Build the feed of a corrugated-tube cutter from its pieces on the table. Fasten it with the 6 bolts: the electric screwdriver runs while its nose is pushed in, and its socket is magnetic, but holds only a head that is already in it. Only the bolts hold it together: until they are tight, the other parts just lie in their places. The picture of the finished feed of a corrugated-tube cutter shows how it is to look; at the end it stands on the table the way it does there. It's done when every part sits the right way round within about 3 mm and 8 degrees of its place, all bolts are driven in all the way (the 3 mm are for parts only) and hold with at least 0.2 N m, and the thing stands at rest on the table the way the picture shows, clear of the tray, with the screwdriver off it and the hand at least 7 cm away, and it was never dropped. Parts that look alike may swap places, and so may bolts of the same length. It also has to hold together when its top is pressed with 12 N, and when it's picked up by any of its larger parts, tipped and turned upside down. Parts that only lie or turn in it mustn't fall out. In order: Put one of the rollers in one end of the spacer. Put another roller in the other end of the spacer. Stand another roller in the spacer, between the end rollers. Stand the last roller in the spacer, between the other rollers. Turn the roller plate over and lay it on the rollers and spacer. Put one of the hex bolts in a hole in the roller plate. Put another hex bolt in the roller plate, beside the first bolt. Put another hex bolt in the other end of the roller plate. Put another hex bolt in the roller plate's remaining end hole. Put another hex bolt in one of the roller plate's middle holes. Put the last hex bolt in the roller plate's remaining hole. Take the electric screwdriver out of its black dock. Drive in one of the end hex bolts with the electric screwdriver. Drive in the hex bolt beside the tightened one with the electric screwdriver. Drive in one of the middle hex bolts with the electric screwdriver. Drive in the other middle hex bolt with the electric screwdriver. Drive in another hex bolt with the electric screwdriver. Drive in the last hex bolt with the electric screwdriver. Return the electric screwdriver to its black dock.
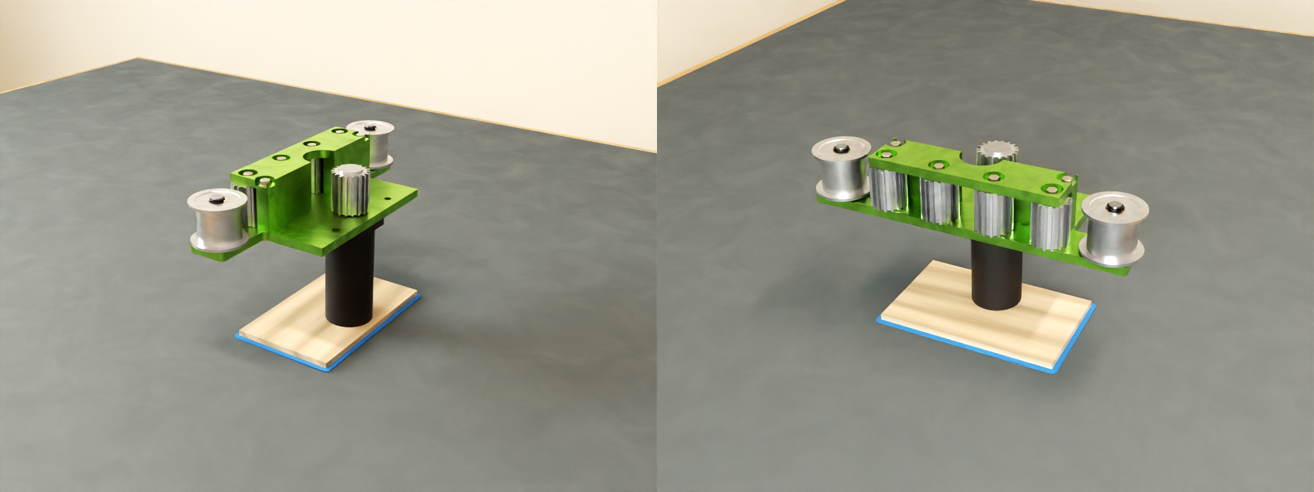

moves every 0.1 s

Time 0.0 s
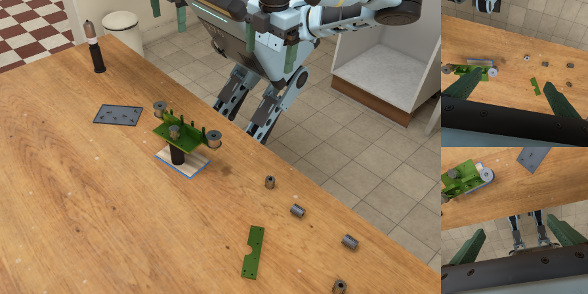C544 R461628506500600500434500575110e410608553 L525621446500600500566500425110e596592462

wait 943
B500501500
B499504500
B497509500
B496515500
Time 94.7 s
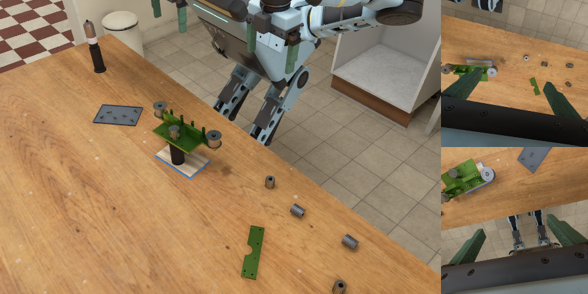C544 R461628506500600500434500575110e411608552 L526621445500600500566500425110e597592461

B494520500
B493523500
B492527500
B492530500
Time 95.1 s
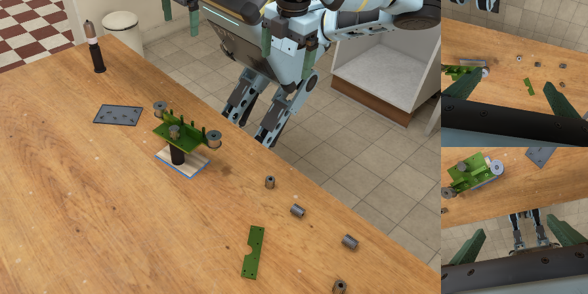C544 R471628500500600500434500575110e420608546 L535621439500600500566500425110e606592455

B491533499
B490535499
B490536500
B490537500
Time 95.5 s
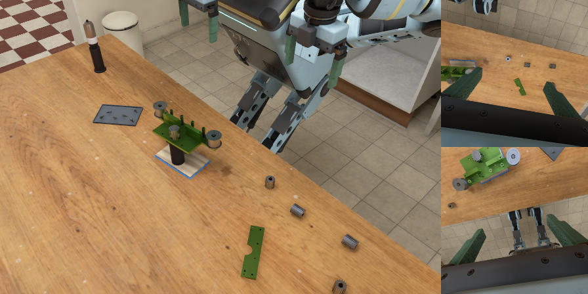C544 R484628491500600500434500575110e433608538 L548621431500600500566500425110e619592446

B490536500
B490535500
B490533500
B491531500
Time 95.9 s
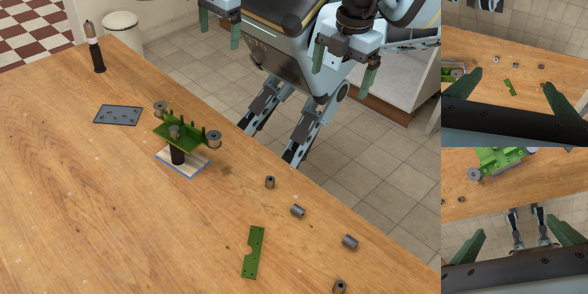C544 R496628483500600500434500575110e447608529 L560621423500600500566500425110e633592438

B492528500
B493524500
B494519500
B496515500
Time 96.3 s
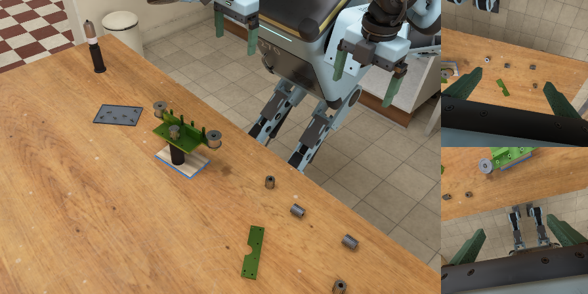C544 R507628476500600500434500575110e456608523 L572621416500600500566500425110e642592432

B497510499
B499505499
hold
hold
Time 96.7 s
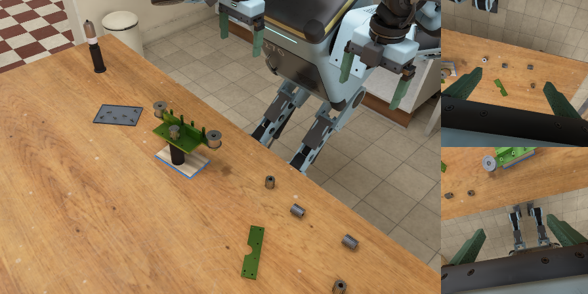C544 R509628475500600500434500575110e458608521 L574621414500600500566500425110e644592430

hold
hold
hold
hold
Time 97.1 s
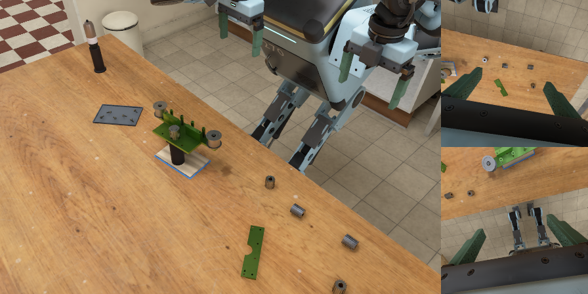C544 R509628475500600500434500575110e458608521 L573621414500600500566500425110e644592430

hold
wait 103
L501502498500499500500
L503505496501498501500
L506508494501497502500
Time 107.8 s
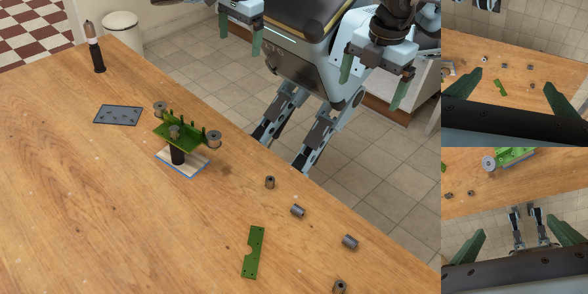C544 R509628475500600500434500575110e458608521 L574622413499600501567501426110e645593429

L507511493501496502500e508512498
L508514492502495502500
L508517491503495502500e509519496
L507522489504494502500
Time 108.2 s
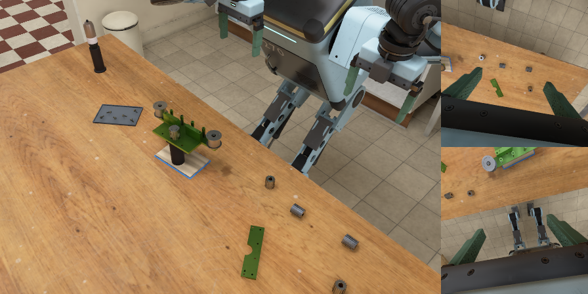C544 R509628475500600500434500575110e458608521 L577628410496600504572506431110e649601428

L506525490504494502500e507526493
L504528491504495502500
L500530493504496502500
L496533494505497502500
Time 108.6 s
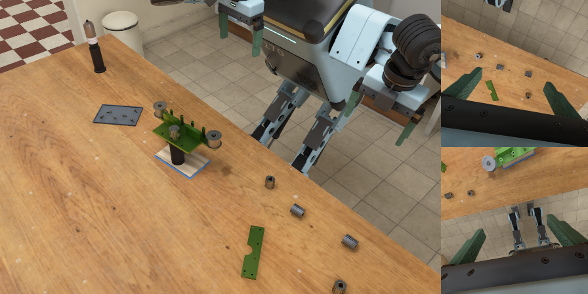C544 R509628475500600500434500575110e458608521 L579640406492599510577513437110e651614424

L491534497505498502500e497533488
L486534500504499502500e492533487
L481534503504500501500
L477534505503502500500e482533483
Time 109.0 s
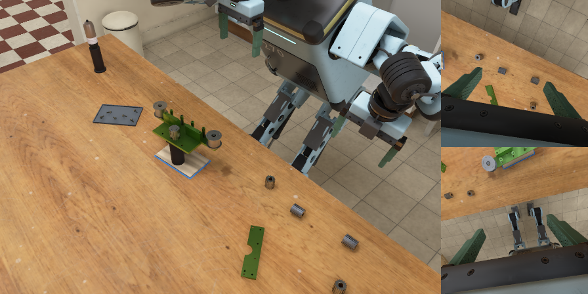C544 R509628475500600500434500575110e458608521 L574653405489598516578518440110e648629418

L473531508502504500500e478529483
L470528511501505500500e475525484
L468525514500506499500e471522483
L467522515499507499500e468519484
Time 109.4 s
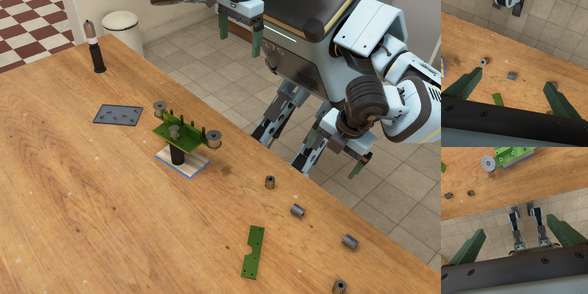C544 R509628475500600500434500575110e458608521 L560668410491598519573520435110e637641410

L467518516497507499500e467514486
L469516517496508499500e467509488
L471513518496508499500e467505489
L473510517495508499500e468502490
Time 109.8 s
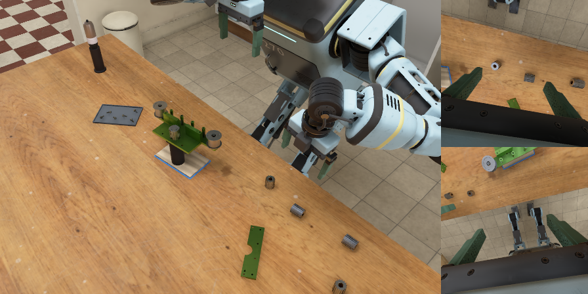C544 R509628475500600500434500575110e458608521 L547675417495599515565515426110e622645404

L476508515494507499500e470499492
L480507514494506499500e473497494
L483505513495506499500e476496495
L486504510495506499500
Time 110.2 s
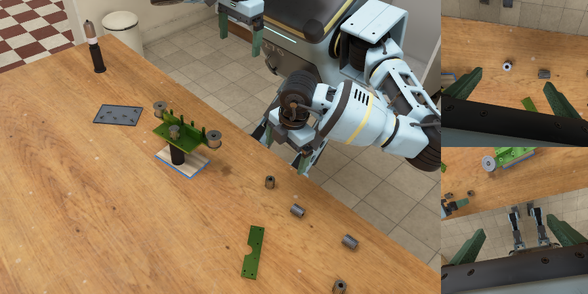C544 R509628475500600500434500575110e458608521 L538678423498600507559507419110e610644401

L488503508495505499500e482496497
L491502507496503499500
L494501505497502500500
L497501502e496497500
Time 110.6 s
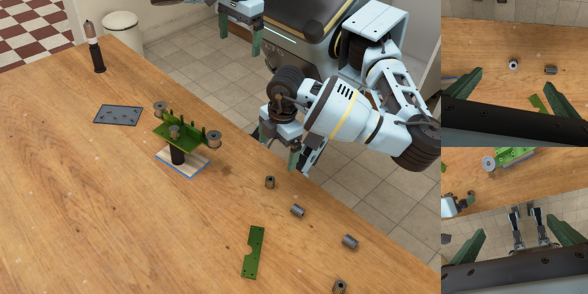C544 R509628475500600500434500575110e458608521 L533679426500600501553501415110e603643400

hold
L500500500
hold
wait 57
R499500501 L500501500
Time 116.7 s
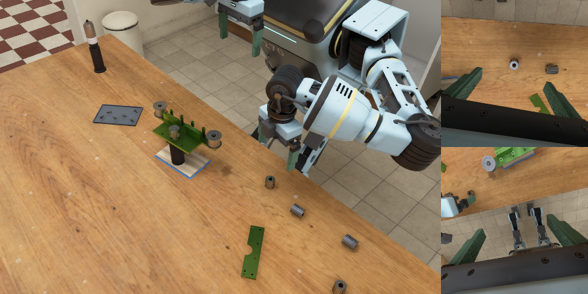C544 R509628475500600500434500575110e458608521 L533679427500600500553500415110e603643400

R497501502e497498504 L500503500
R494502505e493495510 L500506500500501500460
R487504510e487493518 L499513500500501500460
R480506516e482492526 L499520500500500500460
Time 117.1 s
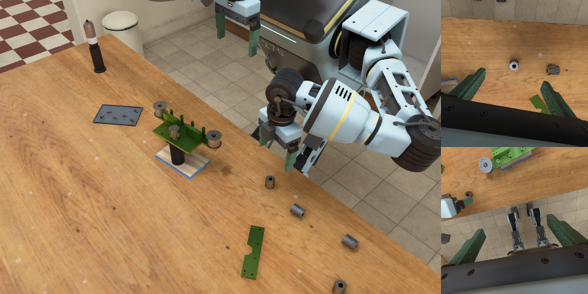C544 R507628476500600500434500575110e455606526 L533681427500600500552500415099e603644400

R473508522e478491535 L500526500500499500460
R469509526e476490543 L501528500500500500467
R467509528e478487548 L500525500
R466510529e480494547 L500519500
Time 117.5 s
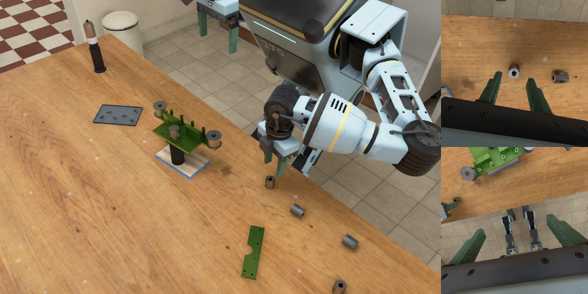C544 R493633488500600500434500575110e445602544 L533694427500600501552501415044e605648401

R465511530 L500511501
R464511530e483506545 L500505501
R463511529e487504546 L500501500
R463511528
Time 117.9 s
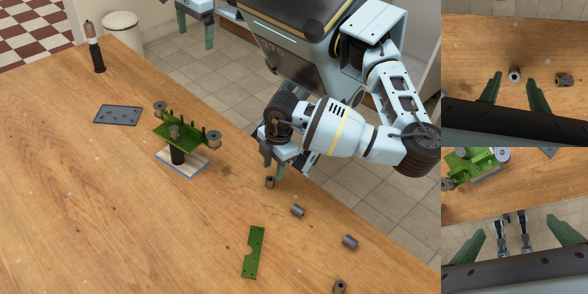C544 R477637501500600500434500575110e437604564 L533697427500600501552501415044e605649401

R466511526
R469509524
R475508521
R481506516
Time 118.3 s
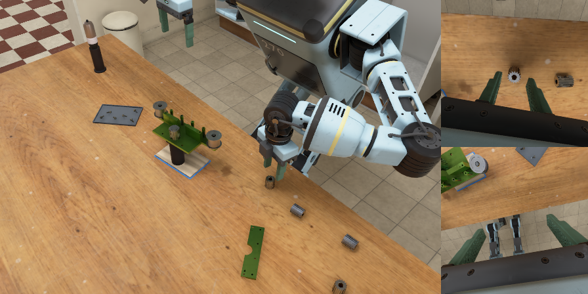C544 R464642511500600500434500575110e434611578 L533697427500600500552501415044e605650401

R488503510e500502515
R494501506
R498500502
hold
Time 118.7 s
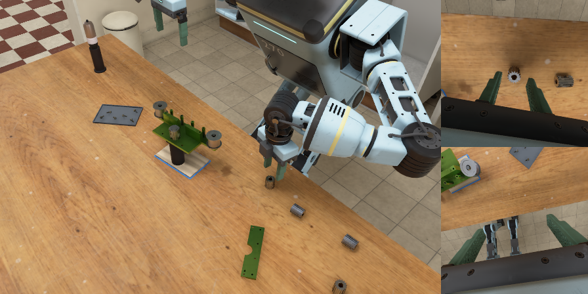C544 R460643514500600500434500575110e434612583 L533697427500600500552501415044e605650401

hold
hold
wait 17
L500502500
L500504500
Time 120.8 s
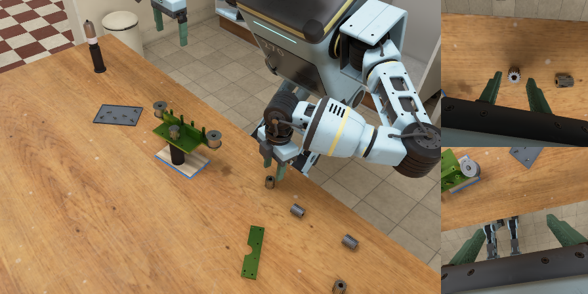C544 R460643514500600500434500575110e434611583 L533697427500600500552501415044e605650401

L500508499
L500512498
L500514499500499499500
L500513500
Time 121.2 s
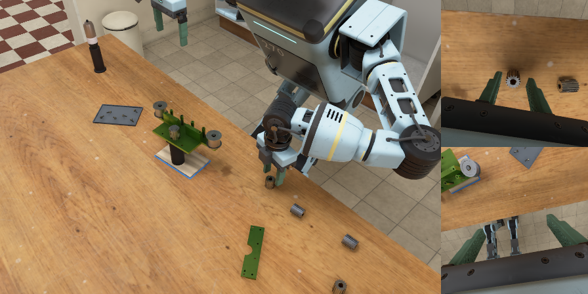C544 R460643514500600500434500575110e434612583 L533702426501600500553500415044e605652402

L500511500
L501508500
L500504500
L500501500
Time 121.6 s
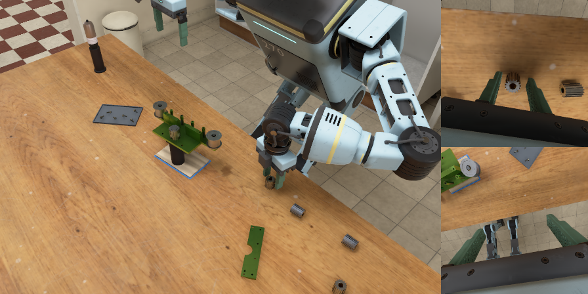C544 R460643514500600500434500575110e434612583 L533705426501600500553500415044e605653402

hold
L500500500500500501496
hold
L500500500500500500496
hold
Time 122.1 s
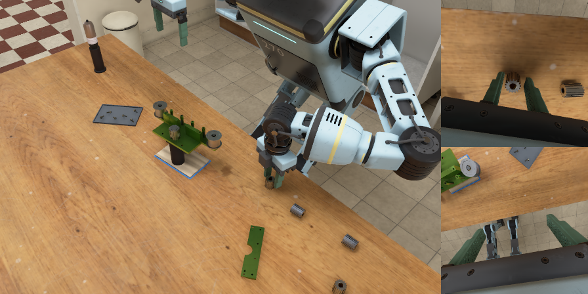C544 R460643514500600500434500575110e434611583 L533705426500600500553500415037e606653402

L500500500500500500496
hold
L500500500500500500496
hold
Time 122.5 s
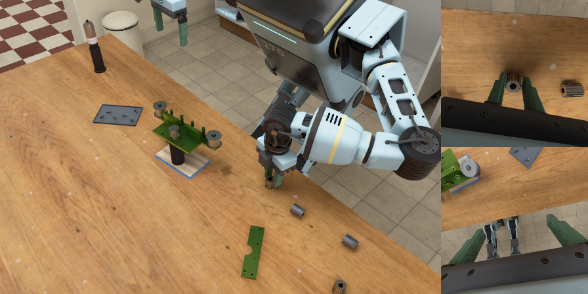C544 R460643514500600500434500575110e434611583 L533705426500600500553500415029e606653402

L500500500500500500496
hold
L500500500500500500496
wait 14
L500500500500500500504
L500498500
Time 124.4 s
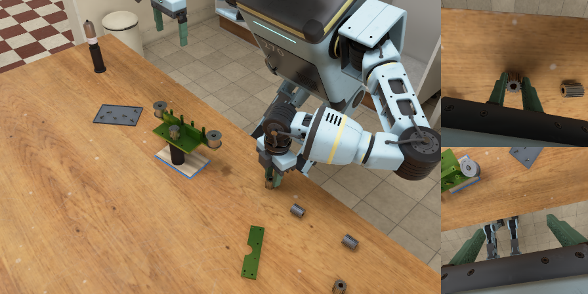C544 R460643514500600500434500575110e434612583 L533705426500600500553500415026e606653402

L500495500
L499488501
L498481502
L494473504
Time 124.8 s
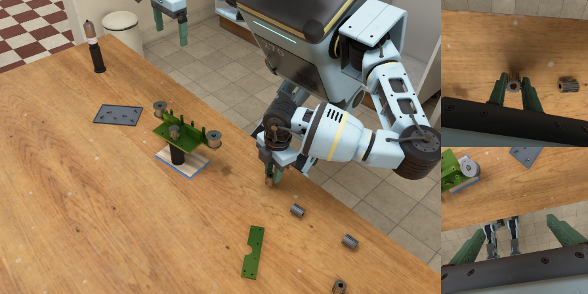C544 R460643514500600500434500575110e434612583 L532700427500600500553500415026e605652402

L490467506500501500500e483486496
L485464508500502499500
L480462511
L475464515500502500500e465478500
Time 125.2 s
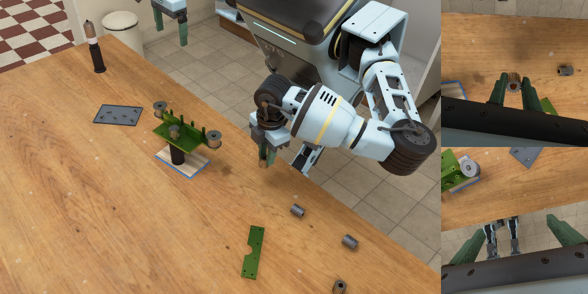C544 R460643514500600500434500575110e434612582 L526685430500600500551500414026e595646400

L472467519e463470501
L470469520500501500500e462469504
L469472520500502500500e462471507
L466473521e462469510
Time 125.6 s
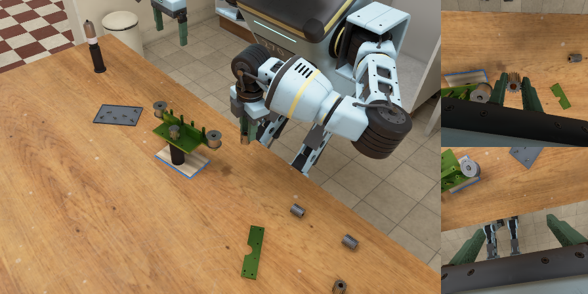C544 R460642514500600500434500575110e434611583 L513671438500600500549500413026e578633402

L465477522500501500500
L463476523500502501500e460477517
L462479524e463473520
Re500500501 L461483524500502500500
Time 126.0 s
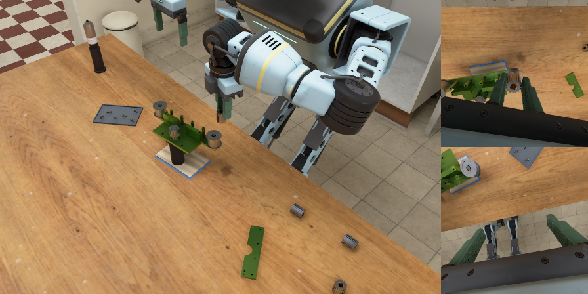C544 R460642514500600500434500575110e434611583 L497661448500600500547500412026e561621409

L460487525e461486526
L459492526500502500500
R500498500 L459492526
L462502525500501501500
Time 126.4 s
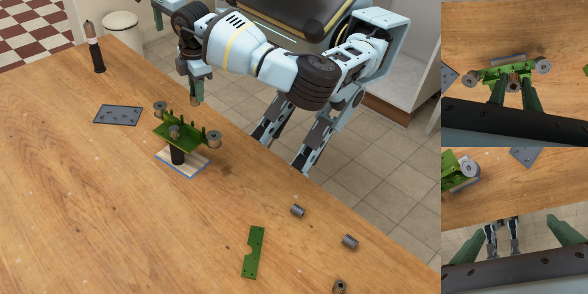C544 R460643514500600500434500575110e434611583 L479656459501600500545499411026e543617421

L464507524500502501500
L469517520
L474524515500501501500e482509519
Re500502500 L483525510
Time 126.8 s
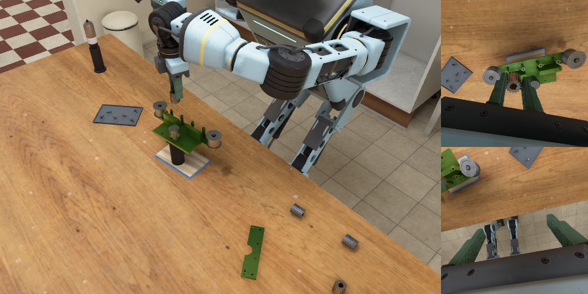C544 R460643514500600500434500575110e434611583 L466661468501600500543499410026e532620433

L490522506500501501500e493511506
L496517503
L498506502
hold
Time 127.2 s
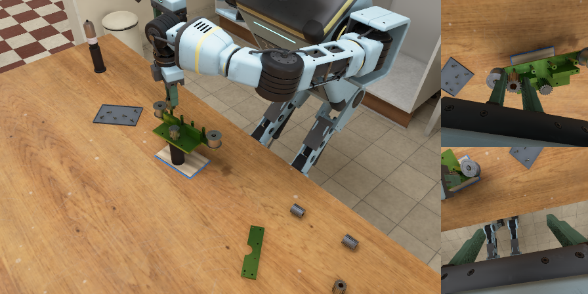C544 R460643514500600500434500575110e434611583 L462669470500600500542500409026e530623434

hold
hold
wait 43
L500501500
L500503499
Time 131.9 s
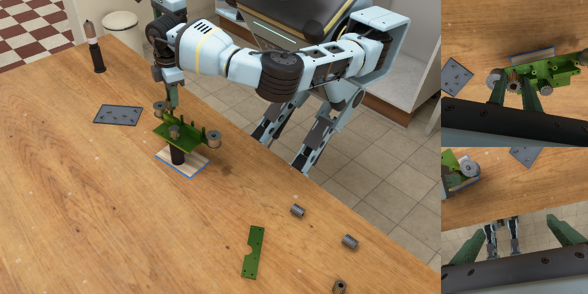C544 R460643514500600500434500575110e434611583 L462670470500600500542500409026e530623434

L500505499501500500500
L500505499
L500504500
L500503499
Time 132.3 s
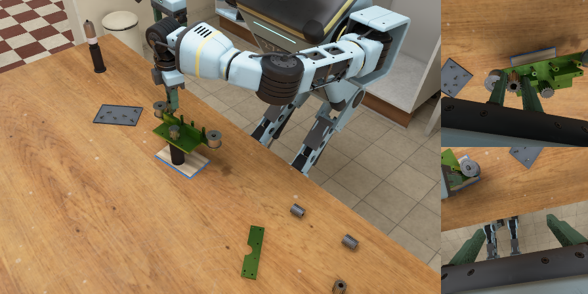C544 R460643514500600500434500575110e434611583 L462672470500600501542501409026e530625434

L501502499
hold
L500502500500500499500
L499501501
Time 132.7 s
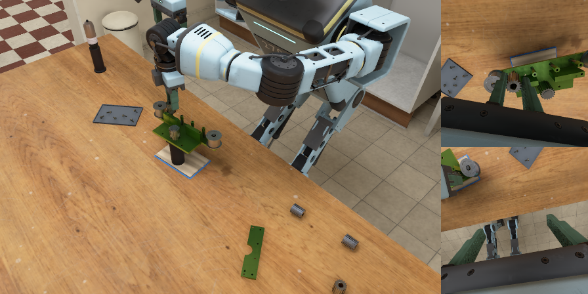C544 R460643514500600500434500575110e434611583 L462673470500600501542501409026e530625434

L499501502
L500501501
L500502500
L500502499
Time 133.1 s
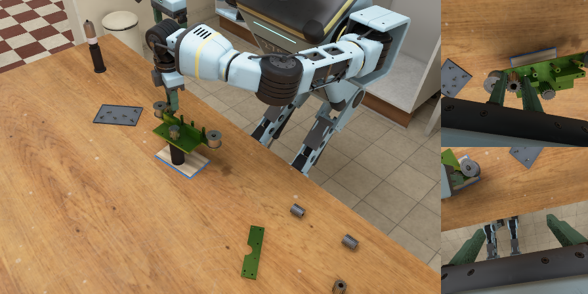C544 R460643514500600500434500575110e434611583 L462673470501600501542500409026e530626434

L500502498
L500502499
L501502500
L501502501
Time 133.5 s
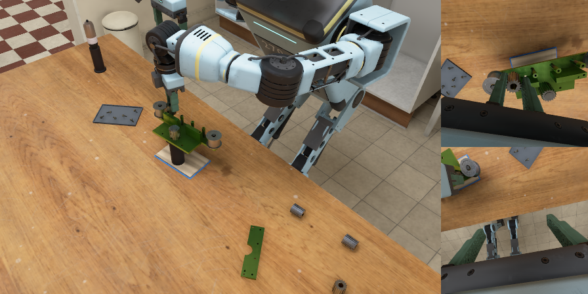C544 R460643514500600500434500575110e434611583 L462674470500600501542501409026e530626434

L501502502
L500503501
L500503500
L500503500
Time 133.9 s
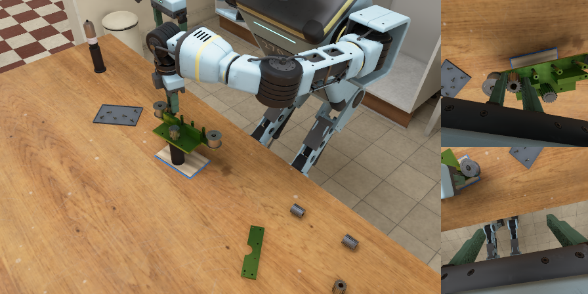C544 R460643514500600500434500575110e434611583 L462675470501600501542500409026e530627434

L500503500
L500504500
L500505500
L500506500
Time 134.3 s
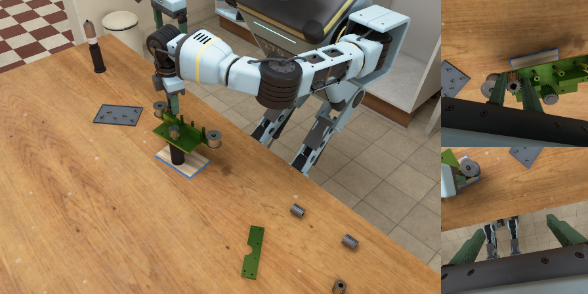C544 R460643514500600500434500575110e434611583 L462677470501600501542500409026e530628434

L500507500
L500507500
L500507500
L500508500
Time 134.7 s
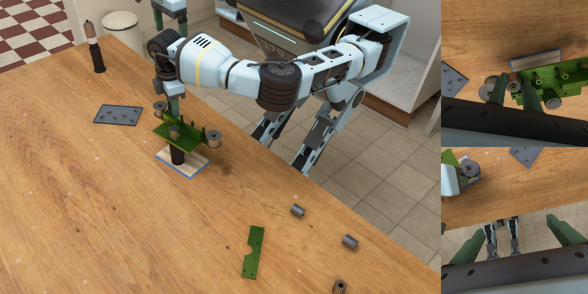C544 R460643514500600500434500575110e434611583 L462680470500600501542501409026e530629433

L500510500
hold
hold
hold
L500507500
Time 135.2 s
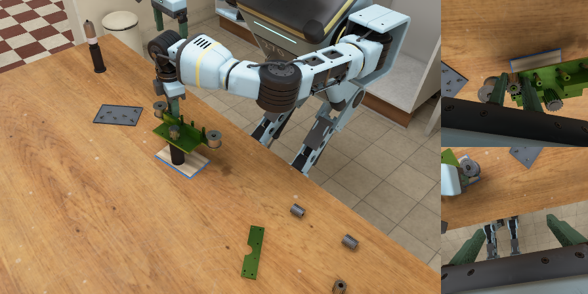C544 R460643514500600500434500575110e434611583 L462681470500600500542500409026e530630433

hold
L500508500
hold
hold
L500507500
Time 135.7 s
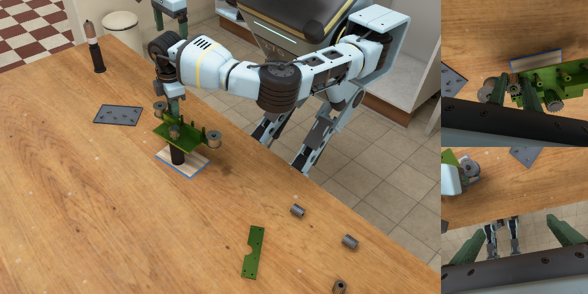C544 R460643514500600500434500575110e434611583 L462681470500600500542500409026e530630433

L500508500
hold
hold
L500507500
L500508500
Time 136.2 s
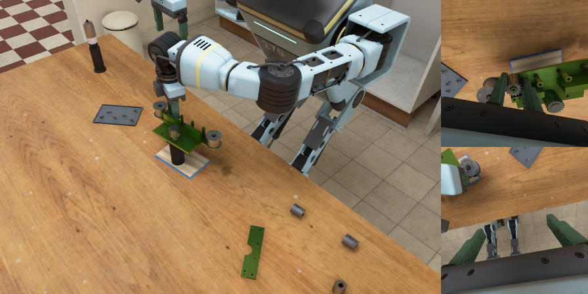C544 R460643514500600500434500575110e434611583 L462682470500600500542500409026e530630433

hold
L499500500500500500500
hold
hold
hold
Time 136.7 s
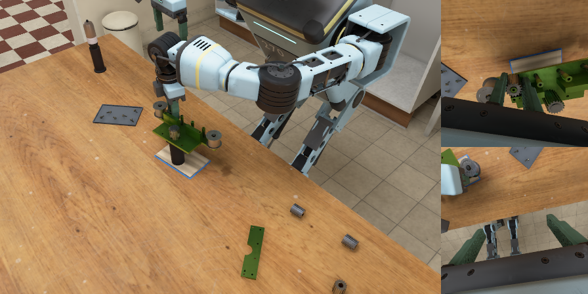C544 R460643514500600500434500575110e434611583 L462682470500600500542500409026e530631433

hold
hold
hold
hold
hold
hold
hold
hold
hold
hold
hold
hold
hold
hold
hold
hold
hold
hold
hold
hold
hold
L500500500
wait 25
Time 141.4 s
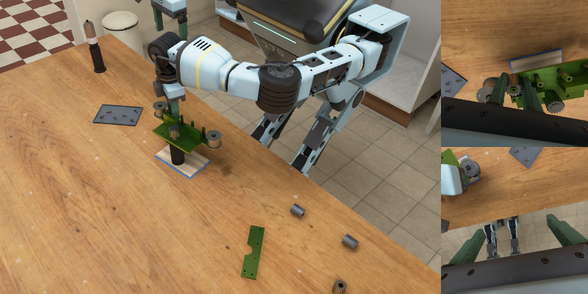C544 R460643514500600500434500575110e434611583 L462682470500600500542500409026e530631433

hold
hold
hold
hold
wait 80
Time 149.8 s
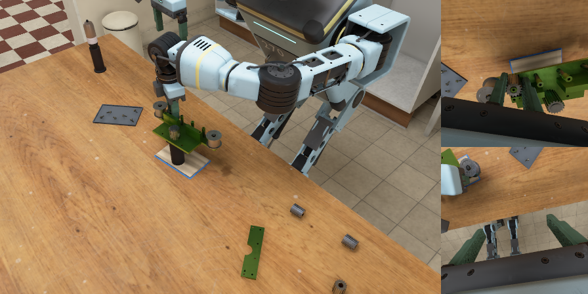C544 R460643514500600500434500575110e434611583 L462682470500600500542500409026e530631433

hold
hold
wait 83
L500500500500500500515
L500500500500500500503
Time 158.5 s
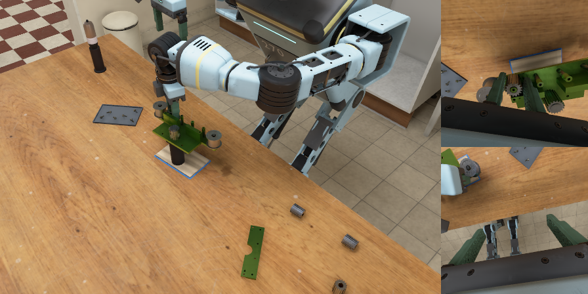C544 R460643514500600500434500575110e434611583 L462682470500600501542501409037e530631433

L500499500
L499497498500500500494
L500493499
L502486498500499500497
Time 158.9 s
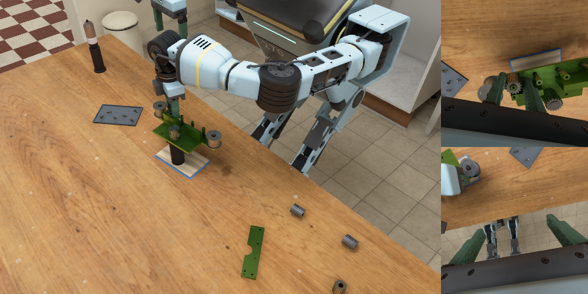C544 R460643514500600500434500575110e434611583 L462680470500600501542500409032e530630433

L505479494500498500512
L510475487500497500500
L516474479500496500500
L522475474500495500500
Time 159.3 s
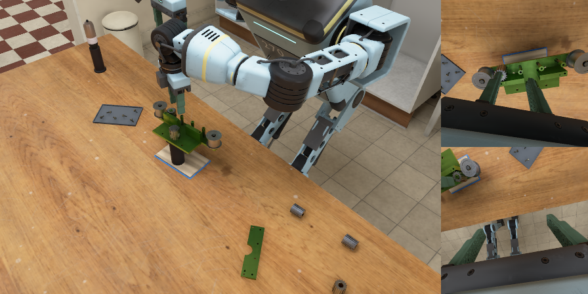C544 R460643514500600500434500575110e434611583 L466670464500600501546501411044e534625429

L528480470500494499500e527488474
L531485466500494500500
L532489463500494500500
L533493461500494499500
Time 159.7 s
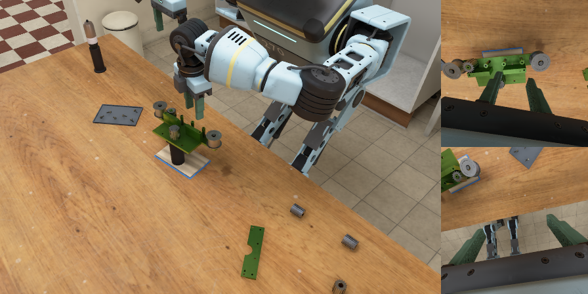C544 R460643514500600500434500575110e434611583 L481663448499600501555501416044e548622417

L532495461500494499500e537498476
L532497461500494499500
L532499459500494500500
L532502458500494500500
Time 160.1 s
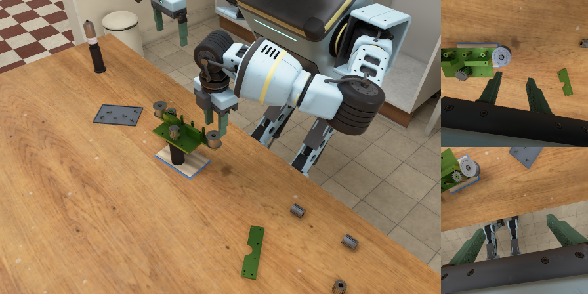C544 R460643514500600500434500575110e434611583 L496662430499600501562501422044e565623407

L532501458500494500500
L532502460500494499500
L532504461499494499500e538502491
Re500503499 L532505462499494500500
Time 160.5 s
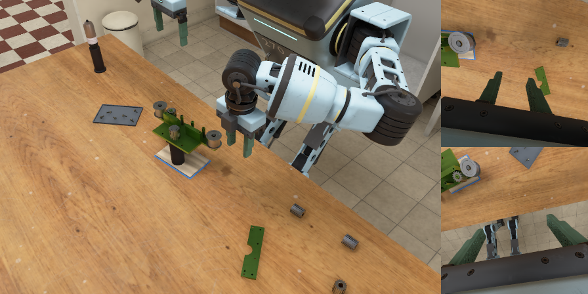C544 R460642514500600500434500575110e434610583 L510663413499600500569500428044e582625402

L532506462500494500500e536505495
Re500504499 L532508462500494499500
L530506461500494500500e532502499
Re500504499 L532512462500494499500
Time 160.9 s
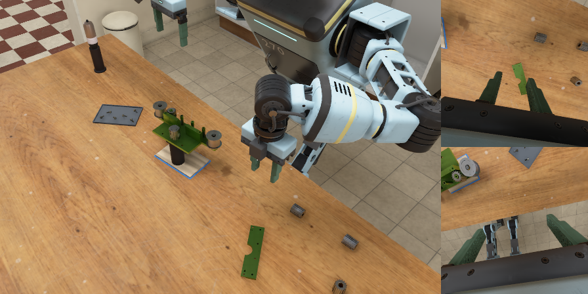C544 R460642514500600500434500575110e434611583 L524666396500600500575501434044e597628400

L531508462499494500500e531502501
L533513463500494499500
L531509462500494501500
L533514463500494500500
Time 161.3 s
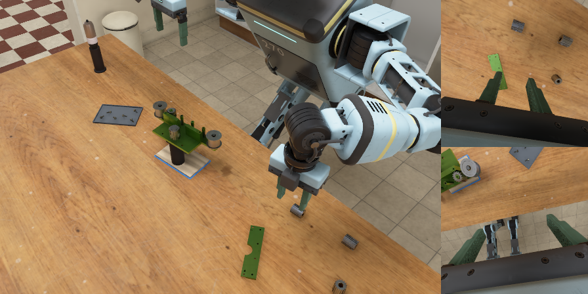C544 R460643514500600500434500575110e434611583 L538671380499600501581501442044e610630401

L534515463499494500500
L532517463499494500500
L530519464500494500500
L529521465500494500500
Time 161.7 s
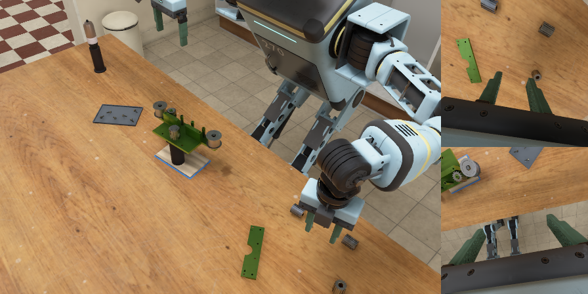C544 R460643514500600500434500575110e434611583 L553679364499600501586501449044e618633402

L527524469500494500500e509503502
L524529472499494499500
L520530476499495500500
L514528483500496500500
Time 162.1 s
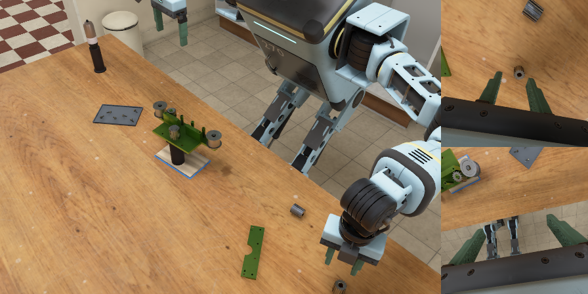C544 R460643514500600500434500575110e434611583 L562690353500600500590500456044e621636403

L509522489500497500500
L503514495
L501507498
hold
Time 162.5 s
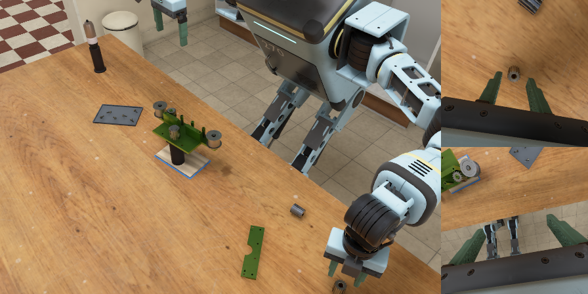C544 R460643514500600500434500575110e434611583 L564697350500600500591500458044e620638403

hold
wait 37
L500501500
L500503500
L500507501
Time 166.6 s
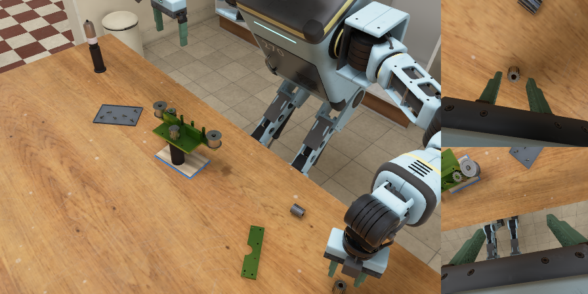C544 R460643514500600500434500575110e434611583 L564697350500600500591500458044e620638403

L499511501
L499513500499499500500
L500514500
L500512500500500500500
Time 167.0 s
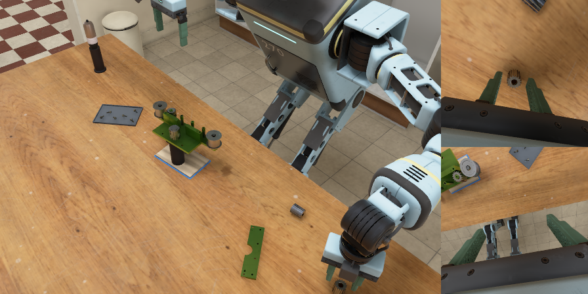C544 R460643514500600500434500575110e434611583 L564702351500600500591500459044e620640403

L500509500
L500505501
hold
hold
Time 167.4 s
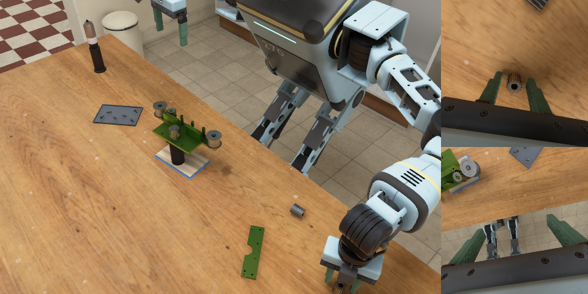C544 R460643514500600500434500575110e434611583 L564705351500600500591500458044e620641403

L500500500500500500496
hold
L500500500500500500496
hold
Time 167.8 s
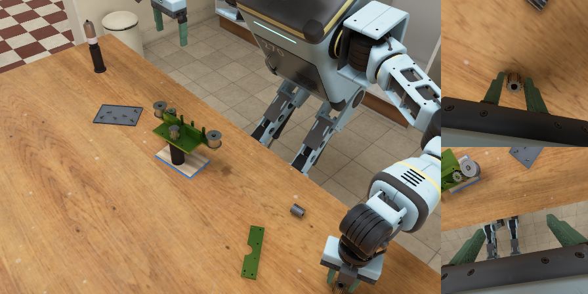C544 R460643514500600500434500575110e434611583 L564705351500600500591500458036e620641403

L500500500500500500496
hold
L500500500500500500496
hold
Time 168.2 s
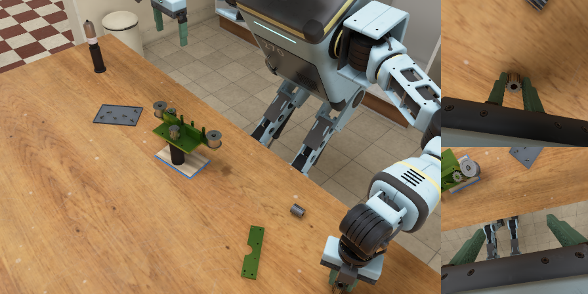C544 R460643514500600500434500575110e434611583 L564705351500600500591500458028e620641403

L500500500500500500496
hold
hold
hold
L500500500500500500496
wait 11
L500500500500500500504
L500498500
L500495500
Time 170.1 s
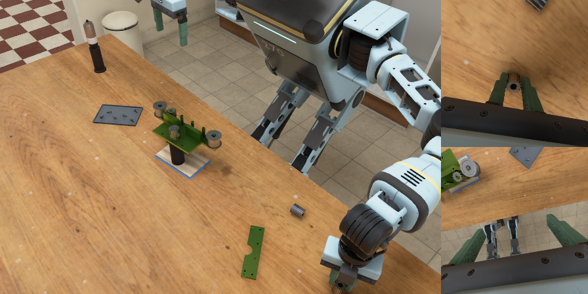C544 R460643514500600500434500575110e434611583 L564705351500600500591500458026e620640403

L498488502
L497481505
L493475511500499500500
L488471518
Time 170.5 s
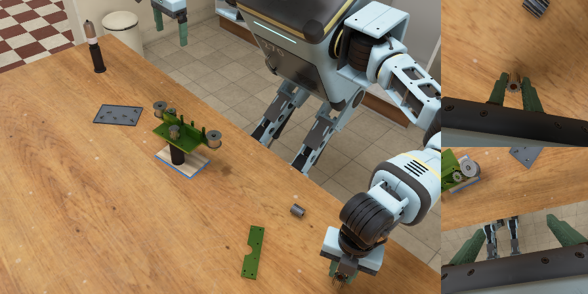C544 R460643514500600500434500575110e434611583 L562697353500600500591500459026e621639403

L482472525500498500500e500489500
L476474530500497500500
L473476534
L472479538501498499500
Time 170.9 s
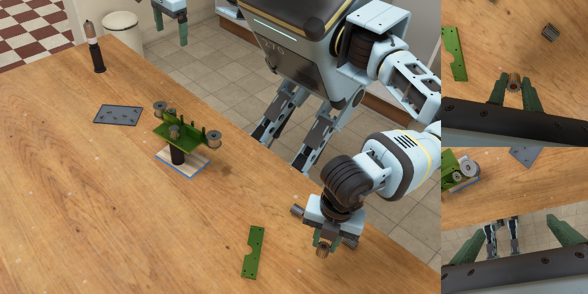C544 R460643514500600500434500575110e434611583 L553686366500600499592500462026e620635403

L471479539501498500500
L471481539501498500500e485493496
L470483539500497500500
L469485539
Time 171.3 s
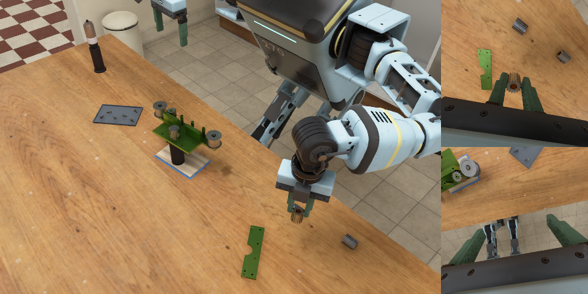C544 R460643514500600500434500575110e434611583 L540677383500600499594500465026e613633401

L469486538501498500500
L471488537501498500500e474492497
L470489538500498500500
L469488539500498500500
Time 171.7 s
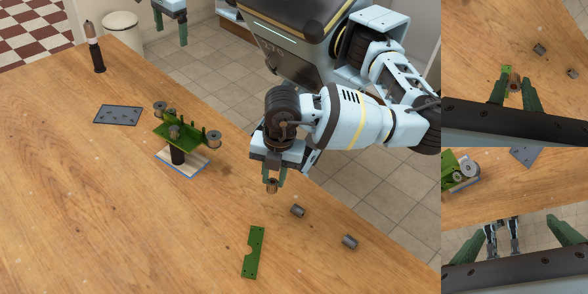C544 R460643514500600500434500575110e434612583 L528672397500600499595499468026e602630400

L469487540500498501500
L470487539500497501500e466490503
Re500500500 L470489540501497500500
L470490540501498500500e462490506
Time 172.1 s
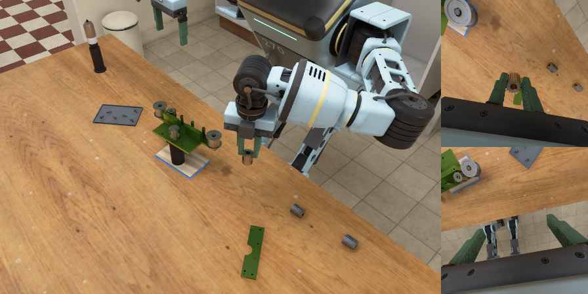C544 R460642514500600500434500575110e434611583 L512666417500600499596500472026e586627401

L471493541500498500500
L469489541500498501500
L469495541500498500500
L469497541500498500500e460492517
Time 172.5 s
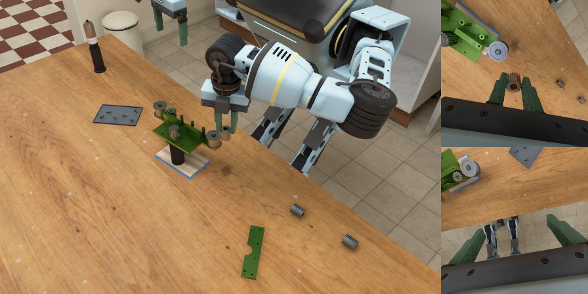C544 R460643514500600500434500575110e434611583 L501663433500600500597500475026e568623406

L471503538500498500500
L474509533500498501500
L480513525500498501500
L487514517
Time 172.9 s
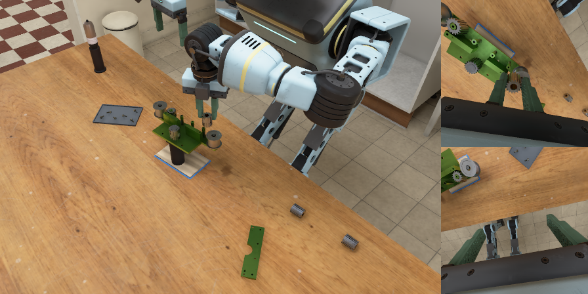C544 R460643514500600500434500575110e434611583 L488666449500600499598500478026e554623413

L493511509
L497508503
hold
L500501500
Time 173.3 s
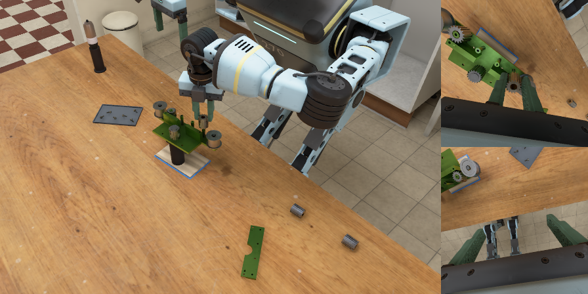C544 R460643514500600500434500575110e434611583 L486670452500600499598500479026e551625414

hold
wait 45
L500502500
L500505500501499500500
L500506500
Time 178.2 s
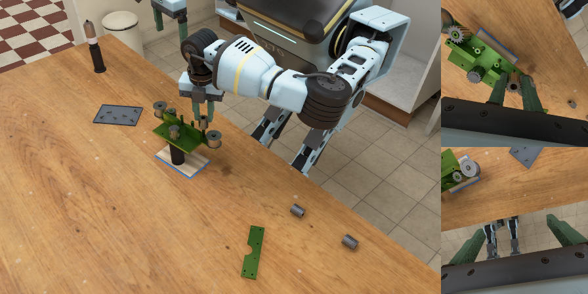C544 R460643514500600500434500575110e434612583 L486671452500600500598500479026e551625414

L500505499500500500500
L501503499
hold
hold
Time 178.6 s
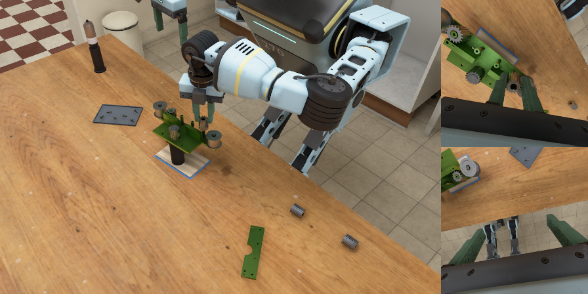C544 R460643514500600500434500575110e434611583 L486671452499600500598501479026e552626413

L500503500
L500502501
L499502501
hold
L500502499
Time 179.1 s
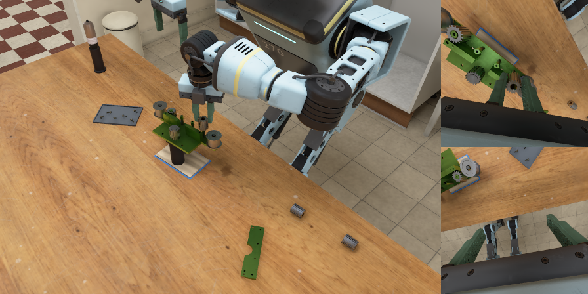C544 R460643514500600500434500575110e434612583 L485671452500600499598500479026e551626414

L500502498
hold
hold
L501500501
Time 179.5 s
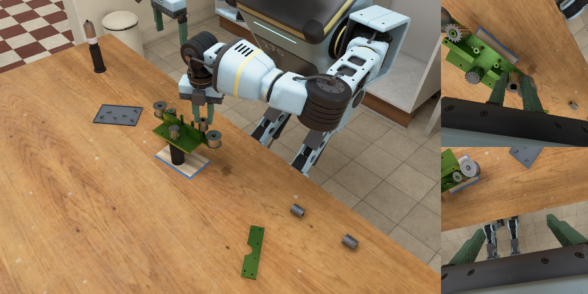C544 R460643514500600500434500575110e434612583 L485672451500600500598500479026e551626413

L501501502
L501502502
L500502501
L500502500
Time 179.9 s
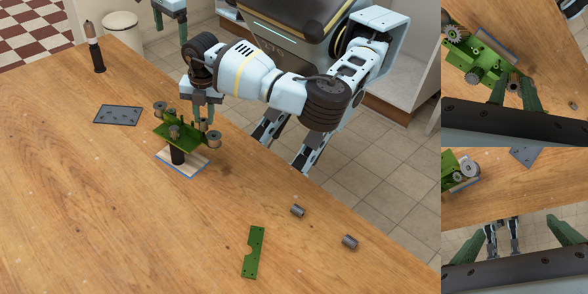C544 R460643514500600500434500575110e434611583 L486672452500600500598500479026e551626413

L500502500
L500503500
L500504500
L500505500
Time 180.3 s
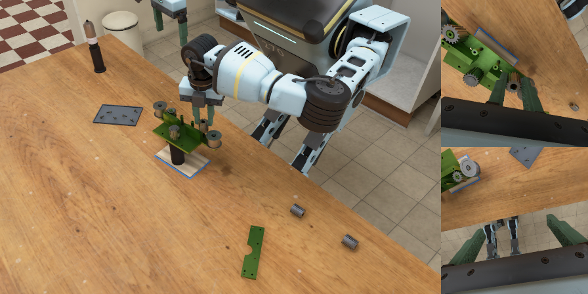C544 R460643514500600500434500575110e434611583 L486674452500600500598500479026e551627413

L500506500
L500507500
L500508500
L500508500
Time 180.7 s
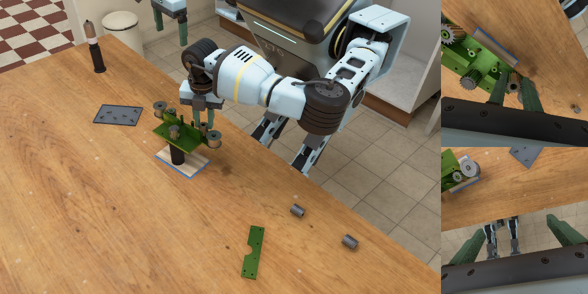C544 R460643514500600500434500575110e434612583 L485677452500600500598500479026e551629413

L500508500
L500508500
L500508500
L500507500
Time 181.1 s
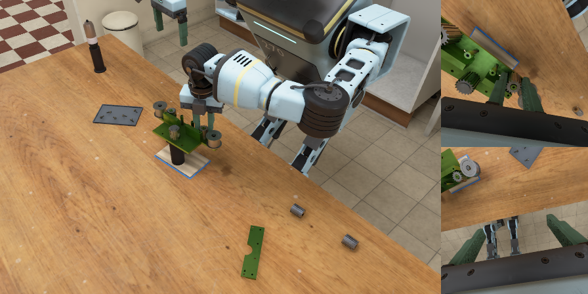C544 R460643514500600500434500575110e434611583 L485680452500600500598500479026e551630413

L500508500
L500500500
hold
hold
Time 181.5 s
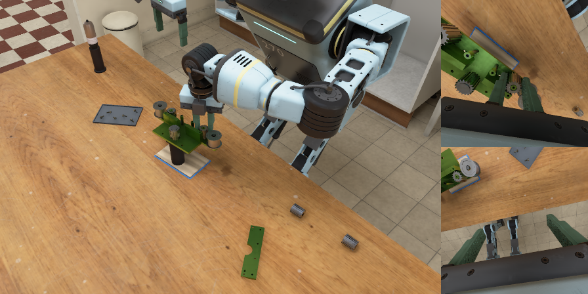C544 R460643514500600500434500575110e434612583 L485680452500600500598500479026e551631413

hold
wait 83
L500500500500500500514
L500500500500500500503
L500499500
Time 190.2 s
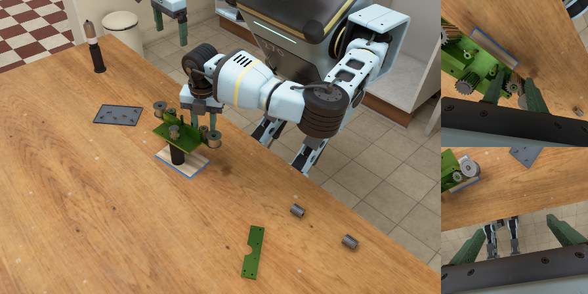C544 R460643514500600500434500575110e434612583 L485680452500600500598500479032e551631413

L500497500
L501494499
L504488497499499500500
L509482493498497499515
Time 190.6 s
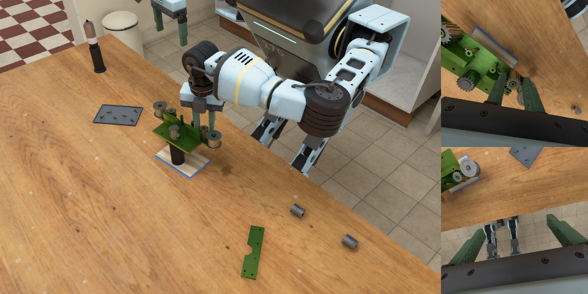C544 R460643514500600500434500575110e434612583 L486678451500600500598500479029e552629413

L518481487497494497500
L526483480495491496500
L532490474494489495500
L536498471493488494500e529484488
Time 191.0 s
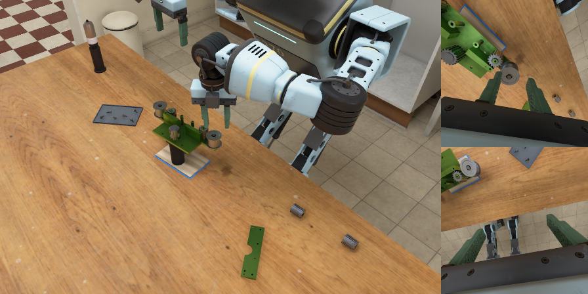C544 R460643514500600500434500575110e434612583 L495670445504600494599495490044e559625409

Re500500500 L539503469492487495500e533482488
L540506468492487495500
L542511469493487495500e534494490
L541509469492487496500e535487492
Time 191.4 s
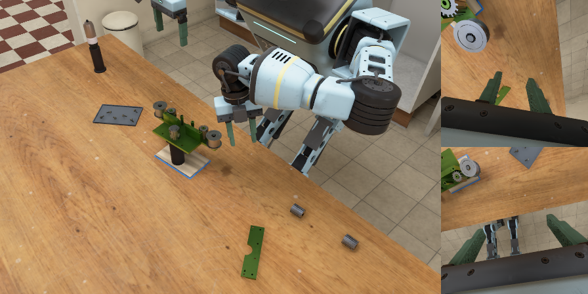C544 R460643514500600500434500575110e434612583 L512672431514598485599487510044e574620404

Re500500500 L541511469491488496500
L539512468491488496500e532504494
L539514468491488496500
L537511468490488497500e530498497
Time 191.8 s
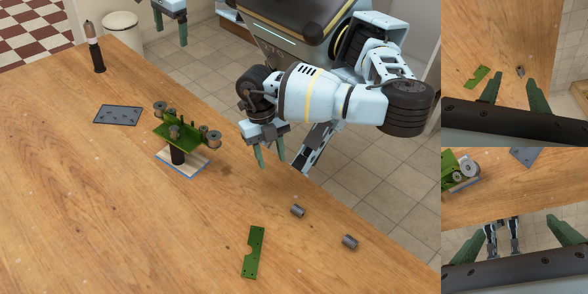C544 R460643514500600500434500575110e434612582 L532678416524594475593485533044e589620401

L538515469490488497500e529497499
L538517469490489497500
L538518469490489497500
L537516468489489498500e529510500
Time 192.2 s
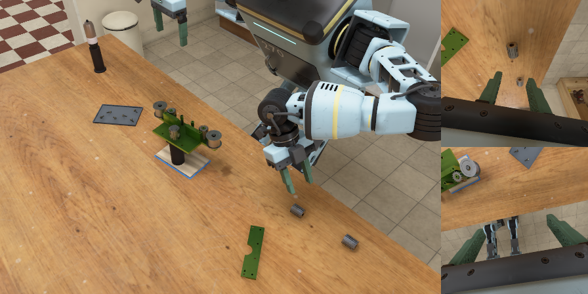C544 R460643514500600500434500575110e434612583 L547684404533589467586486549044e603622401

L536519470489489498500
L534520471489490499500
L532522473489490499500
L529522475490491499500
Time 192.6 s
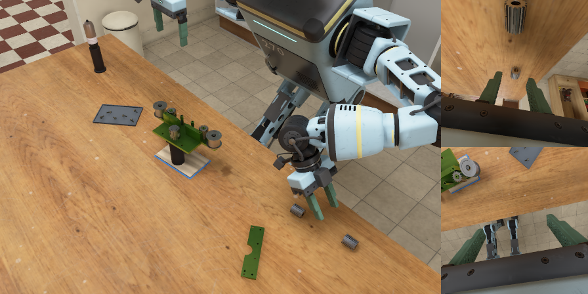C544 R460643514500600500434500575110e434611583 L562693391541582459577494564044e614628402

L524520480492494499500
L517515485494496500500
L509509491
L504505497499499500500
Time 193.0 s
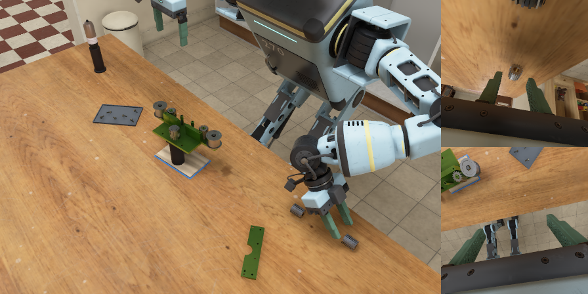C544 R460643514500600500434500575110e434611583 L572701383545577455570501571044e619632403

L501501499
L500500500
hold
hold
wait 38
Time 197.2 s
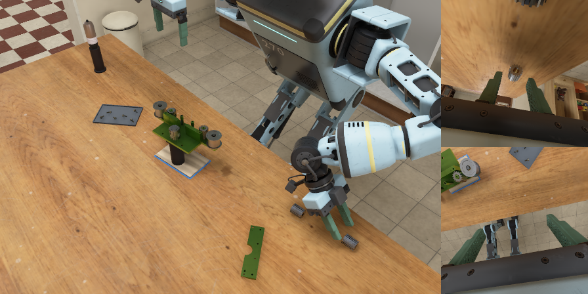C544 R460643514500600500434500575110e434611583 L572701383545577454570501571044e619632403

L501502499
L503505498
L506509496
L507511495
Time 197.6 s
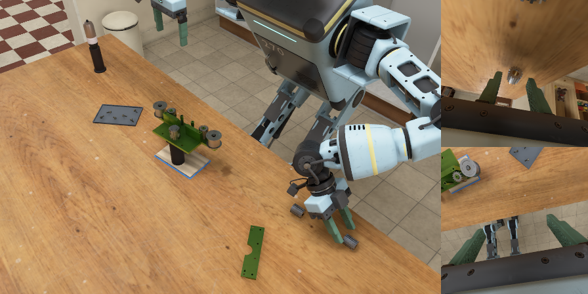C544 R460643514500600500434500575110e434611583 L573703382545577454570501571044e620632403

L507510494
L506509495
L504507496
L502505497
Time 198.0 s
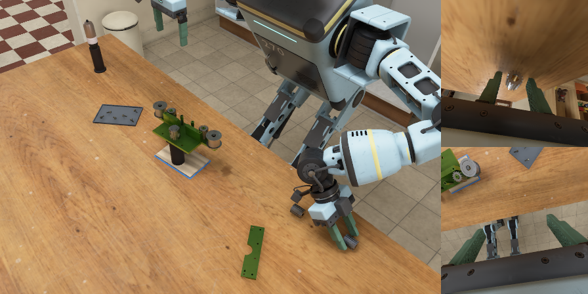C544 R460643514500600500434500575110e434611583 L576708380545577455570501571044e621634403

hold
hold
L500500500500500500496
hold
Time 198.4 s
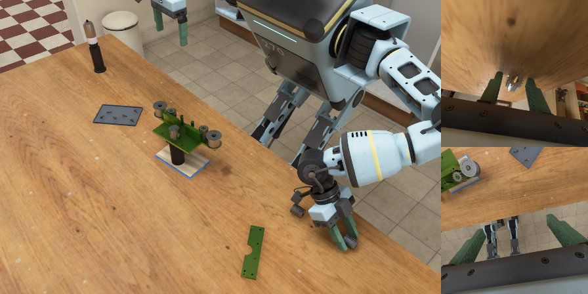C544 R460643514500600500434500575110e434611583 L576708379545577454570501571042e621634403

L500500500500500499496
L500500500500500500496
L500500500500500500496
L500500500500500500496
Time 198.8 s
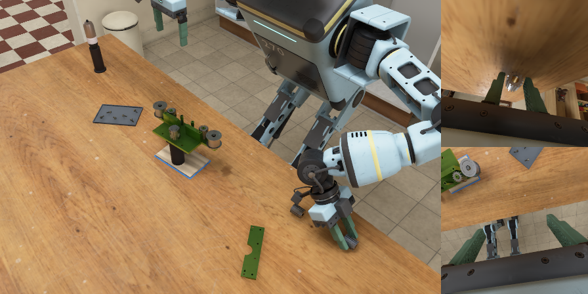C544 R460643514500600500434500575110e434611583 L576708379546576454570500571034e621634403

L500500500500500500496
L500500500500500500496
L500500500500500500496
L500500500500500500496
hold
hold
L500500500500500500496
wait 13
L500499500500500500504
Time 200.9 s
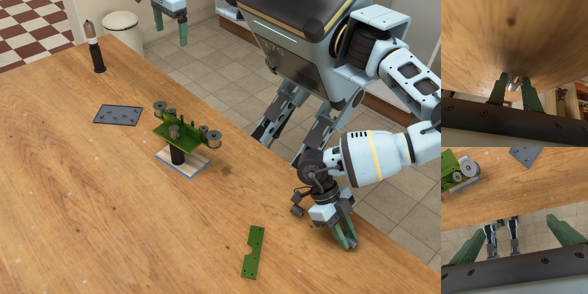C544 R460643514500600500434500575110e434611583 L576708379546576454570500571026e621634403

L500496500
L500492500
L499487500501502499500
L497483501502504498500
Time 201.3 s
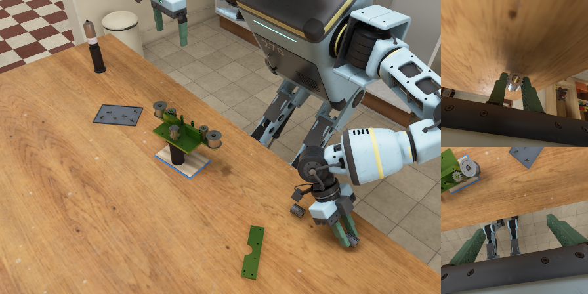C544 R460643514500600500434500575110e434611583 L576705379545576454571500570026e622633404

L496482503503507498500
L494483505504510496500
L492484506505512495500e498492500
Re500502499 L490485507505514495500
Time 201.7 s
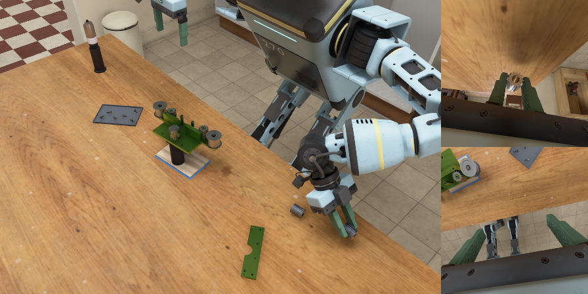C544 R460643514500600500434500575110e434610583 L574697381543577453580492559026e623631404

L489487509506516494500e496493499
Re500503499 L489488510506516493500
L486487510505515494500e492489498
Re500503499 L488492511506515494500
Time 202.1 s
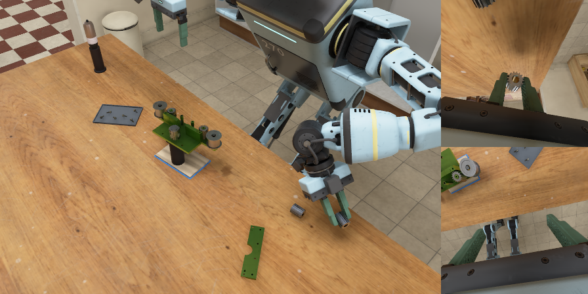C544 R460643514500600500434500575110e434611583 L569692385538577450590480538026e621629403

L485490510505516494500e490490498
L486493511505516493500
L484490511505516494500
L486493511505516493500
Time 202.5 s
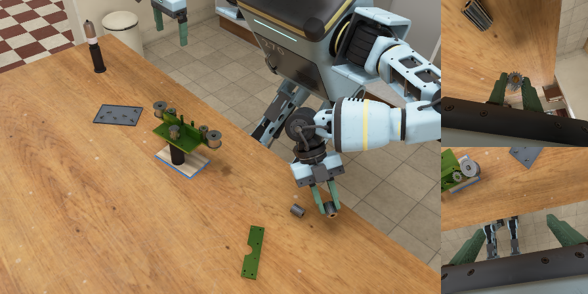C544 R460643514500600500434500575110e434611583 L562688390533578447594469513026e616626403

L485492511504516493500
L485492512504516493500e486490499
L484492512504516493500
L485491512504516493500
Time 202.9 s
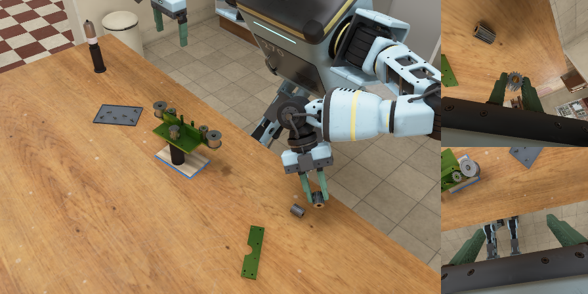C544 R460643514500600500434500575110e434612583 L555684395528578444590459487026e610622402

L485492512504516493500
L484493511503516493500
L484493511503516492500
L484493512503516492500
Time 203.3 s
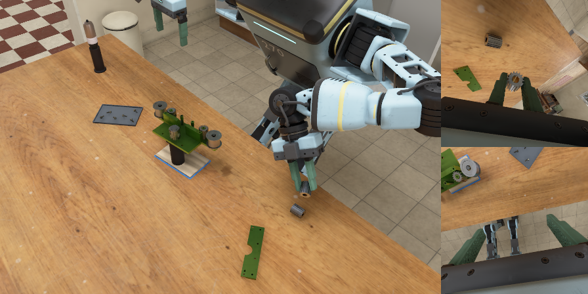C544 R460643514500600500434500575110e434611583 L549681399523579443581452467026e604619402

L485494512502516493500e483489501
L485494512502516493500
L485494512503516492500
L486495513503516492500
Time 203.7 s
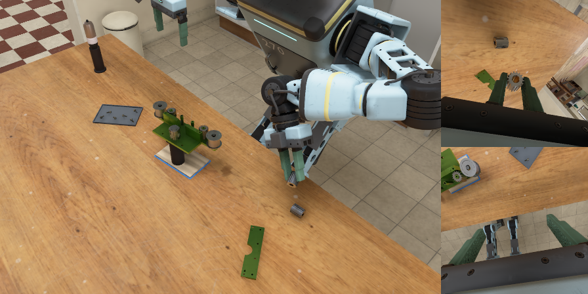C544 R460643514500600500434500575110e434611583 L542678404518578440564445447026e597615402

L485493513501516492500
L485493512501516492500
L484494512501516492500
L484494512501516492500e483490506
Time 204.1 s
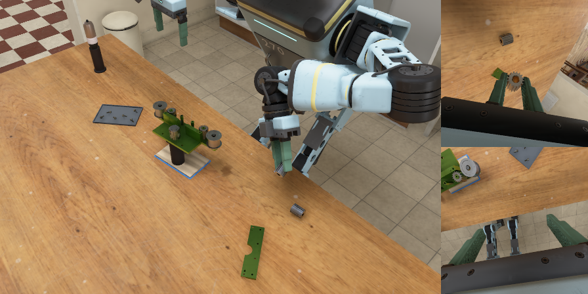C544 R460643514500600500434500575110e434611583 L535675410512578438538439431026e589612403

L484494512501516492500
L485494512501516491500
L484494512500516492500
L484496512500516492500
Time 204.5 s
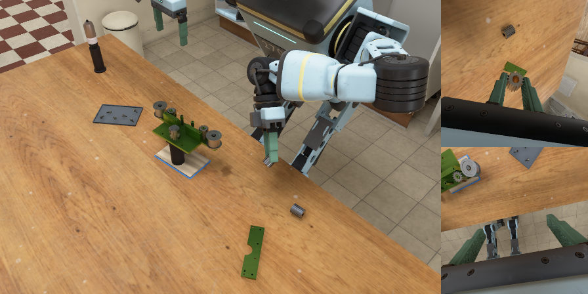C544 R460643514500600500434500575110e434611583 L528673416507577437512436424026e582608405

L484495511500516491500
L484495511499515491500
L484494512499515492500e483490509
L484494512499516492500
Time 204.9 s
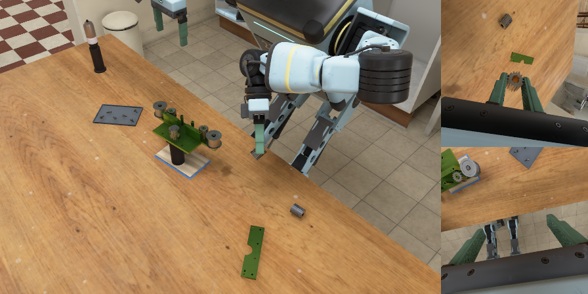C544 R460643514500600500434500575110e434611583 L520671421502576435486436424026e575605408

L484494512499516491500
L484495513499516491500
L484496513498515491500
L485496513498515491500
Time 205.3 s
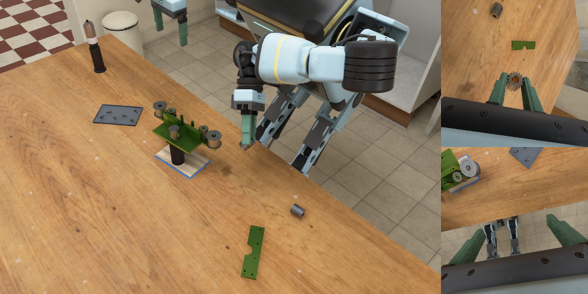C544 R460643514500600500434500575110e434611583 L513668426496575434459438432026e568602412

L484496514498515491500
L483496513498515491500
L484496513497516491500e485492511
L484496513497516491500
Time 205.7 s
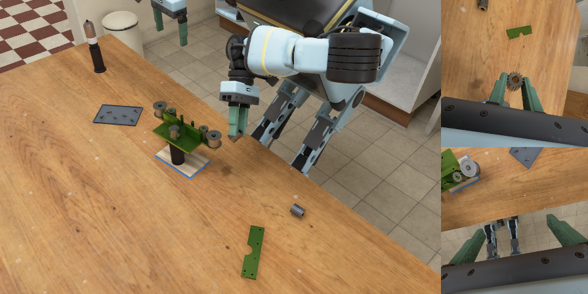C544 R460643514500600500434500575110e434611583 L506667432491574433437444447026e561600416

L483496512497515491500
L483497512497515491500
L483497512497515491500
L484497513496515491500
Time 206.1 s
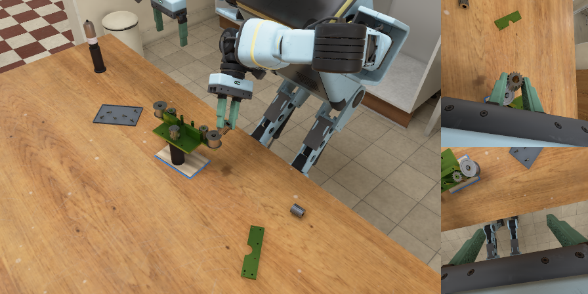C544 R460643514500600500434500575110e434611583 L499665438486572432419452466026e554598421

L485496513496515491500
L485496513496515491500
L484497513496515491500
L484498513495515491500e488495515
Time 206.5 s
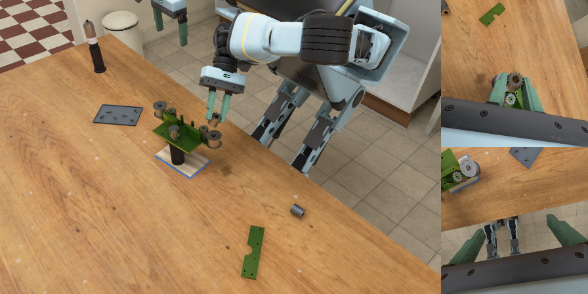C544 R460643514500600500434500575110e434611583 L492664443481570432408463489026e549597426

L484499513495515491500
L484500513495514491500
L484501512495514491500
L484503512494514491500
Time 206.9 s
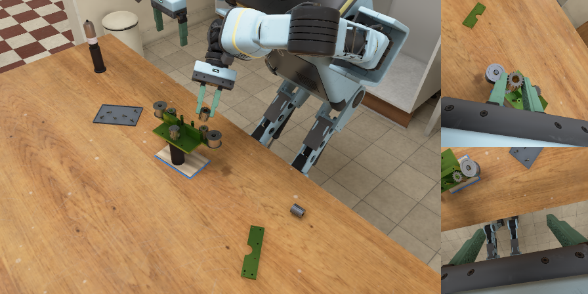C544 R460643514500600500434500575110e434611583 L485664449475568431403477512026e544596432

L485504512494514491500
L486505512494514491500
L487507510495513491500
L489509509495511493500
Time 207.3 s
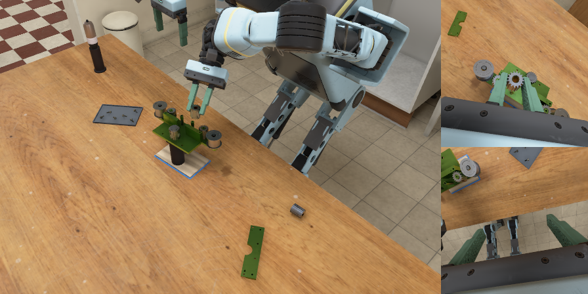C544 R460643514500600500434500575110e434611583 L478666454470566431406492533026e538597437

L493511506496508495500
L496510503497506496500
L498507501e497501504
L499505501
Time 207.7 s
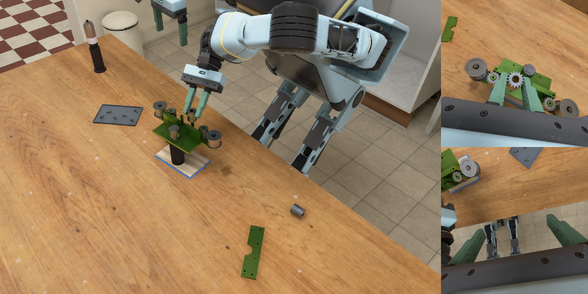C544 R460643514500600500434500575110e434611583 L476670456468565431409500542026e535598440

hold
hold
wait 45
L500501500
L500503500
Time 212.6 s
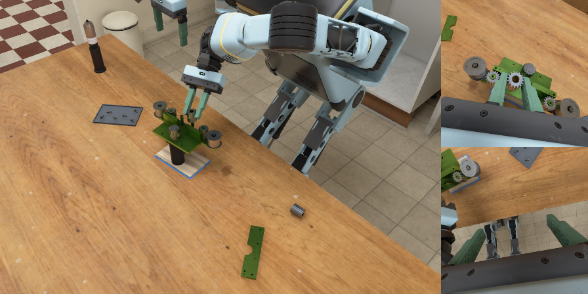C544 R460643514500600500434500575110e434611583 L476671456468565431409500542026e535598440

L500504499
L500504499
L501503500
L501502500
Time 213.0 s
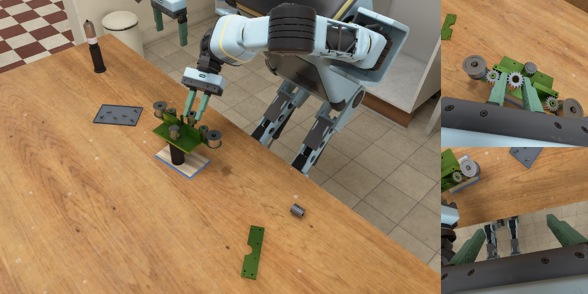C544 R460643514500600500434500575110e434611583 L476673456468565431409500542026e535599440

L501501499
L501501500
L500501501
L499502502
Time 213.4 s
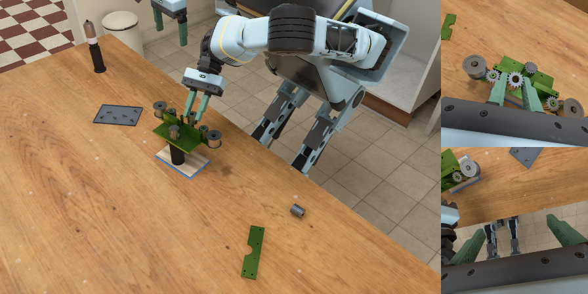C544 R460643514500600500434500575110e434611583 L476673456468564431409500542026e535599440

hold
L500500500
L500500499
hold
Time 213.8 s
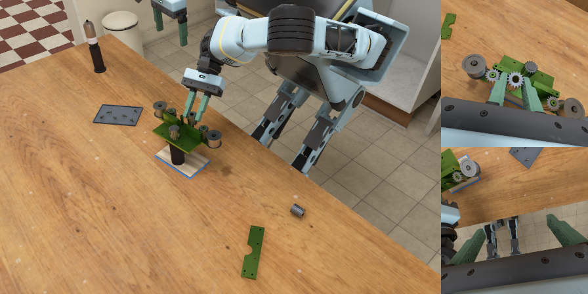C544 R460643514500600500434500575110e434611583 L476673456468565431409500542026e534600440

L500501499
L501501500
L501501501
hold
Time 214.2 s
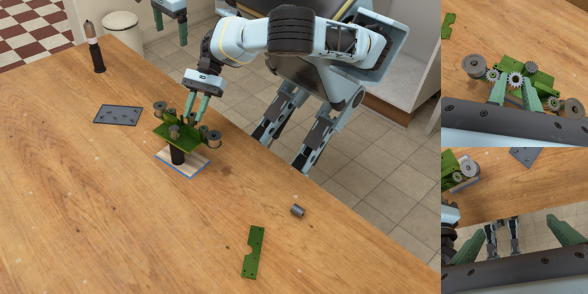C544 R460643514500600500434500575110e434611583 L476674456468565431409500542026e534600440

L501501502
L500501501
L500502500
hold
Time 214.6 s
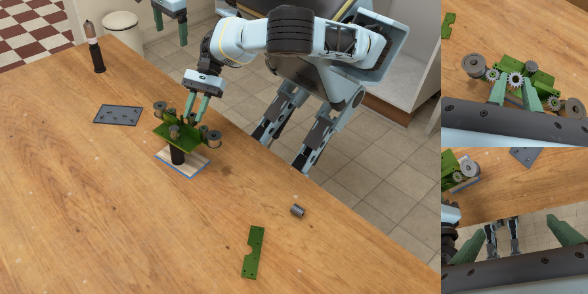C544 R460643514500600500434500575110e434611583 L476674456468564431409500542026e534600440

L500501500
L500502500
L500504500
L500504500
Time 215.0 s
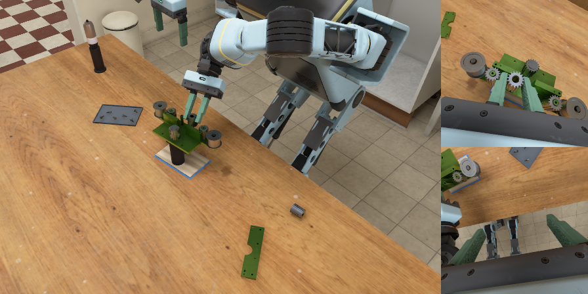C544 R460643514500600500434500575110e434611583 L476675456468565431409500542026e534601440

L500504500
L500504500
L500504500
L500504500
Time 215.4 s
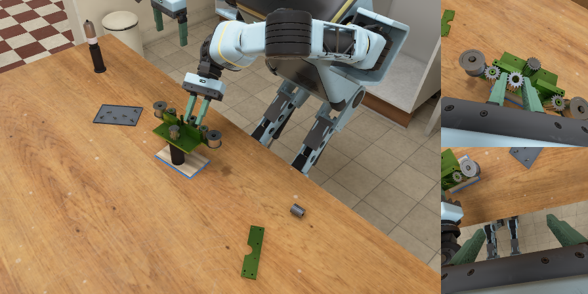C544 R460643514500600500434500575110e434611583 L476677456468565431409500542026e533602440

L500505500
L500506500
L500505500
L500504500
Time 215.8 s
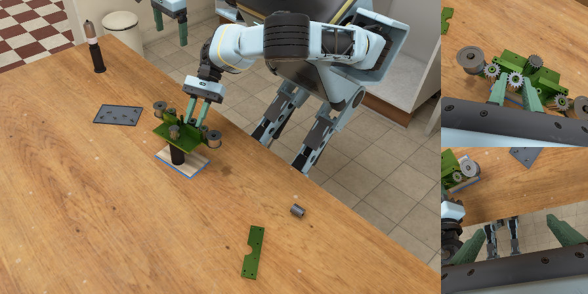C544 R460643514500600500434500575110e434611583 L476679456468565431409500542026e532604440

L500504500
L500505500
L500505500
L500506500
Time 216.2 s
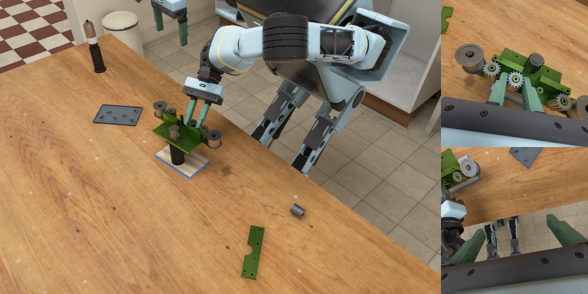C544 R460643514500600500434500575110e434611583 L476681456468564430409500542026e532604440

hold
L500500500500500500500
hold
hold
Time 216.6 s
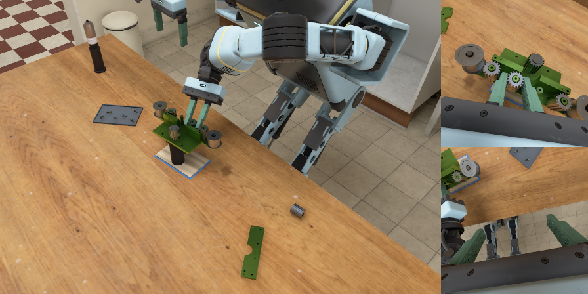C544 R460643514500600500434500575110e434612583 L476681456468564430409500542026e532604440

hold
hold
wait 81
L500500500500500500515
L500500500500500500503
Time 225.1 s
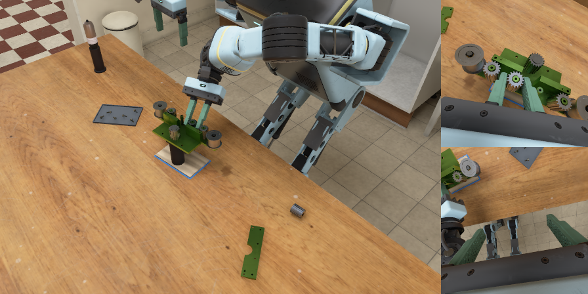C544 R460643514500600500434500575110e434611583 L476681456468564430409499542034e532604440

hold
L502498502
L503495505501500500500
L505489508502499500500
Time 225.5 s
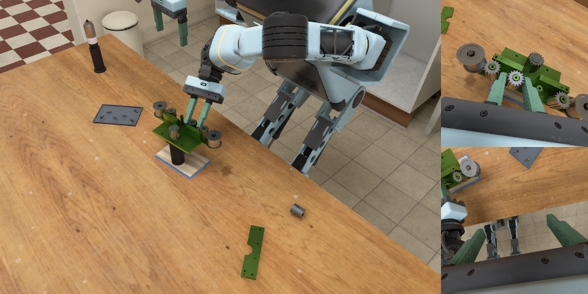C544 R460643514500600500434500575110e434611583 L477680457468564431409499542029e532604441

L509484509503498501515
L515481506506497503500
L520481500509495504500
L525481492512493505500
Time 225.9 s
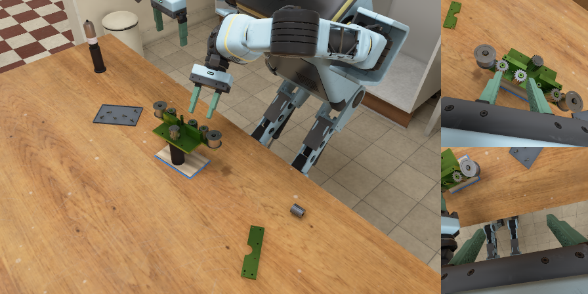C544 R460643514500600500434500575110e434612583 L483672459468569435407492537044e537599436

L530485486514491506500
L532491480514490506500e541495465
L533495476514490505500
L534498474514490504500
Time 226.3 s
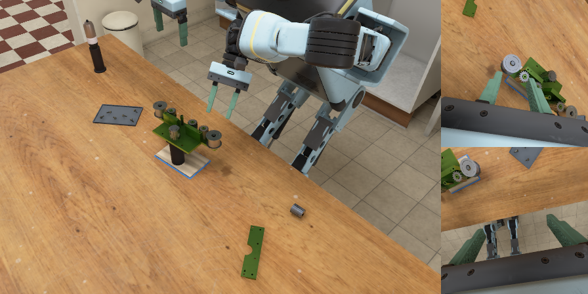C544 R460643514500600500434500575110e434612583 L496667451470579446405477520044e555597421

L533501473514490504500
L532504472514490503500
L531506472514489503500e556515475
L530507472514488503500
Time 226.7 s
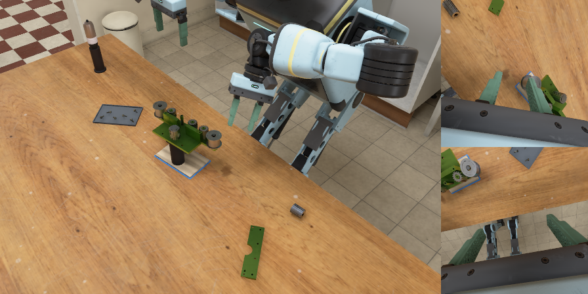C544 R460643514500600500434500575110e434612583 L509668441472586458405470503044e579603408

L529507471514489502500
L529508471513489501500
L529509471513488501500
L529510471513488501500e552521499
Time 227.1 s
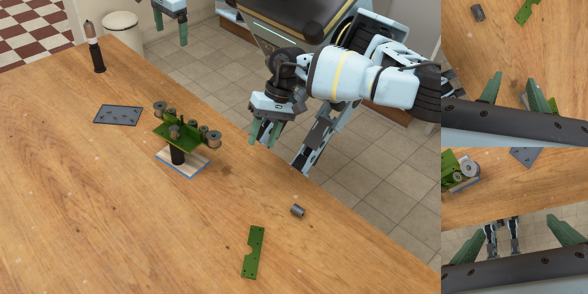C544 R460643514500600500434500575110e434612583 L522671428475593472407469480044e604614403

L529512471513488500500
L529515471512488499500
L528517471512488499500
L526517472513488499500
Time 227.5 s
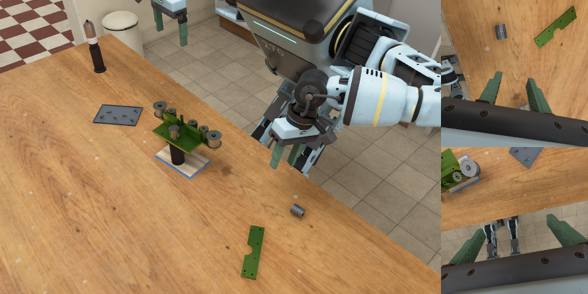C544 R460643514500600500434500575110e434611583 L536678414479597488414476455044e624623405

L524519474512488498500
L522522476512488497500
L519524479511488497500
L516528483511488497500
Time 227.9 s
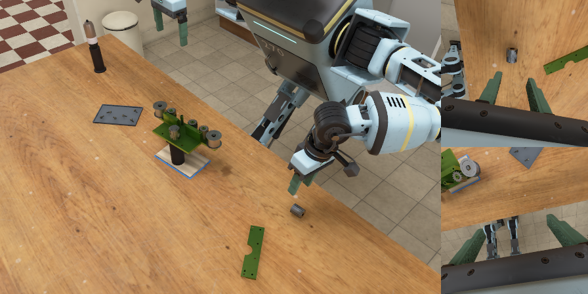C544 R460643514500600500434500575110e434611583 L546687403483598503424489436044e633630408

L512529488510489497500
L508526493507492497500
L504520497505494498500
L501513499
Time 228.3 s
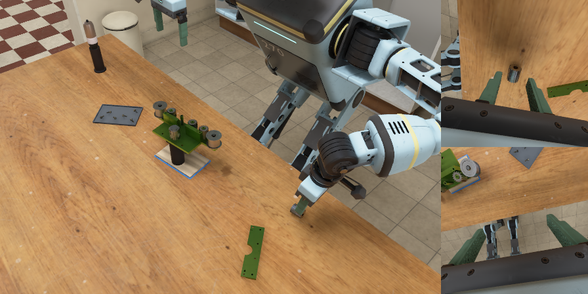C544 R460643514500600500434500575110e434611583 L550698400486598513432500426044e633633408

L500507499
hold
hold
hold
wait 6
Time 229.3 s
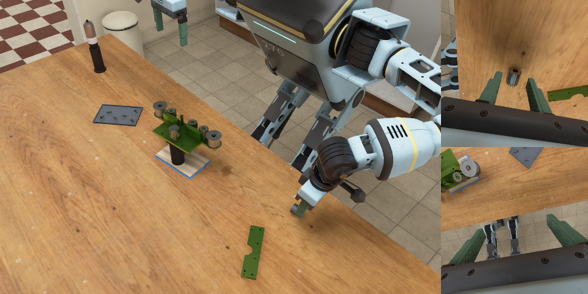C544 R460643514500600500434500575110e434611583 L550700399485598513433500426044e633633408

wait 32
L500501500
L499503500
L499506501e496497498
L498510501
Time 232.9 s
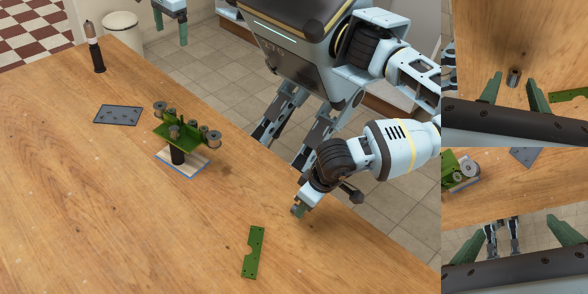C544 R460643514500600500434500575110e434611583 L550702399486598513433500426044e632632408

L498513501500499499500
L499515502
L498513501500500500500
L499510501
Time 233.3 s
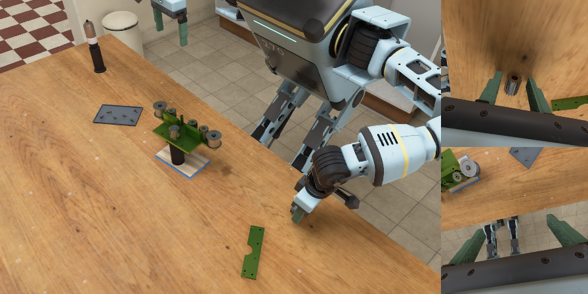C544 R460643514500600500434500575110e434611583 L549707400486598513433501425044e630633407

L499506501
hold
hold
L500500500500500500496
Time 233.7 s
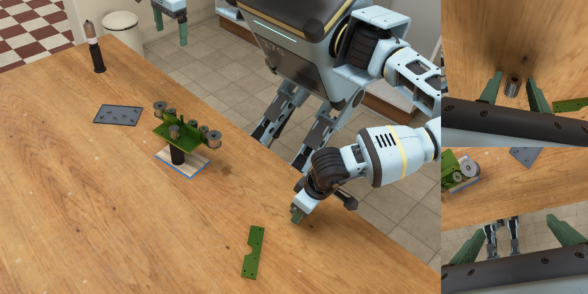C544 R460643514500600500434500575110e434611583 L549709400486598513433501425042e629633406

hold
L500500500500500500496
hold
L500500500500500500496
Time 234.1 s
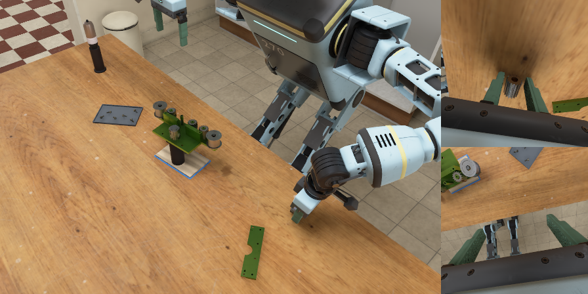C544 R460643514500600500434500575110e434611583 L549709400486598513433501426032e629633406

hold
L500500500500500500496
hold
L500500500500500500496
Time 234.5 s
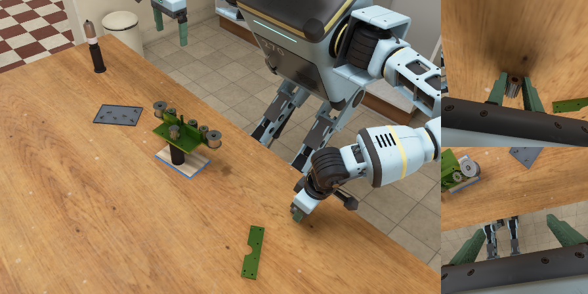C544 R460643514500600500434500575110e434611583 L549709400486598513433501426026e629633406

hold
L500500500500500500496
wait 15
R500500499 L500498500500500500504
R501500497498501499500 L500496500
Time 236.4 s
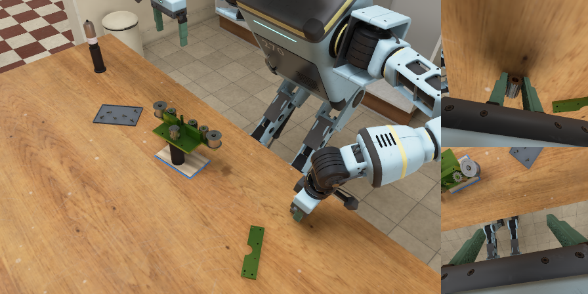C544 R460643514500600500434500575110e434611583 L549709400486598513433501426026e629633406

R502500494496502497493 L500490500
R504501489494503494500 L499483501
R506502484492504491500 L495475504500501500500
R507502479489504489493 L489468508
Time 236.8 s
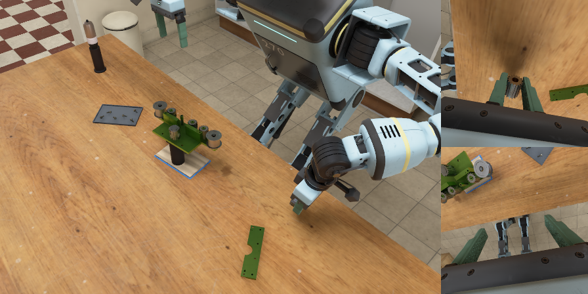C544 R462643509508599491438512577103e433613583 L548702401486598513433500426026e630632407

R507501477487505488500 L483464512500501500500e490487497
R507500476488506488493 L478463516499502501500
R508500476488506487500 L473464520
R508500476488505487493 L471466522500502501500e473482494
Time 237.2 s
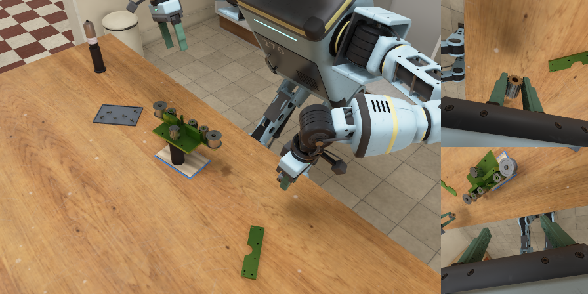C544 R466643497527592470451540577083e432618584 L537684409485598512431499427026e624627405

R508500477488505487500 L468465524
R508500477488505486493 L467466525499502501500
R507499476488505486500 L465468526
R507500476489505486493 L465471525500502501500e463477500
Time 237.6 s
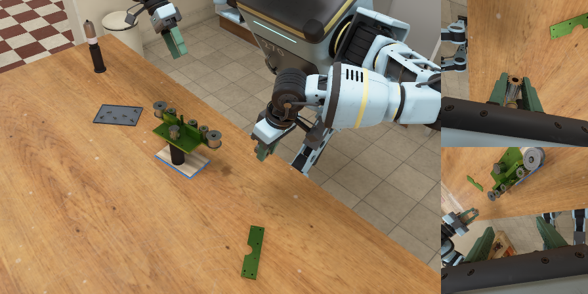C544 R469643488540580455465559573075e431626584 L524671418485598512430497429026e609618402

R507499477489504485500 L465471524500502501500
R507498478489504485493e499516501 L466471525499502501500
R507497479489504485500 L466471525
R507498479489504485493 L466472525500501501500
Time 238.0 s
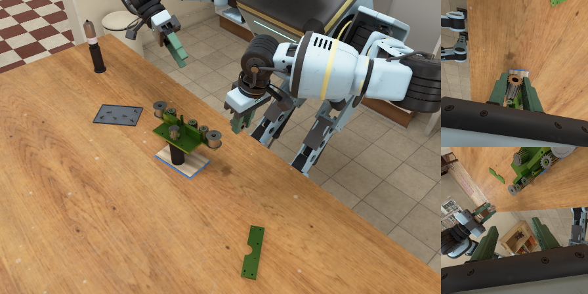C544 R472642478554558439487577562055e430633584 L507657430484598511428496431026e593607404

R507499478489503484500 L467474524500502501500e465482512
R507498478490503484493e500521493 L467474525499502501500
R507497479490503485500 L469475524499501501500
R506496479490502485497 L473479520499501501500
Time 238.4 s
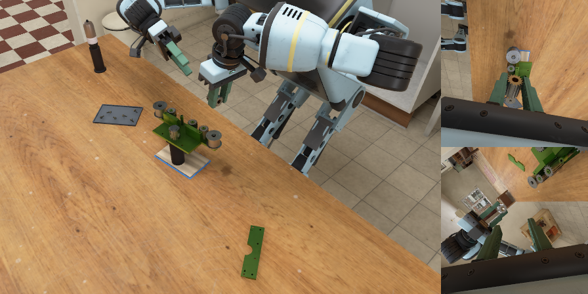C544 R475641468562534430509586550044e430642581 L493646441483598510426495433026e577600410

R505498479490502484500 L480486514500501501500
R505498478490501484500 L487491509500501501500
R505498480491501485500 L493495505
R505498483492501487500 L497498503
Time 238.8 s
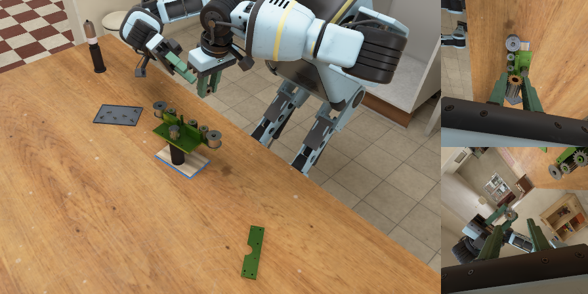C544 R478640459566509426530587538044e433655574 L488642444483598510425494434026e570597413

R504498488494501490500
R502499492496501494500
R501499496498500497500
hold
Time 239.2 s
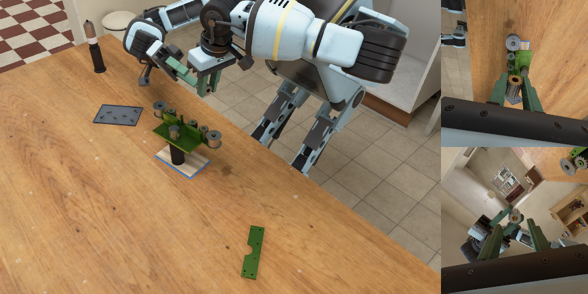C544 R478640456566500425538586534044e435662571 L488642445483598510425494434026e570597414

hold
R500500500
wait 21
R501500499
R502501497
R505501494
R508501491
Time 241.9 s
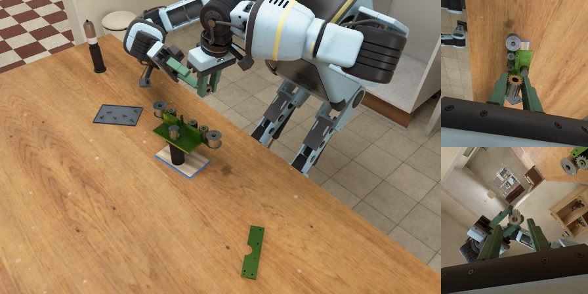C544 R480640455566500425538586534044e435662569 L488642445483598510425494434026e570597414

R510501488e500497489
R510501488
R510501489499500500500
R508500490
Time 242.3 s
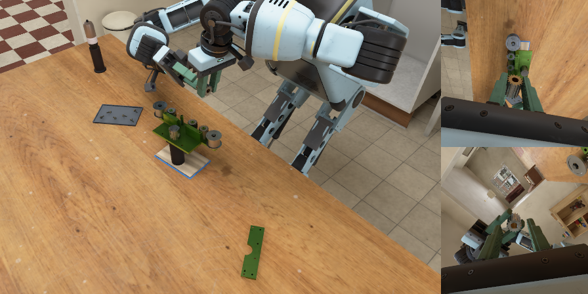C544 R484640450567500425538587533044e436662564 L488642445483598510425494434026e570597414

R506500492
R504499495
R502500497
hold
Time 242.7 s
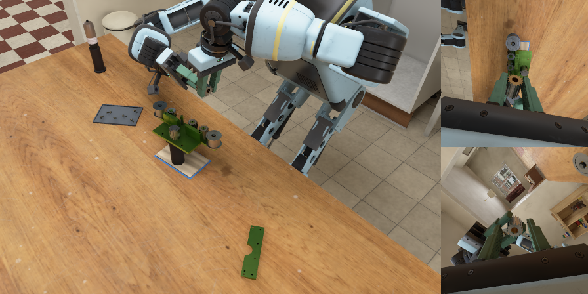C544 R486640447566500425538587533044e436662561 L488642445483598510425494434026e570597414

hold
R500500500500500500496
hold
R500500500500500500496
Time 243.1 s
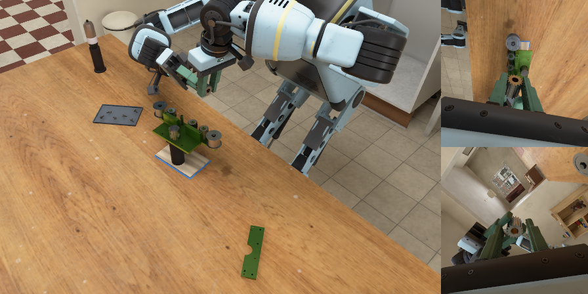C544 R486640447566500425538587533040e436662561 L488642445483598510425494434026e570597414

hold
R500500500500500500496
hold
R500500500500500500496
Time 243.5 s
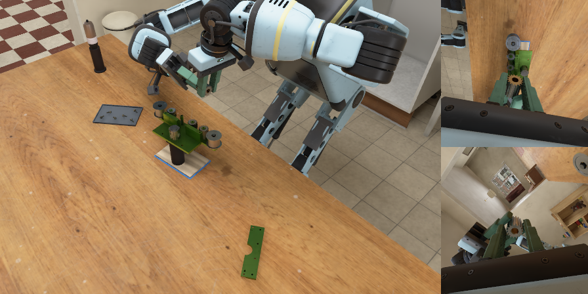C544 R486640447566500425538587533032e436662561 L488642445483598510425494434026e570597414

hold
R500500500500500500496
hold
hold
hold
R500500500500500500496
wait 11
R500500500500500500504 L500500500500500500514
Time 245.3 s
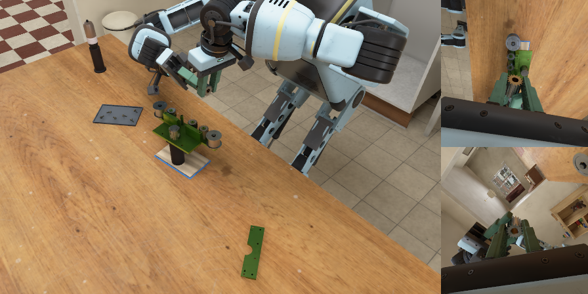C544 R486640447567500425538587533027e436662561 L488642445483598510425494434026e570597414

L500500500500500500511
hold
hold
R499500501 L500499499
R498500504 L500496499
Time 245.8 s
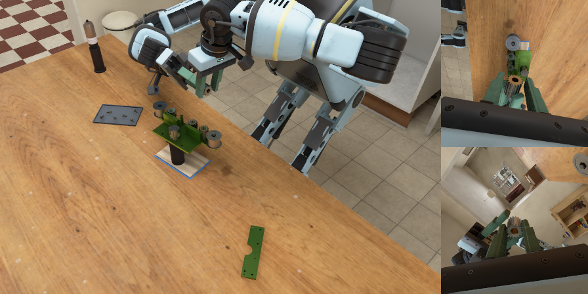C544 R486640447567500425538587533026e436662561 L488642445483598510425494434037e570597414

R495500507501500501500 L502490498e501502499
R492500510501500502500 L505483497500501500500
R490502512502500505500 L508482491499503500500
R490504512504500508500 L511485484498506500500
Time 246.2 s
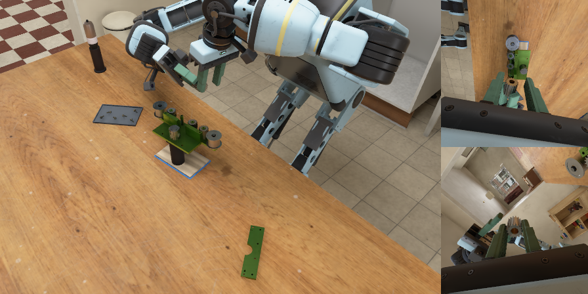C544 R483641451566503425534587534026e435660566 L490636442483598510424493435037e572597413

R491505510506499512500e492474510 L514496476498508499515
R493507507507498515500 L517509469497511498500
R493509505508499516500 L518520465497513498500
R494510504509499516500 L517527464497513499500
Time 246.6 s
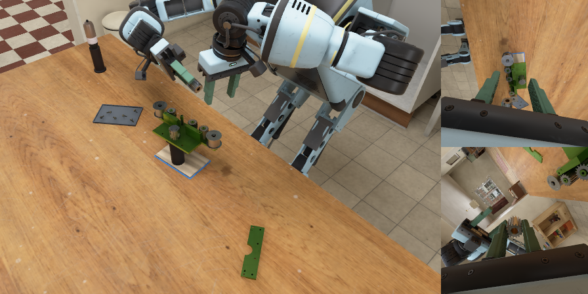C544 R479644455565524428515589543026e432649569 L497639430486599509415493448052e578602409

R494510504508498516500 L516531465497513499500
R495511504508497517500 L516533466496513498500e517518490
R495512504509496517500 L515534467496513498500
R495512505509496516500 L515536467497513498500
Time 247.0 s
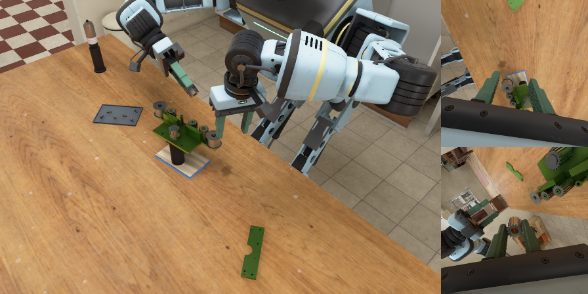C544 R477649457558549435491584554026e431639567 L504653415490599506406492467052e586611404

R495512504509496516500 L515538467497513498500e514518493
R495512503509496516500 L515538468497514498500
R495511503509495515500 L514538469497514498500
R495512504510495515500e504480486 L514540469498513498500
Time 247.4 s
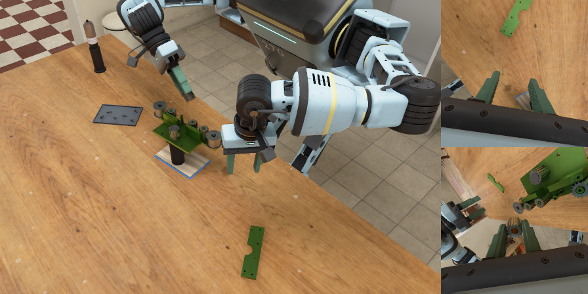C544 R475654458548569446469571563026e432631562 L511670401494600504401495487052e591619401

R495511504510495515500 L512540470498513498500
R495510504510494515500 L511541471497513498500
R494511504510494514500 L510542475498513498500
R495510503510494514500 L509541479498512498500e501515498
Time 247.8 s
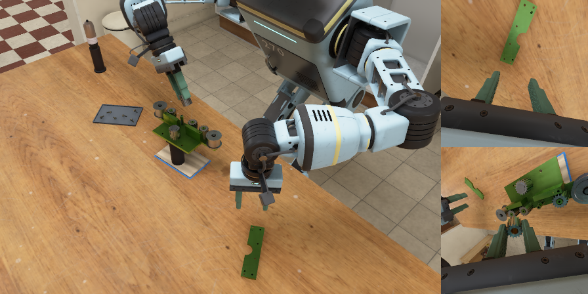C544 R473658460537584460451554568026e434624555 L515685390498600502400498505052e593627400

R496511503511493513500e508485481 L508539483498511499500
R497510504511493513500 L506531488498509499500e499511499
R496507503510493513500e510483482 L503520493499505500500
R495512504511493512500 L503515498500502499500e499509500
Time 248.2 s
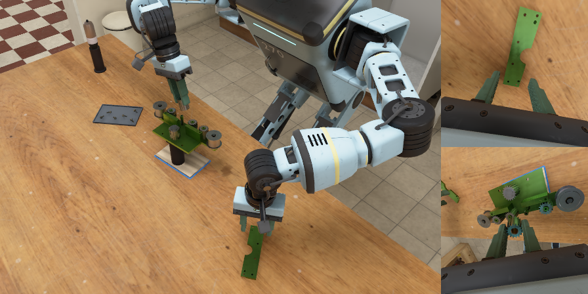C544 R471664462520596479434529569026e438619547 L519702384501600501402500520052e592632400

R495506502510493512500 L499503498
R497513503511494511500 L501505501
R498510502510495510500
R498509502508496507500
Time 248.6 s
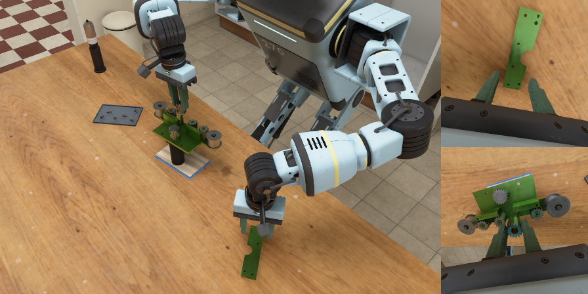C544 R469668462504600495424506565026e443614539 L518703383500600500402500521052e592633400

R498508502505497505500
R499506501
R500503501
hold
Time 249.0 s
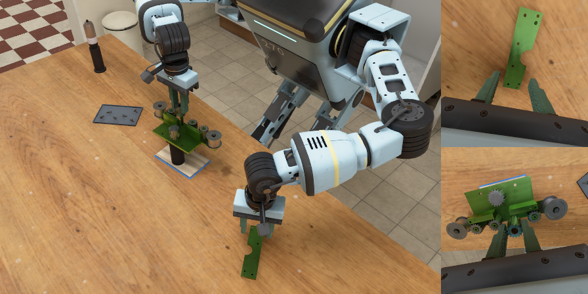C544 R468670463500600500422500563026e444615536 L518703383500600500402500521052e592633400

R500500500
hold
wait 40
R500502500
R501504500501499500500
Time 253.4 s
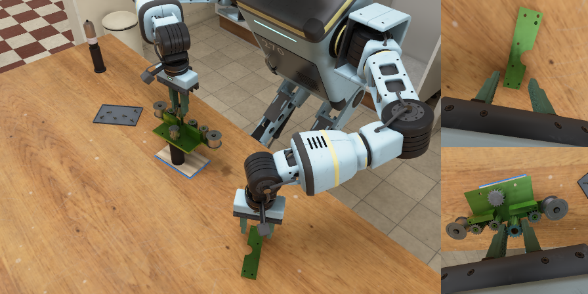C544 R468671463500600500422500563026e444615536 L518703383500600500402500521052e592633400

R501505500
R501504500
R501503499
R501502499
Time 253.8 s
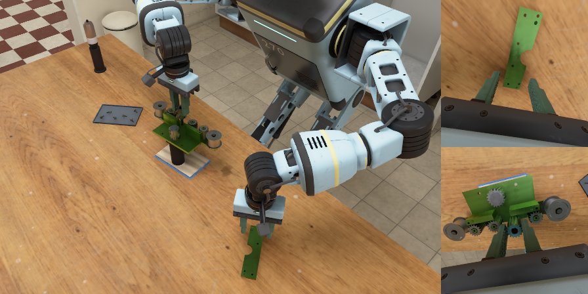C544 R469672463500600500422500562026e444616536 L518703383500600500402500521052e592633400

R501503499
R500503500
R499503501500500499500
R499502502
hold
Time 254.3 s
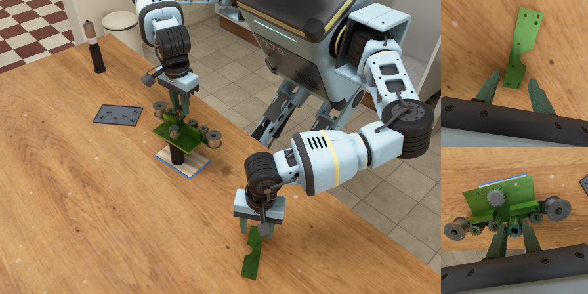C544 R469672463501600500422500562026e444616536 L519703383500600500402500521052e592633400

R499502500
R499501499
R500502498
R500502499
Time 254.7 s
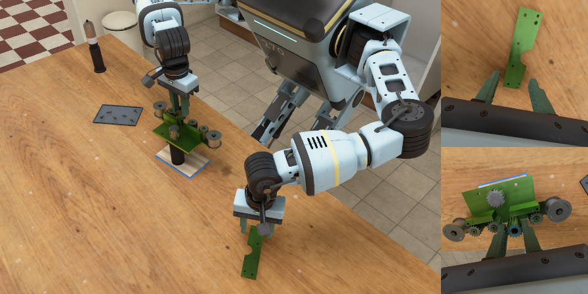C544 R469673463501600501422500562026e444616536 L518703383500600500402500521052e592633400

R500502500
R501502501
R501502502
R500502501
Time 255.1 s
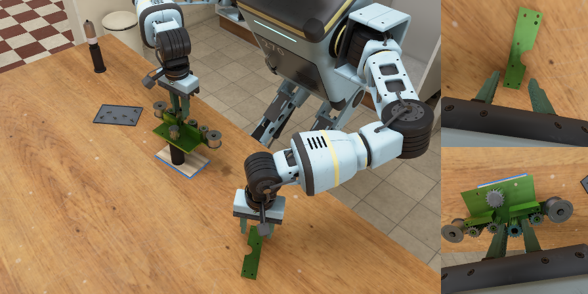C544 R469674463500600500422500563026e444617536 L518703383500600500402500521052e592633400

R500503500
R499503500
R500502500
R500503500
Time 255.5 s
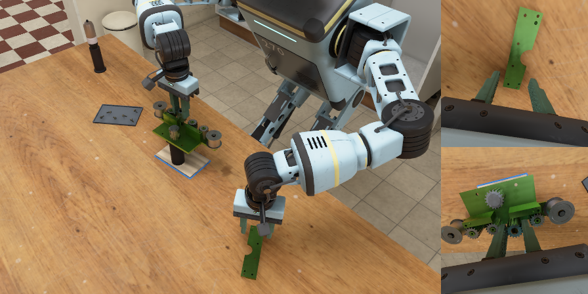C544 R469675463501600500422500562026e444617536 L518703383500600500402500521052e592633400

R500505500
R500506500
R500507500
R500508500
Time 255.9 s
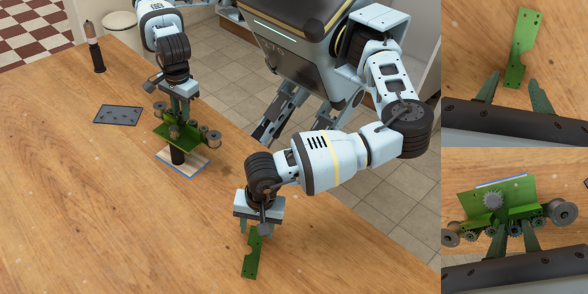C544 R469677463501600501422500562026e443619536 L518703383500600500402500521052e592633400

R500508500
R500508500
R500508500
R500509500
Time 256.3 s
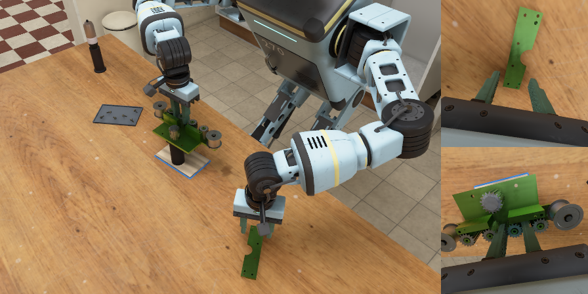C544 R469680463501600500422500562026e443620536 L518703383500600500402500521052e592633400

R500500500
hold
hold
hold
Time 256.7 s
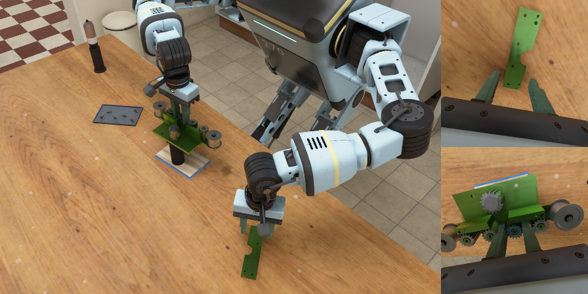C544 R469680463501600501422500562026e443620535 L518703383500600500402500521052e592633400

hold
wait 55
R500501500
hold
R499501500
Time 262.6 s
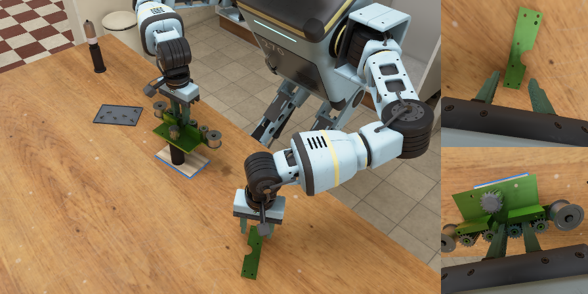C544 R469680463501600501422500562026e443621535 L518703383500600500402500521052e592633400

R499501500
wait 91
L500501500
L500503500
L499506500
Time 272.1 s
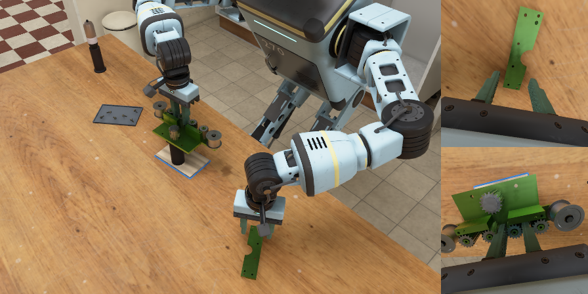C544 R469680463501600501422500562026e443621536 L519704383500600500402500521052e592633400

L499510500
L500511500
L500511500
L500509499
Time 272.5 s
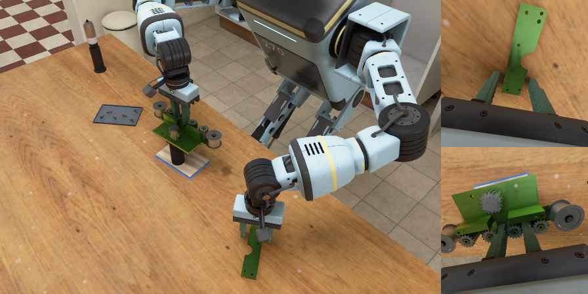C544 R469680463501600501422500562026e443621536 L518709383500600500402500521052e592635400

L500506499
L500504500
hold
hold
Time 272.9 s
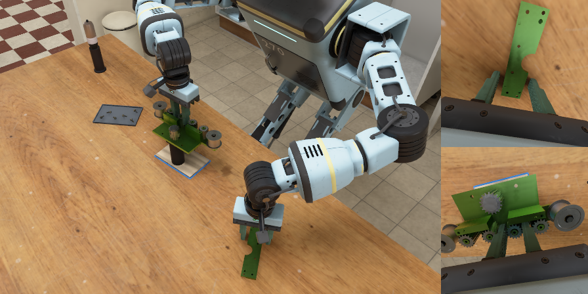C544 R469680463501600501422500562026e443621536 L518710383500600500402500521052e591636400

L500499500500500500496
hold
L500500500500500500496
L500500500500500500496
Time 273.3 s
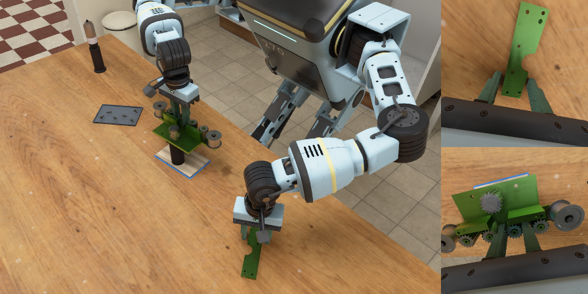C544 R469680463501600501422500562026e443621536 L518710383500600500402500521044e591636400

hold
L500500500500500500496
hold
L500500500500500500496
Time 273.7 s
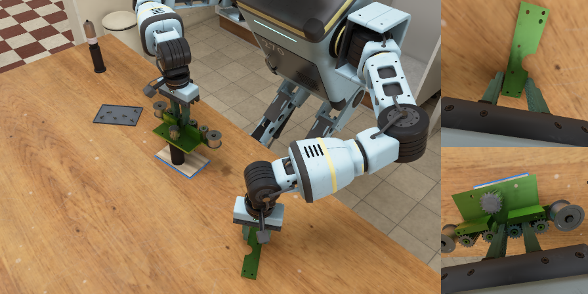C544 R469680463501600501422500562026e443621536 L519710383500600500402500521040e591636400

hold
L500500500500500500496
hold
L499500500500500500496
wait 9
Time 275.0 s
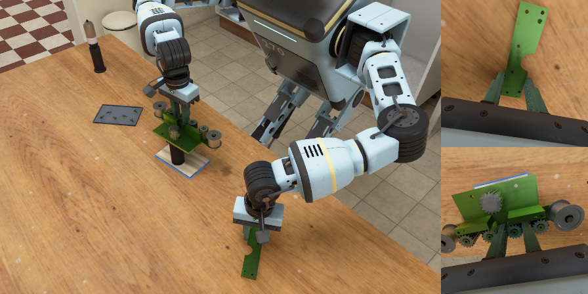C544 R469680463501600501422500562026e443621536 L518710383500600500402500521036e591636400

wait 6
R500500500500500500515 L500500500500500500490
R500500500500500500503
hold
R500497500 L500497500
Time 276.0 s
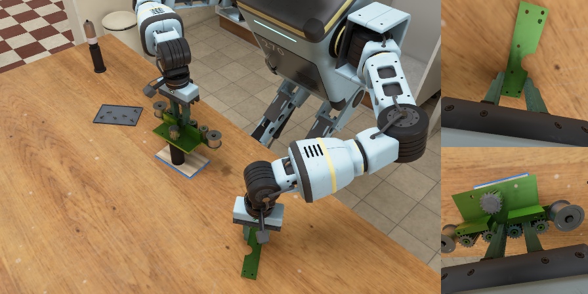C544 R469680463501600501422500563029e443621536 L518710383500600500402500521035e591636400

R500493500499500500500 L499493501
R501488499498500499500 L499486503501501501500
R501485499496501497500 L498480507503502503500
R502483499493501494500 L496475511506503506500
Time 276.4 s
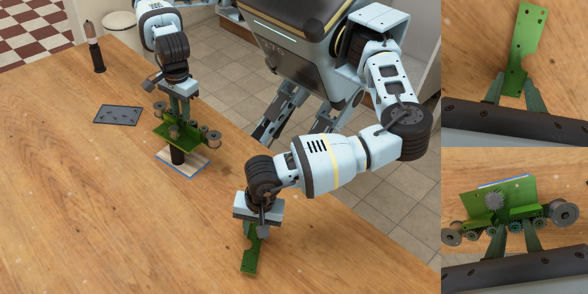C544 R469677462502600498422503563029e442619537 L518706384499600502402499522035e593634400

R502484499491501491523 L494472516508505508500e511491500
R502485500489502489500 L492470522510506510500
R502485500487502488500 L490470527511506511500
R502487501487502488500 L490473530512506511500
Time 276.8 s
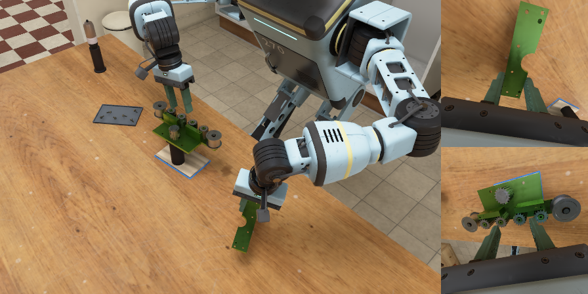C544 R470669462518597481426526562052e437621547 L514692394485597517406480529035e598631400

R502485501487502488500 L489473531511506512500
R503485501487502488500 L489475532511506512500
R502485501487501488500 L489476532511506513500
R501486501487501487500 L490476532511506513500e510500500
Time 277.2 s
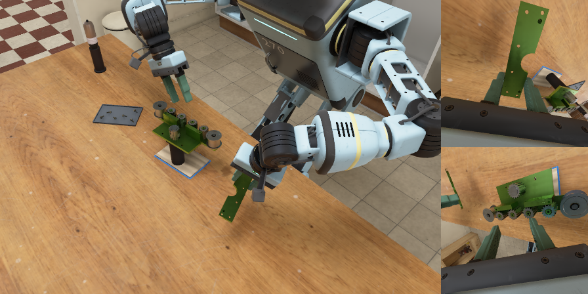C544 R471662463534586462435550557052e433627558 L510680407469589534415458532035e603632400

R501485502487502487500e494513524 L490476532510506513500
R501485503488502488500 L490474533510505513500
R502482503487501488500 L489473534510505514500
R502488503488501487500 L489479534510505514500
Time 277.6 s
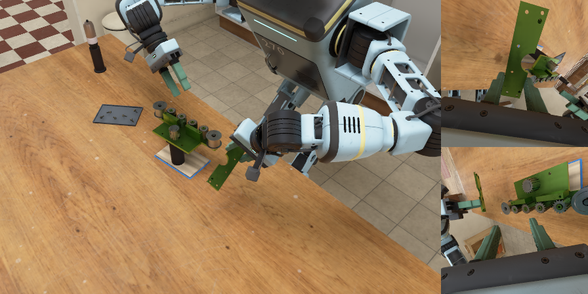C544 R471656464546572448446569548052e431633568 L506671420458577548426440531035e606632400

R500485503488501487500 L488478534509504514500
R500484504488501487500 L489478535509504514500
R500484505488501487500 L490477535509504515500
R500484505488501487500 L490478534509504515500
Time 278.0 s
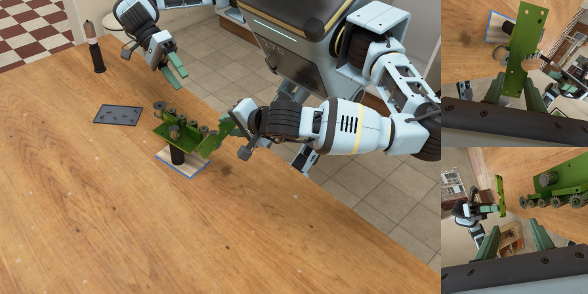C544 R471649466558548435464587533052e431642576 L500660437445557561445420525035e607636400

R500483505488501487500 L489478533509503514500
R499483505487501487500e503518515 L489477534509503515500e495507500
R499484505487501488500 L489476534509503516500
R499484506488500488500 L489476533508502515500
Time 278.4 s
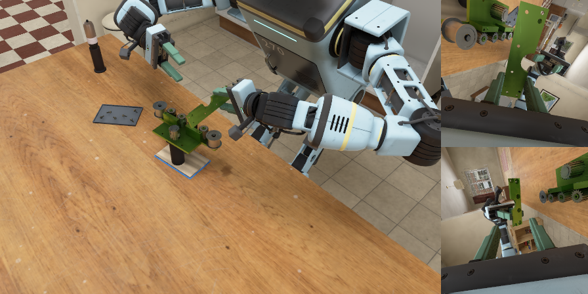C544 R471642468564527428480596518052e432650582 L496651450439538569463409518035e605640400

R498486505489500488500 L490478533508502515500
R498488504491500490500 L491478533509502516500
R499491504493500492500 L492479531508501515500e484528503
R500494502495500495500 L494481526507500512500
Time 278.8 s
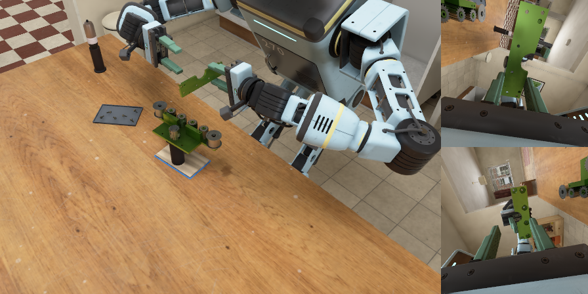C544 R470636470566503425498600502052e434658585 L491640466434512575489401506035e599648401

R501497501497500497500 L495485520505500510500
L496490514503500507500
L497495508502500503500
hold
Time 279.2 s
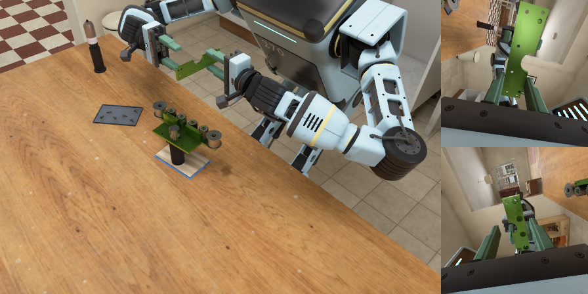C544 R470635470566499425500600500052e434660585 L489635473434501575499400500035e594653402

L500500501
L501500501500500501500
hold
L500500500
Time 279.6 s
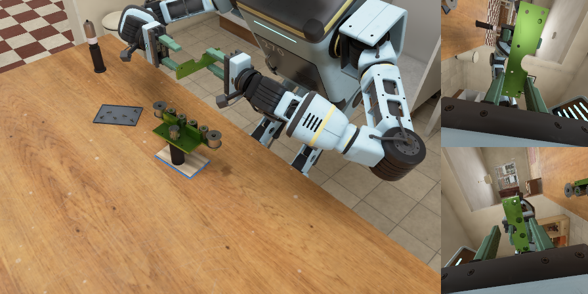C544 R470635470566500425500600500052e434660585 L489635473434500575500400500035e594654402

hold
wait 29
R502500498
R505500495
R508500491
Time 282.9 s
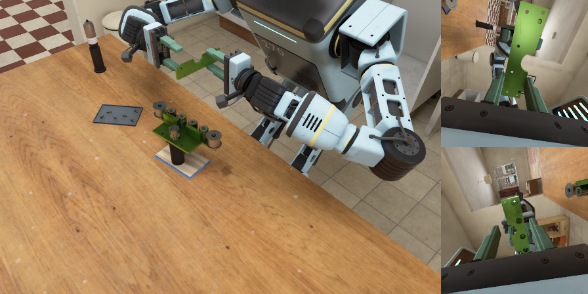C544 R471635469566500425500600500052e434660584 L489635473434500575500400500035e594654402

R510500488
R511501488e499495489
R510501490501500501500
R508500492
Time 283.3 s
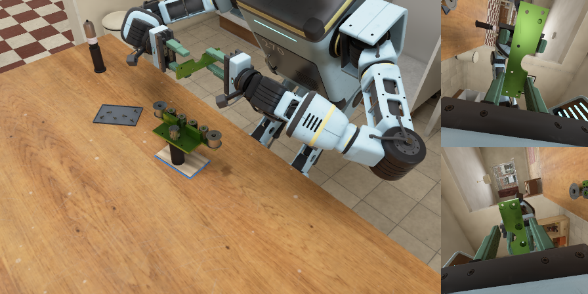C544 R476635464566501425499600500052e434658579 L489635473434500575500400500035e594653402

R507500493500500500500
R505499494
R503499496
hold
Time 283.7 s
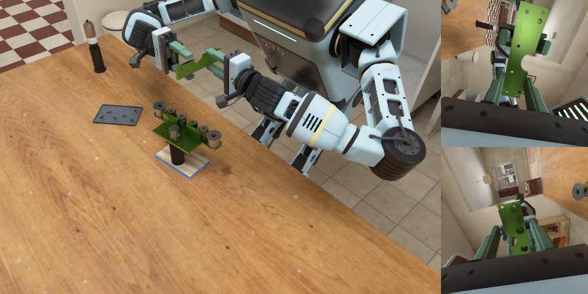C544 R478635462566500425500600500052e434658576 L489635473434500575500400500035e594653402

hold
R500500501500500500496
hold
R500500500500500500496
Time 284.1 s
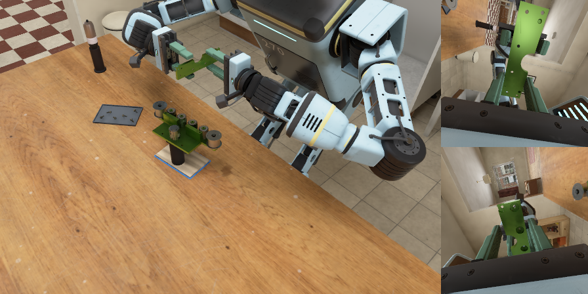C544 R478635462566500425500600500045e434658576 L489635473434500575500400500035e594653402

hold
R500500500500500500496
hold
R500500500500500500496
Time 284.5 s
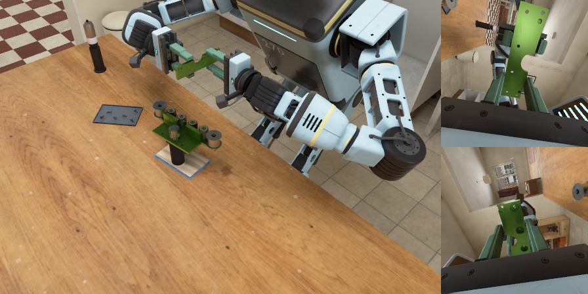C544 R478635462566500425500600500037e434658576 L489635473434500575500400500035e594653402

hold
R500500500500500500496
hold
hold
hold
R500500500500500500496
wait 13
R500500500500500500490 L500500500500500500514
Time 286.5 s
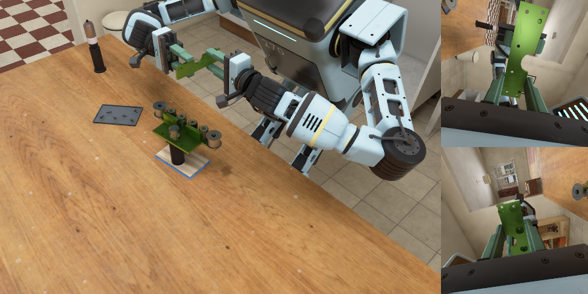C544 R478635462566501425500600500036e434658576 L489635473434500575500400500035e594653402

L500500500500500500511
hold
hold
hold
R499499501 L501500498
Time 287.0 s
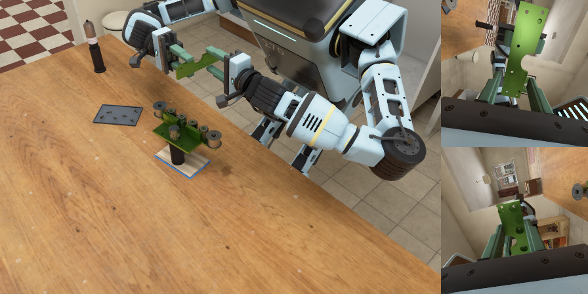C544 R478635462566501425500600500035e434658576 L489635473434500575500400500046e594653402

R497499503 L504500496e503507501
R494500507501500500500 L508500491
R492501510502500500500 L513499486
R491501511505500500500 L519498479e523511505
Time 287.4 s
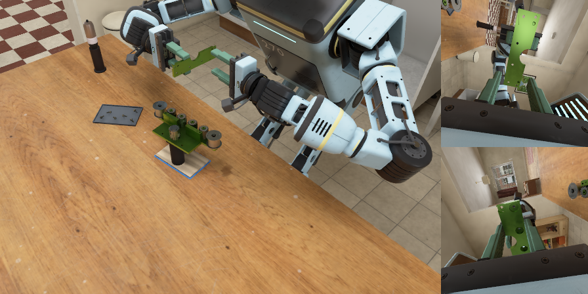C544 R475636465566502425499600503035e433658579 L494635468434500575500400500046e599656402

R490504511509500499500 L524499474e528516507
R491506508512500499500 L528500471e530517509
R493508504515501500500 L530500471e530518511
R494509501516502500500 L533499471e530518513
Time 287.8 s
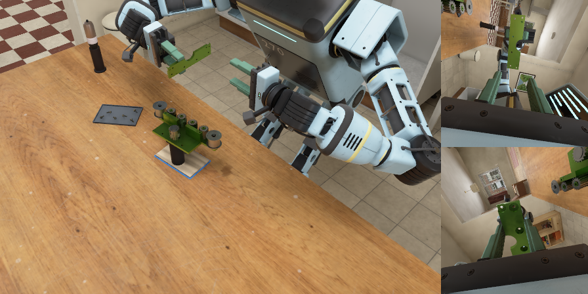C544 R471638468565517426500598522035e432651583 L506635455433500575500400500046e612663406

R495511500517503500500 L534499472500501500500e528518514
R497511499517503500500 L531500475e523515514
R497510498517503500500 L526500480e518512512
R497511497517504500500 L518500486e511510509
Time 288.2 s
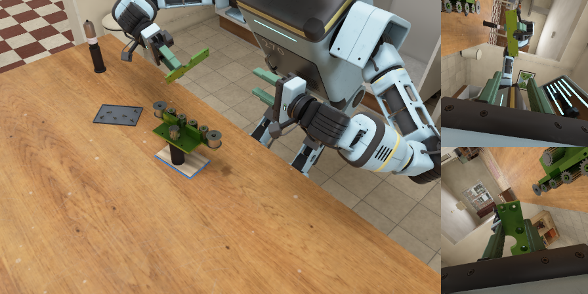C544 R470643468562535430502589546035e431642582 L519635446434501575499400500046e623669412

R497512497517504501500 L510500492
R498511497517505501500 L505500496e502505503
R499511497516506501500
R499510496516506501500
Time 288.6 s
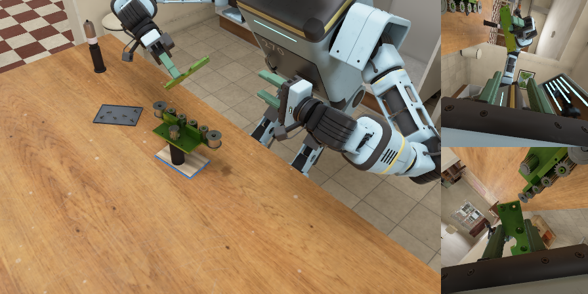C544 R469648466556553436505574567035e430634577 L521635444434500575499400500046e624671414

R499510497516506501500
R499511497516507502500
R499511497516508502500
R499511497515508502500
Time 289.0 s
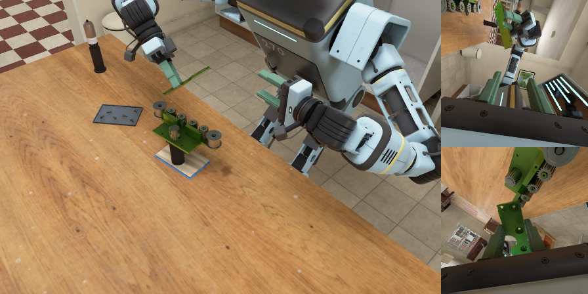C544 R469653465548569446512556582035e431626571 L521635444434500575500400500046e624671414

R499511498515508503500e504480485
R499510498515508503500
R499509497515509503500
R499511498514510503500
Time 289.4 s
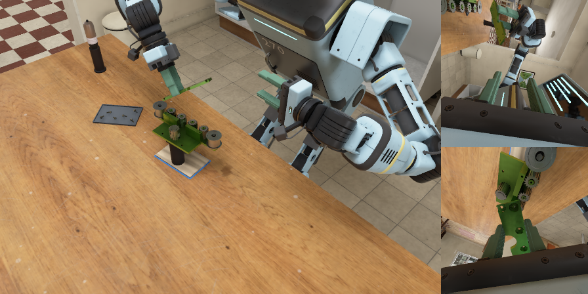C544 R468657463538582457521537590035e433619564 L521635444434500575500400500046e624671414

R499509498513510504500
R499509498513510504500
R499509498513510504500
R499509499513510505500
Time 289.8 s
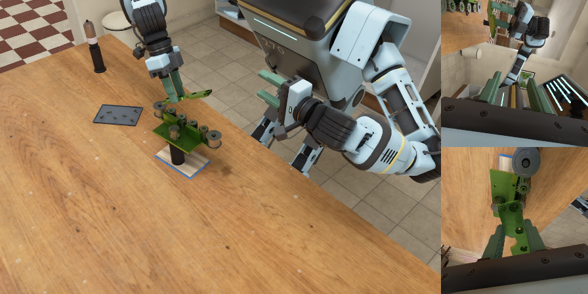C544 R468661463528590468532523592035e436613556 L521635444434500575500400500046e624671414

R499509499513510505500e511484481
R498509499512511505500
R498509499512511506500
R498509499511511507500
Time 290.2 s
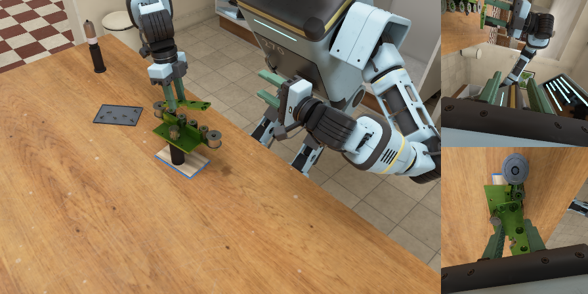C544 R467666462514598484547507588035e441607547 L521634444434500575500400500046e624671414

R499509499511511507500
R499508500510510507500
R499509501509510507500
R499510501507508505500
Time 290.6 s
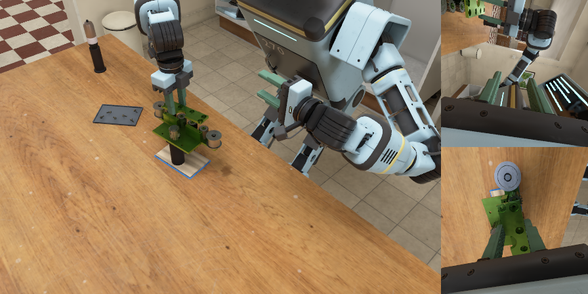C544 R466670462502600497560501580035e446604539 L521635444434500575500400500046e624671414

R499510500505505503500
R499509500503503502500
R500506500
R500503501
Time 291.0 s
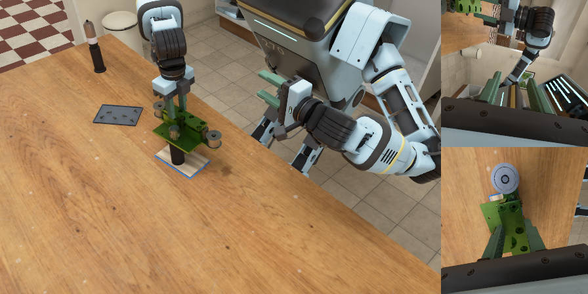C544 R466673462500600501563499578035e448605536 L521635444434500575500400500046e624671414

hold
R500500500
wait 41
R500501500
R501504500
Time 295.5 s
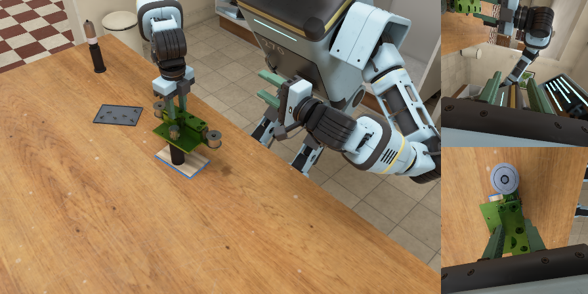C544 R466674462500600501563499578035e448605536 L521635444434500575500400500046e624671414

R501506500
R501506500
R500505500
R500505500
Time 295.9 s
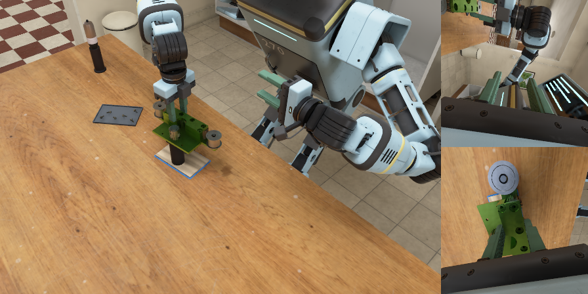C544 R466676462500600501563499578035e447606535 L521635444434500575500400500046e624671414

R500506500
hold
R500500500
hold
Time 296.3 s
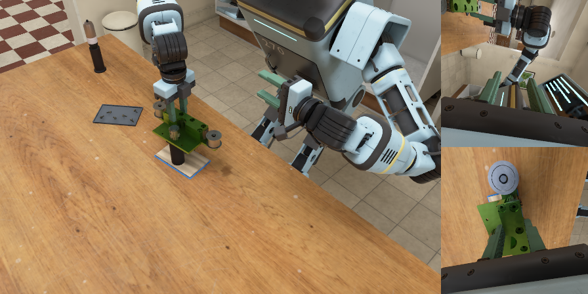C544 R466676462500600501563499578035e447607535 L521635444434500575499400500046e624671414

hold
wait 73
R500500500500500500514
R500500500500500500509
hold
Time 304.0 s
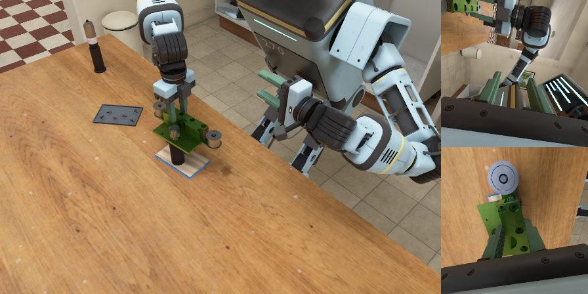C544 R466676462500600501563499578035e447607535 L521635444434500575500400500046e624671414

hold
hold
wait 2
R499498500
R498495500
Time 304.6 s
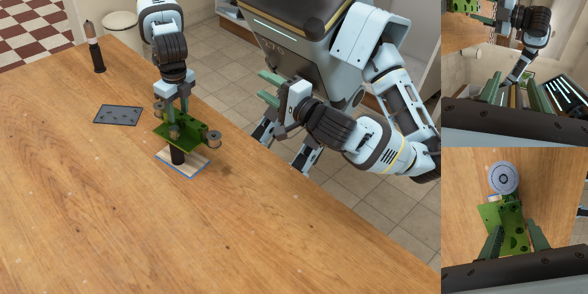C544 R466676462500600501563499578044e447606535 L521635444434500575500400500046e624671414

R495489502
R490484506499501499469
R481483513498501498500
R472486518498502498500
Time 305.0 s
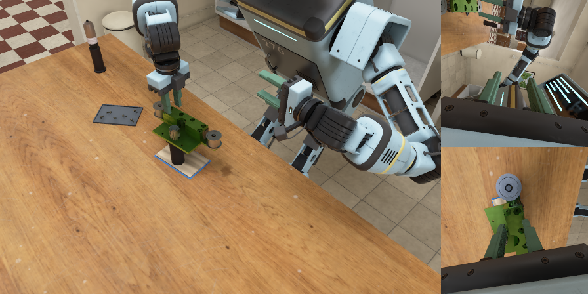C544 R462670465501600499563500577023e445605541 L521635444434500575500400500046e624671414

R465495522498502498500e486500531
R461503524497502498500
R460510525497502497500
R460514525498502497500
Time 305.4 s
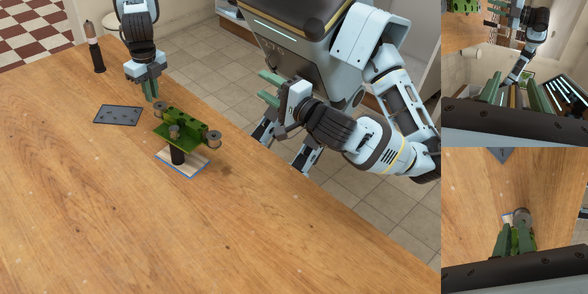C544 R445670475505600495566500575013e438607555 L521635444434500575500400500046e624671414

R461518525498503498500e489514528
R461520524498503498500
R462521523498502497500
R462522523497502497500e493516522
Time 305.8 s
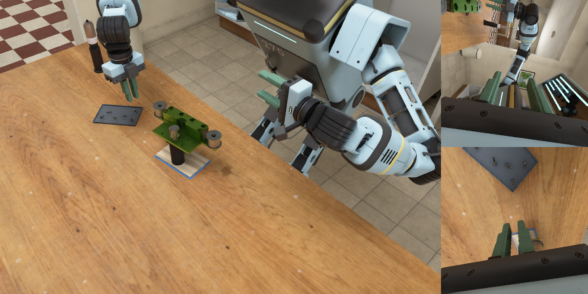C544 R428678485509599492569500573013e433615566 L521634444434500575500400500046e624672413

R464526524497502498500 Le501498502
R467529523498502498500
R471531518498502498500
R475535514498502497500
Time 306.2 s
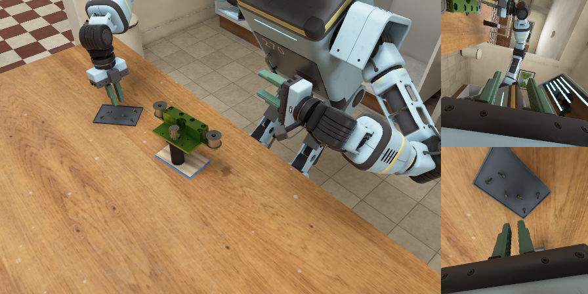C544 R415689494512599488571500571013e431622573 L521634444434500575500400500046e624671414

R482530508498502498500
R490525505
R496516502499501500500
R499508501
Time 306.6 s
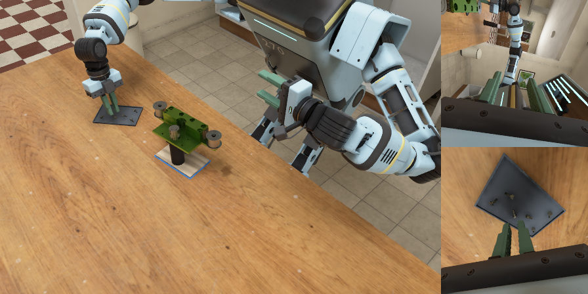C544 R408702497515598485572499569013e430629574 L521635444434500575500400500046e624671414

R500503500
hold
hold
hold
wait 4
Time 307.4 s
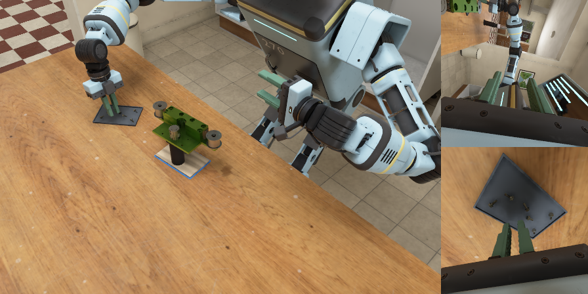C544 R408703497514598485572500569013e430629574 L521635444434500575500400500046e624671414

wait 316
R500499500500499500500
R500499501500497501500
R499499502500494502500
R498499503501492503500
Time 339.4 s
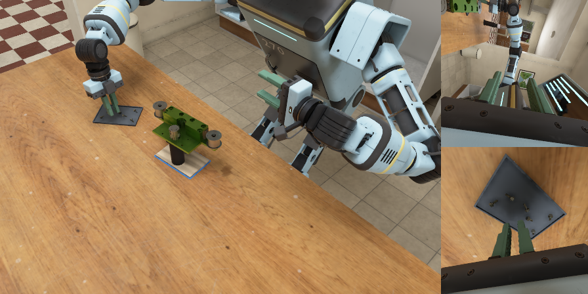C544 R408702498514598486569501572013e430629574 L521635444434500575500400500046e624671414

R498498505501489503500
R498498506501486504503
R497498506501485504500
R497497505501484504500
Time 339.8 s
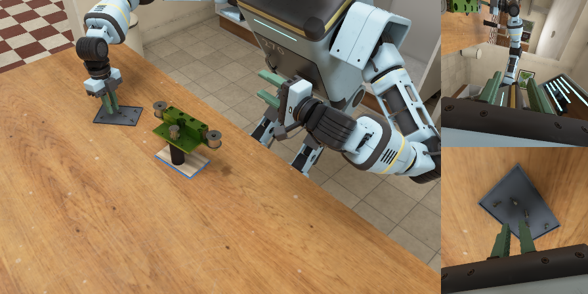C544 R407702500511599489556503583016e430628575 L521635444434500575500400500046e624671414

R496497506502484504500e500495500
R497498507502485504500 Le500500500
R498498507502484504500
R496496506502484504500
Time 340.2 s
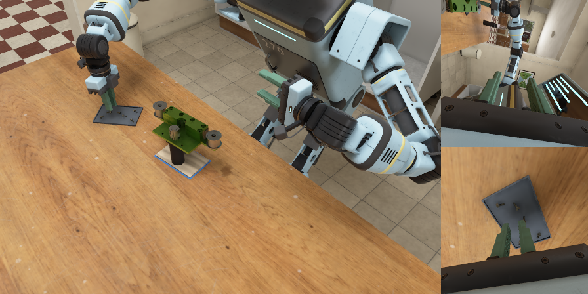C544 R405700502506600494531504595016e431625575 L521634444434500575500400500046e624671414

R497502508503485503500
R496499506502485503500
R497501505502485503500
R498503504502487503500
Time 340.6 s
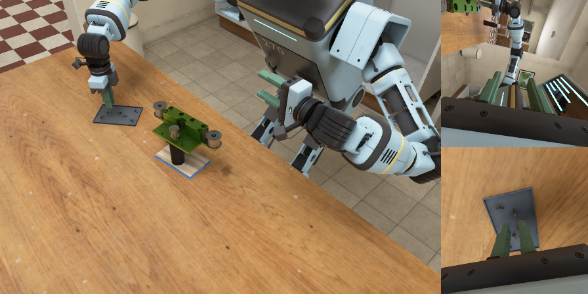C544 R404700505502600498508502600016e431626576 L521635444434500575500400500046e624671414

R499504503502490502500
R499505502501493501500
R499506501501496501500
R499505501500498500500
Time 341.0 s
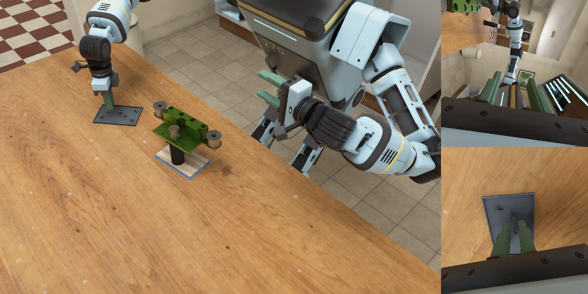C544 R404702506500600500497500600016e431626576 L521635444434500575500400500046e624671414

R500502500500499500500
hold
hold
hold
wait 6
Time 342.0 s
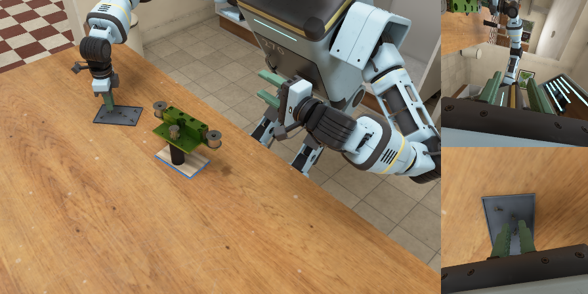C544 R404703506500600500496500600016e431627575 L521635444434500575500400500046e624671414

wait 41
R500502500
R500505500
R500509500500501500500
R500512499
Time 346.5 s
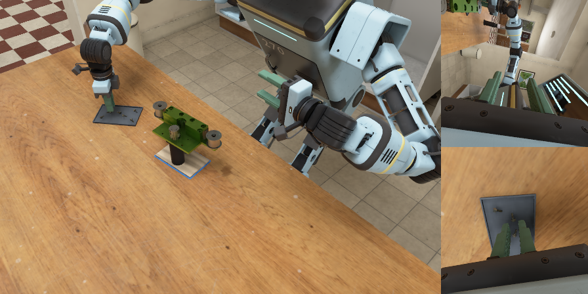C544 R403704506500600500496500600016e430628575 L521635444434500575500400500046e624671414

R500512499
R501509500
R501504500
hold
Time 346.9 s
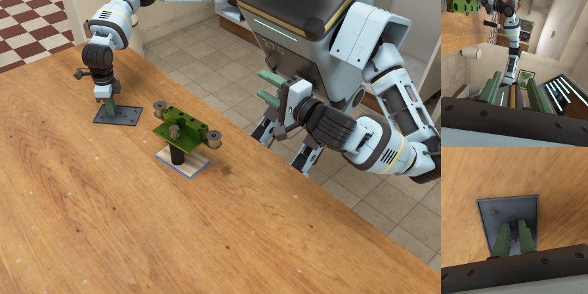C544 R404709506500600500497500600016e430630574 L521635444434500575500400500046e624671414

R500500500500500500496
hold
R500500500500500500497
hold
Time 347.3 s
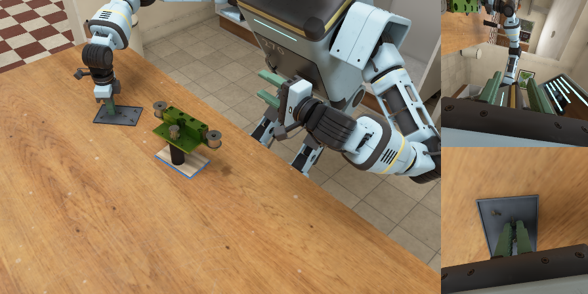C544 R404709506500600500497500600009e430630574 L521635444434500575500400500046e624671414

R500500500500500500497
hold
hold
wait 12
R500498500
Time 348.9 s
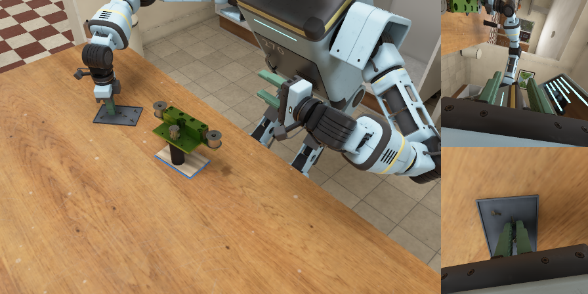C544 R404709506500600501497499600009e430630574 L521635444434500575500400500046e624671414

R500495499499501500500
R501489498498502499500
R503484497496504498500
R506480495493507497500
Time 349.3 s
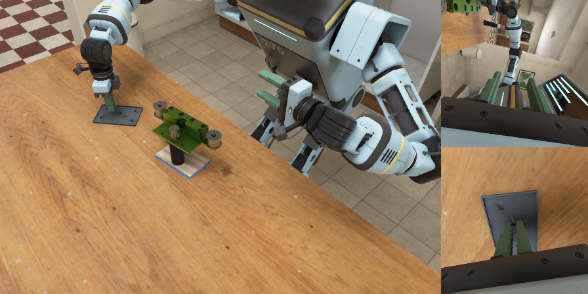C544 R404704505501600497500503600009e430628576 L521635444434500575500400500046e624671414

R508479494491509495500
R512478491490511494500
R514479490489511494500e501494516
R516479488488511493500
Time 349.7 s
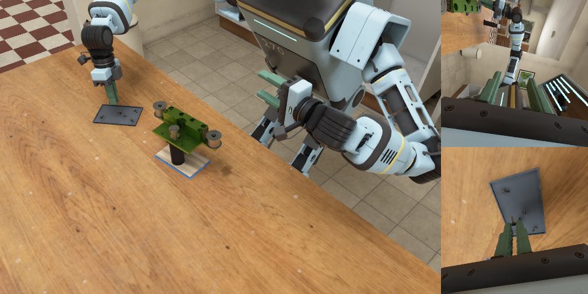C544 R410694501509597479519519596009e431626583 L521635444434500575500400500046e624671414

R517479488489512492500
R518480487489512491500
R519481487489511491500
R521483487489511491500
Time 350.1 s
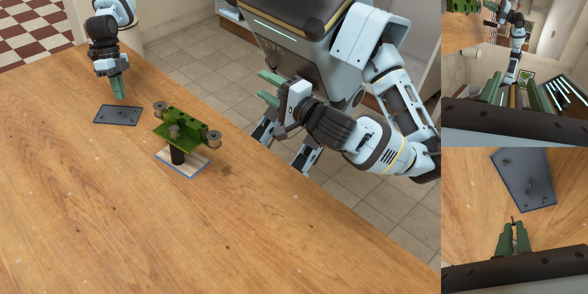C544 R418685496516591461538530587009e431626590 L521635444434500575500400500046e624671414

R521483486489511490500
R520483486490510489500e502499509
R520483485490510489500
R521484485490510489500
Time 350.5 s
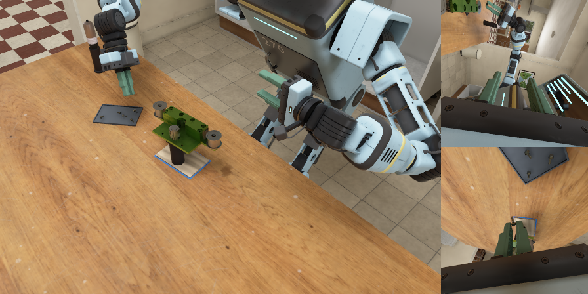C544 R427678489522581445557535574009e432626594 L521635444434500575500400500046e624670414

R522486486490509488500
R522484485490509488500
R522485485491509487500
R522486486491508487500
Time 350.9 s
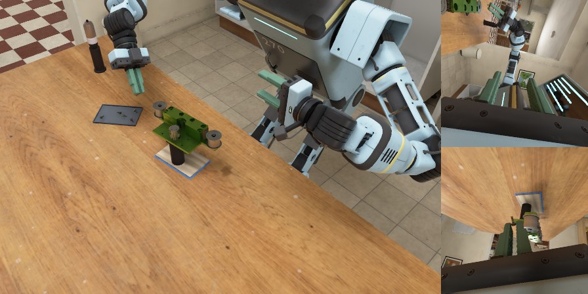C544 R437671483528567432573532561009e433628597 L521635444434500575500400500046e624671414

R522487486490507487500
R522487485491507487500e500502501
R522488485491507486500
R523489485491506486500
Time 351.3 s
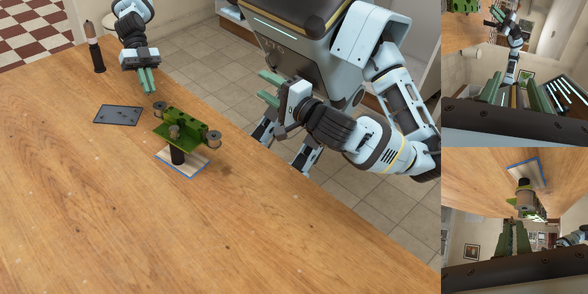C544 R445666478531553421583525550009e433629598 L521635444434500575500400500046e624671414

R523491486491506486500
R523494486492505486500
R522498486492504486500
R520504487492504486500
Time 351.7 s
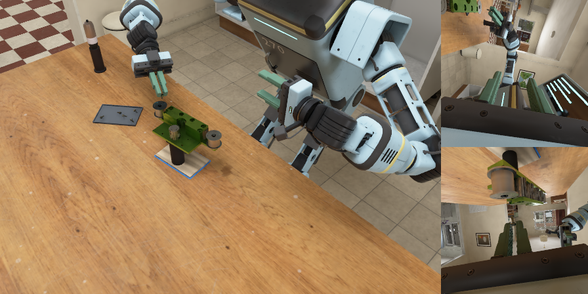C544 R457664471535534413591509540009e432634595 L521635444434500575500400500046e624671414

R515509490493503487500
R510512494494502490500
R506512497496502494500
R503509499498501497500
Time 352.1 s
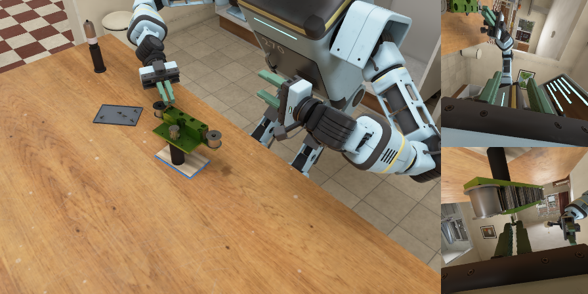C544 R461669468535523409593500536009e433645594 L521635444434500575499400500046e624671414

R501505500
hold
R500501500
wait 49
R500502500
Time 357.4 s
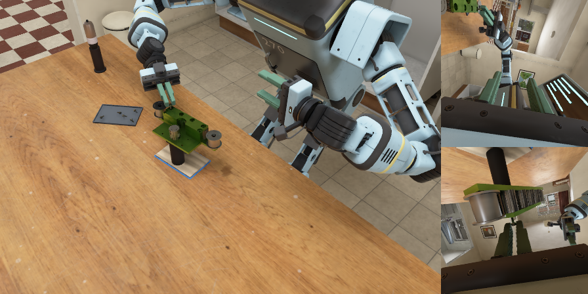C544 R461670468536523409593500537009e433647594 L521635444434500575500400500046e624671414

R500503500
hold
R500502500
R501502500
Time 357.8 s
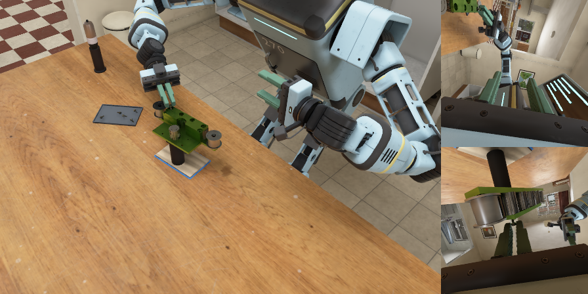C544 R461671468536523409593500537009e433648594 L521635444434500575500400500046e624671414

R501502499
R501501500
R500501501
hold
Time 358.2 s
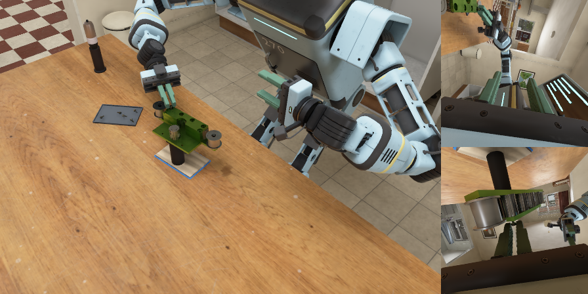C544 R461671469536523409593500537009e433648594 L521635444434500575500400500046e624671414

R499501501
hold
R499501499
hold
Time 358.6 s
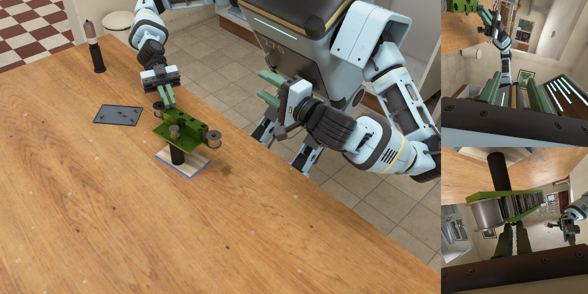C544 R461672469536523409593500537009e433649594 L521635444434500575500400500046e624671414

R500501498
R501501499
R500502500
hold
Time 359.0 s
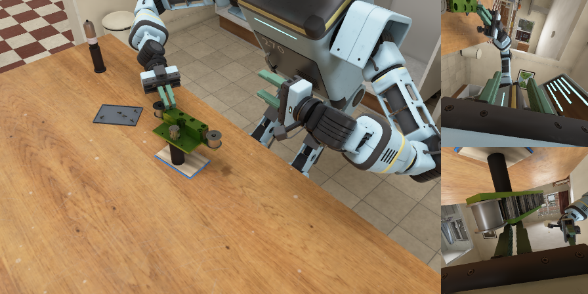C544 R461672468536523409593500537009e434649594 L521635444434500575500400500046e624671414

R500502500
R500503500
R500504500
hold
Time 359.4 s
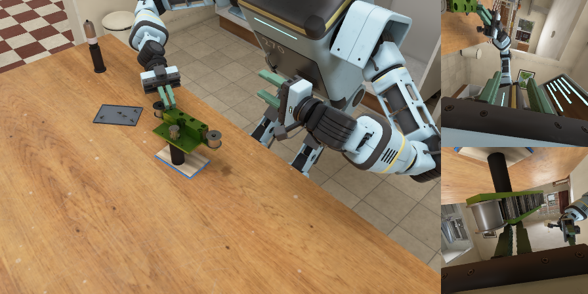C544 R461672468536522409593500537009e434650594 L521634444434500575500400500046e624671414

R500500500500500500500
hold
hold
hold
hold
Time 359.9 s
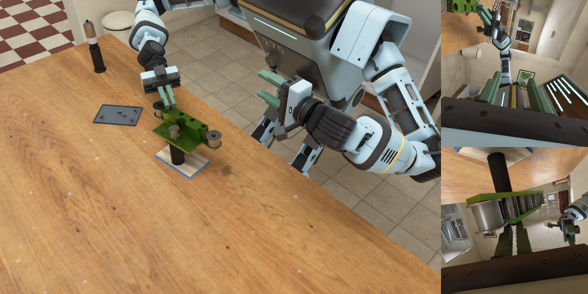C544 R461672468536522409593500536009e434650594 L521635444434500575500400500046e624671414

hold
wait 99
R500500500500500500508
hold
hold
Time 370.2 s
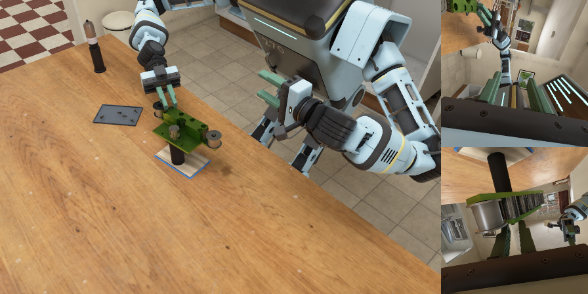C544 R461672468536522409593500537017e434650594 L521635444434500575500400500046e624671414

R499499501
R498498503
R497497506500500502500
R495496509501499505497
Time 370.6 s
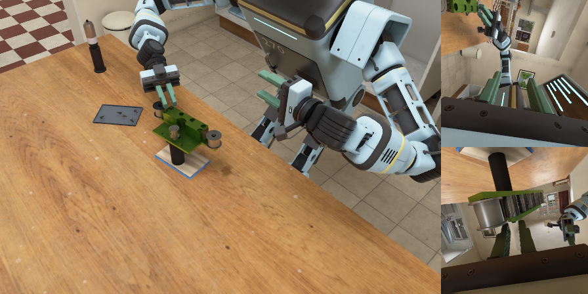C544 R460671470535522409593501536017e434649596 L521635444434500575500400500046e624671414

R493495511501498509507
R491494512501497513500
R489496512502497516500
R488497512502497517500
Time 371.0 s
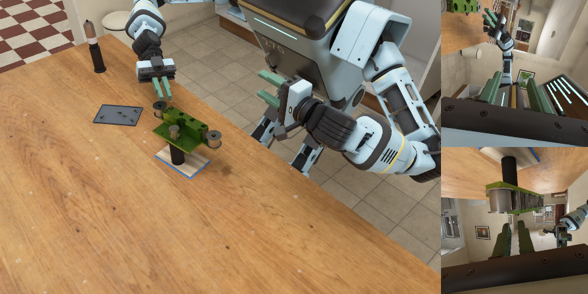C544 R456669475534530411590517540014e434643600 L521635444434500575500400500046e624671414

R486499512502496517500
R485501511503495517500
R484502510503495517500
R484502509503494517500
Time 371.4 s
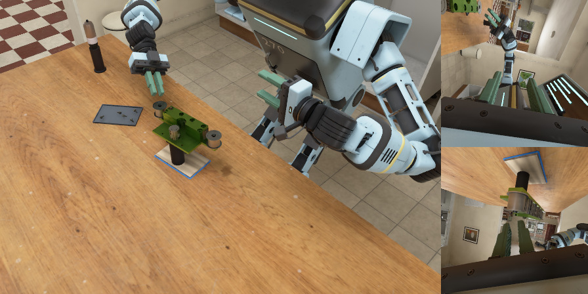C544 R450669480530542414580538547014e434639604 L521635444434500575500400500046e624671414

R484502509503494517500
R484503509503494516500
R483504509503493516500
R483505508503492517500
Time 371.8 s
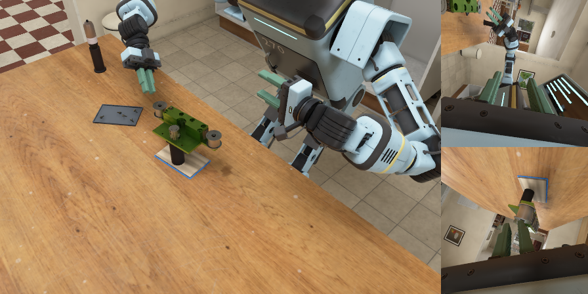C544 R443671484527552419563554556014e435637605 L521635444434500575500400500046e624671414

R482505508504492516500e499493499
R483505508504492516500
R483505507504491516500
R483506507504491515500
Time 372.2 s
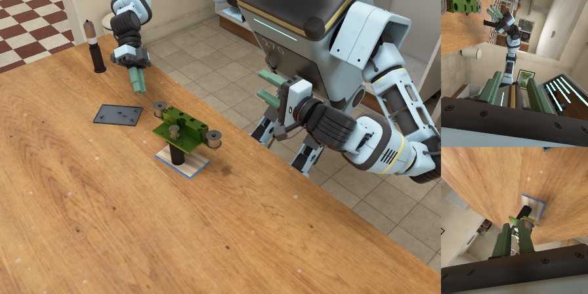C544 R435673487523562425540564566014e434635604 L521634444434500575500400500046e624671414

R483506507504491515500
R483506507504490515500
R483507506505490515500
R483508506505490514500
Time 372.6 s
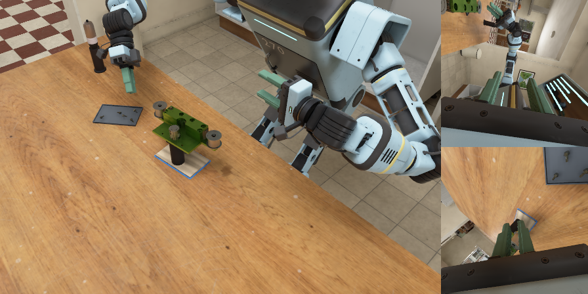C544 R428676490518571432515566574014e434634603 L521635444434500575500400500046e624671414

R483508506505490513500
R484508506505489513500
R484508506505489514500
R484508506505489513500
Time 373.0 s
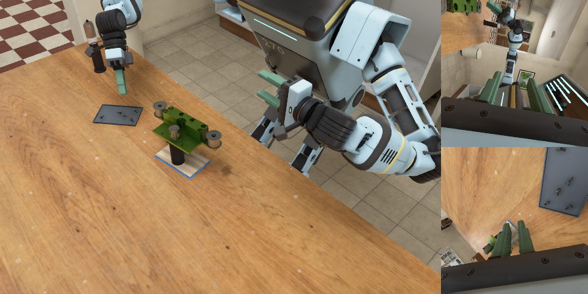C544 R420679492513579440489561578014e433634600 L521635444434500575500400500046e624671414

R484509506506488512500
R484509506506488512500e498495491
R484509505506488512500
R485509505506487511500
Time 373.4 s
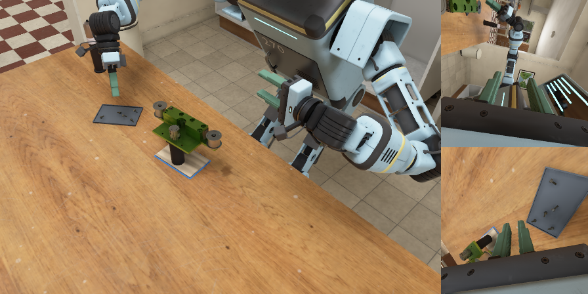C544 R414682495508585448467552579014e432633596 L521634444434500575500400500046e624670414

R485511505507487511500
R483510505507487511500
R484510504507487510500
R485512504507487510500
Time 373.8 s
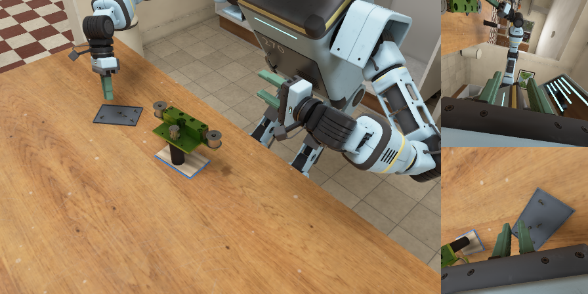C544 R406688497503591459441535573014e431633592 L521635444434500575500400500046e624671414

R485512504507486510500
R485512505508486509500
R486513504508486508500
R488515503508486508500
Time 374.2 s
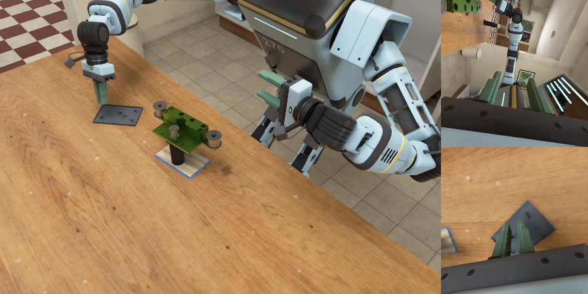C544 R400693499498595470423518561014e431634586 L521635444434500575500400500046e624671414

R489515501508487508500
R491515500507487507500e499499486
R494515500506489506500
R496513500505492504500
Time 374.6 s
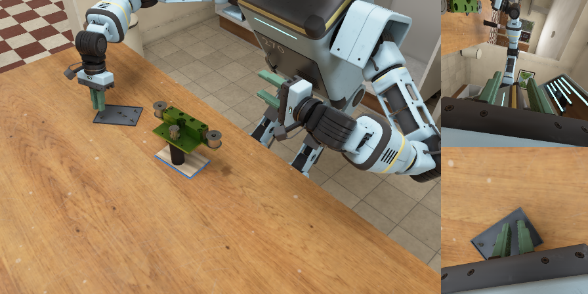C544 R396699499493597478412505548014e430634580 L521635444434500575499400500046e624671414

R497510500503495502500
R498506499501498501500
hold
hold
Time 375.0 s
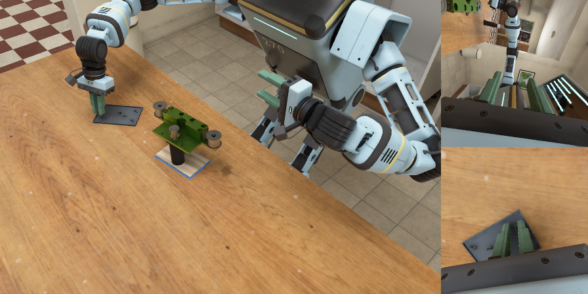C544 R395703499491598481409500542014e430635578 L521635444434500575500400500046e624671414

R500500500
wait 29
R500501500
R500503500
R499507499
R499510498500499500500
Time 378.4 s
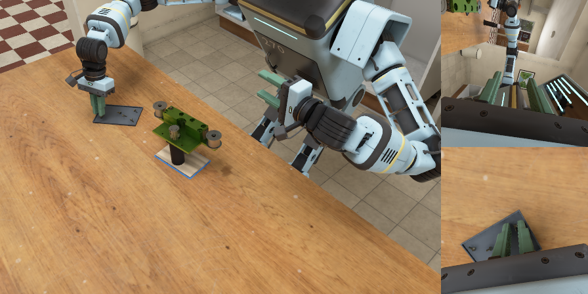C544 R395704498491598481409500542014e430636578 L521635444434500575500400500046e624671414

R500512498
R500510499
R499506499
hold
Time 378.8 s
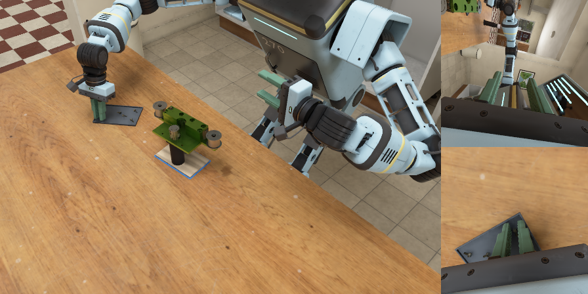C544 R395708498492598481409500541014e431638577 L521635444434500575500400500046e624671414

hold
R500500500500500501496
hold
R500500500500500500497
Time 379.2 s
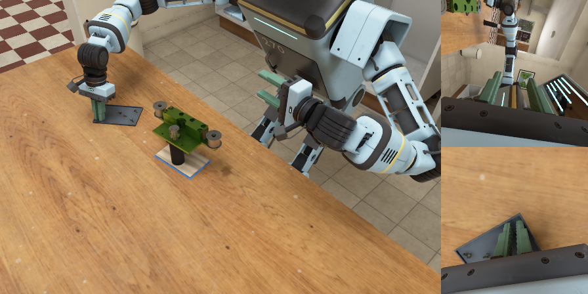C544 R395708498491598481409499541009e431638577 L521635444434500575500400500046e624671414

hold
R500500500
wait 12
R500497500
R501494500
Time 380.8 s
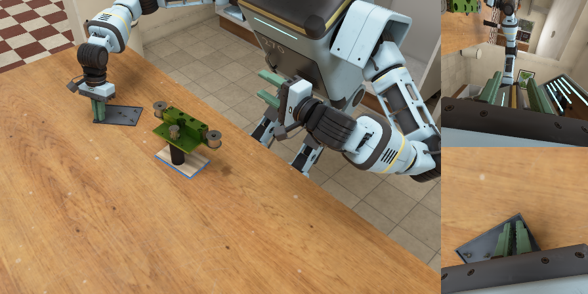C544 R395708498491598481409500541009e431638577 L521635444434500575500400500046e624671414

R502489499500497498500
R503485498499494496500
R506482496498491494500
R509481496499488493500
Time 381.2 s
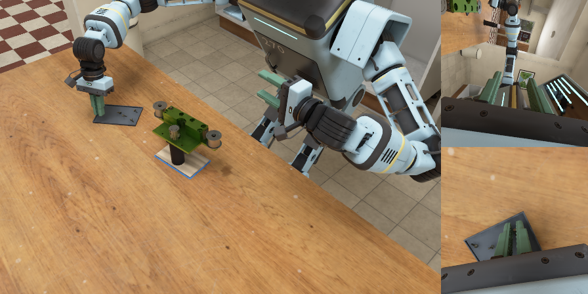C544 R396702497498598479406505534009e430637577 L521635444434500575500400500046e624671414

R512481494498486492500
R514482493497486490500
R515483493496485490500
R515484492496485491500e500496491
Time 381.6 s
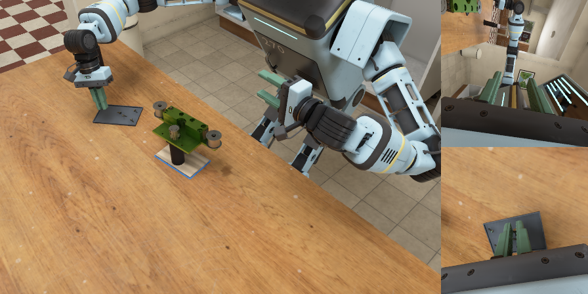C544 R402694494516596477403519512009e431636574 L521635444434500575500400500046e624671414

R516485492496485491500
R517484491495485491500
R518485491494486490500
R519486490493486490500
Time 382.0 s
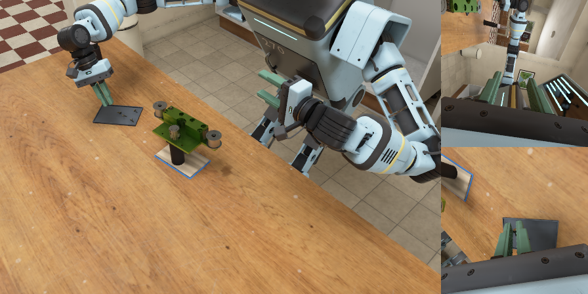C544 R409687491534591475406533489009e431635570 L521634444434500575500400500046e624671414

R518487490493486491500
R519487491492486491500
R520487491492486491500
R519487492491487491500
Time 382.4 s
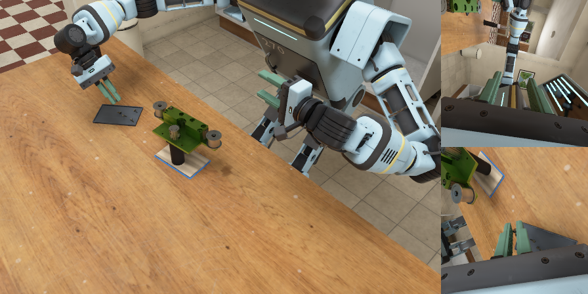C544 R417682487550583474415541468009e431637565 L521635444434500575500400500046e624671414

R519487491491488491500
R519487491490488491500
R519487491490488491500e503502489
R519488491490489491500
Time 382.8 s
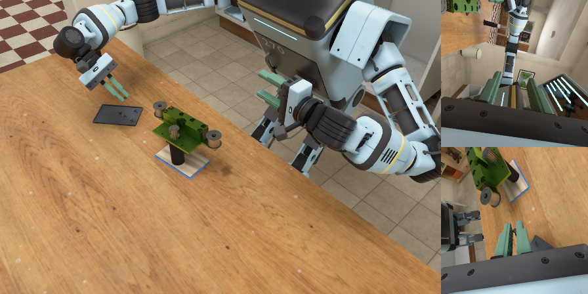C544 R426675483567570475431546444009e432639561 L521634444434500575500400500046e624671414

R520489490489489491500
R520490490488489491500
R519488489488490491500
R519489490488491490500
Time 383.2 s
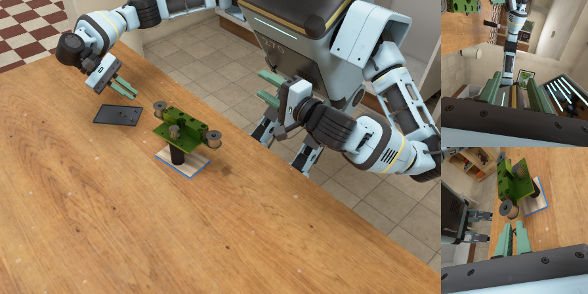C544 R434671478580555476448543426009e434642556 L521635444434500575500400500046e624671414

R519489489487491490500
R519490490487491491500
R520491490486492491500
R520493490486493490500e505509491
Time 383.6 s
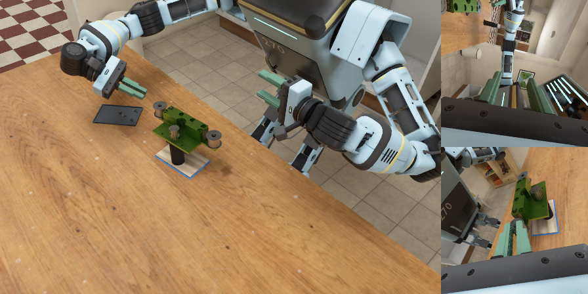C544 R443666474590538478464533413009e436647551 L521635444434500575500400500046e624671414

R519493490486493490500
R519494490486494491500
R519498490486494490500
R517500490486495490500
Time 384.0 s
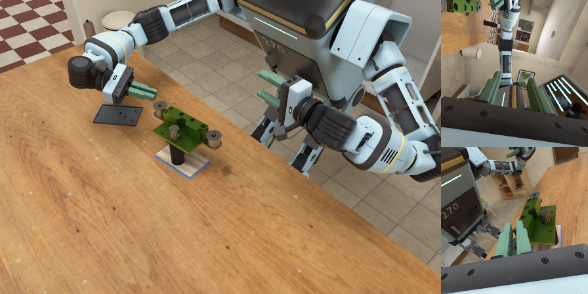C544 R451664470596520481477518404009e440652546 L521635444434500575500400500046e624670414

R514504491487496491500
R512508493488497492500
R509511495490497493500
R505511498493498495500
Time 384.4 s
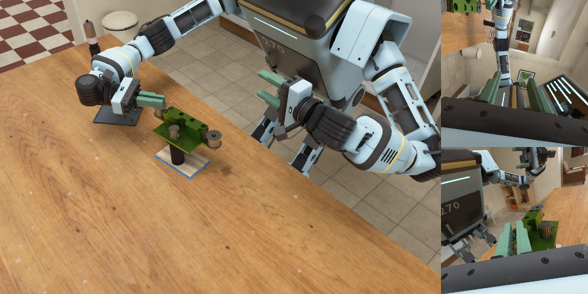C544 R457667467599504484484503401009e444658540 L521635444434500575500400500046e624670414

R502509499
R500506500499500499500
R500503500
hold
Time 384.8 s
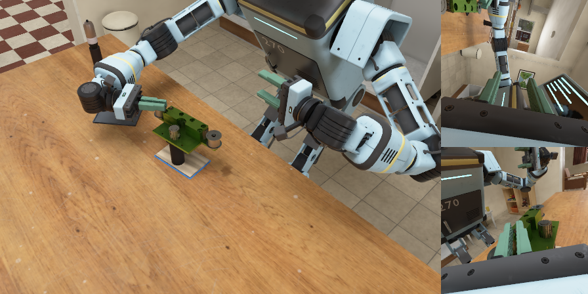C544 R457670466599501484484500401009e446660539 L521635444434500575500400500046e624670414

hold
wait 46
R500501500500500501500
R500503500
R500504500
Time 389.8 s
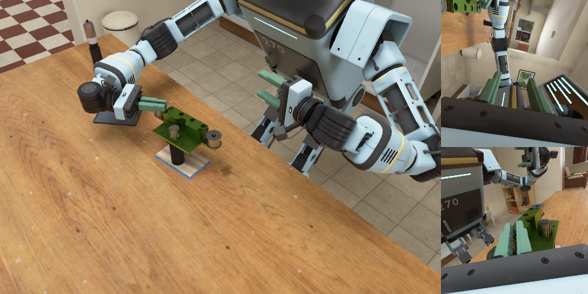C544 R457670466599502484484500401009e446660539 L521635444434500575500400500046e624670415

R500504500499500500500
R501503499
hold
R501501500
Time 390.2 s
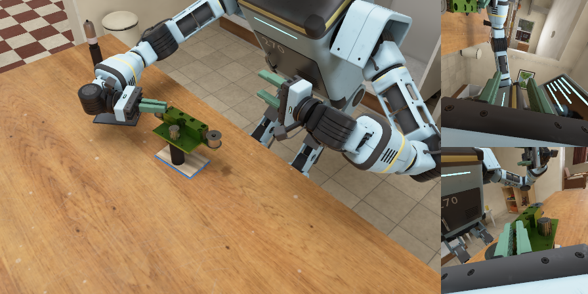C544 R457672466599502484484499401009e446661538 L521635444434500575500400500046e624670414

R500501500
R499502501
hold
R499501501
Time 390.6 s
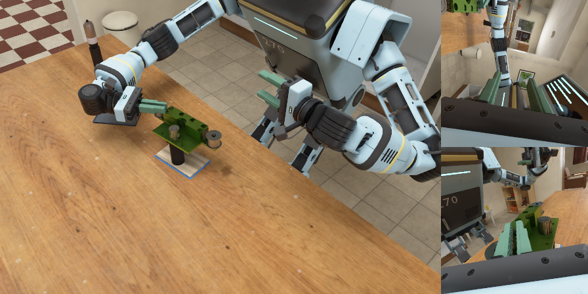C544 R457672466599502484484499401009e446661538 L521635444434500575500400500046e625670414

R500501500
R500502499
R500502498
hold
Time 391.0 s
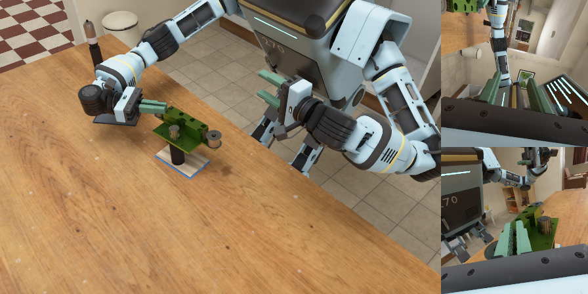C544 R457673466599502484484499401009e447661537 L521634444434500575500400500046e624670414

R500503500
hold
hold
hold
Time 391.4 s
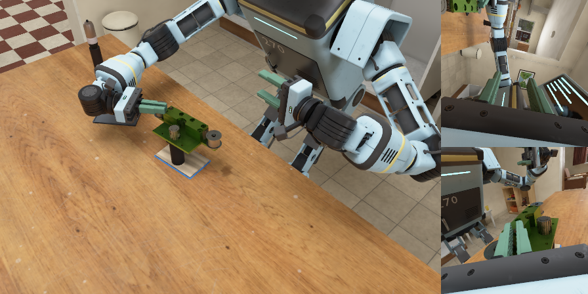C544 R457673466599501484484499401009e447661537 L521635444434500575500400500046e624670415

R500504500
hold
R500505500
hold
R500500500500500500500
hold
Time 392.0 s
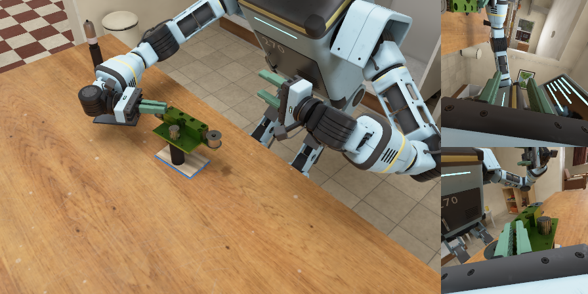C544 R457673466599501484484499401009e447661537 L521635444434500575500400500046e625671415

hold
hold
hold
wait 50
R500500500500500500508
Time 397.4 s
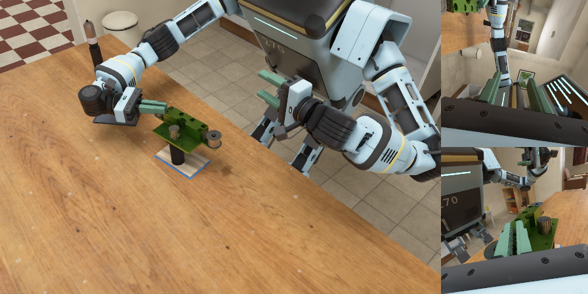C544 R457673466599501484484499401009e447661537 L521635444434500575500400500046e624670415

hold
hold
hold
R499500500
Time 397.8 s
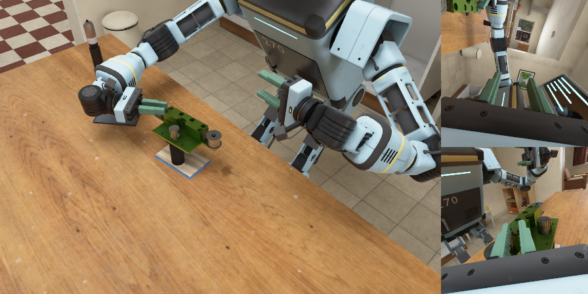C544 R457673466599501484484499401017e447661537 L521635444434500575500400500046e624670415

R497499500
R495497501501500501500
R491495502502500504500
R488493504504500507497
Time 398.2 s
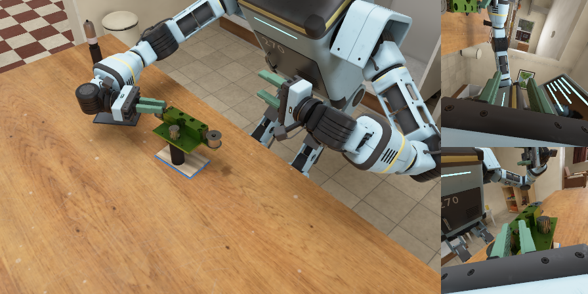C544 R455672467599504484484500401017e447659537 L521635444434500575500400500046e624670414

R487491506506499510500
R486491508508499512500
R486492510509499514500
R486494513510500516500
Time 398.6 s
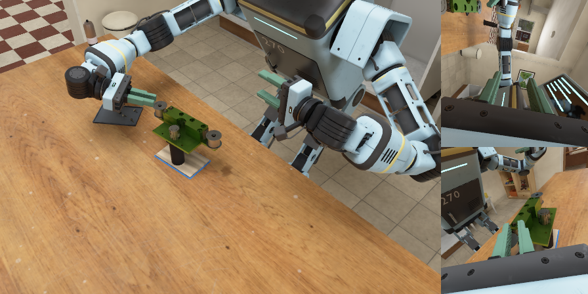C544 R449668470597523487485508401014e443651538 L521635444434500575500400500046e624670415

R485496515510500516500
R485498516509500515500
R486501518509501516500e489484519
R487504519509502516500
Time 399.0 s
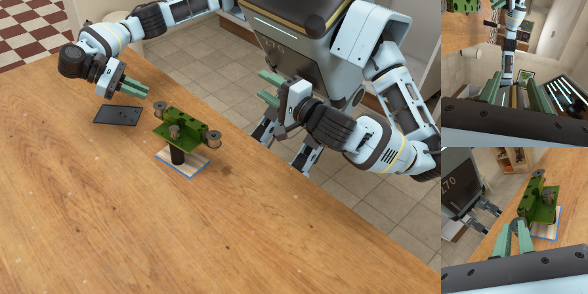C544 R442667477588547491481518404014e438644545 L521634444434500575500400500046e625670415

R487507521509502516500
R487509521509502516500
R488509520508502516500
R489511519508503516500e492490522
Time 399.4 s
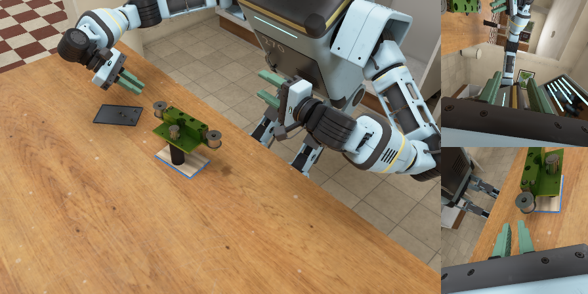C544 R437670486574568496472524407014e434640555 L521635444434500575500400500046e625670415

R490512518508503516500
R490513518507503516500
R490514517507503516500
R490516516507504516500
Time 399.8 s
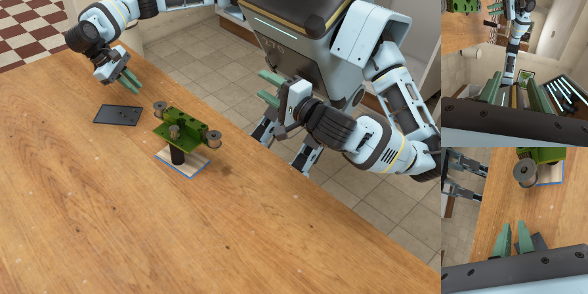C544 R432676494555584501461526412014e432637564 L521634444434500575500400500046e624671414

R490516516506504516500
R490516516506504516500
R491517515505504516500e498495516
R492518514505505516500
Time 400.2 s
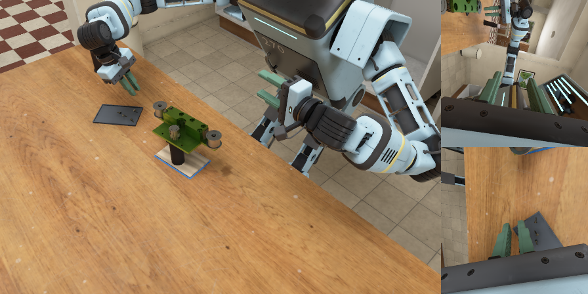C544 R429682500536593505451524416014e431636571 L521635444434500575500400500046e624671414

R492518513505505517500
R492519511504505517500
R492520510503505517500
R492520509503505517500
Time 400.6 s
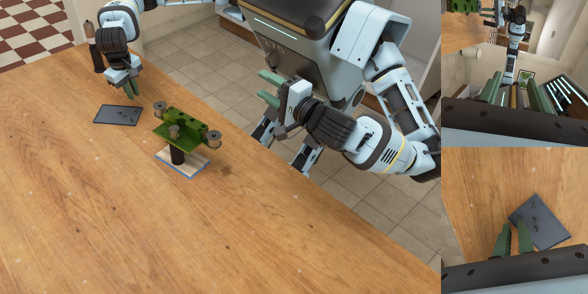C544 R425692506508599510439513422014e430636577 L521635444434500575500400500046e624671414

R494520507503504516500
R495519506503504514500
R495517505502503511500
R496513503501502508500
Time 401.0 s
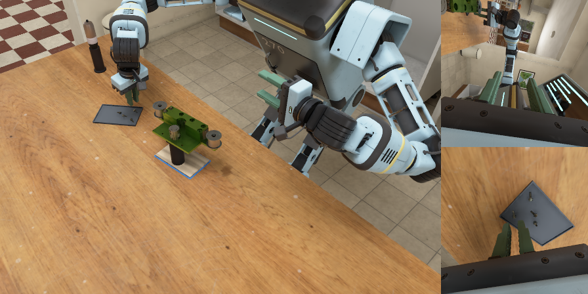C544 R422699508490599513433503426014e431638577 L521635444434500575500400500046e624671414

R498508501
R500505500500501501500
hold
hold
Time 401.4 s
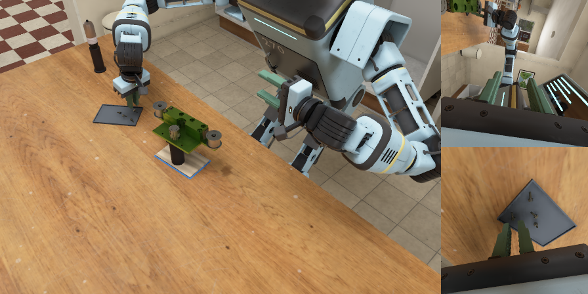C544 R422702509485598514431500427014e431639577 L521635444434500575500400500046e624671414

hold
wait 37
R500501501
R499504501
R499507502e500499500
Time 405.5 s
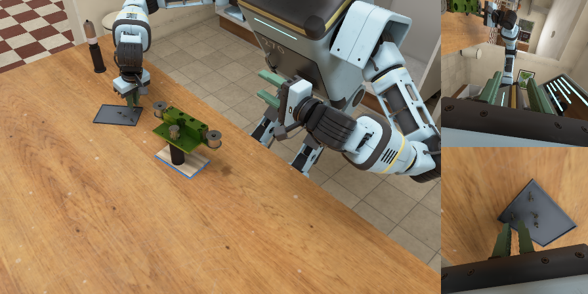C544 R422703509485598514431500427014e431639577 L521635444434500575500400500046e624671414

R499511503
R498511503
R498510503
R499506501
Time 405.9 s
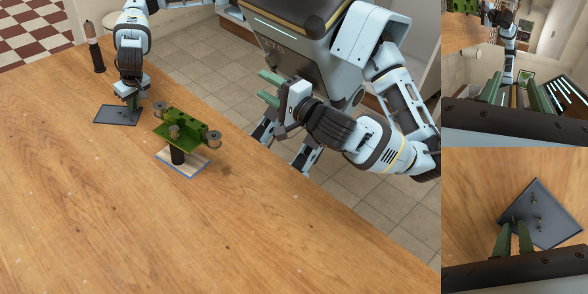C544 R421707510485598514431500427014e431640578 L521635444434500575500400500046e624671414

hold
R500501500
R500500500500500500496
hold
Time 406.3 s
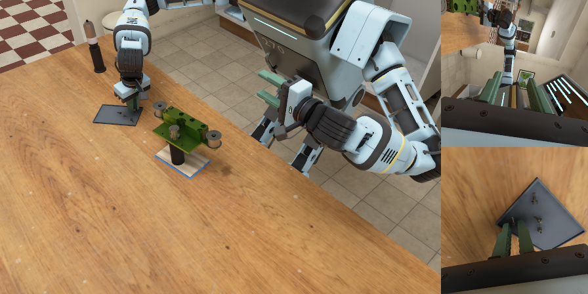C544 R421708510485598514431500427010e431641578 L521635444434500575500400500046e624671414

R500500500500500500497
hold
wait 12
R500499500500500500497
R500497500
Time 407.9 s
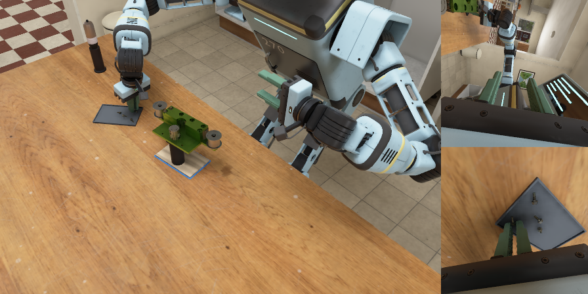C544 R421708510485598514431500427009e431641578 L521635444434500575500400500046e624671414

R500494500
R500490499499498501500
R501484497497495502500
R502479494495491502500
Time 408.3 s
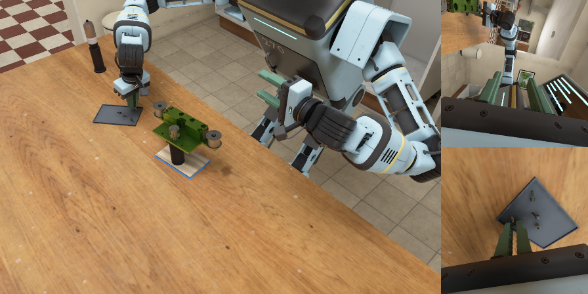C544 R421704509483598511434497425008e431639579 L521635444434500575500400500046e624671414

R504476492494489503500
R506475490493487504500
R509476488492485505500
R511477486492485506500
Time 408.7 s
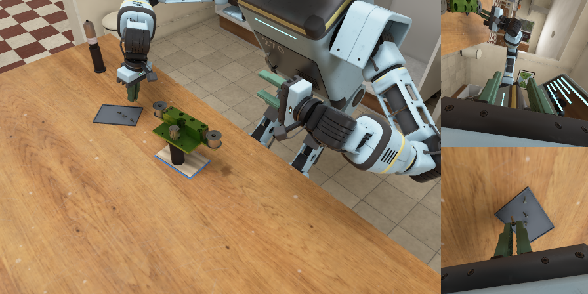C544 R424693505476597497451485414008e431635583 L521635444434500575500400500046e624671414

R513478485492485506500e500490505
R513479484492485506500
R514481484493485507500
R515482483493486508500
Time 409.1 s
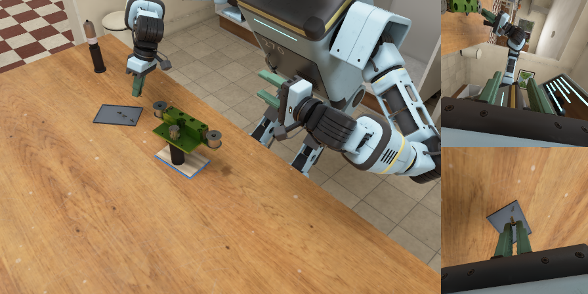C544 R430684498469593479473471408008e431632585 L521634444434500575500400500046e624671414

R515483482494486508500
R515482481494486508500
R516483481493486508500
R516484481493487509500
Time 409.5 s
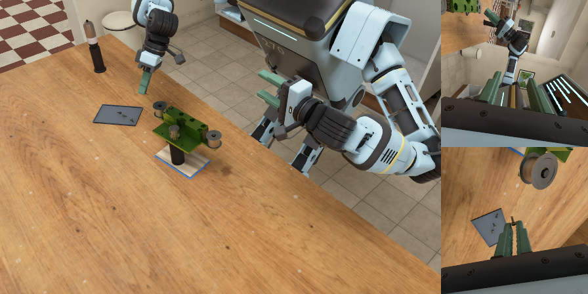C544 R436677491465587466494461408008e430630583 L521635444434500575500400500046e624671414

R517485482494487510500
R518485481494487511500
R518486480494487511500e500494487
R518487479494488512500 Le501498502
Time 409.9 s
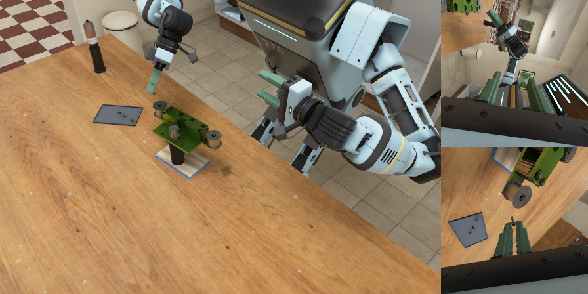C544 R444670482460576448522453414008e430629579 L521635444434500575499400500046e624672414

R519487479494488512500e501497484
R519487480494489512500
R519492481495489513500
R520490479495489514500
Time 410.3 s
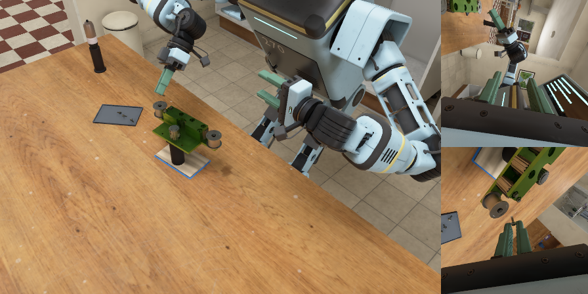C544 R453665473457563435545453424008e431628571 L521635444434500575499400500046e625670415

R520490479495490514500
R520491479495491514500
R520492480495491514500
R521492479494491514500
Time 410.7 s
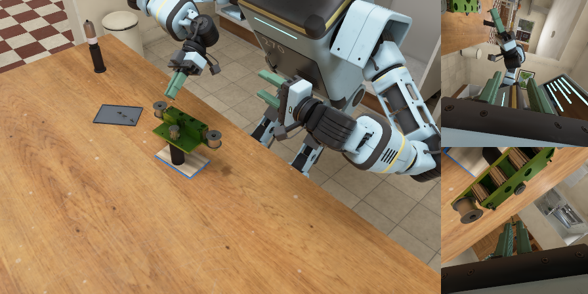C544 R462660464455548424565459436008e432628560 L521635444434500575500400500046e625670414

R521493479494492515500e507498474
R521495480495493516500 Le500500500
R521498480495493516500
R520502481495493515500
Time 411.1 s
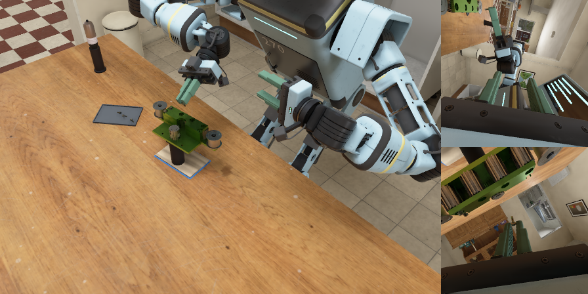C544 R470659457455533417578470446008e436629548 L521635444434500575499400500046e625671414

R520501482495494515500
R518507484495495515500e512504474
R517511485495495516500
R513515488495496515500
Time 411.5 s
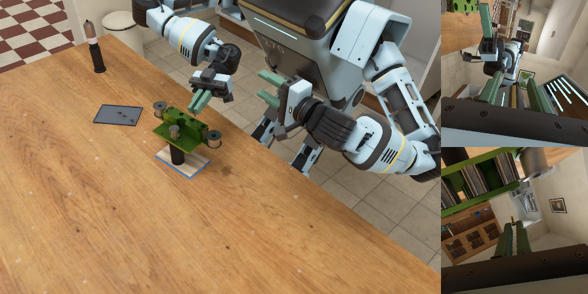C544 R478660449457516411588485455008e441631537 L521635444434500575500400500046e624671414

R509517492496497513500
R505516496497498510500
R503514498497498507500
R501510499
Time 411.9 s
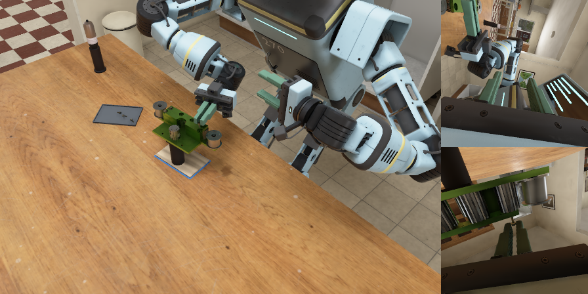C544 R482668446460502408592500460008e444636533 L521635444434500575500400500046e624670414

R501506499500500501500
hold
hold
hold
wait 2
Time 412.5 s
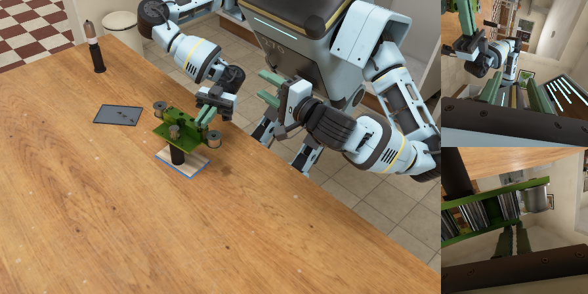C544 R482669446460502408592501460008e445637532 L521635444434500575500400500046e625670414

hold
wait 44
R500502499
R499504499
R499504500
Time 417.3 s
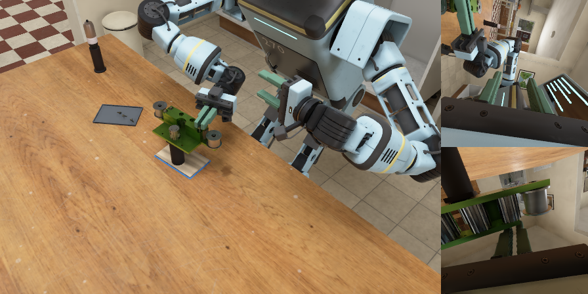C544 R482671445460502408592501460008e445638532 L521635444434500575500400500046e624671414

R500503500
R501503499
hold
R501501500
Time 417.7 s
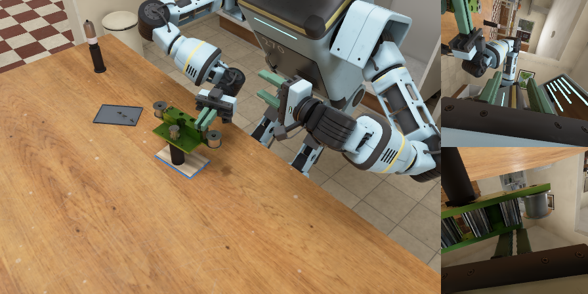C544 R482672445460502409591501460008e445639532 L521635444434500575500400500046e624670414

R500501501
R499502501
R499502501
hold
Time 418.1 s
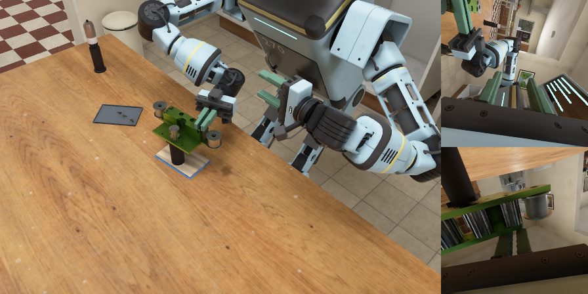C544 R482672445460501408592500460008e445639532 L521635444434500575500400500046e625670414

R500502500
R500502499
R500502498
hold
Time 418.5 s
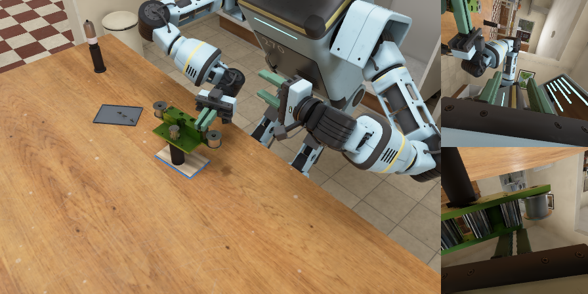C544 R482672445460501408592500460008e445639532 L521634444434500575500400500046e624670414

R500503500
hold
hold
hold
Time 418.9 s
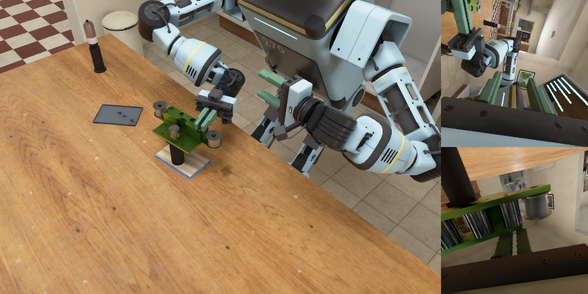C544 R482672445460501408592500460008e445639532 L521635444434500575500400500046e625671414

hold
R500504500
R500505500
hold
R500500500500500500500
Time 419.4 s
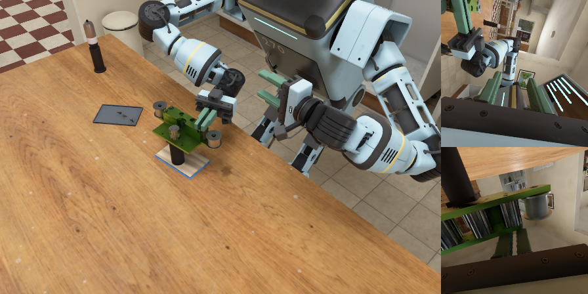C544 R482672445460501408592501460008e445639532 L521634444434500575500400500046e624670414

hold
hold
hold
hold
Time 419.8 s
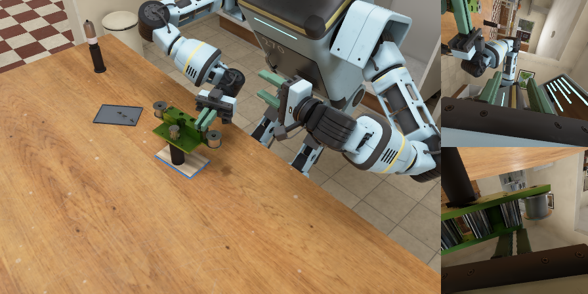C544 R482672445460501408592501460008e445639532 L521635444434500575500400500046e625671414

hold
hold
hold
hold
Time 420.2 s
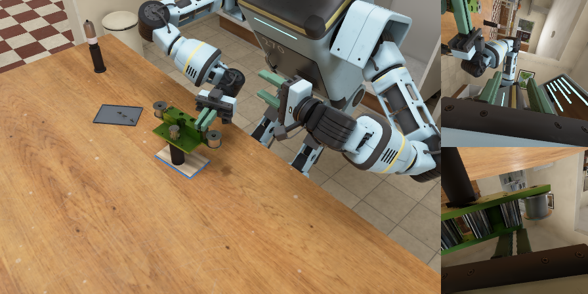C544 R482672445460501408592500460008e445639532 L521635444434500575500400500046e624670414

hold
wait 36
R500500500500500500508
hold
hold
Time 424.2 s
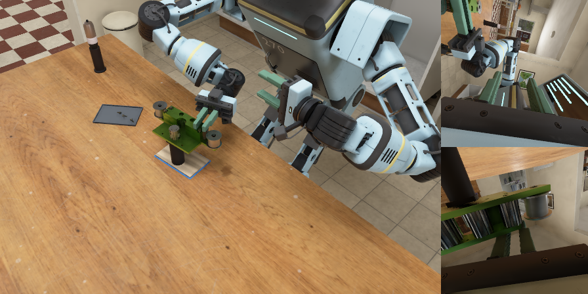C544 R482672445460501408592500460017e445639532 L521635444434500575500400500046e624670414

hold
hold
R500500501
R501499503
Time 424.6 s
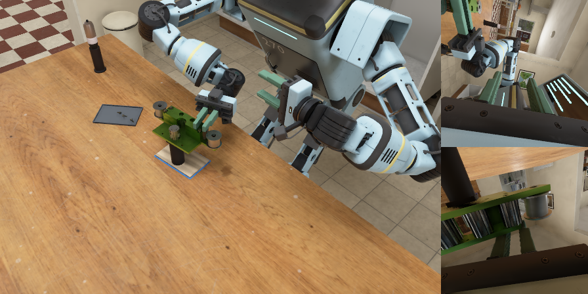C544 R482672445460501408592500460016e445639532 L521635444434500575500400500046e624671414

R502495506501500498500
R501491508501500495500
R500487510502501491500
R500484513503501488500
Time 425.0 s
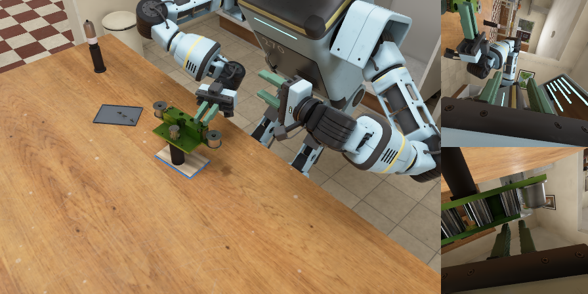C544 R483668449460506409591494459016e443638535 L521635444434500575500400500046e625671414

R498482514504501485500
R495483515504502483500
R491484516504503483500
R488486517504503484500e489487525
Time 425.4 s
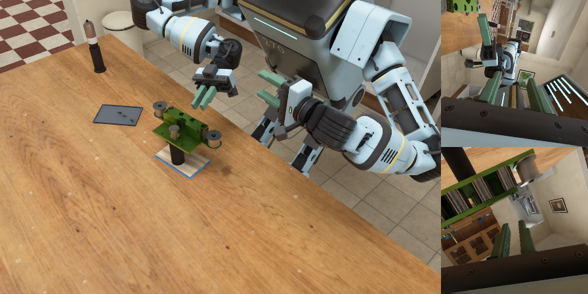C544 R480661456460521411586475456016e438633543 L521635444434500575500400500046e625671414

R486488517504503484500
R484491517505504483500
R481494517505505483500
R480497516505505484500
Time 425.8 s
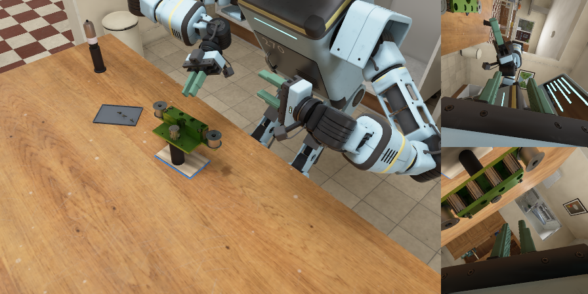C544 R475657462462535415577460450016e433629556 L521635444434500575500400500046e625671414

R479499516505506485500
R478500516505506485500
R477502515505507484500
R476503515505508484500
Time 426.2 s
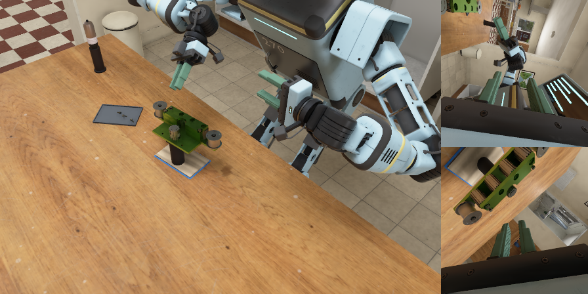C544 R464657470465552422558447438016e431628569 L521635444434500575500400500046e625671414

R477505515505508485500e499496526
R477506515505508486500 Le500500500
R478507514505508486500
R478508514506509486500
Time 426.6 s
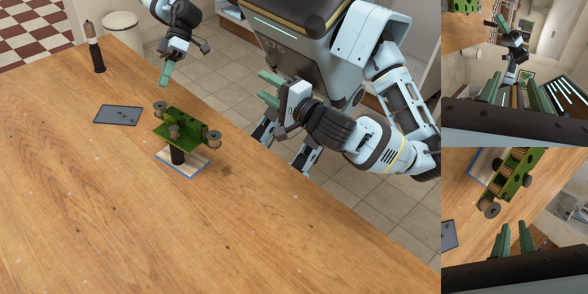C544 R454660476469566431537441428016e430628580 L521635444434500575499400500046e625671414

R478506513506509487500e501495515
R479511513506510487500
R479512512506511487500
R480512513506511488500
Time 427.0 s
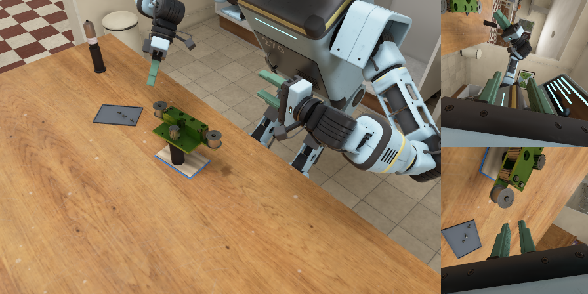C544 R444664482474577442514443419016e431628585 L521635444434500575500400500046e625671414

R480514513507511488500
R480516512507511488500
R481517511507511489500
R481517512507512490500
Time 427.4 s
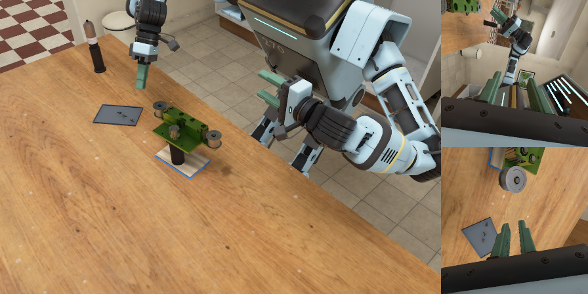C544 R436669486479585452493450414016e431629587 L521635444434500575500400500046e624671414

R481517511507512490500
R482518511508512490500
R484519510508513491500
R485521509508513492500e499501493
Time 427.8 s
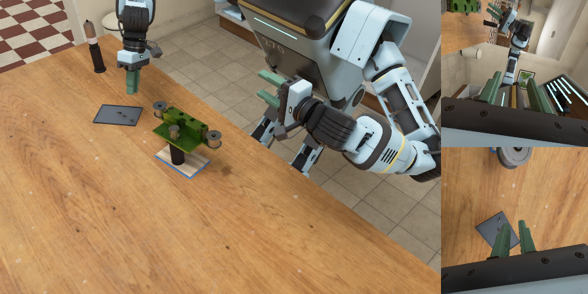C544 R428678492486594468467465412016e431631586 L521635444434500575499400500046e624671414

R487523509508513492500
R489523508508514492500
R491524507509514493500
R492526506509513494500
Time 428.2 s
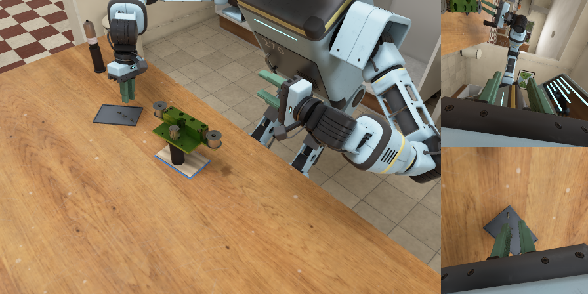C544 R422688495492598483446481418016e430634582 L521634444434500575500400500046e624671414

R494525505509513494500
R495525505509513494500
R497522504507511496500
R498519503506508497500
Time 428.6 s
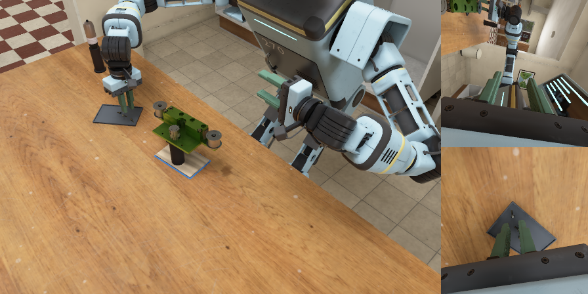C544 R420699497498600496431496428016e430638576 L521635444434500575499400500046e624671414

R499513502503505498500
R500508501501502499500
R500504500
hold
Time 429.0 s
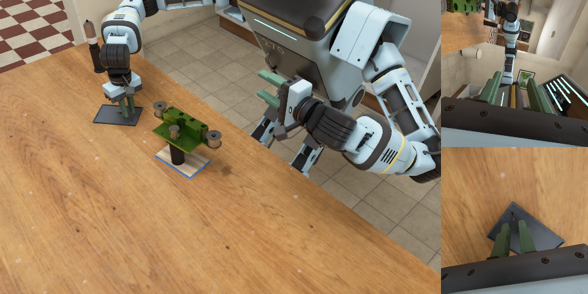C544 R420703498500600499427500431016e431640574 L521635444434500575500400500046e624671414

hold
hold
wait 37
R500503500
R500507500501500500500e501499498
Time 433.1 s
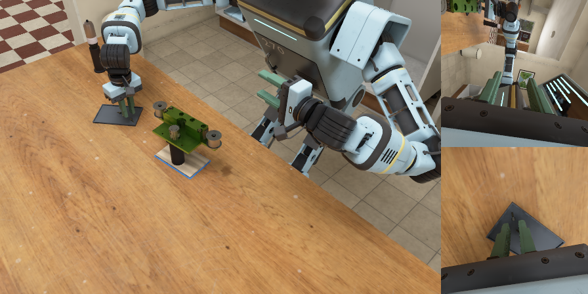C544 R420704498500600499428500431016e431640574 L521635444434500575500400500046e624671414

R500510501
R500512501
R500512501
R500506500
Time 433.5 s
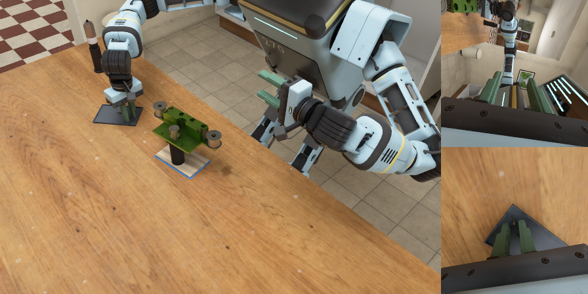C544 R420708498500600500428500431016e431641573 L521635444434500575499400500046e625670414

R500502500
R500501500
R500500500500500501496
R500500500
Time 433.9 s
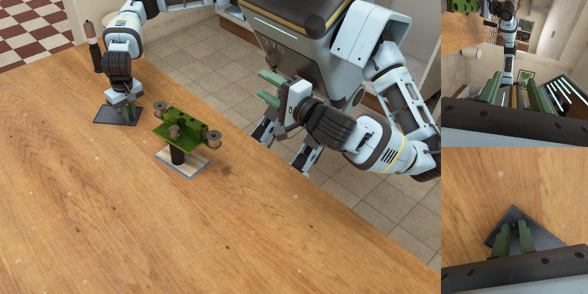C544 R420709498500600500428500431013e431641573 L521635444434500575500400500046e625670414

R500500500500500500497
hold
R500500500500500500497
hold
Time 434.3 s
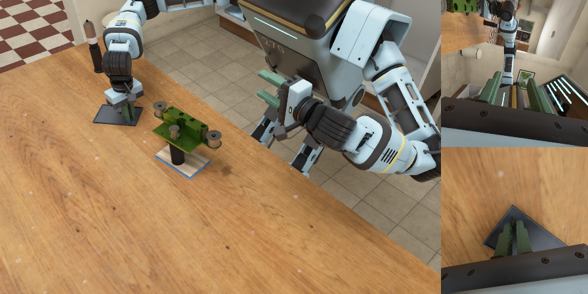C544 R420709498500600500428500431009e431641573 L521635444434500575500400500046e625670414

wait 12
R500499500500500500497
R500497500500500500504
R500492500499499500500
R501487499498497500500
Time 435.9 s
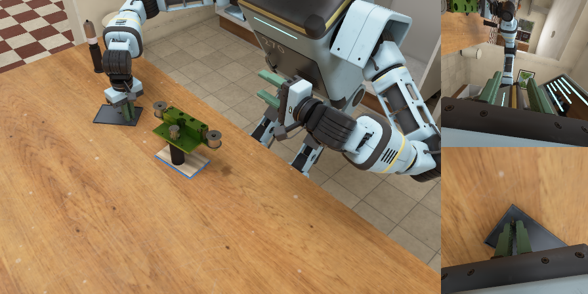C544 R420708498500600500428500431009e431641573 L521635444434500575500400500046e625670414

R501482498496493501500
R502477497494489502500
R503474496493487502500
R504472494492486503500
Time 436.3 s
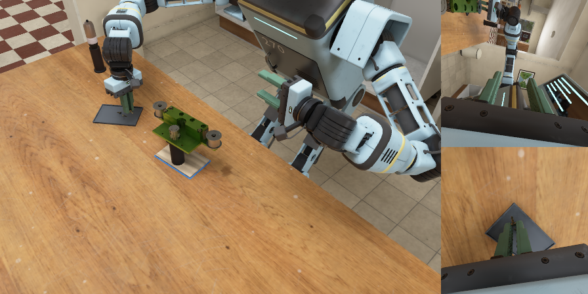C544 R421698497498600491439492421009e431637578 L521635444434500575500400500046e625670414

R506472492491485503500e500489513
R509473492491484504500
R510473491491484505500
R512474491491484505500
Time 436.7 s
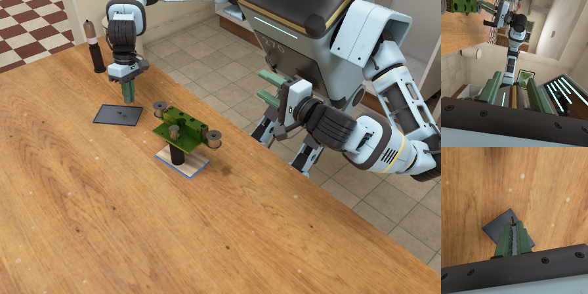C544 R424686493495597477460477411009e431633583 L521635444434500575500400500046e625670415

R513475490491485505500
R513477489491485506500
R514478487492485507500
R515478486492486507500
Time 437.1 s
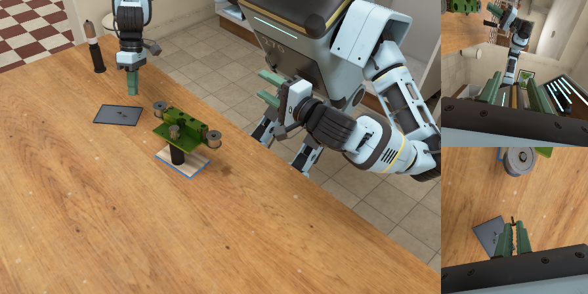C544 R430675488494593463484463409009e431631585 L521635444434500575500400500046e625670415

R517479486492486508500e500492501
R518480486491486509500
R519481486491486509500
R519482485492486509500
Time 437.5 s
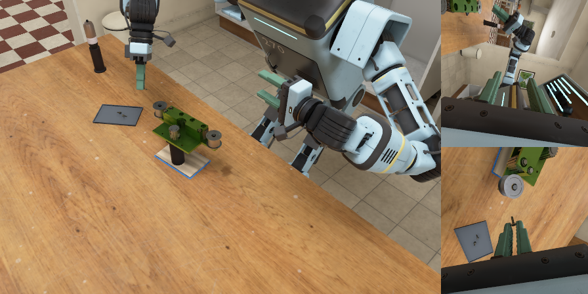C544 R438666482491586450509450414009e431629585 L521635444434500575500400500046e625670414

R519483485493487509500
R520484484492487510500
R520485484492487511500
R520486485492488511500
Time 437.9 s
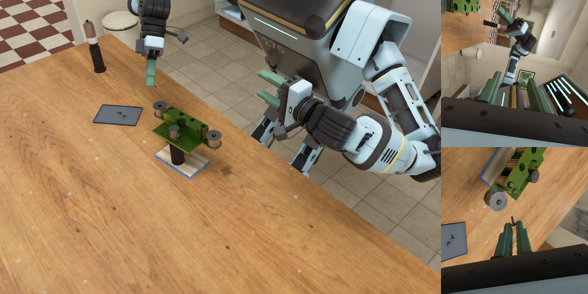C544 R447659475490578438534444424009e431628582 L521635444434500575500400500046e625670414

R521487485492488511500e500495491
R522487483492488512500 Le500500500
R522488483493489512500
R523490483493490513500
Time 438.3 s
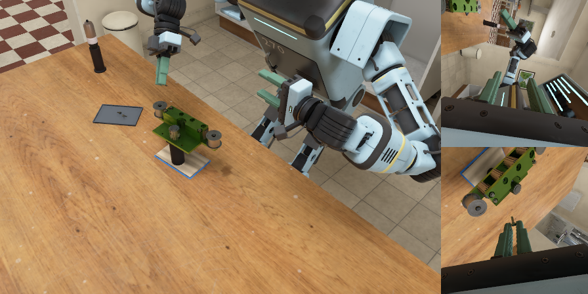C544 R456653468489568428556444439009e431625577 L521634444434500575500400500046e624670414

R523495484493490513500
R523493483492490513500
R523494483492491514500
R523497484493491514500
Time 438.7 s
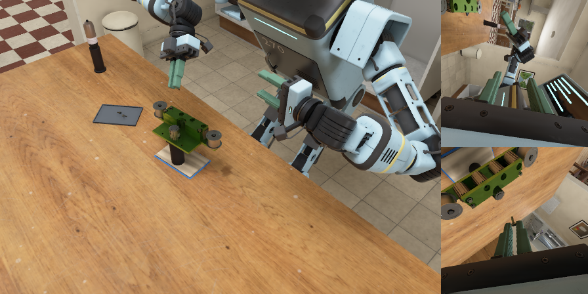C544 R467651461487557419575452454009e431626569 L521635444434500575500400500046e625670414

R523501484493492514500
R521504484493492514500
R520508485493493515500
R520511487493493515500
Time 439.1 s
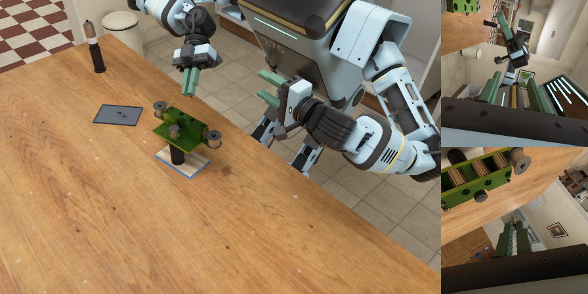C544 R476652454486545412588466468009e432629560 L521635444434500575500400500046e624670414

R517515489493494515500
R513518490493494516500
R510521492493495516500
R507523494493495515500
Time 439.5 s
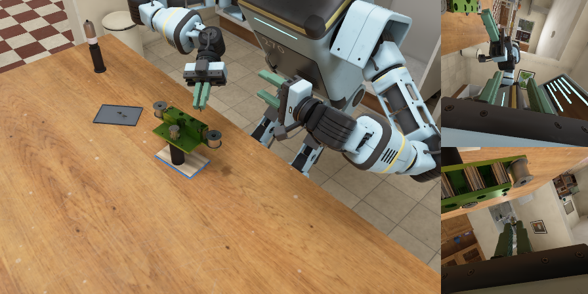C544 R483660450485532406597485479009e434638553 L521635444434500575500400500046e625670414

R505522496494496513500
R504519497496497510500
R502515498497498506500
R500510499499499503500
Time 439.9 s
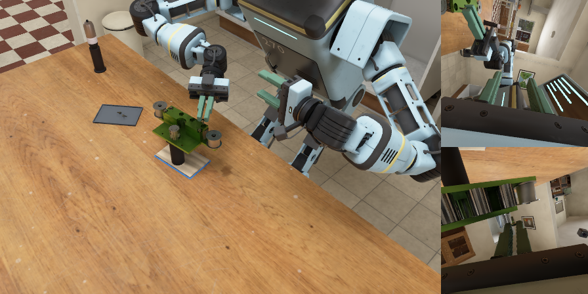C544 R485668449486523404599499485009e436646552 L521635444434500575500400500046e625670414

R500505500
hold
R500501500
hold
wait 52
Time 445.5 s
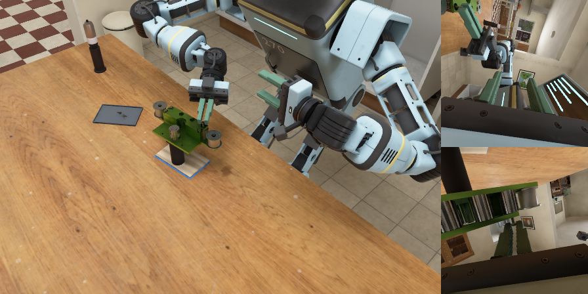C544 R484670449486523404599500485009e436647552 L521635444434500575500400500046e625670414

R500502500499500501500
R500503500
R500504501
R501503500
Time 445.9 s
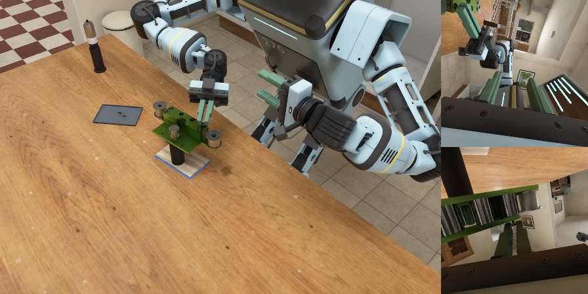C544 R484671449485522404599500485009e436648553 L521635444434500575500400500046e625670414

R501502499
R501502499
R501502500
R500501501
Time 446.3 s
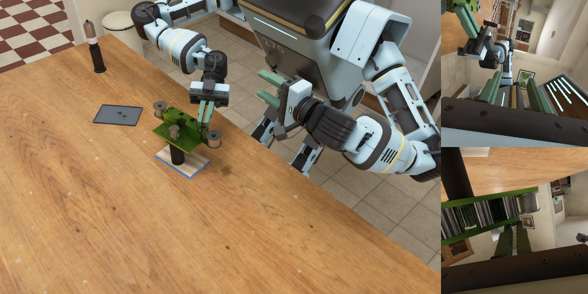C544 R485672449485522404599500485009e436649552 L521635444434500575500400500046e625670414

R499501501
R499502501
R499502500
R500502499
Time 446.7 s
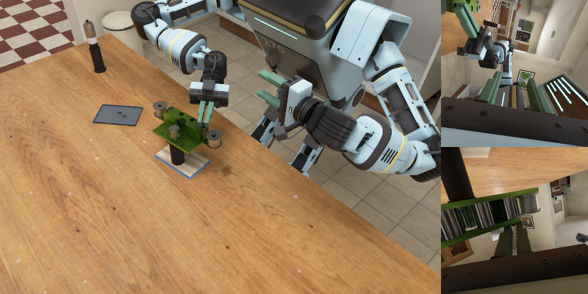C544 R485672449485522403599500485009e436649553 L521635444434500575500400500046e625670414

R500502498
hold
R500503499
R500503500
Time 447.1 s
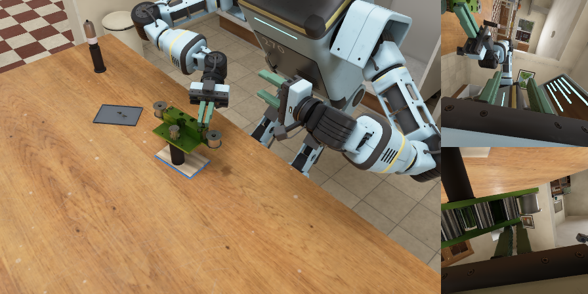C544 R485672449485521403599500485009e436650553 L521635444434500575500400500046e625670414

hold
hold
hold
R500504500
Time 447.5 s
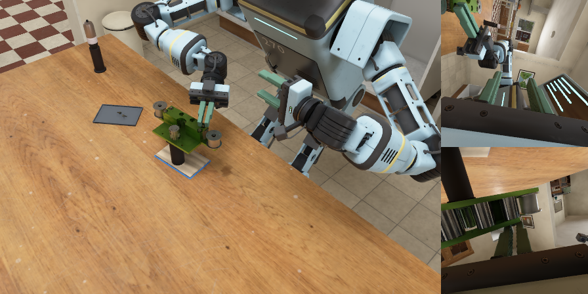C544 R485672449485521403599500485009e436650553 L521635444434500575500400500046e625670414

hold
R500505500
R500506500
R500500500500500500500
hold
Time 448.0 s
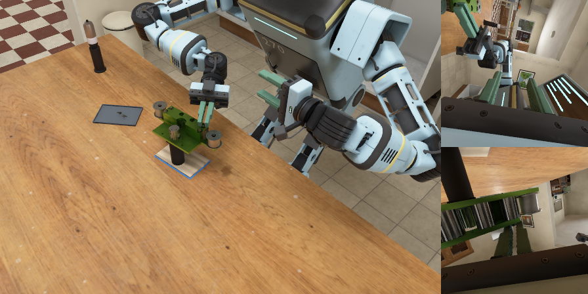C544 R485672449485520403599500485009e436650553 L521634444434500575500400500046e625670414

hold
hold
hold
hold
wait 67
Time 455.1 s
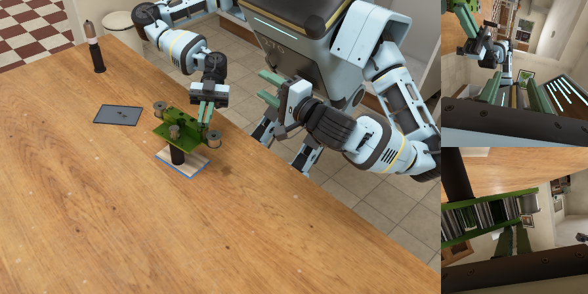C544 R485672449485520403599500485009e436650553 L521635444434500575500400500046e625670414

R500500500500500500515
R500500500500500500508
hold
hold
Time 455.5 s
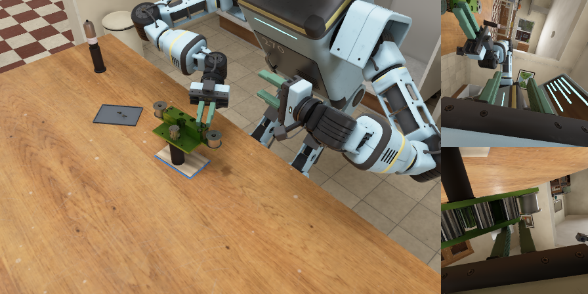C544 R485672449485520403599500485017e436650553 L521635444434500575500400500046e625670414

hold
R500499501
R500498503
R500494507501500498500
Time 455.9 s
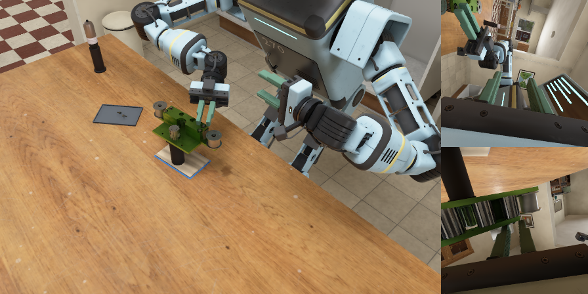C544 R485672450485521403599500485017e436650553 L521635444434500575500400500046e625670414

R499490512503501495500
R495487516506502492500
R491485518508503489500
R487487520509504487500
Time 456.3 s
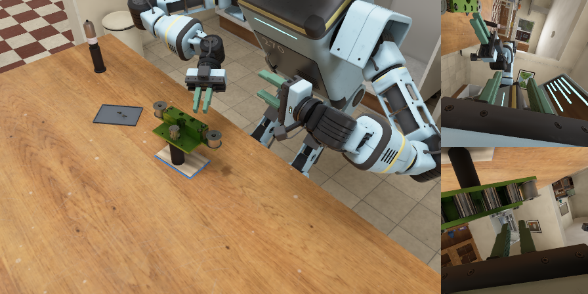C544 R482666457486532406597488481017e433643559 L521635444434500575500400500046e625670414

R483489521509505486500
R479493521510505486500
R477497520510506486500
R476500519510506487500
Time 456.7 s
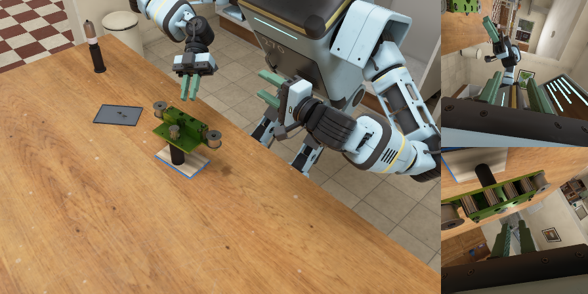C544 R474663465486546412592474471017e431634571 L521635444434500575500400500046e625670414

R474502519510507487500
R473504519510507487500
R473505518511508487500
R474506518511509487500e502487519
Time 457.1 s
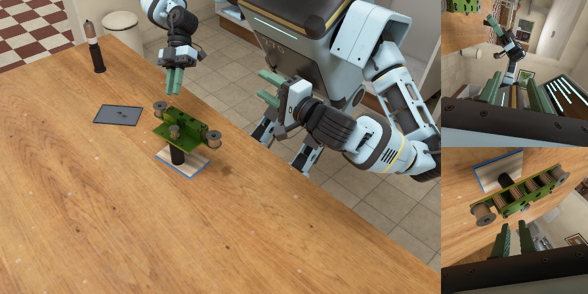C544 R460665474488564424580461455017e431629582 L521635444434500575500400500046e625670414

R474508518511509488500
R473509518511509489500
R473511518511510489500
R473511516511510489500
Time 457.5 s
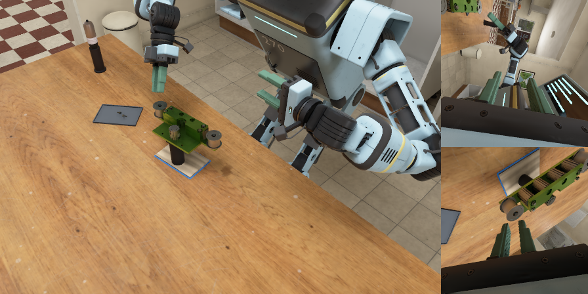C544 R449669482490577437565457437017e431626589 L521635444434500575500400500046e625670415

R473512516511510490500
R474513516511511491500
R475513515511512491500
R475514515511512492500
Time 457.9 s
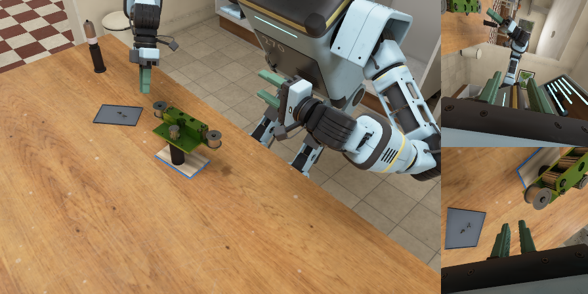C544 R437675488492588452547461421017e432626591 L521635444434500575500400500046e625670415

R476515514511512492500
R477516513511512493500e499498493
R478517512511512494500
R478518512511512494500
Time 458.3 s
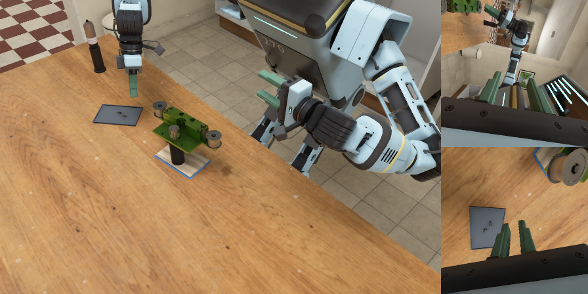C544 R427682494495595469528471408017e431626588 L521635444434500575500400500046e625670415

R478519513511513494500
R480522512511513495500
R483524510512512496500
R486526509512513497500
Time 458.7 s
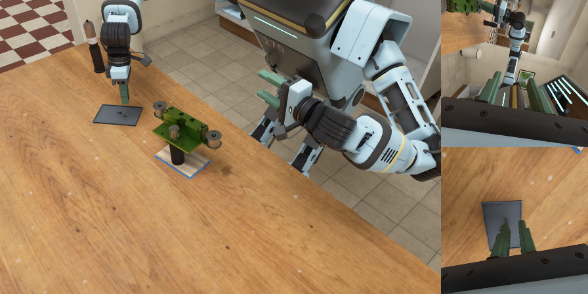C544 R419692499498599487507487401017e431629583 L521635444434500575500400500046e625670415

R489527508511512497500e499504483
R492525507509510498500
R495520505507508499500
R498513502504505499500
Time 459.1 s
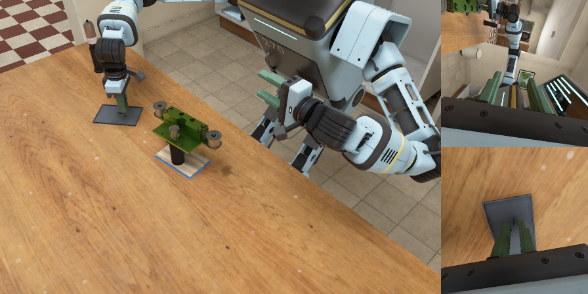C544 R416701501500600499494499400017e430631576 L521635444434500575500400500046e624671414

R499508501
R500504500
hold
R500500500
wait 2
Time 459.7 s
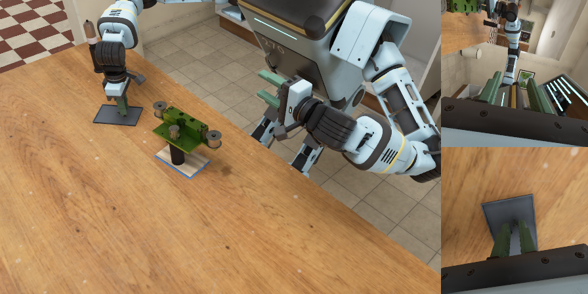C544 R416703501500600500492500400017e430632575 L521635444434500575500400500046e624671414

hold
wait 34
R500502500
R499506500
R499510500
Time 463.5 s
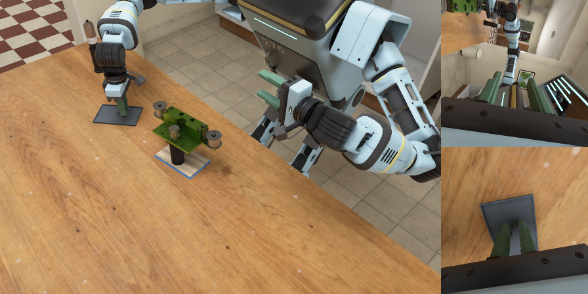C544 R415705501500600500492500400017e430633575 L521635444434500575500400500046e624671414

R500512500500501501500
R500511500
R500508500500500500500
R500504500
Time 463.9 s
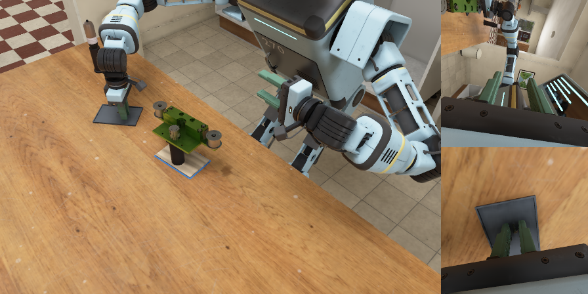C544 R415709501500600500492500400017e430635575 L521635444434500575500400500046e624671414

hold
R500500500500500500496
hold
R500500500500500500496
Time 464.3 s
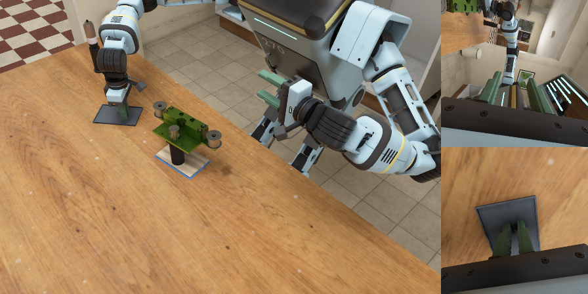C544 R415709501500600500492500400010e430635575 L521635444434500575500400500046e624671414

R500500500500500500497
R500500500500500500497
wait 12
R500500500500500500497
R500498500
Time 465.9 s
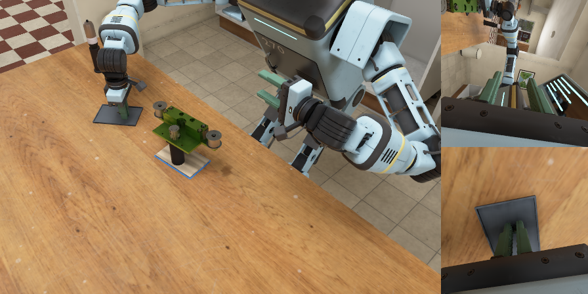C544 R415709501500600500492500400009e430635575 L521635444434500575500400500046e624671414

R500496500
R502494500
R503493500
R504495500
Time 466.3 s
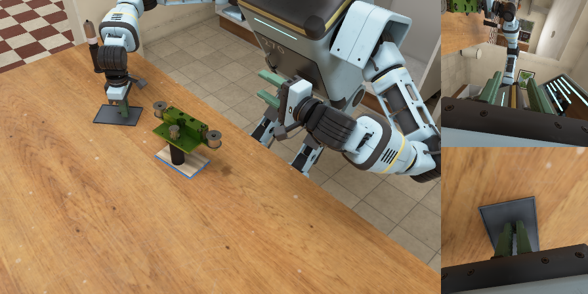C544 R416707501500600500492500400008e430634575 L521635444434500575500400500046e624671414

R505499500
R505504500501499500500
R503507500
R501506500
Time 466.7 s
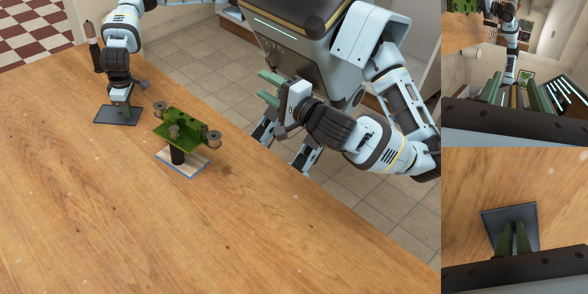C544 R418708501500600501493501400008e430635575 L521635444434500575500400500046e624671414

R500504500
hold
R500501500
hold
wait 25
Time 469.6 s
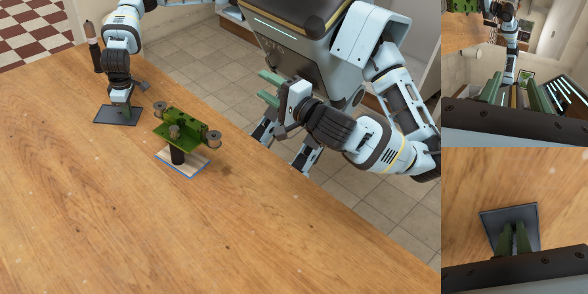C544 R418709501500600500492500400008e430635575 L521635444434500575500400500046e624671414

R500500500500500500508
hold
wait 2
R500499500
R500497500
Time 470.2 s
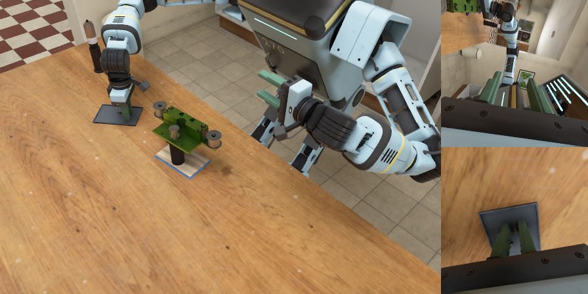C544 R418709501500600500492500400016e430635575 L521635444434500575500400500046e624671414

R499493500e500494500
R497489500
R495489500
R493492501
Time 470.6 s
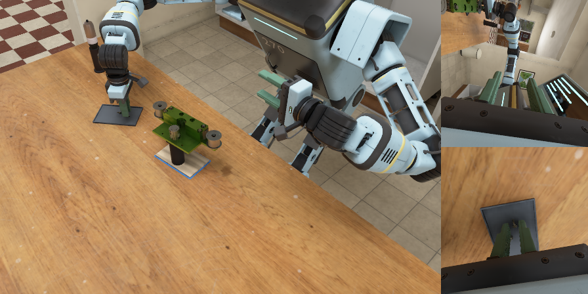C544 R417705501500600500492500400016e430633575 L521635444434500575500400500046e625670414

R492494501
R493497501
R496499500
hold
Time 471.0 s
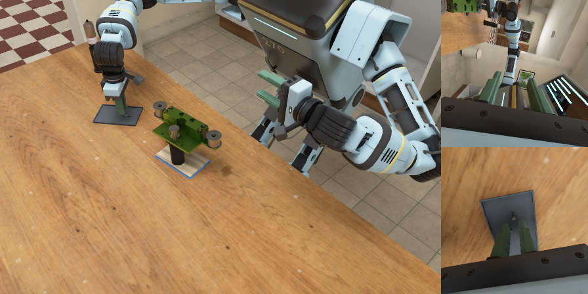C544 R414703502500600500492500400016e430633575 L521635444434500575500400500046e625671414

R500500500
hold
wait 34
R500502500
R501505500
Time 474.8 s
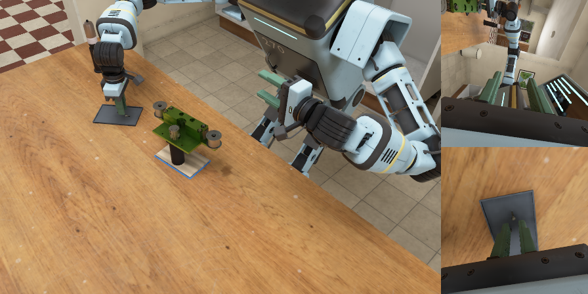C544 R414704502500600500492500400016e430633575 L521635444434500575500400500046e625670414

R501509500500499500500
R501512500
R500511500
R500507500
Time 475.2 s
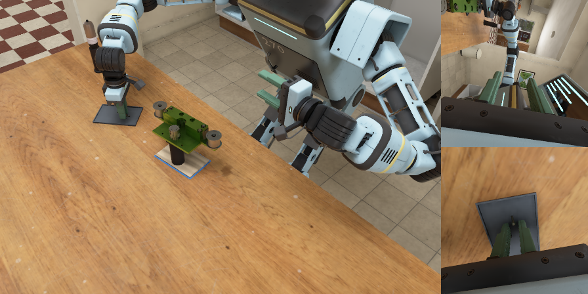C544 R414708502500600501493500400016e430635575 L521635444434500575500400500046e625670414

R500504500
hold
hold
R500500500499500500496
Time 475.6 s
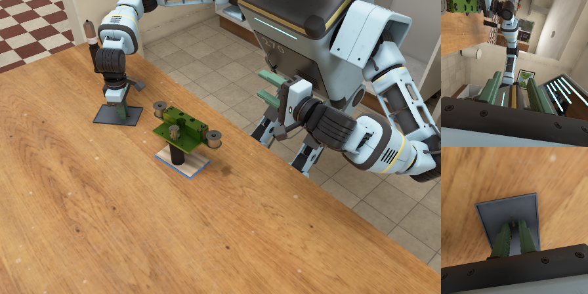C544 R414709502500600500493500400016e431635574 L521635444434500575500400500046e625670414

hold
R500500500500500500496
R500500500500500500497
R500500500500500500497
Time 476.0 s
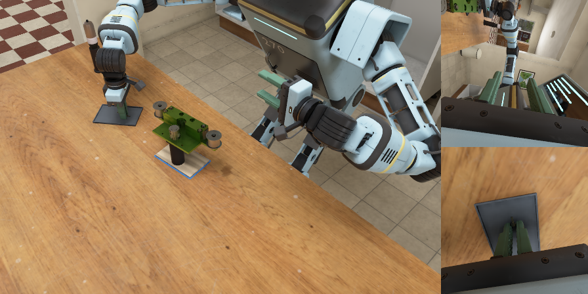C544 R414709502500600500493500400009e430635575 L521635444434500575500400500046e625670414

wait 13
R500499500500500500497
R500496500500499500504
R501492499
R501487498498498501500
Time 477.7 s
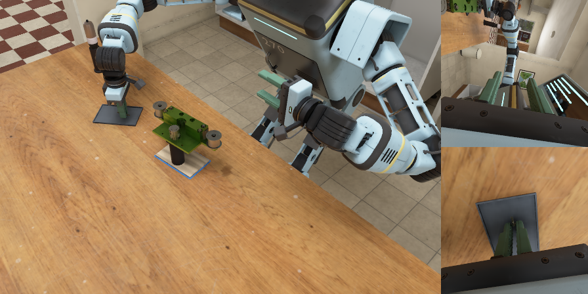C544 R414707501500600500494500400009e430635575 L521635444434500575500400500046e625670414

R502481497495495502500e500489509
R505475495493493504500
R509472492491491505500
R511472490490489506500
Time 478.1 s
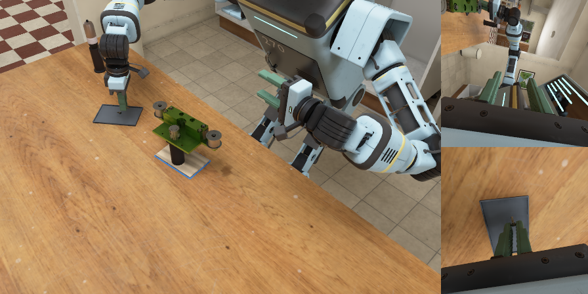C544 R417697499495599489505490401009e430630580 L521635444434500575500400500046e625670415

R512470488489488507500
R515472486489488508500
R518473485489489508500
R520476485490489508500e501491507
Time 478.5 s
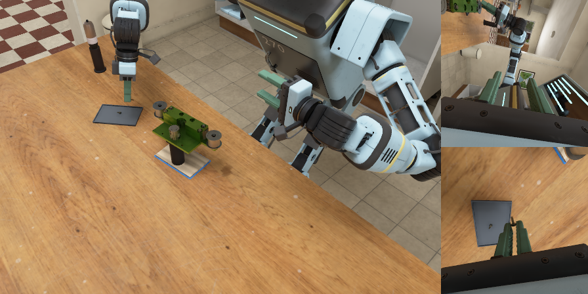C544 R423685493487595472524475406009e431627586 L521635444434500575500400500046e625670415

R520477484490489509500
R522478483490489510500
R522478482490490510500
R523479482490490511500
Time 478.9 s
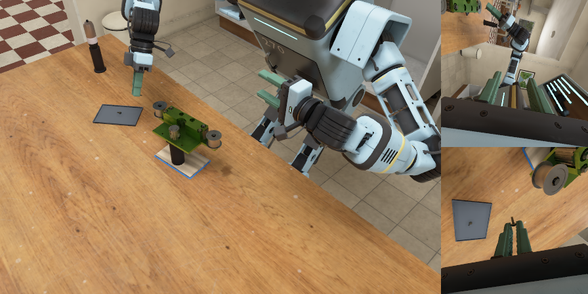C544 R433675486480587455543467416009e431624587 L521634444434500575500400500046e624671414

R523480481490490511500
R524482480491490511500
R525483480491490512500e500494487
R526484480491491513500
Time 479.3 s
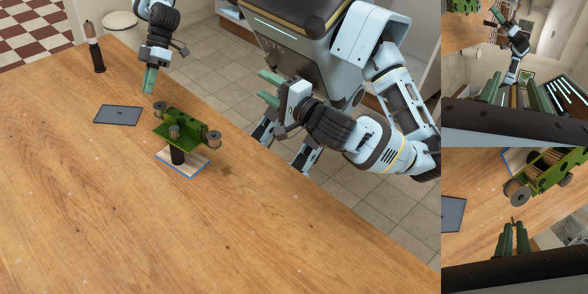C544 R443667478473575440561464429009e431622583 L521635444434500575500400500046e624671414

R526485481491492513500
R526487481492492513500
R525489481492492514500
R526492481492493514500
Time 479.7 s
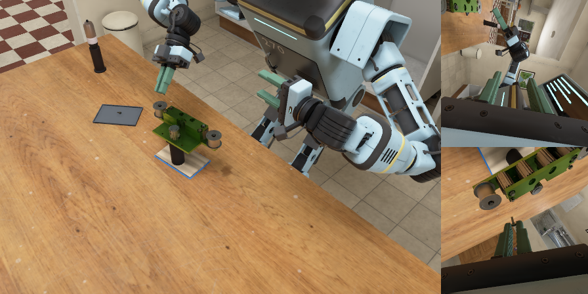C544 R454661471468562429574469440009e431622574 L521635444434500575500400500046e624671414

R527494481492494514500
R527495481492494514500
R525498481493494514500
R524504483493495515500
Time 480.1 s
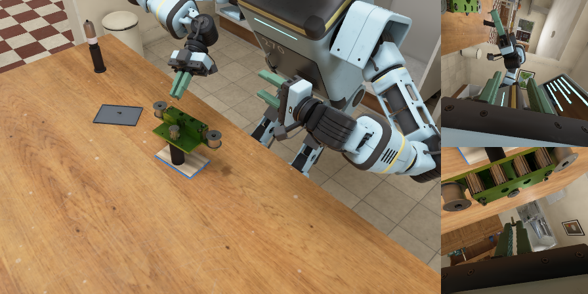C544 R465659463464546419585480451009e433625560 L521635444434500575500400500046e624671414

R522511485492496515500e508513467
R518517488493496514500
R513520491494497512500
R509519495495498510500
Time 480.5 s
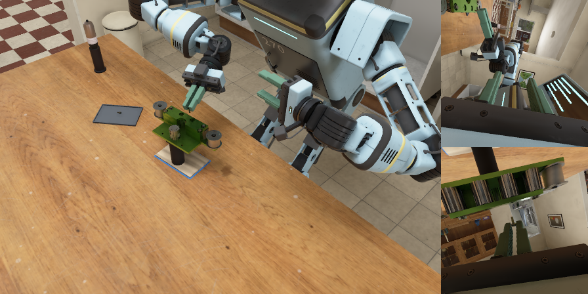C544 R475666456461527412591495459009e436632548 L521635444434500575500400500046e625670414

R505514497497499506500
R502509499499499503500
R500505500
hold
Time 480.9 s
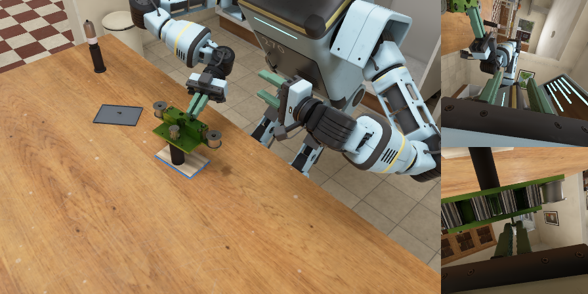C544 R476670456461522411592500460009e437636546 L521635444434500575500400500046e625670414

hold
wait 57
R500501500
R500502500
R501504499
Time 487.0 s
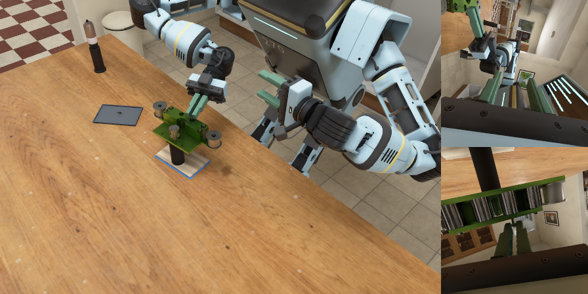C544 R476670456461522411592499460009e437636546 L521635444434500575500400500046e625670414

R501504499
R500503500
R501502500
hold
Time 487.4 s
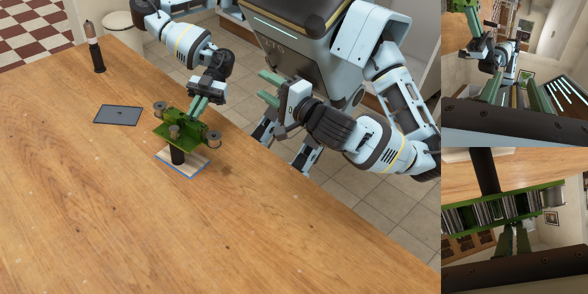C544 R476672455461522411592499460009e437637546 L521635444434500575500400500046e625670414

R500501500
R500502501500500500500
R499502501
hold
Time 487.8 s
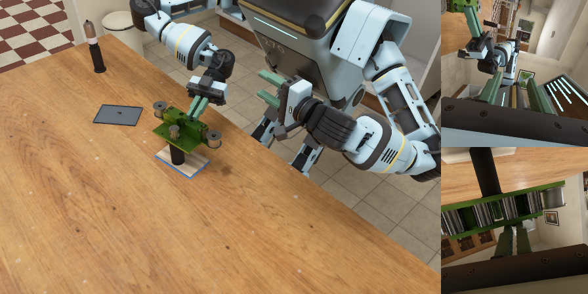C544 R476672455461522411592500460009e437638546 L521635444434500575500400500046e625670414

R499502500
R500502499
hold
R500502499
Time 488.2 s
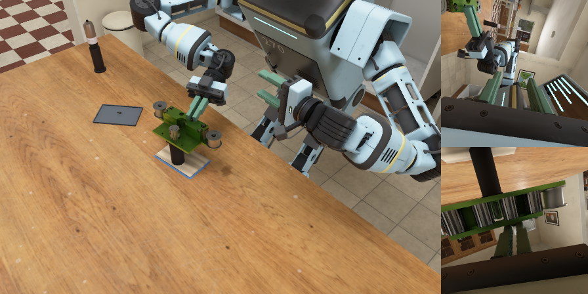C544 R476672455461521411592500460009e437638546 L521634444434500575500400500046e625670414

hold
R500503500
hold
hold
R500504500
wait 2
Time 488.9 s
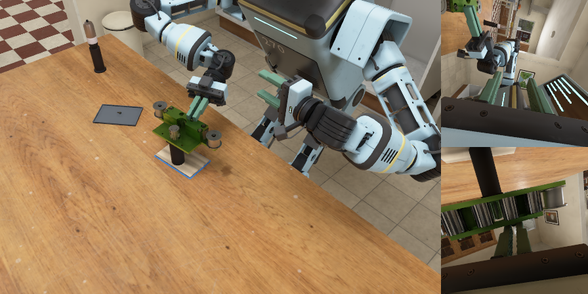C544 R476672455461521410592500460009e437638546 L521634444434500575500400500046e625670414

R500505500
R500506500
R500500500500500500500
hold
hold
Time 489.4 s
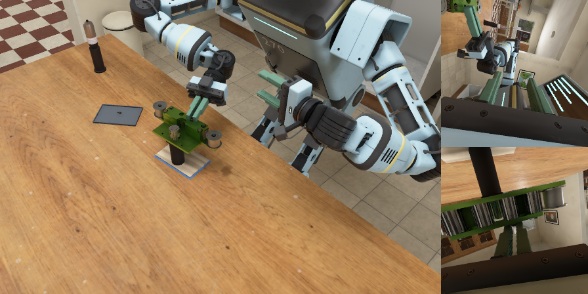C544 R476672455461521410592500460009e437638546 L521635444434500575500400500046e625670414

hold
hold
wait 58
R500500500500500500514
R500500500500500500508
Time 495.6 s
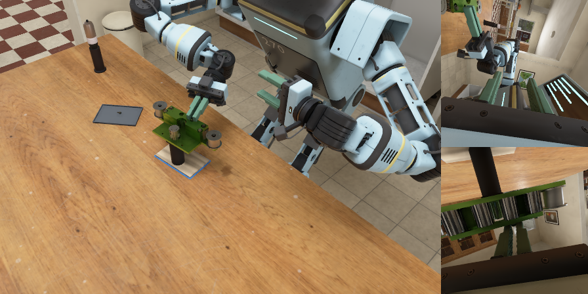C544 R476672455461521410592500460014e437638546 L521635444434500575500400500046e625670414

hold
hold
hold
R500500501
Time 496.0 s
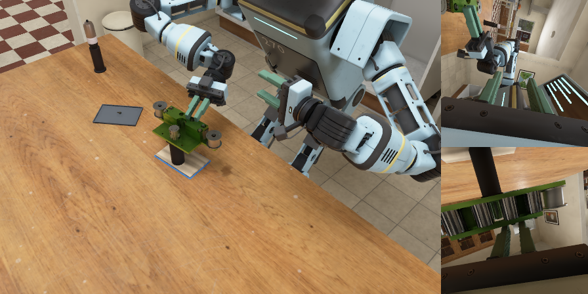C544 R476672455461521410592500460017e437638546 L521635444434500575500400500046e625670414

R501498503
R502494507501500498500
R502491510502501495500
R499488514502502491500
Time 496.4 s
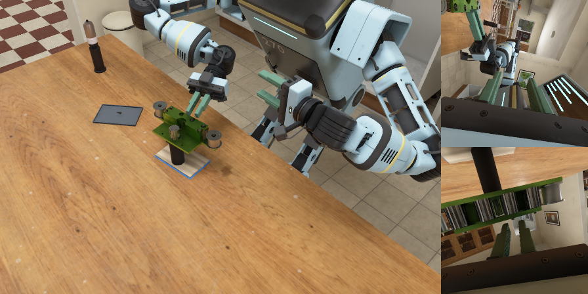C544 R477671458461523411591498460017e436637547 L521635444434500575500400500046e625670414

R496486517503503488500
R492487518504504486500
R487489518505505484500
R482493518505505483500
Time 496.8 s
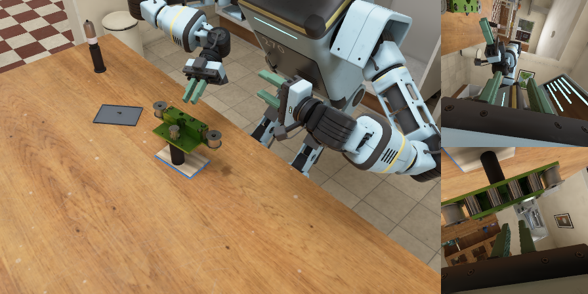C544 R473664466462537415586481453017e433632557 L521635444434500575500400500046e625670414

R480496518505505484500
R477499518505506484500
R476501518506507484500e497490535
R475503518506508485500
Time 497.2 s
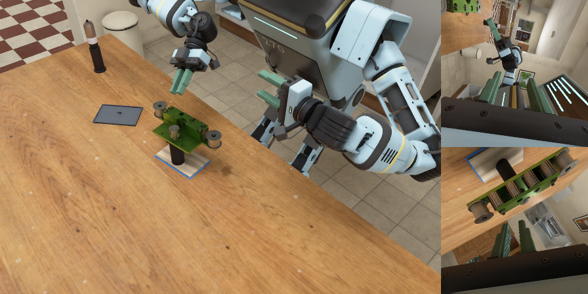C544 R465664473465550421577467445017e431629573 L521635444434500575500400500046e625670415

R475503517506508485500
R475506516506508485500
R474506514506509485500
R475508514506510486500
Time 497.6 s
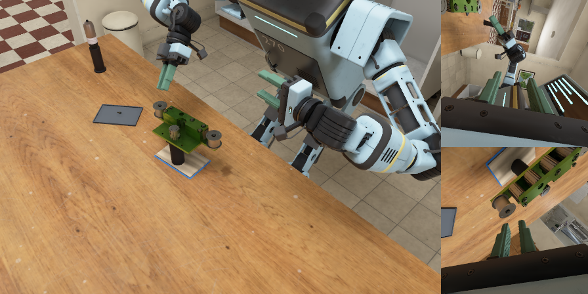C544 R452666481470567432558456431017e431627585 L521635444434500575500400500046e625670415

R477509515506510487500
R477510515507510487500
R476510514507510487500
R476511514507511487500
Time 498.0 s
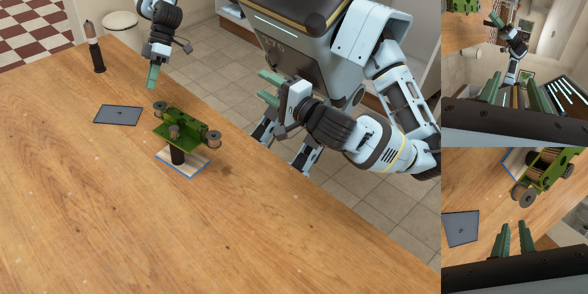C544 R442670487475578443537454419017e432627591 L521635444434500575500400500046e625670415

R476513515507511488500
R476514515507512489500
R477513514508512489500
R477513513508512490500e500498498
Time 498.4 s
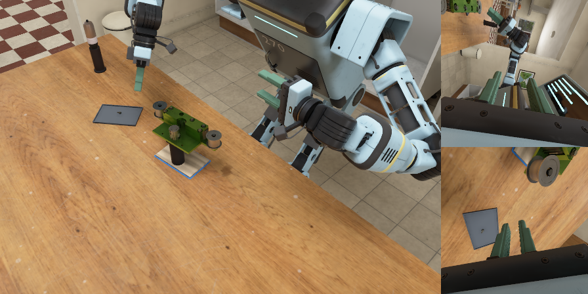C544 R433675492480587455517457411017e432628593 L521635444434500575500400500046e625670415

R478515512508513490500 Le499503498
R479517512508513491500e499501494
R481517512509513491500 Le499502499
R481516510508513492500e498500491
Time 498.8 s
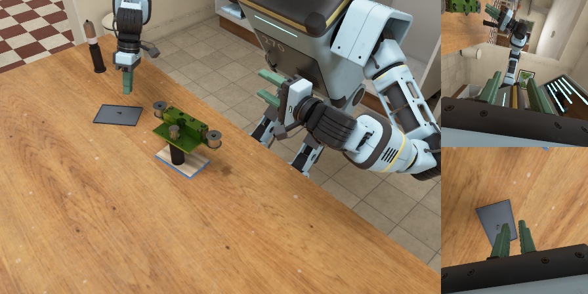C544 R423681497486594469493468405017e431628591 L521634444434500575500400500046e625670415

R483523511509513492500 Le499503499
R483519509509513493500
R486522509509513493500
R489527508509513494500
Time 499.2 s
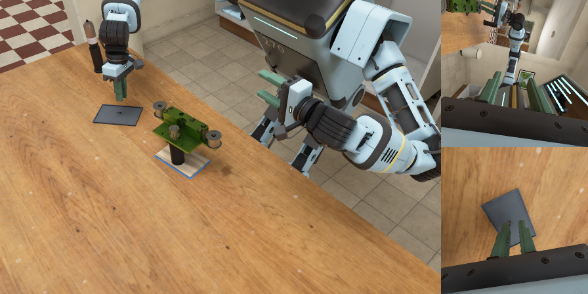C544 R415692502494599487469486406017e431630585 L521635444434500575500400500046e625670415

R491524506508512495500
R494522504507510496500
R496518502506507497500
R499512501504504499500
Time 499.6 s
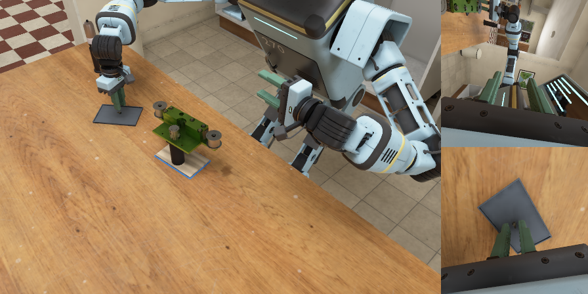C544 R412702504500600498454498411017e430634579 L521635444434500575500400500046e625670414

R500506501501502500500
R500503501
hold
hold
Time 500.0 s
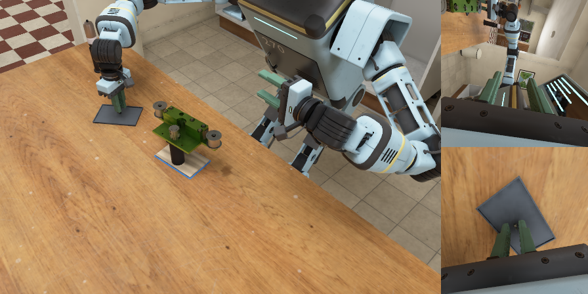C544 R412703504500600499453499412017e430634578 L521635444434500575500400500046e625670414

hold
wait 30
R500502500
R500505500
R500508500
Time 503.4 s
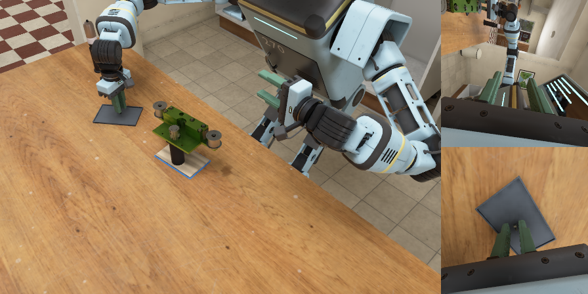C544 R412704504500600499453499412017e430635578 L521635444434500575500400500046e625670414

R500511500
R500511500
R499508500
R499504500
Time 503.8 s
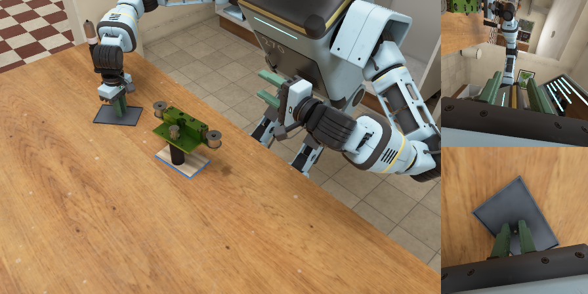C544 R412709504500600499453499412017e431637578 L521635444434500575500400500046e625670414

hold
R500500500500500500496
hold
R500500500500500500497
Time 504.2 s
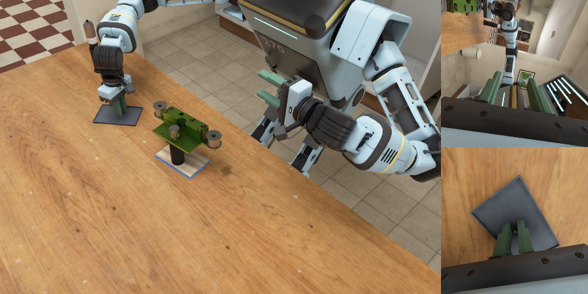C544 R412709504500600499453499412013e431637578 L521635444434500575500400500046e625670414

hold
R500500500500500500497
hold
hold
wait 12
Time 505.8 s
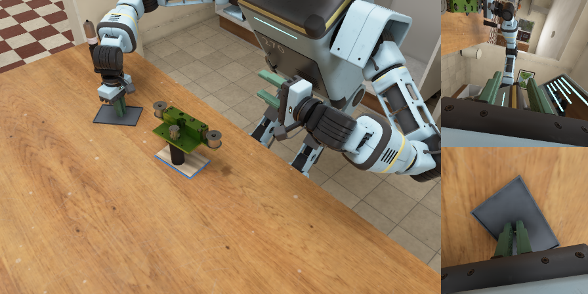C544 R412709504500600499453499412009e431637578 L521635444434500575500400500046e625670414

R500497499
R501493499500500499500
R502486498498501498500
R503480497495502496500
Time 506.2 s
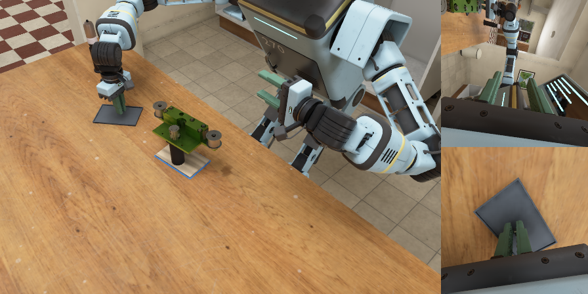C544 R412704504502600497452498412009e430636578 L521635444434500575500400500046e625670415

R507473494492504494500
R511468490490504492500
R515466488488505490500e501492513
R518467486487505489500
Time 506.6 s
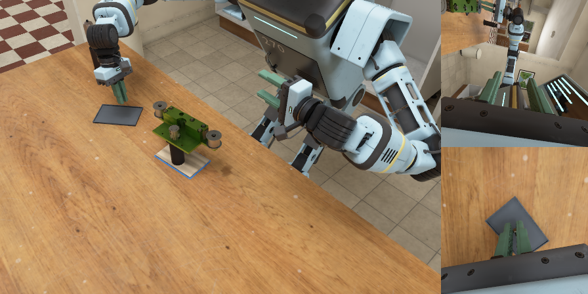C544 R418691499514597480445491417009e431633584 L521634444434500575500400500046e625670415

R521468484487505489500
R523470482488505488500
R524469480487505488500
R526472479487505488500
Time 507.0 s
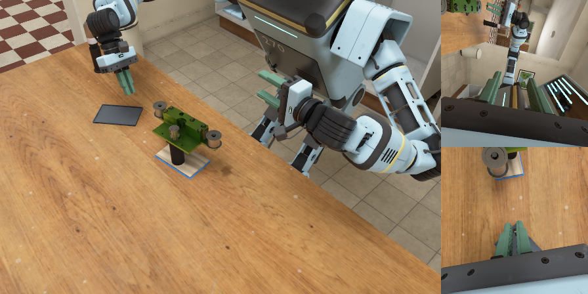C544 R428677491528588461437486423009e431633587 L521635444434500575500400500046e625670415

R529474478488505487500e500500504
R530475478488505487500
R530476478488504487500
R531478477488504487500
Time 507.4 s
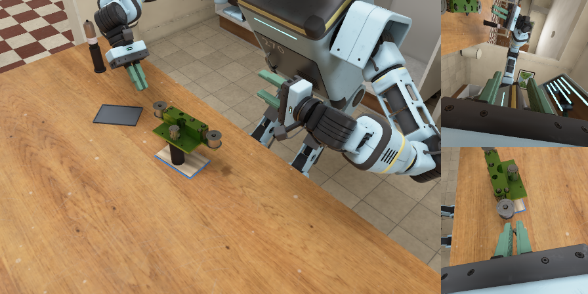C544 R441667482540573444429486431009e431634588 L521634444434500575500400500046e624671414

R532481477488504487500e500506498
R532483477489503486500
R532487478489503486500
R532493478489503486500
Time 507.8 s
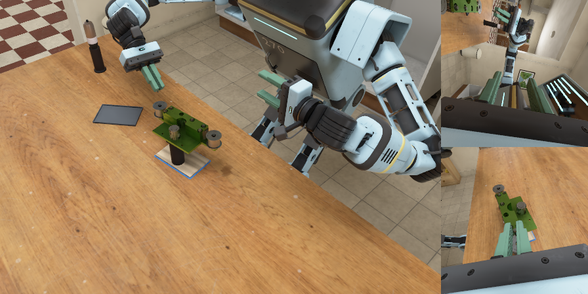C544 R455660472550553432423491437009e431638587 L521635444434500575500400500046e624671414

R531498479489502487500e501518493
R528504480489502487500
R523514483490502487500
R518520488491502488500
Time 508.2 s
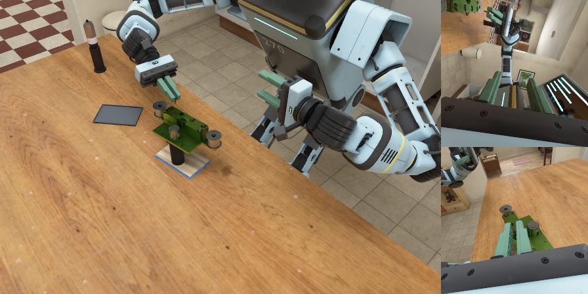C544 R467664464556532424420497440009e432648583 L521635444434500575500400500046e624671414

R511520492493501491500
R506516496495501494500
R502511498
R501506499499500499500
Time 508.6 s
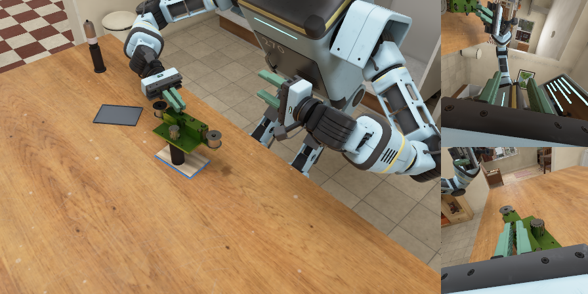C544 R469670462557523421419500441009e435659583 L521635444434500575499400500046e624671414

hold
R500501500
hold
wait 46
R500502500
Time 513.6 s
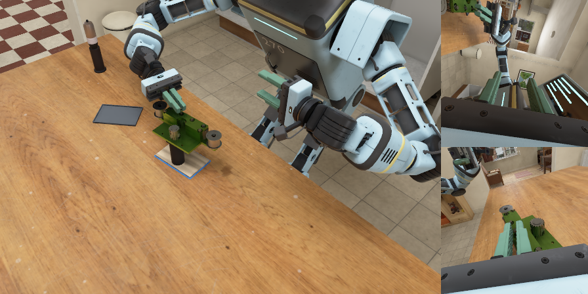C544 R469670462557522421419500441009e435659582 L521635444434500575500400500046e624671414

R500503500
R500504500
R500504500
R501503499
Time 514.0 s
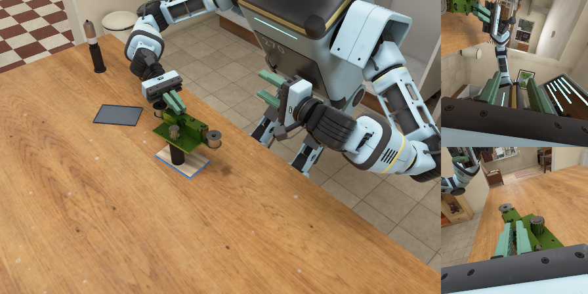C544 R469672462557522421419500441009e435660583 L521635444434500575500400500046e624671414

R501502499
hold
R500501500
R500502501
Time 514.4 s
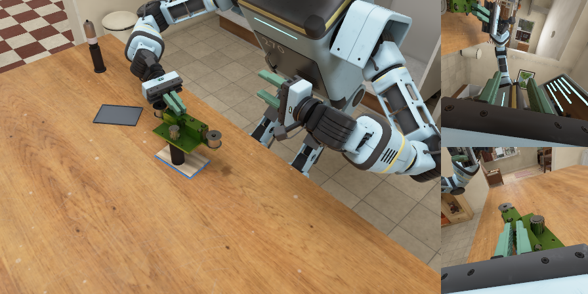C544 R469673462557522421419500441009e435661582 L521635444434500575500400500046e624671414

R499502502
R499502501
R500502500500500500500
R500502499
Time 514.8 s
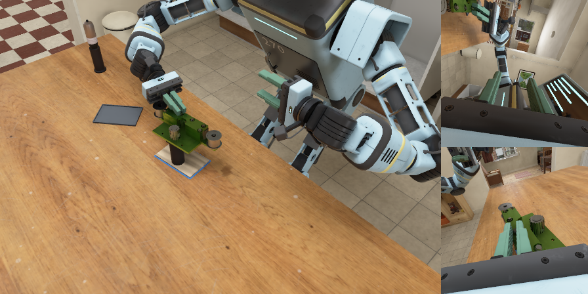C544 R469673462557522421419500441009e436661583 L521635444434500575500400500046e624671414

R500502498
hold
R500503500
hold
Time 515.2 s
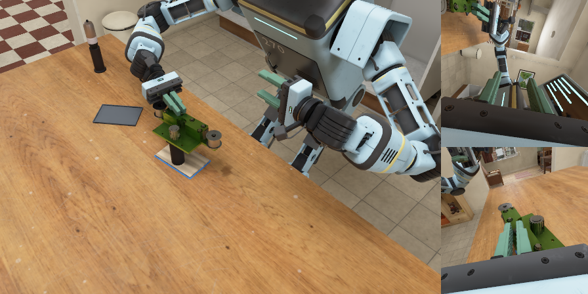C544 R469673462557522421419500441009e436661582 L521635444434500575500400500046e624671414

hold
hold
R500504500
R500505500
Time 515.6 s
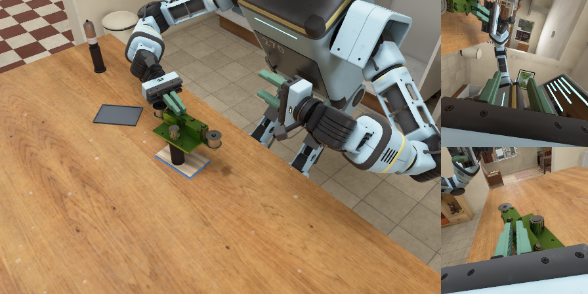C544 R469673462557521421419499441009e436662582 L521634444434500575500400500046e624671414

hold
R500506500
hold
R500500500500500500500
hold
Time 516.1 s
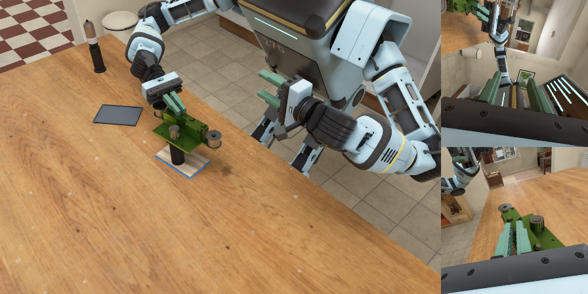C544 R469673462557521421419499441009e436662583 L521635444434500575500400500046e624671414

hold
hold
hold
hold
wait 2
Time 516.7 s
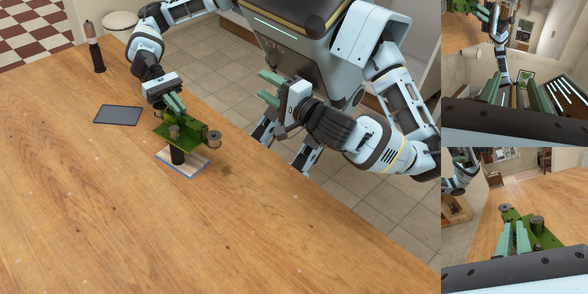C544 R469673462557521421419499441009e436662583 L521635444434500575500400500046e624671414

hold
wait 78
R500501500500500500508
hold
hold
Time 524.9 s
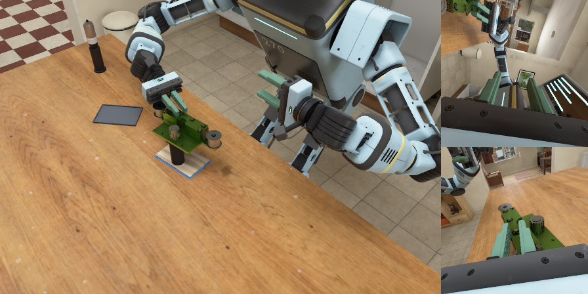C544 R469673462557521421419499441017e436662583 L521635444434500575500400500046e624671414

hold
R499500500
R498499501
R497497504501500501500
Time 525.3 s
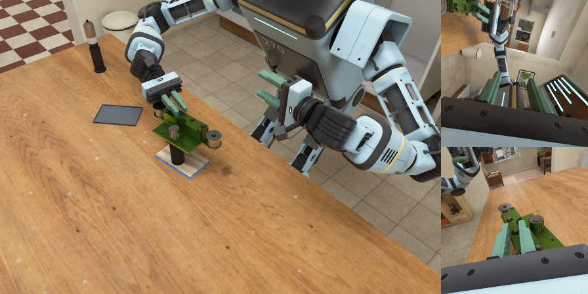C544 R469673462558521421419499441017e436662583 L521635444434500575500400500046e624671414

R493493510502500502500
R487490517504500503538
R481487525506500505500
R476485532508499507500e496471525
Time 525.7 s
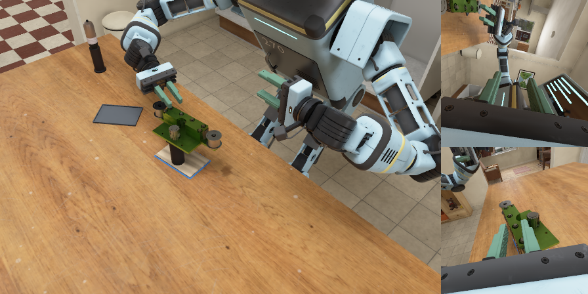C544 R463668469556528422419499441032e434656589 L521635444434500575500400500046e624671414

R471486536510499508500
R469486538511500508500
R468487540512500509500
R468488541512499509500e503476522
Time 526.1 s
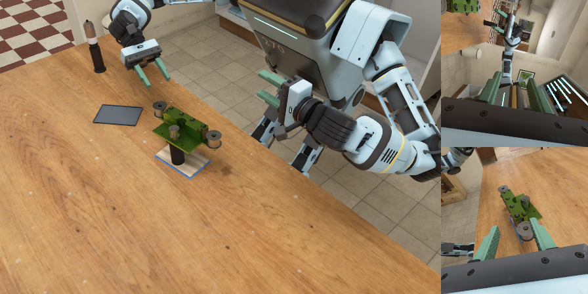C544 R450662486551547428419498441055e434644601 L521635444434500575500400500046e625670415

R467490541512499509500
R466491541512499509500
R467491540511499509500
R467490539511499509500
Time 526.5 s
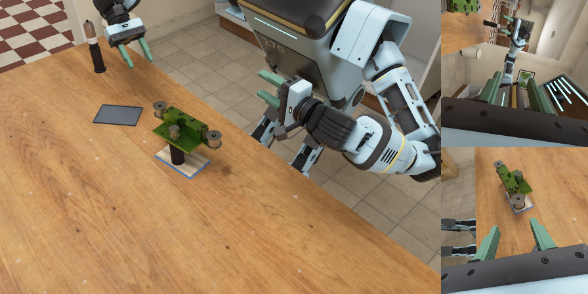C544 R437658502545563437420497440055e436637609 L521635444434500575500400500046e624671414

R467490540512499509500e503485509
R467490540512499509500
R466491541512499509500
R466492542512499509500
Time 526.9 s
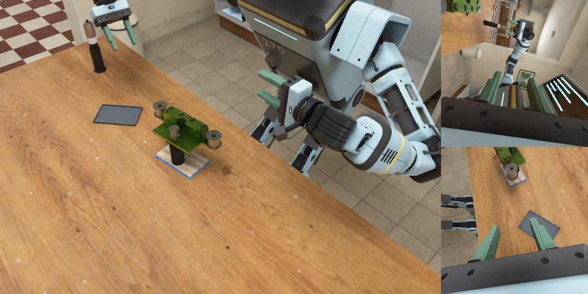C544 R422654519536578449421497438055e438632612 L521635444434500575500400500046e624671414

R465493542512499509500
R465493541512499509500e501490500
R465494541512499509500 Le501499501
R466495541512499509500e500492499
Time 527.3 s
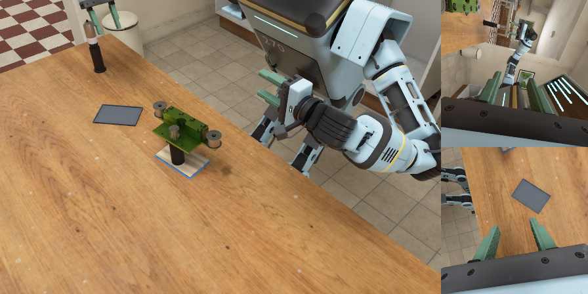C544 R405650540524591466423497437055e438628613 L521634444434500575500400500046e625670415

R467496541512499509500
R467494540511498509500
R467500540512498508500
R467502539512499509500
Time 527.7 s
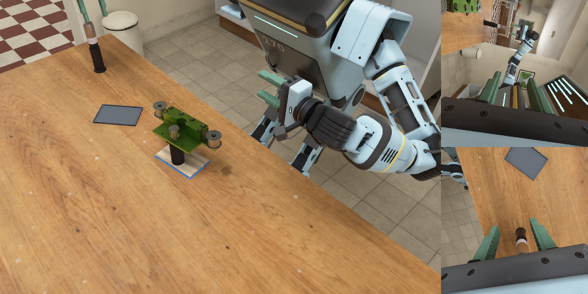C544 R392648555514597480424498435055e438626613 L521635444434500575499400500046e625670415

R468506536512499509500
R472511533511499508500
R479513525508499506500
R485513517506499504500
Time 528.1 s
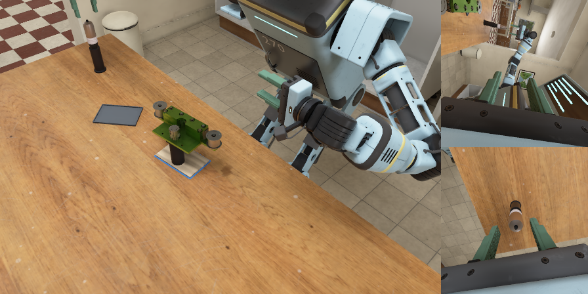C544 R379652572502600497425499434055e438626613 L521635444434500575500400500046e625670415

R492509508
R497506502
R499503500501500501500e501497502
Le499503498
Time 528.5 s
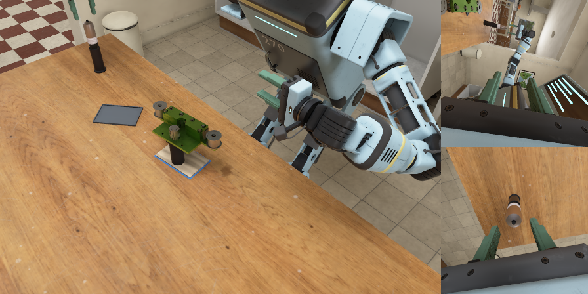C544 R377655574500600500425500434055e438626613 L521634444434500575500400500046e625670415

Re501499501
Le499502498
Re501496501
Le499503499
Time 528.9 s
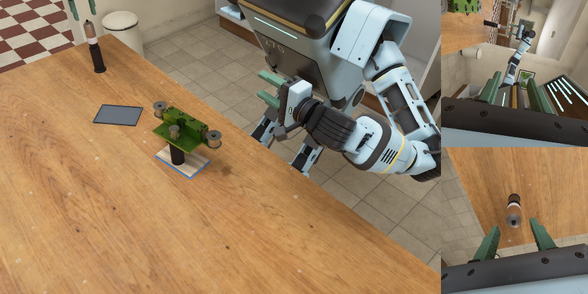C544 R377655574500600501425500434055e438626613 L521635444434500575499400500046e625670415

Re501497501
hold
hold
hold
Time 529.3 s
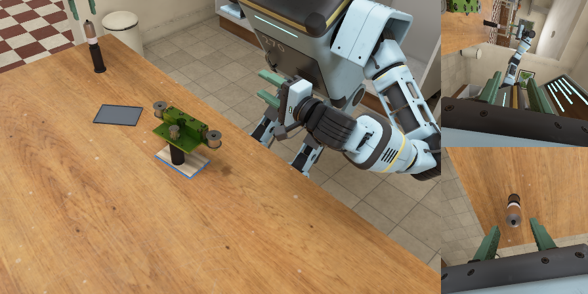C544 R377655574500600501425500434055e438626613 L521635444434500575499400500046e625670415

hold
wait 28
R500501500
R501504500
R501512501499500500500
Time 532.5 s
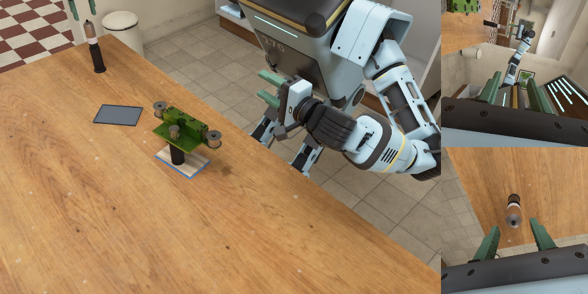C544 R377655574499600501425500434055e438626613 L521635444434500575500400500046e625670415

R501520502
R501525501
R500528500
R500530500
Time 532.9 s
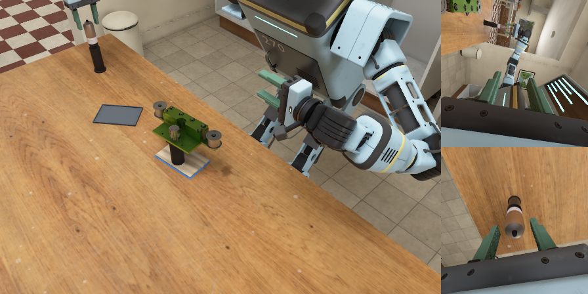C544 R377666574500600500425500434055e440629616 L521635444434500575500400500046e625670415

R500530500
R500524500
R501517501
R501509501
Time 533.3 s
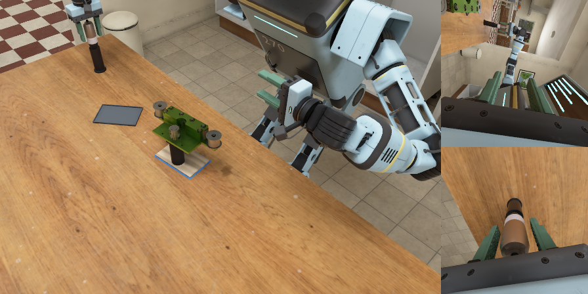C544 R377676574500600500425500434055e441632618 L521635444434500575499400500046e625670415

hold
hold
R500500500500500500493
hold
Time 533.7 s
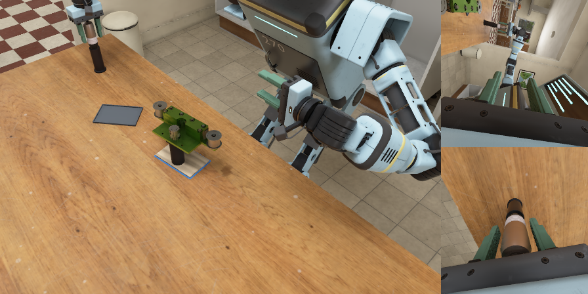C544 R377677574500600500425499434047e441632618 L521635444434500575500400500046e625670415

R500500500500500500493
hold
R500500500500500500493
hold
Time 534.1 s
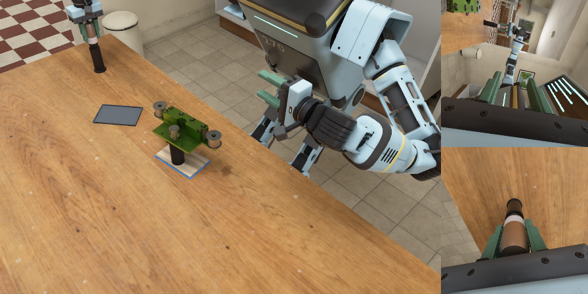C544 R377677574499600500425499434037e441632618 L521635444434500575500400500046e625670415

R501500500500500499493
hold
hold
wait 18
R501498501500500500490
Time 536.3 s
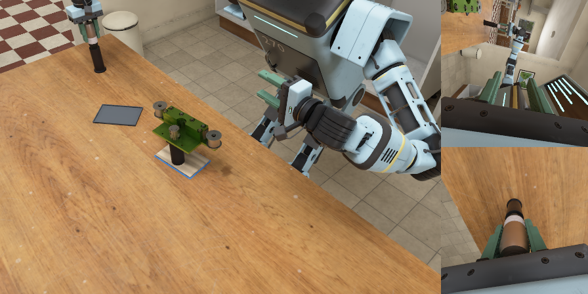C544 R377677574499600499425499434037e441632618 L521635444434500575499400500046e625670415

R501494501
R501486501
R501477500
R500469499
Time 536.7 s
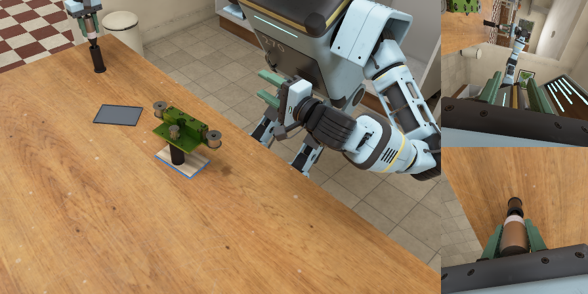C544 R377670574500600499425499434037e440631618 L521635444434500575500400500046e625670415

R500464500
R501462500e497487493
R501462499 Le500500500
R503464496e496487490
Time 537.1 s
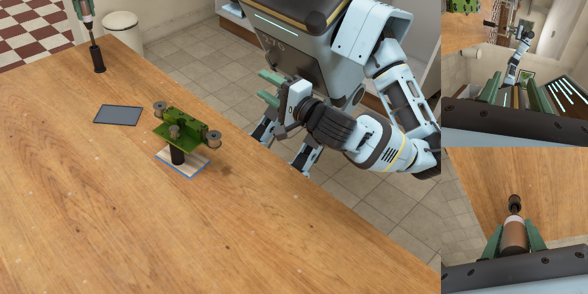C544 R378655574500600500425500434037e439627615 L521635444434500575499400500046e625669415

R507466491 Le499503499
R511466483500499500500e497483491
R517473476501498499500e499480493 Le499503498
R521473468e501477494
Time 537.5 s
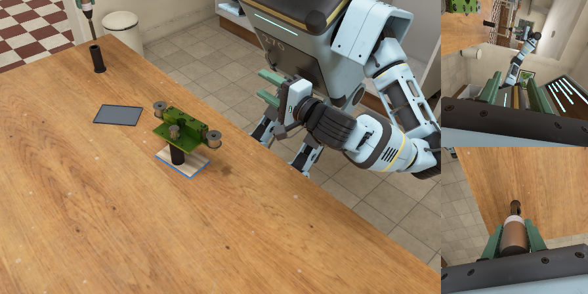C544 R382642567500600500426499433037e438620611 L521634444434500575500400500046e625669415

R526482465500499500500e500486492
R528482461499498500500
R529488461500498500500e497490487
R529488459500498500500
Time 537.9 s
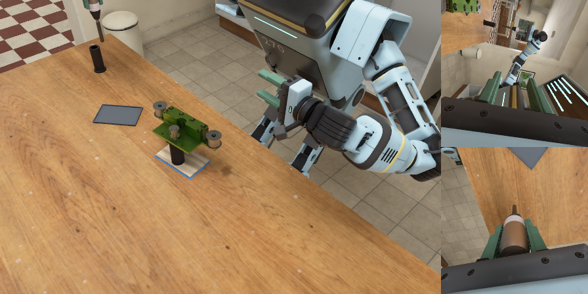C544 R396634549499600500428499431037e437615606 L521634444434500575500400500046e625670415

R530492459500498499500e497487483
R530493458500498499500e498485481
R529491456499498500500
R529492456
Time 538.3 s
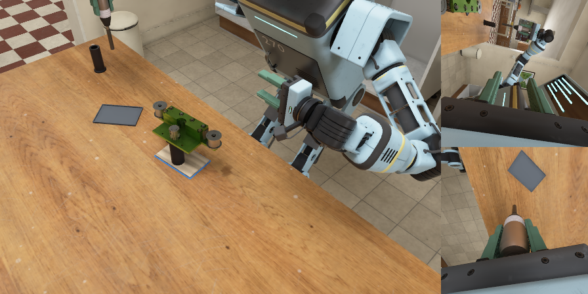C544 R409631531500600499430499429037e436609598 L521635444434500575500400500046e625670415

R530493459500498500500e497489473
R530494460
R529496460500498500500
R529498460e501491469
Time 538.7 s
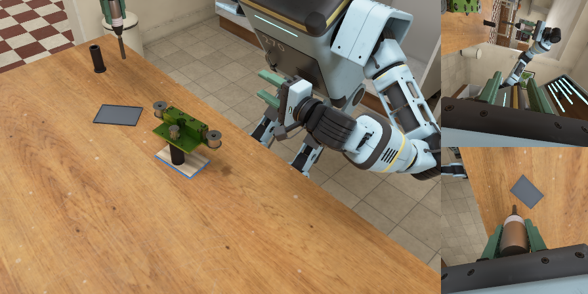C544 R422630513499600500432500427037e435605585 L521635444434500575499400500046e625670415

R530497460500498500500
R530497460499498500500
R530499460499498500500e505492466
R529501461500498500500
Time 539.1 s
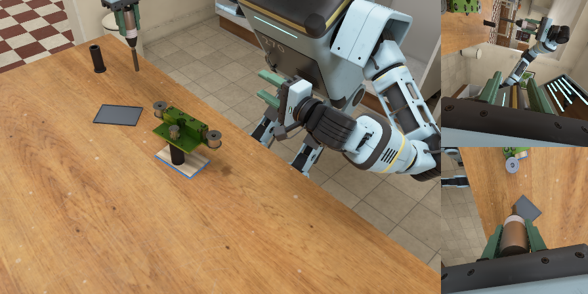C544 R434629498499600500433499425037e437601570 L521635444434500575500400500046e625670415

R529501460500498500500
R529503460e509494463
R530506460500498500500
R528509462
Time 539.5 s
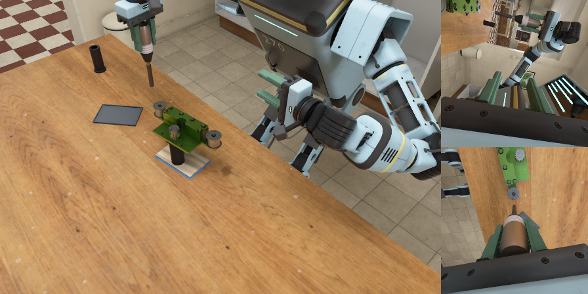C544 R449632478499600500436500423037e441599554 L521635444434500575500400500046e625669415

R525514465499498500500e512503468
R519516472
R513516481500499500500
R507512489
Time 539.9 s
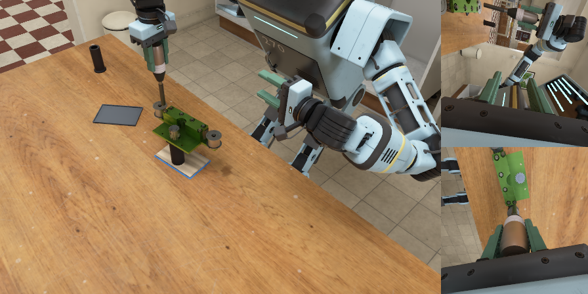C544 R456639467499600500437500422037e445601542 L521634444434500575500400500046e625670415

R503508495
R501503499
hold
R500499500
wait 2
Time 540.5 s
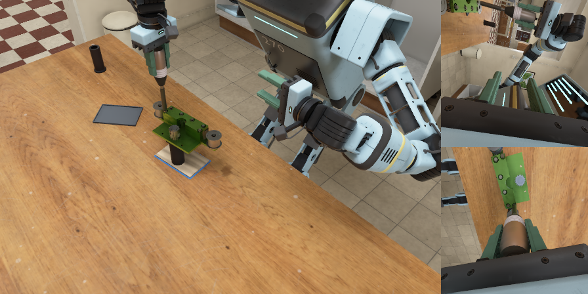C544 R457641466499600500437499422037e445603541 L521635444434500575500400500046e625670415

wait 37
R500500500
R500505500
R500510500
R500510500
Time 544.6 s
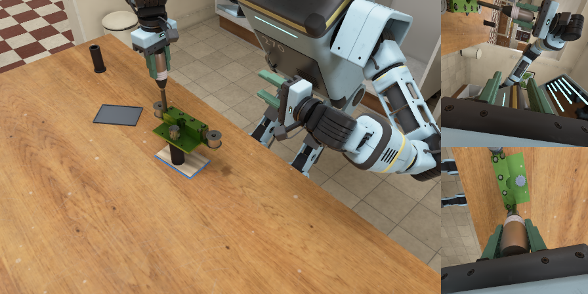C544 R457643466500600500437500422037e445604541 L521634444434500575500400500046e625670415

R500511500500500500500
hold
R499506500
hold
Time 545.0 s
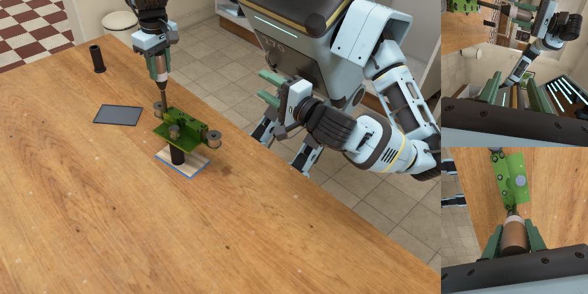C544 R457644467500600499437499422037e444604541 L521635444434500575500400500046e625670415

R500506500
R500507500
hold
hold
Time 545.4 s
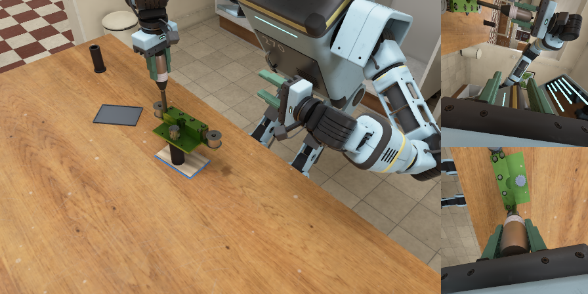C544 R457644467500600499437499422037e444605541 L521635444434500575500400500046e625670415

hold
hold
hold
Re494535491
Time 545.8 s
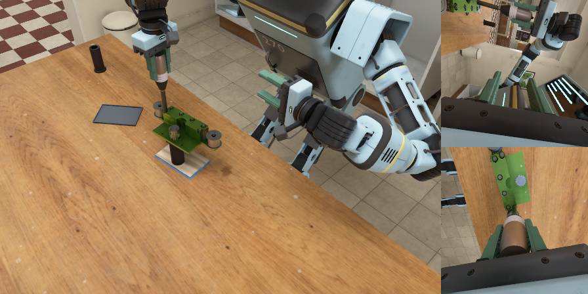C544 R457644467499600499437499422037e444605541 L521634444434500575500400500046e625670415

R500507500
hold
R499506500
hold
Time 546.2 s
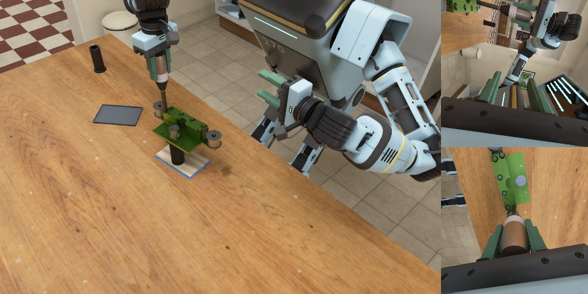C544 R457644467500600499437499422037e443613539 L521634444434500575500400500046e625670414

hold
hold
R500506500
hold
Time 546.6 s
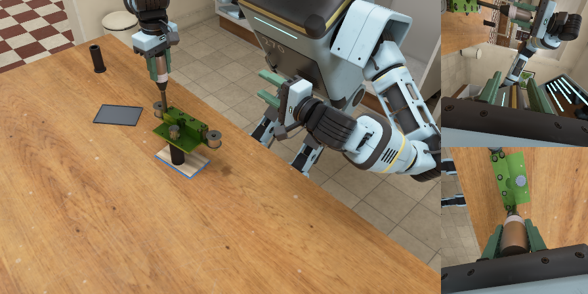C544 R457645467500600499437499422037e443613539 L521634444434500575500400500046e625670414

R500507499
hold
hold
hold
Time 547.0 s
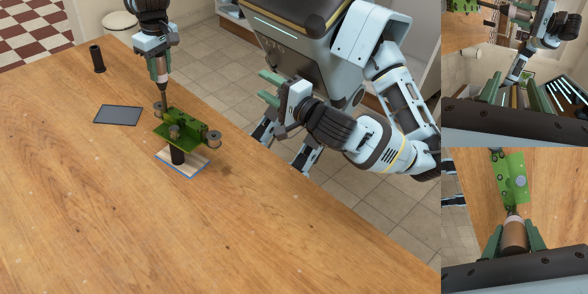C544 R457645466499600500437499422037e443613539 L521634444434500575500400500046e625670415

hold
hold
hold
R499506500
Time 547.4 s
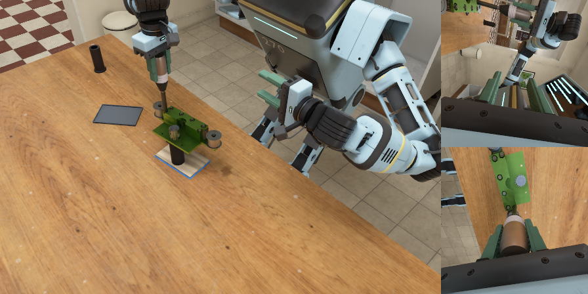C544 R457645466499600500437499422037e443613539 L521634444434500575500400500046e625670415

R499507500
hold
hold
hold
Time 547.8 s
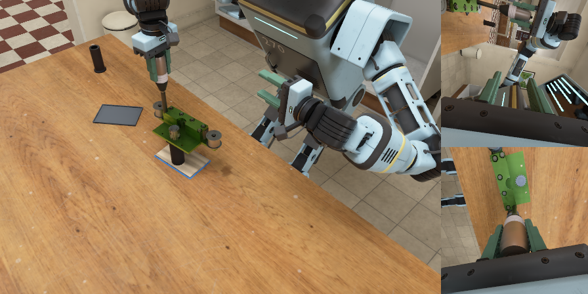C544 R457645467500600499437499422037e443613539 L521634444434500575500400500046e625670415

hold
hold
hold
hold
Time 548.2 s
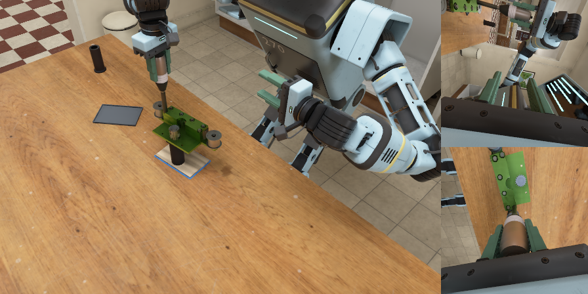C544 R457645467500600499437499422037e443613539 L521634444434500575500400500046e625670415

hold
hold
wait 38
R500504500
R500502500e500495502
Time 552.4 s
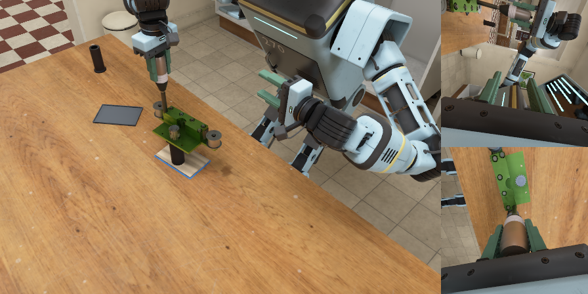C544 R457645467500600499437499422037e443613539 L521634444434500575500400500046e625670414

R501496501e502487503
R502490502e503483504
R505488504e504482505
R508485506
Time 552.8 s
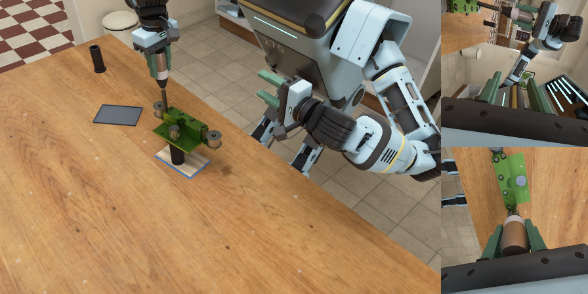C544 R458642467500600499437499422037e444606541 L521634444434500575500400500046e625670415

R507492506
R505497505
R503502504
R502503501
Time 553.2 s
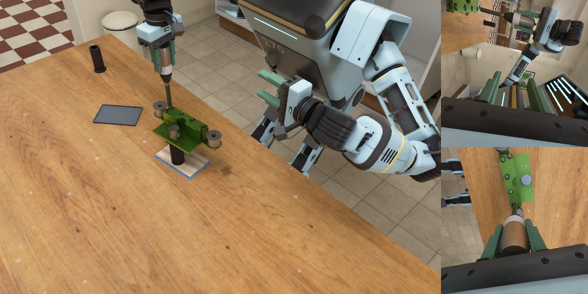C544 R460640470500600500437500422037e443605542 L521634444434500575500400500046e625670414

hold
hold
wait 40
R500500500
R501504501
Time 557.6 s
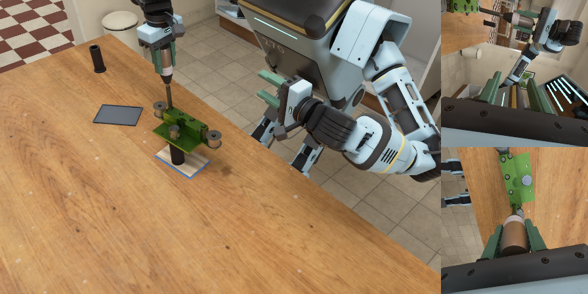C544 R460641469500600500437500422037e443606542 L521635444434500575500400500046e625670414

R501508501
R500509500
R500510500
R500509500
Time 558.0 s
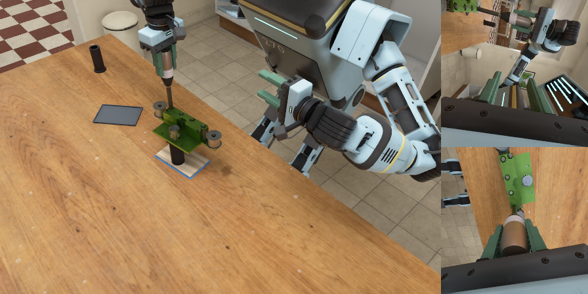C544 R461643470500600499437499422037e443607543 L521634444434500575500400500046e625670414

hold
hold
hold
R499506500
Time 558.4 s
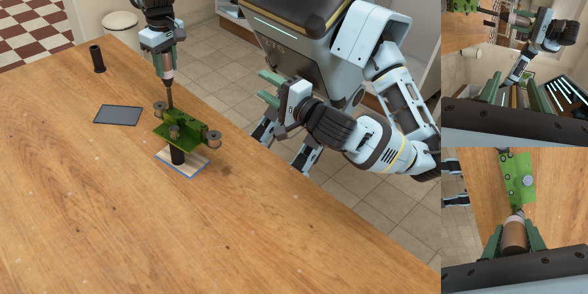C544 R461644470499600499437499422037e443607543 L521635444434500575500400500046e625670414

hold
hold
R500506500
hold
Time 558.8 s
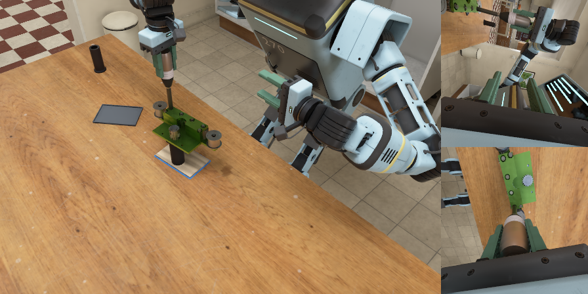C544 R461644470500600499437499422037e443608543 L521635444434500575500400500046e625670414

hold
Re496533490
R499506500 Le500500500
hold
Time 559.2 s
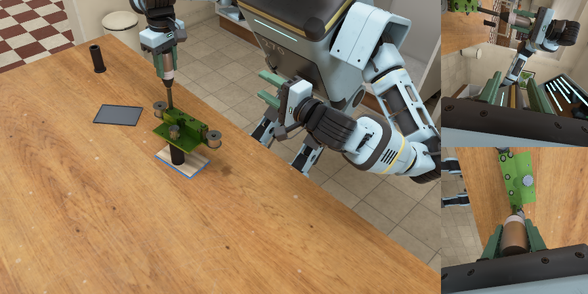C544 R461644470499600499437499422037e442615540 L521635444434500575499400500046e624671414

hold
hold
R500506499
hold
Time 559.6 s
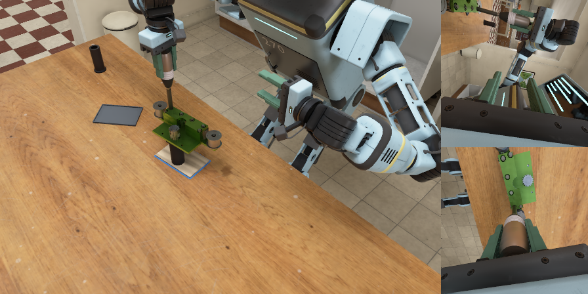C544 R461645470500600499437499422037e442615540 L521635444434500575500400500046e625670414

R500506500
hold
R500507500
hold
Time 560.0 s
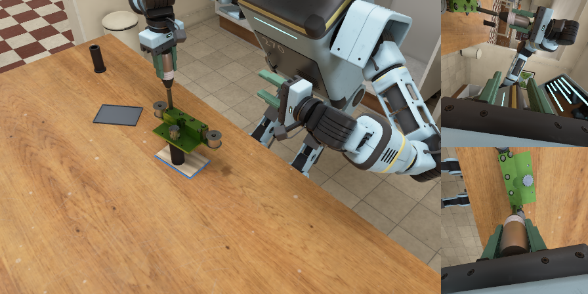C544 R461645470499600499437499422037e442615540 L521634444434500575500400500046e624670414

hold
hold
hold
hold
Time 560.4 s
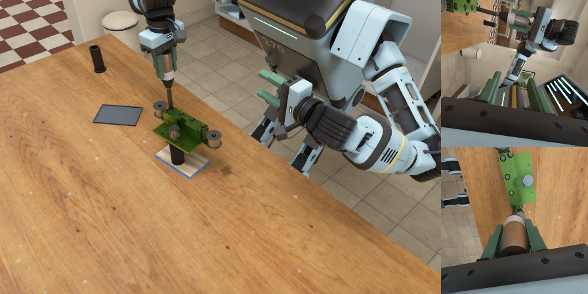C544 R461645470499600499437499422037e441615540 L521634444434500575500400500046e625670414

hold
hold
R499507500
hold
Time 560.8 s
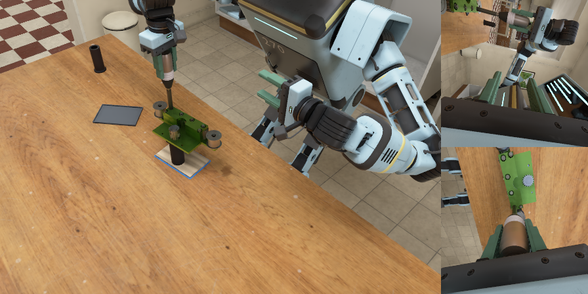C544 R461645470500600499438499422037e441615541 L521634444434500575500400500046e625670414

hold
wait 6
R500506500
R500504499
R500501499e501496500
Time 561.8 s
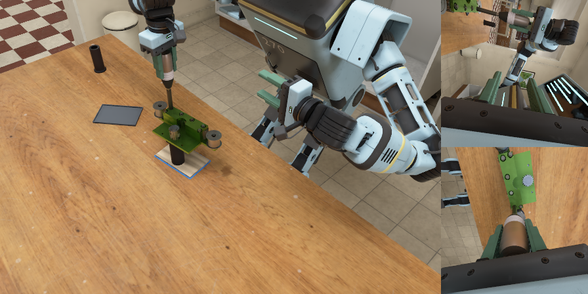C544 R461645470500600499437499422037e442615540 L521635444434500575500400500046e625670414

R501495498e503487501
R504490497e505481500
R508485494e509478497
R512482490e511477494
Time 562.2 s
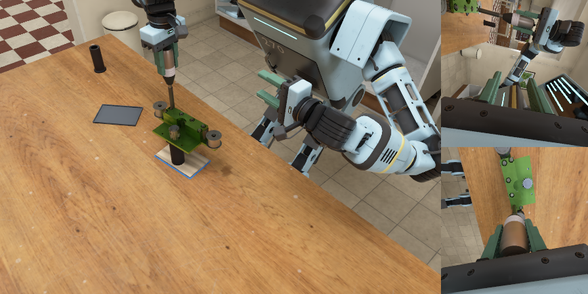C544 R463641468500600500437500422037e444607540 L521635444434500575499400500046e624670414

R513489489e511482492
R513495489
R510504491
R507505493
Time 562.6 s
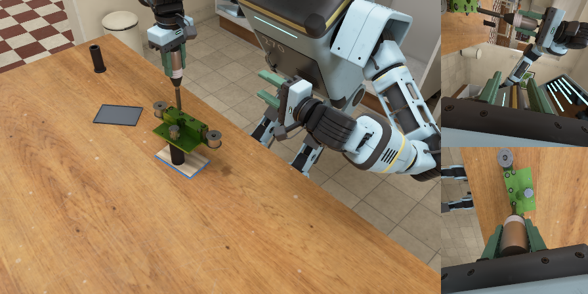C544 R468640463500600500437500422037e448603536 L521635444434500575499400500046e625670415

R504504497
R501503500
hold
hold
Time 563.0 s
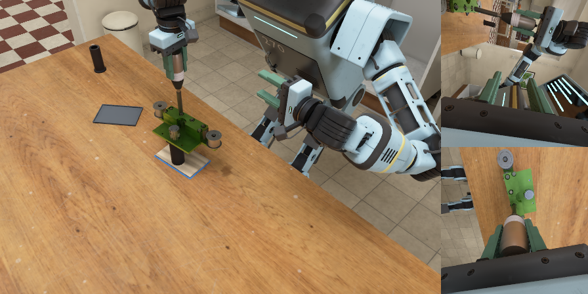C544 R468641463500600500437500422037e448604535 L521635444434500575500400500046e625670415

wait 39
R501502500
R501506500
R501509500
R500510500
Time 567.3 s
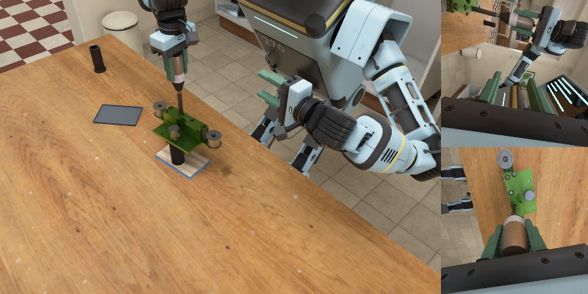C544 R469643463500600499437499422037e447605535 L521634444434500575500400500046e625670415

R500510500
hold
R500506500
hold
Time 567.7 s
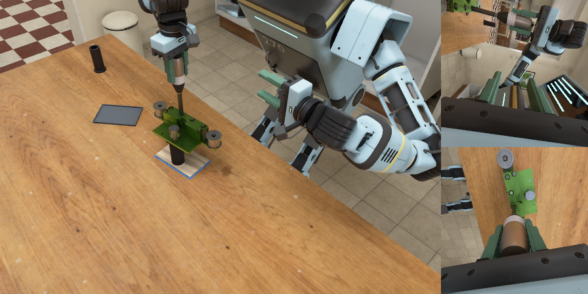C544 R469644463500600500437499422037e447606535 L521635444434500575500400500046e625670415

R500507500
hold
hold
hold
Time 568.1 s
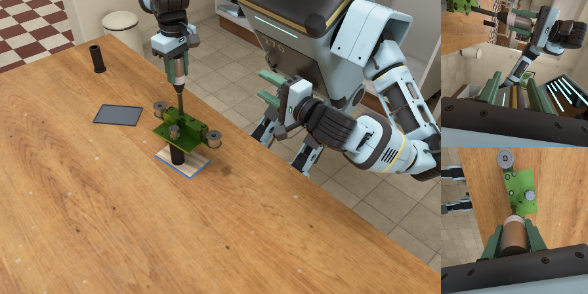C544 R469644463499600499437499422037e447606535 L521635444434500575500400500046e625670415

hold
hold
hold
Re496534490
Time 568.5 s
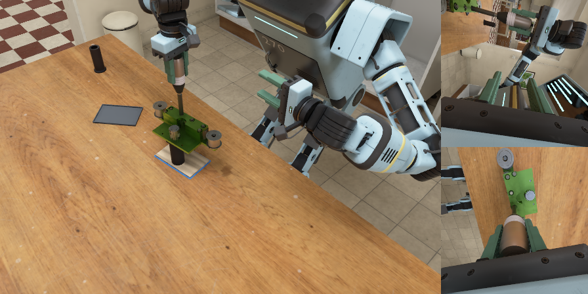C544 R469644463499600499437499422037e447606535 L521635444434500575500400500046e625670415

hold
R499507499
R499505500
R500505500
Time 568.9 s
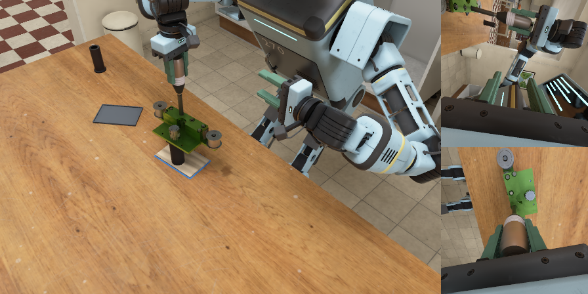C544 R469644463500600499437499422037e446614533 L521634444434500575500400500046e624671414

hold
R500506499
hold
R500506500
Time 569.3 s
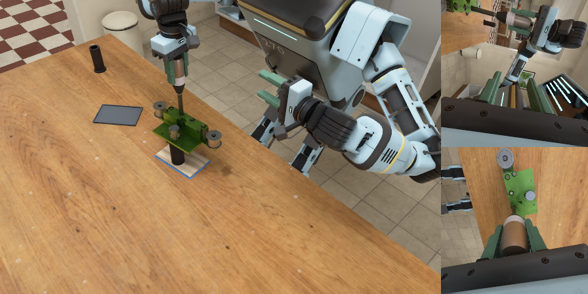C544 R469645463500600500437499422037e446614533 L521634444434500575500400500046e624671414

hold
hold
R500507499
hold
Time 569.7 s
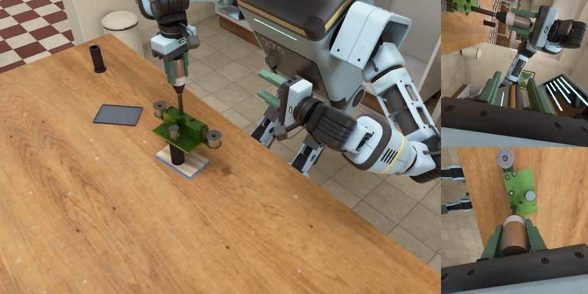C544 R469645463500600499437499422037e446614533 L521634444434500575500400500046e624671414

hold
hold
hold
hold
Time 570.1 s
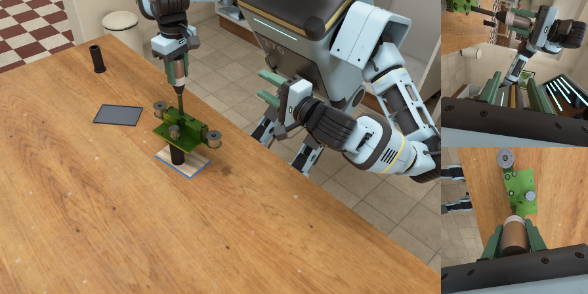C544 R469645463499600500437499422037e446614533 L521634444434500575500400500046e624671414

hold
R500506500
hold
hold
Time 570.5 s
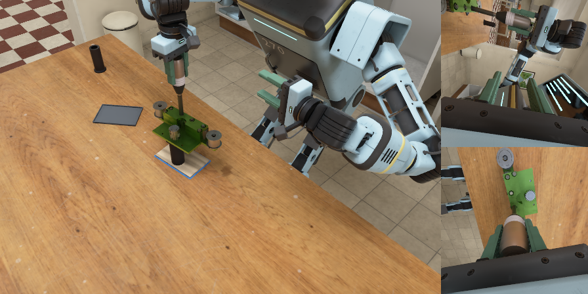C544 R469645463499600499437499422037e446614533 L521634444434500575500400500046e624671414

hold
hold
hold
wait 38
R500505499
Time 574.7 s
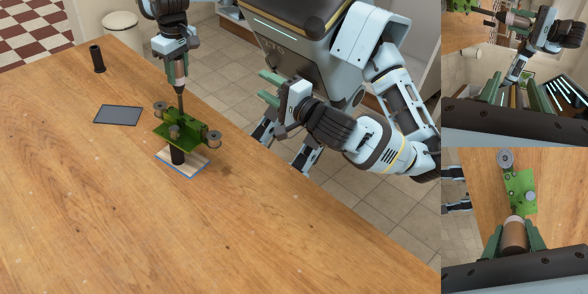C544 R469645463500600499437499422037e446614533 L521634444434500575500400500046e624671414

R500502499e501495501
R501496499e502487502
R503491498e505482502
R508487495e509479498
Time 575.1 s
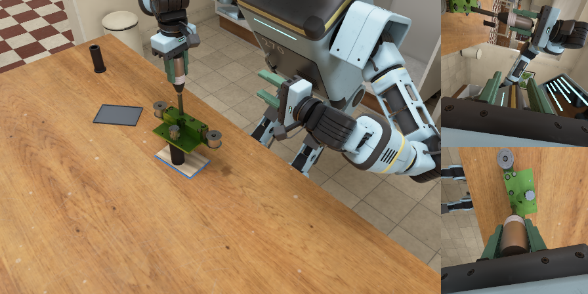C544 R469643463499600500437500422037e447609534 L521634444434500575500400500046e624671414

R512483491
R514485488
R514495488
R511501490
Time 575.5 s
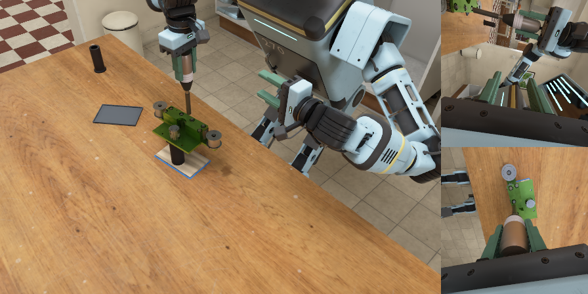C544 R475639458500600500437500422037e452605529 L521635444434500575500400500046e624671414

R507504493
R504505497
R501503499
R500501500
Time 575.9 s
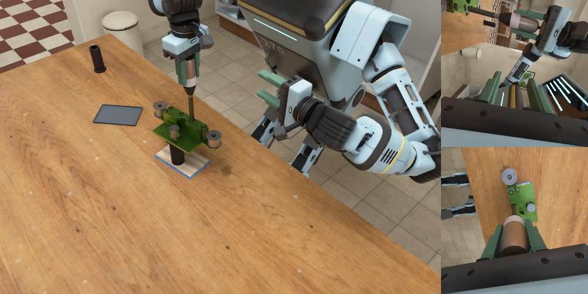C544 R477641456500600500437500422037e453606527 L521635444434500575500400500046e624671414

hold
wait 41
R500503501
R500507501
R500509501
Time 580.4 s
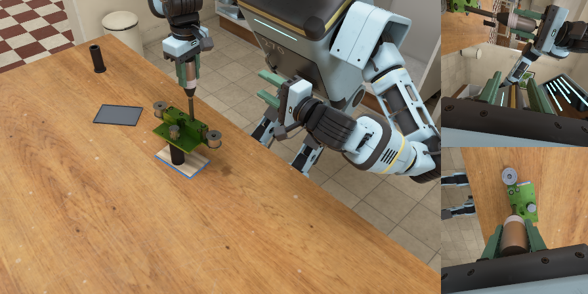C544 R477642457500600499437499422037e453607527 L521635444434500575500400500046e624671414

R500510500
R500510500
hold
hold
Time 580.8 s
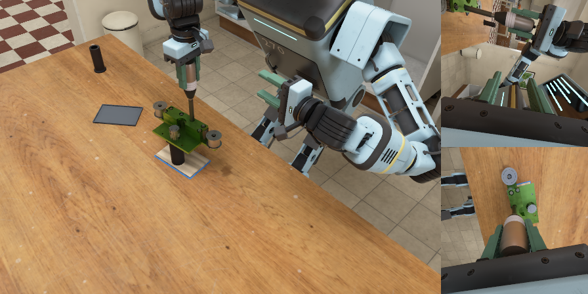C544 R477644457500600499437499422037e452608528 L521635444434500575500400500046e624671414

hold
R500506500
hold
R500506500
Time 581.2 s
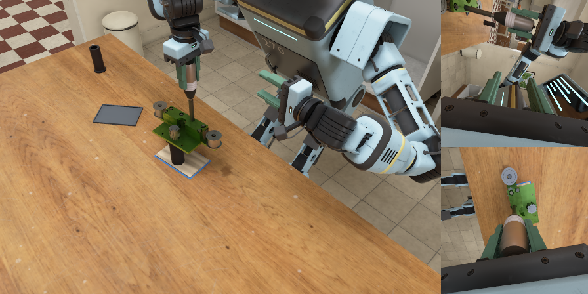C544 R477644457500600499437499422037e452608528 L521635444434500575500400500046e624671414

hold
hold
hold
Re498530490
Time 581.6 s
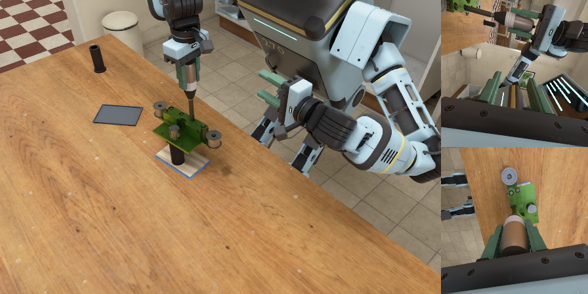C544 R477644457500600499437499422037e452608528 L521634444434500575500400500046e624671414

R500506500
hold
hold
hold
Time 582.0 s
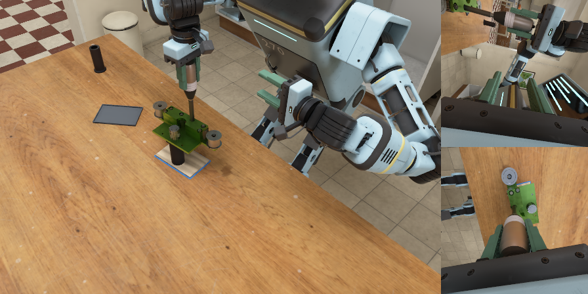C544 R477644457500600499437499422037e452615525 L521634444434500575500400500046e624671414

hold
R500506500
R500506500
R500506500
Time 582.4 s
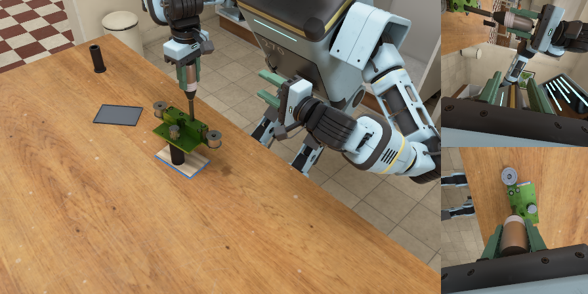C544 R477645457500600499437499422037e452615525 L521634444434500575500400500046e624671414

R500507499
hold
hold
hold
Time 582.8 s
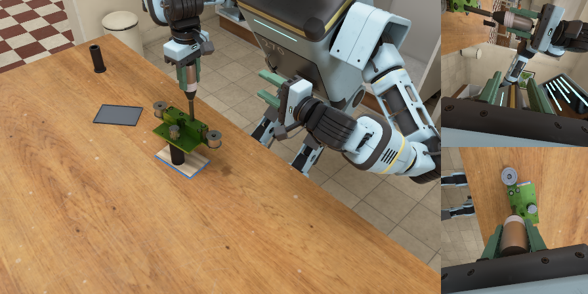C544 R477645457500600499437499422037e452616525 L521634444434500575500400500046e624671414

hold
hold
R500506500
R500506500
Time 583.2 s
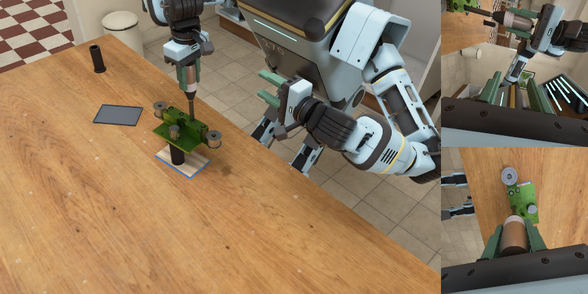C544 R477645457500600499438499422037e452616525 L521634444434500575500400500046e624671414

R500507500
hold
hold
hold
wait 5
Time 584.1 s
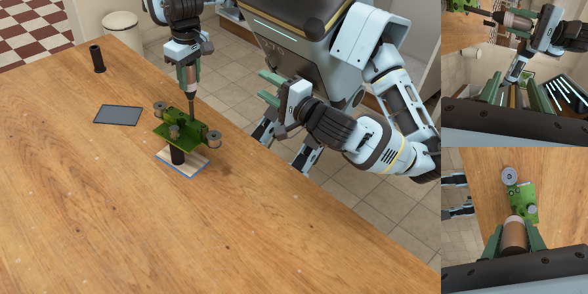C544 R477645457500600499437499422037e452616525 L521634444434500575500400500046e624671414

R500505500e499499501
R500502499e500494502
R501496499e503487501
R503491497e506483500
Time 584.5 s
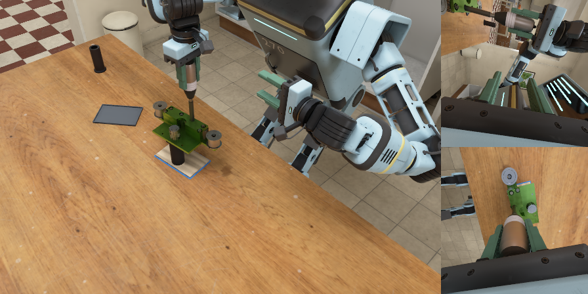C544 R477644456500600500437500422037e452612526 L521635444434500575499400500046e624671414

R508487494e511479497
R513482490e515477494
R515489489e515482492
R513495489
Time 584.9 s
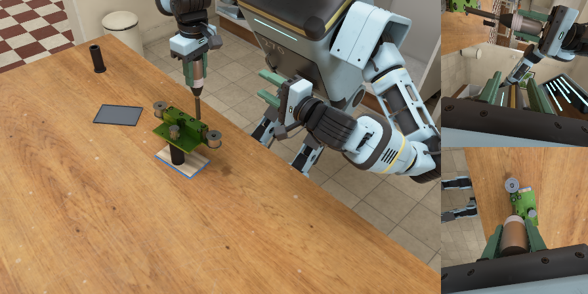C544 R481639453500600500437500422037e458604524 L521634444434500575500400500046e624671414

R510502491
R507505493
R504504497
R502502499
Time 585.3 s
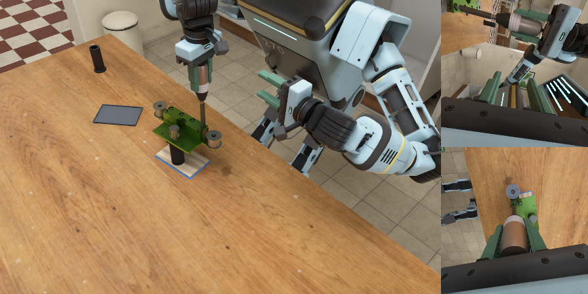C544 R485641450500600500437500422037e460604521 L521635444434500575500400500046e624671414

hold
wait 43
R500500500
R500503501
R499507501
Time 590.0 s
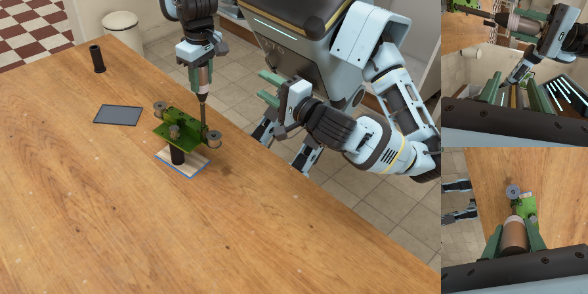C544 R485642450500600500437500422037e460605521 L521635444434500575500400500046e624671414

R499509501
R500510500
R500510500
R500508500
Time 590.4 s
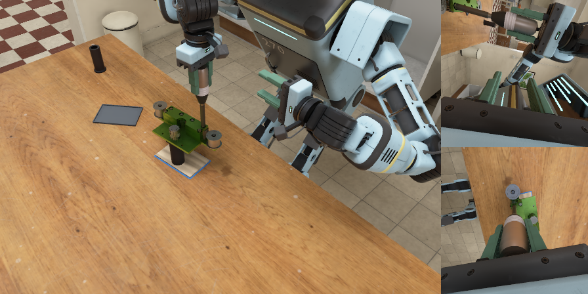C544 R485643450500600499437499422037e459606521 L521634444434500575500400500046e624671414

R499507499
hold
R500505500
hold
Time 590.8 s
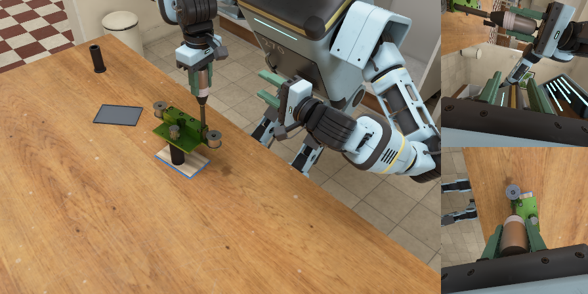C544 R485644450500600499437500422037e459607521 L521635444434500575500400500046e624671414

hold
hold
hold
hold
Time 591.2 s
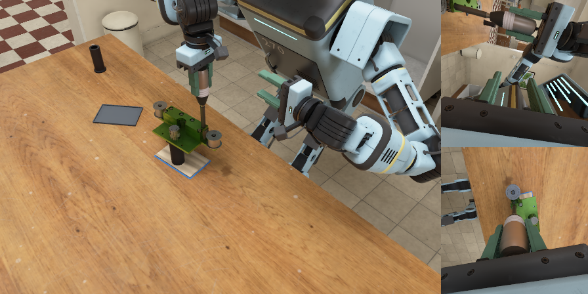C544 R485644450500600499437499422037e459607521 L521635444434500575500400500046e624671414

Re497532490
R499505500 Le500500500
R499507500e499513497
hold
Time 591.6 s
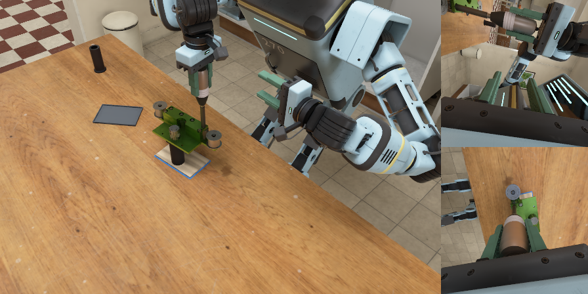C544 R485645450500600499437500422037e458614519 L521635444434500575499400500046e624671414

hold
hold
R500506500
hold
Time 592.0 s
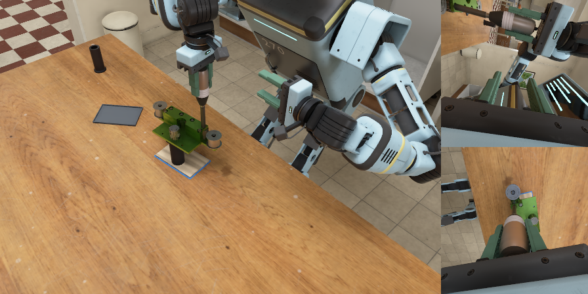C544 R485645450500600499437499422037e458614519 L521634444434500575500400500046e624671414

hold
R499506500
hold
hold
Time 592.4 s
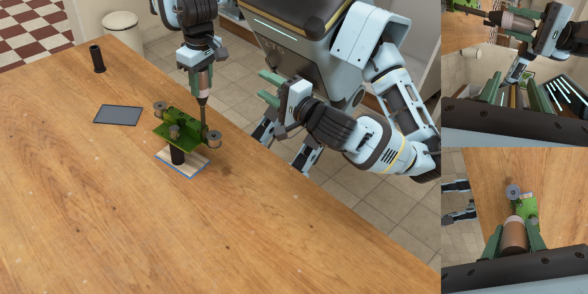C544 R485645450500600499437499422037e458614519 L521634444434500575500400500046e624671414

R500506500
hold
hold
hold
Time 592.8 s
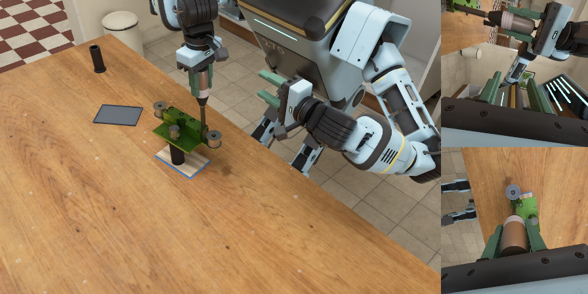C544 R485645450500600499437499422037e458614519 L521635444434500575500400500046e624671414

R500506500
hold
hold
hold
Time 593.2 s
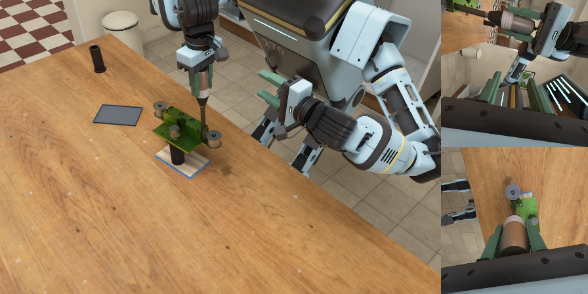C544 R485645450500600499437499422037e458614519 L521634444434500575500400500046e624671414

hold
hold
hold
hold
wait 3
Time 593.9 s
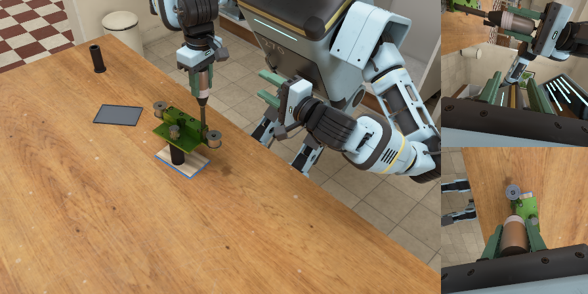C544 R485645450500600499437499422037e458614519 L521634444434500575500400500046e624671414

R499505499
R499502499e501496501
R499496499e502488502
R499490498e504483502
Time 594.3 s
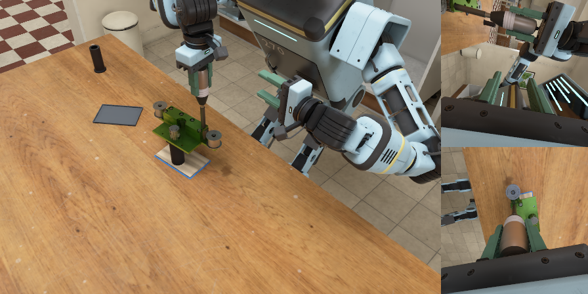C544 R485644450500600500437500422037e459612519 L521634444434500575500400500046e624671414

R497488495e507481501
R496488492
R496491491
R496497492
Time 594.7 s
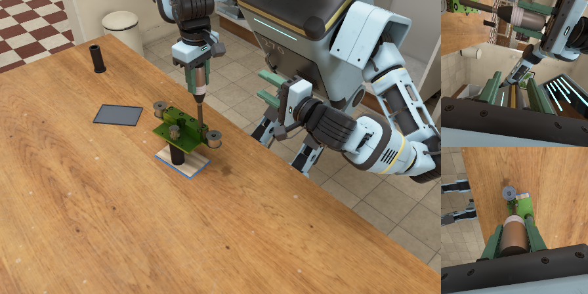C544 R483640447500600500437500422037e462607518 L521635444434500575500400500046e624671414

R497501495
R499502498
R500502500
hold
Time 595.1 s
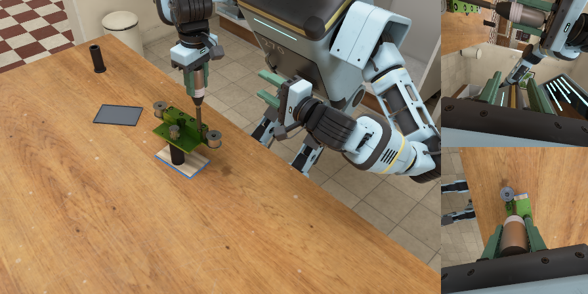C544 R482641446500600500437500422037e463607517 L521634444434500575500400500046e624671414

hold
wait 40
R500502500
R500506500
R500509501
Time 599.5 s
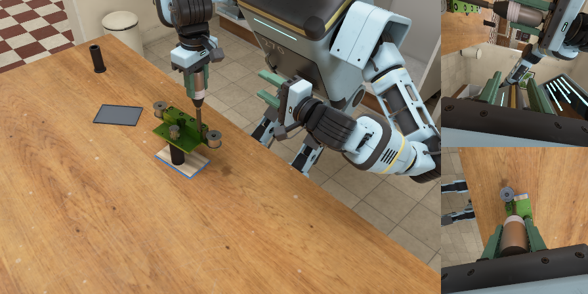C544 R482643446500600500437499422037e462608517 L521635444434500575500400500046e624671414

R500510501
R500509500
R500508499501500499500
hold
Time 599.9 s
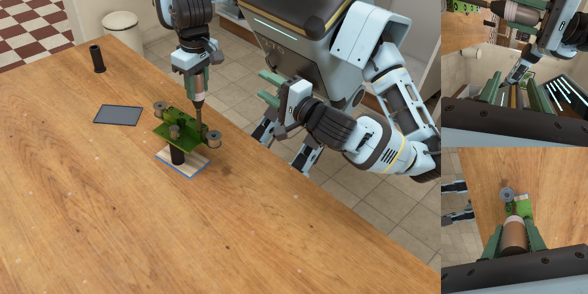C544 R482644446500600500437500422037e462609517 L521635444434500575500400500046e624671414

R500505500
hold
R500505500
hold
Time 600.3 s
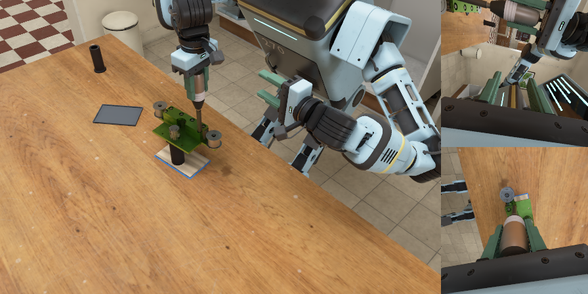C544 R482644446500600499437500422037e462609517 L521635444434500575500400500046e624671414

hold
hold
hold
Re498528493
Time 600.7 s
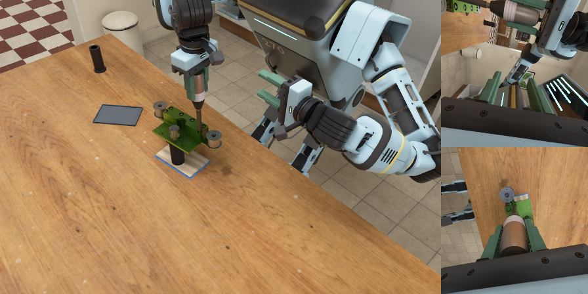C544 R483644446500600499437499422037e462610517 L521634444434500575500400500046e624671414

R500505500
hold
R500506500
hold
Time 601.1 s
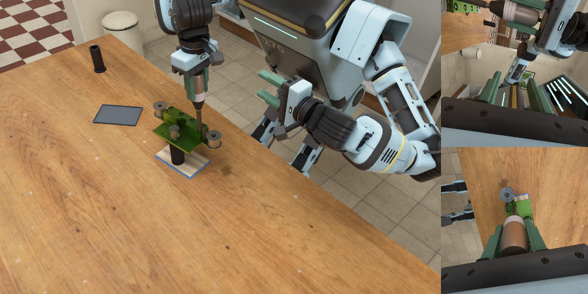C544 R482645446500600499437499422037e461616515 L521635444434500575500400500046e625670415

R500506500
hold
hold
R500506500
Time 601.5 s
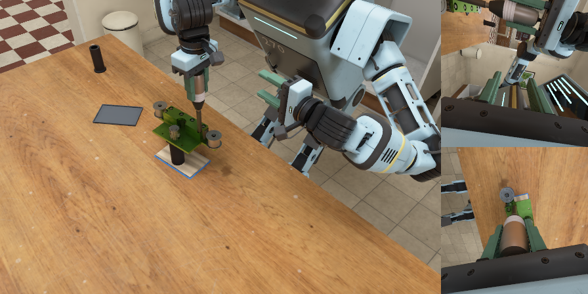C544 R482645446500600499437500422037e461616515 L521635444434500575500400500046e625670415

hold
hold
R500506500
hold
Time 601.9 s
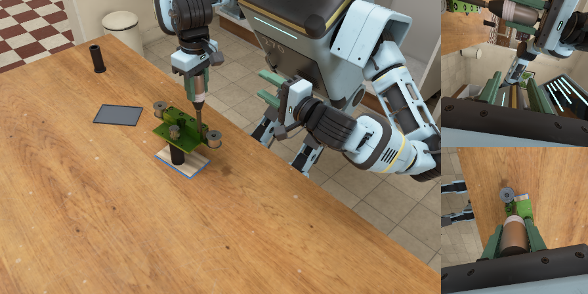C544 R482645446500600499437499422037e461616516 L521634444434500575500400500046e625670415

hold
R500506500
hold
R500506500
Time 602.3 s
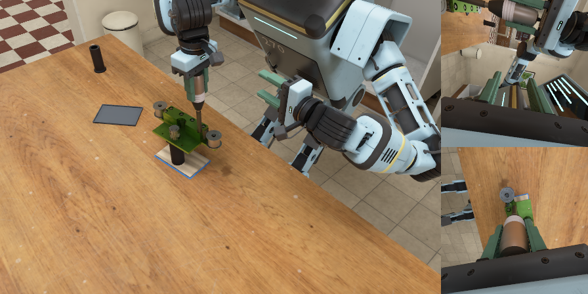C544 R482645446500600499438500422037e461617516 L521634444434500575500400500046e625670415

hold
R500507500
hold
hold
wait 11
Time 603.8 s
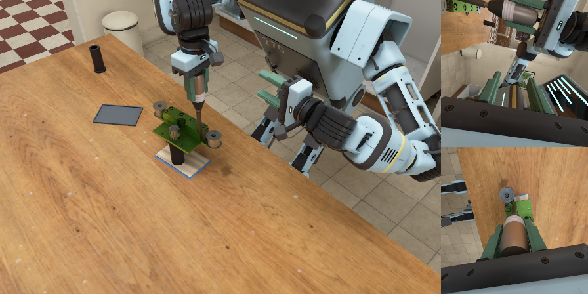C544 R482645446500600499437499422037e461617516 L521634444434500575500400500046e625670415

hold
hold
hold
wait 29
R500506499
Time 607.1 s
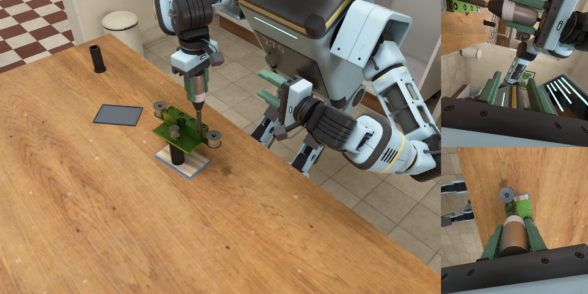C544 R482645446500600499437499422037e461617516 L521634444434500575500400500046e625670414

R500504500
R500499501e499494503
R497491504e498485506
R493484509e496479510
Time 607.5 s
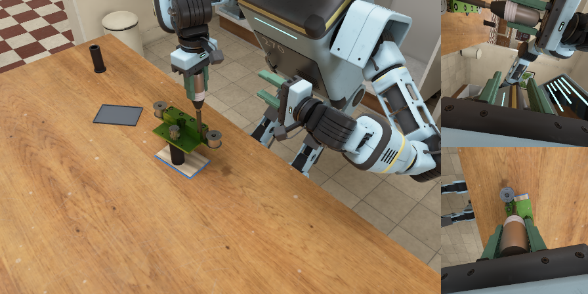C544 R482644446501600499437500422037e461614517 L521635444434500575500400500046e625670415

R486478518e491474518
R481477525e486472527
R475480532e480474535
R471485536e477481539
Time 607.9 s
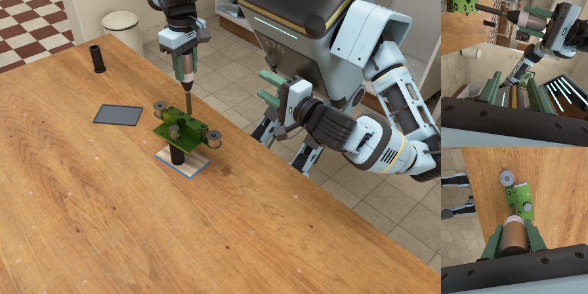C544 R474635456500600500437500422037e454603528 L521634444434500575500400500046e625670415

R468489539e478485542
R468493539
R468494539e480499540
R467495539
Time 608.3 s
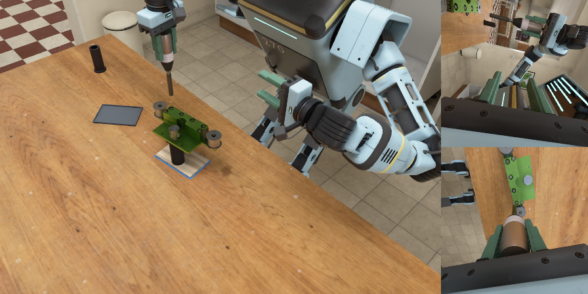C544 R460632473500600500437500422037e444599546 L521634444434500575500400500046e625670414

R467497539
R468498540e486505540
R468498540
R468499539
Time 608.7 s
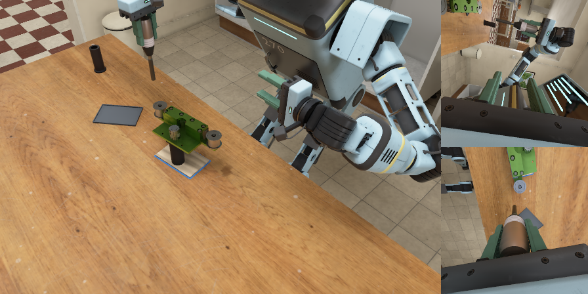C544 R447631488500600500437500422037e438602563 L521635444434500575499400500046e624671414

R468500539e492507538
R468500541
R469500542
R468501542
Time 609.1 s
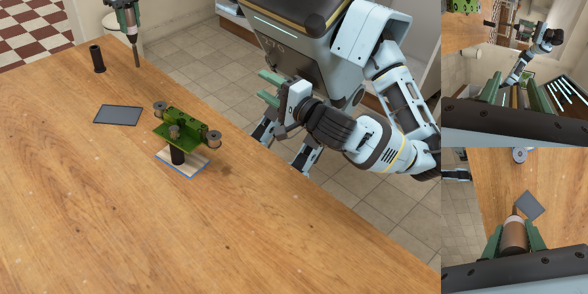C544 R433631506501600500437500422037e435606580 L521634444434500575500400500046e625670415

R467502541e501508534
R467503541
R468502541
R468501540
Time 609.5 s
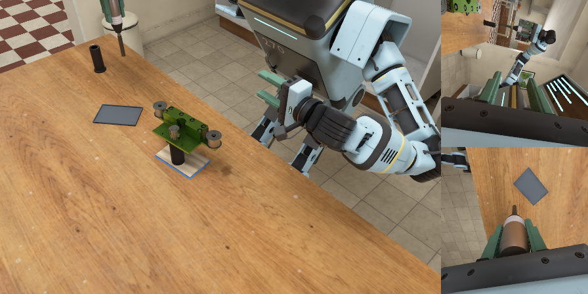C544 R416633526501600500437500422037e435610594 L521634444434500575500400500046e624671414

R468502540e504506525
R468504539
R468506540
R468508541
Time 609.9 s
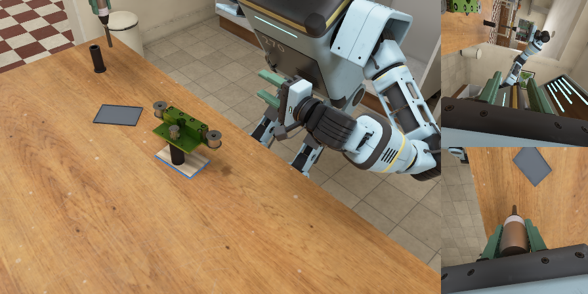C544 R402635544501600500437500422037e436614604 L521635444434500575499400500046e625670415

R468507540
R468508539
R470509538e504503510
R471511536
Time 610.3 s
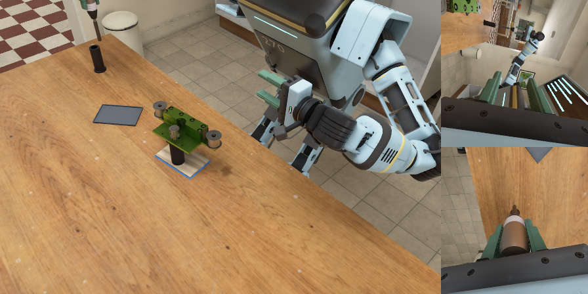C544 R387639561501600500437500422037e438617610 L521635444434500575499400500046e625670415

R474514533
R477517528
R484518519
R491515511
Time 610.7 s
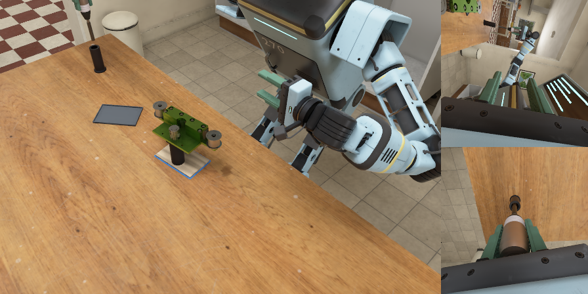C544 R378647573501600500437500422037e439619612 L521634444434500575499400500046e624671414

R496510504
R499504501
R500501500
hold
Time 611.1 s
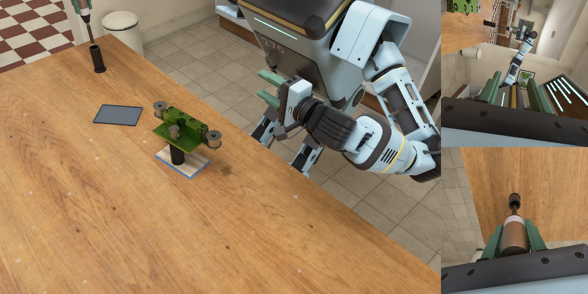C544 R377650574500600500437500422037e439621613 L521635444434500575499400500046e624671414

hold
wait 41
R500500499
R501504499
R502511499
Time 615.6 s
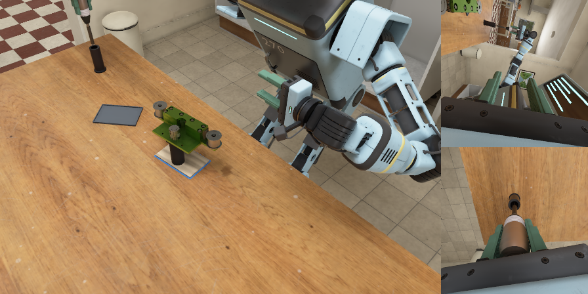C544 R377651574500600500437500422037e439621613 L521635444434500575500400500046e624671414

R502517499
R501523499e503505508
R501528500 Le500499501
R501531500e503508507
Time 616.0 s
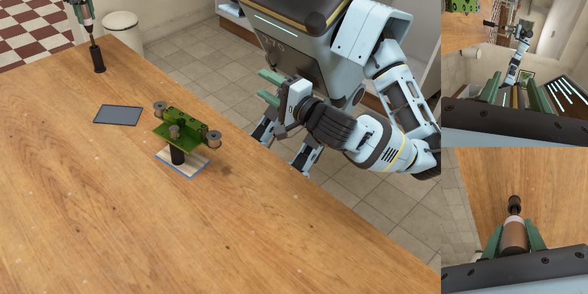C544 R377659574500600500437500422037e440624616 L521634444434500575500400500046e625670415

R501531501
R500524500
R501524500
R500517499
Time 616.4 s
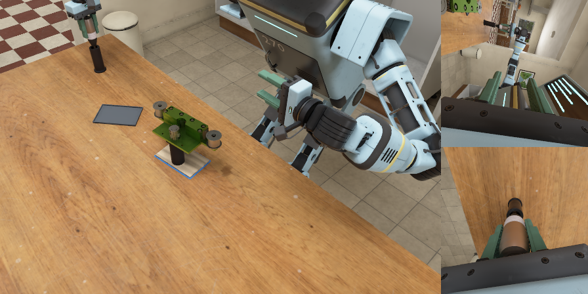C544 R377674574500600500437500422037e440628618 L521635444434500575499400500046e625670415

R500511500
R500506500
R501503500
hold
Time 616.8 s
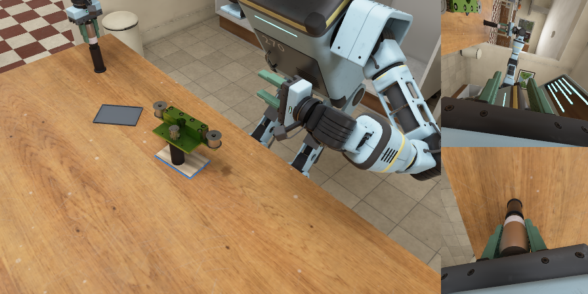C544 R377677574500600500437500422037e441629618 L521635444434500575500400500046e625670415

R501501499
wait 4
R501500499499499500517
R501501499
R501501500500500499500
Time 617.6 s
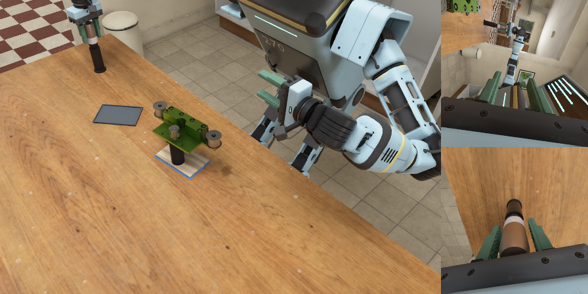C544 R377677574500600499438499422054e441629618 L521635444434500575500400500046e625670415

hold
hold
R500498500
R500493500
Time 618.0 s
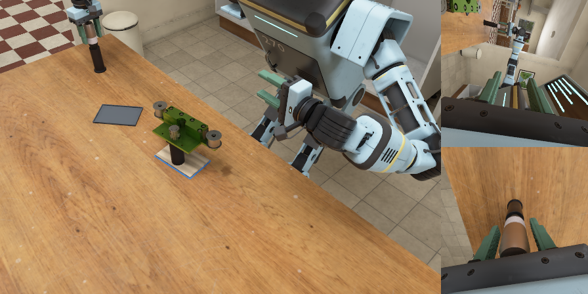C544 R377677574501600500438500422054e441629618 L521635444434500575500400500046e625670415

R499484500
R499475500
R500467500
R500462499
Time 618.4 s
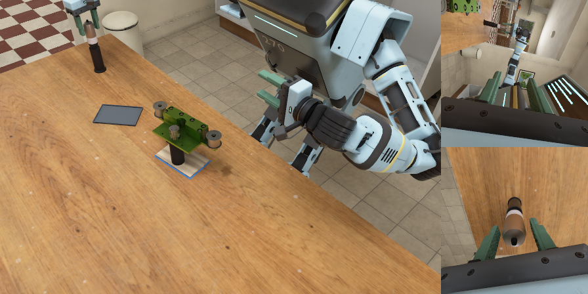C544 R377669574500600500438500422054e440626617 L521635444434500575500400500046e625670415

R500462499
R500467500
R500475500
R500483500
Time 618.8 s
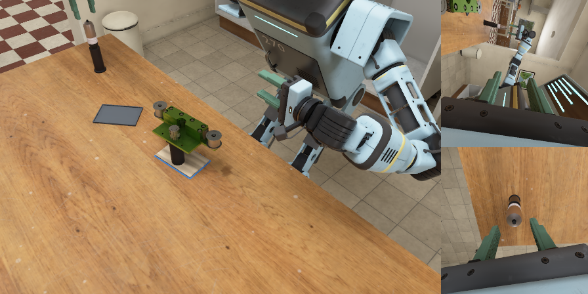C544 R377653574500600500438500422054e439622614 L521635444434500575500400500046e625670415

R500491500
R500497500
hold
hold
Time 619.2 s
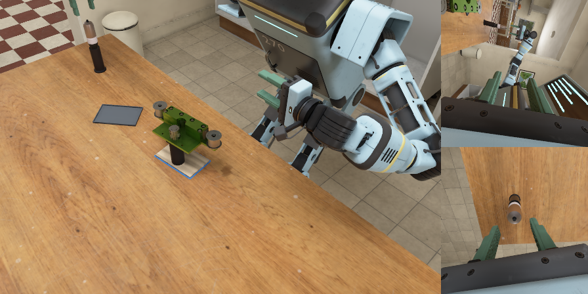C544 R377650574500600500438500422054e439622613 L521635444434500575500400500046e625670415

hold
hold
hold
hold
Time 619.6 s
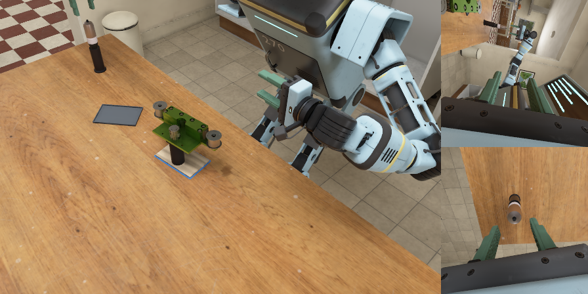C544 R377650574500600500438500422054e439622613 L521635444434500575500400500046e625670415

hold
hold
hold
hold
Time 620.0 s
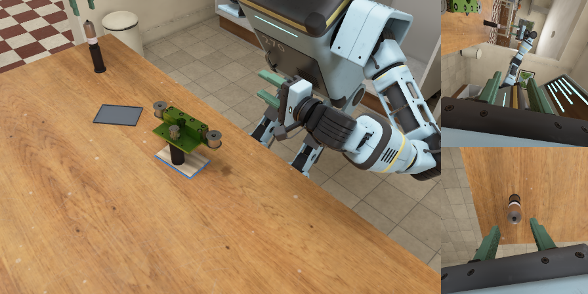C544 R377650574500600500438500422054e439622613 L521635444434500575500400500046e625670415

done
